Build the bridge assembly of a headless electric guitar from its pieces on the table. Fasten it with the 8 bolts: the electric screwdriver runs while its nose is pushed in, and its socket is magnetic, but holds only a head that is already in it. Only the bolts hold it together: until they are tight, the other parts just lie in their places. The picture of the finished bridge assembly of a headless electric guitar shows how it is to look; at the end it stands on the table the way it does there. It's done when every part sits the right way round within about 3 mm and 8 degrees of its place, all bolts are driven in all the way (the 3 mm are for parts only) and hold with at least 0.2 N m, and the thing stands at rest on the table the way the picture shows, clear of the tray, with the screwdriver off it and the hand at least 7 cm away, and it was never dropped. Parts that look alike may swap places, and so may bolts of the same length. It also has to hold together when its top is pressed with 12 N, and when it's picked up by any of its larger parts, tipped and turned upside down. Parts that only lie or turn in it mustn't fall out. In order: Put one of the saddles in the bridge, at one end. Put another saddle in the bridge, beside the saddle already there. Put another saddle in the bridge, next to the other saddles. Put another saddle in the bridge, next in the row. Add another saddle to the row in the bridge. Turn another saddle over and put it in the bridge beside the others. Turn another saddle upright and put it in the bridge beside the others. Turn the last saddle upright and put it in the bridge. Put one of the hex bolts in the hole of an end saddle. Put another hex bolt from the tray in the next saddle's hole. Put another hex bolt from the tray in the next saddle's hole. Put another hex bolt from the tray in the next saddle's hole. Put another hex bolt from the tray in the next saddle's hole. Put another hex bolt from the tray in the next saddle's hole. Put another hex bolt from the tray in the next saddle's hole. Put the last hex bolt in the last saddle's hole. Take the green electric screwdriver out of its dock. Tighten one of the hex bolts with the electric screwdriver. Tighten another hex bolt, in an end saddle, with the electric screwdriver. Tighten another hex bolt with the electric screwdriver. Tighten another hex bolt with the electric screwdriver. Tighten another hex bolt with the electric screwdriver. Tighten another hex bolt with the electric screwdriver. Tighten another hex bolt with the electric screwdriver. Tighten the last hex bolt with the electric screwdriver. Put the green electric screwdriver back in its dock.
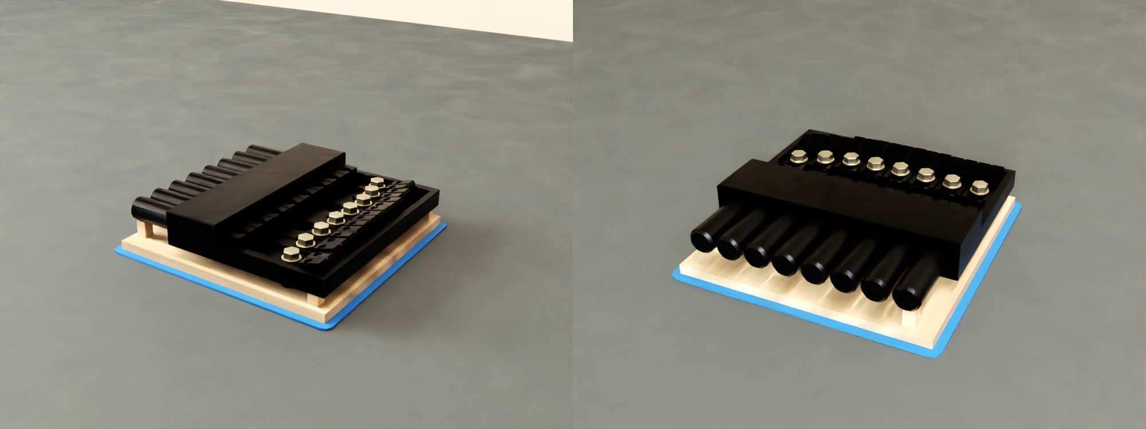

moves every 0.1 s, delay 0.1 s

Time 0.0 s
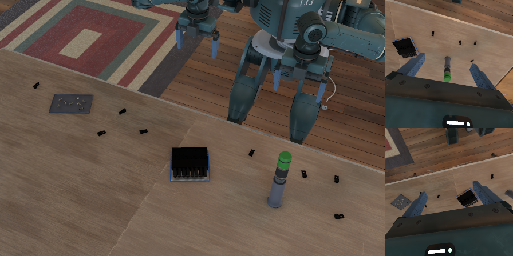C547 R501728549501600498590499456110e453706598 L565718488502600498592498460110e637689497

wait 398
R500498500 L500498500
R500492500e500492500 L500492500e500492500
R500484500e500483500 L500484500e500483500
R500477500e500477500 L500477500e500476500
R500474500e500473500 L500474500e500473500
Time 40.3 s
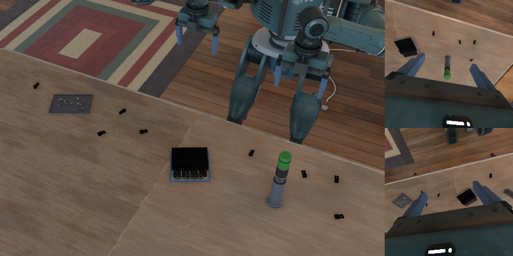C547 R501723549501600498590499456110e453702597 L565713488502600498592498460110e637685497

R500472500e500471500 L500472500e500471499
R500472500e500471500 L500472500e500472499
R500476500e500475500 L500476500e500475498
R500482500 L500482500e501481498
R500490500 L500489500
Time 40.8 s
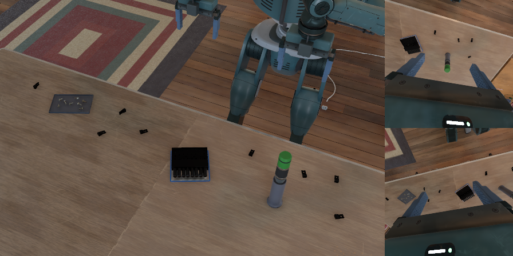C547 R501708549501600498590499456110e453688598 L565698488502600498592498460110e637670498

hold
L500500500
hold
hold
R500499500
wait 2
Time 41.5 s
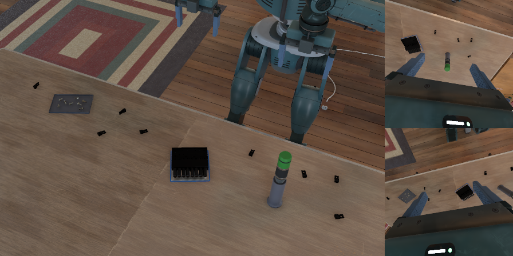C547 R501706549501600498590499456110e453685598 L565697488502600498592498460110e637668498

hold
B501499500
B503496500
B506490500
B510484500
B514478500
B517474500
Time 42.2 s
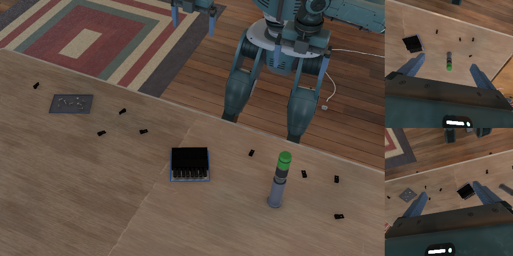C547 R496706548500600498590499456110e449685597 L561697488501600498592498460110e633668497

B520471500
B521468500
B522466501
B523465501
B523465500
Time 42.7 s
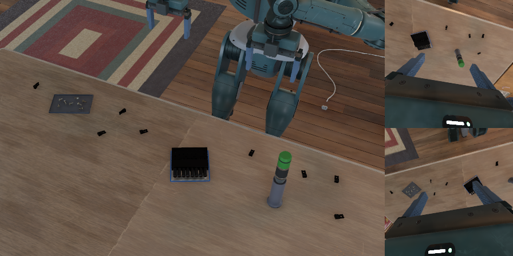C547 R477706545501600498590499456110e429685594 L541697484501600498592498461110e613668494

B522466500
B521468500
B519472500
B516476500
B512480500
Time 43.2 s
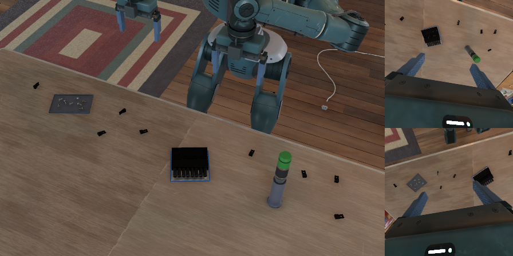C547 R455707541501600498590498456110e408685590 L520697481502600498592498461110e592668490

B509485500
B506492500
hold
hold
hold
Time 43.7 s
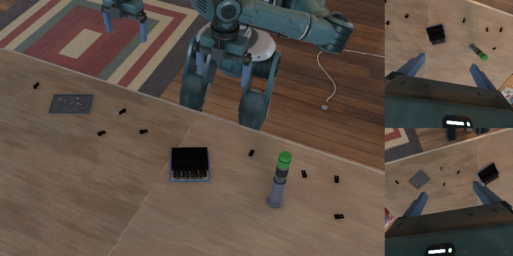C547 R447707540501600498590498456110e400685589 L512697480502600498592498461110e584668489

hold
hold
hold
hold
hold
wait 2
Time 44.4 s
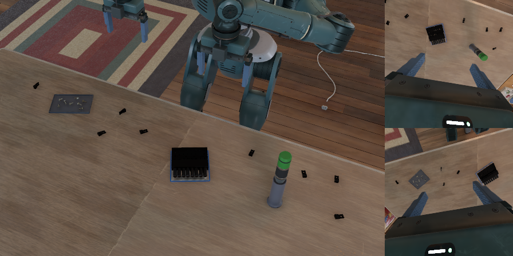C547 R448706540501600498590499456110e400685589 L512697480502600498592498461110e584668489

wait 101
L500500500500500500460
L501503501500495500460e503498501
L502508502500488500460
L504515503500478500460
L506522504500467500460
L508527506500458500460e516506500
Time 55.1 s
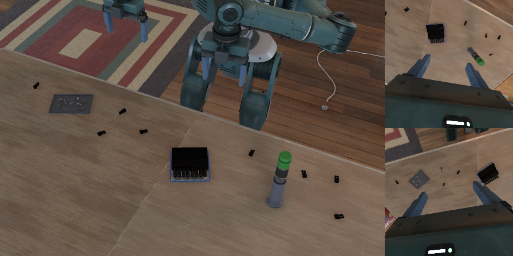C547 R447706540501600498590499456110e400685589 L513700480502600498598498478081e586669489

L510530508500453500460
L510531508500452500463
L509531507500452500500
L509531506500451501500
L509531507500451501500e514508502
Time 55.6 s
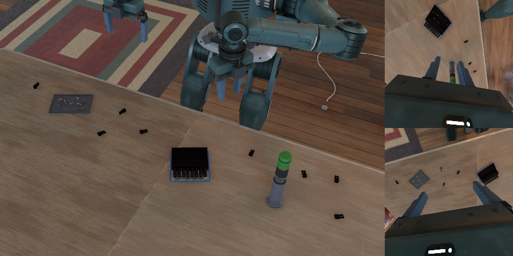C547 R448706540501600498590499456110e400685589 L518718480502600499574499567032e596675489

L509531508500451500500
L509531508500451500500
L509532508501451500500
L509533507500451500500
L509532507500451500500e509509502
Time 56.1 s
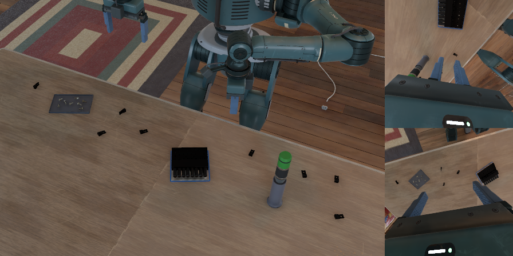C547 R447706540501600498590499456110e400685589 L525734482500600500500500600026e601679490

L509530508500451500500
L510529508500451500500
L510530507500451500500
L510531507500451500500
L509531507500451500500
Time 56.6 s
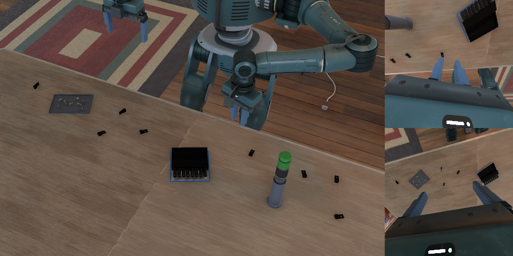C547 R448706540501600498590499456110e400685589 L535753487499600499415500552026e607687491

L509532508500451500500e506512502
L510533509500451500500
L510532509500452500500
L510532509500451500500
L510532508500452500500
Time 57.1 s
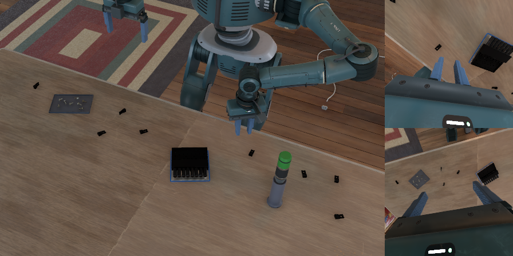C547 R447706540501600498590499456110e400685589 L541769494499600498404499472026e609694492

L510532507500453500500
L508529506500459500500e503514504
L506525505500469500500
L504518503500480500500
L502512502500490500500
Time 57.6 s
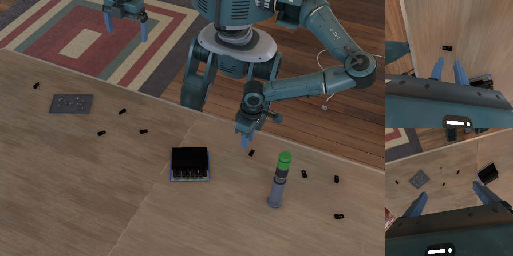C547 R448706540501600498590499456110e400685589 L544786501499600498452498412026e612703495

L500505500
L500502500
hold
hold
hold
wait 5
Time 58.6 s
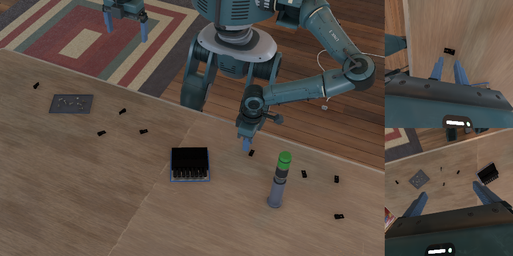C547 R448706540501600498590499456110e400685589 L544789502500600498460498408026e612705495

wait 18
L500501500500500500492
L502503498
L503507496500499500500
L505510495
L505511495
L503510496
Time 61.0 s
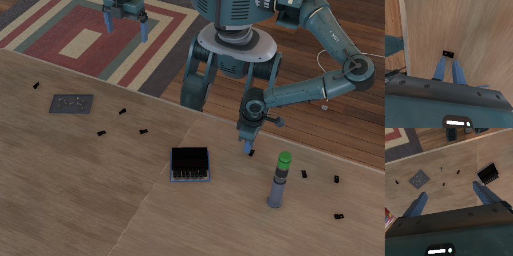C547 R448706540501600498590499456110e400685589 L546792500500600498461498408018e612706496

L502508498
L500505500
L500503500
hold
hold
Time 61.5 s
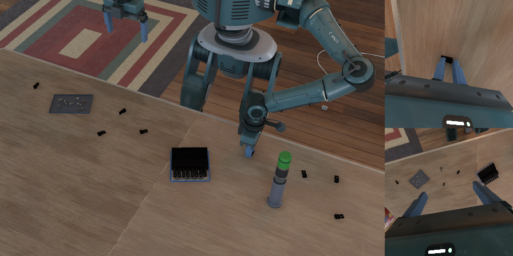C547 R448706540501600498590499456110e400685589 L547796500500600498461498408018e612707496

L500500500500500500491
hold
hold
L500500500500500500497
hold
L500500500500500500497
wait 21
L500498500
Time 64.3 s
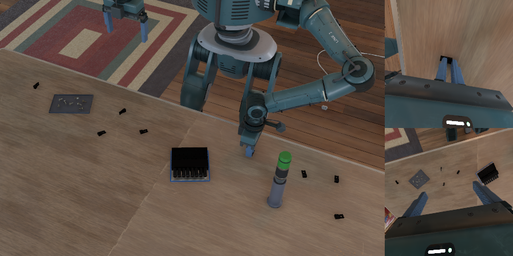C547 R448706540501600498590499456110e400685589 L547796500500600498461498408011e612707496

L499494500
L499489500
L497484500500503500500
L492482500500511500500e494489495
L484484499500521499500
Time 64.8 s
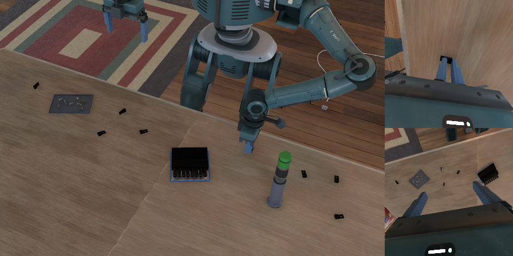C547 R448706540501600498590499456110e400685589 L546790499500600497457498410011e613705496

L475489499500532500500
L467495499500542500500
L463498499499547500500
L461499500500549500500e459496489
L461499499500550500500
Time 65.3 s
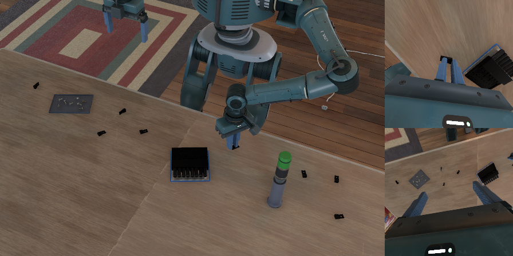C547 R448706540501600498590499456110e400685589 L531786496499600498408499461011e599703490

L461498499500550501500
L461497499500550501500
L461497498499550500500
L461498499499550500500e461496501
L461499499500550500500
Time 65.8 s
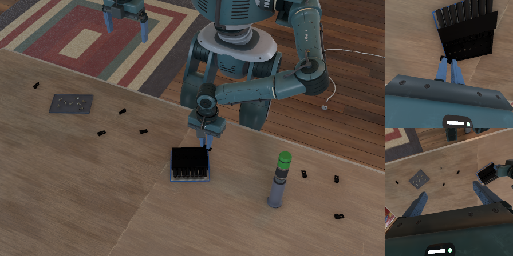C547 R448706540501600498590499456110e400685589 L508785492499600499415500552011e577701487

L462499499500549501500
L463499500500547501500
L468501500500541500500
L477504500500531500500
L486506499500521501500
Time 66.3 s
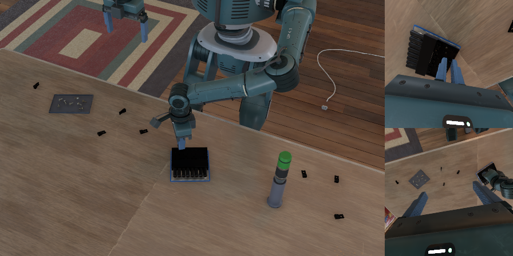C547 R447706540501600498590499456110e400684589 L485785490500600500482500598011e557702490

L494506499500510501500
L498505500
hold
hold
hold
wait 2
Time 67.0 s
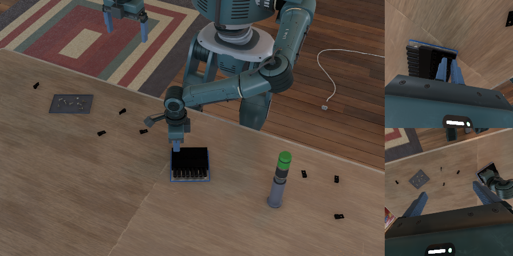C547 R448706540501600498590499456110e400684589 L482787490500600500495500600011e553704492

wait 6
L500498499
L500495499
L502492500500498500500
L506489500500493500500
L512489499500484500500
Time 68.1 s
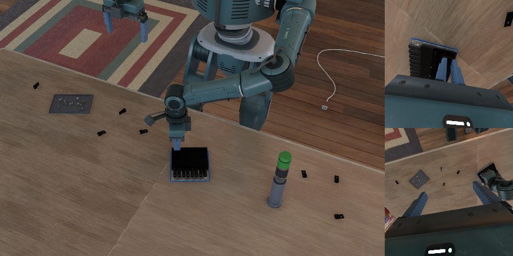C547 R447706540501600498590499456110e400684589 L483785490499600500493500600011e554702491

L521493500500472500500
L529497500500463500500
L535499500500456500500e532494492
L537500500500453499500
L537501501501453499500
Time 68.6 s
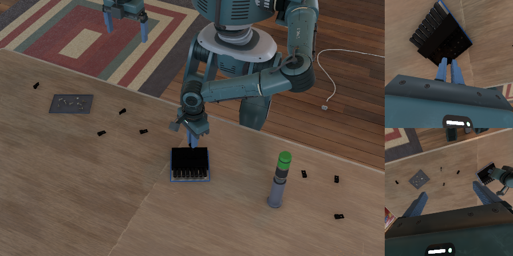C547 R448707540501600498590499456110e400685589 L500782490498600499435500576011e567699488

L536501501501452500500
L536502502500452500500
L537503502500452499500
L538503502500452499500
L538502502500452500500e537500506
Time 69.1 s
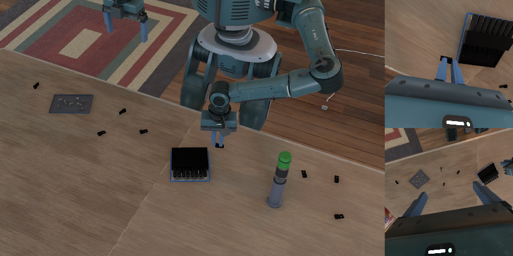C547 R447706540501600498590499456110e400685589 L523783494499600498400499495011e587700487

L537501501500453500500
L535502500501454500500
L534504501501455500500
L531507501500460499500
L524511501500470499500e519502509
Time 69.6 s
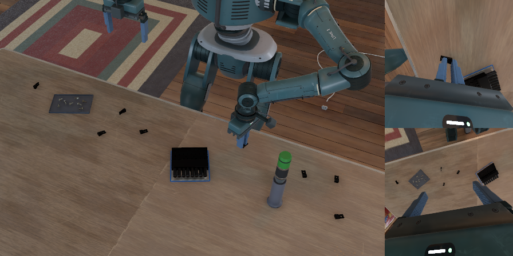C547 R448706540501600498590499456110e400685589 L542784498499600497440498420011e607701492

L515515501500481500500
L507518501500491500500
L502518501
L500514500
L500510499500500500500
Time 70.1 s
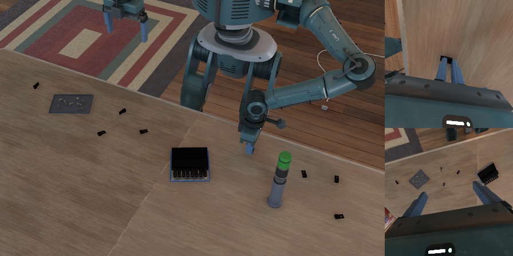C547 R448707540501600498590499456110e400685589 L547793500500600497461498408011e612704495

L499506499
hold
L500501500
hold
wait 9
L500500500500500500511
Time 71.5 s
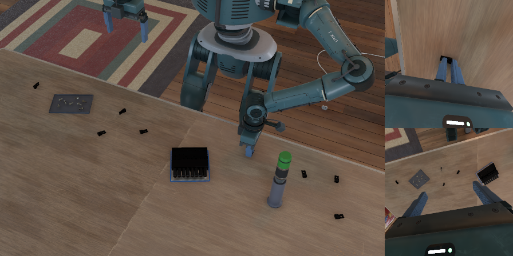C547 R448706540501600498590499456110e400685589 L547795499500600497461498408011e611706495

hold
hold
hold
L500498500
L500496500
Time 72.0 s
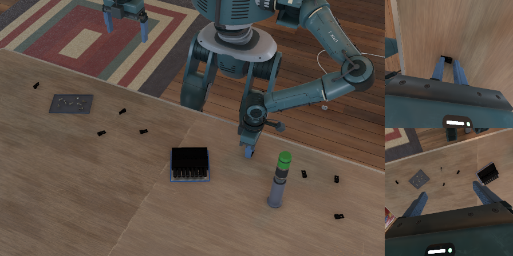C547 R448706540501600498590499456110e400685589 L547795499500600497461498408022e611706495

L500492500
L500488500
L499485500
L497485501
L496490502500500500504
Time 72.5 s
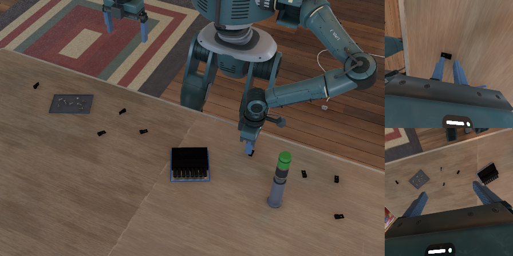C547 R448706540501600498590499456110e400685589 L546789499500600497461497408022e613704496

L495497502
L496502502
L498504501
L499504500
hold
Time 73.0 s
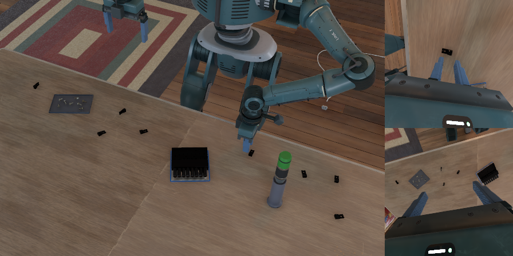C547 R447706540501600498590499456110e400685589 L544789500500600497461497408026e611704495

L500501501
hold
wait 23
L500501500500500500492
L501503499500499500500
L503506498
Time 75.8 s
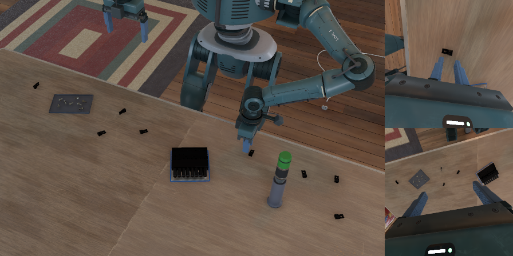C547 R448706540501600498590499456110e400685589 L544789500500600497461497408026e611704495

L505510498500499500500
L505511498e501501500
L503509498
L501507499
L501506500
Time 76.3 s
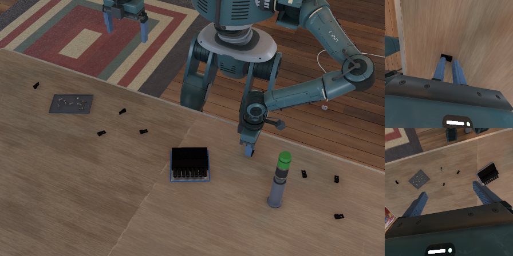C547 R447707540501600498590499456110e400685589 L546794499500600497462497407018e612705495

L500504500
hold
hold
L500500500500499500491
hold
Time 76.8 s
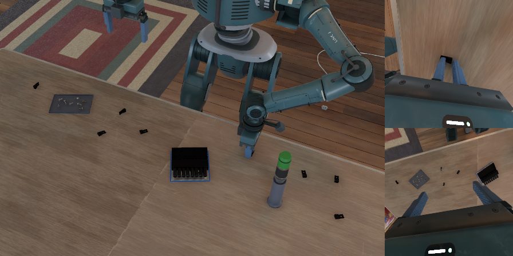C547 R447706540501600498590499456110e400685589 L546796499500600497462497407018e611706495

L501500500500500500500
L500500500500500500497
L500500500
L500500500500500500497
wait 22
L500496500
L499492500
L498486499500503500500
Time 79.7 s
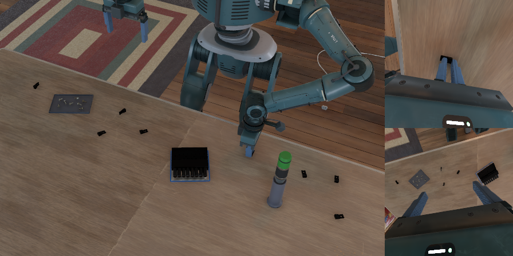C547 R448706540501600498590499456110e400685589 L546795499500600497463498407011e611706495

L495482500500507500500
L488483500500516500500
L479487500500527500500
L470492499500538500500e470493487
L464495498500545500500
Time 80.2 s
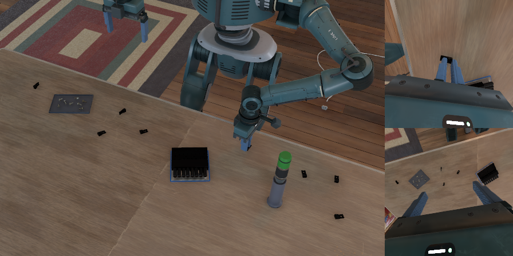C547 R448706540501600498590499456110e400685589 L542787498500600497441498419011e608703493

L462497498500549500500
L462497499500550500500
L462497500500550500500e461495493
L461498500500550500500
L461498499500550500500
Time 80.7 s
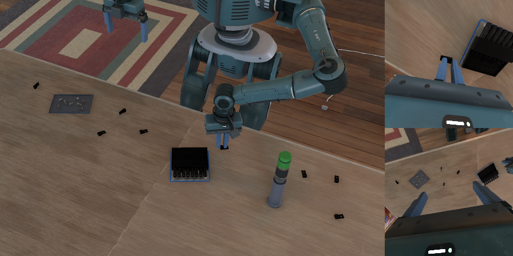C547 R448706540501600498590499456110e400685589 L522785494499600498400499497011e587700487

L462498498500550501500
L462498498500550501500
L462498498500550500500
L462498499500549500500
L464500499500546501500e466499508
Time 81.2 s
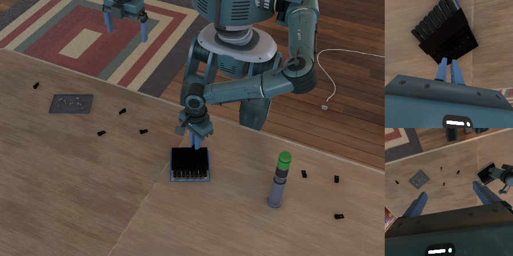C547 R448706540501600498590499456110e400685589 L498784490500600499439500579011e566700488

L472503499500537501500
L482506499500526500500
L491507500500515500500
L496506500
L499504500499501501500
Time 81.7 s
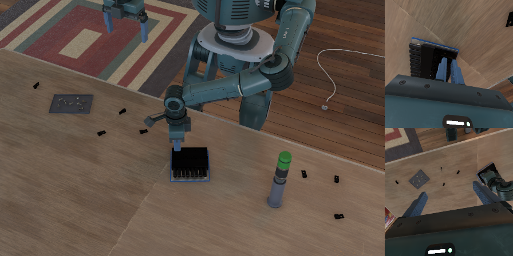C547 R447707540501600498590499456110e400685589 L483786489501600500495500600011e553702491

hold
hold
hold
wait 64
L501503500
L501508499
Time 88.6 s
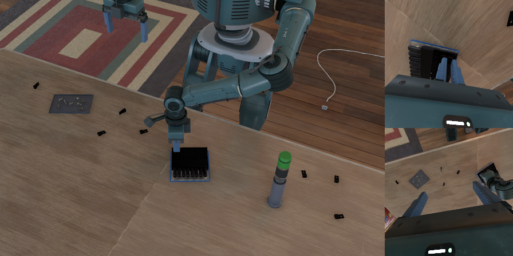C547 R448706540501600498590499456110e400685589 L482787489500600499496501600011e553702492

L501509499
L500506501
L499504501
L499503500
hold
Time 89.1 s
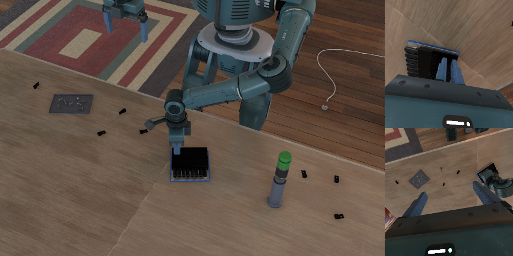C547 R448706540501600498590499456110e400685589 L482790489500600499496501600011e553704492

L499501500
L499502500
hold
L500501500
L500502500
hold
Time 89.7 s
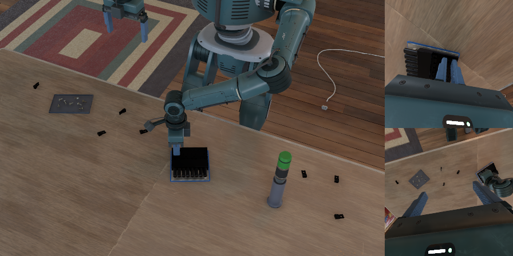C547 R448706540501600498590499456110e400685589 L482791489500600499496501600011e552705492

hold
hold
hold
hold
hold
hold
hold
hold
hold
hold
hold
hold
hold
hold
L501501500
hold
hold
L500502500
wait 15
L500501501
hold
L499501501
L499501500
hold
hold
L500501499
hold
L501501500
hold
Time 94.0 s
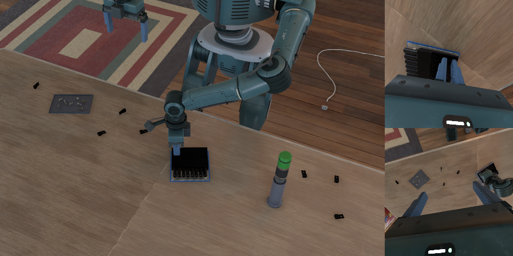C547 R448706540501600498590499456110e400685589 L482791489500600499496501600011e552705492

L500501501
hold
hold
L500502500
hold
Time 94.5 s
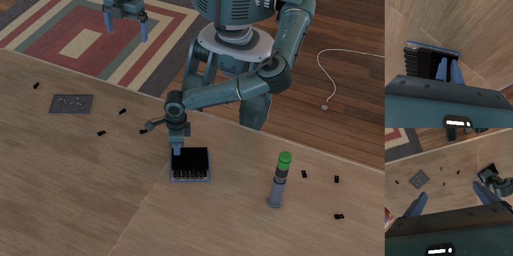C547 R448706540501600498590499456110e400685589 L482791489500600499496501600011e552705492

hold
hold
hold
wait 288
L500502500500500500506
hold
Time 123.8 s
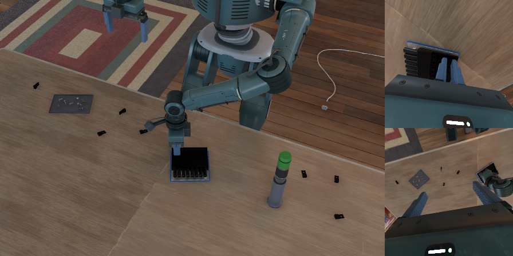C547 R448706540501600498590499456110e400685589 L482791489500600499496501600011e552705492

hold
L499500502
L500496502
L502491501500498500500
L506487498500494500509
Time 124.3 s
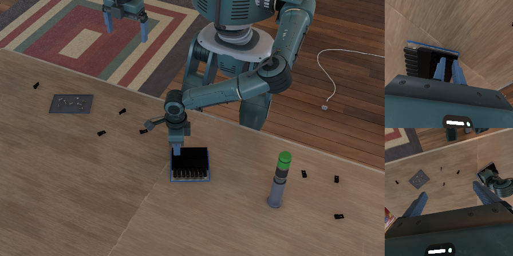C547 R447706540501600498590499456110e400685589 L483789490500600499495501600017e553704492

L516488495500485500500
L527491493500475500500
L538495491500467500500
L545498490500460500500
L547500491500457500500
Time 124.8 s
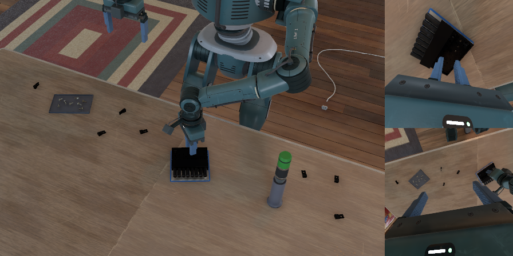C547 R447706540501600498590499456110e400685589 L498785486499600499454501589026e565700488

L547500491500457500500
L547500490501457500500
L548500490501456500500e546495503
L549500490500456500500
L548500491500457499500
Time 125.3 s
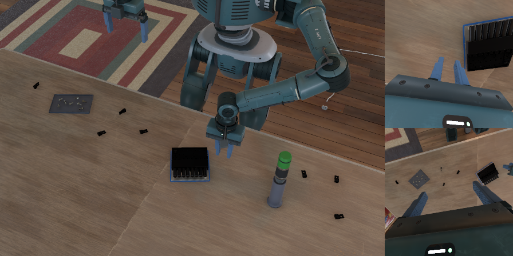C547 R448707540501600498590499456110e400685589 L528785483498600498403499526026e590699488

L548500491501457499500
L547501491501457500500
L546501490500457500500e539496517
L546501489500457499500
L547500488500457499500
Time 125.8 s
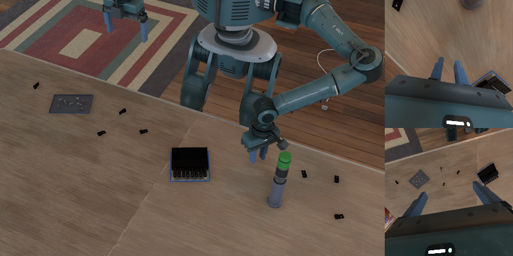C547 R448706540501600498590499456110e400685589 L554785481499600497415498447026e615697495

L548500489500457500500
L547500490500457500500
L545501491500458500500e526494522
L538504493500465500500
L529506494500473500500
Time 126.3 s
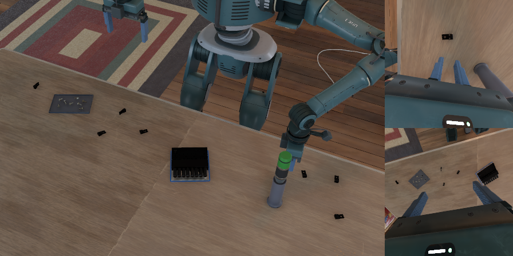C547 R448706540501600498590499456110e400685589 L578786479501600497480497402026e633696508

L519508497501483499500
L509507498500492499500
L503505499500497500500
hold
hold
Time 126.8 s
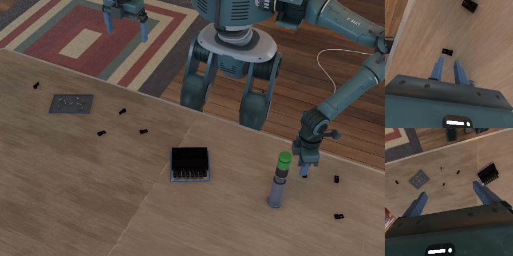C547 R447706540501600498590499456110e400685589 L584789478501600498503498400026e636696512

hold
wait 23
L500502500500500500492
L502504500
L503507500
L505511500
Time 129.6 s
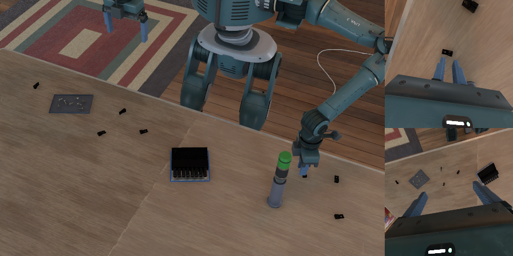C547 R447706540501600498590499456110e400685589 L584790478501600498502498400018e636696512

L505512500
L503510500
L501507500
L501505500
L501503500
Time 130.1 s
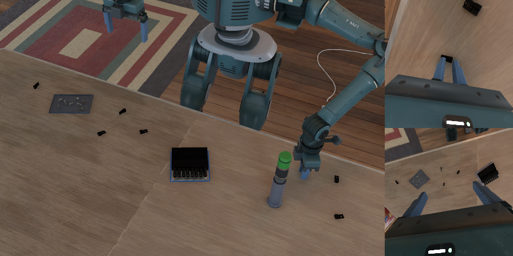C547 R447706540501600498590499456110e400685589 L586795478501600498502498400018e635697511

hold
hold
L499500500500500500490
hold
hold
hold
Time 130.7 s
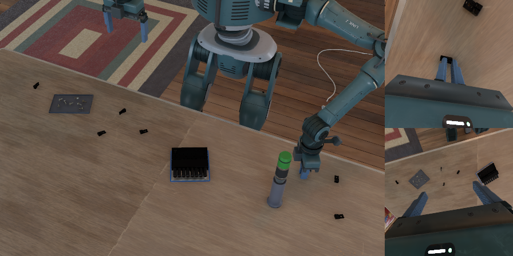C547 R448706540501600498590499456110e400685589 L586796478501600498502498400011e635698511

hold
L500500500500500500497
L500500500500500500497
L500500500500500500497
L500500500500500500497
L500500500500500500497
L500500500500500500497
L500500500500500500497
L500500500500500500497
L500500500500500500497
L500500500500500500497
L500500500500500500497
L500500500500500500497
L500500500500500500497
L500500500500500500497
L500500500500500500497
L500500500500500500497
L500500500500500500497
L500500500500500500497
L500500500500500500497
L500500500500500500497
L500500500500500500497
L500500500500500500497
L500500500500500500497
L500500500500500500497
L500500500500500500497
L500500500500500500497
L500500500500500500497
L501497500500500500497
L500492500500500500497
L498486501500501500497
L495482502500504500497
L486483504500513500497
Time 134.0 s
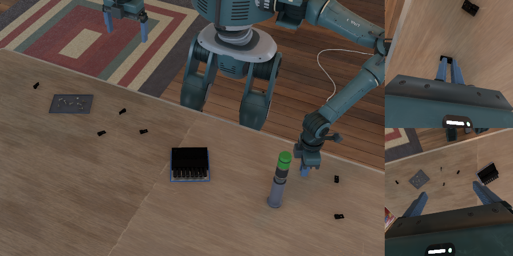C547 R448706540501600498590499456110e400685589 L586791478501600498501498400011e636697512

L475486506500523500497
L463491508500533500497
L455496510500541500497e475500477
L451498510500545500497
L449499510500546500497
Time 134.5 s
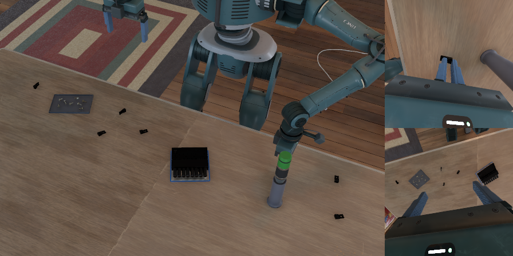C547 R448706540501600498590499456110e400685589 L569786481500600498446498416011e630696506

L449499511500547500497e461504474
L449498511500547500497
L450498512500546500504
L450499512500546501500
L450500511500546501500e453500486
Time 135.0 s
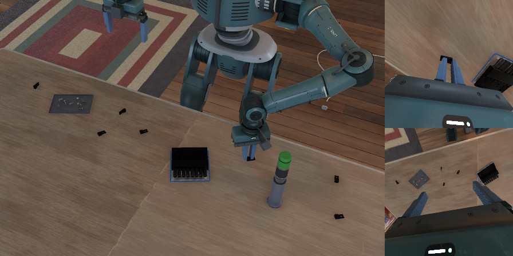C547 R447706540501600498590499456110e400685589 L542785483500600498401500489011e608698492

L449498511500546500500
L449497512500546500500
L450498511500546501500
L449497510500547501500
L450497511500546500500
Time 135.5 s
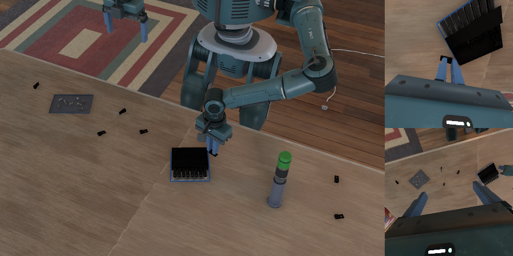C547 R448706540501600498590499456110e400684589 L509784486500600500435500576011e576699487

L454499511500544500500
L460502509500540501500
L471506507500530501500
L482509504500519501500
L492509502500510501500
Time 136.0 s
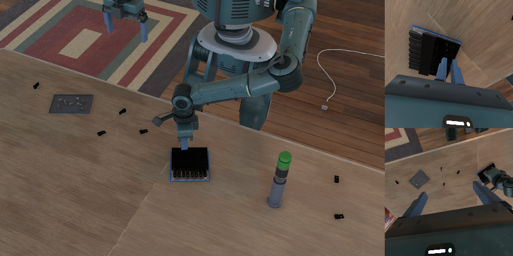C547 R447706540501600498590499456110e400684589 L488785490500600500491500600011e559701490

L498508500
hold
hold
L500500500
hold
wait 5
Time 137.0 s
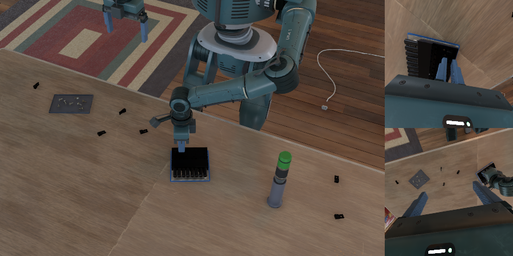C547 R448706540501600498590499456110e400684589 L486788490500600500496500600011e557703491

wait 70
L500502500
L500503500
L499504501
L499504501
L499503500
L499502499
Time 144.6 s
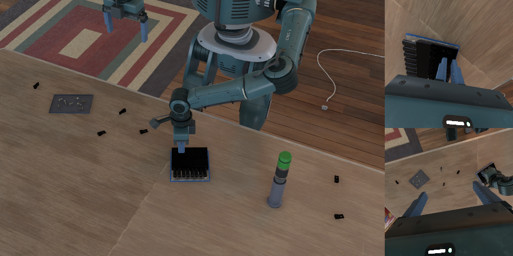C547 R447706540501600498590499456110e400684589 L486790490500600500496500600011e556704491

L499502500
L499502500
hold
L500501500
L500501500
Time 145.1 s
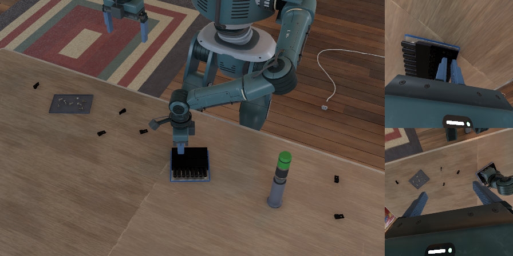C547 R447706540501600498590499456110e400684589 L486791490500600500496500600011e556705491

L500501500
hold
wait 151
L500500500500500500515
L500500500500500500506
hold
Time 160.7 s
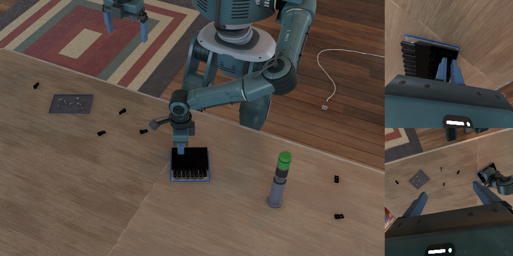C547 R448706540501600498590499456110e400684589 L486791490500600500496500600013e556705491

hold
hold
L499497500
L500493500500499500509
L507489500500495500500
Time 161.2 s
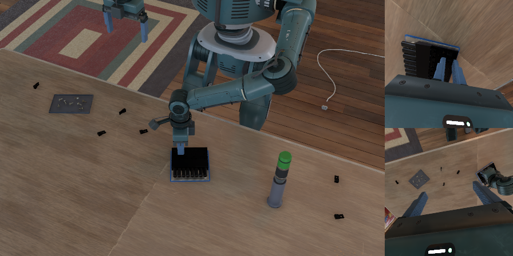C547 R448706540501600498590499456110e400684589 L485790490500600500496500600017e556705491

L516488500500490500500e515488493
L527491500500483500500
L536495499500476500500
L544498499500471500500
L548501500500469500500
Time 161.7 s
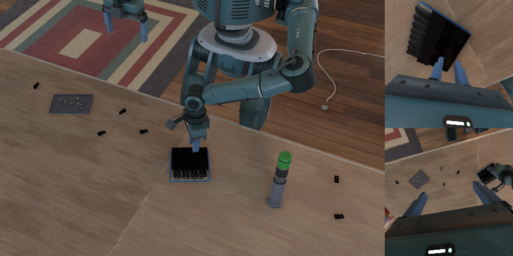C547 R447706540501600498590499456110e400685589 L500785490499600499466500594026e567700488

L550502500501468499500
L550502500501467499500
L551501501501468499500
L552500502500468500500e550495509
L551499501500468500500
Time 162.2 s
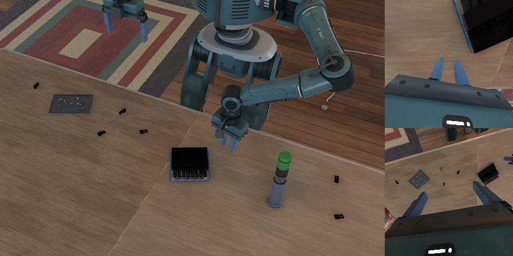C547 R447706540501600498590499456110e400685589 L531786491499600499418499557026e594699488

L551499500501467499500
L551500499501467499500
L552501499500468499500
L551501499500468499500
L549500497500468500500e540493531
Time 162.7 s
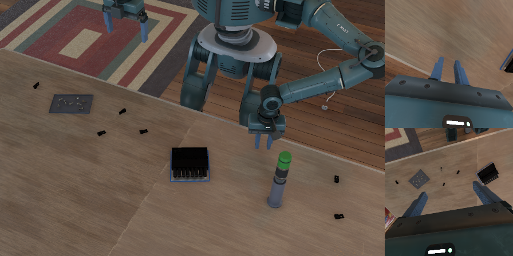C547 R448706540501600498590499456110e400685589 L561786494499600498400499498026e622697500

L546499490500468500500
L543499483500469499500
L541500478500469499500
L540501475501469500500e515494519
L540501473500469500500
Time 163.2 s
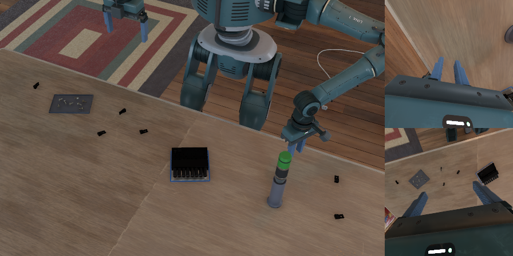C547 R448706540501600498590499456110e400686589 L585786489500600498419499441026e640695516

L540501473500469499500
L540501473500470499500
L538500474500471500500
L532502479500476500500
L525505485500482499500
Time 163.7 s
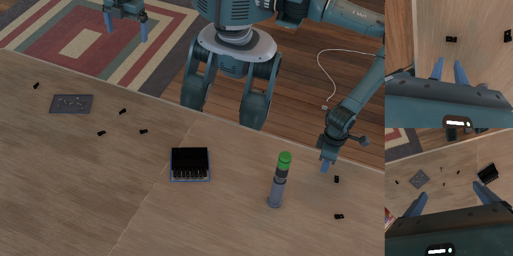C547 R448706540501600498590499456110e400685589 L606786477500600499464499407026e645693523

L514507491499489499500
L505506496
L501504499500499500500
hold
L500500500
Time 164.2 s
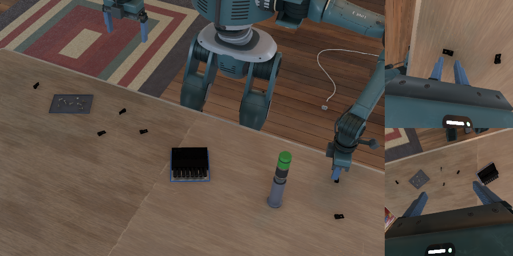C547 R447706540501600498590499456110e400685589 L610789474501600498477499403026e644693523

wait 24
L500501500500500500492
L501504499
L503507498
L504510497
L503511498500499500500
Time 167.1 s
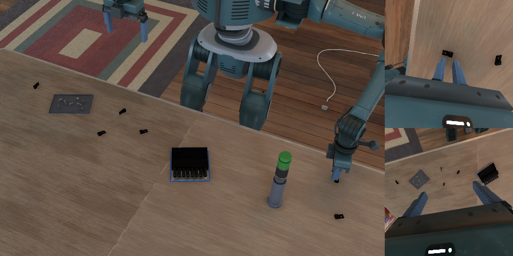C547 R447706540501600498590499456110e400685589 L611790473501600498477499403018e644693522

L502510499
L501509499
L500506500
L500503500
L500501500
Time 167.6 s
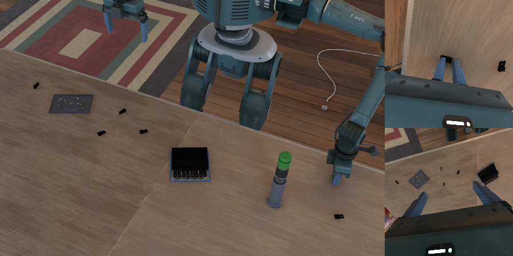C547 R448706540501600498590499456110e400685589 L612795473501600499478499402018e642695520

hold
L500500500500500500490
hold
hold
hold
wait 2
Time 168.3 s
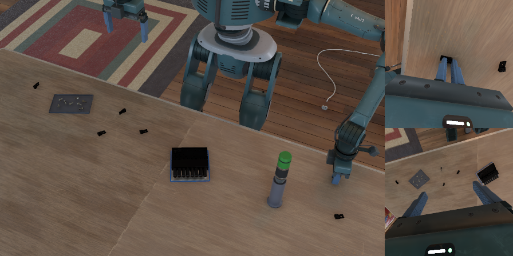C547 R448706540501600498590499456110e400685589 L612796473501600498478499403011e642695520

hold
L500500500500500500497
L500500500500500500497
L500500500500500500497
L500500500500500500504
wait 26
L500497500
L500493500
L500487500500501500500
L498483501500502500500
L491483506500507500500
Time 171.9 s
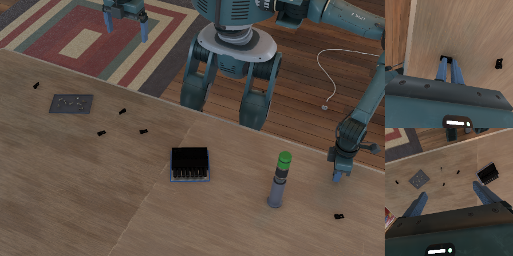C547 R448706540501600498590499456110e400685589 L612792473501600498477499403011e643694521

L483486512500514500500
L473491519500522500500
L465496524500527500500
L461499526500531500500
L459499527500532500500
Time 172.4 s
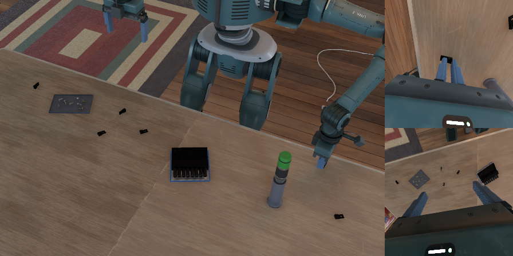C547 R448706540501600498590499456110e400685589 L600786481501600498443499418011e644693523

L459499528501532500500e489500484
L460498528501532500500
L458498525500532501500
L456499522500532501500e476504473
L453498515500532500500
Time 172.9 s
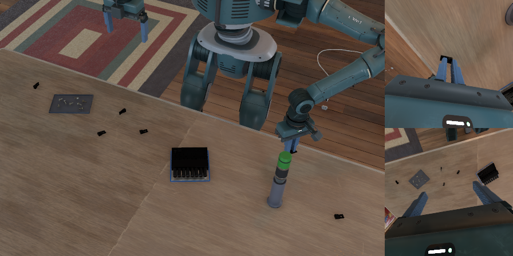C547 R448707540501600498590499456110e400684589 L577785493500600498406499466011e638695514

L451498509500532500500
L451499505501532500500
L452499502500532500500
L451499500500532501500
L451499500500532501500
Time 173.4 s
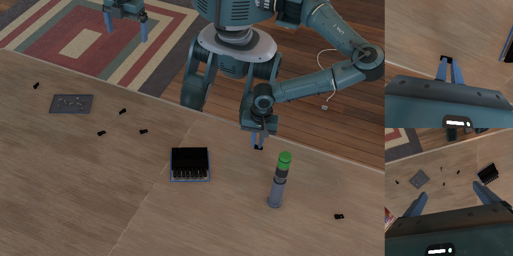C547 R448706540501600498590499456110e400685589 L550785493500600499404500527011e616697496

L451499500500532500500
L451499500500532500500e450499486
L451498500500532501500
L451497501500532501500
L451498502500532500500
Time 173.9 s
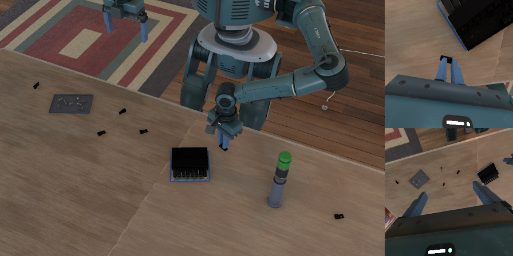C547 R448706540501600498590499456110e400685589 L520784491500600500437500578011e589697487

L450499502500532500500
L454500501500530501500
L459502500500527501500
L469506499500520501500
L480509499500513501500
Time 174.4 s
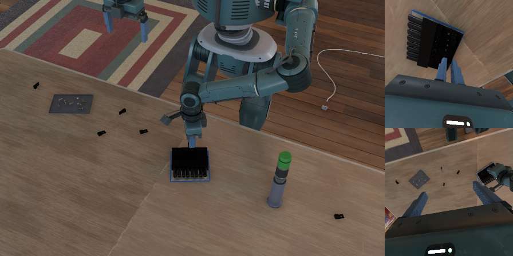C547 R448706540501600498590499456110e400685589 L493784492500600500487500599011e565700488

L491508499499507501500
L498506499
L501504499
L501502500
hold
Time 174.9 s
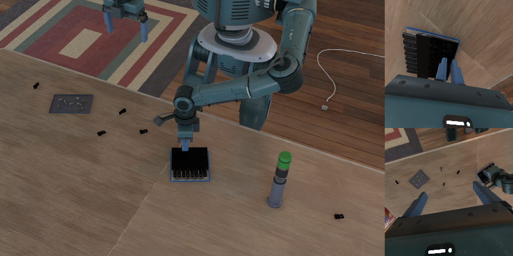C547 R448706540501600498590499456110e400685589 L489788491500600499496501600011e560702490

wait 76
L500501500
L500503500
L500504500
L500504500
L499503500
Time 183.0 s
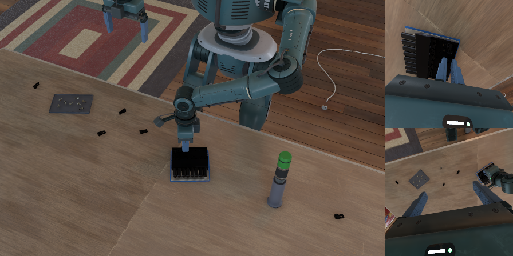C547 R448706540501600498590499456110e400685589 L489789491500600499496501600011e559703490

L499502500
L499502500
hold
L500502500
L500502500
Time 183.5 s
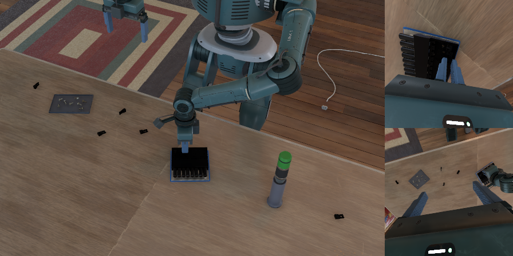C547 R448706540501600498590499456110e400685589 L489790491500600499496501600011e559704490

L500502500
hold
L500501500
hold
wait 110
L500500500500500500515
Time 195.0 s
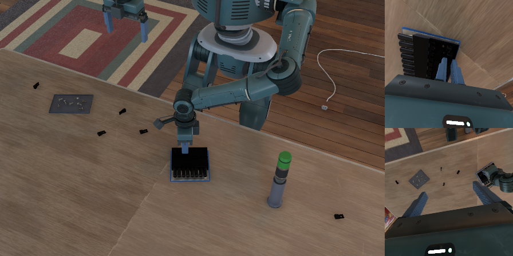C547 R448706540501600498590499456110e400685589 L489791491500600499496501600011e559704490

L500500500500500500506
hold
hold
L500499500
L500496500
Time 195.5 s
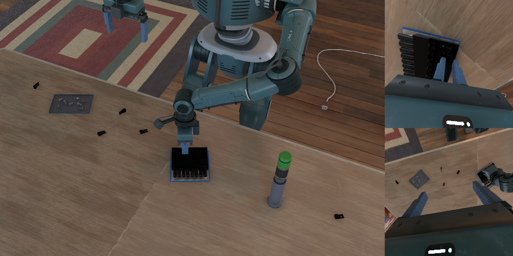C547 R448706540501600498590499456110e400685589 L489791491500600499496501600017e559704490

L502492499500499500509
L508489498500497500500
L517488498500495500500e517487494
L530491497500490500500
L539495496500486500500
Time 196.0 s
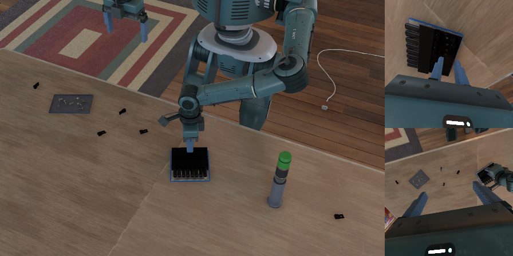C547 R447706540501600498590499456110e400685589 L495786490499600499490501600026e563701488

L546499496500484500500
L550501495500483500500
L551501495501483500500
L551500496501483500500
L551501495500483499500
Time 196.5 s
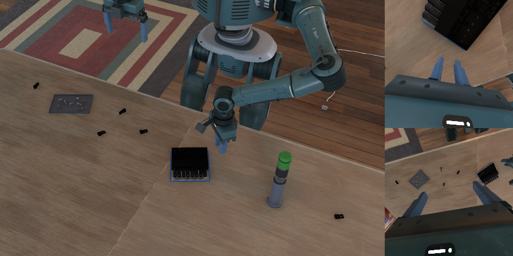C547 R448706540501600498590499456110e400685589 L522785488499600499460500592026e587698487

L551501494500483499500e546494512
L550500495500483500500
L549500496500483500500
L549500496501482499500
L549500495501482499500
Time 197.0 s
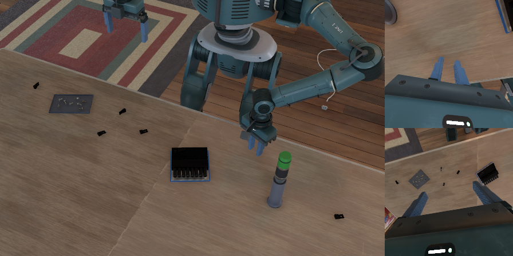C547 R448706540501600498590499456110e400685589 L552786486499600499432500574026e614695495

L549500495500483500500
L548500493500483500500
L545500487500483499500
L540499479500483499500
L533500470500483500500
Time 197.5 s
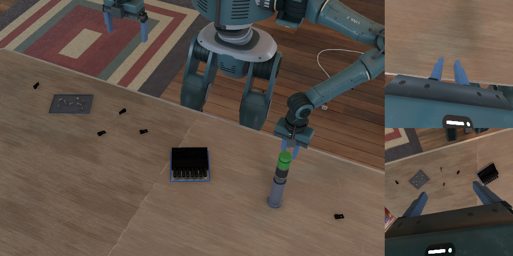C547 R448706540501600498590499456110e400685589 L579785482500600499412500547026e635694511

L528500462500483500500
L525500458500483499500e496497495
L522500456500483500500
L521500455500483500500
L522500455500483499500
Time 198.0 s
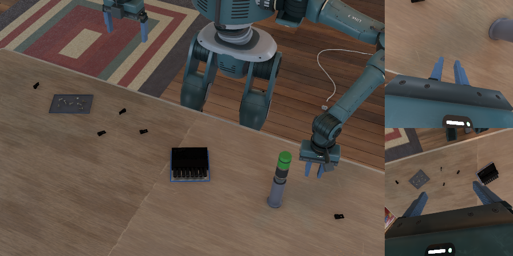C547 R447706540501600498590499456110e400684589 L595785462499600499401500516026e636692512

L523500455500483499500
L522501458499484500500
L519504465499487500500e483503485
L514507474500490500500
L508506484499494499500
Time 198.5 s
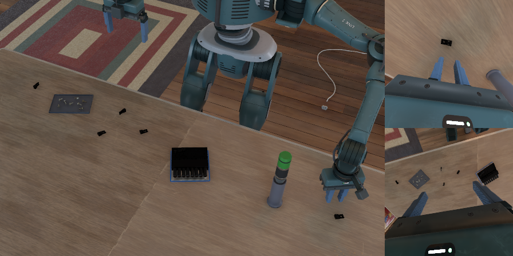C547 R447707540501600498590499456110e400685589 L607787441500600500401500486026e626695503

L503506494
hold
L501501500500500500500
hold
L500500500
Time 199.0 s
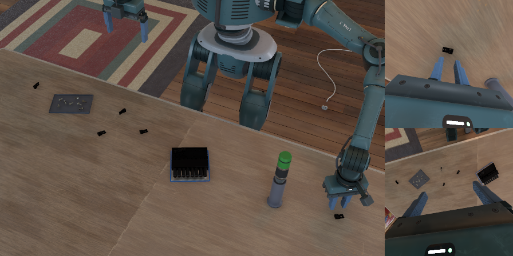C547 R447706540501600498590499456110e400685589 L608788439500600499401500484026e625696502

hold
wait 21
L500500500500500500492
L500502499
L500505497
L500509494
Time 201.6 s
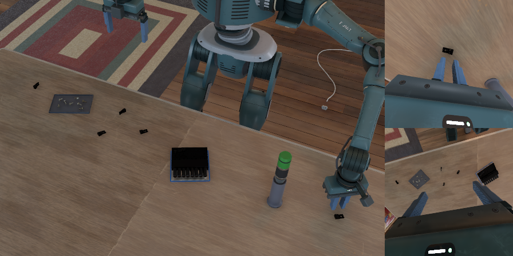C547 R448706540501600498590499456110e400685589 L608789439501600499401500484018e625696502

L501511493500499500500
L501511494
L500510496
L500508498
L500505499
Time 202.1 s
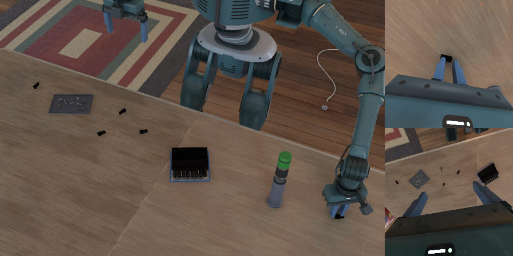C547 R448706540501600498590499456110e400685589 L609795436500600500401500483018e620700499

hold
hold
L500500500500500500490
hold
hold
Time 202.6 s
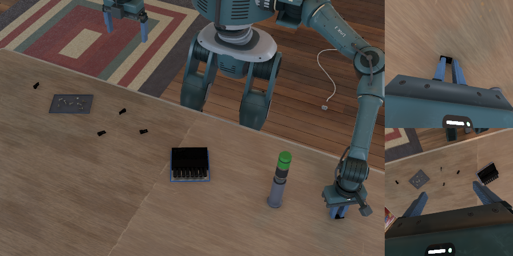C547 R448706540501600498590499456110e400685589 L609796436501600500401500483012e619701499

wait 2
L500500500500500500497
L500500500500500500497
L500500500500500500497
L500500500500500500497
L500500500500500500497
L500500500500500500497
L500500500500500500497
L500500500500500500497
L500500500500500500497
L500500500500500500497
L500500500500500500497
L500500500500500500497
L500500500500500500497
L500500500500500500497
L500500500500500500497
L500500500500500500497
L500500500500500500497
L500500500500500500497
L500500500500500500497
L500500500500500500497
L500500500500500500497
L500500500500500500497
L500500500500500500497
L500500500500500500497
L500500500500500500497
L500500500500500500497
L500500500500500500497
L500499500500500500497
L500496500500500500497
L499492500500500500497
L499486501500500500497
L498482504500501500497
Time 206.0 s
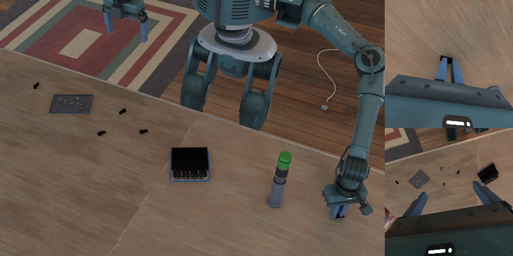C547 R448706540501600498590499456110e400685589 L608794436500600499401500483011e620700499

L495483511500505500497
L491486521500509500500
L487491532501512500497
L483497541501515500497
L479499544500517501497
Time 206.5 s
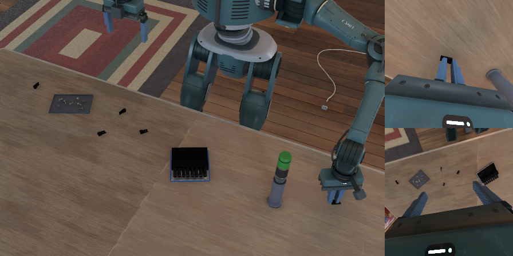C547 R448706540501600498590499456110e400685589 L604786444501600499400501495011e629694505

L477499545500517501497
L477499544501517500497
L477499544501517500497
L477500544500517500497
L477500543500517500500
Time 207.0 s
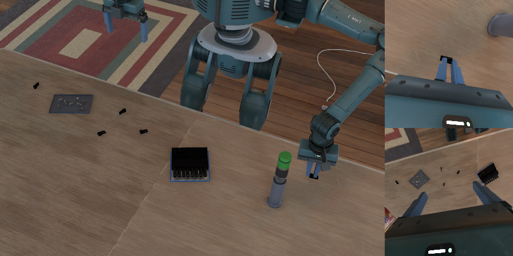C547 R447706540501600498590499456110e400685589 L590785469500600499405500530011e638693513

L473499538501517500500e496498495
L466499530501517500500
L458499518501518500500
L453500511501518500500
L450499507500517501500
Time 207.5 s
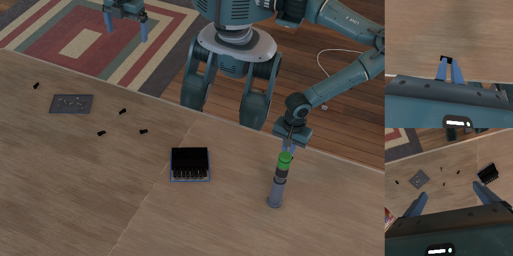C547 R448706540501600498590499456110e400685589 L573785483500600499418501557011e632693508

L449498506500517501500e458501471
L449498505500517500500
L449498505500518500500
L450498505500518500500
L450497506500517501500e452501485
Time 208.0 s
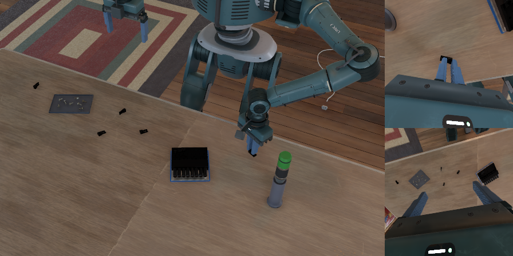C547 R447706540501600498590499456110e400685589 L543784486500600500442500581011e609695492

L449498506500517501500
L448498505500517501500
L448499506500518500500
L450499506500517500500
L454500506500516501497
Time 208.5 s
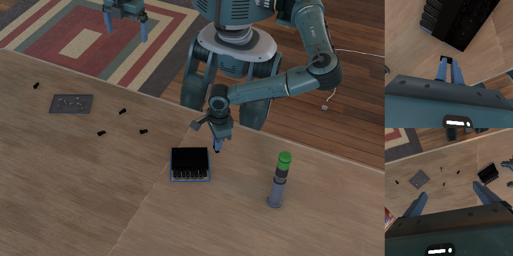C547 R448706540501600498590499456110e400685589 L513783489500600500472500596011e581696486

L459502506500515501500
L470505504499511501497
L481509502499507500497
L492510501500503500500
L499508501
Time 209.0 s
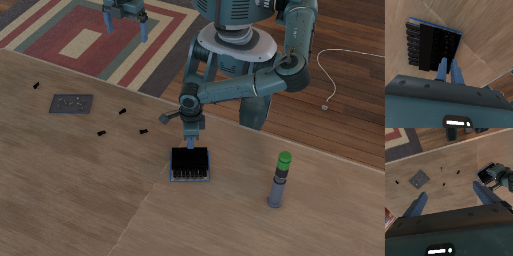C547 R447706540501600498590499456110e400685589 L493785491500600500495501600011e563700488

hold
L501501499
hold
hold
hold
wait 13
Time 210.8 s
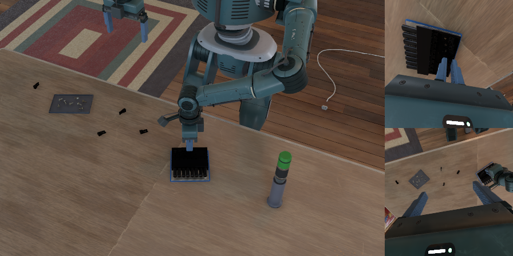C547 R448706540501600498590499456110e400685589 L493788491500600500496500600011e562701489

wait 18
L500500500500500500497
L500500500500500500497
L500500500500500500497
L500500500500500500497
L500500500500500500497
L500500500500500500497
L500500500500500500497
L500500500500500500497
L500500500500500500497
L500500500500500500497
L500500500500500500497
L500500500500500500497
L500500500500500500497
L500500500500500500497
L500500500500500500497
L500500500500500500497
L500500500500500500497
L500500500500500500497
L500500500500500500497
L500500500500500500497
L500500500500500500497
L500500500500500500497
L500500500500500500497
L500500500500500500497
L500500500500500500497
L500500500500500500497
L500500500500500500497
L500500500500500500497
L500500500500500500497
L500500500500500500497
L500500500500500500497
L500500500500500500497
L500500500500500500497
L500500500500500500497
L500500500500500500497
L500500500500500500497
L500500500500500500497
L500500500500500500497
L500500500500500500497
L500500500500500500497
L500500500500500500497
L500500500500500500497
L500500500500500500497
L500501501500500500497
L500503501500500500497
L499504500500501500497
L499504500500500500497
L499504500500500500497
L499503500
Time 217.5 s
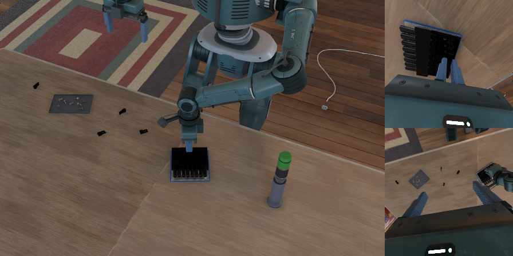C547 R447706540501600498590499456110e400685589 L493789491500600500496500600011e562702489

L499502500
hold
L500502500
L500502500
L500502500500500500497
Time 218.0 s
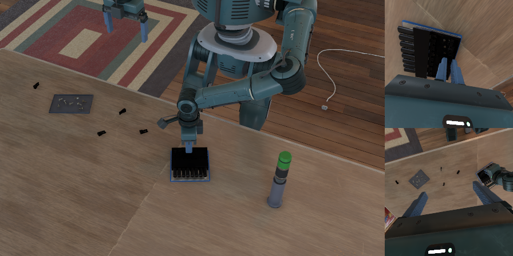C547 R448706540501600498590499456110e400685589 L492790491500600500496500600011e561703489

L500501499500500500497
L500501499500500500497
L500500500500500500497
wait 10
L500500500500500500497
L500500500500500500497
L500500500500500500497
L500500500500500500497
L500500500500500500497
L500500500500500500497
L500500500500500500497
L500500500500500500497
L500500500500500500497
L500500500500500500497
L500500500500500500497
L500500500500500500497
L500500500500500500497
L500500500500500500497
L500500500500500500497
L500500500500500500497
L500500500500500500497
L500500500500500500497
L500500500500500500497
L500500500500500500497
L500500500500500500497
L500500500500500500497
hold
hold
hold
hold
hold
hold
hold
L500500500500500500497
L500500500500500500497
L500500500500500500497
L500500500500500500497
L500500500500500500497
L500500500500500500497
L500500500500500500497
L500500500500500500497
L500500500500500500497
L500500500500500500497
L500500500500500500497
L500500500500500500497
L500500500500500500497
L500500500500500500497
L500500500500500500497
L500500500500500500497
L500500500500500500497
L500500500500500500497
L500500500500500500497
L500500500500500500497
L500500500500500500497
L500500500500500500497
L500500500500500500497
L500500500500500500497
L500500500500500500497
L500500500500500500497
L500500500500500500497
L500500500500500500497
L500500500500500500497
L500500500500500500497
L500500500500500500497
L500500500500500500497
L500500500500500500497
L500500500500500500497
L500500500500500500497
L500500500500500500497
L500500500500500500497
L500500500500500500497
L500500500500500500497
L500500500500500500497
L500500500500500500497
L500500500500500500497
L500500500500500500497
L500500500500500500497
L500500500500500500497
L500500500500500500497
L500500500500500500497
hold
L500500500500500500497
L500500500500500500497
L500500500500500500497
L500500500500500500497
L500500500500500500497
L500500500500500500497
L500500500500500500497
L500500500500500500497
L500500500500500500497
L500500500500500500497
L500500500500500500497
L500500500500500500497
L500500500500500500497
L500500500500500500497
L500500500500500500497
L500500500500500500497
L500500500500500500497
L500500500500500500497
L500500500500500500497
L500500500500500500497
L500500500500500500497
L500500500500500500497
L500500500500500500497
L500500500500500500497
L500500500500500500497
L500500500500500500497
L500500500500500500497
L500500500500500500497
L500500500500500500497
L500500500500500500497
L500500500500500500497
L500500500500500500497
L500500500500500500497
L500500500500500500497
L500500500500500500497
L500500500500500500497
L500500500500500500497
L500500500500500500497
L500500500500500500497
hold
L500500500500500500497
L500500500500500500497
L500500500500500500497
L500500500500500500497
hold
L500500500500500500497
L500500500500500500497
L500500500500500500497
L500500500500500500497
L500500500500500500497
L500500500500500500497
L500500500500500500497
L500500500500500500497
L500500500500500500497
L500500500500500500497
L500500500500500500497
L500500500500500500497
L500500500500500500497
L500500500500500500497
L500500500500500500497
L500500500500500500497
L500500500500500500497
L500500500500500500497
R500502500500502500460 L500500500500500500506
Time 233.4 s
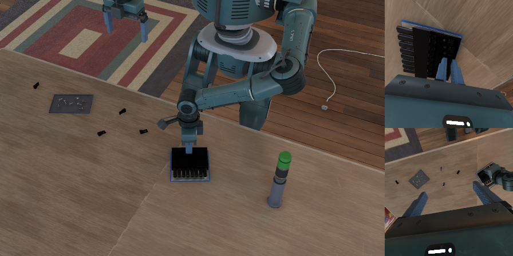C547 R448706540501600498590499456110e400685589 L492791491500600500496500600011e561704489

R501508498500507500460e499497504
R501517496500514500460e499493508 L500499500e499496499
R501527494500523500460e498491510 L500496500
R501535493500530500460e498495507 L502491500
R502541492500536500460 L507486500500502500500
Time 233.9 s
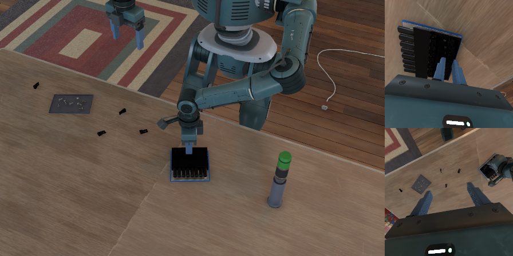C547 R448714538500600498578499438079e399682592 L492790491500600500496500600017e561702489

R503545491500539500460 L516483500500505500500
R504546491499539500464 L527480500500508500500
R503545492499539500500e501514496 L537479499500511500500
R503545492499539500500 L543479499500513500500
R502545490499539500500 L544479499500513500500
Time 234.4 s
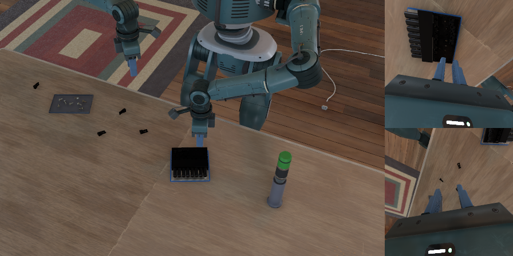C547 R449738532499600499518499402034e399689591 L503780491500600499508501600017e573694486

R501546490500540500500 L544480499500514500500
R501545491500540500500 L545481500501514499500
R503545491499539500500 L546481501501514499500
R503545491499539500500 L545481502500514499500
R503545492500538500500 L545480501500513499500
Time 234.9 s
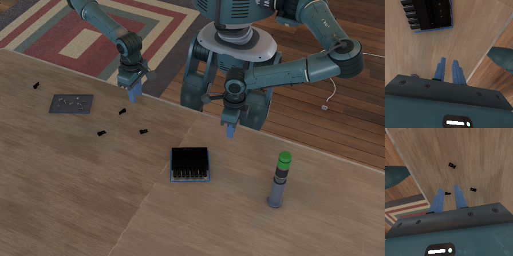C547 R449763526498600500446499416025e402700586 L527769492500600500534500594017e599686489

R502542493500535500500 L546479500500513499500
R501535494499527500500 L547479500501514500500
R500527495499519500500 L547480500501514500500
R499517498500510500500 L546479499500514499500
R499509499 L544479499500513499500
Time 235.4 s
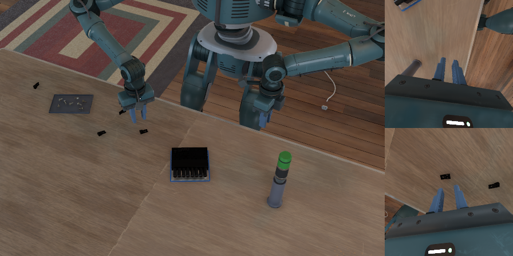C547 R449784523499600501409499459025e406711583 L551758493500600500557500582017e627683504

L541480500500512499500
L535484500500511499500
L525489499501508499500
L515493498500505499500
R500500500500501500500
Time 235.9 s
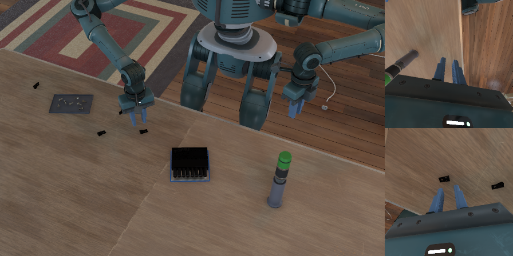C547 R449787523499600501408499461025e406712583 L571748494501600499573500569017e645687523

hold
R500500500
hold
L501500500
hold
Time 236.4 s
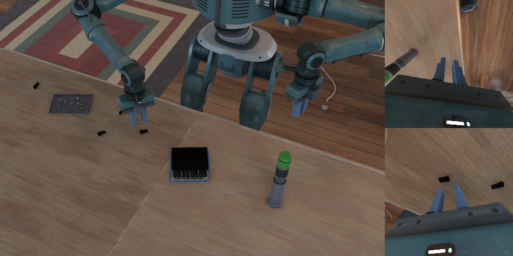C547 R449787523499600501408499462025e406712583 L572748494502600499574499567017e645687524

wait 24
R500501499500500500493
R501503498
R502506496
R504509493500499500500
R504511492
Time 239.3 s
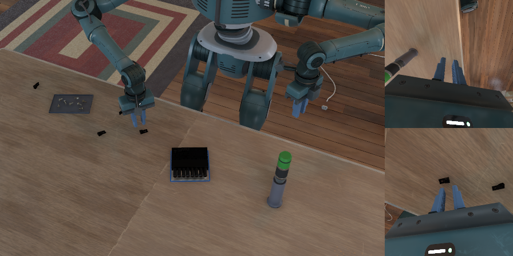C547 R449788522499600501408499462018e407713582 L573748494502600499574499568017e645687524

R502511494
R501509498
R501506500
R500504500
hold
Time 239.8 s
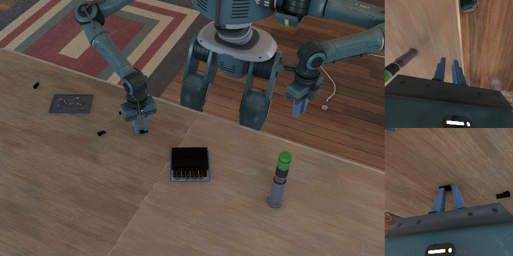C547 R450793519499600501408499461018e409716579 L573748494502600499574499568017e645687524

hold
R500500500500500500490
hold
hold
R500500500
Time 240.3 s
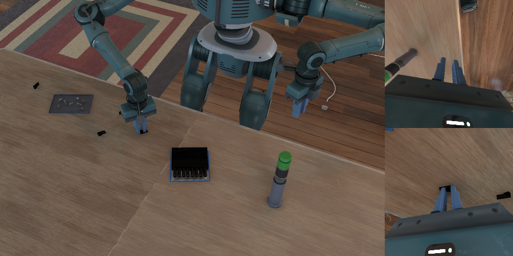C547 R450794519499600501408499461011e409716579 L573748494502600499574499568017e645687524

hold
R500500500500500500497
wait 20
R500499500
R500496500
R500492500
R501487500500501500500
R503483499500504500500
R509483495500511501500
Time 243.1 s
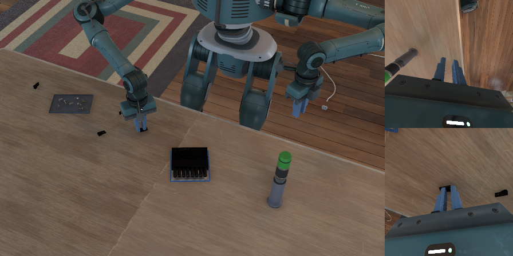C547 R450790519499600501408499462011e408715579 L573748494502600499574499568017e645687524

R517486490500520501500
R525491485500531500500
R531495482500539500500
R534497480500543500500
R536497479500545500500
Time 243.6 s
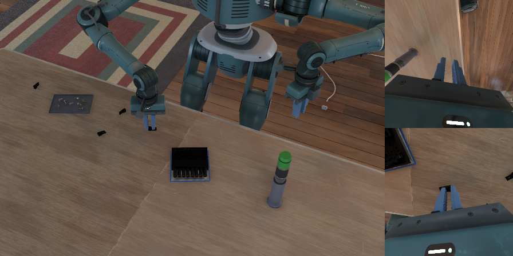C547 R460784514499600502400499506011e414717571 L573748494502600499574499568017e645687524

R537497478500546500500
R537497479500546500500
R536498480500546500500
R535498480499545501500
R535499482499542500500
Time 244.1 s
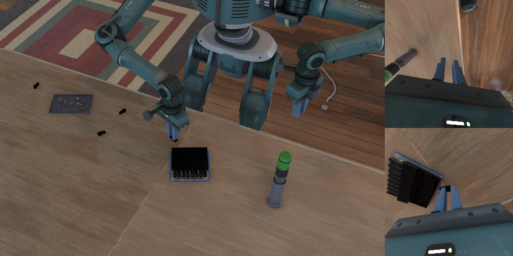C547 R480782504501600503440498580011e430724558 L573748494502600499574499568017e645687524

R531500485500537500500
R523503489500529500500
R515506493500519500500
R507507496499509500500
R502505499
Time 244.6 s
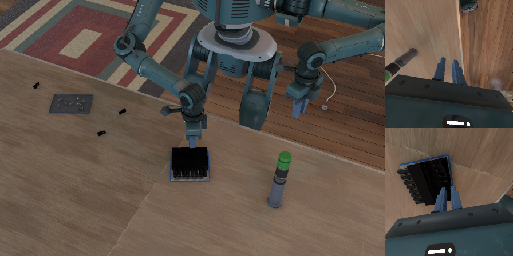C547 R495783498501600502497498600011e445728551 L573748494502600499574499567017e645687524

hold
hold
hold
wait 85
R500501499
R500504499500501500500
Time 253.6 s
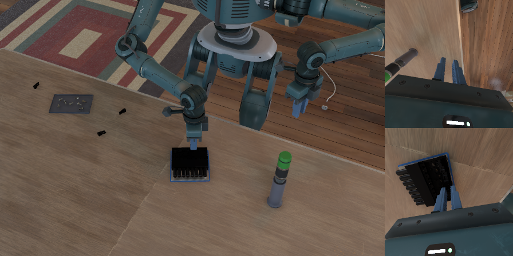C547 R496785497501600501499499600011e446728551 L573748494502600499574499568017e645687524

R500506499
R500506499
R500505500
R499503500
R499502500
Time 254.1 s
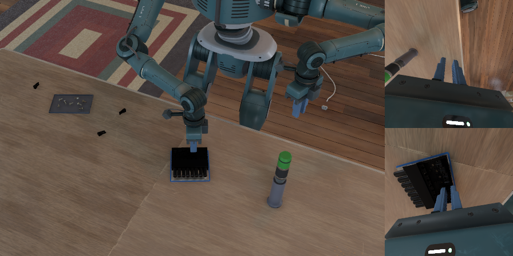C547 R496787497502600501500499600011e446729551 L573748494502600499574499568017e645687524

R499502500
R499502500
R499502500
R500502500
R500502500
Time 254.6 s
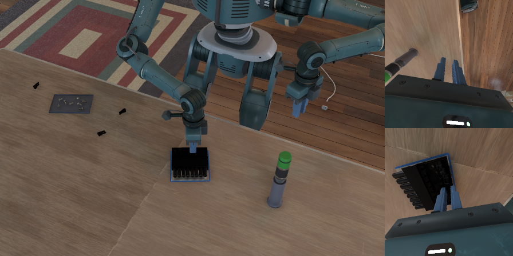C547 R495788497501600501500499600011e446730551 L573748494502600499574499568017e645687524

R500502500
hold
hold
hold
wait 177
R500500500500500500506
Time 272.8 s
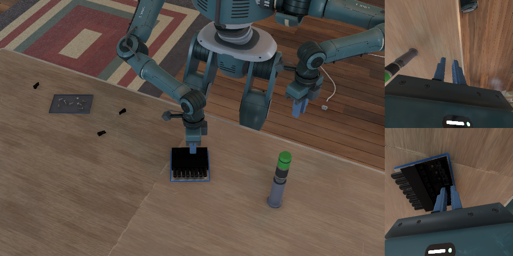C547 R495789497502600501500499600011e446730552 L573748494502600499574499568017e645687524

hold
hold
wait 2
R500498500
R500494500500500500523
R495491501501496501500
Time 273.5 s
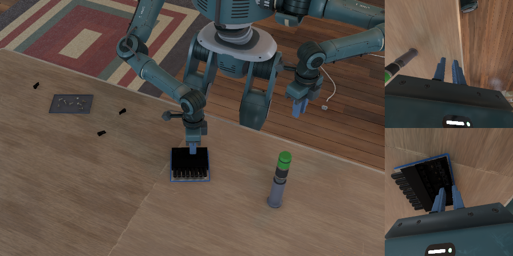C547 R495789497502600501500499600017e446730552 L573748494502600499574499568017e645687524

R489489503502491502500
R478491507505483502500
R467494511507475502500
R457497514509468503500
R452498515511464503500
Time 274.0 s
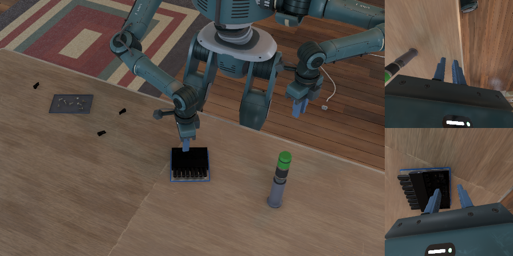C547 R486784499497600507476492597040e440726552 L573748494502600499574499567017e645687524

R450499515512463501500
R450499514513463500500
R450499515514462499500
R450498515515463498500
R451498516516464497500
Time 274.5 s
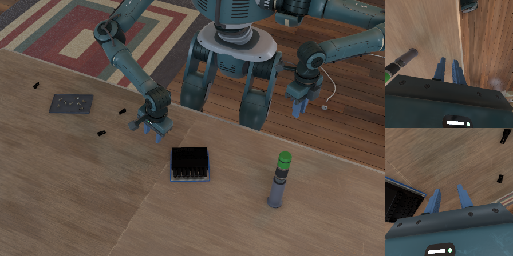C547 R458783506485596523420474554040e428718556 L573748494502600499574499568017e645687524

R452499516516464495500
R451499516517464494500
R450498517518465493500
R452498516519467492500
R455500514518469492500
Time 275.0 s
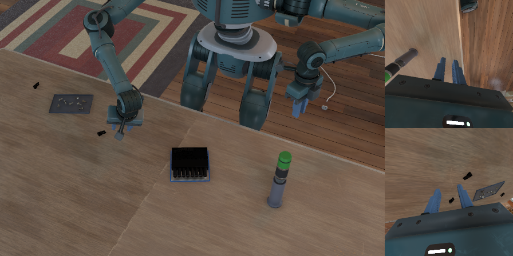C547 R429783515471587539405479477040e418711562 L573748494502600499574499568017e645687524

R464503511515475493500
R474507508511482494500
R484509504507489496500
R493508502
R499505501
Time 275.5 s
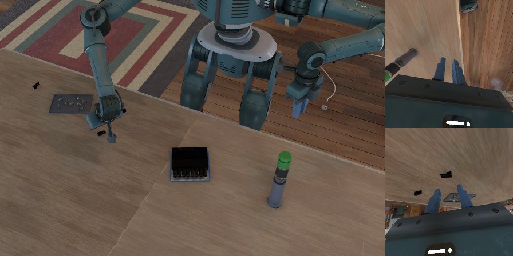C547 R414785519465582546418497443040e418710563 L573748494502600499574499568017e645687524

hold
hold
hold
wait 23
R500500500500500500497
R501502498500500500507
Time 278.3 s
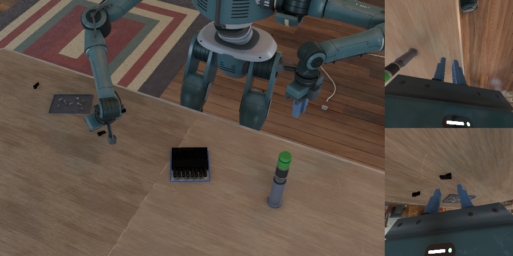C547 R414787519465581546418497443039e418711563 L573748494502600499574499568017e645687524

R502505497
R504509496
R505511494
R503510495
R502509498
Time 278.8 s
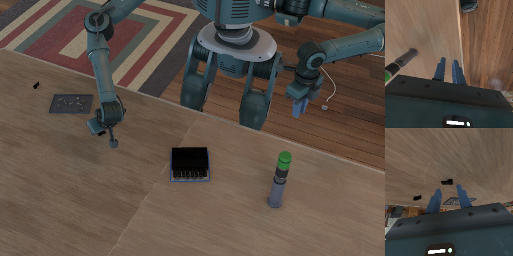C547 R416790517465581546418497443037e421713560 L573748494502600499574499568017e645687524

R500507500
R500505500
R500503500
hold
hold
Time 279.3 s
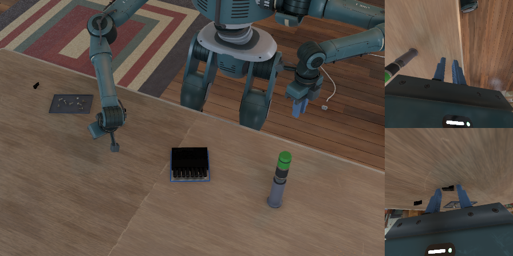C547 R416794517465581546418497443037e423715559 L573748494502600499574499568017e645687524

R500500500500500500486
hold
hold
hold
hold
R500500500500500500494
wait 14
R500499500
R500496499
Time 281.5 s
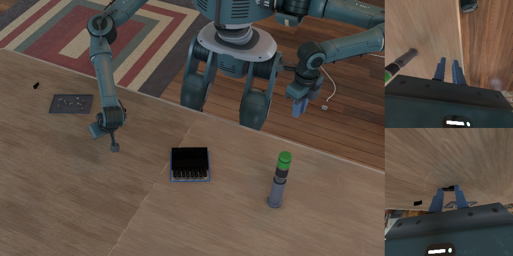C547 R416794517465581546418497443027e423715559 L573748494502600499574499568017e645687524

R500494499497500498500
R500494500490500493500
R500497501483500488500
R500501501478500483500
R500504501475500481500
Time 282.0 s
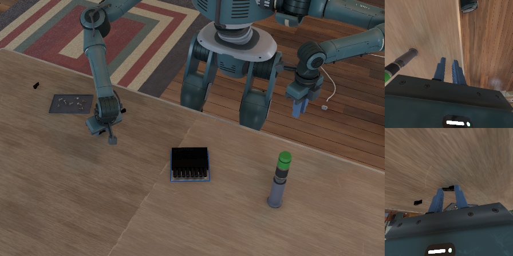C547 R416791517473590534418497443027e415712567 L573748494502600499574499567017e645687524

R500503501473500480500
R501501500472500480500
R501500500472500480500
R500499500473500480500
R499498500473500479500
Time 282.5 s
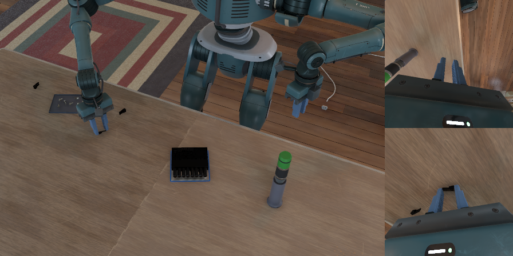C547 R416791517509599485418499443027e401711596 L573748494502600499574499568017e645687524

R499497500473500480500
R498498501475500482500
R498500501480500486500
R498504501487501492500
R499506500494501496500
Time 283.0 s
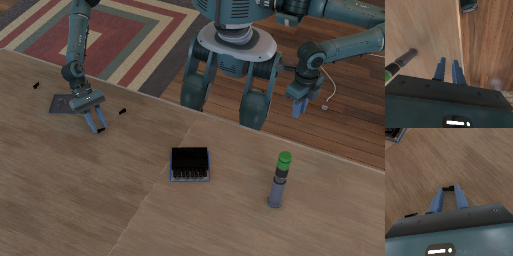C547 R416790518539574445418502443027e401715615 L573748494502600499574499568017e645687524

R500506500498500499500
R501504500500500500515
R500502500500500500509
hold
hold
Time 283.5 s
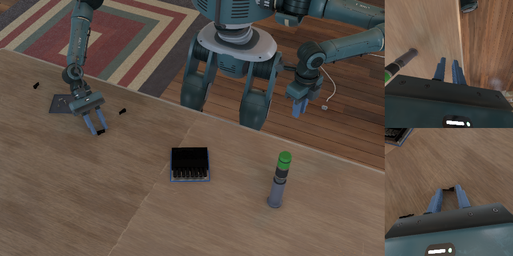C547 R415792518541569441417501444036e403718616 L573748494502600499574499568017e645687524

R500499500
R500496500
R500494500502500501503
R501492500506501503500
R501492500512501505500
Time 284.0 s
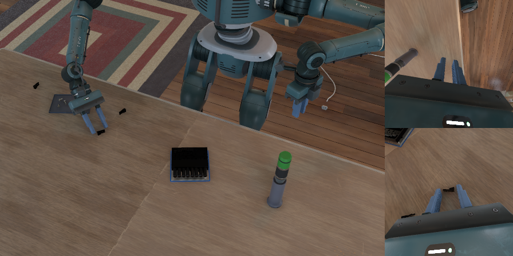C547 R415790518540571442417501444039e402717616 L573748494502600499574499568017e645687524

R501495500519502508500
R500499500524504512500
R500500500527505514500
R499499500527506515500
R498498501527506516500
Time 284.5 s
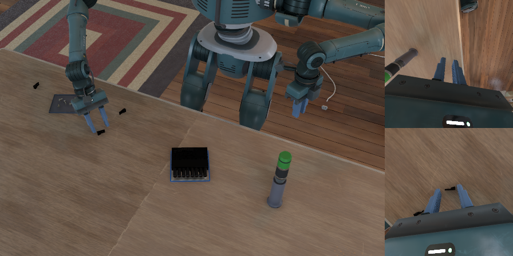C547 R416789517521594474413506450039e400710605 L573748494502600499574499568017e645687524

R499497502527506516500
R500496501526506516500e513495451
R500495501522505515500
R500496501516503511500
R500498501510502507500
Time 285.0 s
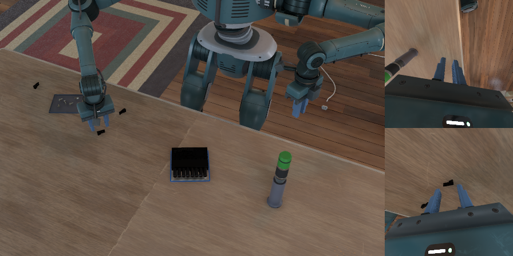C547 R415787518492598518408499461039e405708581 L573748494502600499574499568017e645687524

R500500501505501503500
hold
hold
hold
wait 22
R500500500500500500497
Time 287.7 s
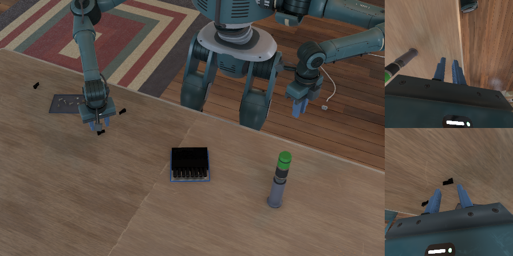C547 R415787518488596524407498462039e408708576 L573748494502600499574499568017e645687524

R501502499
R501505497
R501509495
R502511494
R502511496
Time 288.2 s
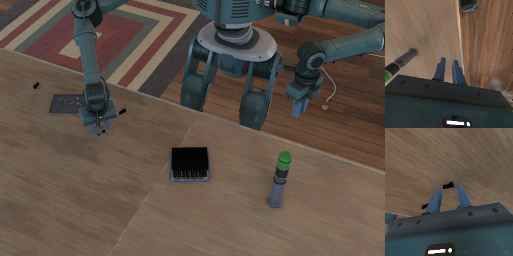C547 R416790517488596524407498463036e409709575 L573748494502600499574499568017e645687524

R501509498
R500507499
R500505499
hold
hold
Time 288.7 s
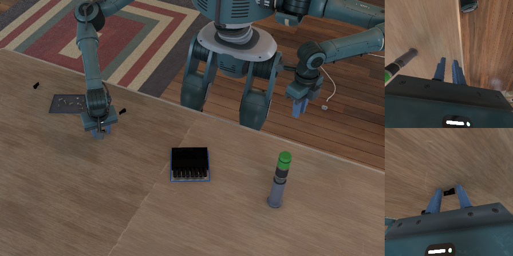C547 R416794516488596524407498462036e411712573 L573748494502600499574499567017e645687524

R500500500500500500487
hold
hold
hold
hold
R500500500500500500494
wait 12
R500497500
R500494500499500500500
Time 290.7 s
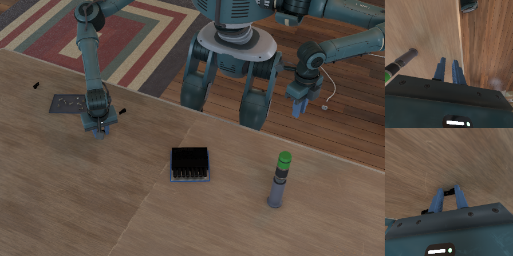C547 R416794516488596524407498462027e411712573 L573748494502600499574499568017e645687524

R500493500494500498500
R500494499488500495500
R500497499481500491500
R500500499475500488500
R500501500471500487500
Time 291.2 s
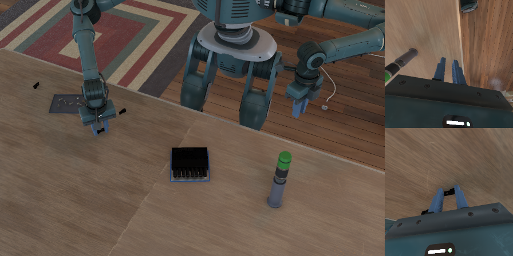C547 R416791515498600503407499463027e403710588 L573748494502600499574499567017e645687524

R500500500470500487500
R501498500470500487500
R501497501471500487500
R500498501473500489500
R499500500477500491500
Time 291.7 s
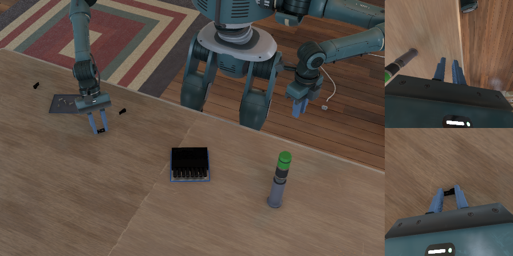C547 R416790516519587455407501463027e400710609 L573748494502600499574499568017e645687524

R499503500485500494500
R499505500493501497500
R500505500
R501504500499500500515
R500502500500500500509
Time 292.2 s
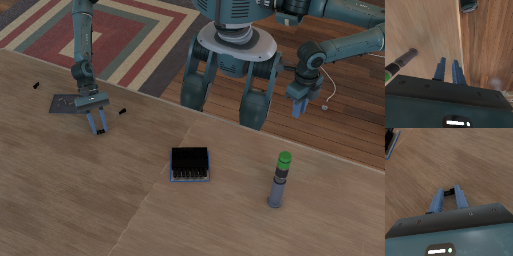C547 R416791516526572436407501464027e401713617 L573748494502600499574499568017e645687524

R500501500
hold
hold
R500498500
R500495501
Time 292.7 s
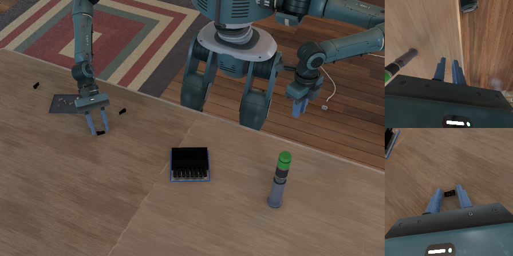C547 R416791516526572436407501463036e401714617 L573748494502600499574499568017e645687524

R499493501503499501500
R500492502507499503500
R499494503514500506500
R496497504521500509490
R495498504525500510500
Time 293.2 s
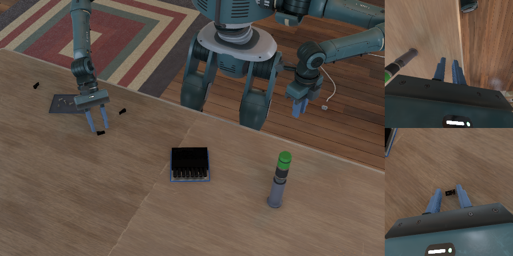C547 R416788517523580444407501463036e400709615 L573748494502600499574499567017e645687524

R495499505526501511500
R494498506526500512500e501495464
R495497506525500511500
R496496504520500508500
R498498503514500505500
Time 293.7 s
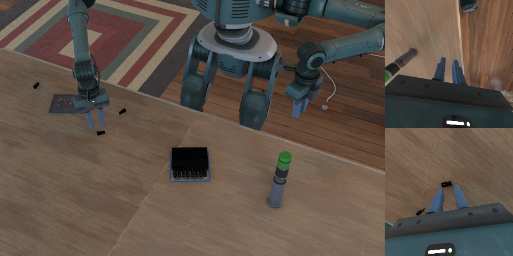C547 R413787519504599487407499463026e400707598 L573748494502600499574499567017e645687524

R499499502507500503500
hold
hold
hold
hold
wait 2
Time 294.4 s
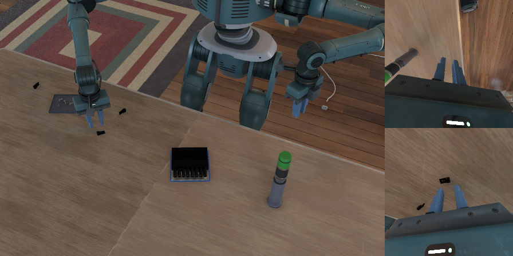C547 R412787520498600500407498463026e401707592 L573748494502600499574499568017e645687524

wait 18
R500500500501500500492
R500502498
R501505496
R502508496
R502510495
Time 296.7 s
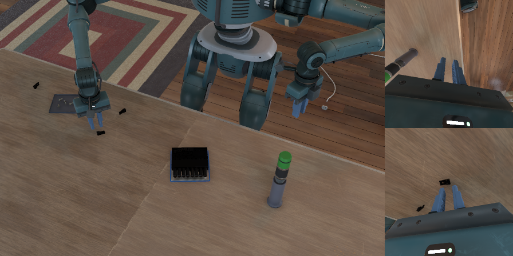C547 R412788519498600501407499463018e402707590 L573748494502600499574499568017e645687524

R501511496
R501509497
R500506499
R500505499
hold
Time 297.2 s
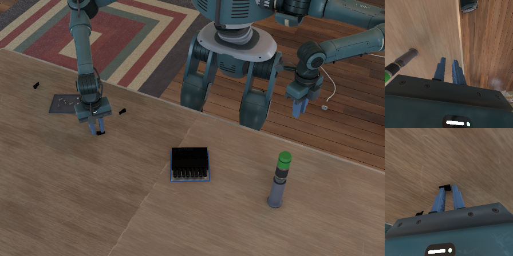C547 R413793517498600501407499463018e403710588 L573748494502600499574499568017e645687524

hold
R500500500500500500490
hold
hold
hold
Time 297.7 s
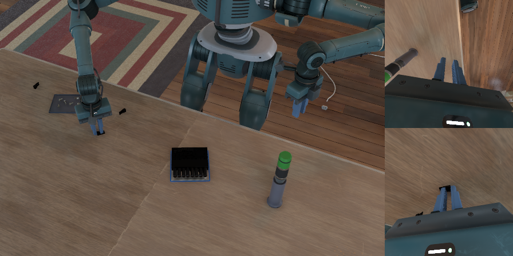C547 R413793517498600501407499463011e403710587 L573748494502600499574499568017e645687524

hold
R500500500500500500497
R500500500500500500497
R500500500500500500504
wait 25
R500497500
R501492501
R502485500500501500500
R504481498500503500500
R513482495500509500500
R525486493500516500500
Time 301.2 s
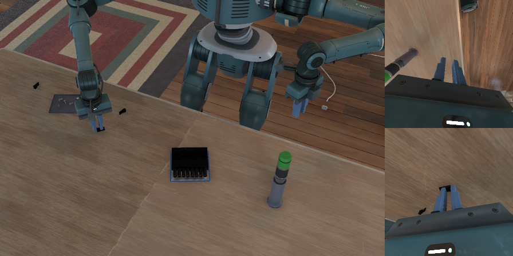C547 R414788517498600501406499465011e402708588 L573748494502600499574499568017e645687524

R538491489500524500500
R547495486500529500500
R551498486500532500500
R550498486500533500500
R550499487500533499500e517507473
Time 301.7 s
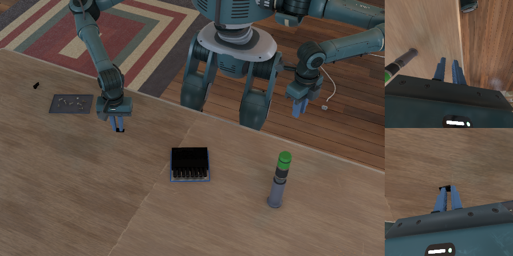C547 R434783512499600501401498510011e407710579 L573748494502600499574499568017e645687524

R549499487500533500500
R549498487500533500500
R549499487500533500500
R549498486500533500500
R549498486500532500500
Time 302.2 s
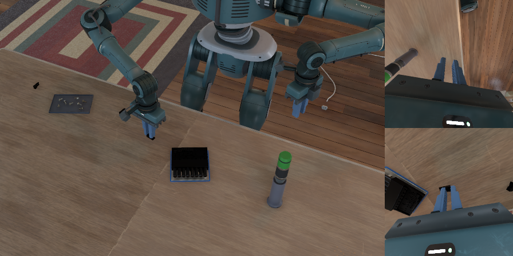C547 R461782506500600502425499567011e418715564 L573748494502600499574499568017e645687524

R550499487500533500500
R550499488499533500500
R548499488499531500500
R543500488500528500500
R532505490500521499500
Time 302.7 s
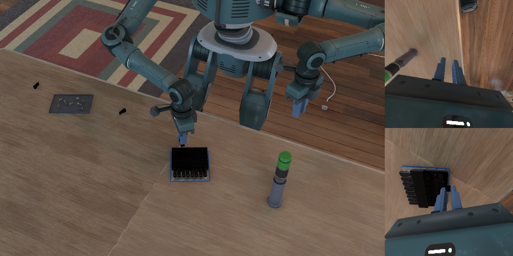C547 R489782500501600502477499597011e437721551 L573748494502600499574499568017e645687524

R520509494499513500500
R510509497499507500500
R503507499
R500504500
hold
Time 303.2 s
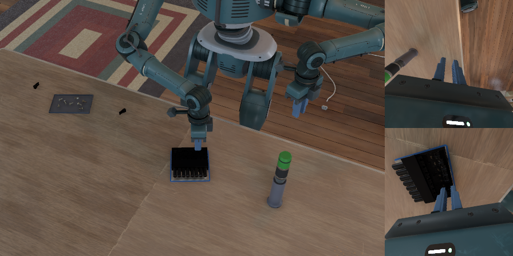C547 R499785497502600501500499600011e447724548 L573748494502600499574499567017e645687524

hold
R500500500
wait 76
R500502500
R500504500
R500504500
R500503500
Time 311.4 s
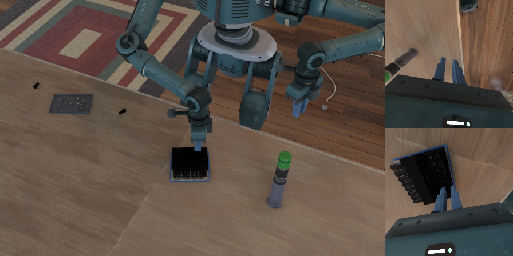C547 R499786497502600501500499600011e447724548 L573748494502600499574499568017e645687524

R499503500
R499503500
R498503500
hold
R500501500
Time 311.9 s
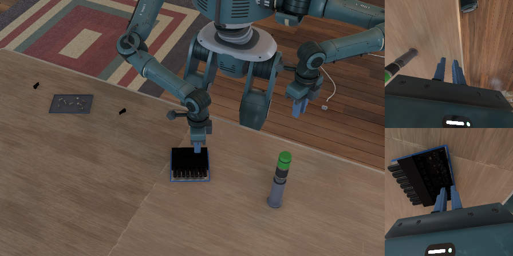C547 R499788497502600501500499600011e447725548 L573748494502600499574499568017e645687524

R501502500
hold
R500501500
hold
hold
hold
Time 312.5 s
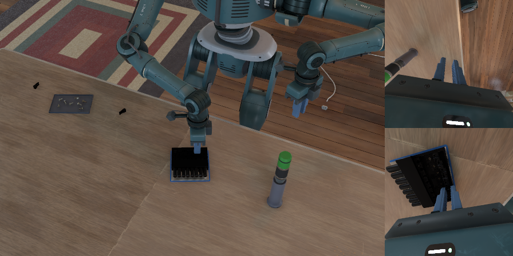C547 R499789497502600501500499600011e447725549 L573748494502600499574499568017e645687524

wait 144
R500500500500500500514
R500500500500500500506
hold
hold
hold
hold
R500498500
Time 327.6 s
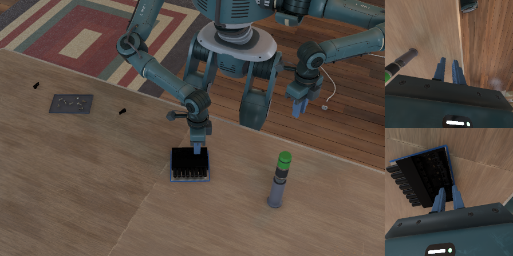C547 R499789497502600501500499600017e447725549 L573748494502600499574499568017e645687524

R500495499
R497492502500497500522
R492489506501491501500
R483489513502483502500
R472493521502473502500
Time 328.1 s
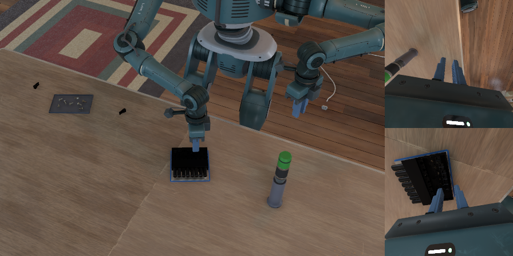C547 R496785499501600502490498600031e445724549 L573748494502600499574499568017e645687524

R465497526503464502500
R461499528505459502500
R459499529506458502500
R458499530506458502500
R458499530506457501500
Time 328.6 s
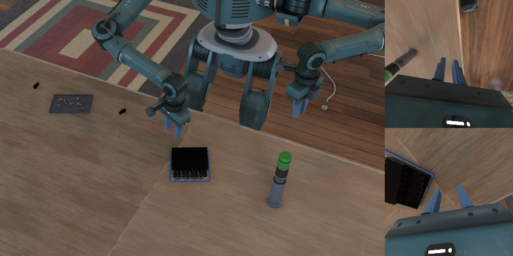C547 R475783512493600507428490568039e427718557 L573748494502600499574499567017e645687524

R459500529507457501500
R459500529508458500500
R459500530509458500500e475482526
R458500530509458499500
R458499530509458499500
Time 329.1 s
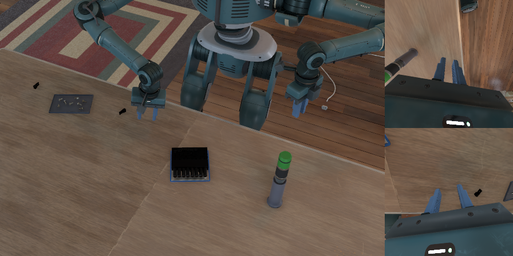C547 R450783529485598512402486485039e408707575 L573748494502600499574499568017e645687524

R459499529509459499500
R460500527510460498500
R466503523509466498500
R476506517507474498500
R485508511505484499500
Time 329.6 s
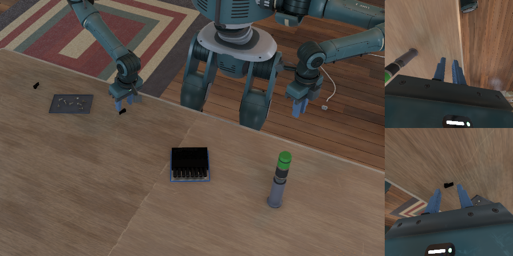C547 R433784541479597515430495429039e401702588 L573748494502600499574499568017e645687524

R493507505502493500500
R498505502
R500503501
hold
hold
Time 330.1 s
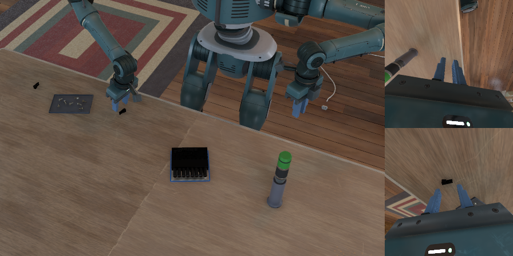C547 R431787543478596515437498422039e400702591 L573748494502600499574499568017e645687524

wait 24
R500500500500500500497
R501503499500500500507
R503506498
R505509497
R506511496500499500500
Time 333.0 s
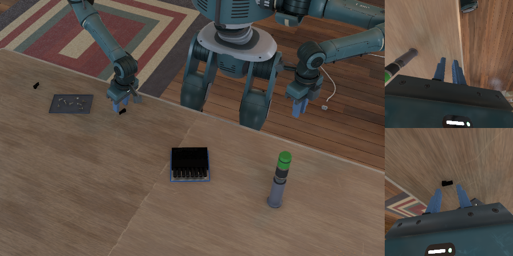C547 R431788543478596515437498422036e401703590 L573748494502600499574499568017e645687524

R504511497
R503509499
R501506499e502500495
R500504499
hold
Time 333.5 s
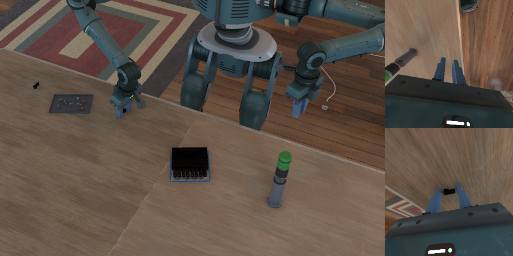C547 R433793542478596515438498422036e402705587 L573748494502600499574499568017e645687524

hold
R500500500500500500487
hold
hold
hold
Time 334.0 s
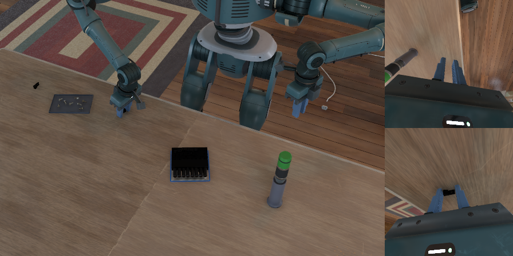C547 R433794541478596515438498422027e403705586 L573748494502600499574499568017e645687524

hold
R500500500500500500495
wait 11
R500499500
R501497500
R501495500500499499500
R500494500500496493500
R500494501500492485500
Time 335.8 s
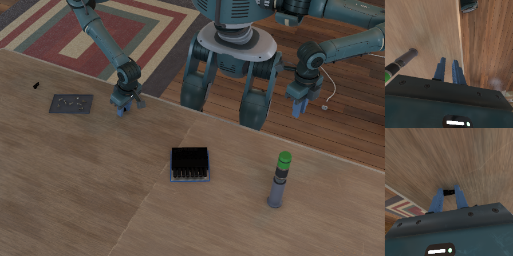C547 R434792541479597515439499421027e402705587 L573748494502600499574499568017e645687524

R500496501499487477500
R500499501498484472500
R501500501495483469500
R501500500492482469500
R500499500489483470500
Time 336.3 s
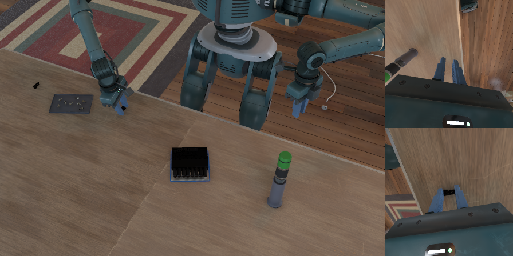C547 R434791542528595510472518406027e399703601 L573748494502600499574499567017e645687524

R499498500488484470500
R499498500487485472500
R500499500487488475500
R501502500490492483500
R501505500494496492500
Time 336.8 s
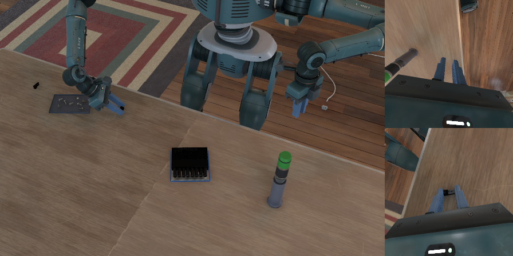C547 R433789542566575503499504400027e400709605 L573748494502600499574499568017e645687524

R501505500498498497500
R500504500500499499515
R500503500500500500509
R500501500
hold
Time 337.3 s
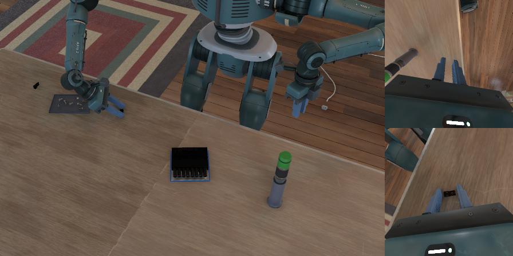C547 R434791542570572502502501400036e401712604 L573748494502600499574499568017e645687524

hold
R500498500
R499495500
R499492501500500504500
R499491501500499508500
R499494502499499515500
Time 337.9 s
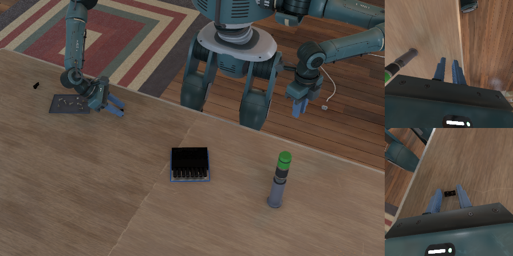C547 R434789542568573502502501400036e400710605 L573748494502600499574499567017e645687524

R498497502499500522490
R497498503499500527500
R496498502499500528500
R496498502499500528500
R495497502499500527500e499492493
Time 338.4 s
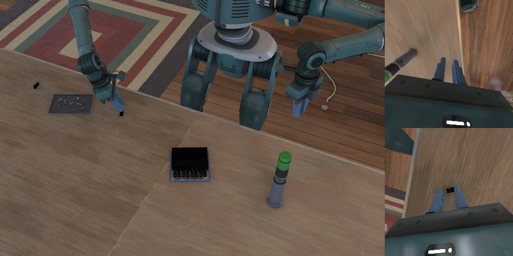C547 R433788544533595501503500400026e398702609 L573748494502600499574499568017e645687524

R496497500498500521500
R497498500499501515500
R499499500500501508500
hold
R499500500
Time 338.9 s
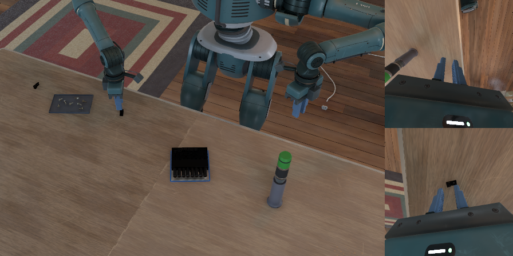C547 R431787544499600499502499400026e398701606 L573748494502600499574499567017e645687524

hold
hold
hold
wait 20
R500500500500500500492
R501502500
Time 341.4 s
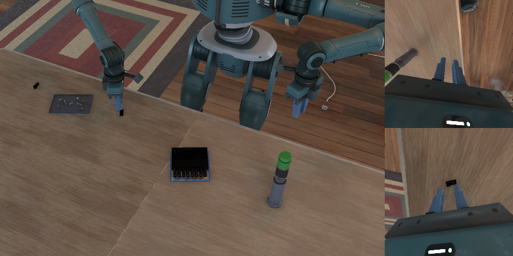C547 R431787544499600499502499400026e398701606 L573748494502600499574499567017e645687524

R503505501
R505508501
R507510500
R505511500
R502510500
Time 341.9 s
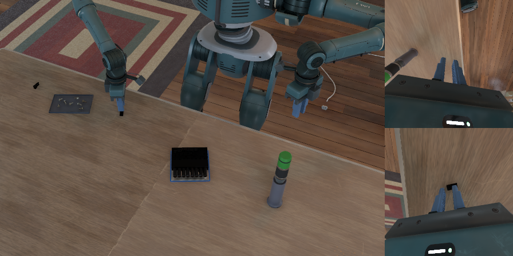C547 R433790544499600499502499400018e398702604 L573748494502600499574499567017e645687524

R501507500
R500505499
hold
R500501500
R500500500500500500491
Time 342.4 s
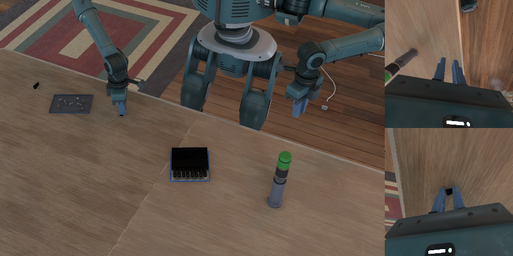C547 R434793544499600499502499400018e399704603 L573748494502600499574499567017e645687524

R500500500
hold
R500500500500500500497
hold
R500500500500500500497
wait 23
R500499500
R500495501
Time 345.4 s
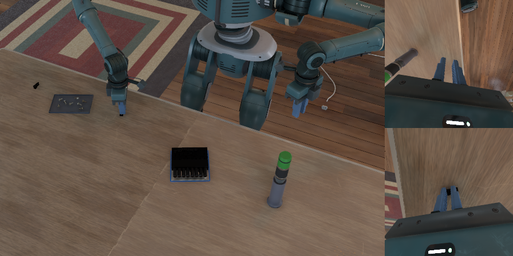C547 R434793544499600499502499400011e399704603 L573748494502600499574499567017e645687524

R500490500
R502484499
R507481496
R515483489
R524488483e503499475
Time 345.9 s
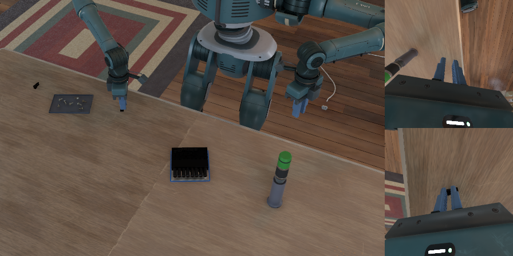C547 R436786543499600499502499400011e398702604 L573748494502600499574499567017e645687524

R533493477
R539497473
R541499472
R540499473500501500500
R540499471
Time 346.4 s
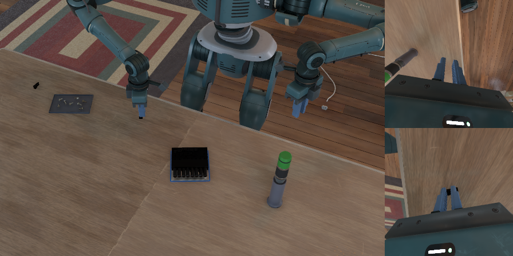C547 R455783529499600499502499400011e403705584 L573748494502600499574499568017e645687524

R540498470e524506458
R540498471
R540497471
R541497471
R541498470
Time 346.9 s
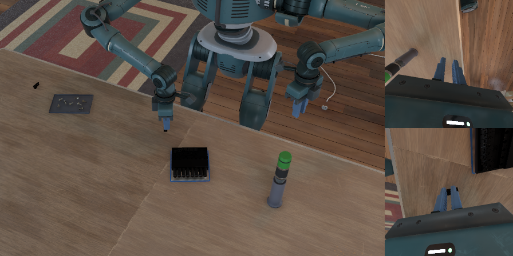C547 R478782513499600499501499400011e418709562 L573748494502600499574499567017e645687524

R542498470499501500500
R542497471
R539498474
R532501478
R522506484
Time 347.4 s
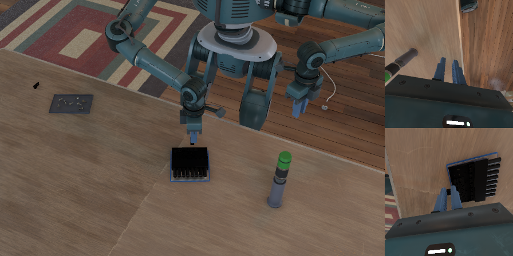C547 R500781498498600499500499400011e439711546 L573748494502600499574499568017e645687524

R514509490
R506510495
R501507499
R499503500
hold
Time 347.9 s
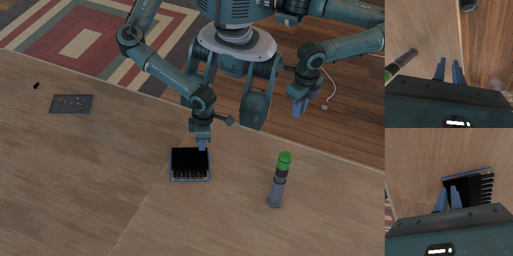C547 R505785495498600499500499400011e448714543 L573748494502600499574499567017e645687524

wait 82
R500501500
R500502500
R501504500
R501504499
R500504499
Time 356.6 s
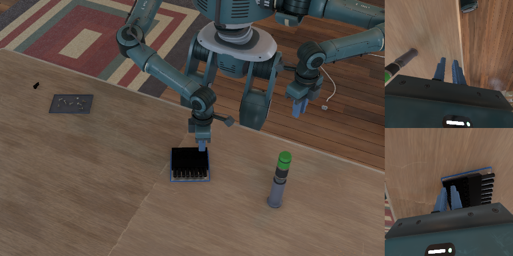C547 R505786494499600498500498400011e448714543 L573748494502600499574499568017e645687524

R500504500
R500503500
R499502500
R499502501
R499502501
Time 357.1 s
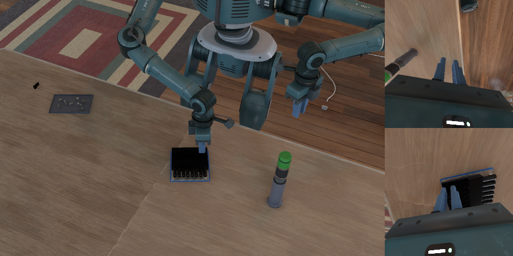C547 R505788494499600498500498400011e448715543 L573748494502600499574499568017e645687524

R500502500
R500502500
hold
hold
R500501500
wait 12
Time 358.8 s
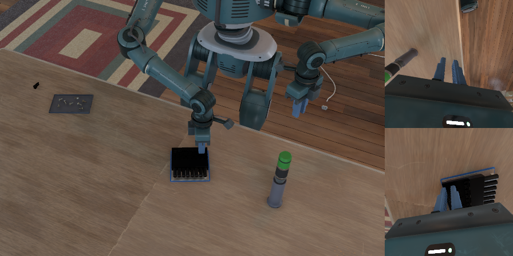C547 R505789494498600498500498400011e448715543 L573748494502600499574499568017e645687524

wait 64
R500501500500500500506
hold
hold
hold
R500500500
R500496500
R498492501500501500523
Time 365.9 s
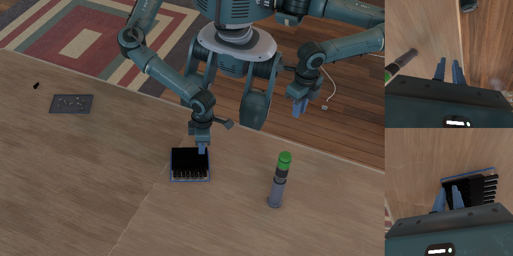C547 R505789494499600499500499400017e448715543 L573748494502600499574499568017e645687524

R491488503
R482488509500502501500
R472491515501503501500
R463495520501503501500
R456497523501504502500
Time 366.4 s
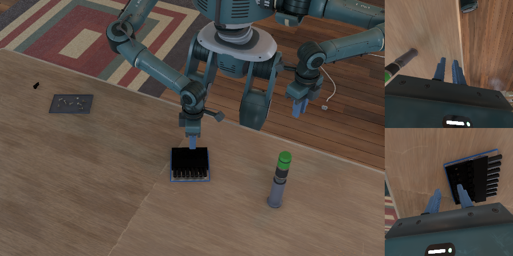C547 R495783499497600499496499400040e440712546 L573748494502600499574499567017e645687524

R453499524501505502500
R453500525502505502500
R454501525502504502500
R455501525502504502500
R455501526501505502500
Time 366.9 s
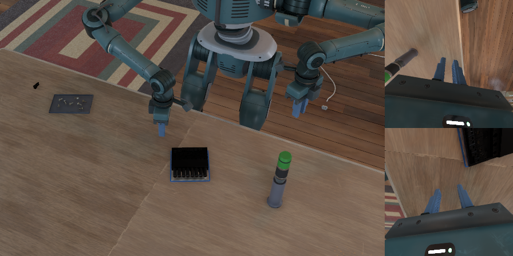C547 R469783513494600501488500401040e419709560 L573748494502600499574499568017e645687524

R454501526501505503500
R454500526501504503500
R455500525501504502500
R454501525501505502500
R453502525502505502500
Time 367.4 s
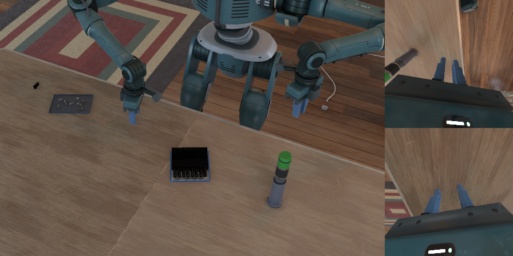C547 R444783526490599503479501402040e405705580 L573748494502600499574499568017e645687524

R454501525502504502500e487489534
R455500524501504503500
R455499524500505503500
R454499525501505502500
R454499524501504502500
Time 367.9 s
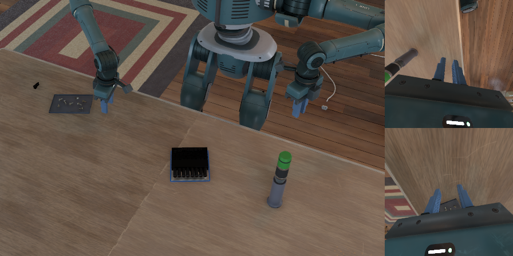C547 R416783541486599506470502405040e398699604 L573748494502600499574499567017e645688524

R454500523501504502500
R454500523501505503500
R455499524500505503500
R454499524500504503500e501492522
R453500524501504502500
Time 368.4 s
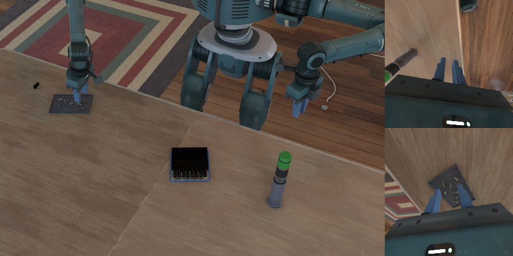C547 R393783553483598508463501407040e397697616 L573748494502600499574499568017e645688524

R453500524501505502500
R453500526500505503500
R454499525500504503500
R454500524500504503500
R455500523500504503500
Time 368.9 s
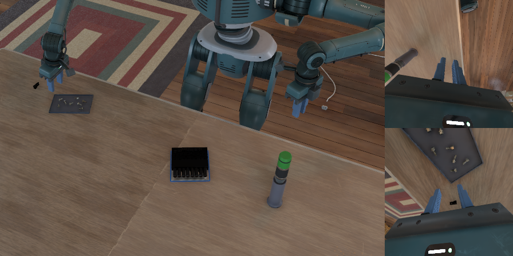C547 R367783566479597510455500411040e398694624 L573748494502600499574499568017e645687524

R456501524500504503500
R461502522500504502500
R470505517500503502500
R481507510501502502500
R491507504
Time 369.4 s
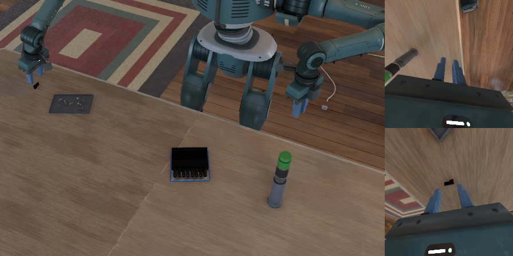C547 R346785577476596512449498414040e398695625 L573748494502600499574499567017e645687524

R497506501
R500503500
hold
hold
R500500500
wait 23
R500500500500500500497
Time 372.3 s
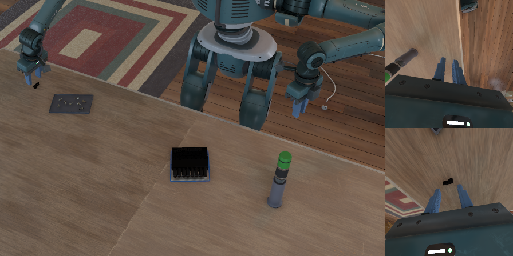C547 R345787578476596513449498414040e398697623 L573748494502600499574499568017e645687524

R501502499500500500507
R503505498
R504509498
R506512497
R504511498
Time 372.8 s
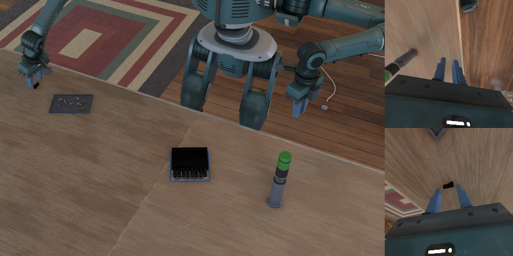C547 R346790577476596513449498414037e398697622 L573748494502600499574499568017e645687524

R502509499e499500495
R501507499
R500503499
R500502501
hold
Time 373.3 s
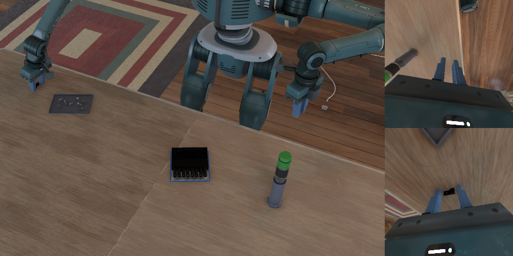C547 R347793576476596513449498414037e398698620 L573748494502600499574499568017e645688524

hold
R500500500500500500486
hold
hold
hold
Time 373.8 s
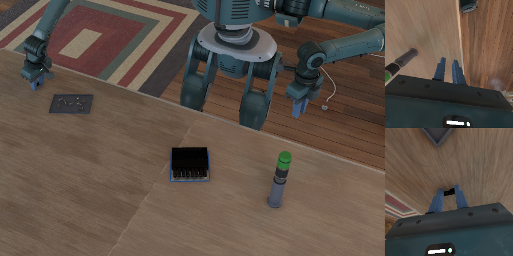C547 R347794576476596513449498414027e398698620 L573748494502600499574499568017e645688524

hold
R500500500500500500494
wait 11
R500498500
R500495500499500500500
R500493500496503499500
R500493499491508499500
R500495499484513498500
R500499499477519495500
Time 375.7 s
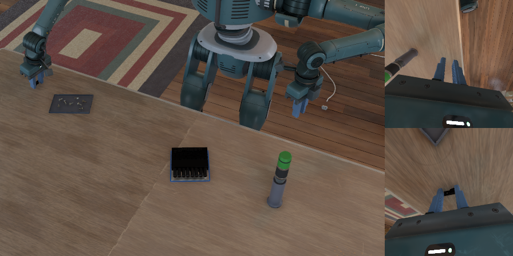C547 R347791576477597507444493418027e398697623 L573748494502600499574499568017e645688524

R500500499474522493500
R499500499473523491500
R499500500474522489500
R499499500475521487500
R500498500476520485500
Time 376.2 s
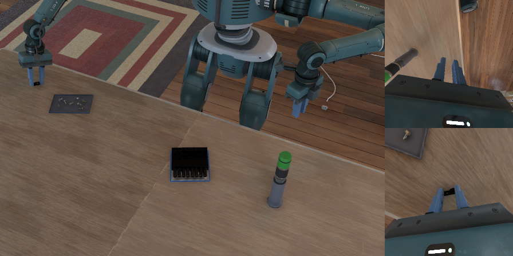C547 R346790576487594469415473455027e400695633 L573748494502600499574499568017e645688524

R499498500477520483500
R499498499478518482500e501514498
R499499499480515483500
R500501500485511486500
R499502499491506492500
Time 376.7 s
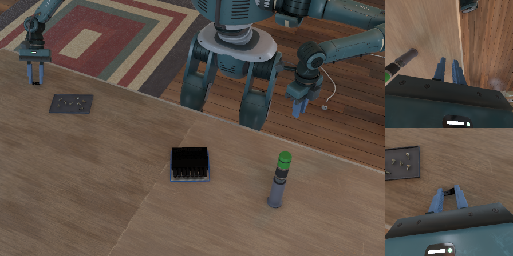C547 R345789577498577436400493496027e401700634 L573748494502600499574499568017e646688524

R500505500496503497500
R501505500499501499500
R500504500500500500515
R500502500500500500509
hold
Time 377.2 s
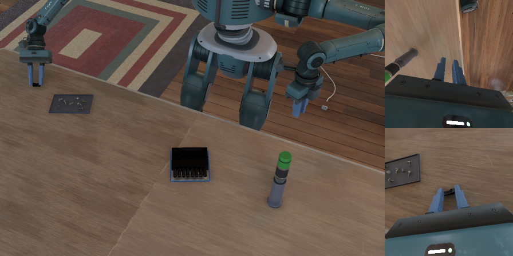C547 R345791577499571430400501502028e401705632 L573748494502600499574499568017e645688524

hold
R500499500
R500497500
R500495500502500500500
R500492500506500500500
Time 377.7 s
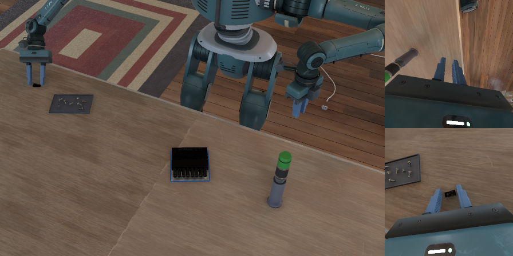C547 R345790577499572431400501502036e401703632 L573748494502600499574499568017e645688524

R499492502511500499500
R499495504518500499500
R498497505524500500490
R497497506527500501500
R497497508528500500500
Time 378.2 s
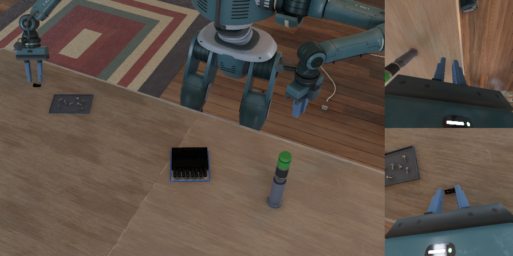C547 R344788579500590455400500502026e400698633 L573748494502600499574499568017e645688524

R497498508528500500500
R497498508526500501500
R497497506520500501500
R498498504513500500500
R499500502506500500500
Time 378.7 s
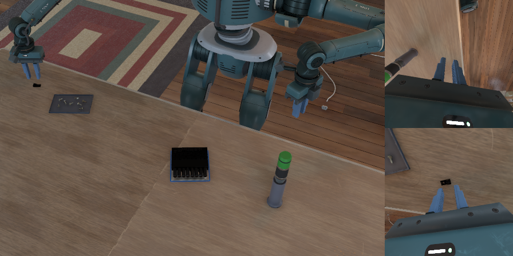C547 R343786582499600498400499502026e398698625 L573748494502600499574499568017e645688524

R500501501502500500500
hold
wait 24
R500501500500500500492
R500504498
R500507497
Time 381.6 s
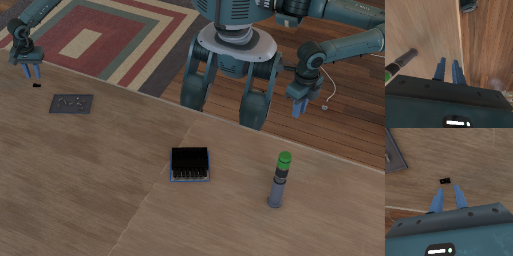C547 R343787582499600501400499502024e398699623 L573748494502600499574499568017e645688524

R499510496
R499511496
R499510496
R500508498
R500506499
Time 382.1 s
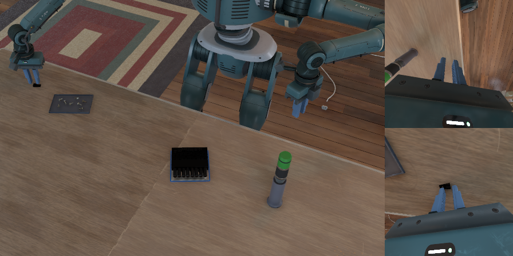C547 R342792580499600501400499502018e398702619 L573748494502600499574499568017e645688524

R500503500
R500501500
hold
R500500500500500500491
hold
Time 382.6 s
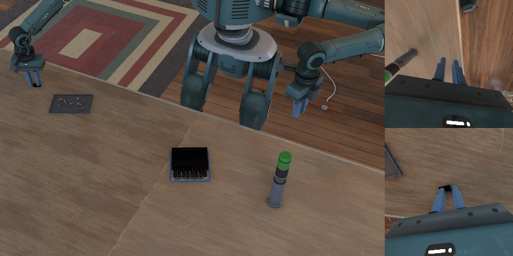C547 R342793580499600501400499502018e398703618 L573748494502600499574499568017e645688524

hold
R500500500500500500497
hold
R500500500500500500497
R500500500500500500497
R500500500500500500497
R500500500500500500497
R500500500500500500497
R500500500500500500497
R500500500500500500497
R500500500500500500497
R500500500500500500497
R500500500500500500497
R500500500500500500497
R500500500500500500497
R500500500500500500497
R500500500500500500497
R500500500500500500497
R500500500500500500497
R500500500500500500497
R500500500500500500497
R500500500500500500497
R500500500500500500497
R500500500500500500497
R500500500500500500497
R500500500500500500497
R500500500500500500497
R500498500500500500497
R500494499500500500497e500494500
R502488499500500500504
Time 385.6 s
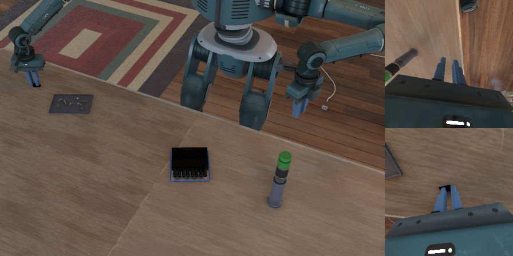C547 R342793580499600501400499502011e398702619 L573748494502600499574499568017e645688524

R505482498500501500500
R512482494500503500500
R522486488500506500500
R532491483500509500500
R540496479500511499500
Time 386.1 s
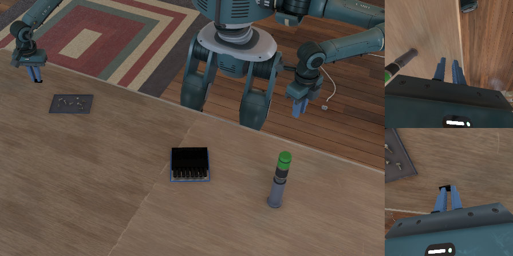C547 R348785577498600501400498507011e398697624 L573748494502600499574499568017e645687524

R545498476500512499500
R546498475500513500500
R546498475500513500500
R546498475500513499500
R545499476500513499500
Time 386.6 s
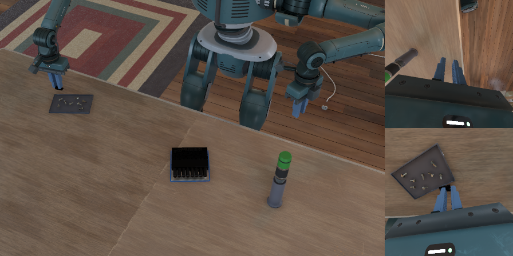C547 R372783565499600502404498529011e399695628 L573748494502600499574499568017e645687524

R545499476500513500500
R546499476500513500500e497502485
R546499475500513499500
R546498475500513499500
R547499476500513500500
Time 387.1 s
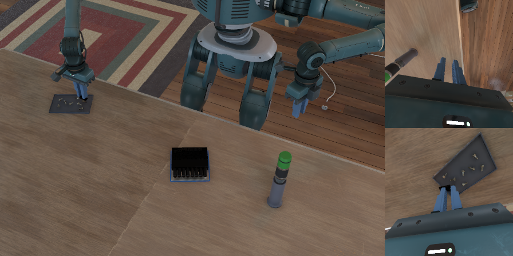C547 R397783552500600502414499551011e397696620 L573748494502600499574499568017e645688524

R547500476500513500500
R547499475500513500500
R547499474500513499500
R546499474500513499500
R546499475500513500500e508508461
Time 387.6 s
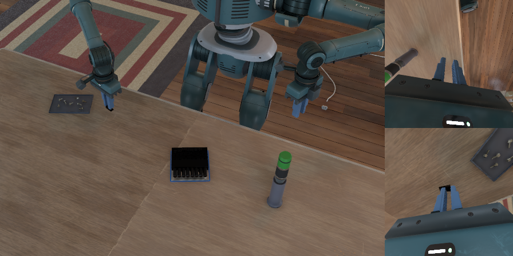C547 R423782539500600502429499570011e398702604 L573748494502600499574499568017e645688524

R545498475499512500500
R545499475499512500500
R545500475500513500500
R546499474500513500500
R547500475500513500500e523510458
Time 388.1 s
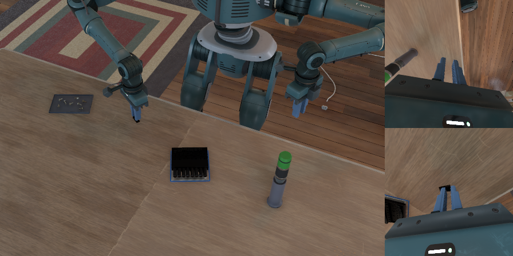C547 R448782526501600502448499585011e405708582 L573748494502600499574499568017e645687524

R547500476500513500500
R545499477500513500500
R545499478499512499500
R546499478499512499500
R546499477500513500500
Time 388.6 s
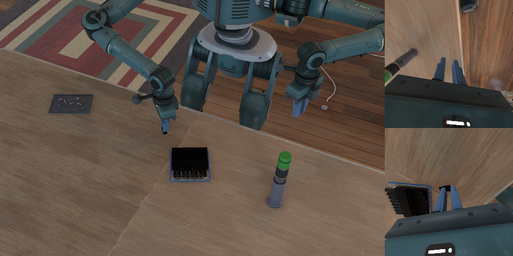C547 R477781512502600501472499596011e424715558 L573747494502600499574499568017e645688524

R546499476500513500500
R545500477500512500500
R543501478499511500500
R535504481499509500500
R524508487499507500500
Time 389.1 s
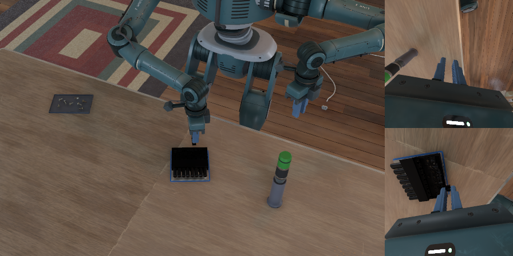C547 R499781501502600502493498600011e442717546 L573748494502600499574499568017e645688524

R514510493
R506509497500501500500
R501506499
hold
hold
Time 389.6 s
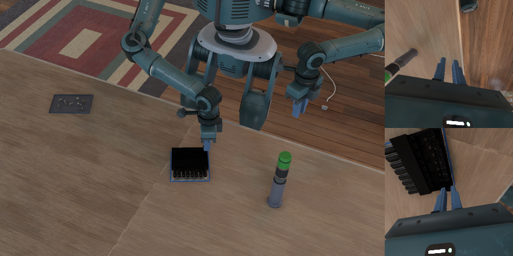C547 R507786497501600501500499600011e451720544 L573748494502600499574499567017e645688524

hold
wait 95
R500501501
R498503501
R497504500500501500500
R498503500
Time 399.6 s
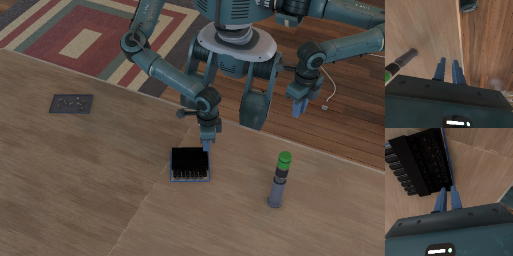C547 R506787497501600501500499600011e451720544 L573748494502600499574499568017e645688524

R499502500
R500502500
R500502500
hold
R500501501
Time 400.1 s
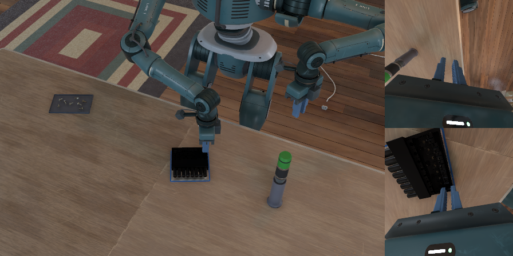C547 R506788497501600501501499600011e451721544 L573748494502600499574499568017e645688524

R500502501
R500503501
hold
R500503500
hold
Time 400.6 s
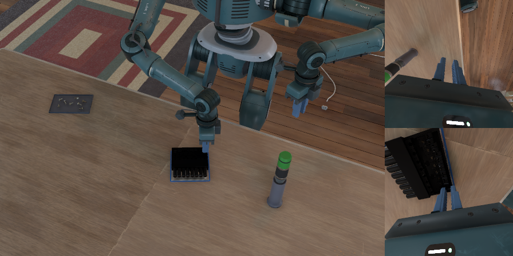C547 R506788498501600501500499600011e451721544 L573748494502600499574499568017e645688524

R500503500
hold
hold
hold
hold
hold
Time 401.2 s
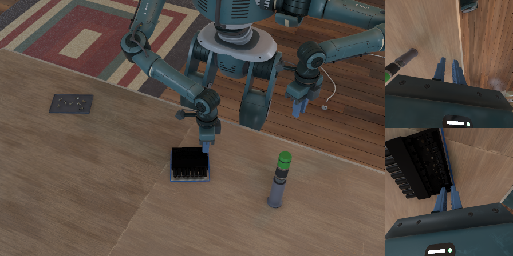C547 R506788498501600501501499600011e451721544 L573748494502600499574499568017e645688524

hold
hold
hold
hold
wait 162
R500501500500500500514
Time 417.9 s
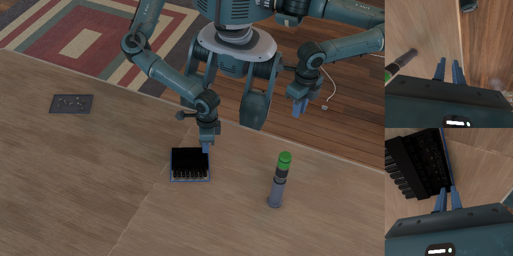C547 R506789498502600501501499600011e451721544 L573748494502600499574499568017e645688524

R500501500500500500506
hold
hold
R500499500
R499496500
R497491501500497500500
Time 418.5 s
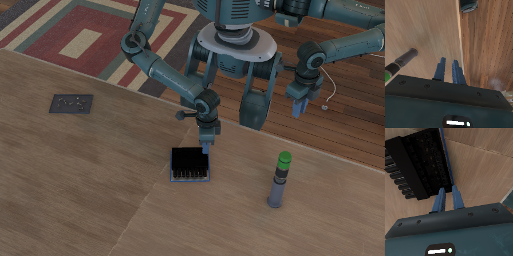C547 R506789498501600501501499600017e450721544 L573748494502600499574499568017e645688524

R492488503500493500500
R483489507500486501500
R472493512500477502500e472487508
R464496518500470502500
R458498521501465502500
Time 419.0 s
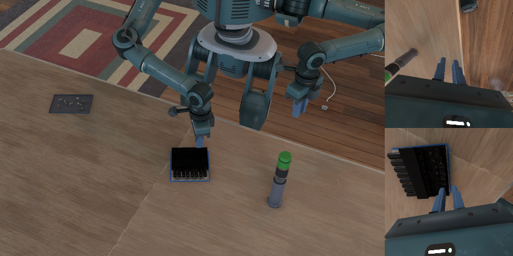C547 R498784501500600501479499598017e442717546 L573748494502600499574499567017e645688524

R456499522502463502495
R455499520502463502500
R455499520502463502500
R456500522502462502500
R457500523502462502500
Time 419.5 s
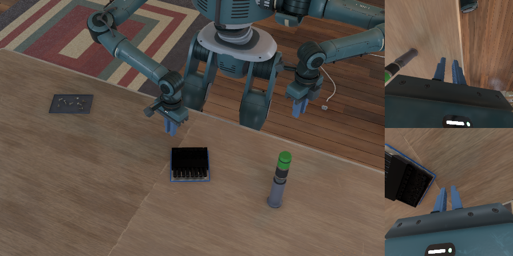C547 R474783511495600501422495562012e422710558 L573748494502600499574499568017e645687524

R457499522502463502500
R456498521503463503500
R455499520503463503500e478482529
R455499520503462503500
R455499521504462503500
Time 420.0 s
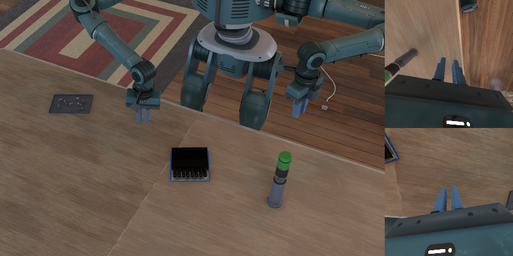C547 R447782522490599500401490488012e405700578 L573748494502600499574499568017e645688524

R454499521504463502500
R454500521504463502500
R455500520504463503500
R456500520505462503500e493488531
R455500520505462503500 Le500497499
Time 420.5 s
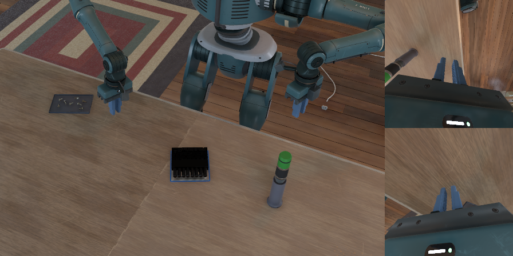C547 R426782532486599498428489431012e399696594 L573748494502600499574499568017e645688524

R455502521505463503500e496492530
R456502521506464503500 Le500504500
R458501520505465503500
R464503518505470502500
R473503512504478502500e500495511
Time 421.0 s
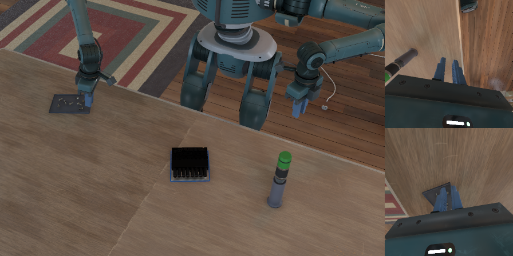C547 R402783544483598496489494401012e397692611 L573748494502600499574499568017e645688524

R484505506502487502500
R493505502501494501500
R498504501
R500502500
hold
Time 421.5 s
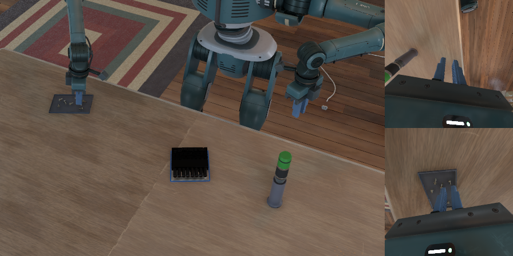C547 R395785547482598496513498401012e397691613 L573748494502600499574499568017e645687524

hold
hold
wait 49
R501501499
R504504499500501500500
R507507499500502500500
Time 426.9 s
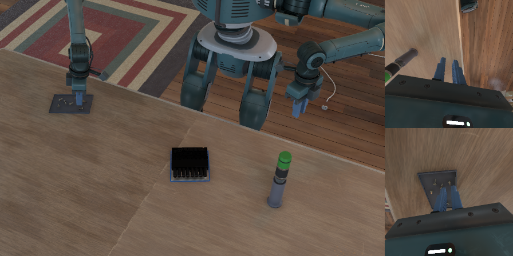C547 R395786547481598496512498401012e397692613 L573748494502600499574499567017e645687524

R510510500500503500500
R510512500500503500500
R506511500500502500500
R502510500
R500508500
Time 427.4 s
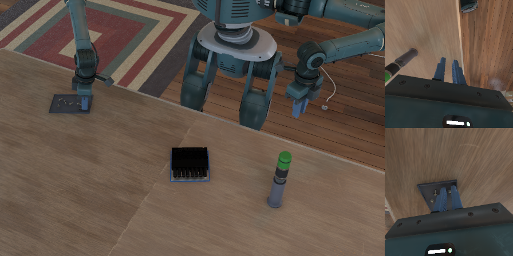C547 R399791547481598497508498400012e397694610 L573748494502600499574499567017e645687524

R500505500
R500504500
R500503500
hold
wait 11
R500502500500500500488
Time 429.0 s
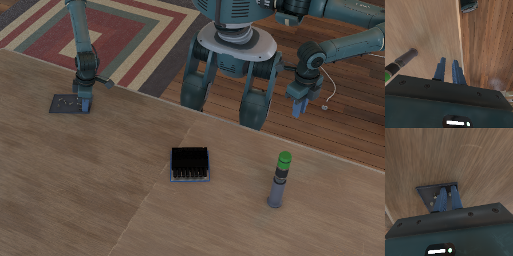C547 R399793547481598497508498400012e397695608 L573748494502600499574499567017e645687524

R500501501
R500500501
hold
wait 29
R500499500
R500495500
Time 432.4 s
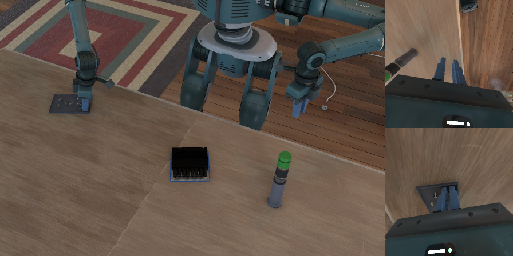C547 R399793547481598497508498400006e397695609 L573748494502600499574499568017e645687524

R500490500
R499483500
R502479498499501499500
R510480494498502496500
R519485490497503493500
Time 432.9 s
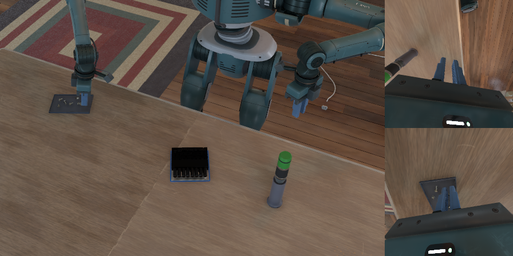C547 R400785546483598496507497400006e397692612 L573748494502600499574499568017e645687524

R530490485496504489500
R538495480494505486500e500499491
R544498477493506484500 Le500502500
R546499475494506483500e500504485
R547499475494506482500
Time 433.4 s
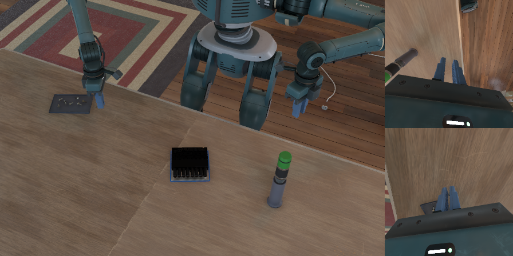C547 R419781537506599487495487401006e397692609 L573748494502600499574499568017e645687524

R547498475494507481500
R548498476495507481500
R547497475495506482500e503508481
R547497475496506482500
R547497475496506481500
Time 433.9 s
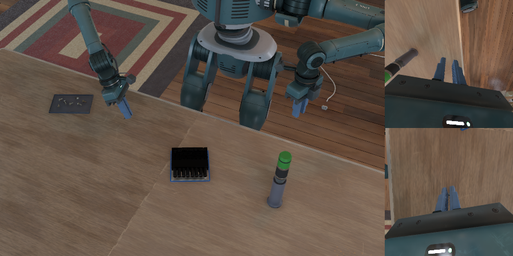C547 R445779523536590476478483404006e398696600 L573747494502600499574499568017e645688524

R546498476496505481500
R546498476497505481500
R547497476498505481500
R546497475498504481500
R546497475498504480500
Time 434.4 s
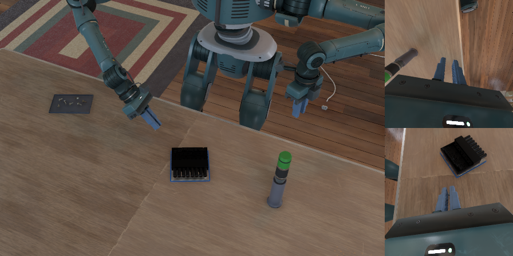C547 R470778509563570467463489408006e402707589 L573748494502600499574499568017e645688524

R545498476498504481500
R541499478499503483500
R536502481499502485500e522529486
R529505485499502490500
R521507489499501494500
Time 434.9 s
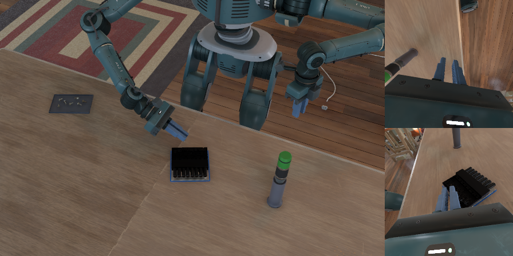C547 R492778498580546462457501410006e413724580 L573748494502600499574499568017e645687524

R513507493
R506505497
R502502499
hold
hold
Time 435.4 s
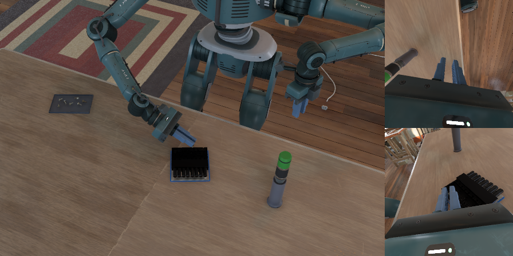C547 R497780495581543461456502410006e418730577 L573748494502600499574499567017e645687524

hold
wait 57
R503500498
R508500496
R514501494
R517502493
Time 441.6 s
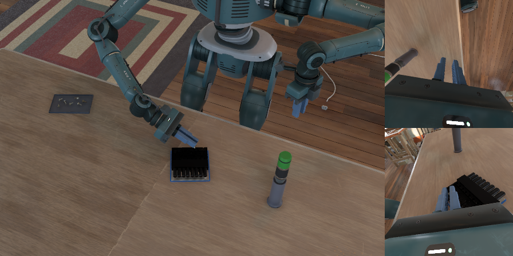C547 R500780494582543462457502410006e419730576 L573748494502600499574499568017e645687524

R517503493
R514504495
R509504496
R504504498
R501503499
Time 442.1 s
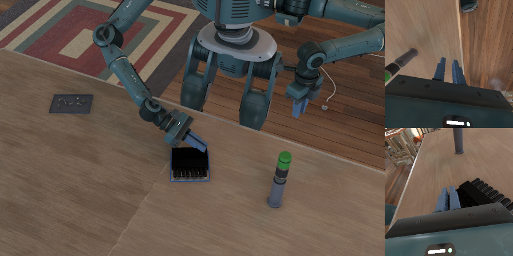C547 R507782491581544462457502410006e424732571 L573748494502600499574499568017e645687524

R501502500
R500502500
R500502500
R500501500
R500502500
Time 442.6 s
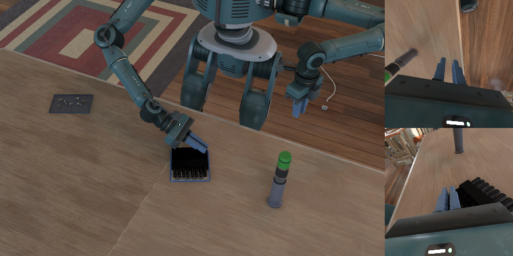C547 R507783491581543462457502410006e424733571 L573748494502600499574499567017e645687524

R499503500
R499504500
hold
hold
hold
hold
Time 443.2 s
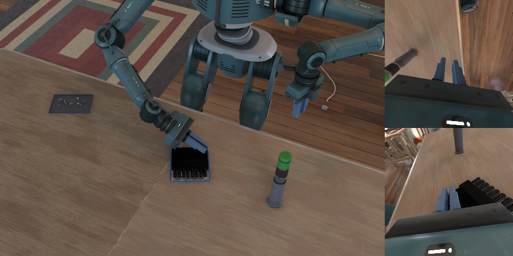C547 R507783491582543461457502410006e425733572 L573748494502600499574499568017e645687524

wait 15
R498503500
R498502499
hold
R499501499
hold
R500501500
R501501500
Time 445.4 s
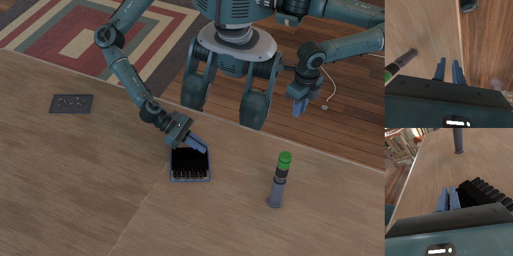C547 R507783491582543462457502410006e425733571 L573748494502600499574499568017e645687524

R501501501
R501501502
hold
R500501502
R499501501
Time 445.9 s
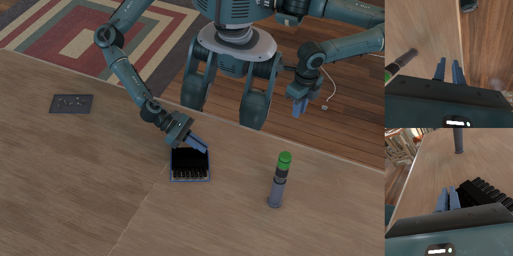C547 R507783491581543461456502410006e424733571 L573748494502600499574499568017e645687524

hold
R499502499
R499503498
hold
hold
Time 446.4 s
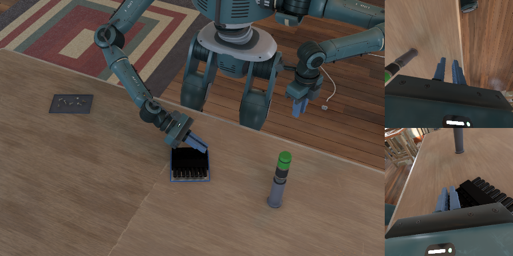C547 R507783491582543462457502410006e425733572 L573747494502600499574499568017e645687524

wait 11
R499503498
R499502497
hold
R500502498
hold
R501502499
R501502500
R501502501
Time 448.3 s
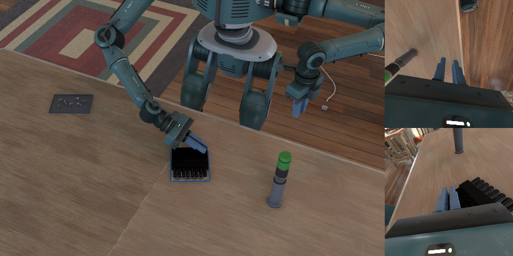C547 R507783491582543462457502410006e425733571 L573747494502600499574499567017e645687524

hold
R501502502
hold
R500502502
hold
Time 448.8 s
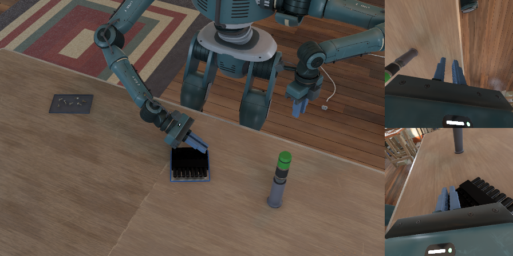C547 R507783491581543461456501410006e424733572 L573748494502600499574499568017e645687524

R499501502
hold
R499501500
R498501499
R498501498
hold
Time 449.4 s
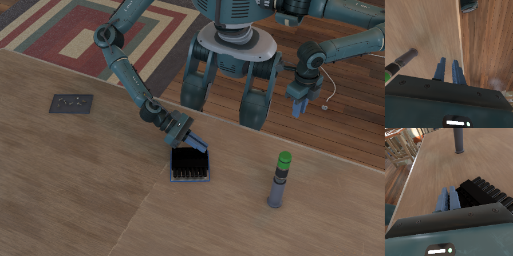C547 R507783491582543462457502410006e424733572 L573748494502600499574499568017e645687524

R499501498
R499502498
R500503499
R501502500
R501500500
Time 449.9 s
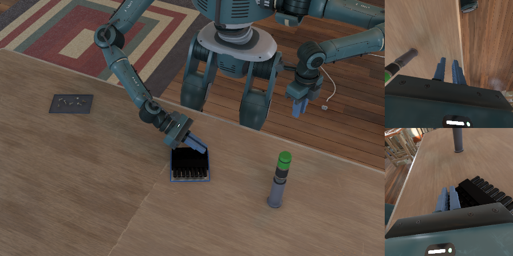C547 R506784491581544462457502410006e425733572 L573748494502600499574499568017e645687524

hold
hold
hold
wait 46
R500501500
R500502500500500500514
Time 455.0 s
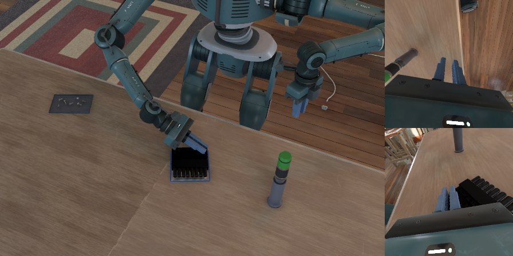C547 R507784491581544462457502410006e425733572 L573748494502600499574499568017e645687524

R500501501500500500505
hold
R500500500
hold
hold
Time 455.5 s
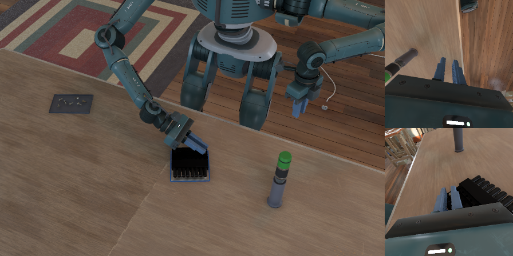C547 R507784491581544461456502410011e425733572 L573748494502600499574499568017e645687524

R500499500
R500497500
R496494503500500501500
R489491507501500503500
R479492512502500506500
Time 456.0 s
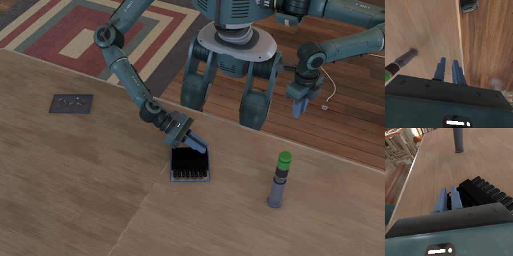C547 R505783492581545462456501410011e422730572 L573748494502600499574499568017e645687524

R468496518504500510500
R460499522505499512500
R456501525505499513500
R454502526505499514500e477463514
R454502526505499514500
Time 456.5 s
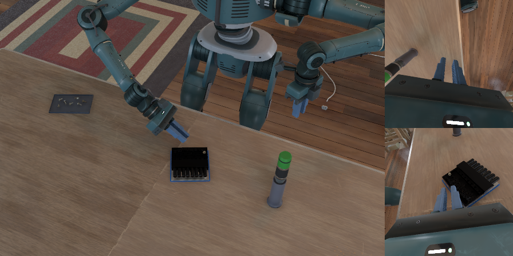C547 R488781501571561465457499410011e410716577 L573748494502600499574499567017e645687524

R454503527506499514500
R455503528506499514500
R456502527505499513500e488474519
R455501527506499513500
R454500527506498514500
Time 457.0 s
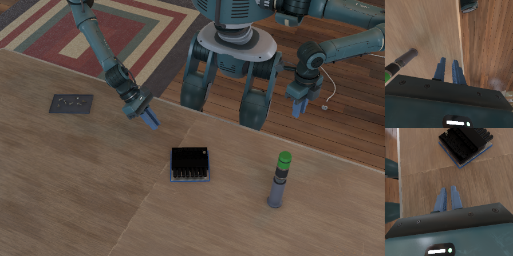C547 R461782517551581473458497409011e400697589 L573748494502600499574499568017e645688524

R454500527506498514500
R453501527506499514500
R453500527506499514500e495493526
R453499527506499514500 Le500498500
R453499527506499514500e498494524
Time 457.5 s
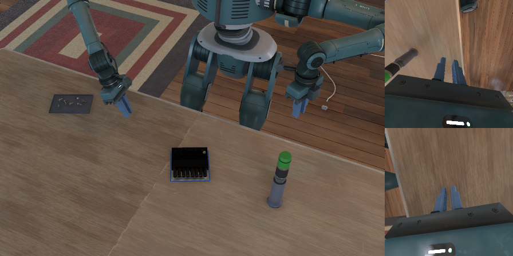C547 R438782531531593482461496408011e397691601 L573748494502600499574499568017e645689524

R453500526506498514500e499502525
R454502527507498514500 Le500499500
R454498525506499514500e500499520
R453498526506499514500 Le500497499
R454499528506499513500e501501520
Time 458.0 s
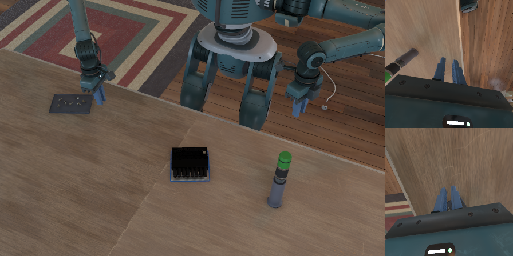C547 R413782545506600493464496407011e397689613 L573748494502600499574499568017e645688524

R455498527506499513500
R460501525506499511500
R469503518504499509500
R480506512503500506500
R491506506502500503500
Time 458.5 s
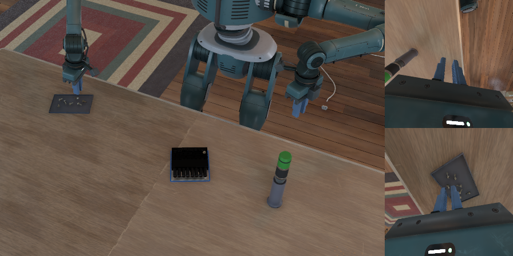C547 R390783558485599503466498406011e397690622 L573747494502600499574499568017e645688524

R498505502
R500503500
hold
hold
hold
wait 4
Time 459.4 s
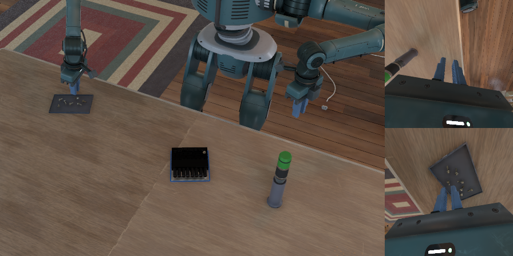C547 R388785560482598505466498406011e397690622 L573748494502600499574499568017e645688524

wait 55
R501501500
R503504499
R506508498
R508511498e499507495
R507512498 Le500500500
R504511499e500505494
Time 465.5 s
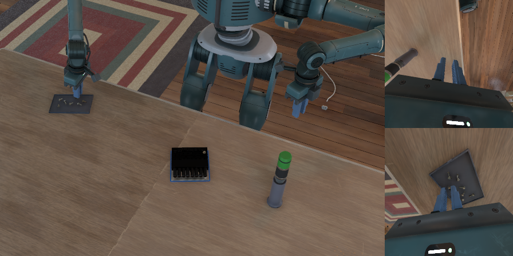C547 R391789559482598505467498406011e397692620 L573748494502600499574499568017e645689524

R502510499
R501509501
R500505499
R500504500e500505501
R500503500 Le500498500
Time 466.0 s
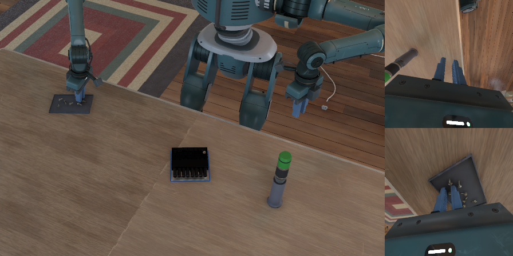C547 R392793559482598505467498406011e397694617 L573748494502600499574499568017e645689524

R500501500500500500488e501503501
hold
hold
hold
hold
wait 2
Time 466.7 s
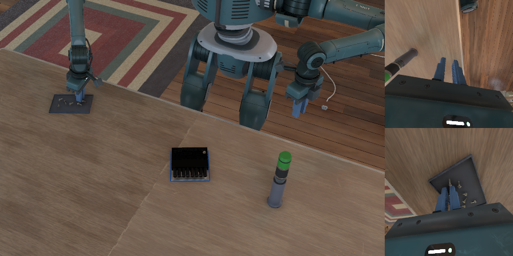C547 R392793559482598505466498406006e397695618 L573748494502600499574499568017e645688524

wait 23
R500497500
R500492500
R500484499
R502480499
R508479495499501498500
R517482490497501495500
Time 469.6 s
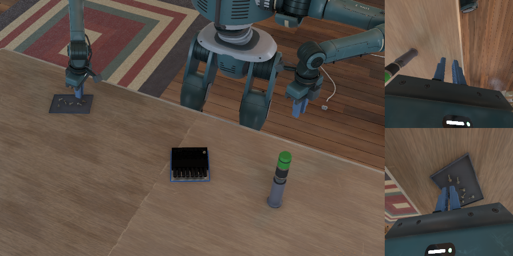C547 R392788559482598505467498406006e397693621 L573748494502600499574499568017e645688524

R528488483496501491500
R536494477495501487500
R541498473494501485500
R544500471493501485500e498501482
R546501470493501485500
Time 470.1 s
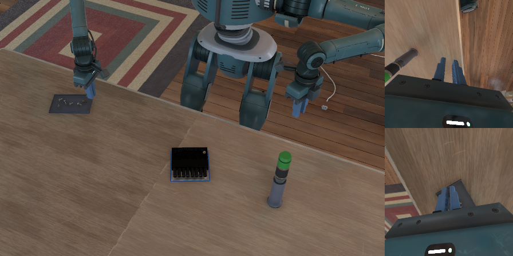C547 R408781548500600497464497407006e397693618 L573748494502600499574499568017e645688524

R546500470493501485500
R545500472493501484500
R544499473493501484500
R544498472493502484500
R545498471493502485500e503509478
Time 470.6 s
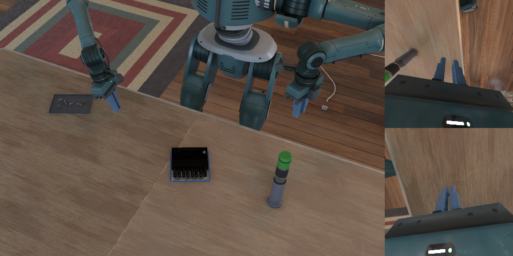C547 R433781533529594484461496408006e397696607 L573747494502600499574499568017e645689524

R546497472494501485500
R546496473494501484500
R545496473493501484500
R543496472493501485500
R542497471494501485500
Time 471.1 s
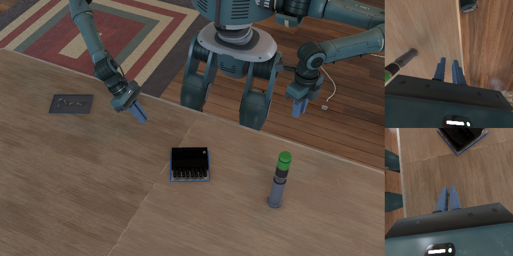C547 R458779518554580473458498409006e400704595 L573748494502600499574499568017e645688524

R543498471494501484500e513525478
R543498472493501484500
R542497473494501485500
R539498476495500486500
R536501478495500488500
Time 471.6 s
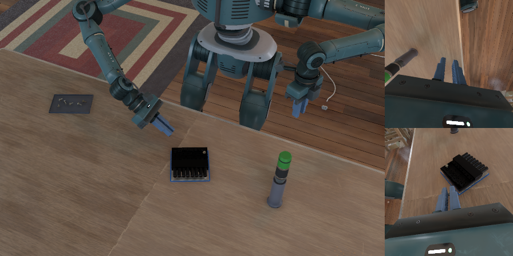C547 R481777502574557465456501410006e408718584 L573748494502600499574499568017e645688524

R530505483496501491500
R523507487498501494500
R515507492
R508506496
R503503499
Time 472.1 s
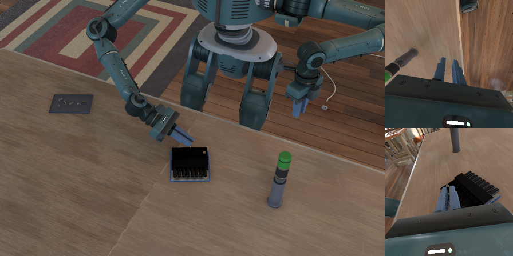C547 R496780494581543462456503410006e418731578 L573748494502600499574499568017e645688524

hold
hold
hold
hold
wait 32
R505500498
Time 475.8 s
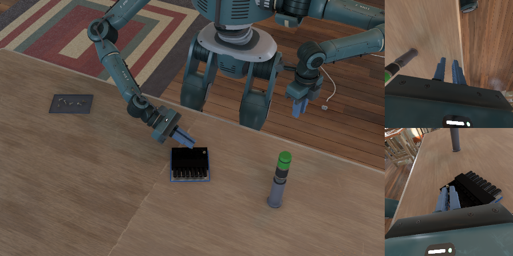C547 R497781494581544462456502410006e418731577 L573748494502600499574499568017e645688524

R510501495
R514502493
R514502493
R511503495
R505503497
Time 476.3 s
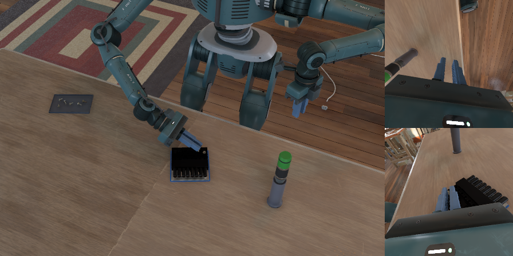C547 R503781491581544462456502410006e422732573 L573748494502600499574499568017e645688524

R502503499
R501502500
R500502500
R500502500
R500502500
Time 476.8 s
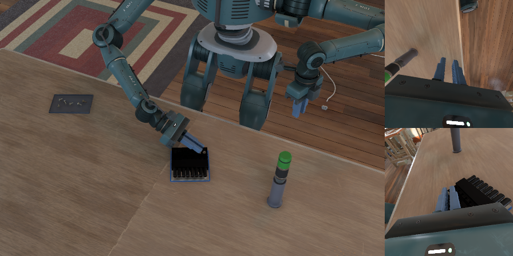C547 R503783490581544461456502410006e423733573 L573748494502600499574499568017e645688524

R499502500
R499502500
R500503501
hold
hold
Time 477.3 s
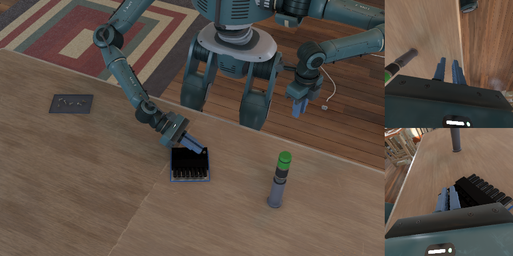C547 R503784490581544461456502410006e423734573 L573748494502600499574499568017e645688524

R500500500
hold
hold
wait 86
R500501500500500500514
R500501500500500500506
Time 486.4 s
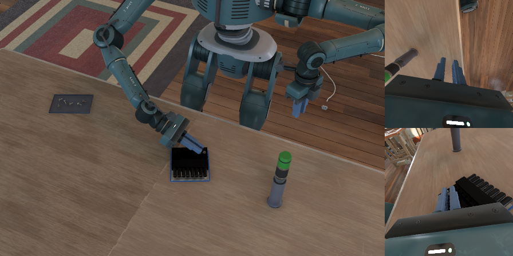C547 R503784490581544461456502410008e424734573 L573748494502600499574499568017e645688524

hold
hold
hold
R500498500
R499495500
R492493503502501501500
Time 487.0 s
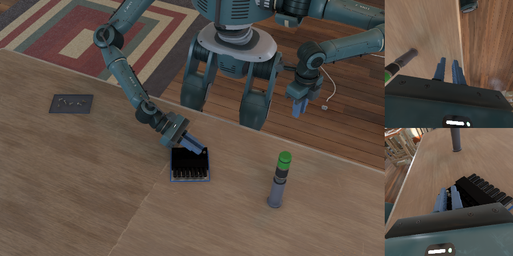C547 R503784490581544462456502410012e423734573 L573748494502600499574499568017e645688524

R483493508505501503500e483480501
R472494513509502504500
R463497518512503506500
R457499521513503507500
R455501522514504507500
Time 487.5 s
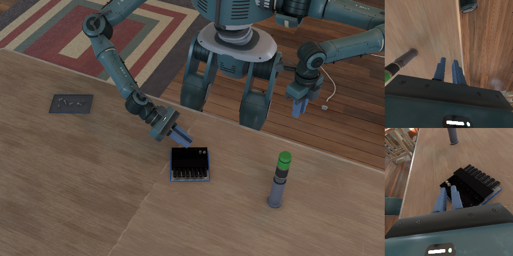C547 R492781496577553465453510412012e414723575 L573748494502600499574499568017e645688524

R455502522514505508500
R454502521514505508500
R454501522514505508500
R454501523513505508500e488474514
R453501522513506509500
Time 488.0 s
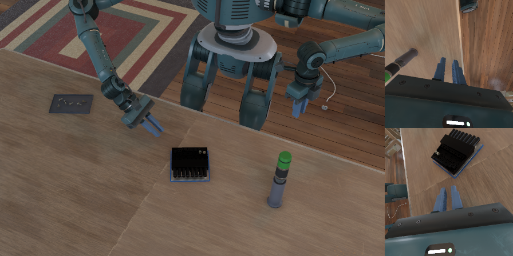C547 R464782509563573476441525423012e403705585 L573748494502600499574499568017e645688524

R452500520513506509500
R452500520512506510500
R453500520512507510500
R453500521512507510500
R453501521511507510500
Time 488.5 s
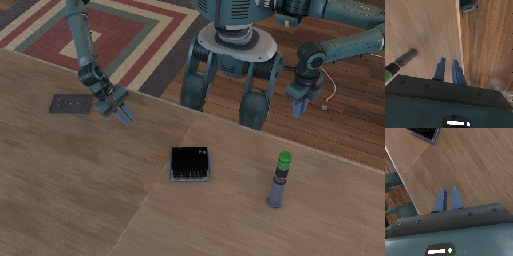C547 R440782519548586486429530437012e399697592 L573748494502600499574499568017e645688524

R453501521511508510500
R453501521510508511500e498489508
R453500520510508511500 Le500501500
R453501521510508511500e498492507
R453500522509508511500
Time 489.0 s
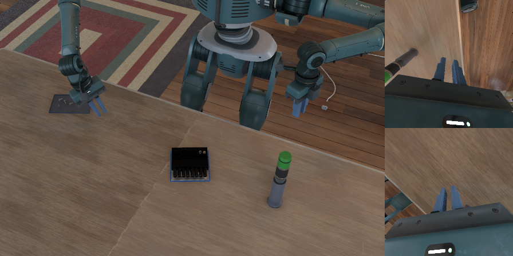C547 R414782530529596498415525454012e398692598 L573748494502600499574499568017e645687524

R452497521508508512500
R453499522508509512500e499500509
R454500522508509512500 Le500497500
R456500521507508512500e500499504
R459500518506507512500 Le500497499
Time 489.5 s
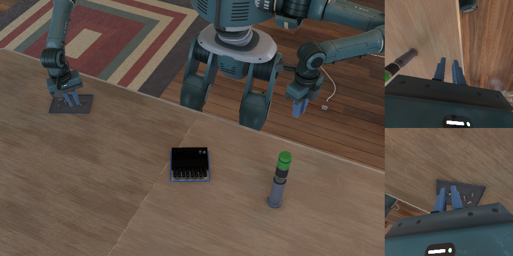C547 R385782544507599512404509474012e397690602 L573747494502600499574499568017e645689524

R468504515505506509500e500504500
R477505509503504506500 Le500497500
R488508506502502504500e500509500
R496506502 Le500498500
R500504502e500506502
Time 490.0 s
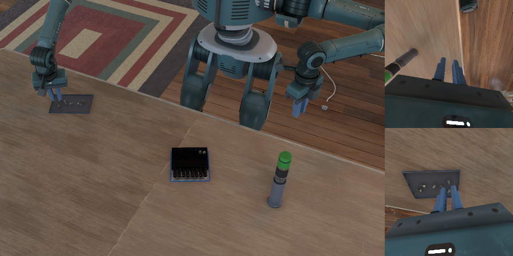C547 R372784549495598518402499482012e397691602 L573748494502600499574499568017e645689524

R499501499
R500502501500501500500 L500501500
hold
hold
hold
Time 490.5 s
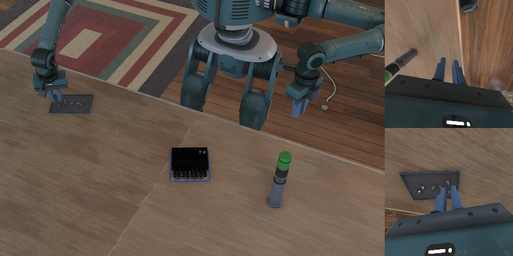C547 R372785550495598518401498483012e397693603 L573748494502600499574499568017e645688524

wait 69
R500501499
R500503496
R501506493
R502510492500499500500
R503512492
R501511495
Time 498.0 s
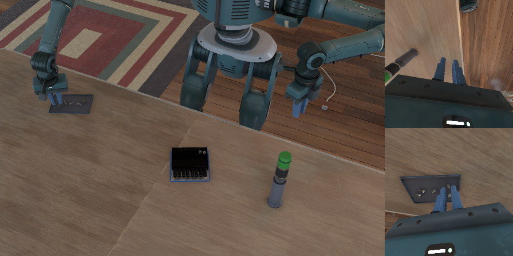C547 R372788547495598518402498482012e398694599 L573748494502600499574499568017e645688524

R500510498
R500508500
R500506500
R500504499
hold
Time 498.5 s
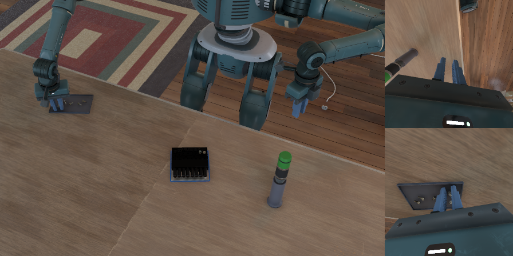C547 R372793546495598518402498482012e398697596 L573748494502600499574499568017e645688524

R500501500
R499501500500500500488
hold
hold
hold
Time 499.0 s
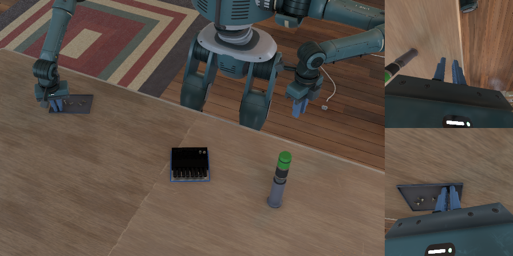C547 R372793546495598518402498482006e398697596 L573748494502600499574499568017e645688524

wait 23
R500500501
R500496500
R500491500
R501483499
R504477499500500499500
R512478495499498496500
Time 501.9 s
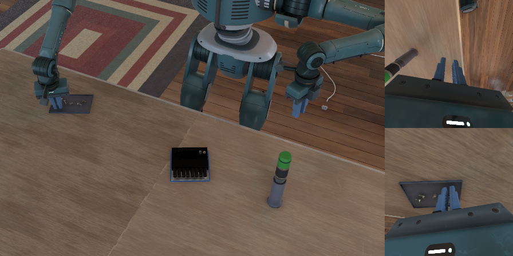C547 R373789546495598518402498482006e398695598 L573748494502600499574499568017e645688524

R523483490497495493500
R535490484495493490500
R545496480493491488500
R550499477491490486500
R550500477491490485500e501502495
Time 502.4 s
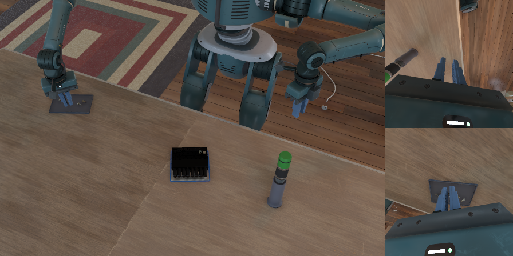C547 R388782539508599511405510471006e397693601 L573748494502600499574499568017e645688524

R551499477490490485500
R551499478489490486500
R551499478489490487500
R550499477488490487500
R550498477487490487500
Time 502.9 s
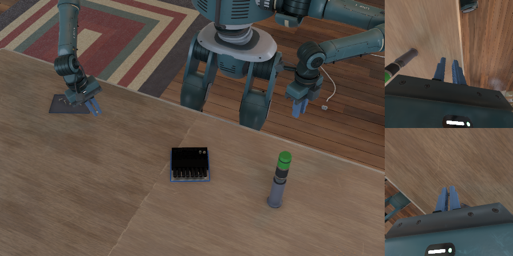C547 R416781527533594497417527450006e398696598 L573748494502600499574499568017e645688524

R549498478487491488500
R550498478486492488500e504511489
R551498478486492488500
R550497478485492489500
R550496477485492489500
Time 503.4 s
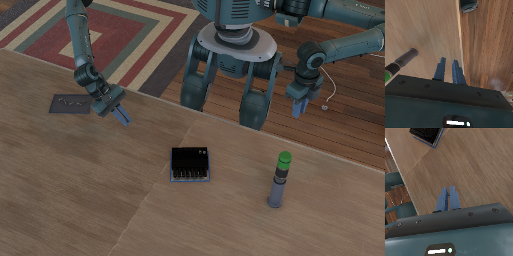C547 R444780515555581482435529430006e400702592 L573748494502600499574499568017e645688524

R550497476484493490500
R549498476484494490500
R548497478484494490500
R547496479483495491500e514526486
R547498480484496491500
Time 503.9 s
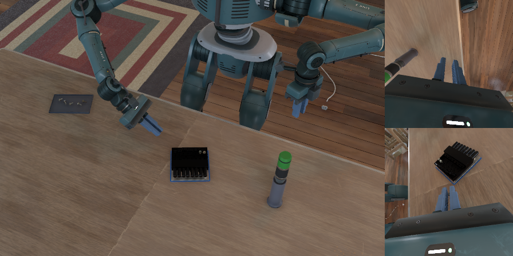C547 R472778502573562470450517415006e406716585 L573748494502600499574499568017e645688524

R545500481486497492500
R537503484489498494500
R527507488493499497500
R517508493496499499500
R509507496
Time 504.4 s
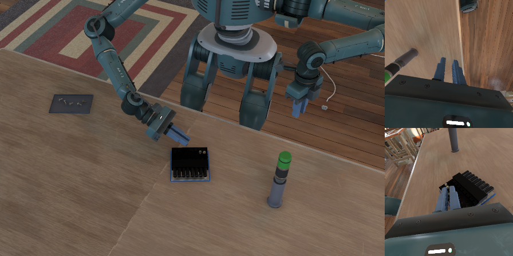C547 R493778493581544462456503410006e416730578 L573748494502600499574499568017e645688524

hold
R501501500
hold
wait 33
R501500499
R504500498
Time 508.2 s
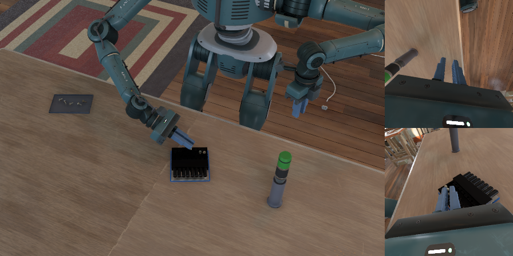C547 R496780492581543462457501410006e418731577 L573748494502600499574499568017e645688524

R508501497
R510502496
R509503496
R505503497
R502503499
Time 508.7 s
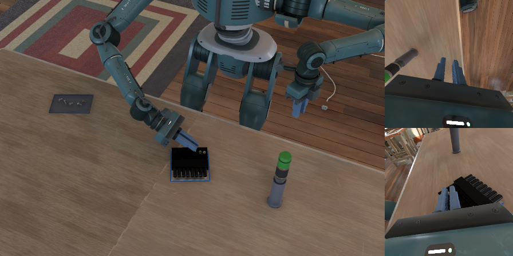C547 R500781491582543462457501410006e421732574 L573748494502600499574499568017e645688524

R501502500
R500502500
R500502499
hold
R500502500
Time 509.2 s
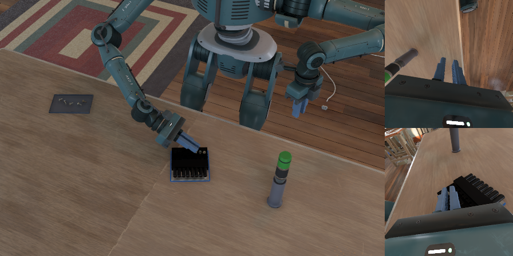C547 R500782490581543462457501410006e422733574 L573748494502600499574499568017e645688524

hold
R500502500
R499502500
hold
hold
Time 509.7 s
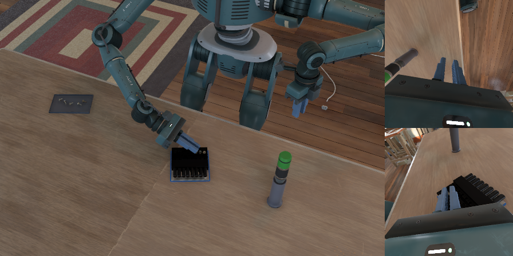C547 R500783490582543461457501410006e422734574 L573748494502600499574499568017e645688524

hold
hold
hold
hold
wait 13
R500502502
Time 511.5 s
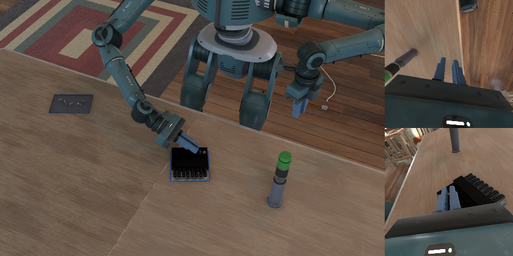C547 R500783490582543461457501410006e422734574 L573748494502600499574499568017e645688524

R499501503
R499501502
R499501499
R499501498
R499501498
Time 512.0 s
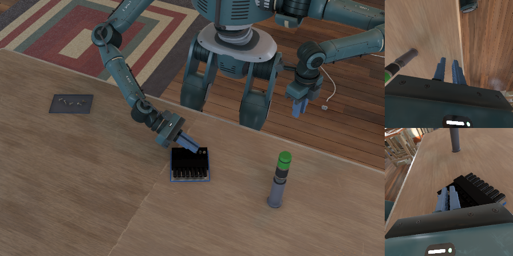C547 R500783491582543462457501410006e422734574 L573748494502600499574499568017e645688524

R500501498
R501500499
hold
R502500500
hold
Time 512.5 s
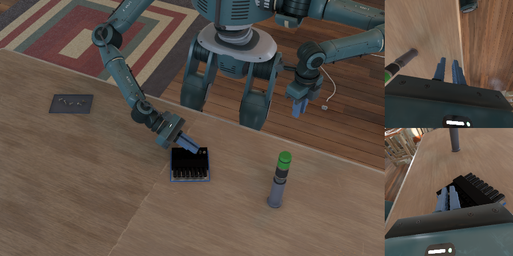C547 R500783490581544462457502410006e422734574 L573748494502600499574499568017e645688524

R501500501
R500500502
R500500502
R500501501
R500501500
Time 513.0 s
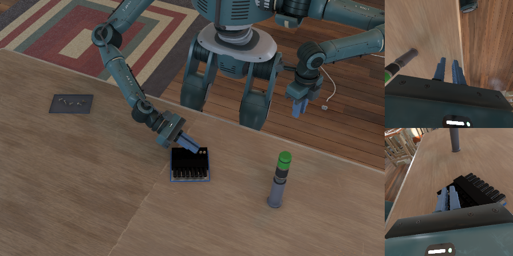C547 R500783490581543461456501410006e422734574 L573748494502600499574499568017e645688524

R500501500
hold
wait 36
R500501500
R500502500500500500514
R500501500500500500506
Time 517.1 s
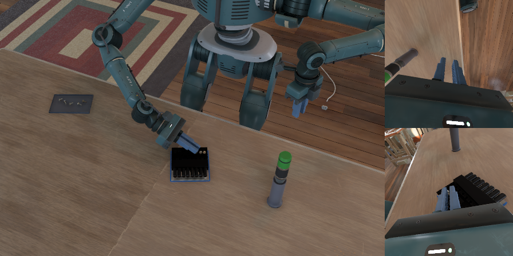C547 R500784490581543461457501410006e422734574 L573748494502600499574499568017e645688524

hold
hold
hold
R500497500
R497494501502501500500
R490492506507504499500
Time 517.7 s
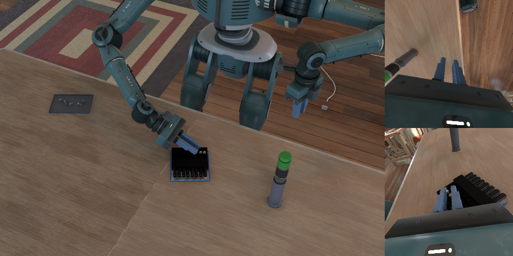C547 R500783490581543462457501410012e422734574 L573748494502600499574499568017e645688524

R482492511514507499500
R471495516523511498500e477469506
R463498519529516497500
R458500522532519497500
R455501525533521497500
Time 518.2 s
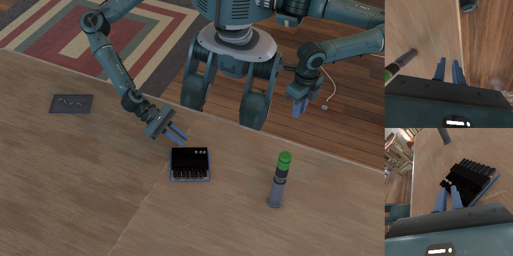C547 R488781497576554463442531424012e412721577 L573748494502600499574499568017e645688524

R455501526533522497500
R456502527532524497500e484463513
R456501527531525498500
R455500527530526499500
R455501526529527500500
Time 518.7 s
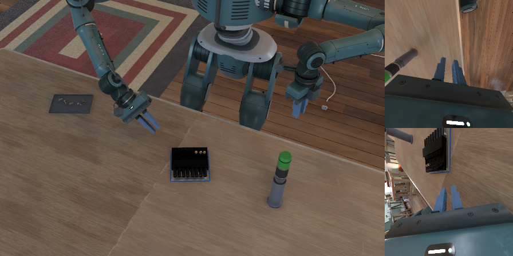C547 R462782511565570470424564486012e402701586 L573748494502600499574499568017e645689524

R455501526528529500500e493483522
R454501526527530501500e493494530
R453501526526531501500e494498531
R452501526524532502500e496499529
R453501526523532503500
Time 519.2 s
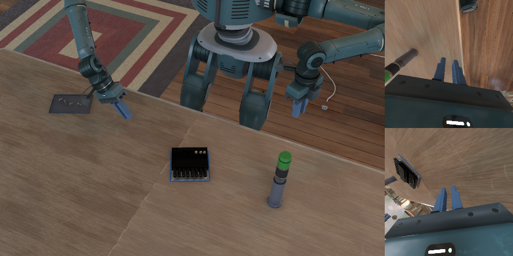C547 R437783527550584479437552558012e397693599 L573748494502600499574499568017e645689524

R453501527521533503500e499497525
R453501527520535504500
R453500527519536505500e500499523
R453498525517535505500 Le500497500
R455500524515534505500e501499516
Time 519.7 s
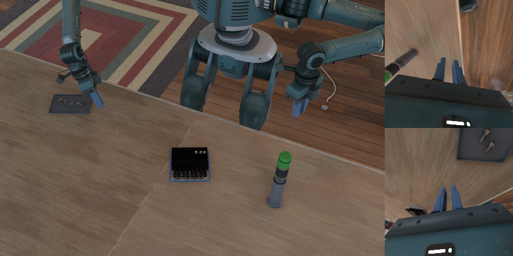C547 R409783544531594487495515599012e397690616 L573748494502600499574499568017e645689524

R459502522513532506500 Le500497500
R469506518510525505500e501502508
R478506511506517504500 Le500497500
R489508507503509502500
R497505502501503501500
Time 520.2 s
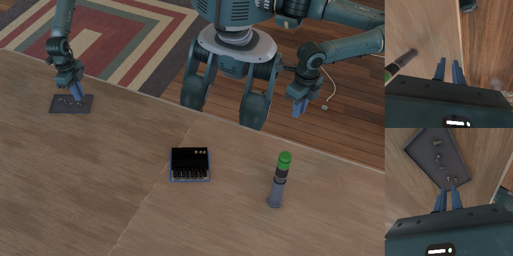C547 R392784554519598494539499592012e397691619 L573748494502600499574499568017e645689524

R500504501
hold
hold
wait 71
R499501501
R496504502
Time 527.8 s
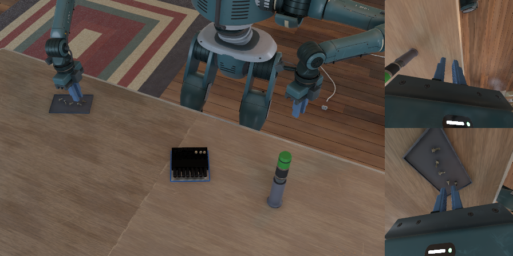C547 R392785554518598494541498591012e397690618 L573748494502600499574499568017e645688524

R494507503500501500500e500506502
R492510504 Le500500500
R492510505500501500500e501508502
R495510503 Le500497500
R498511502e500506498
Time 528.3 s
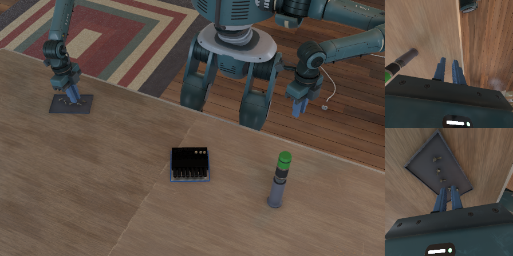C547 R388789556518598493542498591012e397693618 L573747494502600499574499568017e645689524

R500508499 Le500497500
R500507501e500504499
R499503500 Le500498500
R500503500
hold
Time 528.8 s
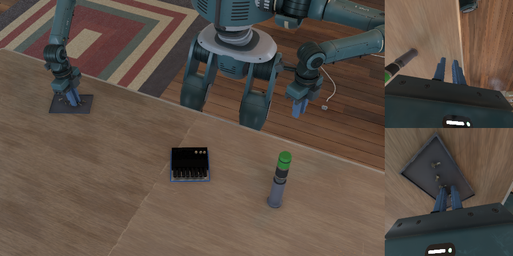C547 R388793557518598494542498591012e397694616 L573748494502600499574499568017e645689524

hold
hold
R500501500500500500488
hold
hold
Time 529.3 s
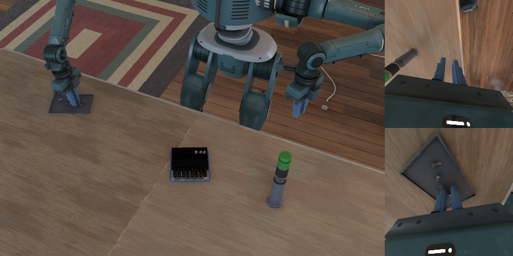C547 R388793556518598493542498591008e397694616 L573748494502600499574499568017e645688524

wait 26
R501499500
R501496500
R500490500
R500482500
R503478498499498499500
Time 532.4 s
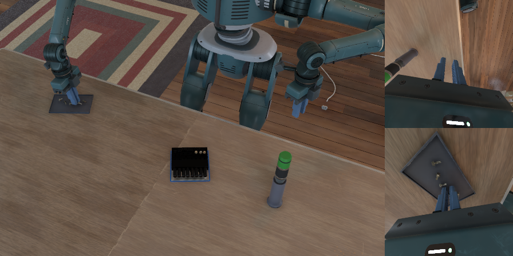C547 R388791556518598494542498591006e397693617 L573748494502600499574499568017e645688524

R510479494497492498500
R519483489494484497500
R530489483491475496500
R538494478488468495500
R542498474485464494500
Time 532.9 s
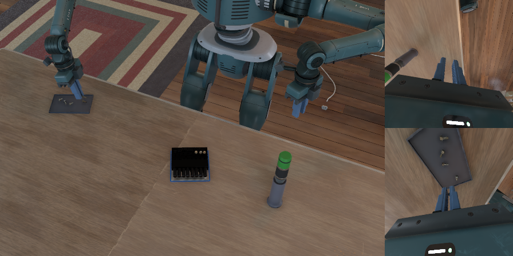C547 R396782552524597490520505598006e397691620 L573748494502600499574499568017e645688524

R544500472483463494500
R545499472482464495500
R546498472480465496500
R546498472478465497500
R544498473477466498500
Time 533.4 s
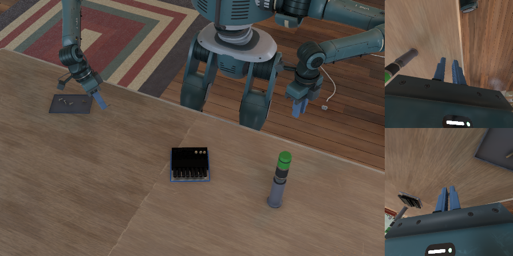C547 R422781534544588482452540578006e397696609 L573748494502600499574499568017e645688524

R543498474475467498500
R543498474474468498500
R543498475473470499500
R544498475471471500500
R544497475470472501500
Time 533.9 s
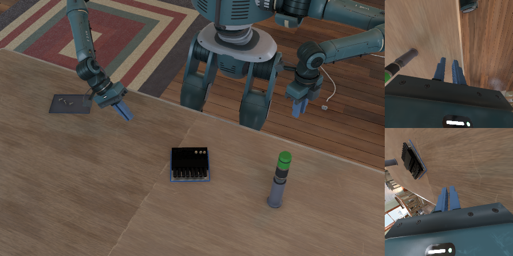C547 R446780519560576474424564511006e399706599 L573748494502600499574499568017e645688524

R544497475469473501500e509520480
R545497474468474502500
R545496473467476503500
R545497474466477503500
R543498475466479503500
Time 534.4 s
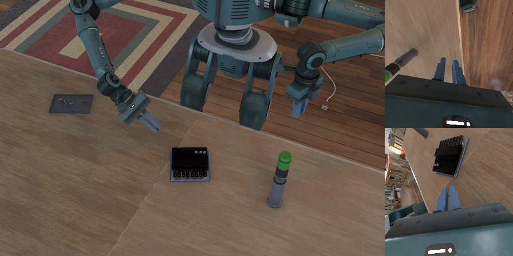C547 R469778505572561467433549445006e404716590 L573748494502600499574499568017e645688524

R541501477467482503500
R536504479472485503500
R529506483480490502500
R521507488488495501500
R513508493495498501500
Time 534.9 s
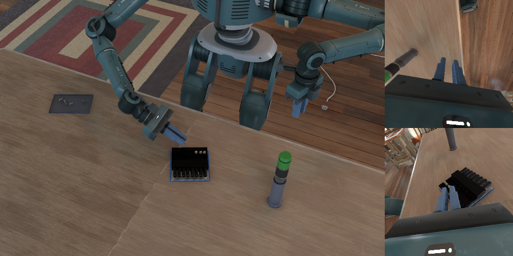C547 R491778494581545462455506411006e417732581 L573748494502600499574499568017e645688524

R506506496
hold
R500501500500500500500
R500500500
hold
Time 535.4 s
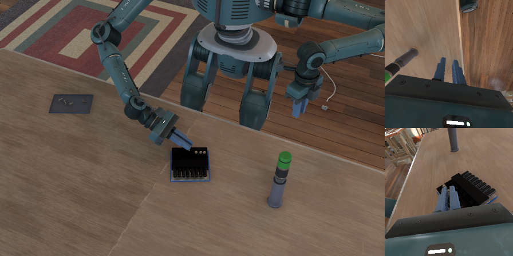C547 R495781492581544462456502410006e420735579 L573748494502600499574499568017e645688524

hold
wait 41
R503501498
R505502497
R506503497
R504503498
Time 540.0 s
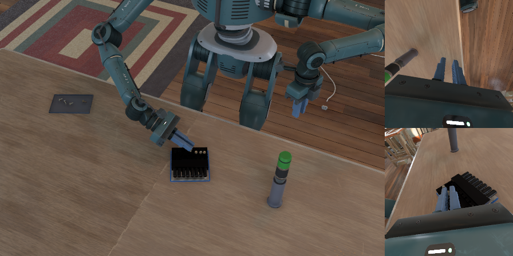C547 R496781491581544462456502410006e421735578 L573748494502600499574499568017e645688524

R502503499
R500502500
R500502500
hold
R500501500
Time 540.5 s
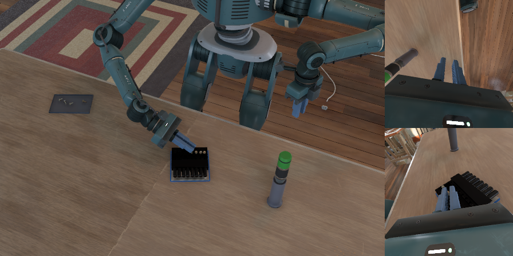C547 R497782490581544462456502410006e422736577 L573748494502600499574499568017e645688524

R499501500
R500502500
R500502500
hold
hold
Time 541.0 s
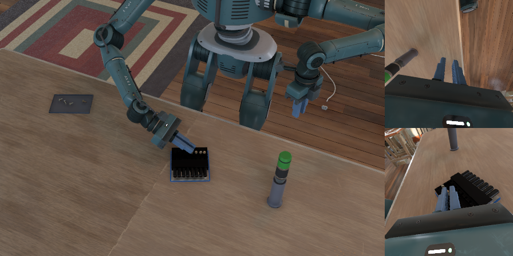C547 R496783490581544462456502410006e423737577 L573748494502600499574499568017e645688524

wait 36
R500501500500500500514
R500501500500500500506
hold
hold
hold
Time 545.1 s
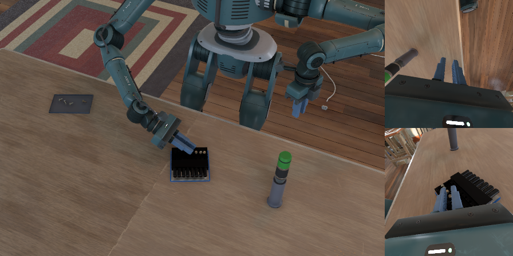C547 R496783490581544462456502410012e423737577 L573748494502600499574499568017e645688524

R500498500
R499495501501501500500
R493493505506503500500
R486492510512506499500
R475495517520510498500
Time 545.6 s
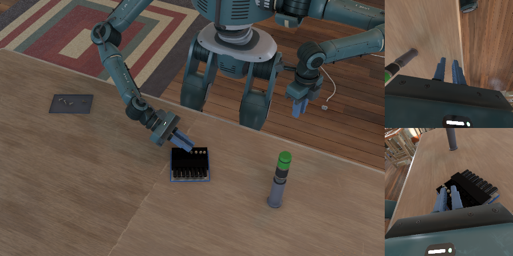C547 R494781492580546462453508412012e421735578 L573748494502600499574499568017e645688524

R466498523527514497500e473469513
R460500526531518497500
R458501527533520497500
R458502528532521498500
R458502528532522498500
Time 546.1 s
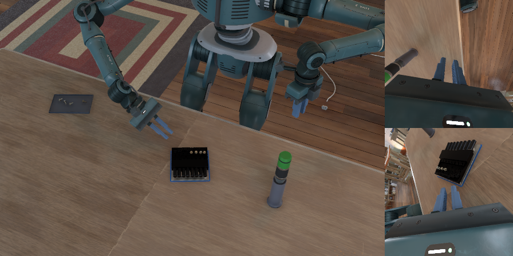C547 R474781505571562467432550447012e407719585 L573748494502600499574499568017e645688524

R458501529531524498500
R458501529530526499500
R457500529529527500500
R457499528527527501500
R457500527526528501500
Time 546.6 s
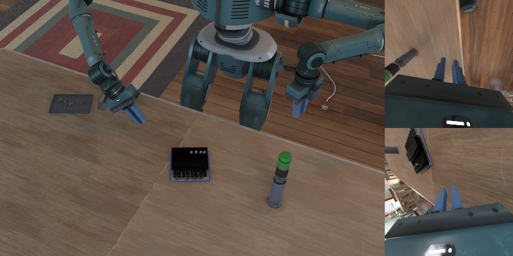C547 R450782521558577475424563517012e399703597 L573748494502600499574499568017e645688524

R457501526525530501500e496480518
R457501527524531502500 Le500501500
R457500528523532503500
R457500529522532504500e499488521
R456498529520533504500 Le500499500
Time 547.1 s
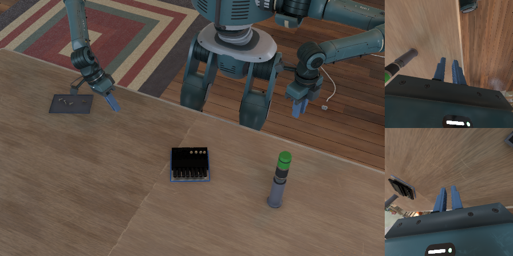C547 R426782537542589483452538579012e397694609 L573748494502600499574499568017e645688524

R457500528519534505500
R458501527517534506500
R460500525515533506500
R462502525513532506500
R470505520510526505500
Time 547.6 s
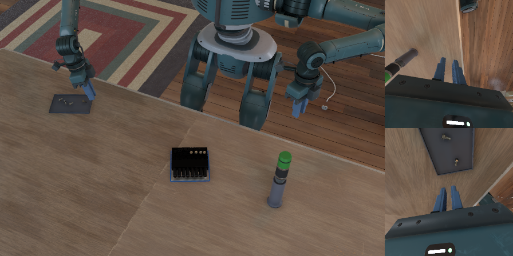C547 R403782553525596492509506599012e397691621 L573748494502600499574499568017e645688524

R478507513507518504500
R488508507504510503500
R496507502
R499504500
hold
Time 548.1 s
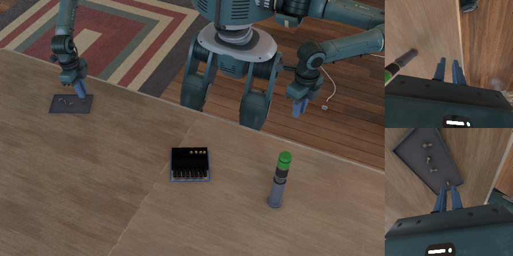C547 R395785559518598495533499595012e398691623 L573748494502600499574499568017e645688524

hold
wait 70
R499501500
R496503501500501500500
R493506502
R491509503500502500500
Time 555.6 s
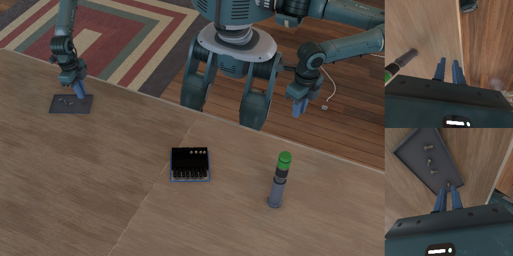C547 R394786559518598495533499594012e397692623 L573748494502600499574499568017e645688524

R492511503
R495511502500501500500
R498510500
R500509500
R500507500
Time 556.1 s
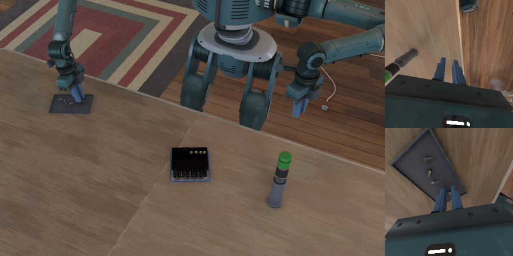C547 R391792560518598495535499594012e397693620 L573748494502600499574499568017e645688524

R500504501
R500502500
R500501500e500504501
hold
hold
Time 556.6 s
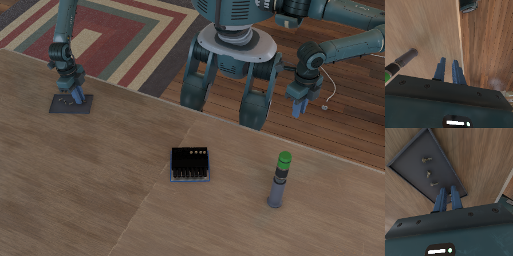C547 R391793560518598495535499594012e397694619 L573748494502600499574499568017e645689524

R500501500500500500488
hold
hold
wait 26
R500499500
R500495500
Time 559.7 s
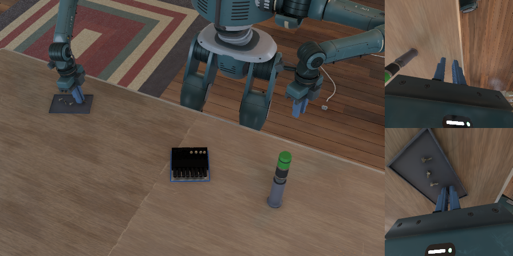C547 R391793560518598495535499594006e397694620 L573748494502600499574499568017e645689524

R500487500
R501479500
R505477497499496499500
R513480491497489497500
R522485484493480496500
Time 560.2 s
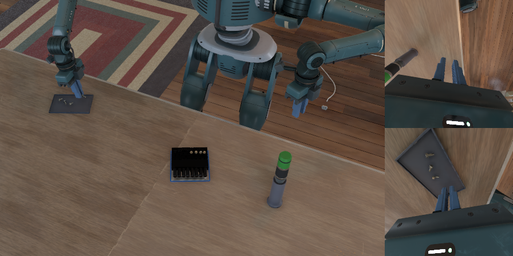C547 R393784559519598494530500595006e398692624 L573748494502600499574499568017e645689524

R533492478489471494500
R542497473485464493500
R546499470482462493500
R546499469480462494500
R544499469479462495500
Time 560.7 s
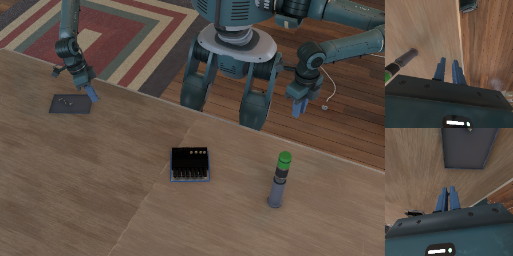C547 R410782546534593487478521595006e397694619 L573748494502600499574499568017e645689524

R543499469477463496500e500507477
R543498469475465497500
R544497470473466498500
R545497471472467498500
R545496471471467499500
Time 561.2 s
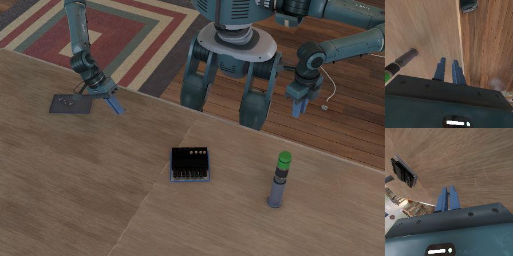C547 R437781526554581477427559536006e398701604 L573748494502600499574499568017e645688524

R544497472469469500500
R544497471467471500500
R544497470466472501500
R544498469465474502500e513527476
R544499468464475503500
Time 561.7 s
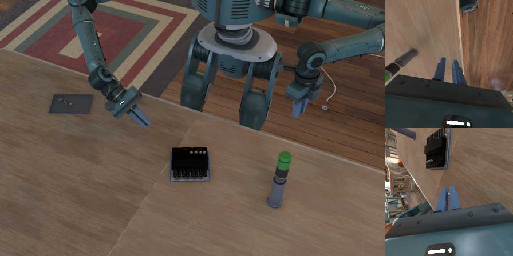C547 R460779511569566469428558463006e402712595 L573748494502600499574499568017e645688524

R543499469464477503500
R542499471465480503500
R537501475470485503500
R530505480478490502500
R522507487487494501500
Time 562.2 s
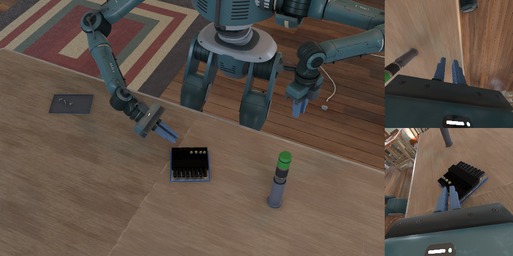C547 R484777495580547462452513413006e413729583 L573748494502600499574499568017e645689524

R513507493
R506505496
R502503499499500500500
hold
hold
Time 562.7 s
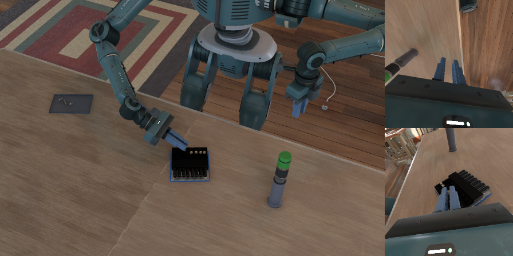C547 R491780491581543461456502410006e419734579 L573748494502600499574499568017e645689524

hold
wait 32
R502501499
R504503498
R505504498
R504504498
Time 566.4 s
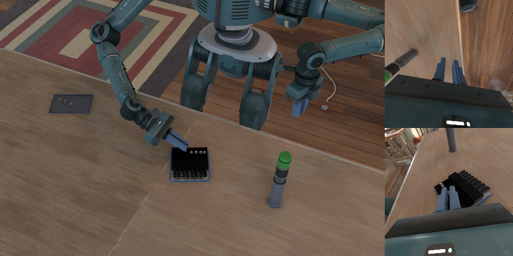C547 R492781491582543461456502410006e420735579 L573748494502600499574499568017e645689524

R503503499
R502502499
R501502500
R500502501
hold
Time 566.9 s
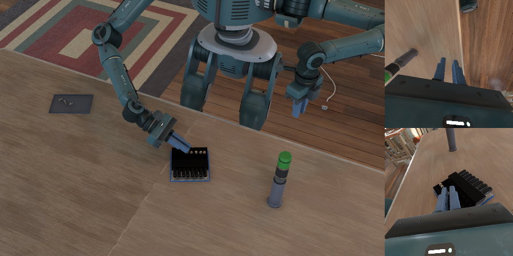C547 R493782490581543461456502410006e421736578 L573748494502600499574499568017e645689524

R499502500
R500502500
R500502500
R500502500
hold
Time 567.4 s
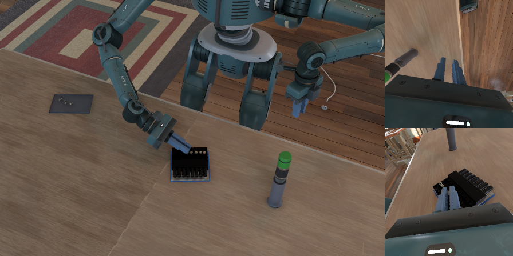C547 R493783490581543461456502410006e422736578 L573748494502600499574499568017e645689524

hold
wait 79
R500501500500500500514
R500501500500500500505
hold
hold
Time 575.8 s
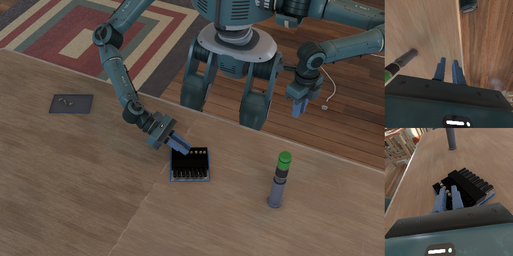C547 R493784490581543461456502410019e422737578 L573748494502600499574499568017e645689524

hold
hold
R500499500
R499496500
R496493502501501500500
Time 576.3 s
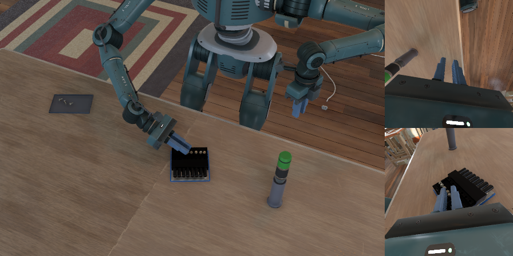C547 R493784490581543461456502410011e422737578 L573748494502600499574499568017e645689524

R489492507505502501500
R479492512510503502500
R467494518515505503500
R460498523519506504500
R456501526520507504500e477469515
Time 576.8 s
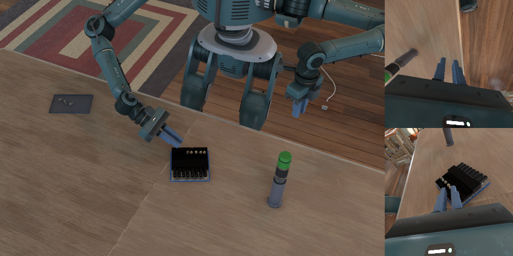C547 R484780495578551464451513414011e414729582 L573748494502600499574499568017e645689524

R455502526520508504500
R454502526520509505500
R454503526520510506500
R455503526519510506500
R455502527519511507500
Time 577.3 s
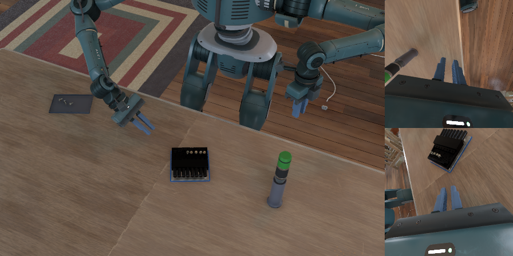C547 R458781509567569474436537433011e403714591 L573748494502600499574499568017e645688524

R453500527518512507500
R453499527517512507500
R454500527517512508500
R455501526517513509500
R455501526516514509500e496485512
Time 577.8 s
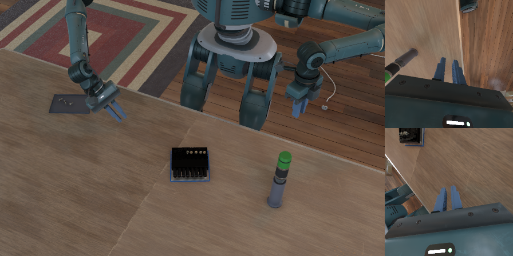C547 R433782524552584487418545464011e399704601 L573748494502600499574499568017e645688524

R454501526515514509500
R453500527514514510500
R453500527514515510500
R453500527513516511500
R453500527512515511500
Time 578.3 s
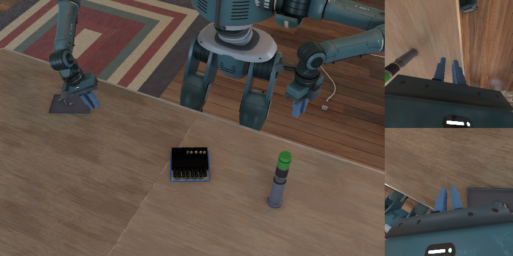C547 R407782539534594500406534500011e397698608 L573748494502600499574499568017e645689524

R454499527511515512500
R455500526511516512500
R456500525510516512500e500494503
R460501523508513511500
R470505518506510509500
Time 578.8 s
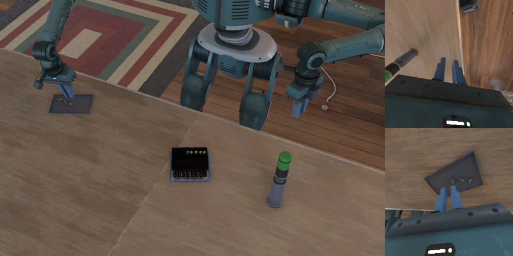C547 R381782554515598513407510534011e397696612 L573748494502600499574499568017e645688524

R482508512504507506500
R491507505
R496505501
R500503500500500501500
R500501500
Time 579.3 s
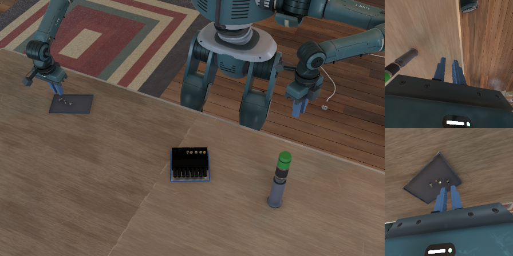C547 R371785560508598517411499545011e397696612 L573748494502600499574499568017e645688524

hold
hold
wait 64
R500501499
R499503496
R498506494500499500500
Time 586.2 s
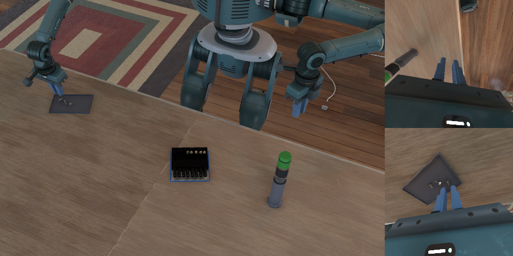C547 R371785560507598517411498545011e397696612 L573748494502600499574499568017e645688524

R496509492
R496511491500499500500
R497511494
R499510498
R500508499
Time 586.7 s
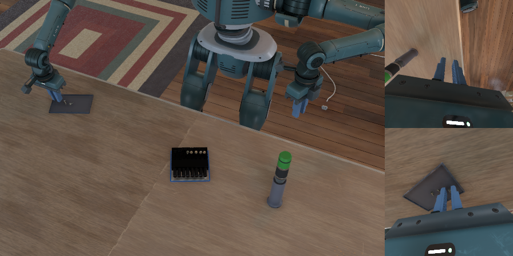C547 R370790556507598518410498544011e397699606 L573748494502600499574499568017e645688524

R499507500
R499505500
R500503500
hold
R500500500500500500488
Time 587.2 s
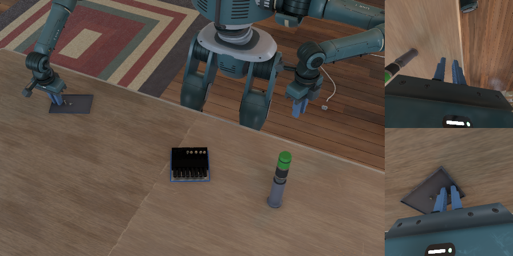C547 R370793556507598517410498544011e398701604 L573748494502600499574499568017e645688524

hold
hold
hold
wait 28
R500499500
R500495500
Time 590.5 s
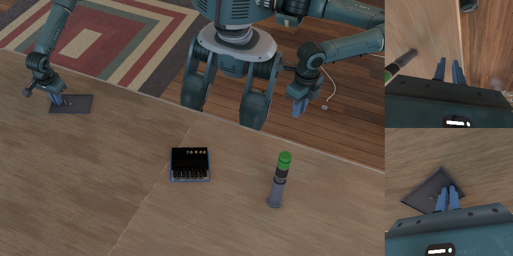C547 R370793556507598517410498544006e398701604 L573748494502600499574499568017e645688524

R500488500
R500480499
R504477498499498499500
R514480494497496496500
R526486489494493493500
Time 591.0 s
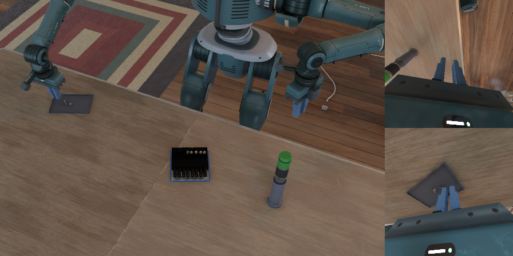C547 R371785555507598516409500542006e397697607 L573748494502600499574499568017e645688524

R537493481491489491500
R545498476489487490500
R548501474487486489500e500500500
R548501473485485489500
R549499472485486490500
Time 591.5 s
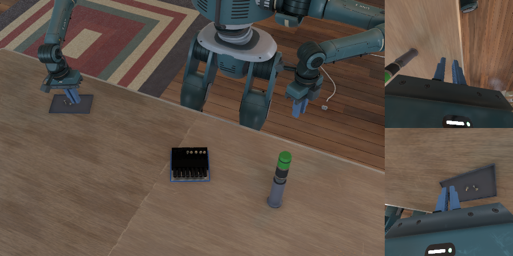C547 R393782543523597500404523518006e397696611 L573748494502600499574499568017e645688524

R549499473485486491500
R548498474484486491500
R548497474483487492500
R548497473482487493500
R548497473482487493500e501508490
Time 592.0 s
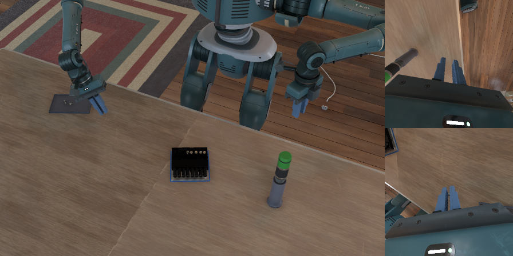C547 R421781528541589480409538483006e397700609 L573748494502600499574499568017e645688524

R548498473482488494500
R548497473481489495500
R547497474480489495500
R546497475480490496500
R546498475480491497500
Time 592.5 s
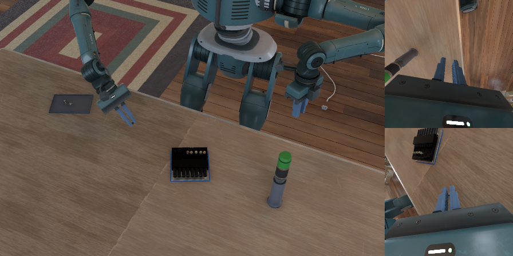C547 R447779513556574462421534450006e399707602 L573748494502600499574499568017e645689524

R548498474479491497500
R549497474479492498500
R547497474479493498500
R546498474480494499500
R540501477483495499500
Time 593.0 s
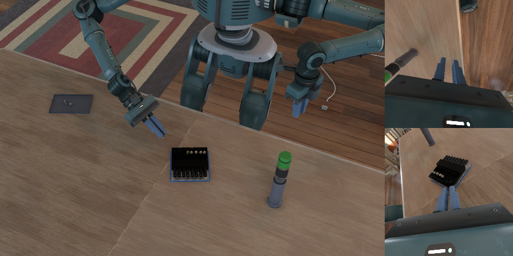C547 R476777498567551445432511427006e407724591 L573748494502600499574499568017e645689524

R532504482488497500500
R522507487493499500500
R512507491
R505506495499500500500
R502503498
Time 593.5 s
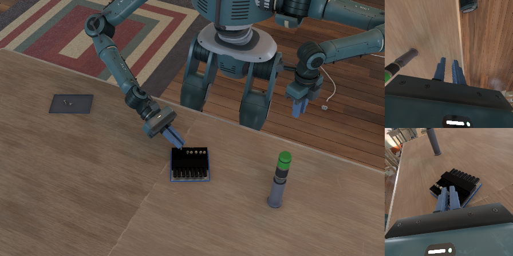C547 R487780491568543441434502425006e414732586 L573748494502600499574499568017e645689524

hold
hold
hold
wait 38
R501501499
R503502497
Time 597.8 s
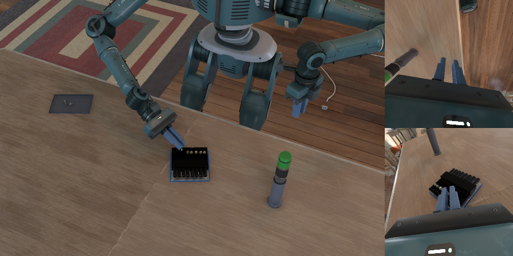C547 R488780491568543441434502425006e415733586 L573748494502600499574499568017e645689524

R504503496
R504505497
R502504498
R500502499
R500501500
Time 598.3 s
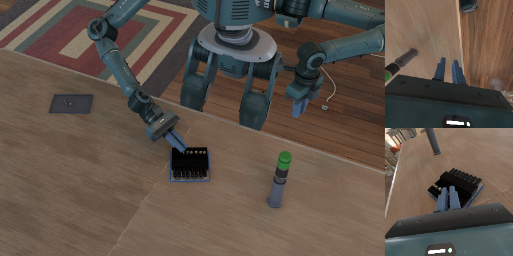C547 R489782490568543441434502425006e417735584 L573748494502600499574499568017e645689524

R500502500
R500502500
R500502500
R500502501
R500503501
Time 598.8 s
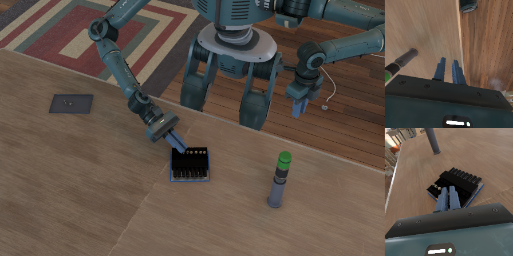C547 R489783490568543441434502425006e417735584 L573748494502600499574499568017e645689524

hold
hold
hold
hold
hold
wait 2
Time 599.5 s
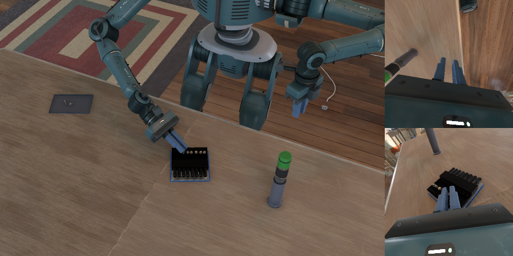C547 R489783490568543441434501425006e417736585 L573748494502600499574499568017e645689524

hold
hold
hold
hold
hold
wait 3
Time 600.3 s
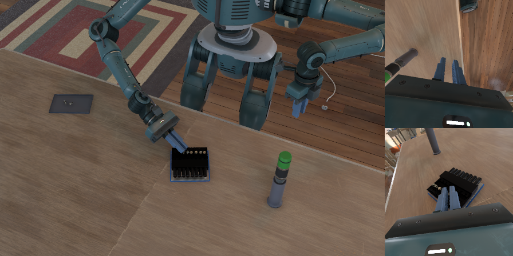C547 R489783490568543441434501425006e417736585 L573748494502600499574499568017e645689524

hold
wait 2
R499503501
R499502501
R498502501
R498502500
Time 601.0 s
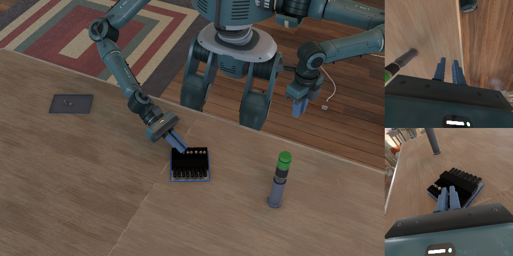C547 R489783490569543441434502425006e417736585 L573748494502600499574499568017e645689524

hold
R500499498
R501499498
hold
R501499499
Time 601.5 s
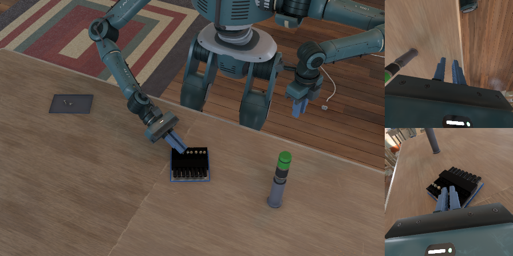C547 R489783490568544442434502425006e417736585 L573748494502600499574499568017e645689524

R501499500
R501499501
R501500501
R501501502
R500501502
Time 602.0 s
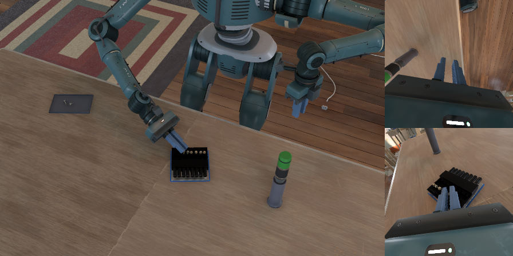C547 R489783490568543441434502425006e417735585 L573748494502600499574499568017e645689524

hold
R499502499
Re501498498
hold
hold
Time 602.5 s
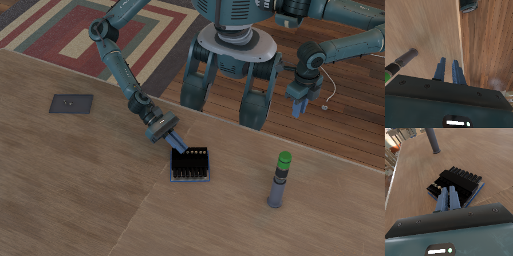C547 R489784490568543441434502425006e417735585 L573748494502600499574499568017e645688524

hold
hold
hold
hold
hold
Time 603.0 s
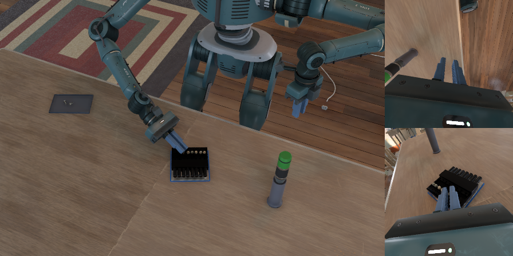C547 R489784490568543441434502425006e417735584 L573748494502600499574499568017e645688524

hold
hold
hold
hold
hold
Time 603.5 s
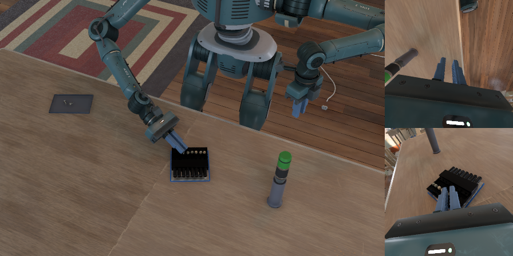C547 R489784490568543441434502425006e417735584 L573748494502600499574499568017e645688524

hold
hold
hold
hold
hold
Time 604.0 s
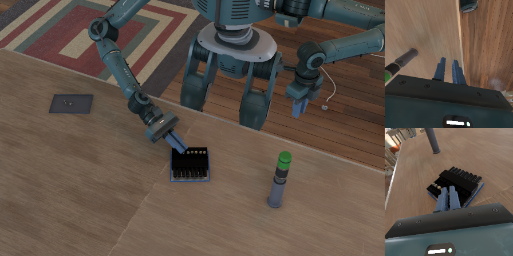C547 R489784490568543441434502425006e417735584 L573748494502600499574499568017e645688524

hold
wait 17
R500501500500500500514
R500501500500500500506
hold
R500498500
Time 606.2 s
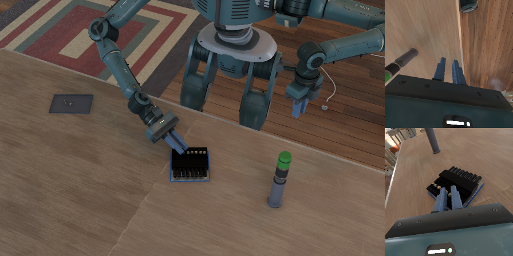C547 R489784490568543441434502425012e418735584 L573748494502600499574499568017e645688524

R500496500
R493493504505503498500
R484491508512507495500
R473493514520512491500
R463497521528517488500
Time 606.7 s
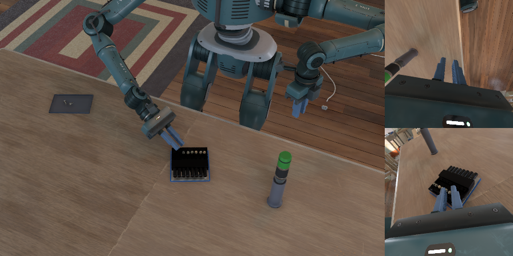C547 R484781492566547442429514431012e413730585 L573748494502600499574499568017e645688524

R456500525532520487500
R454502526533523486500
R453503526532525487500
R452503526532526487500
R453501527531528488500e489464514
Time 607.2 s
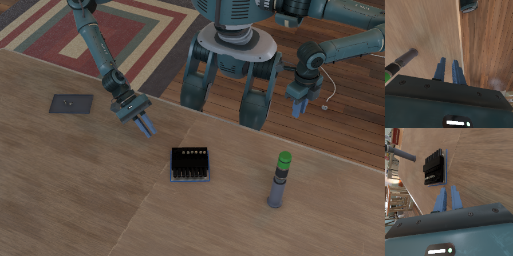C547 R459782506557565449421560488012e402709592 L573748494502600499574499568017e645688524

R453499527530529489500
R454499527529531489500
R454500528528532490500e496481522
R454500527526533491500e497492527
R454500526525534492500e498498528
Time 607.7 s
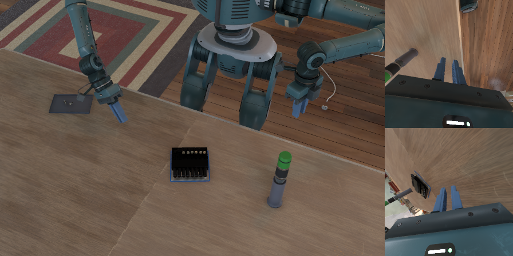C547 R433782522545579459451561562012e397693602 L573747494502600499574499568017e645688524

R455501526524535493500e499500526
R454501526523536494500 Le500499500
R453501527522537495500e501498520
R452502527520538496500 Le500498500
R452502528519540497500e502499516
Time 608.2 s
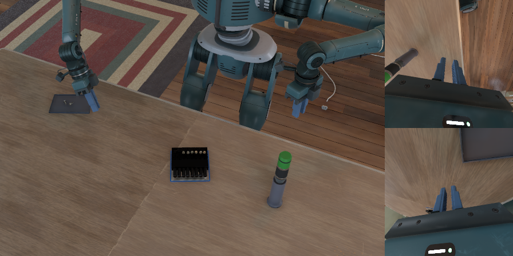C547 R408783538531590470514527595012e397691616 L573748494502600499574499568017e645689524

R453498527517540498500
R455500528516540499500
R456499525514539500500
R463503520511532501500
R473506515508524501500
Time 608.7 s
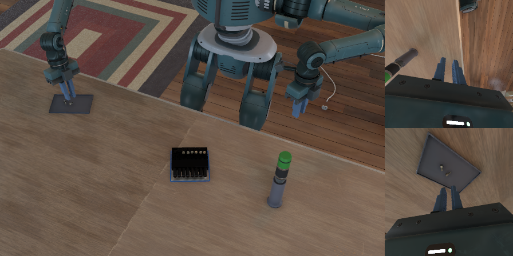C547 R384782553515597481577501564012e397691623 L573748494502600499574499568017e645689524

R485507509505514500500
R494507504502506500500
R499505501
hold
hold
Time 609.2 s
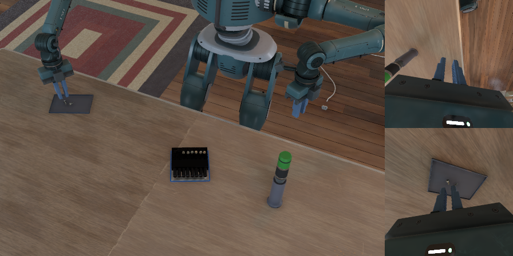C547 R379785556511598484587498549012e397691622 L573748494502600499574499568017e645689524

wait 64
R499502502
R497505505
R495508508
R494510509
R496511508
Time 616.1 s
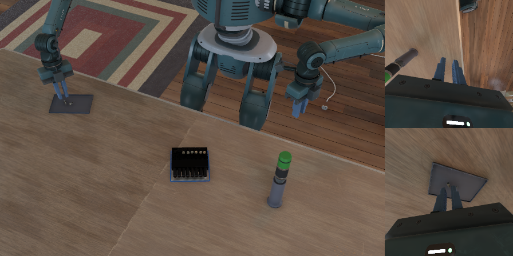C547 R378787558511598484587498549012e397692622 L573748494502600499574499568017e645689524

R498511504
R499510501
R500508500
R500505500
R500503500
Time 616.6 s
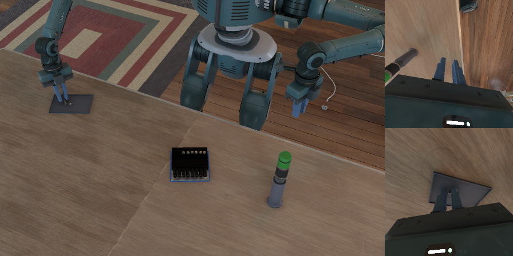C547 R377793560511598484587498549012e397693621 L573748494502600499574499568017e645689524

hold
hold
R500500500500500500488
hold
hold
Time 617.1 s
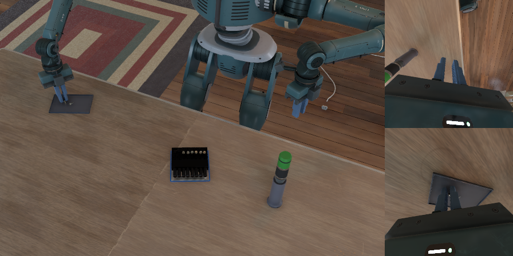C547 R377793560511598484587498549007e397693620 L573748494502600499574499568017e645689524

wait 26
R500499500
R500496500
R500491499
R501483499
R503478499499498500500
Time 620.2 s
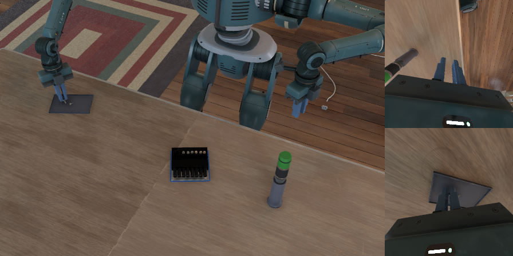C547 R377790560511598484587498549006e397692623 L573748494502600499574499568017e645689524

R510479495497491500500
R519483489495483500500
R530489482492473499500
R538495477488464499500
R543499474486460500500
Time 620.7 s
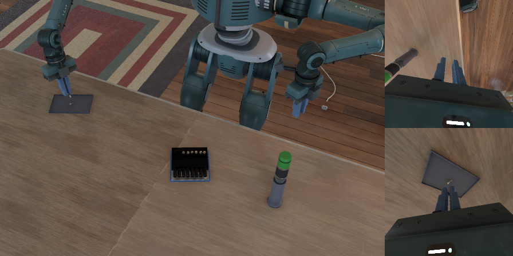C547 R385782555516597480572503569006e398691626 L573748494502600499574499568017e645689524

R544500473484460501500
R545500472482460502500
R546499471480460504500
R546499472479461505500
R545499473478462505500
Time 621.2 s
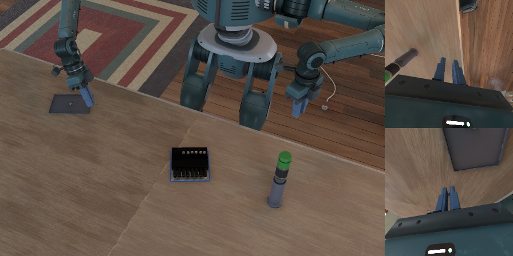C547 R408782540532589469504531595006e397693621 L573748494502600499574499568017e645689524

R544498472476463506500
R543498472474464508500
R544498472473465509500
R544498471473467509500e502514478
R544498471472468510500
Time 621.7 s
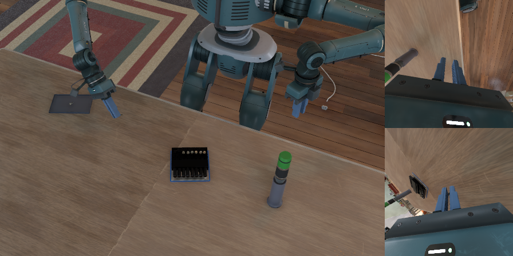C547 R432781524547578458442563552006e397700611 L573748494502600499574499568017e645689524

R545498472470469511500
R545498473468471512500
R544497472467472513500
R543496472466473514500
R543496473466475514500
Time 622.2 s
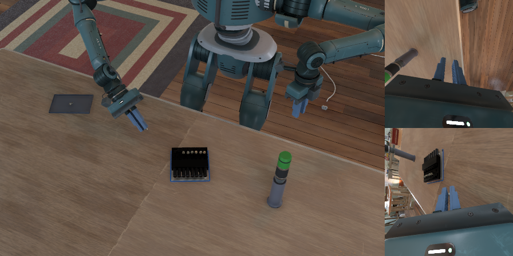C547 R457779507559562448420554474006e401712599 L573748494502600499574499568017e645689524

R541498474468478513500
R538500475471482512500
R532504480478488509500
R524507485485492506500
R514507490
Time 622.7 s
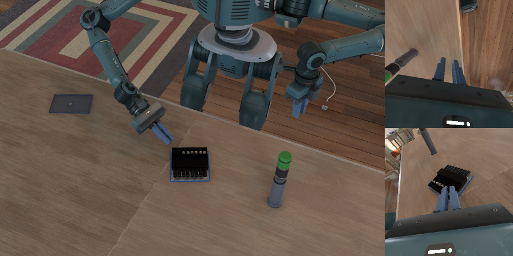C547 R479778493568546442432508427006e411730590 L573748494502600499574499568017e645689524

R507506495498499501500
R503504498
hold
hold
hold
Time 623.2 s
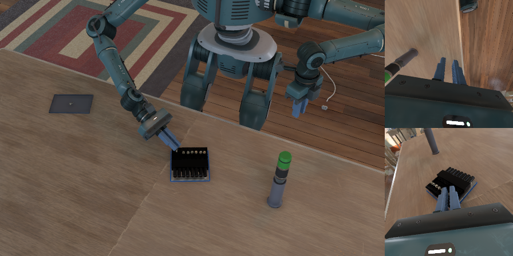C547 R484781490568544442435502424006e415734587 L573748494502600499574499568017e645689524

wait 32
R501500500
R503501498
R505502496
R505503496
R504504497
hold
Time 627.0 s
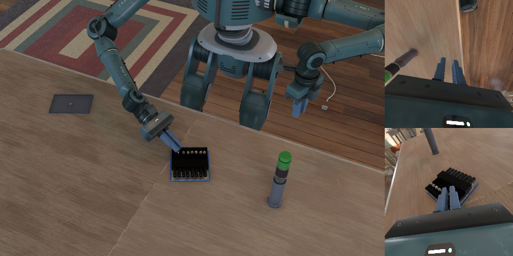C547 R485781489569544442435502424006e416735586 L573748494502600499574499568017e645689524

R500502501
R500501501
R500501500
R500501499
R500502500
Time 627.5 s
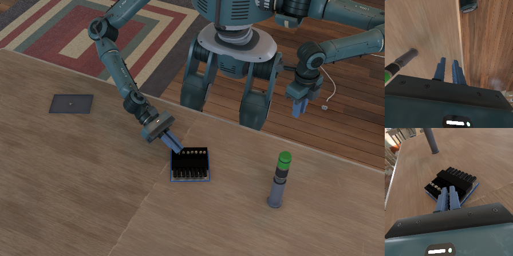C547 R486783489568544442435502424006e417736586 L573748494502600499574499568017e645689524

R500502500
R500503500
hold
hold
hold
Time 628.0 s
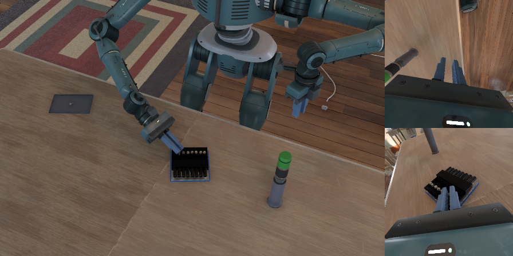C547 R486783489569543442435502424006e417736586 L573748494502600499574499568017e645688524

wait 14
R500503501
R500502502
R500501502
R499501501
hold
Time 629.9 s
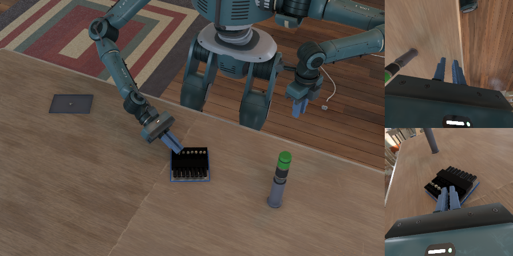C547 R486783489568544442435502424006e417736586 L573748494502600499574499568017e645689524

R499500499
R499500498
hold
R500500498
hold
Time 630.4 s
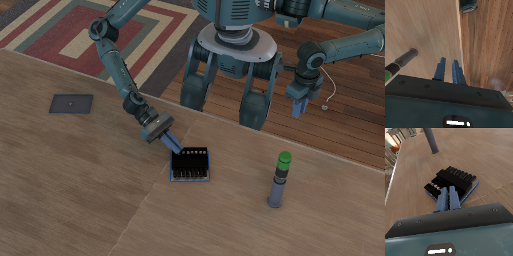C547 R485783489569544442435502424006e417736586 L573748494502600499574499568017e645689524

R501500499
R502500499
R502500500
hold
R501500501
R500501500
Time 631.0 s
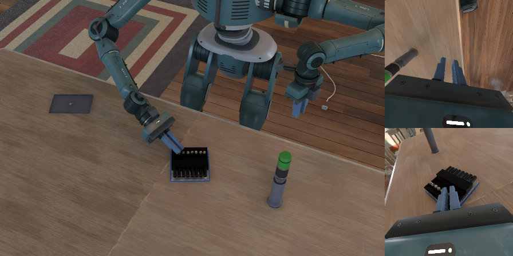C547 R486783489568544442435502424006e417736586 L573748494502600499574499568017e645689524

R499501499
hold
hold
hold
hold
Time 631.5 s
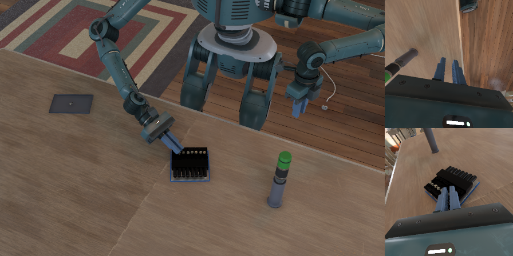C547 R486783489569544442435502424006e417736586 L573748494502600499574499568017e645689524

hold
hold
hold
hold
hold
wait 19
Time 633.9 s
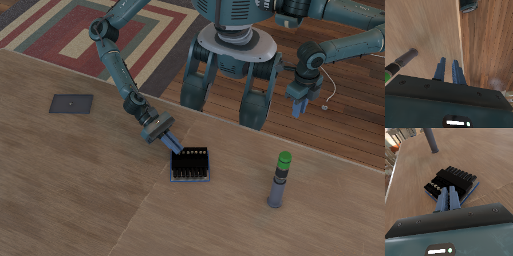C547 R486783489569544442435502424006e417736586 L573748494502600499574499568017e645689524

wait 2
R500501500
R500501500499500500515
R501501500500500500506
R501501500500500500500
R500498500
R499496501
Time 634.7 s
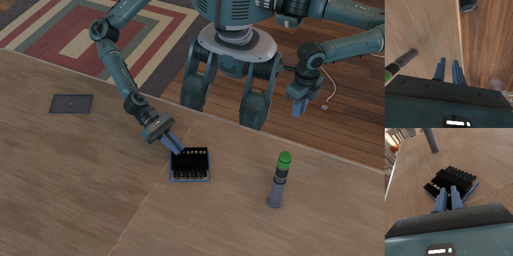C547 R486784489568544442435501424012e418737586 L573748494502600499574499568017e645689524

R494494504503501500500
R488493509507502500500
R477493515512504500500e479470503
R468497521517505500500
R462500524521507500500
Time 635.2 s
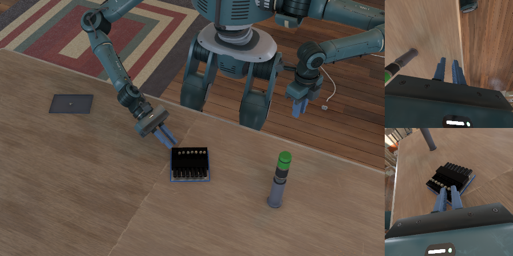C547 R476781495565553446430514430012e409724588 L573748494502600499574499568017e645688524

R461502525522508500500
R459501526522509500500
R458500528522510501500
R456501528521511502500
R456502528521511503500
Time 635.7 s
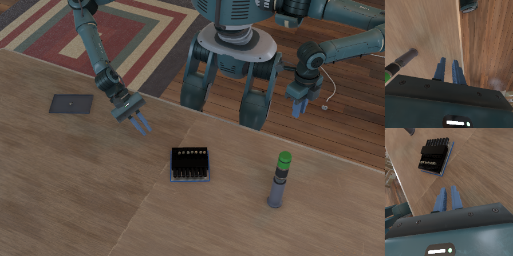C547 R455781508557572460420536451012e402712594 L573748494502600499574499568017e645688524

R456502528521511504500
R455501528520512504500e494480513
R455501528519513505500
R455500527519514505500
R455500527518514506500
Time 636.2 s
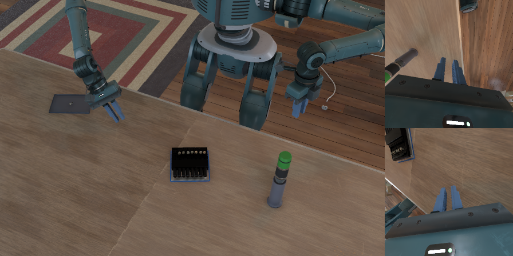C547 R430782524543587478410541487012e398701603 L573748494502600499574499568017e645688524

R455500527518514507500
R455500527517515508500
R456500528516516509500
R456500529515516509500
R456499529515516510500e499492505
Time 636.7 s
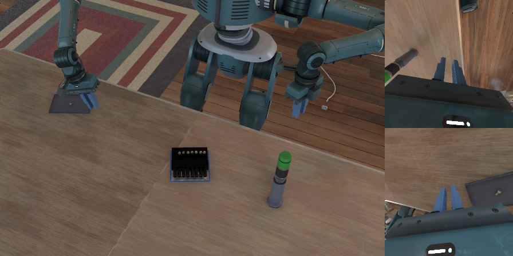C547 R405782539526596497407526526012e397696609 L573748494502600499574499568017e645688524

R457500528514515510500
R459500525512514510500
R467503521510512509500
R477506515507509507500
R487507508504505504500
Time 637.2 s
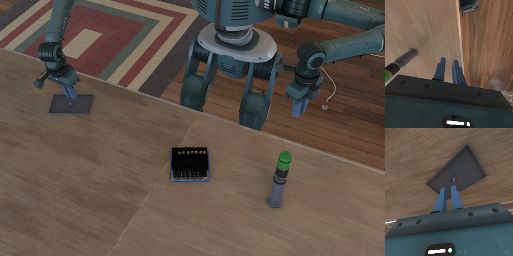C547 R384783553511598514415502553012e397694611 L573747494502600499574499568017e645689524

R495506503
R499504500
hold
hold
hold
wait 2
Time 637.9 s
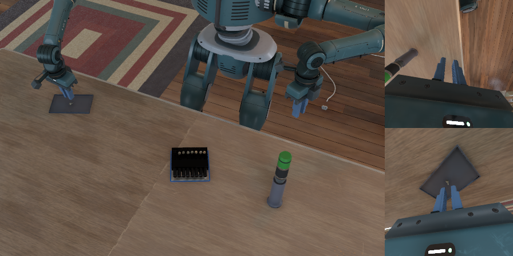C547 R382785555509598516417499555012e397695610 L573748494502600499574499568017e645689524

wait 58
R499502498
R498505496
R497509493501499500500
R495511492
R496511492
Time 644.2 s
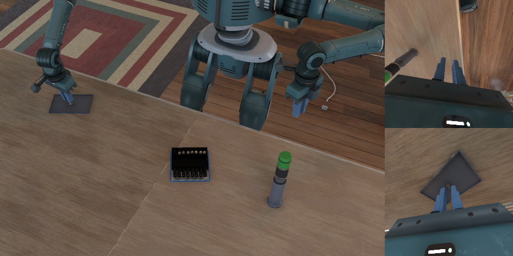C547 R381788552509598517416499554012e397697606 L573748494502600499574499568017e645689524

R498510496
R500509498
R500508500
R500506500
R500504500
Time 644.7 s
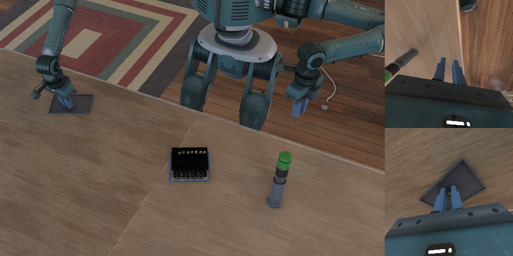C547 R380793551509598517416498554012e397699603 L573748494502600499574499568017e645689524

hold
hold
R500501501500500500488
hold
hold
R500501500
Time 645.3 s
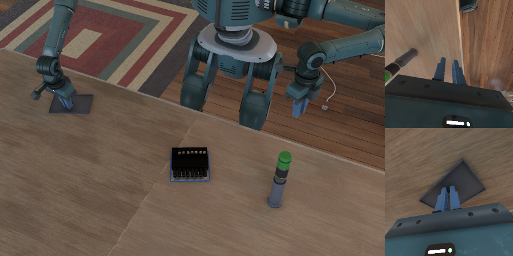C547 R380793551509598517416498554007e397699603 L573748494502600499574499568017e645689524

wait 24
R500499500
R500495500
R500489500
R500482499
R504479497499498499500
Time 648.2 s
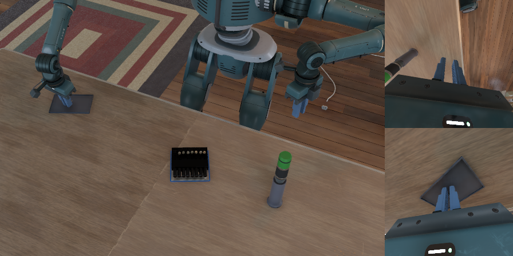C547 R380790551509598517416498554006e397698604 L573748494502600499574499568017e645689524

R511479493496495497500
R522484487493491494500
R532491480490488491500e500496502
R540497475487484489500
R544500471485483488500
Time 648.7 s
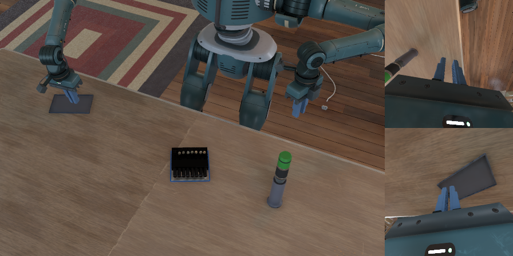C547 R392782543517598506409513540006e397695608 L573747494502600499574499567017e645688524

R546501471484483489500
R546499471483482490500
R546498472481483491500
R547498473481484491500
R547498473480484492500e501508493
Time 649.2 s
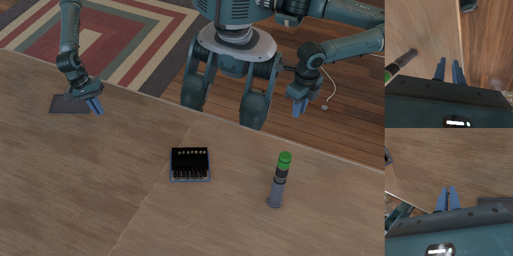C547 R417782527537592485407538500006e397698605 L573748494502600499574499568017e645688524

R546497472479484494500
R545496471478485495500
R545498472478486495500
R545499472478487496500
R546498471477488497500
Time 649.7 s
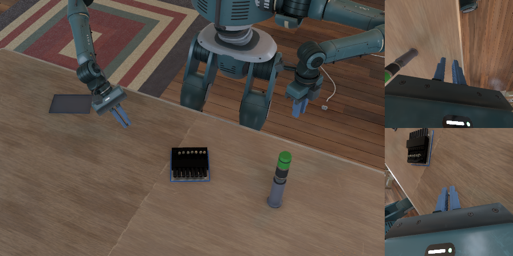C547 R443780512554576464418539458006e399705600 L573747494502600499574499568017e645689524

R546498471476489497500
R545498472475489498500
R543498473476491499500
R542499475477492500500
R537501479480494500500
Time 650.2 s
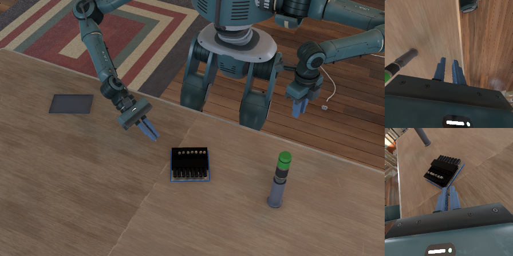C547 R468778496566554447431515430006e405720592 L573748494502600499574499568017e645689524

R528505483486497500500
R519507488492498500500
R511507493
R505505497
R502502499
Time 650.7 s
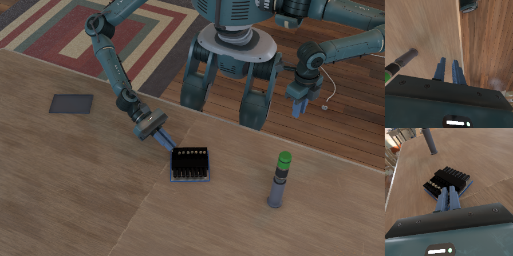C547 R480781490569543442435502424006e414733588 L573748494502600499574499568017e645689524

hold
hold
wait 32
R501501499
R503502497
R504503497
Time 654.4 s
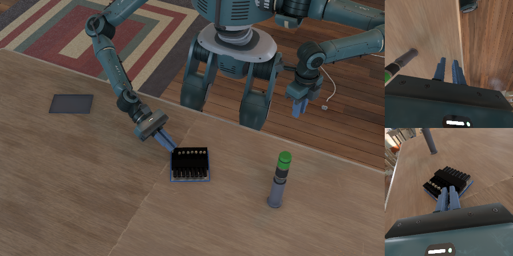C547 R480781489569544442435502424006e414733587 L573748494502600499574499568017e645689524

R504503497
R504503498
R502503499
hold
R500502500
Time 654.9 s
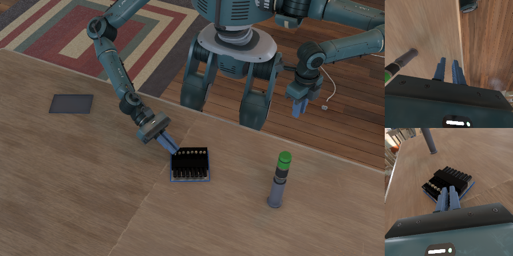C547 R482783488569544442435502424006e416735586 L573748494502600499574499568017e645689524

hold
R500502500
R500502500
R500503500
hold
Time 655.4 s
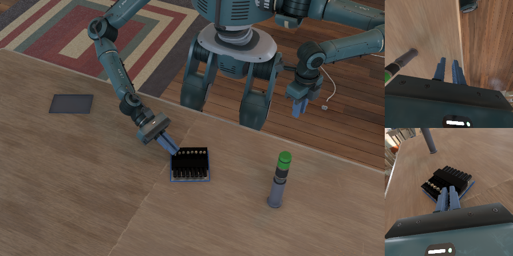C547 R482783488569543442435502424006e417736586 L573748494502600499574499568017e645689524

hold
hold
hold
hold
hold
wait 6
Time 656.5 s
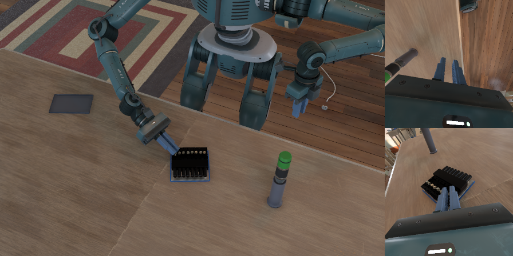C547 R482783488569543442435502424006e417736586 L573748494502600499574499568017e645689524

hold
hold
hold
hold
hold
hold
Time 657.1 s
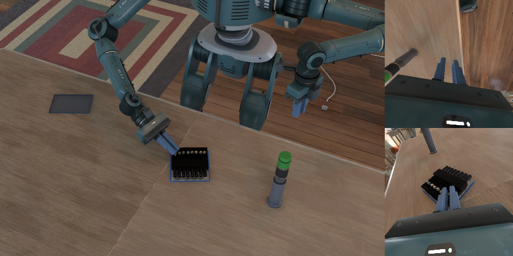C547 R482783488569543442435502424006e417736586 L573748494502600499574499568017e645689524

hold
R499502500
R498502499
hold
R500500498
hold
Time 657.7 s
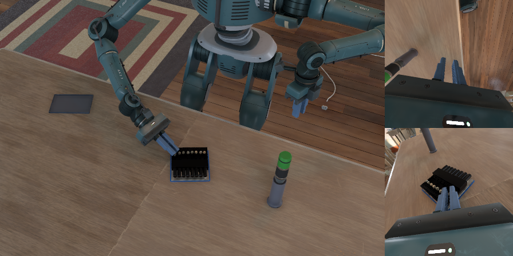C547 R482784488569543442435502424006e417736586 L573748494502600499574499568017e645689524

R501499499
hold
R502500500
R501500501
R501500502
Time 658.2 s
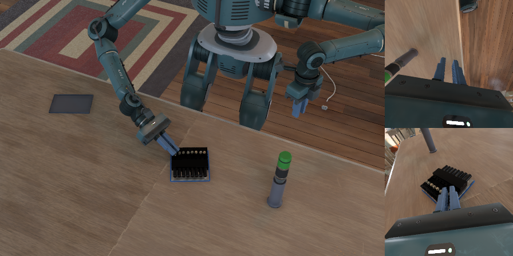C547 R482784488568544442434502425006e417735585 L573748494502600499574499568017e645689524

R501500502
R500500502
R499500501
R499501500500500500500
R500502499
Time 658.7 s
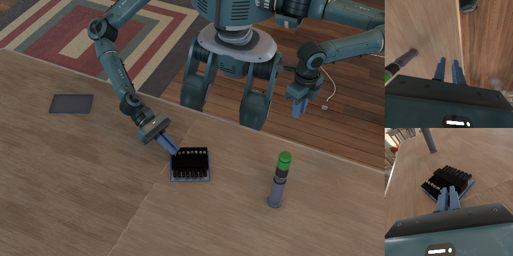C547 R482784488569543442434502424006e416735586 L573748494502600499574499568017e645689524

hold
hold
hold
hold
hold
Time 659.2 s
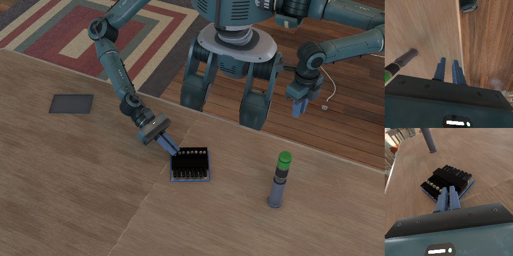C547 R482784488568543441434502425006e417736586 L573748494502600499574499568017e645689524

hold
hold
hold
hold
hold
hold
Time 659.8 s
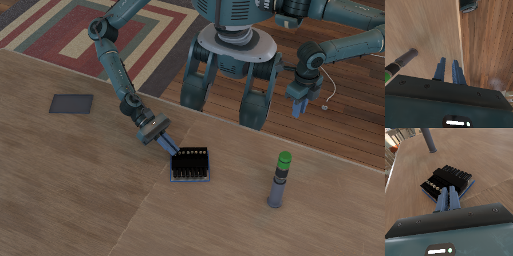C547 R482784488568543441434502425006e417736586 L573748494502600499574499568017e645689524

hold
hold
hold
hold
hold
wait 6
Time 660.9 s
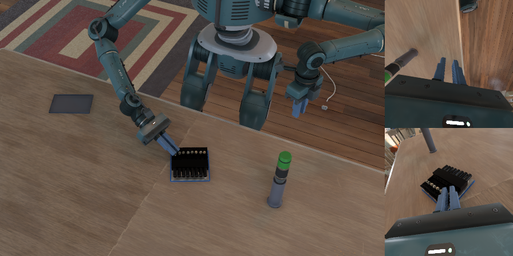C547 R482784488568543441434502425006e417736586 L573748494502600499574499568017e645689524

hold
hold
hold
hold
hold
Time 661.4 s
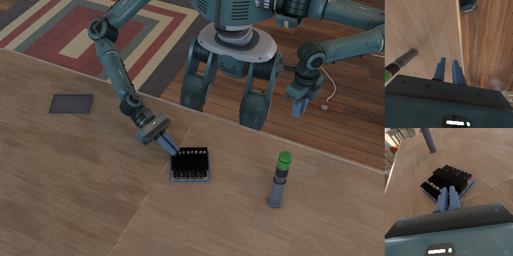C547 R482784488568543441434502425006e417736586 L573748494502600499574499568017e645689524

hold
hold
hold
hold
hold
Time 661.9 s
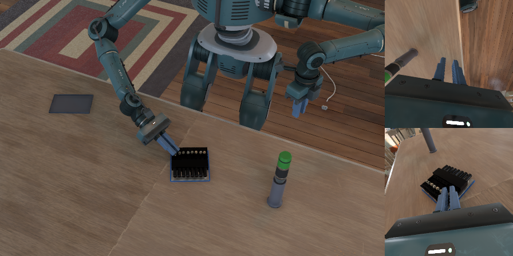C547 R482784488568543441434502425006e417736586 L573748494502600499574499568017e645689524

hold
hold
hold
hold
hold
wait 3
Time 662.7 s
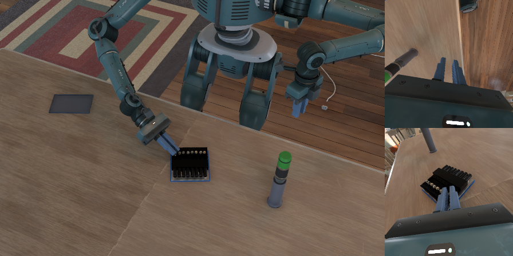C547 R482784488568543441434502425006e417736586 L573748494502600499574499568017e645689524

hold
hold
hold
hold
hold
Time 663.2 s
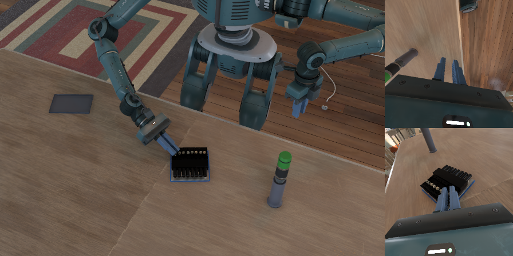C547 R482784488568543441434502425006e417736586 L573748494502600499574499568017e645689524

hold
hold
hold
hold
hold
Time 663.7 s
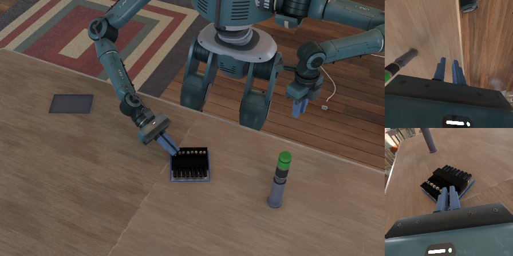C547 R482784488568543441434502425006e417736586 L573748494502600499574499568017e645689524

hold
hold
hold
hold
hold
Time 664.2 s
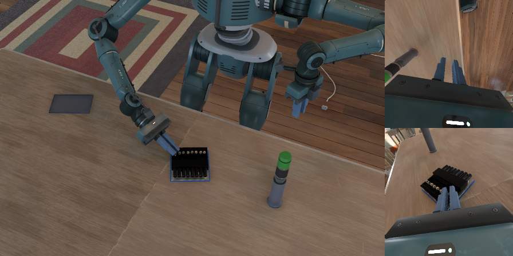C547 R482784488568543441434502425006e417736586 L573748494502600499574499568017e645689524

hold
hold
hold
hold
hold
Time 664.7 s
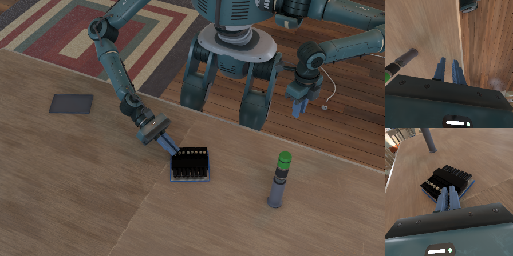C547 R482784488568543441434502425006e417736586 L573748494502600499574499568017e645689524

hold
hold
hold
hold
hold
hold
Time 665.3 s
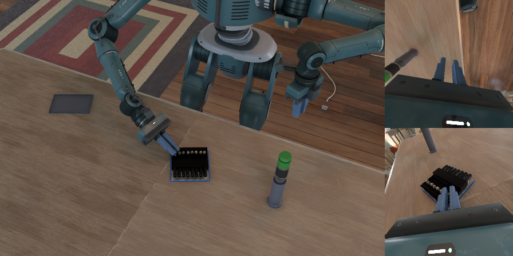C547 R482784488568543441434502425006e417736586 L573748494502600499574499568017e645689524

hold
hold
hold
hold
hold
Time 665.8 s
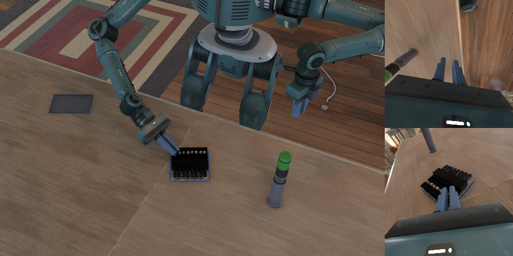C547 R482784488568543441434502425006e417736586 L573748494502600499574499568017e645689524

hold
hold
hold
hold
hold
L500500500500500500535
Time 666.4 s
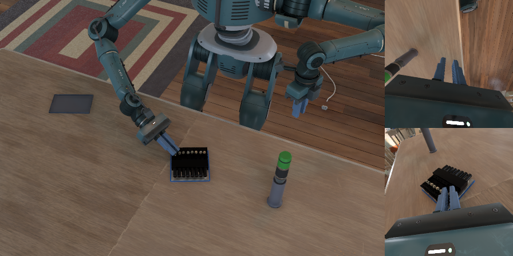C547 R482784488568543441434502425006e417736586 L573748494502600499574499568017e645689524

L498498494500502500500
R500501500500500500515 L496495487500505500500
R500501500500500500505 L493492476501509500500
L489489465501513500500
R500498500 L485487457500516500500
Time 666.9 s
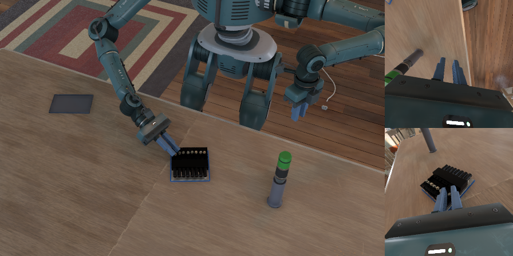C547 R482784488568543441434502425011e417736586 L570745486502600500580498560023e643687520

R499495501 L483486454499517500500
R494490506503501501500 L483486455499517500500e474485474
R489486514507502502500 L483486455500518500500
R483483524512504504500e471450500 L483487456500518500500
R477484533517505505500 L484489457499517500500
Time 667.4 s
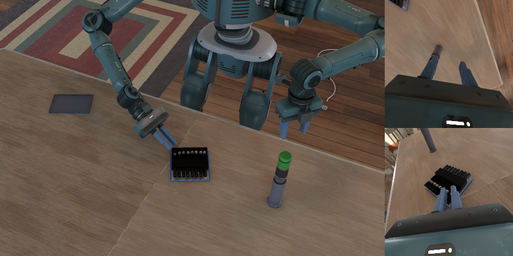C547 R479779493566549443433506426011e412729586 L561737463503600500595497530052e629680505

R472482537519507505500 L487494464499513501500
R472482540519508506500e481434508 L490500474499510500500
R472483540519509507500 L495504485499506500500
R471483539519509507500 L499505494
R470483539519510508500e492476534 L500504499
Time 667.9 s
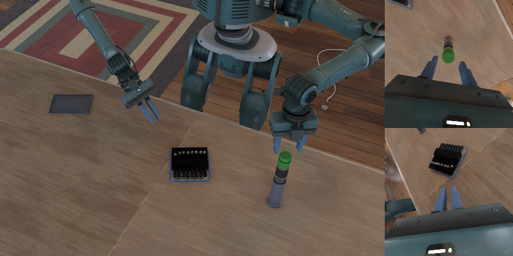C547 R464770513551573455421520442011e399695590 L556736449502600499599498511052e617678497

R469482539518510509500 Le500498501
R468481539517511509500
R468479539517511509500
R468480540517511510500
R469482540516512510500
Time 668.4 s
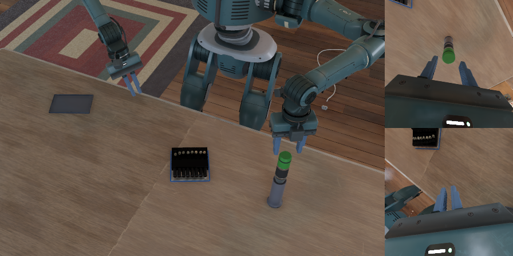C547 R446760534530591473408521467011e397685611 L556737449502600499599498511052e617678497

R469482540515513511500
R469480541515512512500
R470480539514512511500
R472482537512512511500
R478486529510509509500
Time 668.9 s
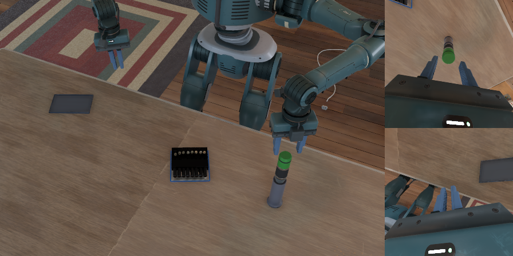C547 R430749556507600493400507494011e399686629 L556737449502600499599498511052e617678497

R485490520507505506500
R491494511504503504500
hold
hold
hold
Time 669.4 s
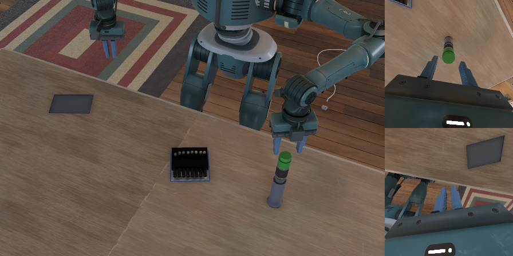C547 R424746563499600501400499502011e401688635 L556737449502600499599498511052e617678497

hold
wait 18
L500501500
L500504500
L500507500
L499513500
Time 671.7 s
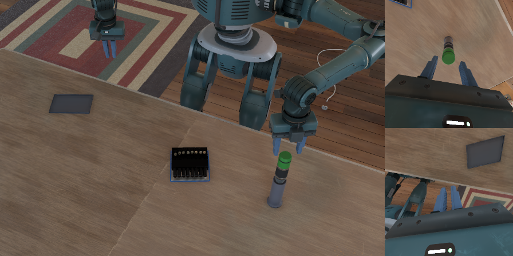C547 R424746563499600501400499502011e400688635 L556738449502600499599498511052e617678497

L499519500
L499525500
L498529500
L498529500
L499526500500500500492
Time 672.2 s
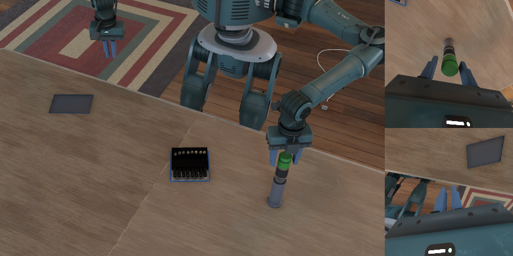C547 R424746563499600501400499502011e400688635 L555750449502600499599498511052e616682496

L500519500
L500512500
L500505500
hold
L500500500500500500480
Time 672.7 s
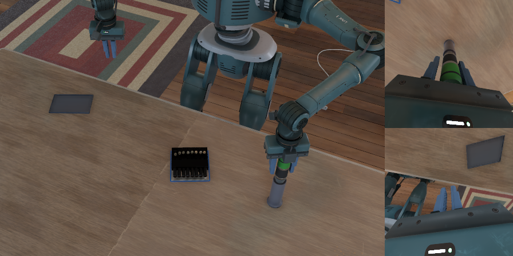C547 R424746563499600501400499502011e400688635 L555758449502600499599498511044e615685495

hold
hold
hold
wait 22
L498498500
L498494500
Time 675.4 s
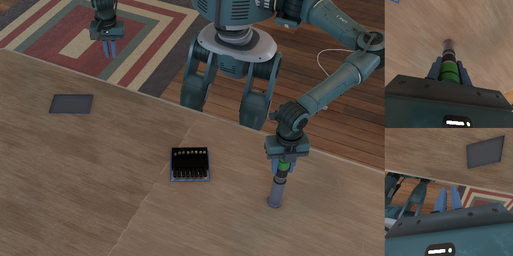C547 R424746563499600501400499502011e400688635 L555758449503600499599497511035e615685495

L499488500
L500481500
L501475500e502489502
L500470500
L500467501
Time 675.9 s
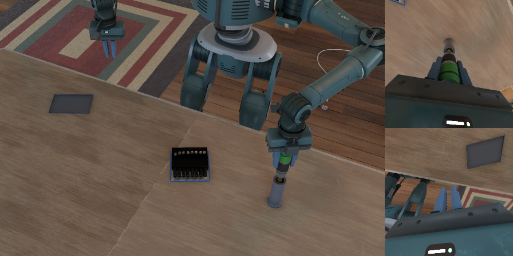C547 R424746563499600501400499502011e400688635 L555749449502600499599498511035e616683496

L500465501
L500463500
L499462501
L496465504
L489475509
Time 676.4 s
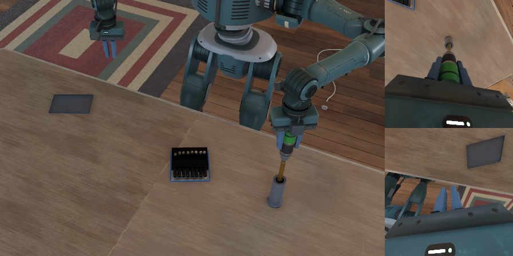C547 R424746563499600501400499502011e400688635 L555730450502600499599498511035e616677497

L480487516e493490498
L471499523
L465507528
L461511530
L461511531
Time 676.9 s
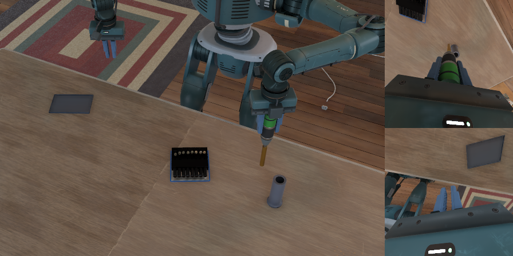C547 R424746563499600502400499502011e400687635 L540727461502600499599498511035e612673495

L461511532e477497492
L461512532
L461512531
L461512530
L461513529e465499494
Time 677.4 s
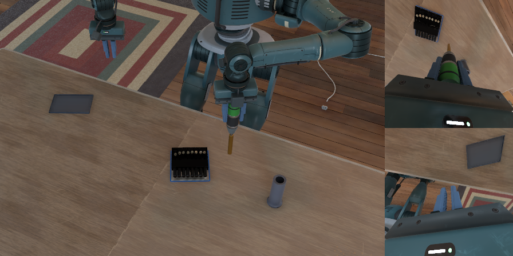C547 R424746563499600501400499502011e400688635 L518734478502600499599498511035e598673490

L464514527
L471514522
L480516515
L490520507
L496519502
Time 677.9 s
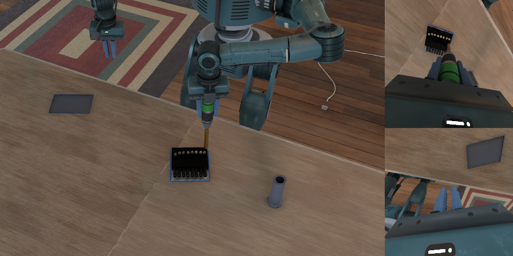C547 R424746563499600501400499502011e400688635 L502743490502600499599499511035e581674488

L499513501
L500507500
hold
hold
hold
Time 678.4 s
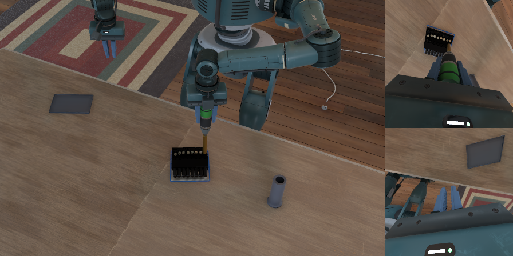C547 R424746563499600501400499502011e400688635 L502749490501600499599499511035e579678487

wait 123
L501500500500500501500
L503502499501500502500
L506503497502500503500
L508504495503500505500
L507503495504500505500
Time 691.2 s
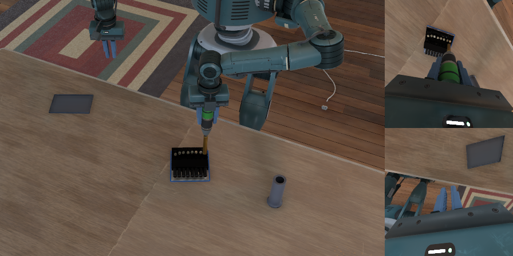C547 R424746563499600501400499502011e400688635 L503750489499600500599501511035e582679487

L506503497503500504500
L504501499
hold
L500499500500500500500
hold
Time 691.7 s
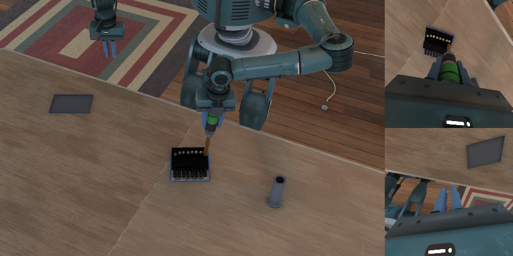C547 R424746563499600501400499502011e400688635 L505751488493600504599507511035e588681487

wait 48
L500499501
L500499504
L499499507
L499498508
L499498507
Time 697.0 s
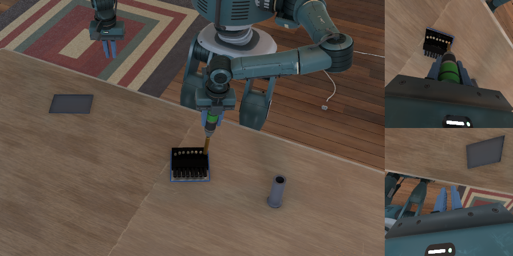C547 R424746563499600501400499502011e400688635 L505751490493600504599507511035e588681487

L500499504
L500500501
L500501500
L500502500
L500502500
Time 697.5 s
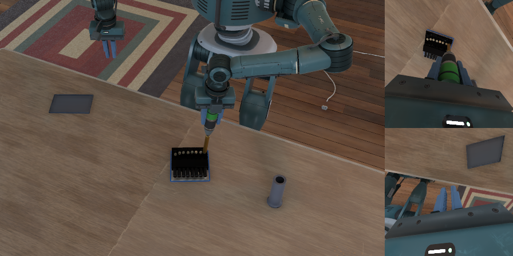C547 R424746563499600501400499502011e400688635 L505752491493600504599507511035e588681487

L500502500e499498500
L499503500
L499505500
L499506500
L500506500
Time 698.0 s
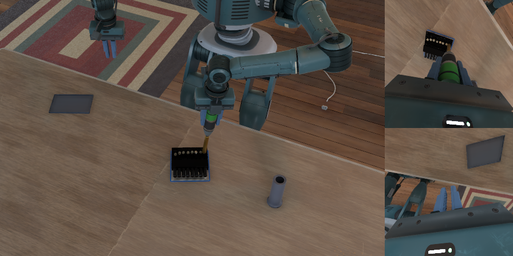C547 R424746563499600501400499502011e400688635 L505753491492600505599507511035e588681487

hold
hold
hold
hold
hold
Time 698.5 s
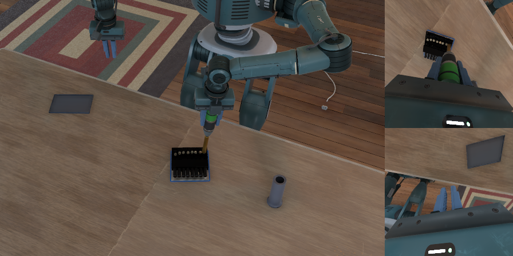C547 R424746563499600501400499502011e400688635 L505753491492600505599507511035e587681487

hold
hold
hold
hold
hold
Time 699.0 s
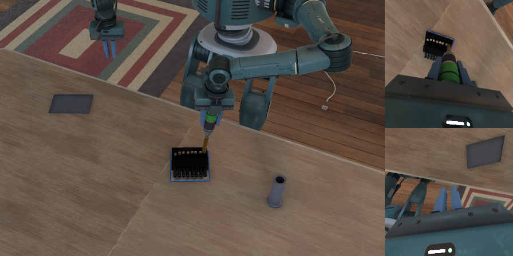C547 R424746563499600501400499502011e400688635 L505753491492600505599507511035e587681487

hold
hold
hold
L501502500
L501499500
L501499500
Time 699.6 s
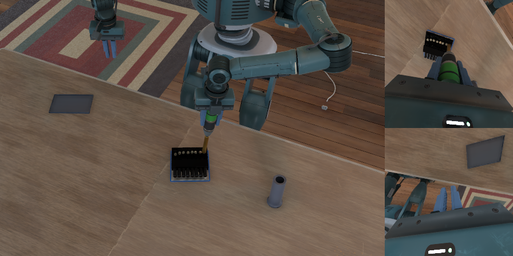C547 R424746563499600501400499502011e400688635 L505753491492600504599507511035e588681487

hold
hold
hold
L500503500
L500504500
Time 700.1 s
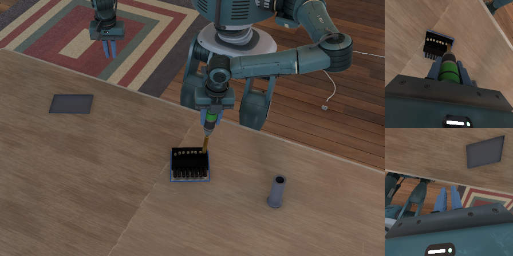C547 R424746563499600501400499502011e400688635 L505752491492600504599507511035e588681487

L500505500
L500506499
hold
hold
hold
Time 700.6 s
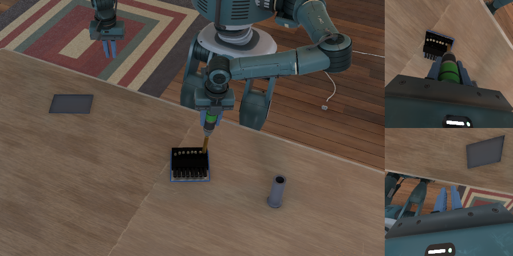C547 R424746563499600501400499502011e400688635 L505753491492600505599507511035e587682487

hold
hold
hold
hold
hold
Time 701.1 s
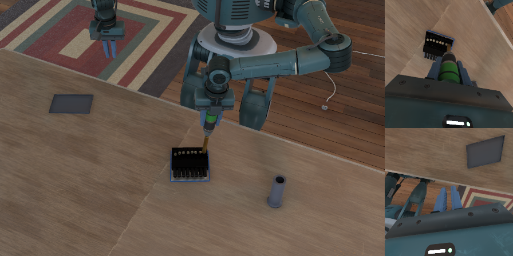C547 R424746563499600501400499502011e400688635 L504753491492600505599507511035e587682487

hold
hold
hold
hold
hold
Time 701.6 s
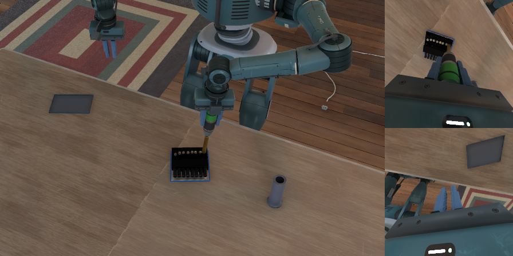C547 R424746563499600501400499502011e400688635 L504753491492600505599507511035e587682487

hold
hold
L501503500
L501501500
L501498500
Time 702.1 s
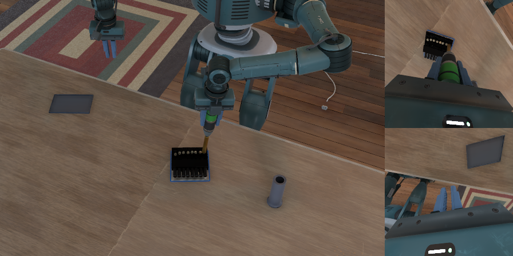C547 R424746563499600501400499502011e400688635 L505753491492600505599507511035e588682487

L502495500
L502494499
L502491498500500501500
L503492495501500502500
L504495492501500502500
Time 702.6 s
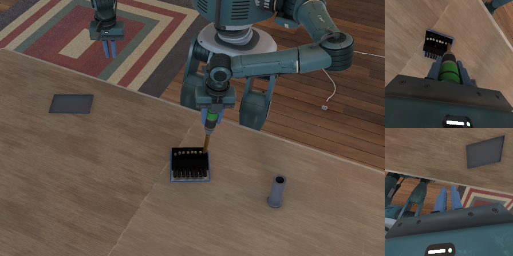C547 R424746563499600501400499502011e400688635 L505750491492600504599507511035e589680487

L504498491501500502500
L503499493501500502500
L501499496
hold
hold
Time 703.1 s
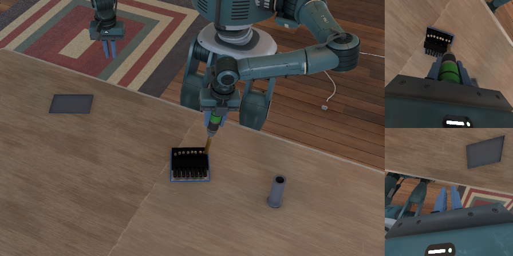C547 R424746563499600501400499502011e400688635 L507749487489599506599510511035e592681488

hold
hold
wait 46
L499499500500500499500
L496499500500500497500
L493498500500500496500
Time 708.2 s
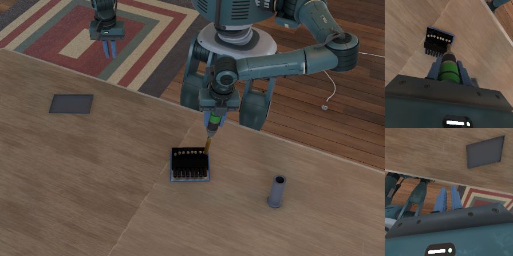C547 R424746563499600501400499502011e400688635 L507749487490599506599509511035e592681488

L492498500500500495500
L493498500500500496500
L496499500500500498500
L499499500
hold
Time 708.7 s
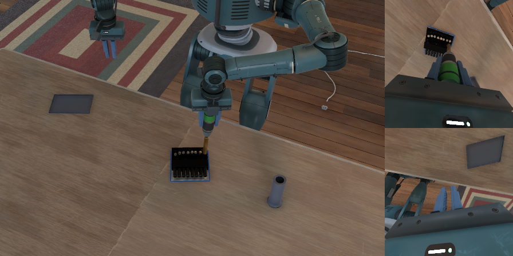C547 R424746563499600501400499502011e400688635 L503749487497600506599503511035e584680487

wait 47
L500500501
L500502504
L501503507
L500504507
L500503506
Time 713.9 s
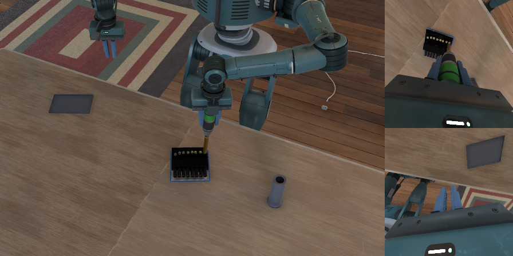C547 R424746563499600501400499502011e400688635 L504751489497600506599503511035e585681487

L500502504
L500501502
L500501501
L500501500
L499501500
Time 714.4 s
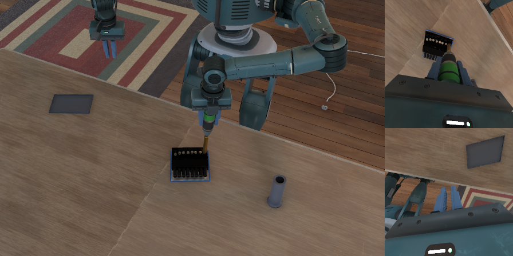C547 R424746563499600501400499502011e400688635 L504752490497600506599503511035e584681487

L499502500
L500503501
L501505500
L500506500
L500506500
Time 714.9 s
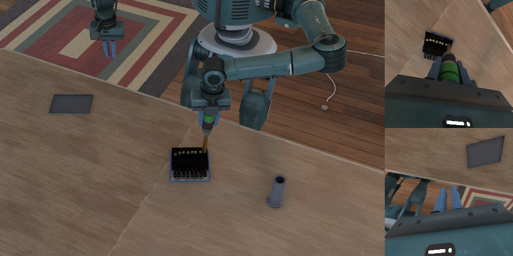C547 R424746563499600501400499502011e400688635 L503753491496600507599503511035e584682487

hold
hold
hold
hold
hold
hold
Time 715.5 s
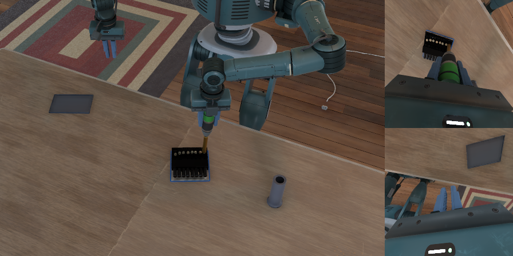C547 R424746563499600501400499502011e400688635 L503753491497600507599503511035e584682487

hold
hold
hold
hold
hold
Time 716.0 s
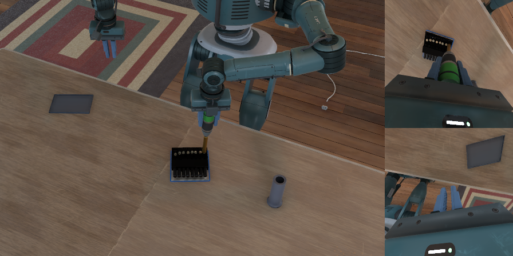C547 R424746563499600501400499502011e400688635 L503753491497600507599503511035e584682487

hold
hold
L500501500
L500499499e500496500
L501500499
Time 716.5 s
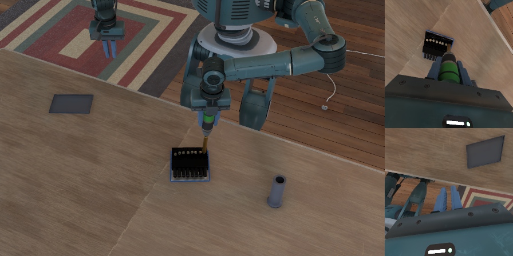C547 R424746563499600501400499502011e400687635 L503752491497600507599503511035e584681487

L501501499
hold
hold
L500503500
L500504500
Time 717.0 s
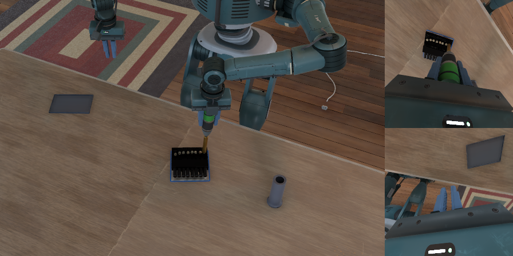C547 R424746563499600501400499502011e400687635 L503752490496600507599503511035e584681487

L501505500
L501506500
hold
hold
hold
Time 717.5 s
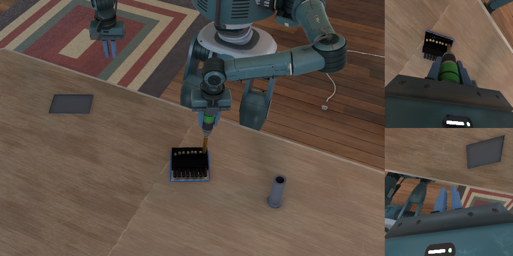C547 R424746563499600501400499502011e400687635 L503753491496600507599503511035e584681487

hold
hold
hold
hold
hold
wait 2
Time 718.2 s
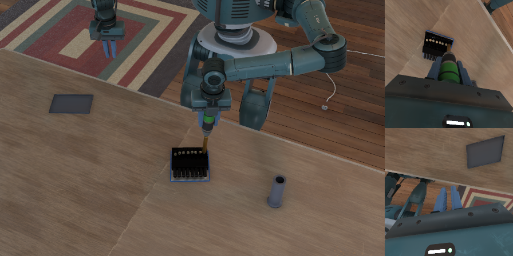C547 R424746563499600501400499502011e400687635 L503753491496600507599503511035e584681487

hold
hold
hold
hold
L500503499
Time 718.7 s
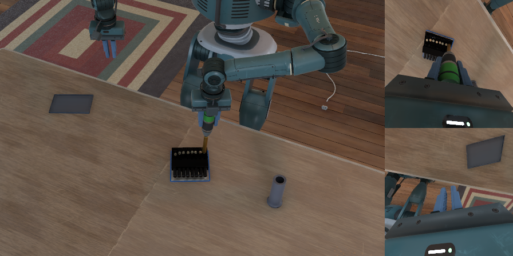C547 R424746563499600501400499502011e400687635 L503753491496600507599503511035e584681487

L500501499
L501499499
L501495499
L501491498
L502490496499500501500
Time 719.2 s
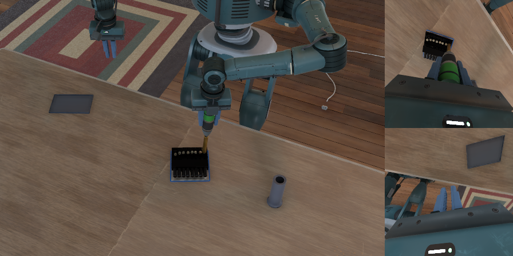C547 R424746563499600501400499502011e400687635 L503752490497600507599503511035e584681487

L504492495499500502500
L505495494499500503500
L504497495499500503500
L502499497
hold
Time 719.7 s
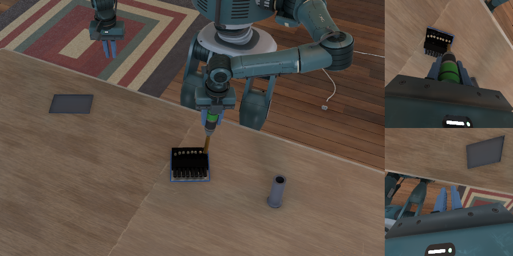C547 R424746563499600501400499502011e400687635 L505749488493600505599507511035e588680487

L500499500
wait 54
L500500501
L500502505
L499503508
L499503509
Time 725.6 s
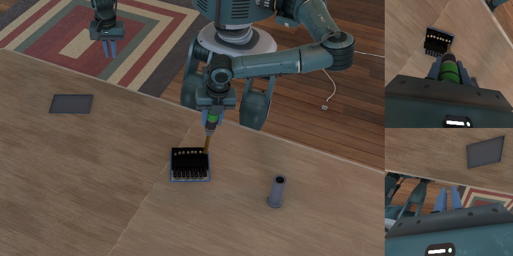C547 R424746563499600501400499502011e400687635 L505750488493600505599507511035e589680487

L499503507
L499503504
L500502501
L500501500
L500501500
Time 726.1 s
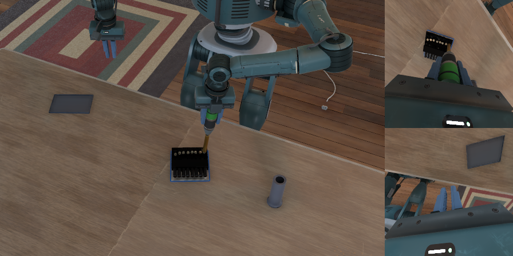C547 R424746563499600501400499502011e400687635 L505752491493600505599507511035e588681487

L500501500
L500502500
L500503500
L499504500
L499505500
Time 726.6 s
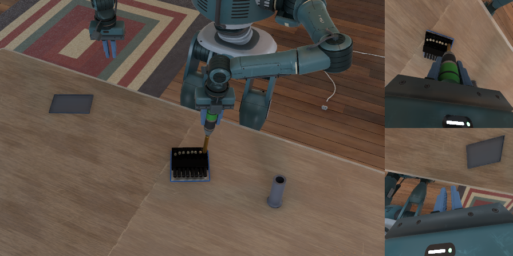C547 R424746563499600501400499502011e400687635 L505752491493600505599507511035e588682487

L499506500
hold
hold
hold
hold
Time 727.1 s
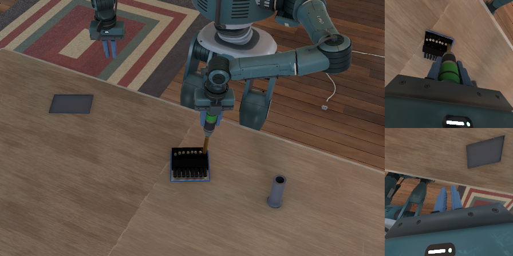C547 R424746563499600501400499502011e400687635 L505753491493600505599507511035e587682487

hold
hold
hold
hold
hold
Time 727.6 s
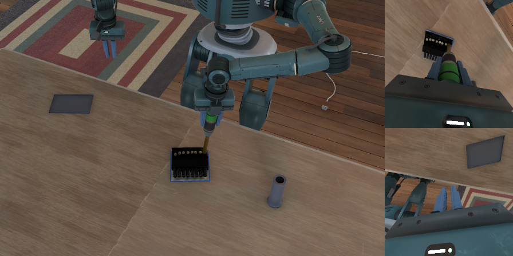C547 R424746563499600501400499502011e400687635 L505753491493600505599506512035e587682487

hold
hold
hold
hold
hold
hold
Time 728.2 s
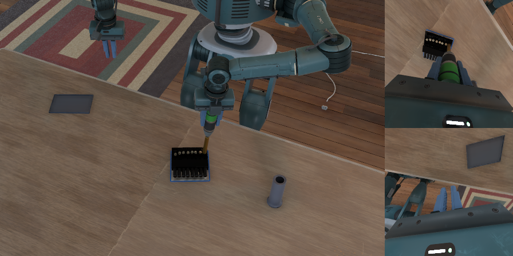C547 R424746563499600501400499502011e400687635 L505753491493600505599506511035e587682487

hold
hold
hold
hold
hold
hold
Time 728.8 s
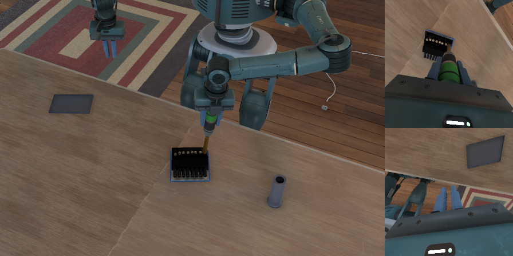C547 R424746563499600501400499502011e400687635 L505753491493600505599506511035e587682487

hold
hold
hold
hold
hold
hold
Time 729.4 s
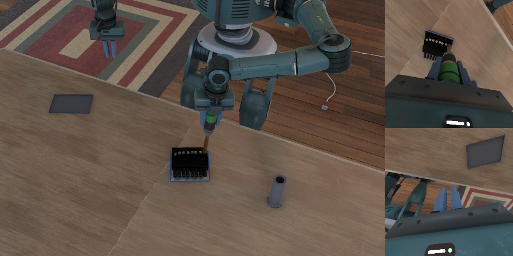C547 R424746563499600501400499502011e400687635 L505753491493600505599506511035e587682487

hold
hold
hold
L497502502499500499500
L494500504497500497500
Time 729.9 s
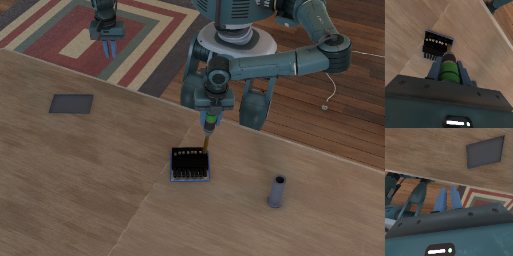C547 R424746563499600501400499502011e400687635 L505753491493600504599506511035e587682487

L492500505496500495500
L491501505496500495500
L493503503497500497500
L497505501
L499505500
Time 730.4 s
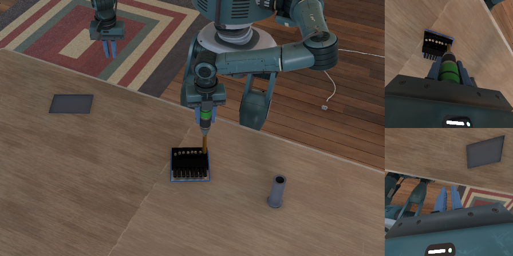C547 R424746563499600501400499502011e400687635 L501754493502600499599498511035e578680487

L499506500e499500500
Re500503500 L498506500500502501500
hold
hold
L499505500
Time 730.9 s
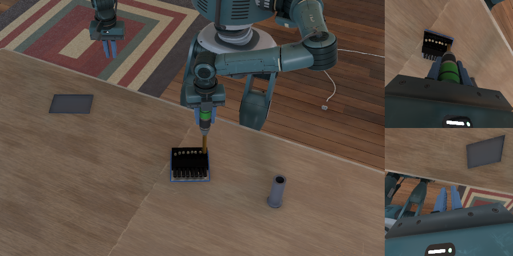C547 R424746563499600501400499502011e400688635 L501754493503600499599497511035e578680487

hold
L499506500
hold
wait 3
L499507501
hold
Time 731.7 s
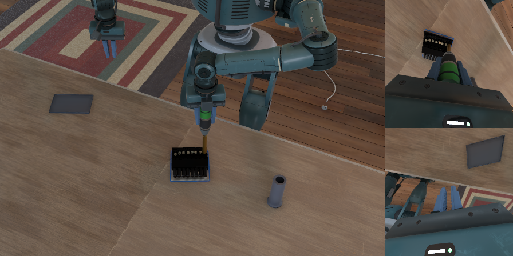C547 R424746563499600501400499502011e400688635 L501754493503600499599498511035e578680487

hold
hold
L499507500
hold
hold
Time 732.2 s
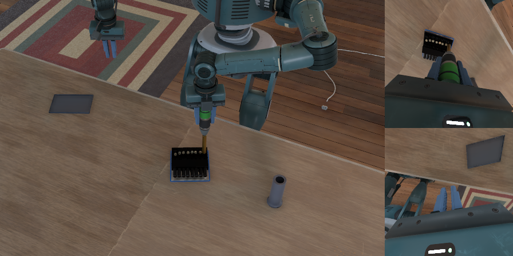C547 R424746563499600501400499502011e400688635 L501754493502600499599498511035e578680487

hold
L500507499
hold
hold
L500508500
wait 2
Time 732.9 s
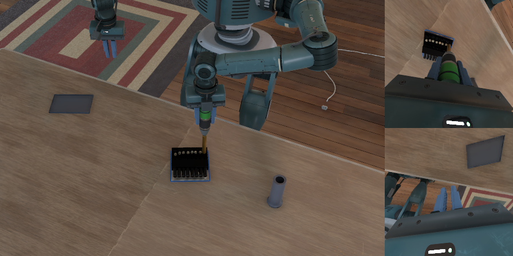C547 R424746563499600501400499502011e400688635 L501754493502600499599498511035e578680487

hold
L501508500
hold
L500508500
L500508500
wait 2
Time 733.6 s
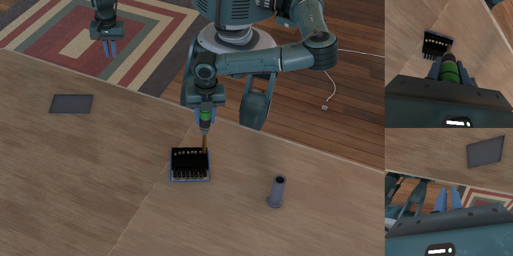C547 R424746563499600501400499502011e400688635 L501754493502600499599498510035e578680487

hold
hold
hold
hold
hold
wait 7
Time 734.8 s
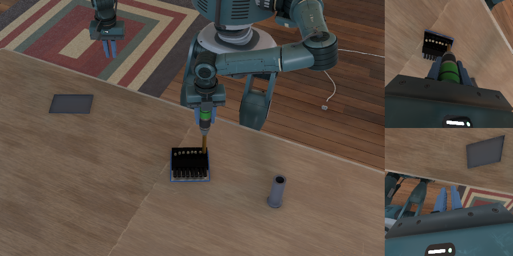C547 R424746563499600501400499502011e400688635 L501754493502600499599498510035e578680487

hold
hold
hold
hold
hold
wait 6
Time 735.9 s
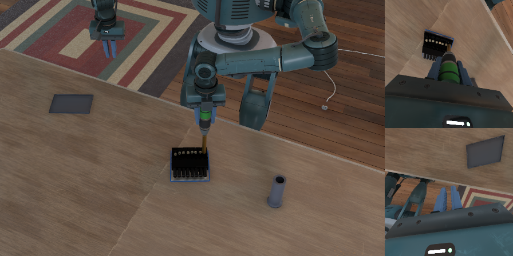C547 R424746563499600501400499502011e400688635 L501754493502600499599498511035e578680487

hold
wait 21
L500506500
L500504500
L500500500
L500496500
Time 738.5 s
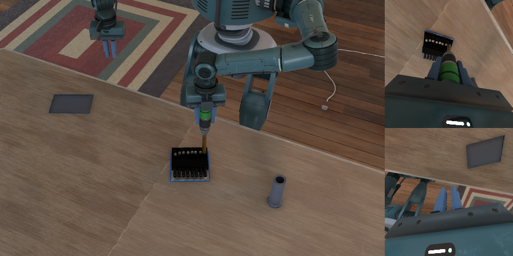C547 R424746563499600501400499502011e400688635 L501754493502600499599498510035e578680487

L501495500
L501493500500500503500
L503492497499500506500
L506494494498500509500
L508498494499500509500e525500502
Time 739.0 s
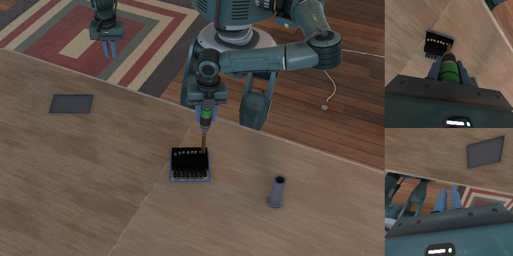C547 R424746563499600501400499502011e400688635 L502751493497600498599503510035e582679487

L506500496500500507500
L503500497499500504500
hold
hold
hold
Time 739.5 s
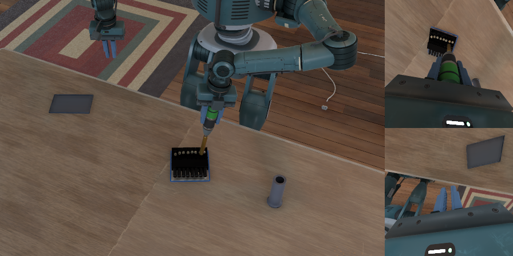C547 R424746563499600501400499502011e400688635 L504751491487599496599514510035e590680488

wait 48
L500499503
L499499506
L498500507
L498500507
L499500505
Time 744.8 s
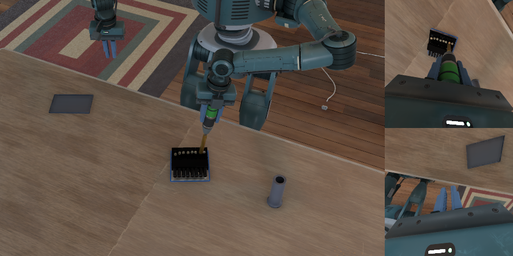C547 R424746563499600501400499502011e400688635 L504751493487599496599514510035e590680487

L500500503
L500501501
L500501500
L500501500
L500501500
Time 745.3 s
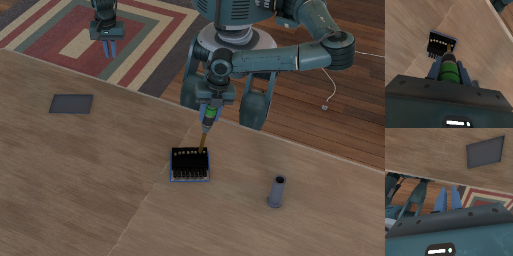C547 R424746563499600501400499502011e400688635 L503752494487599496599514510035e589680487

L500502500
L500504500
L499505500
L499506500
hold
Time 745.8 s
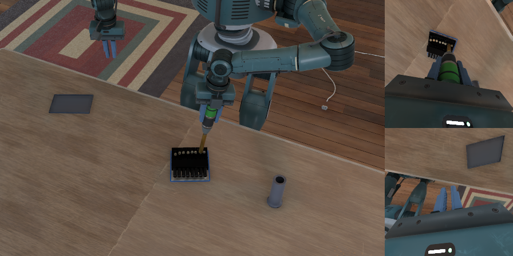C547 R424746563499600501400499502011e400688635 L504752494487599496599513510035e589680487

L499504500
hold
hold
hold
hold
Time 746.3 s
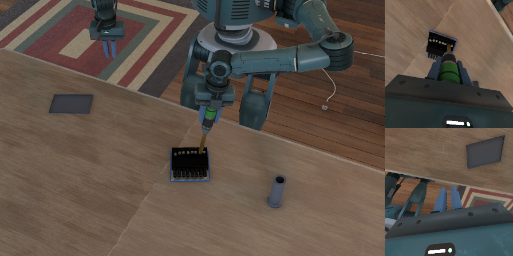C547 R424746563499600501400499502011e400688635 L503753494487599496599513510035e588681487

hold
hold
hold
hold
hold
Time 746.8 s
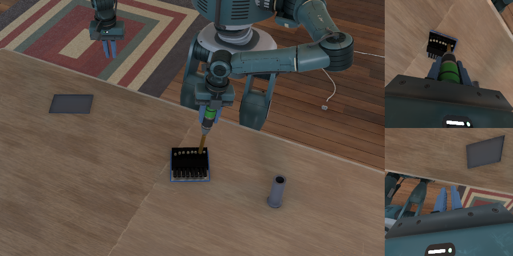C547 R424746563499600501400499502011e400688635 L503753494487599496599513511035e588681487

hold
hold
hold
hold
hold
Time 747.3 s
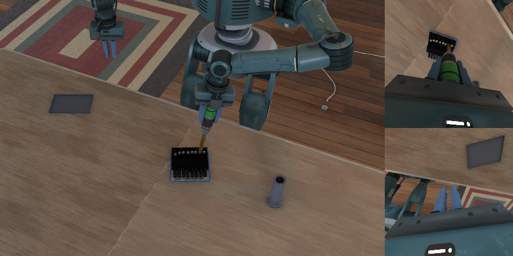C547 R424746563499600501400499502011e400688635 L503753494487599496599513510035e588681487

hold
hold
hold
hold
hold
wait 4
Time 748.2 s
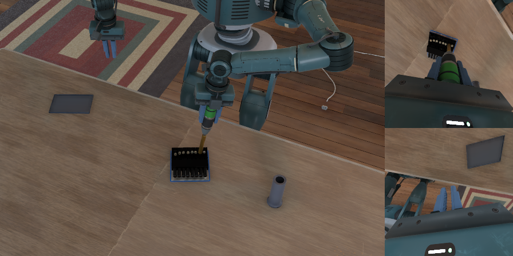C547 R424746563499600501400499502011e400688635 L503753494487599496599513510035e588681487

hold
hold
hold
L498502500501500499500
L495502499501500496500
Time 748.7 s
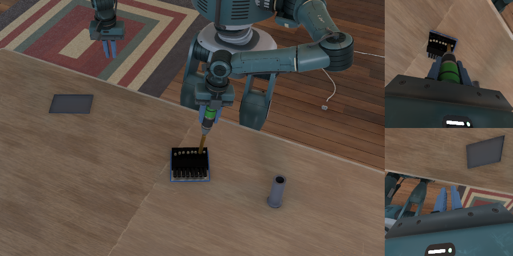C547 R424746563499600501400499502011e400688635 L503753494487599496599513510035e588681487

L493501499501500494500
L492501499501500494500
L492501499501500494500
L491502499501500494500
L493503499501500495500
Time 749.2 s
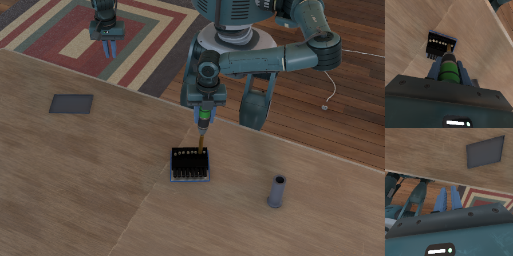C547 R424746563499600501400498502011e400688635 L500753493497600498599503511035e579680487

L497505500
L500506500
hold
L500505500
L500506501
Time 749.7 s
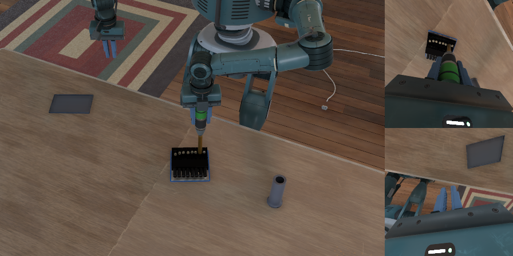C547 R424746563499600501400498502011e400688635 L498754493502600499599499511035e575680487

hold
hold
hold
L501504500
hold
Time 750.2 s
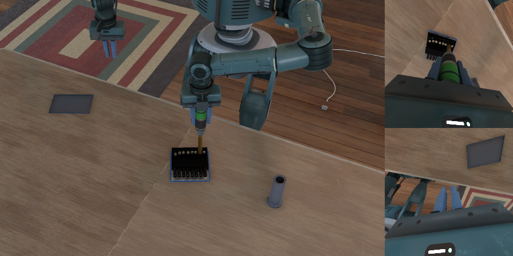C547 R424746563499600501400499502011e400688635 L498754493502600498599498511035e575680487

hold
L500505500
hold
hold
hold
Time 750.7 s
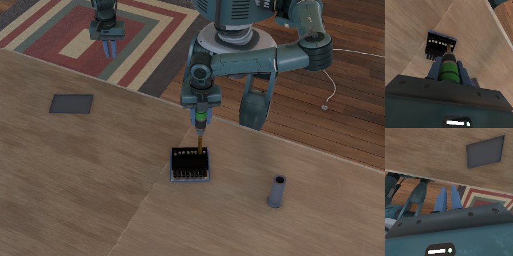C547 R424746563499600501400499502011e400688635 L498755493502600499599498511035e575680487

hold
hold
hold
hold
hold
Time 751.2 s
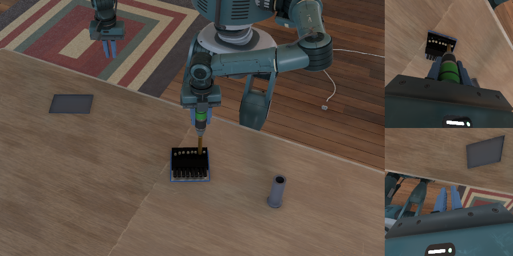C547 R424746563499600501400499502011e400688635 L498755493502600499599499511035e575680487

L501505500
hold
L500504500
hold
hold
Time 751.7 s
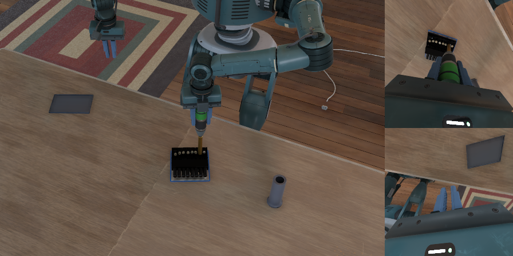C547 R424746563499600501400499502011e400688635 L498755493502600499599499511035e575680487

hold
L500505500
hold
hold
hold
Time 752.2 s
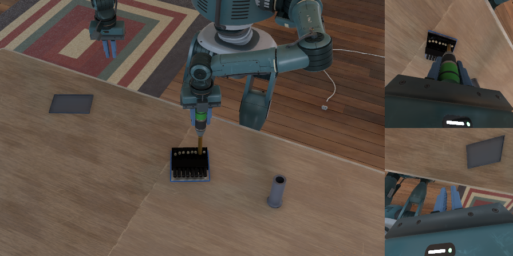C547 R424746563499600501400499502011e400688635 L498755493502600499599498511035e575681487

hold
hold
hold
hold
hold
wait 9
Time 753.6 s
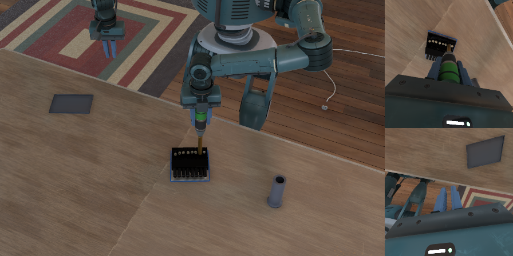C547 R424746563499600501400499502011e400688635 L498755493502600499599498511035e575681487

hold
hold
hold
hold
hold
hold
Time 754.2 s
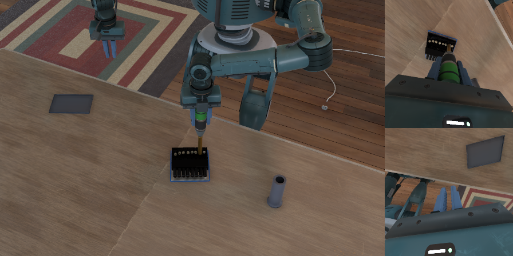C547 R424746563499600501400499502011e400688635 L498755493502600499599498511035e575681487

hold
hold
hold
L500504500
hold
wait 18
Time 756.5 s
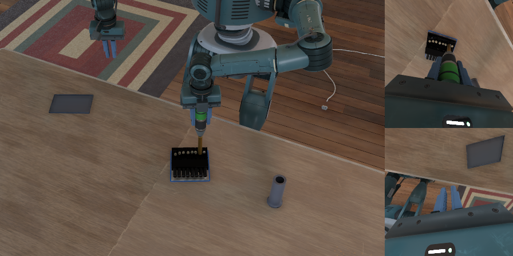C547 R424746563499600501400499502011e400688635 L498755493502600499599498511035e575681487

hold
hold
hold
hold
hold
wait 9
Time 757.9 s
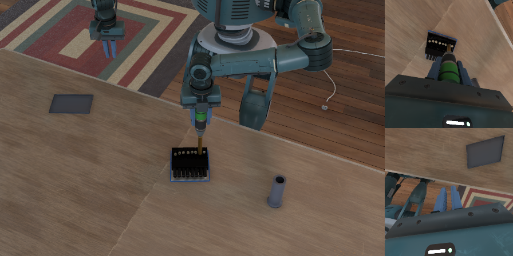C547 R424746563499600501400499502011e400688635 L498755493502600499599498511035e575681487

hold
hold
hold
hold
hold
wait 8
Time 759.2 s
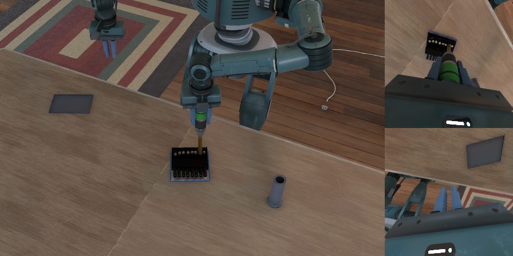C547 R424746563499600501400499502011e400688635 L498755493502600499599498511035e575681487

hold
hold
hold
hold
hold
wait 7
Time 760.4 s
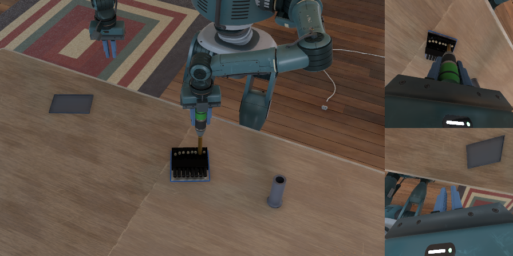C547 R424746563499600501400499502011e400688635 L498755493502600499599498511035e575681487

hold
hold
hold
hold
hold
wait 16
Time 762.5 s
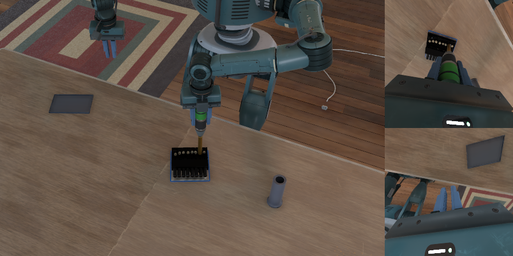C547 R424746563499600501400499502011e400688635 L498755493502600499599498511035e575681487

hold
hold
hold
hold
hold
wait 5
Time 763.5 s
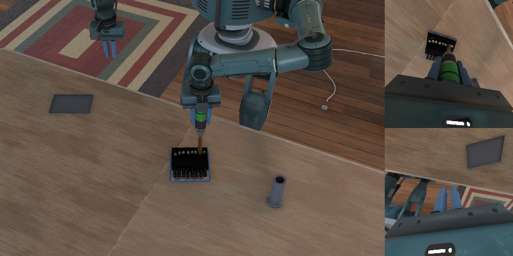C547 R424746563499600501400499502011e400688635 L498755493502600499599498511035e575681487

hold
hold
hold
hold
hold
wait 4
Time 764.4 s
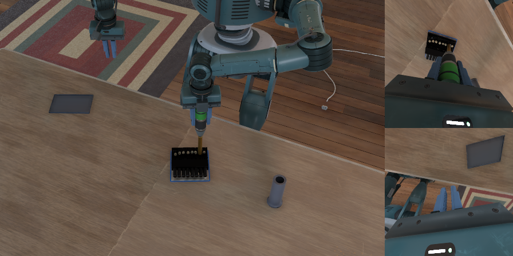C547 R424746563499600501400499502011e400688635 L498755493502600499599498511035e575681487

hold
hold
hold
hold
hold
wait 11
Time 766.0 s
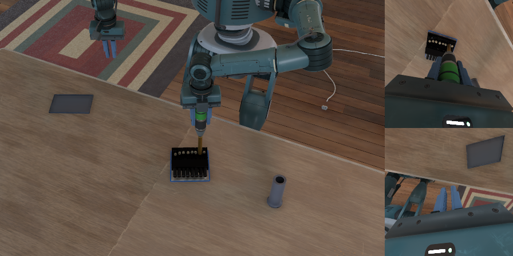C547 R424746563499600501400499502011e400688635 L498755493502600499599498511035e575681487

hold
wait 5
L500504500
L500502500
L500500500
L501497500
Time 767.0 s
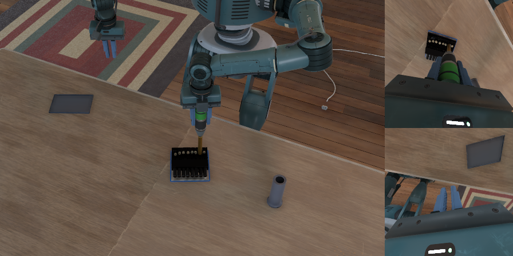C547 R424746563499600501400499502011e400688635 L498755493502600499599498511035e575680487

L501495500
L501493499
L503490498
L507492495
L508496494
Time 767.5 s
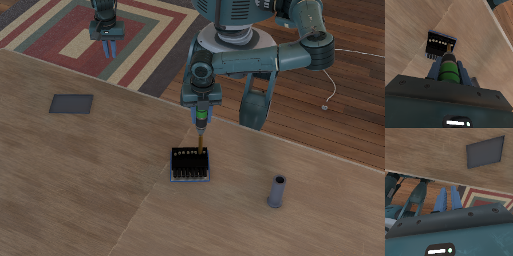C547 R424746563499600501400499502011e400688635 L499752492501600499599499511035e577679487

L507499494
L504499496
hold
hold
hold
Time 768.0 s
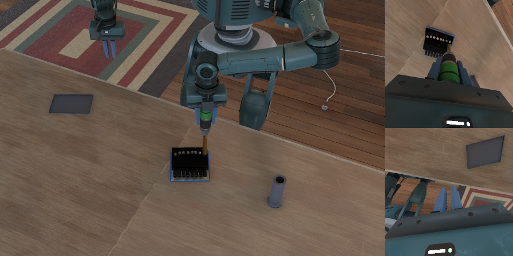C547 R424746563499600501400499502011e400688635 L502751490502600499599499511035e579679487

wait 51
L500499503
L500500505
L500500507
L500499507
L500500505e499496500
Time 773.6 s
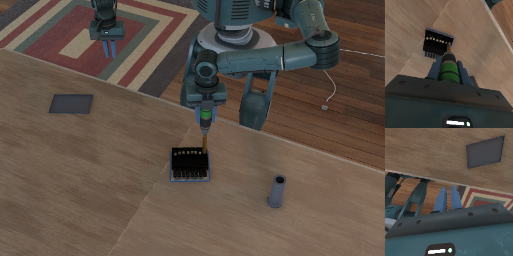C547 R424746563499600501400499502011e400688635 L502752492501600499599499511035e579679487

hold
L500501500
L500502500
L500501500
L500501500
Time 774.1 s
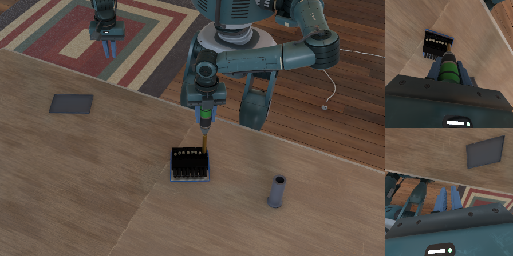C547 R424746563499600502400499502011e400687635 L501752493501600499599499511035e579678487

L501503501
L501504501
L500506501
L500506500
L500505500
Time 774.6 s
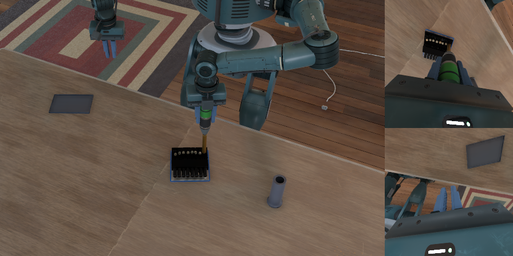C547 R424746563499600501400499502011e400687635 L501753493501600499599499511035e578679487

hold
hold
L500503500
hold
hold
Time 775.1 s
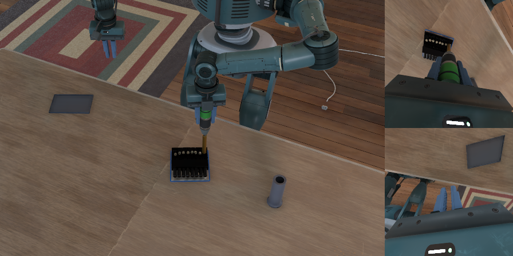C547 R424746563499600501400499502011e400687635 L501754493502600499599499511035e578679487

hold
hold
hold
hold
hold
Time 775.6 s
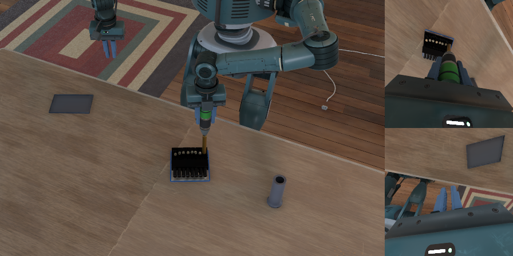C547 R424746563499600501400499502011e400687635 L501754493502600499599499511035e578679487

hold
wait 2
L500504499
L500505499
L501505500
L501505500
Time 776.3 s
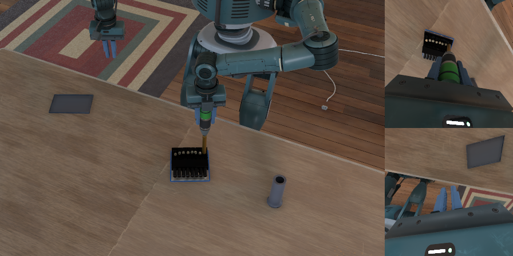C547 R424746563499600501400499502011e400687635 L501754493502600499599498511035e578680487

L500505501
L500505500
hold
hold
hold
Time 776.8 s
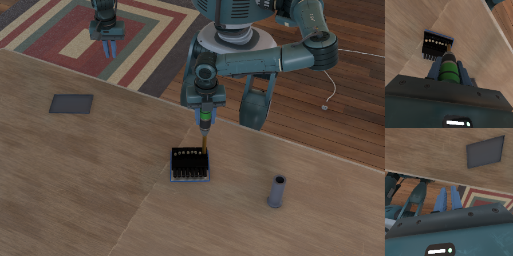C547 R424746563499600501400499502011e400687635 L501755493502600499599499511035e578680487

hold
hold
L500504500
hold
L500504500
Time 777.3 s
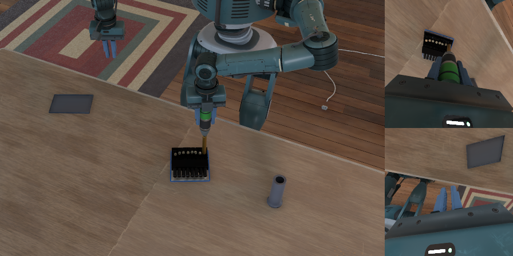C547 R424746563499600501400499502011e400687635 L501755493502600499599499511035e578680487

hold
L500504500
hold
L500504500
hold
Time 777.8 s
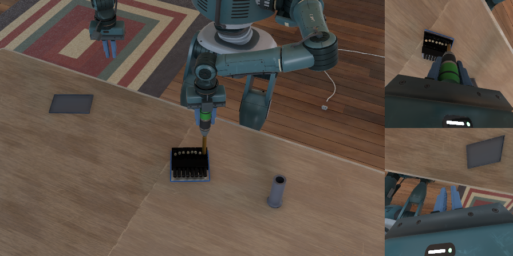C547 R424746563499600501400499502011e400687635 L501755493502600499599498511035e578680487

L500504500
hold
hold
hold
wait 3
L501504500
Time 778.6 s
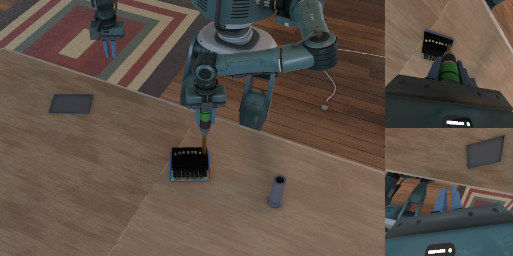C547 R424746563499600501400499502011e400687635 L501755493502600499599498511035e578680487

hold
hold
hold
hold
hold
hold
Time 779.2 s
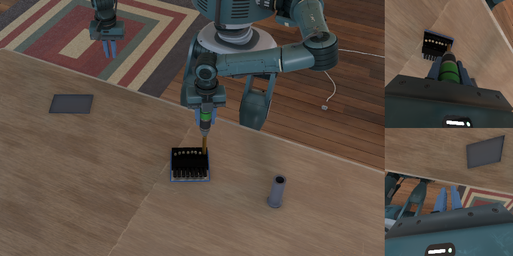C547 R424746563499600501400499502011e400687635 L501755493501600499599499511035e578680486

hold
hold
hold
hold
hold
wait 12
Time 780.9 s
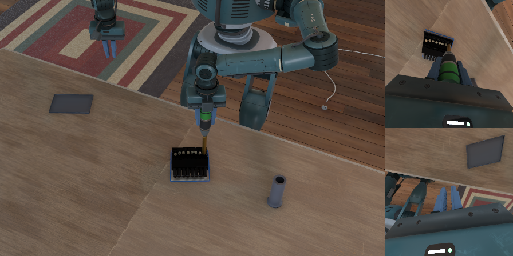C547 R424746563499600501400499502011e400687635 L501755493501600499599499511035e578680487

hold
hold
hold
hold
hold
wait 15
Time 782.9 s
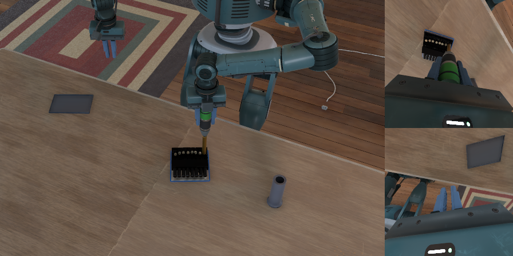C547 R424746563499600501400499502011e400687635 L501755493501600499599499511035e578680487

hold
hold
hold
hold
hold
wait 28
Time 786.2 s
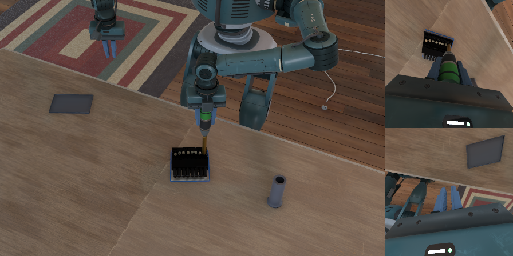C547 R424746563499600501400499502011e400687635 L501755493501600499599499511035e578680487

hold
hold
hold
hold
hold
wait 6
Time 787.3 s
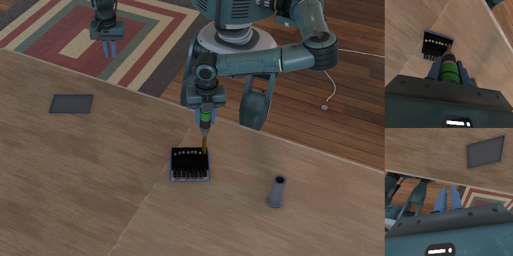C547 R424746563499600501400499502011e400687635 L501755493501600499599499511035e578680487

hold
hold
hold
hold
hold
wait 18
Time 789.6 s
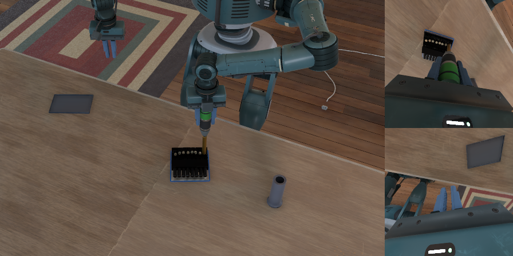C547 R424746563499600501400499502011e400687635 L501755493501600499599499511035e578680487

hold
hold
hold
hold
hold
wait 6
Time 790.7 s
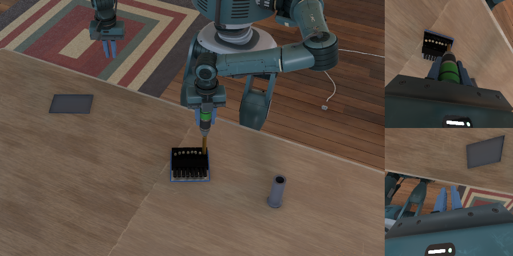C547 R424746563499600501400499502011e400687635 L501755493501600499599499511035e578680487

hold
hold
hold
hold
hold
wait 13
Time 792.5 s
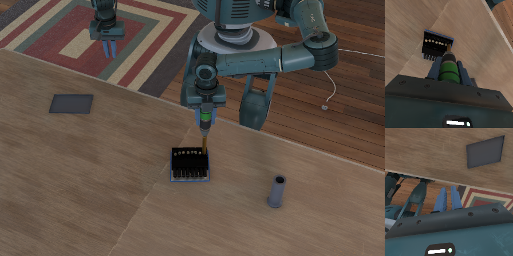C547 R424746563499600501400499502011e400687635 L501755493501600499599499511035e578680487

hold
hold
hold
hold
hold
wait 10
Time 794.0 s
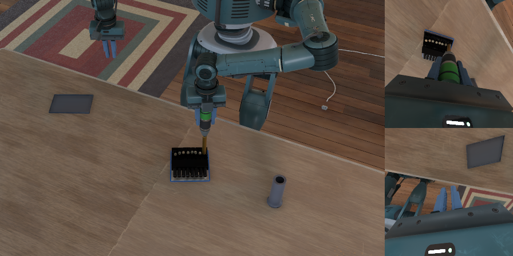C547 R424746563499600501400499502011e400687635 L501755493501600499599499511035e578680487

hold
hold
hold
hold
hold
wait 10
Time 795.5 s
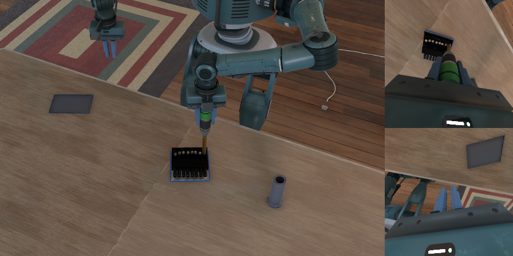C547 R424746563499600501400499502011e400687635 L501755493501600499599499511035e578680487

hold
hold
hold
hold
hold
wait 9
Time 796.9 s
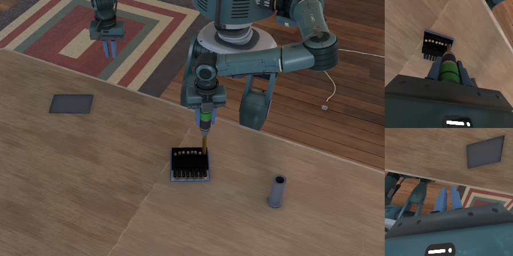C547 R424746563499600501400499502011e400687635 L501755493501600499599499511035e578680487

hold
hold
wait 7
L500502500
L500498500
L501495500
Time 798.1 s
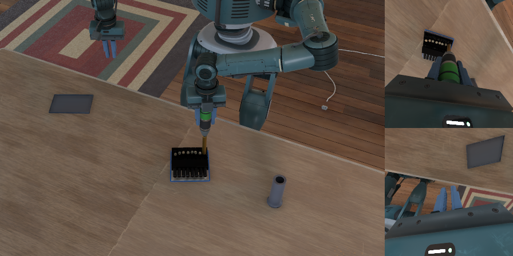C547 R424746563499600501400499502011e400687635 L501755493501600499599499511035e578680487

L499493499
L496489498
L491490496
L485496494
L483499493
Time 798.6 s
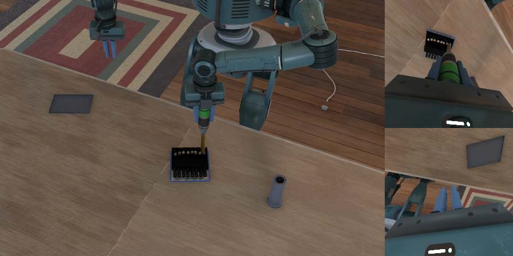C547 R424746563499600501400499502011e400687635 L500751492501600499599499511035e577678487

L485500494
L490501496
L495502498
L499502500
L500501502
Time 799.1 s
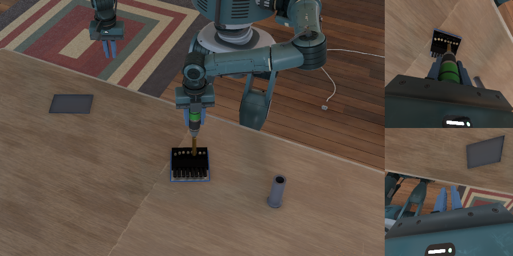C547 R424746563499600501400499502011e400687635 L493752490502600499599499511035e571680487

L500499503
hold
L500499502
L500499502
L500499502
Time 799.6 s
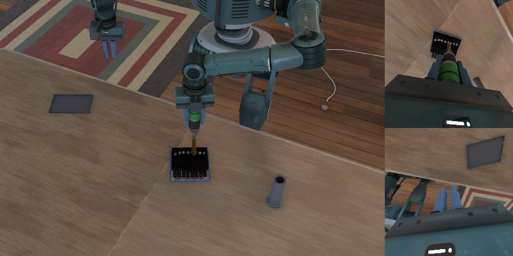C547 R424746563499600501400499502011e400687635 L493752491501600499599499511035e571680487

hold
L500499500
L500499499
L500498500499499500500
L500496502496499499500
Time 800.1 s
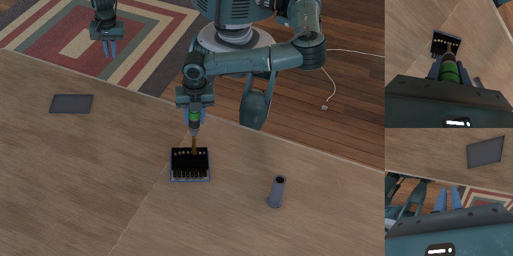C547 R424746563499600501400499502011e400687635 L493752491501600499599499511035e571680487

L500495505494500497500
L500495507494500497500
L501496506495500498500
hold
hold
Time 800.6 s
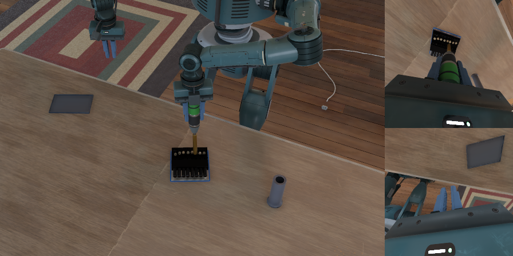C547 R424746563499600501400499502011e400687635 L493751493505599490599496512035e568676488

hold
hold
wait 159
L499499500500500499500
L497499499501500498500
L495499497503500497500
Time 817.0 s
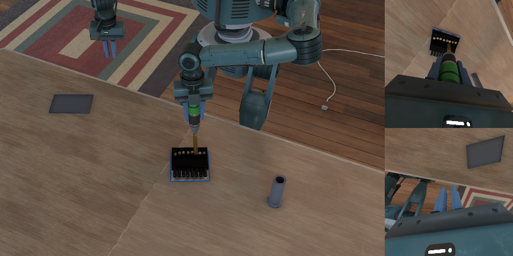C547 R424746563499600501400499502011e400687635 L493751493506599490599495512035e567676488

L494499494504500496500
L494500494503500495500
L494500497502500496500
L496500499502500498500
hold
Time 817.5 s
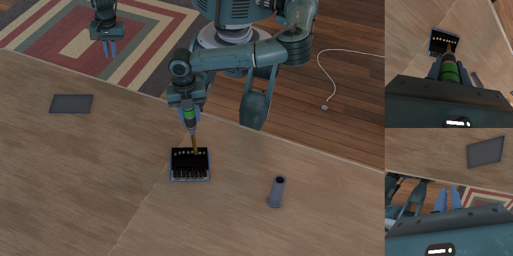C547 R424746563499600501400499502011e400687635 L490751491514599496598487511035e561678489

hold
hold
hold
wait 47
L500499502
L500499505
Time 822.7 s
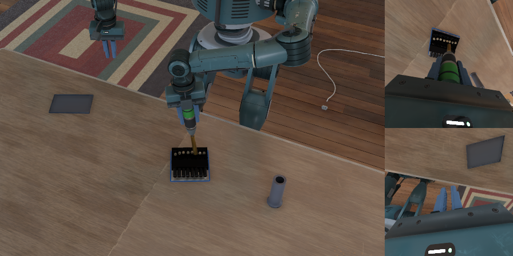C547 R424746563499600501400499502011e400687635 L490752491514599496598487511035e561678489

L500499507
L500499508
L500500505
L499501502
L500502500
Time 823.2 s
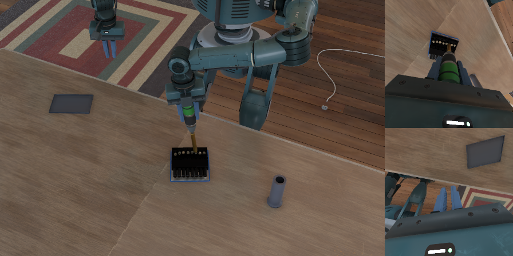C547 R424746563499600501400499502011e400687635 L490752494514599496599487511035e560678489

L500502500
L500501500
L500501500
L501502500
L501502500
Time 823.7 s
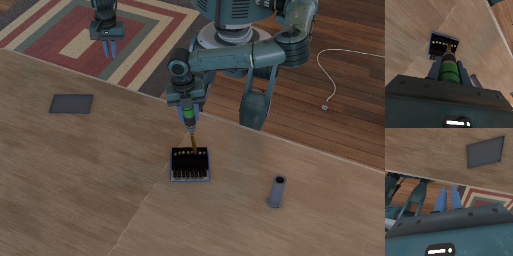C547 R424746563499600501400499502011e400687635 L490753494514599496599487511035e560679489

L501502500
L501504500
hold
hold
hold
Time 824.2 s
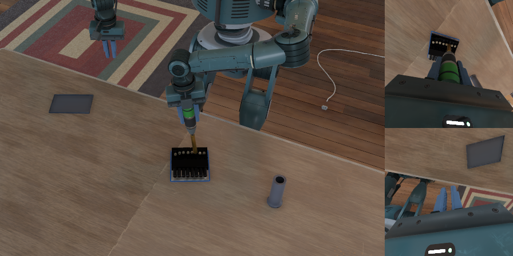C547 R424746563499600501400499502011e400687635 L490754494513599496599487511035e560679489

hold
hold
hold
hold
hold
hold
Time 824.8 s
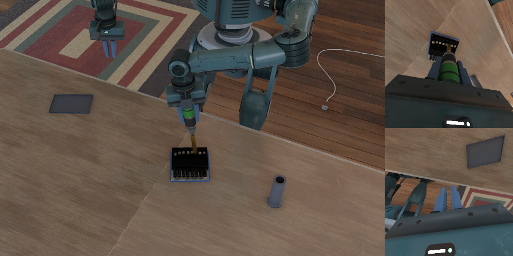C547 R424746563499600501400499502011e400687635 L490754494513599496599487511035e560679489

hold
hold
hold
hold
hold
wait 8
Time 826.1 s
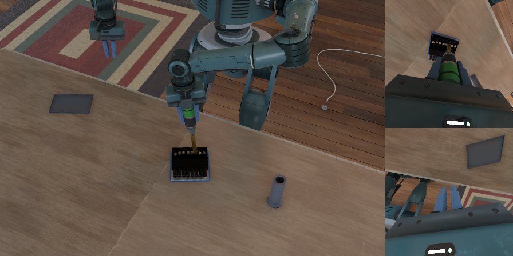C547 R424746563499600501400499502011e400687635 L490754494514599496599487511035e560679489

hold
hold
hold
hold
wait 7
L503502499501500502500
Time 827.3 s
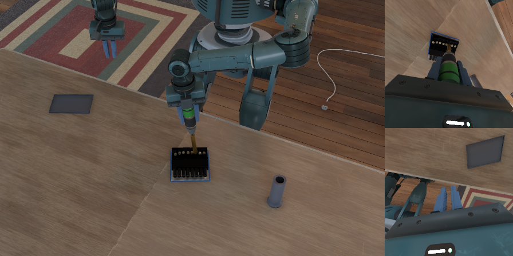C547 R424746563499600501400499502011e400687635 L490754494514599496599487511035e560679489

L506501499501500504500e514498498
L508501499501500506500
L508501499501500506500
L507501499501500505500
L507502498501500505500
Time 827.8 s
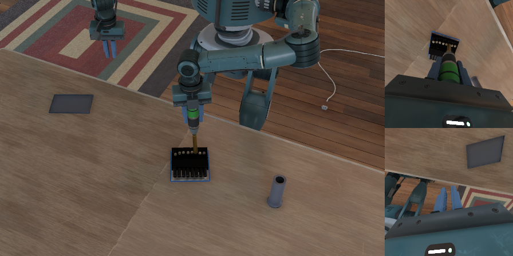C547 R424746563499600501400499502011e400689635 L493753493506600497599494511035e567679488

L504504499
L501505499
L500506499
L501506499
L501506500
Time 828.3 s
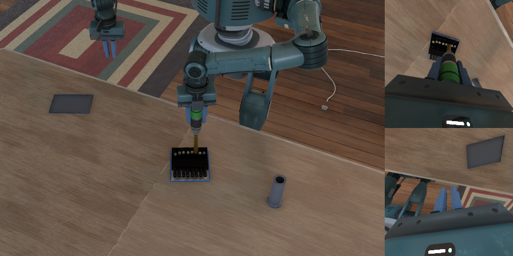C547 R424746563499600501400499502011e400689635 L494754493502600499599498511035e571680487

hold
L500505500500500500500
hold
hold
hold
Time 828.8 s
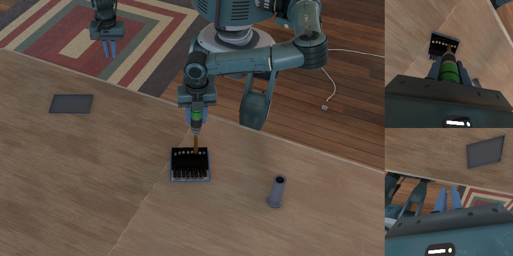C547 R424746563499600501400499502011e400689635 L495754493502600498599499511035e572680487

L500505500
L500506500
hold
hold
hold
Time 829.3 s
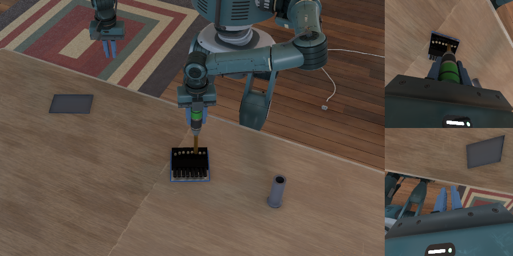C547 R424746563499600501400499502011e400689635 L495754493502600498599499511035e571680487

hold
hold
L500505500
L500506500
hold
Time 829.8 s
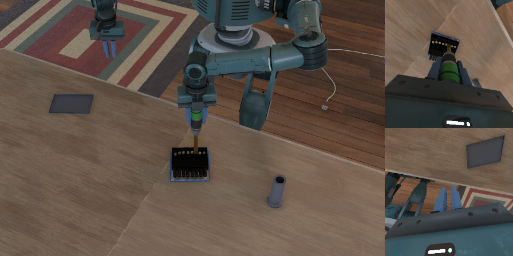C547 R424746563499600501400499502011e400689635 L495754493502600498599499511035e571680487

hold
hold
hold
hold
hold
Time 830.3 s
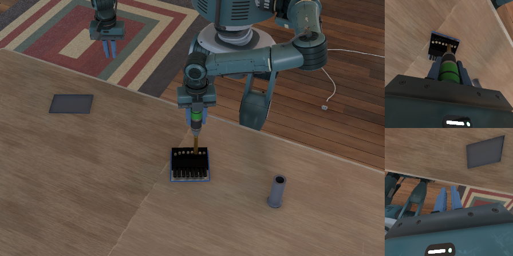C547 R424746563499600501400499502011e400689635 L494755493502600498599498511035e571680487

hold
L501505500
hold
L500505499
hold
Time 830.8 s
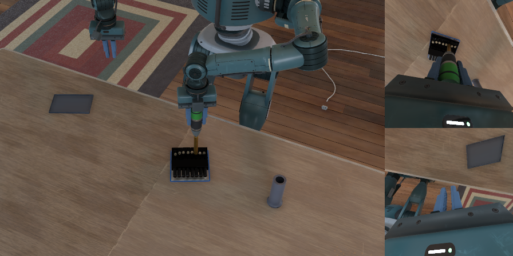C547 R424746563499600501400499502011e400689635 L495755493501600498599499511035e572680487

hold
hold
hold
hold
hold
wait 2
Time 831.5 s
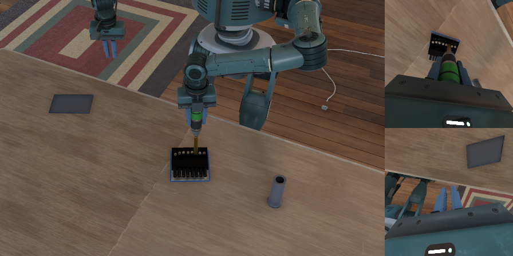C547 R424746563499600501400499502011e400689635 L495755493502600499599499511035e571680487

hold
hold
hold
hold
hold
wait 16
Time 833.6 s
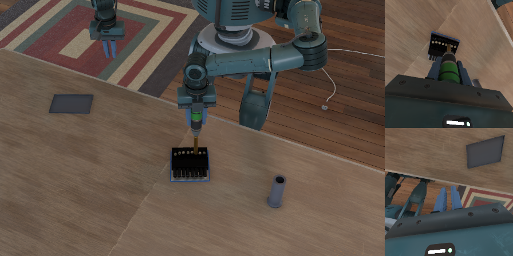C547 R424746563499600501400499502011e400689635 L495755493502600499599499511035e571680487

hold
hold
hold
hold
hold
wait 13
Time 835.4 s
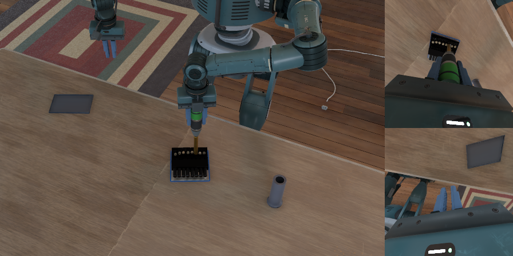C547 R424746563499600501400499502011e400689635 L495755493502600499599499511035e571680487

hold
hold
hold
hold
hold
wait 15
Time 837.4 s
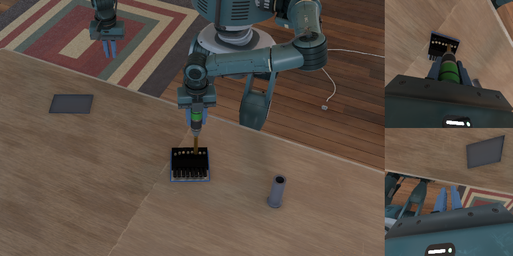C547 R424746563499600501400499502011e400689635 L495755493502600499599499511035e571680487

hold
hold
hold
hold
hold
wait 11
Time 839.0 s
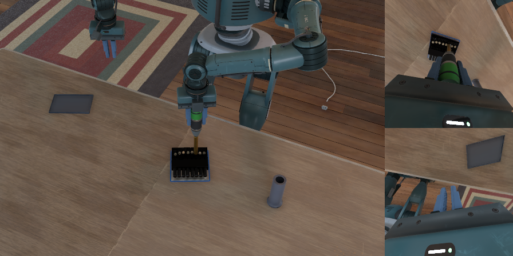C547 R424746563499600501400499502011e400689635 L495755493502600499599499511035e571680487

hold
hold
hold
hold
hold
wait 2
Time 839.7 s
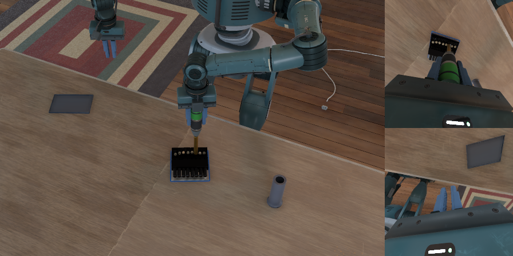C547 R424746563499600501400499502011e400689635 L495755493502600499599499511035e571680487

hold
hold
hold
hold
hold
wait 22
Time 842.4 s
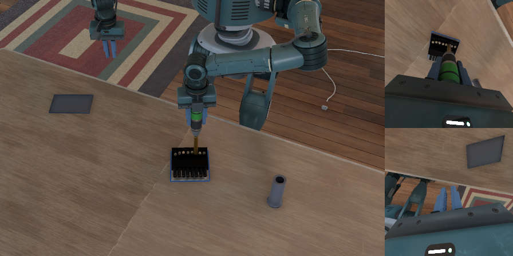C547 R424746563499600501400499502011e400689635 L495755493502600499599499511035e571680487

hold
hold
hold
hold
hold
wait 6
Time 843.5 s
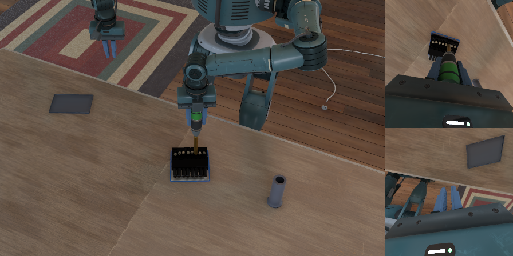C547 R424746563499600501400499502011e400689635 L495755493502600499599499511035e571680487

hold
hold
hold
hold
hold
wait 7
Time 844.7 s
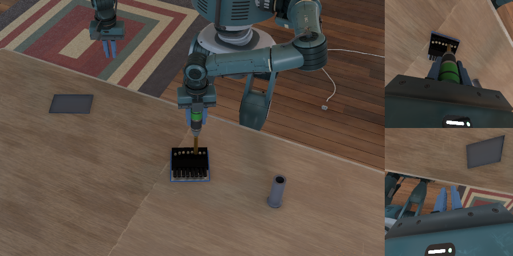C547 R424746563499600501400499502011e400689635 L495755493502600499599499511035e571680487

hold
hold
hold
hold
hold
hold
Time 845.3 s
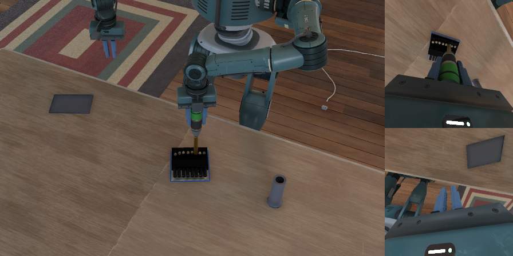C547 R424746563499600501400499502011e400689635 L495755493502600499599499511035e571680487

hold
hold
hold
hold
hold
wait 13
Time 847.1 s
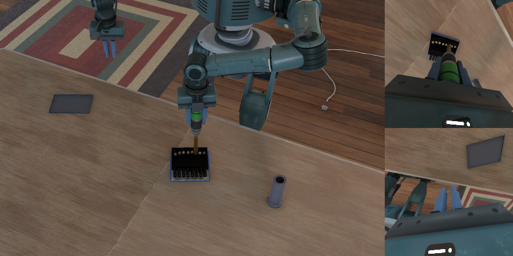C547 R424746563499600501400499502011e400689635 L495755493502600499599499511035e571680487

hold
hold
hold
hold
hold
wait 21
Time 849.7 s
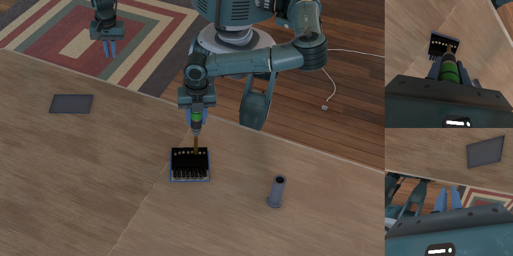C547 R424746563499600501400499502011e400689635 L495755493502600499599499511035e571680487

hold
hold
hold
hold
hold
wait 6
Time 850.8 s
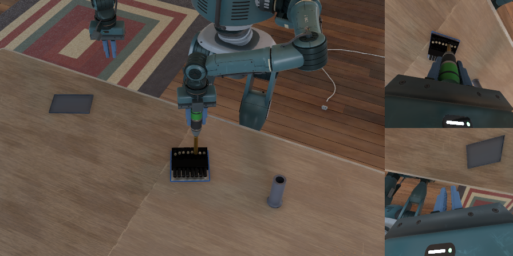C547 R424746563499600501400499502011e400689635 L495755493502600499599499511035e571680487

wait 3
L500504500
L500503500
L500500500
L500497500
L500495500
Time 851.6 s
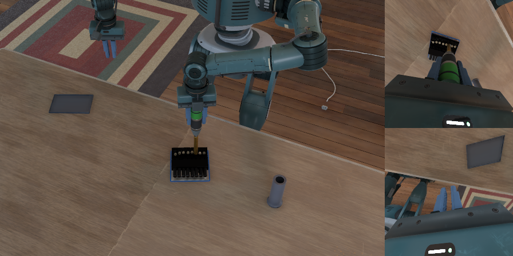C547 R424746563499600501400499502011e400689635 L495754493502600498599499511035e571680487

L501493500500500501500
L502490499500500502500
L503492497499500506500
L504496496498500508500
L506498495498500508500
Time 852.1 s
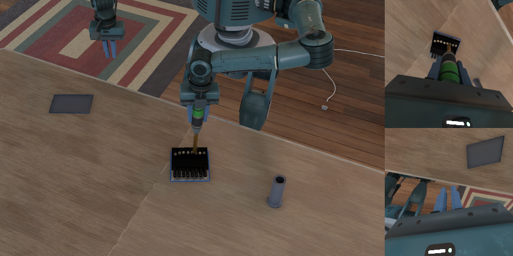C547 R424746563499600501400499502011e400689635 L495751492495600497599505511035e575679487

L505499496499500506500
hold
hold
hold
hold
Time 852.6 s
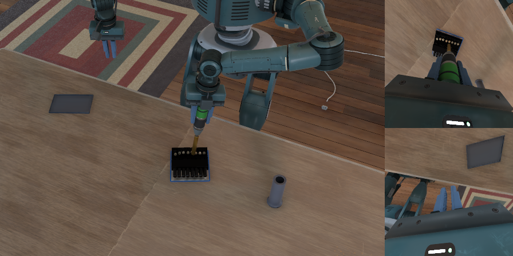C547 R424746563499600501400499502011e400689635 L497751491489599496599512510035e582680487

hold
hold
L500499500499500501500
hold
L500499500500500500500
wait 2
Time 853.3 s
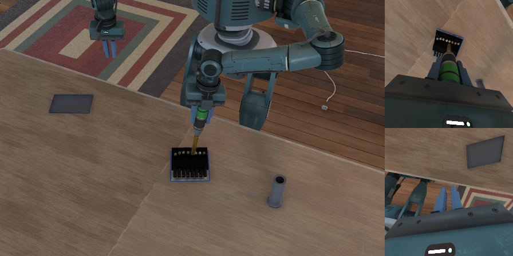C547 R424746563499600501400499502011e400689635 L497751491488599495599512510035e582680487

hold
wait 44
L500499503
L499499506
L499499508
L499498508
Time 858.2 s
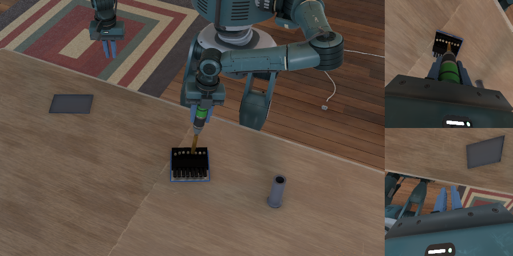C547 R424746563499600501400499502011e400689635 L497751492488599496599512510035e582680487

L499499505
L499501502
L499502500
L500501500
L500501500
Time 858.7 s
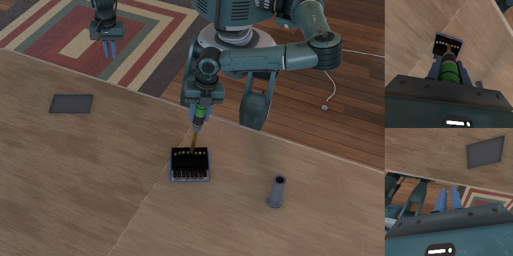C547 R424746563499600501400499502011e400689635 L496751494488599496599512510035e581680487

L500502500
L500502500
L499504500
L499505500
L499505500
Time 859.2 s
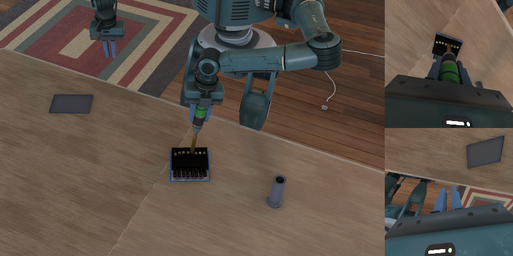C547 R424746563499600501400499502011e400688635 L496752494489599495599512510035e580680487

L499505500
hold
L499504499
hold
hold
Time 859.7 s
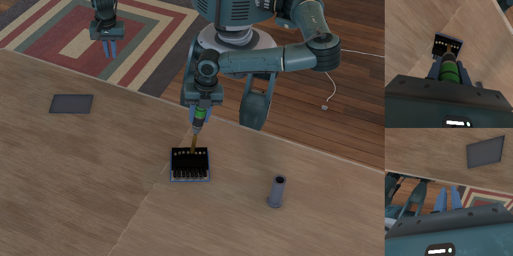C547 R424746563499600501400499502011e400689635 L496753494489599496599512510035e580681487

hold
hold
hold
hold
hold
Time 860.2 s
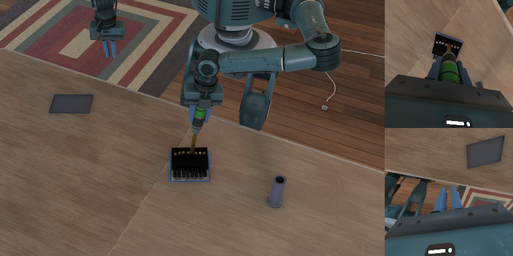C547 R424746563499600501400499502011e400689635 L496753494489599495599512511035e580681487

hold
hold
hold
hold
hold
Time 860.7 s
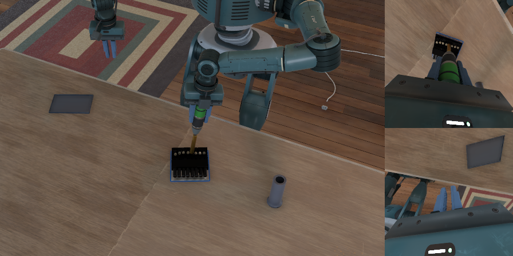C547 R424746563499600501400499502011e400689635 L496753494489599496599512510035e580681487

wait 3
L499502500500500500500
L496501499501500498500
L494500498501500496500e485496500
L493500498501500495500
L492501498501500495500
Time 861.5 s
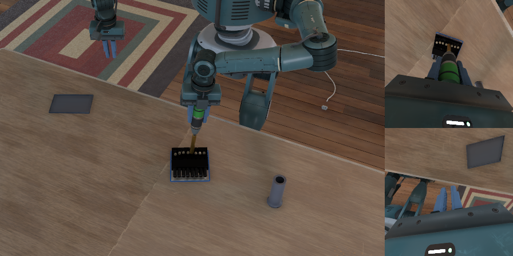C547 R424746563499600501400499502011e400688635 L494753493492600497599508511035e577680487

L492501498501500495500
L493502499501500495500
L496503500
L499505501
L500505501
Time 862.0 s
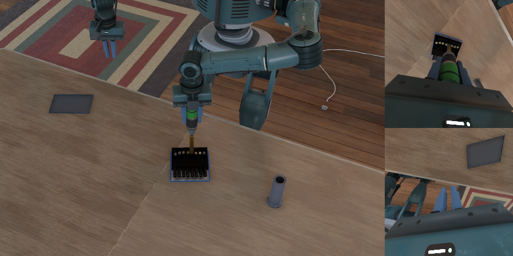C547 R424746563499600501400499502011e400687635 L491753493502600499599498511035e568680487

L500505500
L500505500
L500505501
L500505501
hold
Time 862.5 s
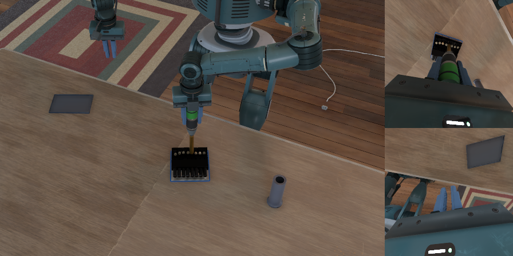C547 R424746563499600501400499502011e400687635 L491754493502600498599499511035e568680487

hold
hold
hold
hold
hold
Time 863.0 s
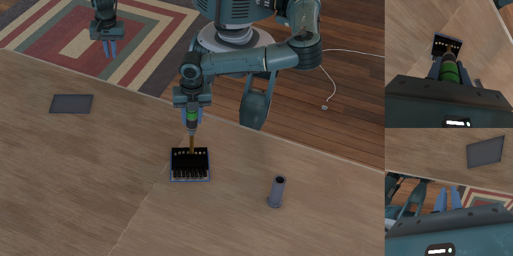C547 R424746563499600501400499502011e400687635 L491754493502600498599499511035e568680487

hold
L500504500
hold
L500505500
hold
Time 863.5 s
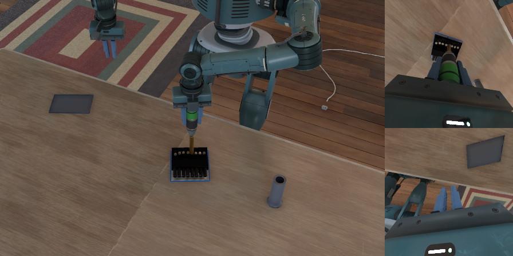C547 R424746563499600501400499502011e400687635 L491754493502600499599499511035e568680487

hold
hold
hold
hold
hold
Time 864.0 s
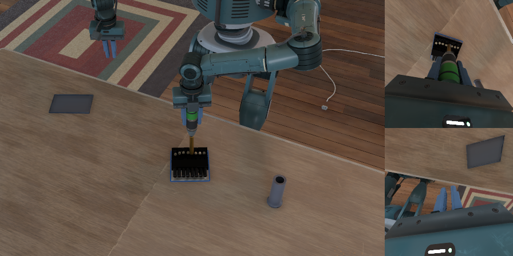C547 R424746563499600501400499502011e400687635 L491755493502600499599499511035e568680487

hold
hold
hold
L500504501
hold
hold
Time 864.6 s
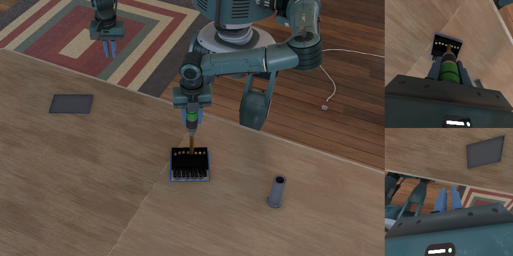C547 R424746563499600501400499502011e400687635 L491755493501600499599499511035e568680487

hold
hold
hold
hold
hold
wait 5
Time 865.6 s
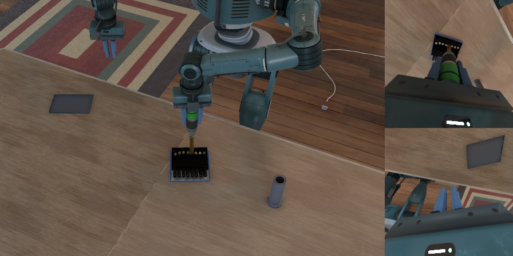C547 R424746563499600501400499502011e400687635 L491755493501600498599499511035e568680487

hold
hold
hold
hold
hold
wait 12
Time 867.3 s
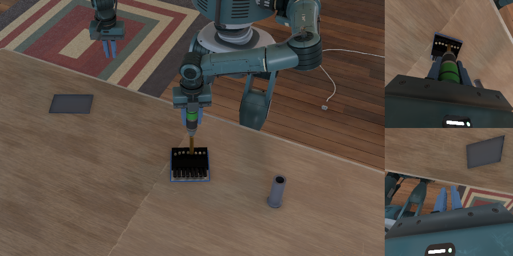C547 R424746563499600501400499502011e400687635 L491755493502600498599499511035e568680487

hold
hold
hold
hold
hold
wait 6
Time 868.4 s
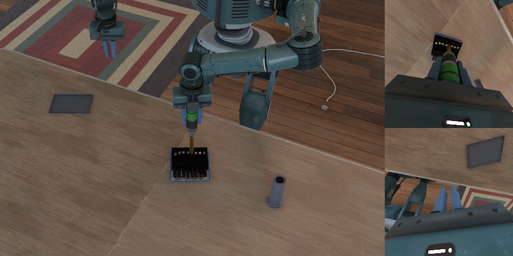C547 R424746563499600501400499502011e400687635 L491755493502600498599499511035e568680487

hold
hold
hold
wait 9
L500502501
L500499501
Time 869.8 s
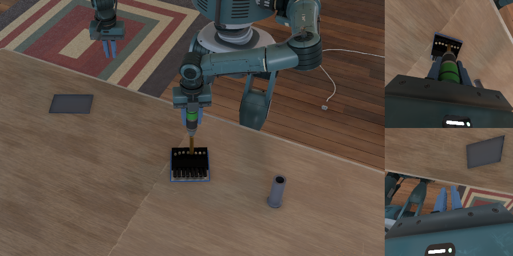C547 R424746563499600501400499502011e400687635 L491755493502600498599499511035e568680487

L500495501
L500493500
L502491497501500502500
L504490494502500505500
L506495489503500508500
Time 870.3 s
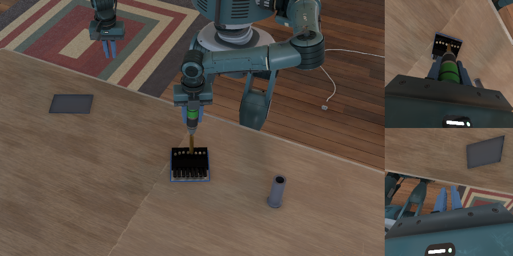C547 R424746563499600501400499502011e400687635 L492752492499600499599501511035e570679487

L508500486504500509500
L507501488504500508500
L504499492503500505500
L501499496501500502500
hold
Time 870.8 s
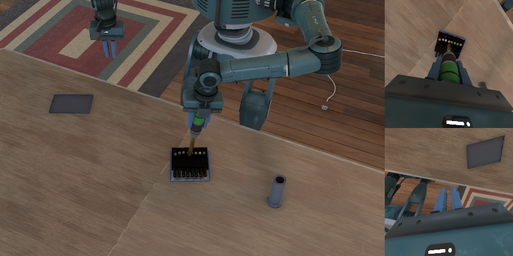C547 R424746563499600501400499502011e400687635 L495751487486599506599513511035e581682486

hold
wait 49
L500499501
L500498504
L499498507
L499499508
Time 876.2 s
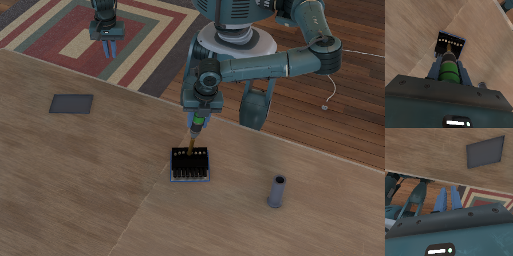C547 R424746563499600501400499502011e400687635 L494751488486599505599513511035e581683486

L499500507
L499500504
hold
L500501500
L500502500
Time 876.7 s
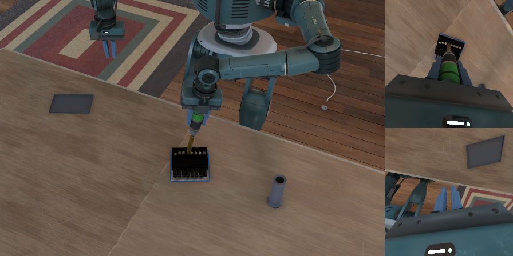C547 R424746563499600501400499502011e400687635 L494751490486599505599513511035e581682486

L500502501
L499501501
L499503501
L499505501
L499506501
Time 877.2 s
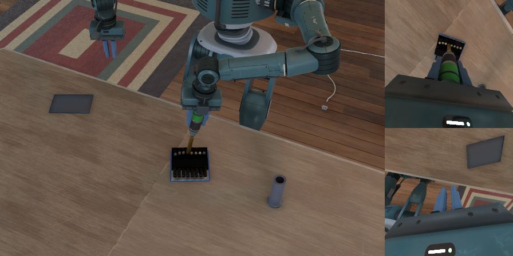C547 R424746563499600501400499502011e400687635 L494752490486599505599513511035e580683486

L499505501
hold
hold
hold
hold
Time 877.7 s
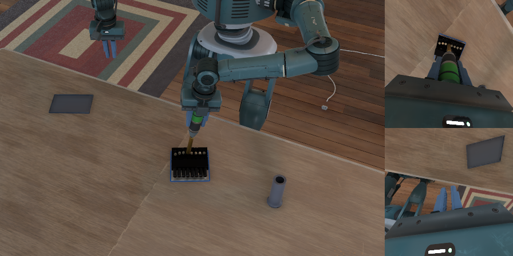C547 R424746563499600501400499502011e400687635 L493753490486599505599513511035e580683486

hold
hold
hold
hold
hold
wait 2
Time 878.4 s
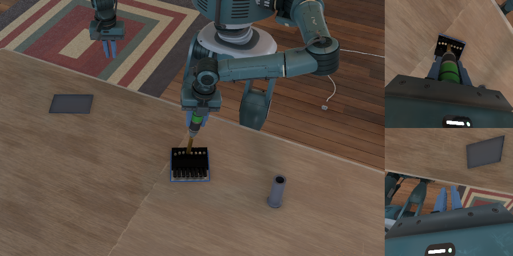C547 R424746563499600501400499502011e400687635 L493753490487599505599513511035e580683486

hold
hold
hold
hold
hold
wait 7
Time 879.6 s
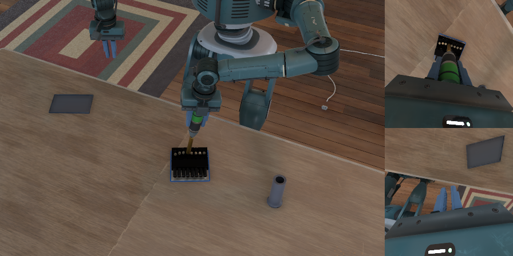C547 R424746563499600501400499502011e400687635 L493753490487599505599513511035e580683486

hold
hold
hold
hold
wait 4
L498502501500500499500
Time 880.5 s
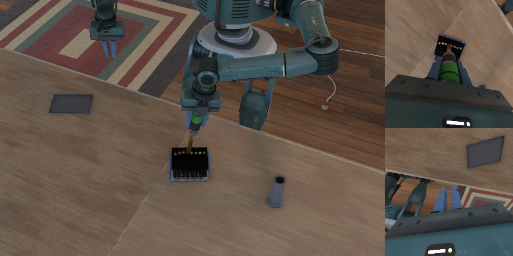C547 R424746563499600501400499502011e400687635 L493753490487599505599513511035e580683486

L495501502499500497500
L492500503498500495500
L490500504497500494500
L490501505497500494500
L490501504497500494500
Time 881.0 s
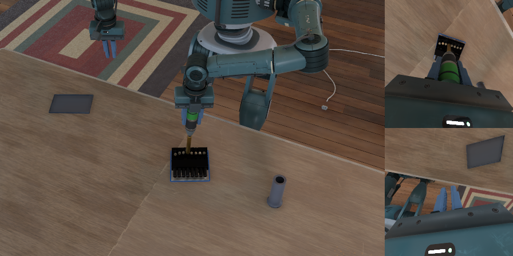C547 R424746563499600501400498502011e400687635 L490753492495600501599504511035e573682487

L491502503498500495500
L495504502
L498505500
L500505500
L499505500
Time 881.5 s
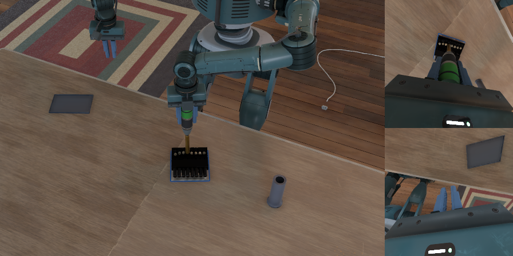C547 R424746563498600501400498502011e400687635 L487753493502600499599498511035e564681488

L499506500
hold
hold
hold
hold
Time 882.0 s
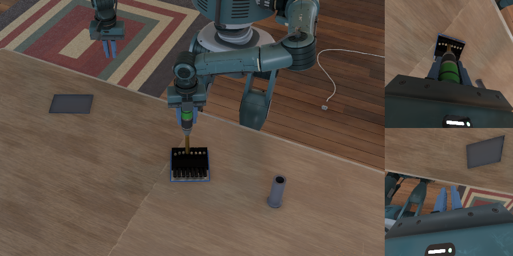C547 R424746563499600501400499502011e400687635 L487754493502600499599498511035e564681488

hold
hold
L500505500
hold
hold
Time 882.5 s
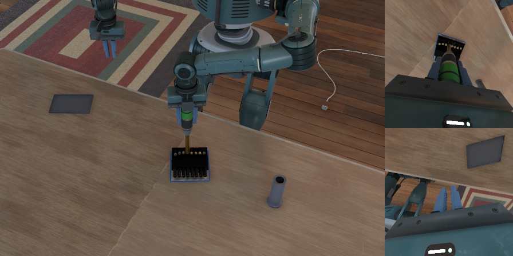C547 R424746563499600501400499502011e400687635 L487754493502600499599498511035e564681488

hold
hold
hold
hold
hold
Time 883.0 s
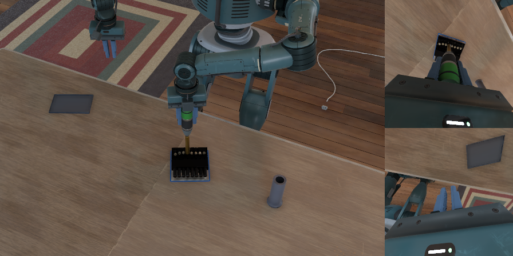C547 R424746563499600501400499502011e400687635 L488754493502600499599498511035e564681488

L500504500
hold
hold
hold
L500504501
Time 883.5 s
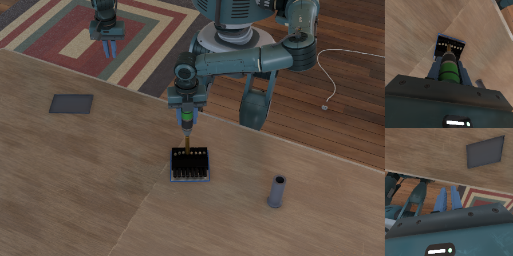C547 R424746563499600501400499502011e400687635 L488754493502600499599498511035e565681488

hold
L500504500
hold
L500504500
hold
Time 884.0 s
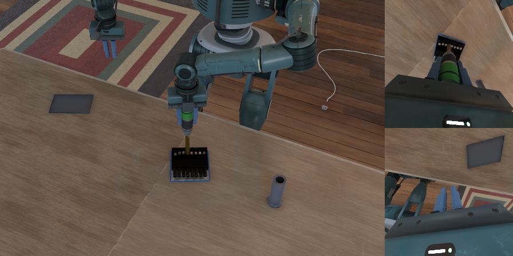C547 R424746563499600501400499502011e400687635 L488755493502600499599498512035e565681488

hold
hold
hold
hold
hold
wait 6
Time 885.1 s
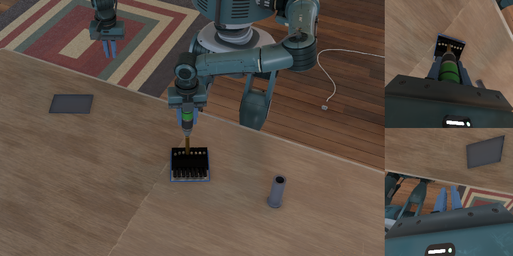C547 R424746563499600501400499502011e400687635 L488755493502600499599498511035e565681488

hold
hold
hold
hold
hold
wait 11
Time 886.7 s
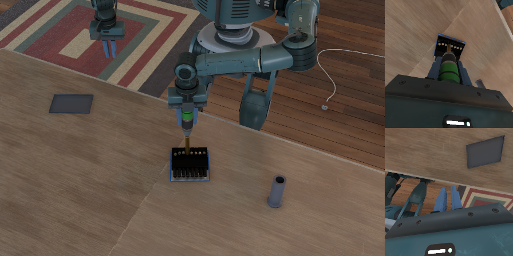C547 R424746563499600501400499502011e400687635 L488755493502600499599498511035e565681488

hold
hold
hold
hold
hold
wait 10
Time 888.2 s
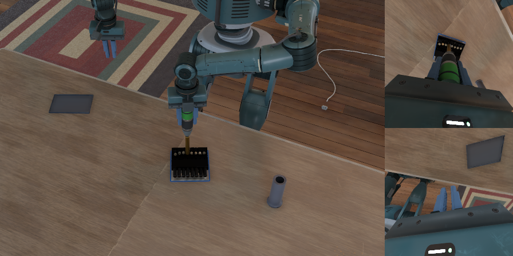C547 R424746563499600501400499502011e400687635 L488755493502600499599498511035e565681488

hold
hold
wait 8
L500502500
L499501500
L499498500
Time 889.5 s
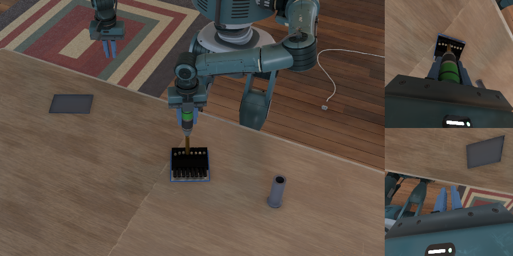C547 R424746563499600501400499502011e400687635 L488754493502600499599498511035e565681488

L500495500
L500493499e502494501
L499490497501500501500
L496491492502500501500
L495494487503500501500
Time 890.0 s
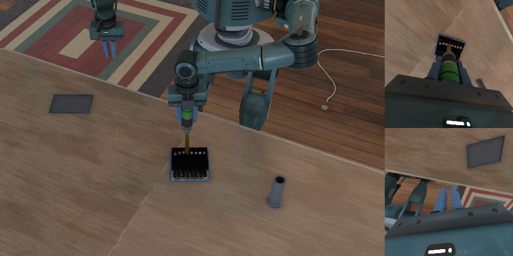C547 R424746563499600501400499502011e400689635 L487751492501600500599499511035e565680488

L496498488504500501500
L497499491
L498499496501500501500
L499499499
hold
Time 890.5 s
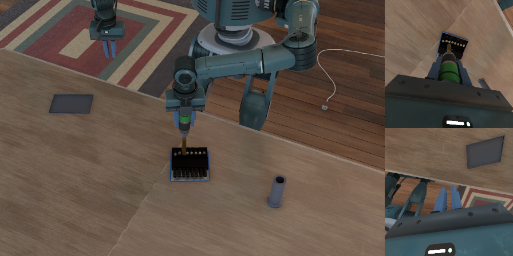C547 R424746563499600501400499502011e400688635 L486751487499600505599500511035e565681488

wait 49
L500499501
L500499504
L500499507
L499499507
L499499506
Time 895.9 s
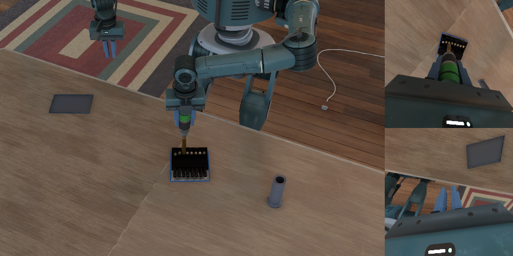C547 R424746563499600501400499502011e400688635 L486751489499600505599500511035e565681488

L500500504
L500501501
L501501500
L501501500
L500502500
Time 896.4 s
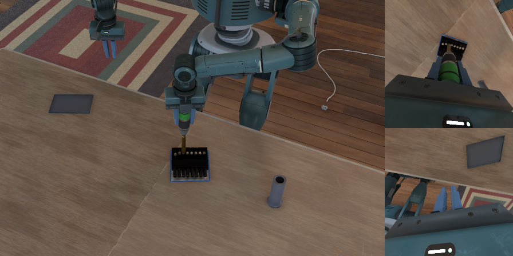C547 R424746563499600501400499502011e400688635 L485751490499600505599500511035e565681488

L500502500
L500502500
L500504501
L501505501
L501505501
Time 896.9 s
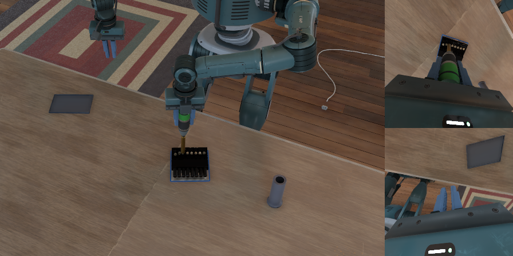C547 R424746563499600501400499502011e400688635 L485752490498600505599501511035e565682488

L501505500
hold
hold
hold
hold
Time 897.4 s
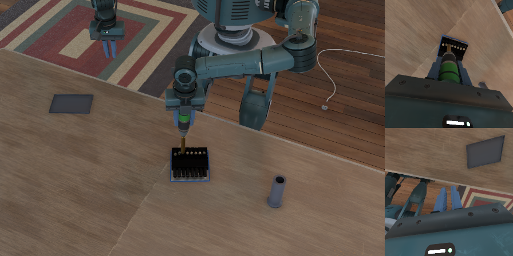C547 R424746563499600501400499502011e400688635 L485753490498600505599501511035e565682488

hold
hold
hold
hold
hold
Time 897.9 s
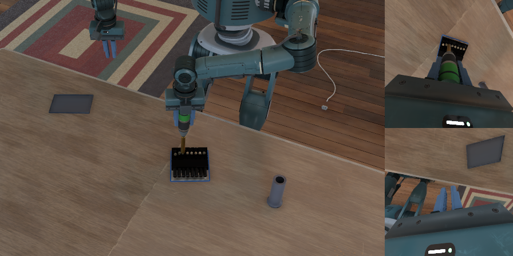C547 R424746563499600501400499502011e400688635 L485753490498600505599501511035e565682488

hold
hold
hold
hold
hold
hold
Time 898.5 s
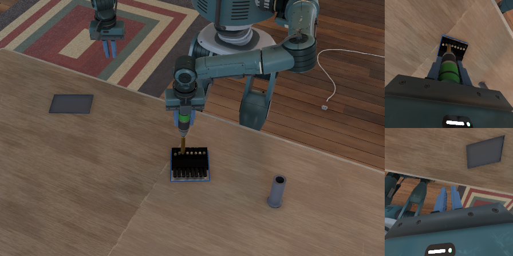C547 R424746563499600501400499502011e400688635 L485753490498600505599501511035e565682488

hold
L502502500
L502500500
L503499500
L502498500
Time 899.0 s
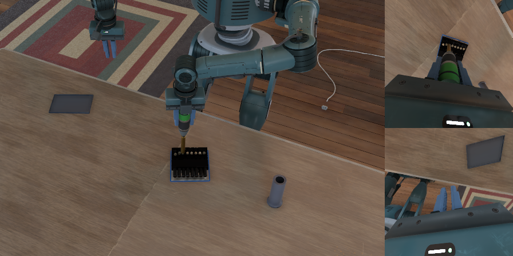C547 R424746563499600501400499502011e400688635 L485752490498600505599502511035e565682488

hold
L500499500
hold
L500501500
L500502500
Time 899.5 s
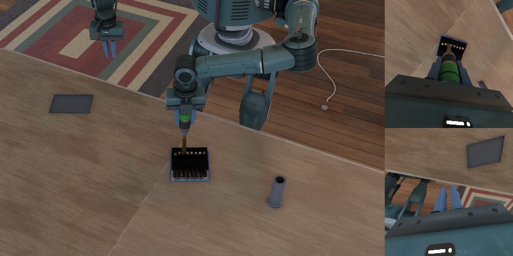C547 R424746563499600501400499502011e400688635 L486752490499600505599500511035e565682488

L500503500
L500504500
L500505500
L500506500
L501505500
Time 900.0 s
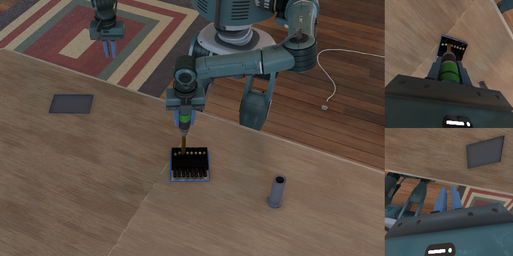C547 R424746563499600501400499502011e400688635 L485753490498600505599501511035e565682488

hold
hold
hold
hold
hold
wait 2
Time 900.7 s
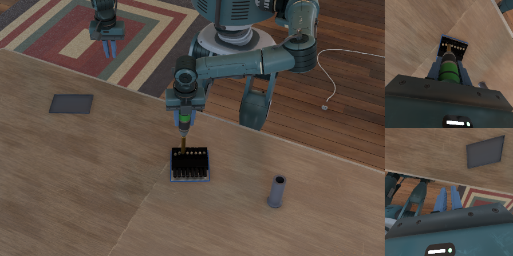C547 R424746563499600501400499502011e400688635 L485753490498600505599501511035e565682488

hold
hold
hold
hold
hold
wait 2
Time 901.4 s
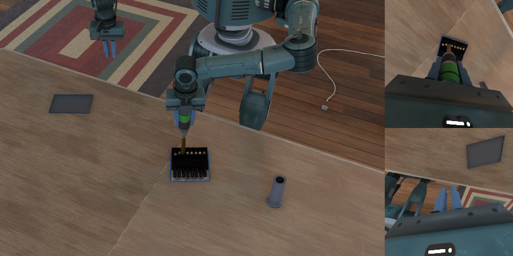C547 R424746563499600501400499502011e400688635 L485753490498600505599501511035e565682488

hold
hold
hold
hold
L501503500
L501501499
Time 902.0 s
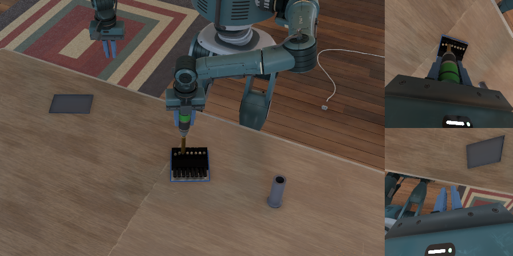C547 R424746563499600501400499502011e400688635 L485753490498600505599501511035e565682488

L501497499
L502494499
L501492498
L500490495
L499492493
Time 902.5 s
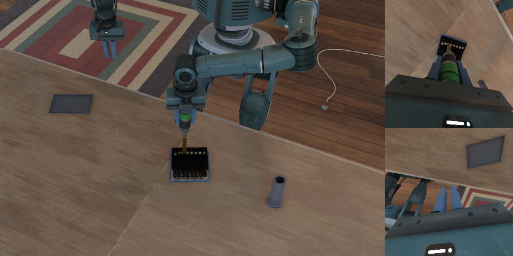C547 R424746563499600501400499502011e400688635 L486751490499600505599500511035e565681488

L500496492
L500498494
hold
hold
L500499500
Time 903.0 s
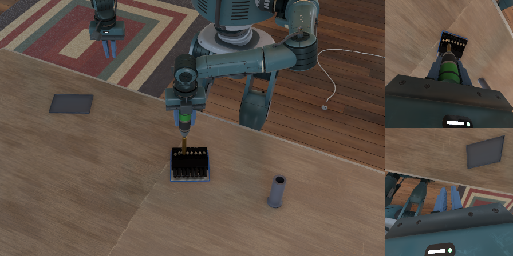C547 R424746563499600501400499502011e400688635 L486749487499600505599500511035e565681488

hold
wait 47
L497500500501500498500
L493500499501500496500
L488501498501500492500
L484501499502500489500
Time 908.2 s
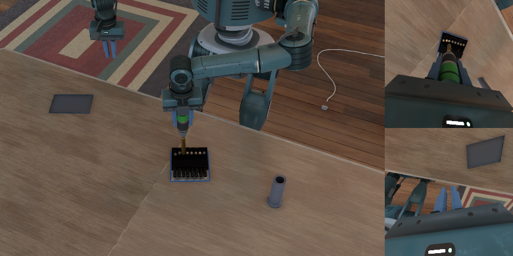C547 R424746563499600501400499502011e400688635 L484749486504600506599496511035e562681488

L484500499502500490500
L488499498501501493500
L494499499
L498499500500500499500
hold
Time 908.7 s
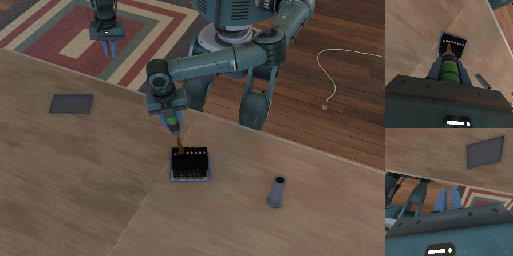C547 R424746563499600501400499502011e400688635 L478750486517598508598482510035e546683493

hold
hold
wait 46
L500500502
L500502505
L500504507
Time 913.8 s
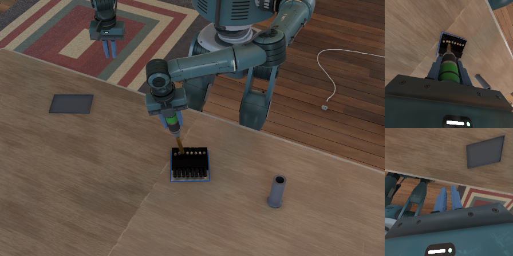C547 R424746563499600501400499502011e400688635 L478751486517598509598482510035e546683493

L501504507
L501502505
L500501502
L499501501
L500501501
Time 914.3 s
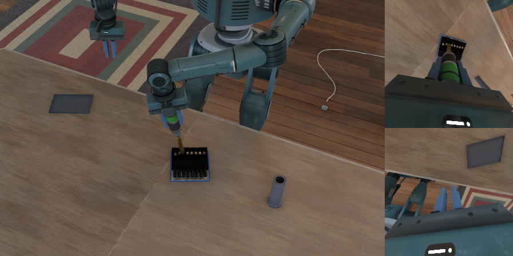C547 R424746563499600501400499502011e400688635 L478753489517598509598482510035e547684493

L500501500
L500502500
L500502500
L501502500
L501503501
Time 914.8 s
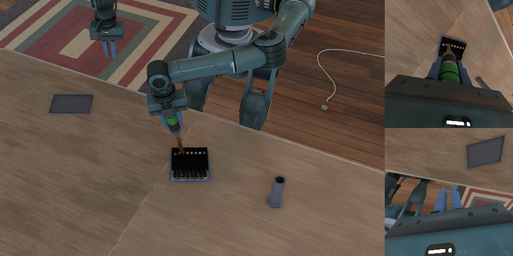C547 R424746563499600501400499502011e400688635 L478754489518598509598481510035e546684493

L501504501
L501504501
hold
hold
hold
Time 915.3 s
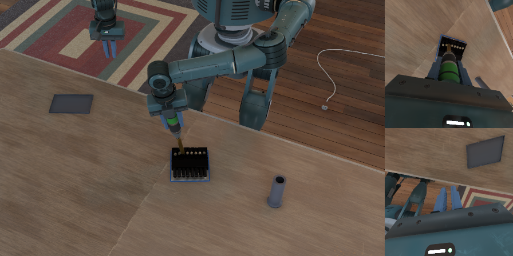C547 R424746563499600501400499502011e400688635 L478754489517598508598482510035e547685493

hold
hold
hold
hold
hold
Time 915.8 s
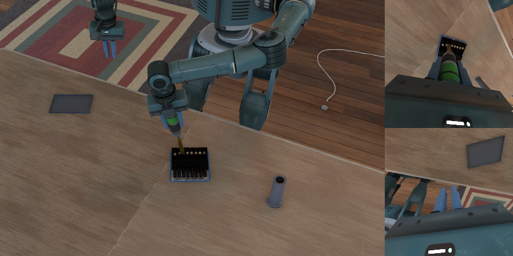C547 R424746563499600501400499502011e400688635 L478754489517598508598482510035e547685493

hold
hold
hold
hold
hold
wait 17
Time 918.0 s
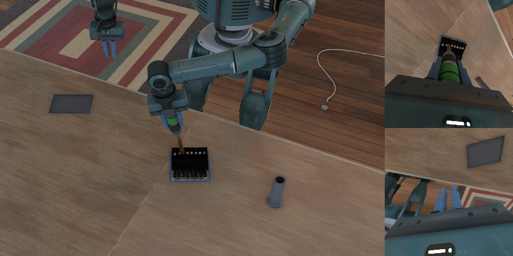C547 R424746563499600501400499502011e400688635 L478754489517598508598482510035e547685493

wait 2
L503502502499500502500
L506501504498500504500e515493494
Re500498500 L508500504497500505500
L508501505497500506500
L507502504497500505500
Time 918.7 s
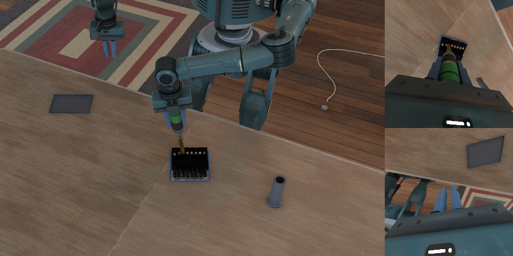C547 R424746563499600502400499502011e400688635 L481754491510599504599490511035e554682490

L507501504497500505500
L507501504497500506500
L507501504497500505500
L504503502499500503500
L501505500
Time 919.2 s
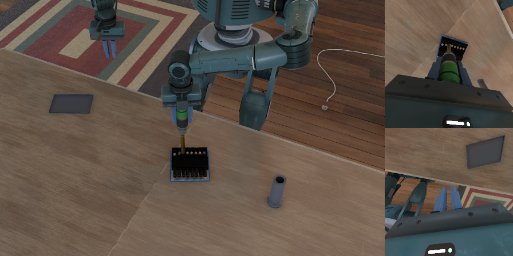C547 R424746563499600501400499502011e400688635 L484753493502600499599498511035e561681489

L500506500
L500505501
L500505501
L500505501
L500505500500500501500
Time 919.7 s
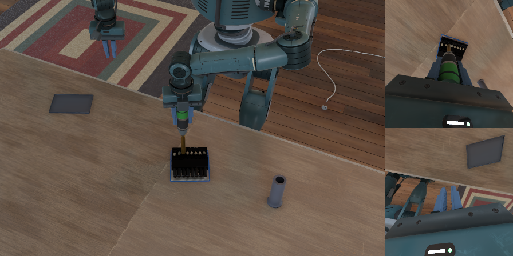C547 R424746563499600501400499502011e400688635 L484754493502600499599498511035e561681488

hold
hold
hold
L500505500
hold
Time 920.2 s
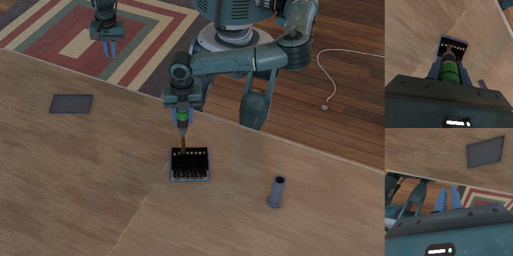C547 R424746563499600501400499502011e400688635 L484754493502600499599498511035e561681488

hold
L499505500
hold
hold
hold
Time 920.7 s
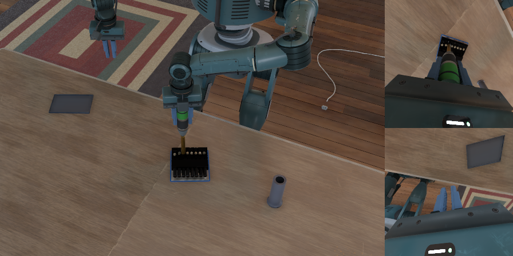C547 R424746563499600501400499502011e400688635 L484754493502600499599498511035e561681488

L500505501
Le500499500
hold
hold
hold
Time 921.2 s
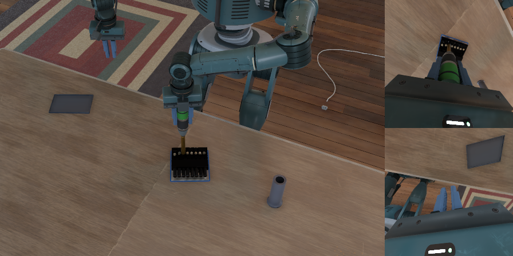C547 R424746563499600501400499502011e400688635 L484754493502600498599498511035e561680489

hold
hold
hold
hold
hold
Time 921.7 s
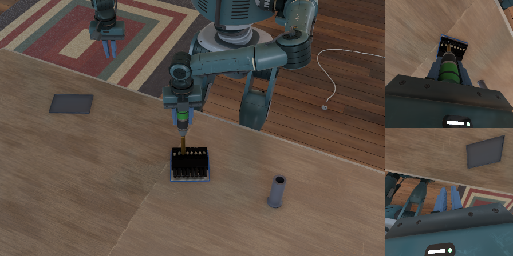C547 R424746563499600501400499502011e400688635 L484755493502600498599498511035e561680489

L500504500
hold
hold
L499504500
hold
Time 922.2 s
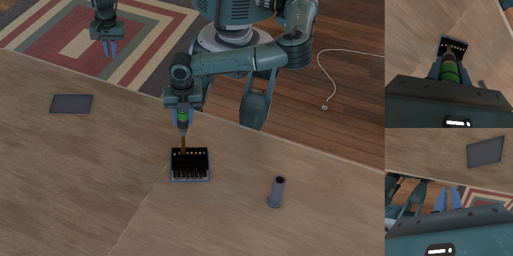C547 R424746563499600501400499502011e400688635 L484755493502600499599499511035e561680488

hold
hold
hold
hold
hold
hold
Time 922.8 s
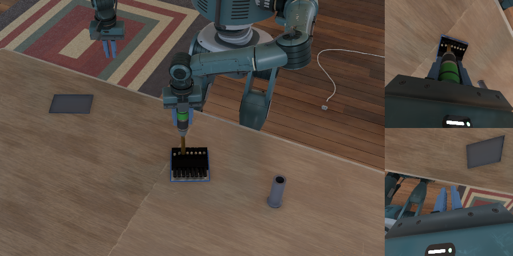C547 R424746563499600501400499502011e400688635 L484755493502600499599498511035e561681489

hold
hold
hold
hold
hold
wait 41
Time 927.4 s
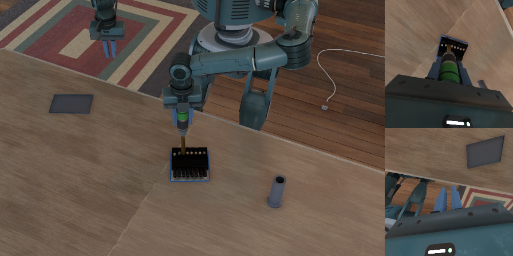C547 R424746563499600501400499502011e400688635 L484755493502600499599498511035e561681489

hold
hold
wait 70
L500502500
L500500500
L499497500
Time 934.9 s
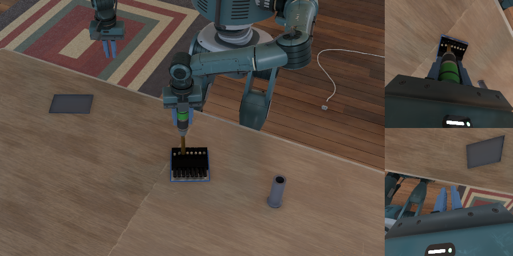C547 R424746563499600501400499502011e400688635 L484754493502600499599498511035e561680489

L499495500
L499492499500500501500
L501489497500500503500
L503491493500500506500
L506496491500500508500
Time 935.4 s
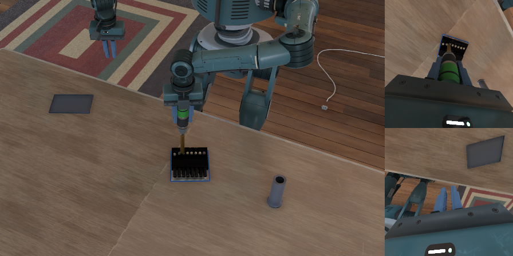C547 R424746563499600501400499502011e400688635 L484751492499600499599501511035e563679488

L505499492500500507500
L504500495500500505500
hold
hold
hold
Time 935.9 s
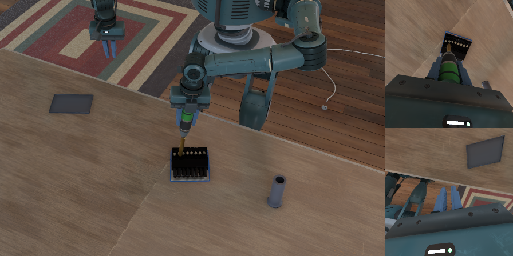C547 R424746563499600501400499502011e400688635 L486750489489599499599511511035e571680487

L500499500
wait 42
L500499501
L499499503
L499499506
L499499508
L499500507
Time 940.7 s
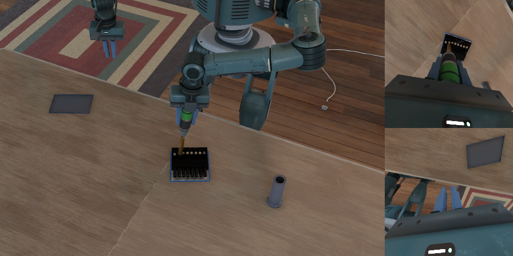C547 R424746563499600501400499502011e400688635 L486751490490599499599510511035e571680487

L499500504
L499501502
L500501500
L500502500
hold
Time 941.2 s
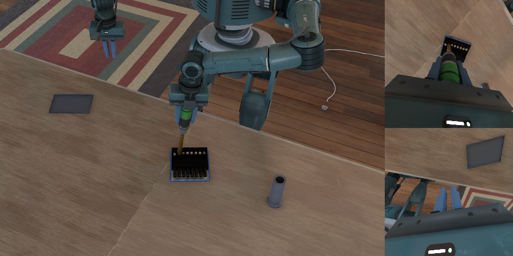C547 R424746563499600501400499502011e400688635 L485751492490599499599511511035e570680487

L500501500
L499502500
L499504500
L499505500
L500504500
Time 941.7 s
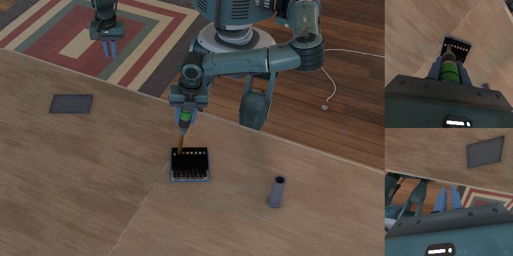C547 R424746563499600501400499502011e400688635 L485753492490599499599510511035e569681487

hold
hold
hold
hold
hold
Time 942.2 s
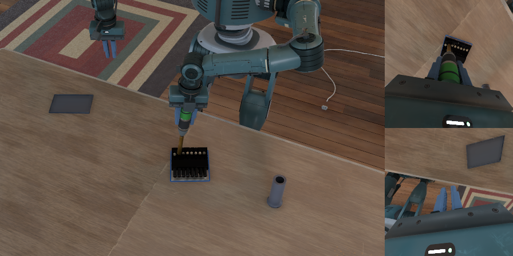C547 R424746563499600501400499502011e400688635 L485753492489599499599511511035e569681487

hold
hold
hold
hold
hold
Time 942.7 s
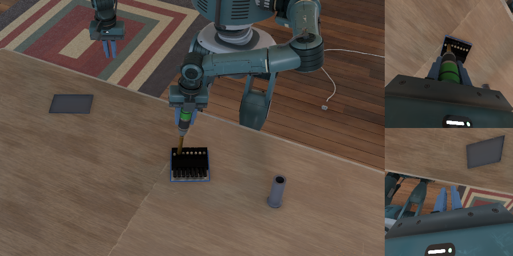C547 R424746563499600501400499502011e400688635 L485753492489599499599511511035e569681487

hold
hold
hold
hold
hold
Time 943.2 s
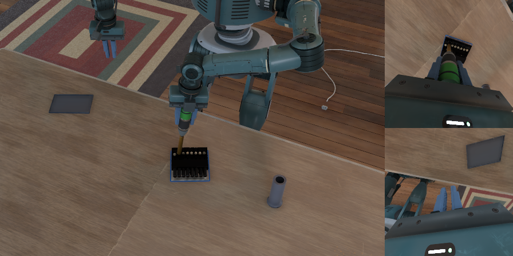C547 R424746563499600501400499502011e400688635 L485753492489599499599511511035e570681487

hold
hold
hold
hold
hold
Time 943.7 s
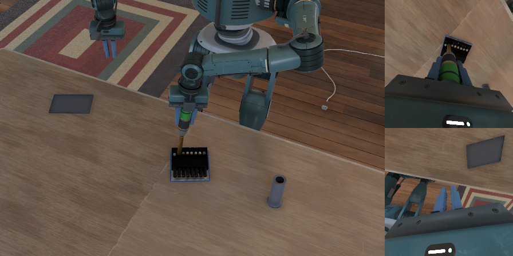C547 R424746563499600501400499502011e400688635 L485753492489599499599511511035e569681487

hold
hold
hold
hold
hold
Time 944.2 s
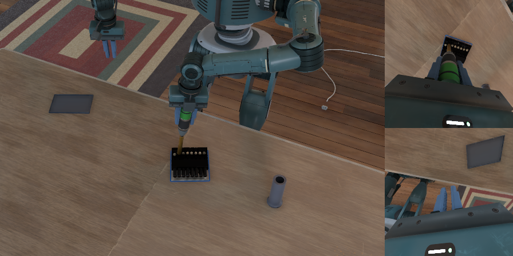C547 R424746563499600501400499502011e400688635 L485753492489599499599511511035e569681487

hold
hold
hold
hold
hold
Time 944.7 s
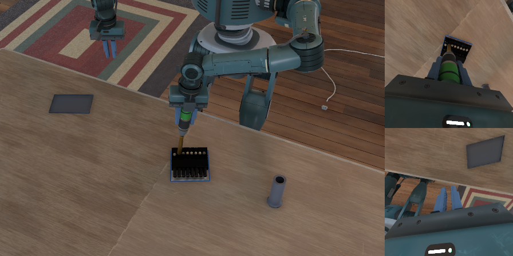C547 R424746563499600501400499502011e400688635 L485753492489599499599511511035e569681487

hold
hold
L497502499500500497500
L492501500500500494500
L489501500500500492500
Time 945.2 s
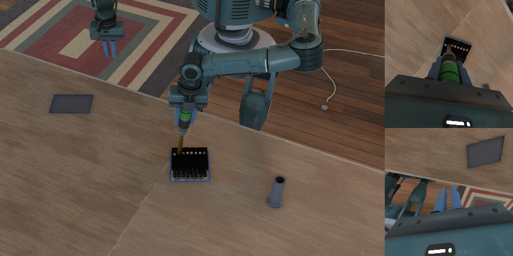C547 R424746563499600501400498502011e400688635 L485753492491600499599509511035e568681487

L489502500500500493500
L493503500500500496500
L498505500
L500505500
L500506500
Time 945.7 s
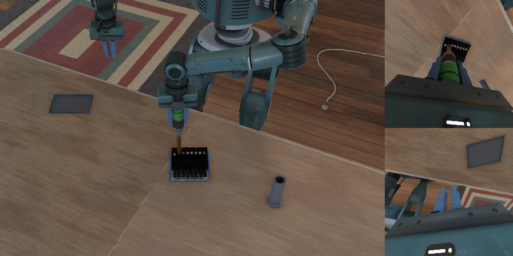C547 R424746563499600501400499502011e400688635 L481753492502600499599498511035e558681489

hold
L499505500
hold
hold
hold
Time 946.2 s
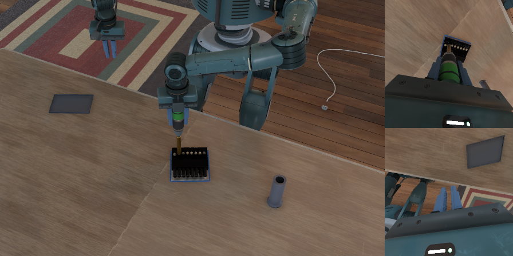C547 R424746563499600501400499502011e400688635 L481754492502600499599498511035e558681489

L500505500
hold
L500504501
L500504501
hold
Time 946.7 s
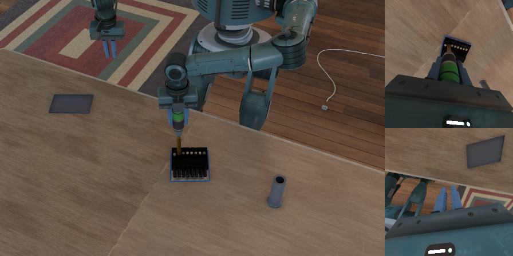C547 R424746563499600501400499502011e400688635 L481754492502600499599499511035e558681489

hold
hold
hold
L500504500
hold
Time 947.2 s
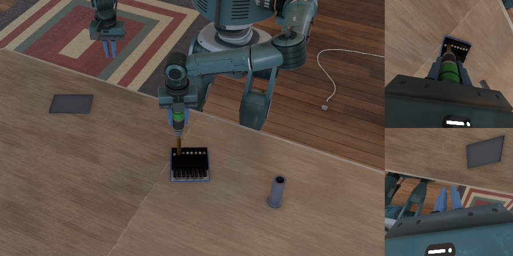C547 R424746563499600501400499502011e400688635 L481754492502600498599499511035e558681489

L500504500
hold
L500504500
hold
L500504500
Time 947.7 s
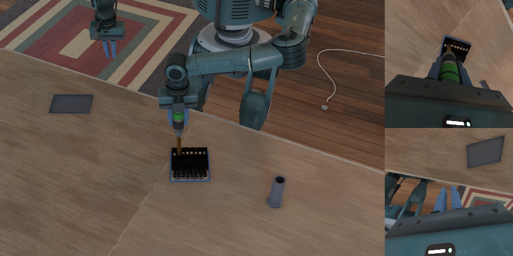C547 R424746563499600501400499502011e400688635 L481755492501600499599499511035e558681489

hold
L500504500
hold
hold
hold
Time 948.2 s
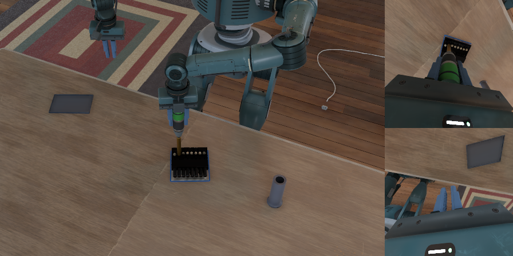C547 R424746563499600501400499502011e400688635 L481755492501600499599499511035e558682489

hold
hold
hold
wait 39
L500502500
L500500500
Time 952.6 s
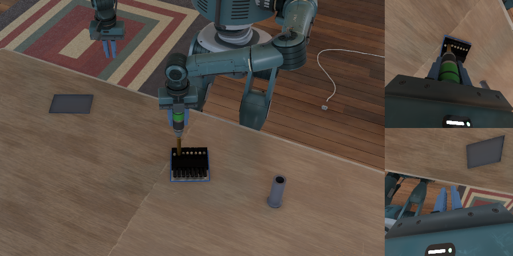C547 R424746563499600501400499502011e400688635 L481755492501600499599499511035e558682489

L500497500
L500493500
L498491498500500499500
L494489496500500498500
L489493493500500496500
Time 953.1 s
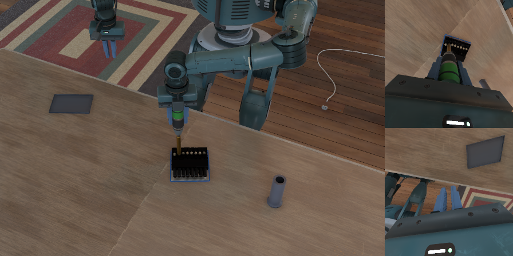C547 R424746563499600501400499502011e400688635 L480752491502600499599498511035e558681489

L485497490501500494500
L484499491501500494500
L488499494500500495500
L493499496
hold
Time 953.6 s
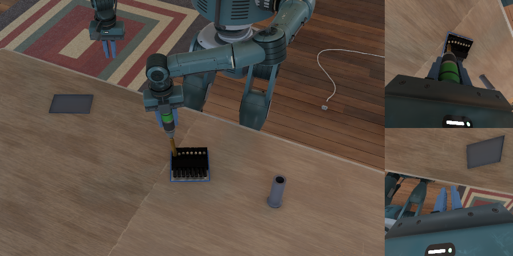C547 R424746563499600501400499502011e400688635 L473751487512599500599488511035e545682494

hold
hold
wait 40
L500499501
L500499504
L499499506
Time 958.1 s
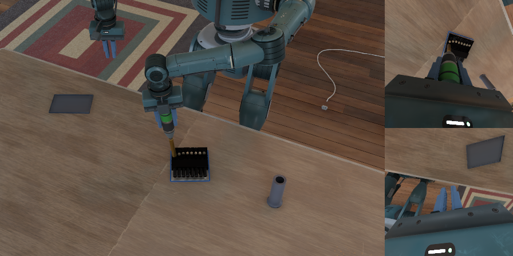C547 R424746563499600501400499502011e400688635 L473751487512599500599488511035e545682494

L499500507
L499500507
L500501504
hold
L501501501
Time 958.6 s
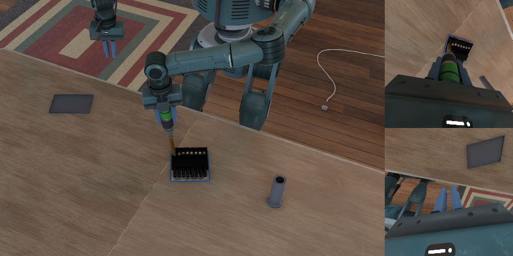C547 R424746563499600501400499502011e400688635 L473752490512599500599488511035e545682494

L500501501
L500502501
hold
L501502500
L501503500
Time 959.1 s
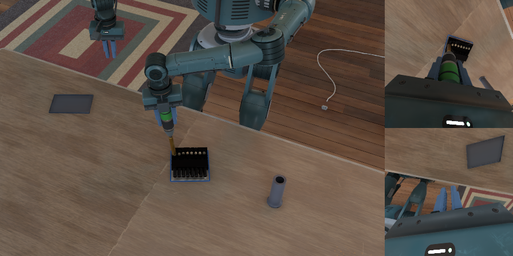C547 R424746563499600501400499502011e400688635 L473753490512599500599488511035e545682494

L501505500
L501506500
hold
hold
hold
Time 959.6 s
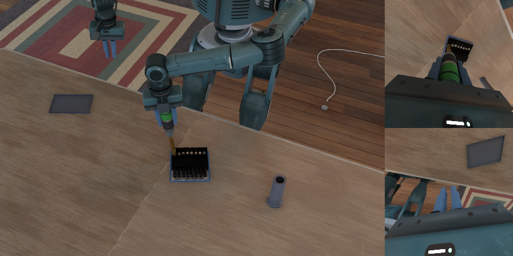C547 R424746563499600501400499502011e400688635 L473754491512599501599488511035e545683494

hold
hold
hold
hold
hold
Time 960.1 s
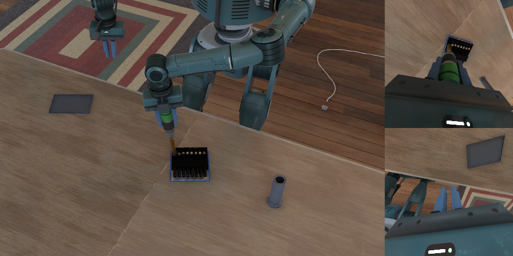C547 R424746563499600501400499502011e400688635 L473754490512599500599488511035e545683494

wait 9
L500502500
L499500500
L499498500
L499497500
L499495501
hold
hold
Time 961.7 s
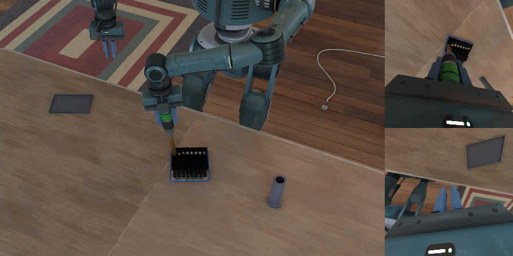C547 R424746563499600501400499502011e400688635 L473753490512599500599488511035e545682494

L499500500
L500501500
L500502500
L500502500
L500503500
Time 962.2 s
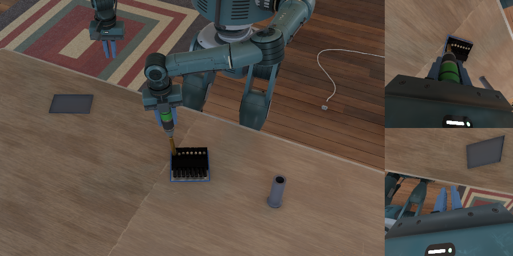C547 R424746563499600501400499502011e400688635 L473753490512599500599488511035e545683494

L500503500
hold
L500503500
hold
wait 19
L503502500500500503500
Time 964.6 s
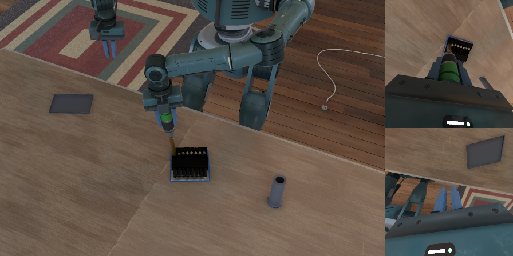C547 R424746563499600501400499502011e400688635 L473754490512599500599488511035e545683494

L508501500500500506500
L510501500500500508500e523495491
Re500500500 L510502501499500508500
L506502501499500505500
L502504500
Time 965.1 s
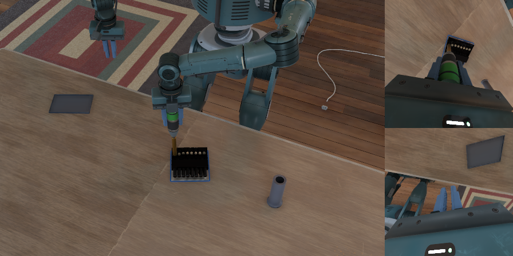C547 R424745563499600501400499502011e400688635 L477753491502600499599498511035e554681491

L500506500
L500506500
hold
L500505500
L500505500
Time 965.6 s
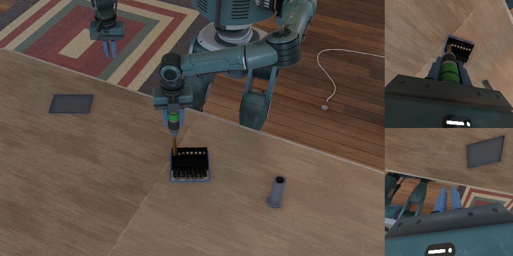C547 R424746563499600501400499502011e400688635 L477754491502600499599498511035e555680490

hold
L500505500
L500505500
hold
L500505500
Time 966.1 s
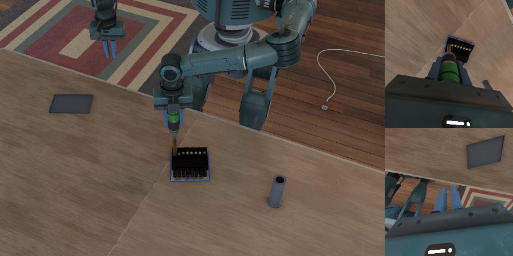C547 R424746563499600501400499502011e400688635 L477754491502600499599498511035e555681490

hold
L500505500
hold
hold
L500505500
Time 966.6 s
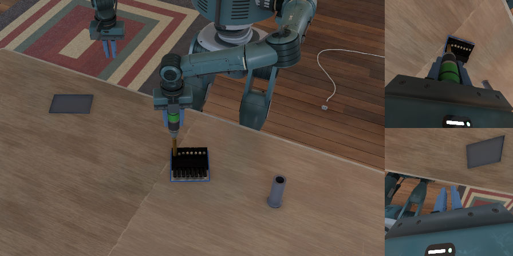C547 R424746563499600501400499502011e400688635 L477754491502600499599499511035e555681490

hold
hold
hold
L500505500
hold
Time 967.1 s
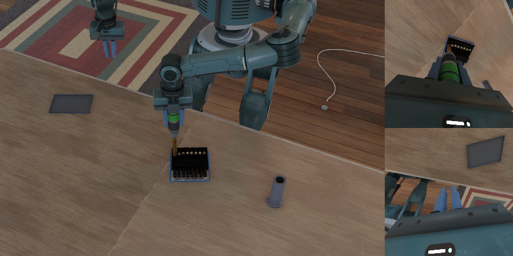C547 R424746563499600501400499502011e400688635 L477755491502600499599499511035e555681490

hold
hold
hold
hold
hold
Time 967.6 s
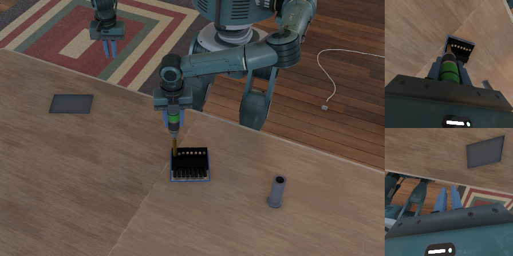C547 R424746563499600501400499502011e400688635 L477755491502600499599499511035e555681490

hold
hold
hold
hold
hold
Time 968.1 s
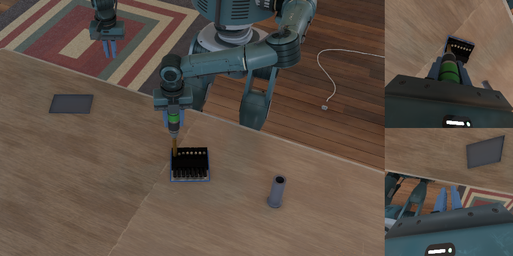C547 R424746563499600501400499502011e400688635 L477755491502600499599499511035e555681490

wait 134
L500503500
L500501500
L500497501
L499492501
L501488500
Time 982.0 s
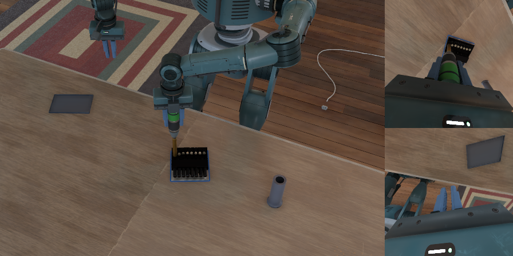C547 R424746563499600501400499502011e400688635 L477754491501600498599499511035e555681490

L503482498
L512482493
L521482488
L531482484
L537482480
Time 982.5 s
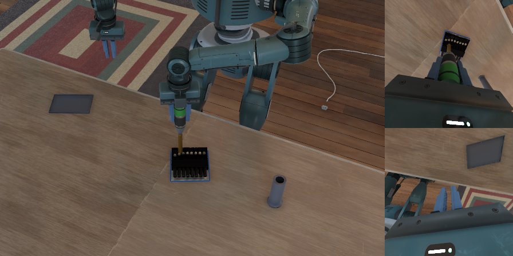C547 R424746563499600501400499502011e400688635 L484745487501600499599499511035e561677489

L540483477
L540483477
L541481477500499499500
L542480476
L542480477
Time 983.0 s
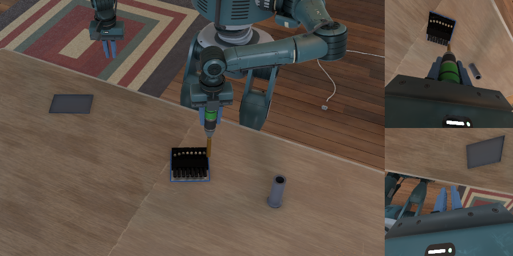C547 R424746563499600501400499502011e400688635 L507736475501600499599499512035e582673488

L542480478
L542482478e532495508
L542485477
L543488476
L544492475
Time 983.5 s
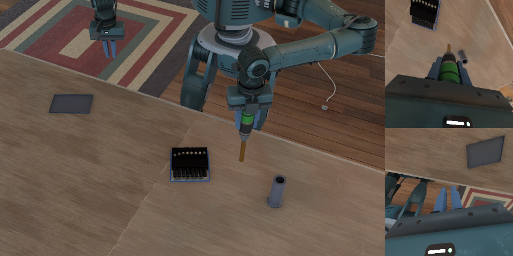C547 R424746563499600501400499502011e400688635 L530727462502600499599498512035e601671492

L543497476
L541501478e520503508
L534508482500500499500
L525515486
L515523491
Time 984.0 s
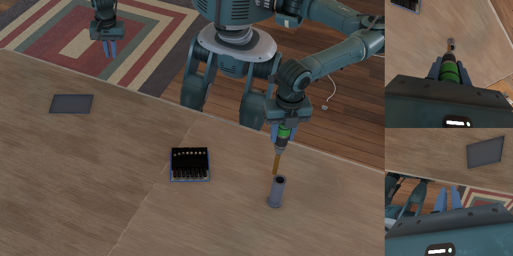C547 R424746563499600501400499502011e400688635 L553729450503600499599497512035e615675497

L507528496
L502531499
L501531500
L501529500
L500527501
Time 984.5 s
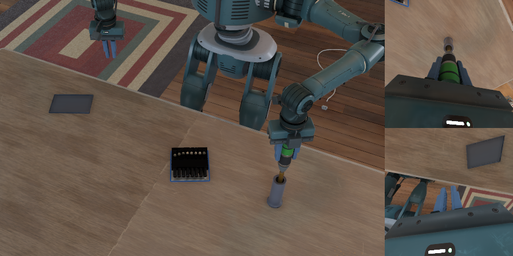C547 R424746563499600501400499502011e400688635 L555745449503600499599497512035e616680496

L499523501
L499519501e498503498
Re500500500 L500514501
L500511501e499503499
Re500503501 L500508501
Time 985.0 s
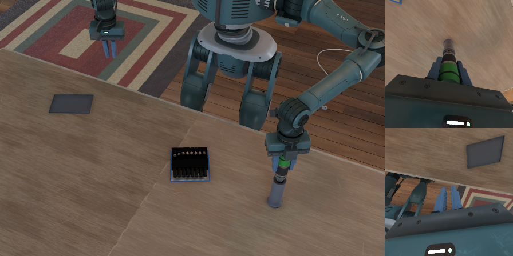C547 R424746563499600502400499502011e400687635 L555756450503600499599497511035e615684496

L499504500e498499499
L500503500
hold
hold
hold
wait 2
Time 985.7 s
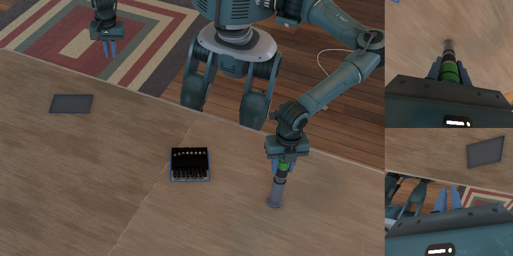C547 R424746563499600501400499502011e400687635 L555758449503600499599497511035e615684495

hold
hold
L500501501500500500517
hold
hold
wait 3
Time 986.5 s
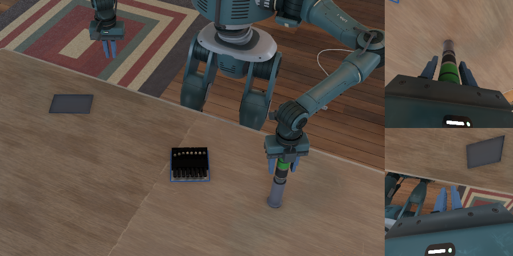C547 R424746563499600501400499502011e400687635 L555758450503600499599497511052e615684495

L500498500
L500493500
L500485500
L500477500
L499470500
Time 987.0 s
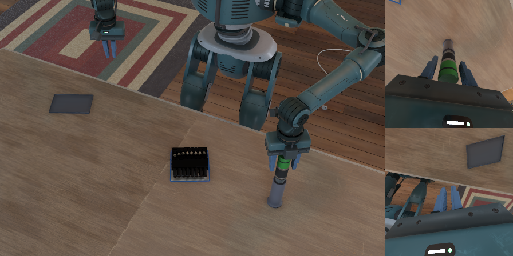C547 R424746563499600501400499502011e400687635 L555754450503600499599497512052e616683496

L500465500
L500463500
L500465500
L500471500
L500479499
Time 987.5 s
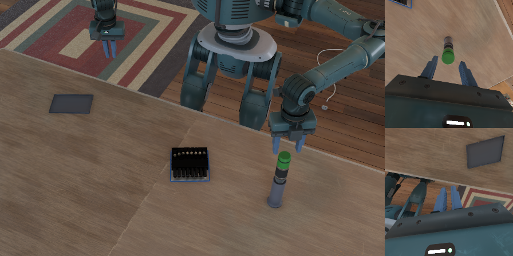C547 R424746563499600501400499502011e400687635 L555735450503600499599497512052e617678497

L500488499
L499495499
hold
L500500500
hold
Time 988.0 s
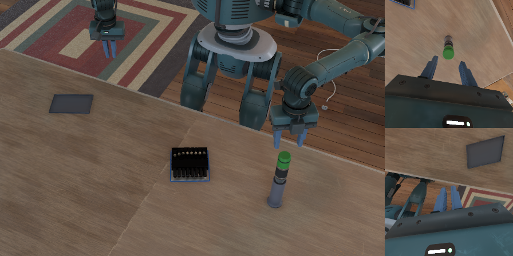C547 R424746563499600501400499502011e400687635 L555730449503600499599497512052e616676497

hold
hold
hold
hold
hold
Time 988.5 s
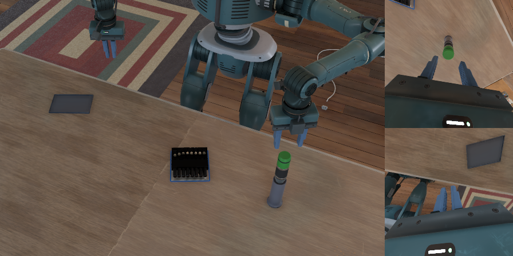C547 R424746563499600501400499502011e400687635 L555730449503600499599497512052e616676497

hold
hold
hold
hold
hold
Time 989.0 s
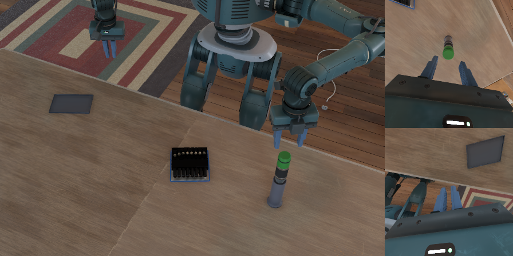C547 R424746563499600501400499502011e400687635 L555730449503600499599497512052e616676497

done
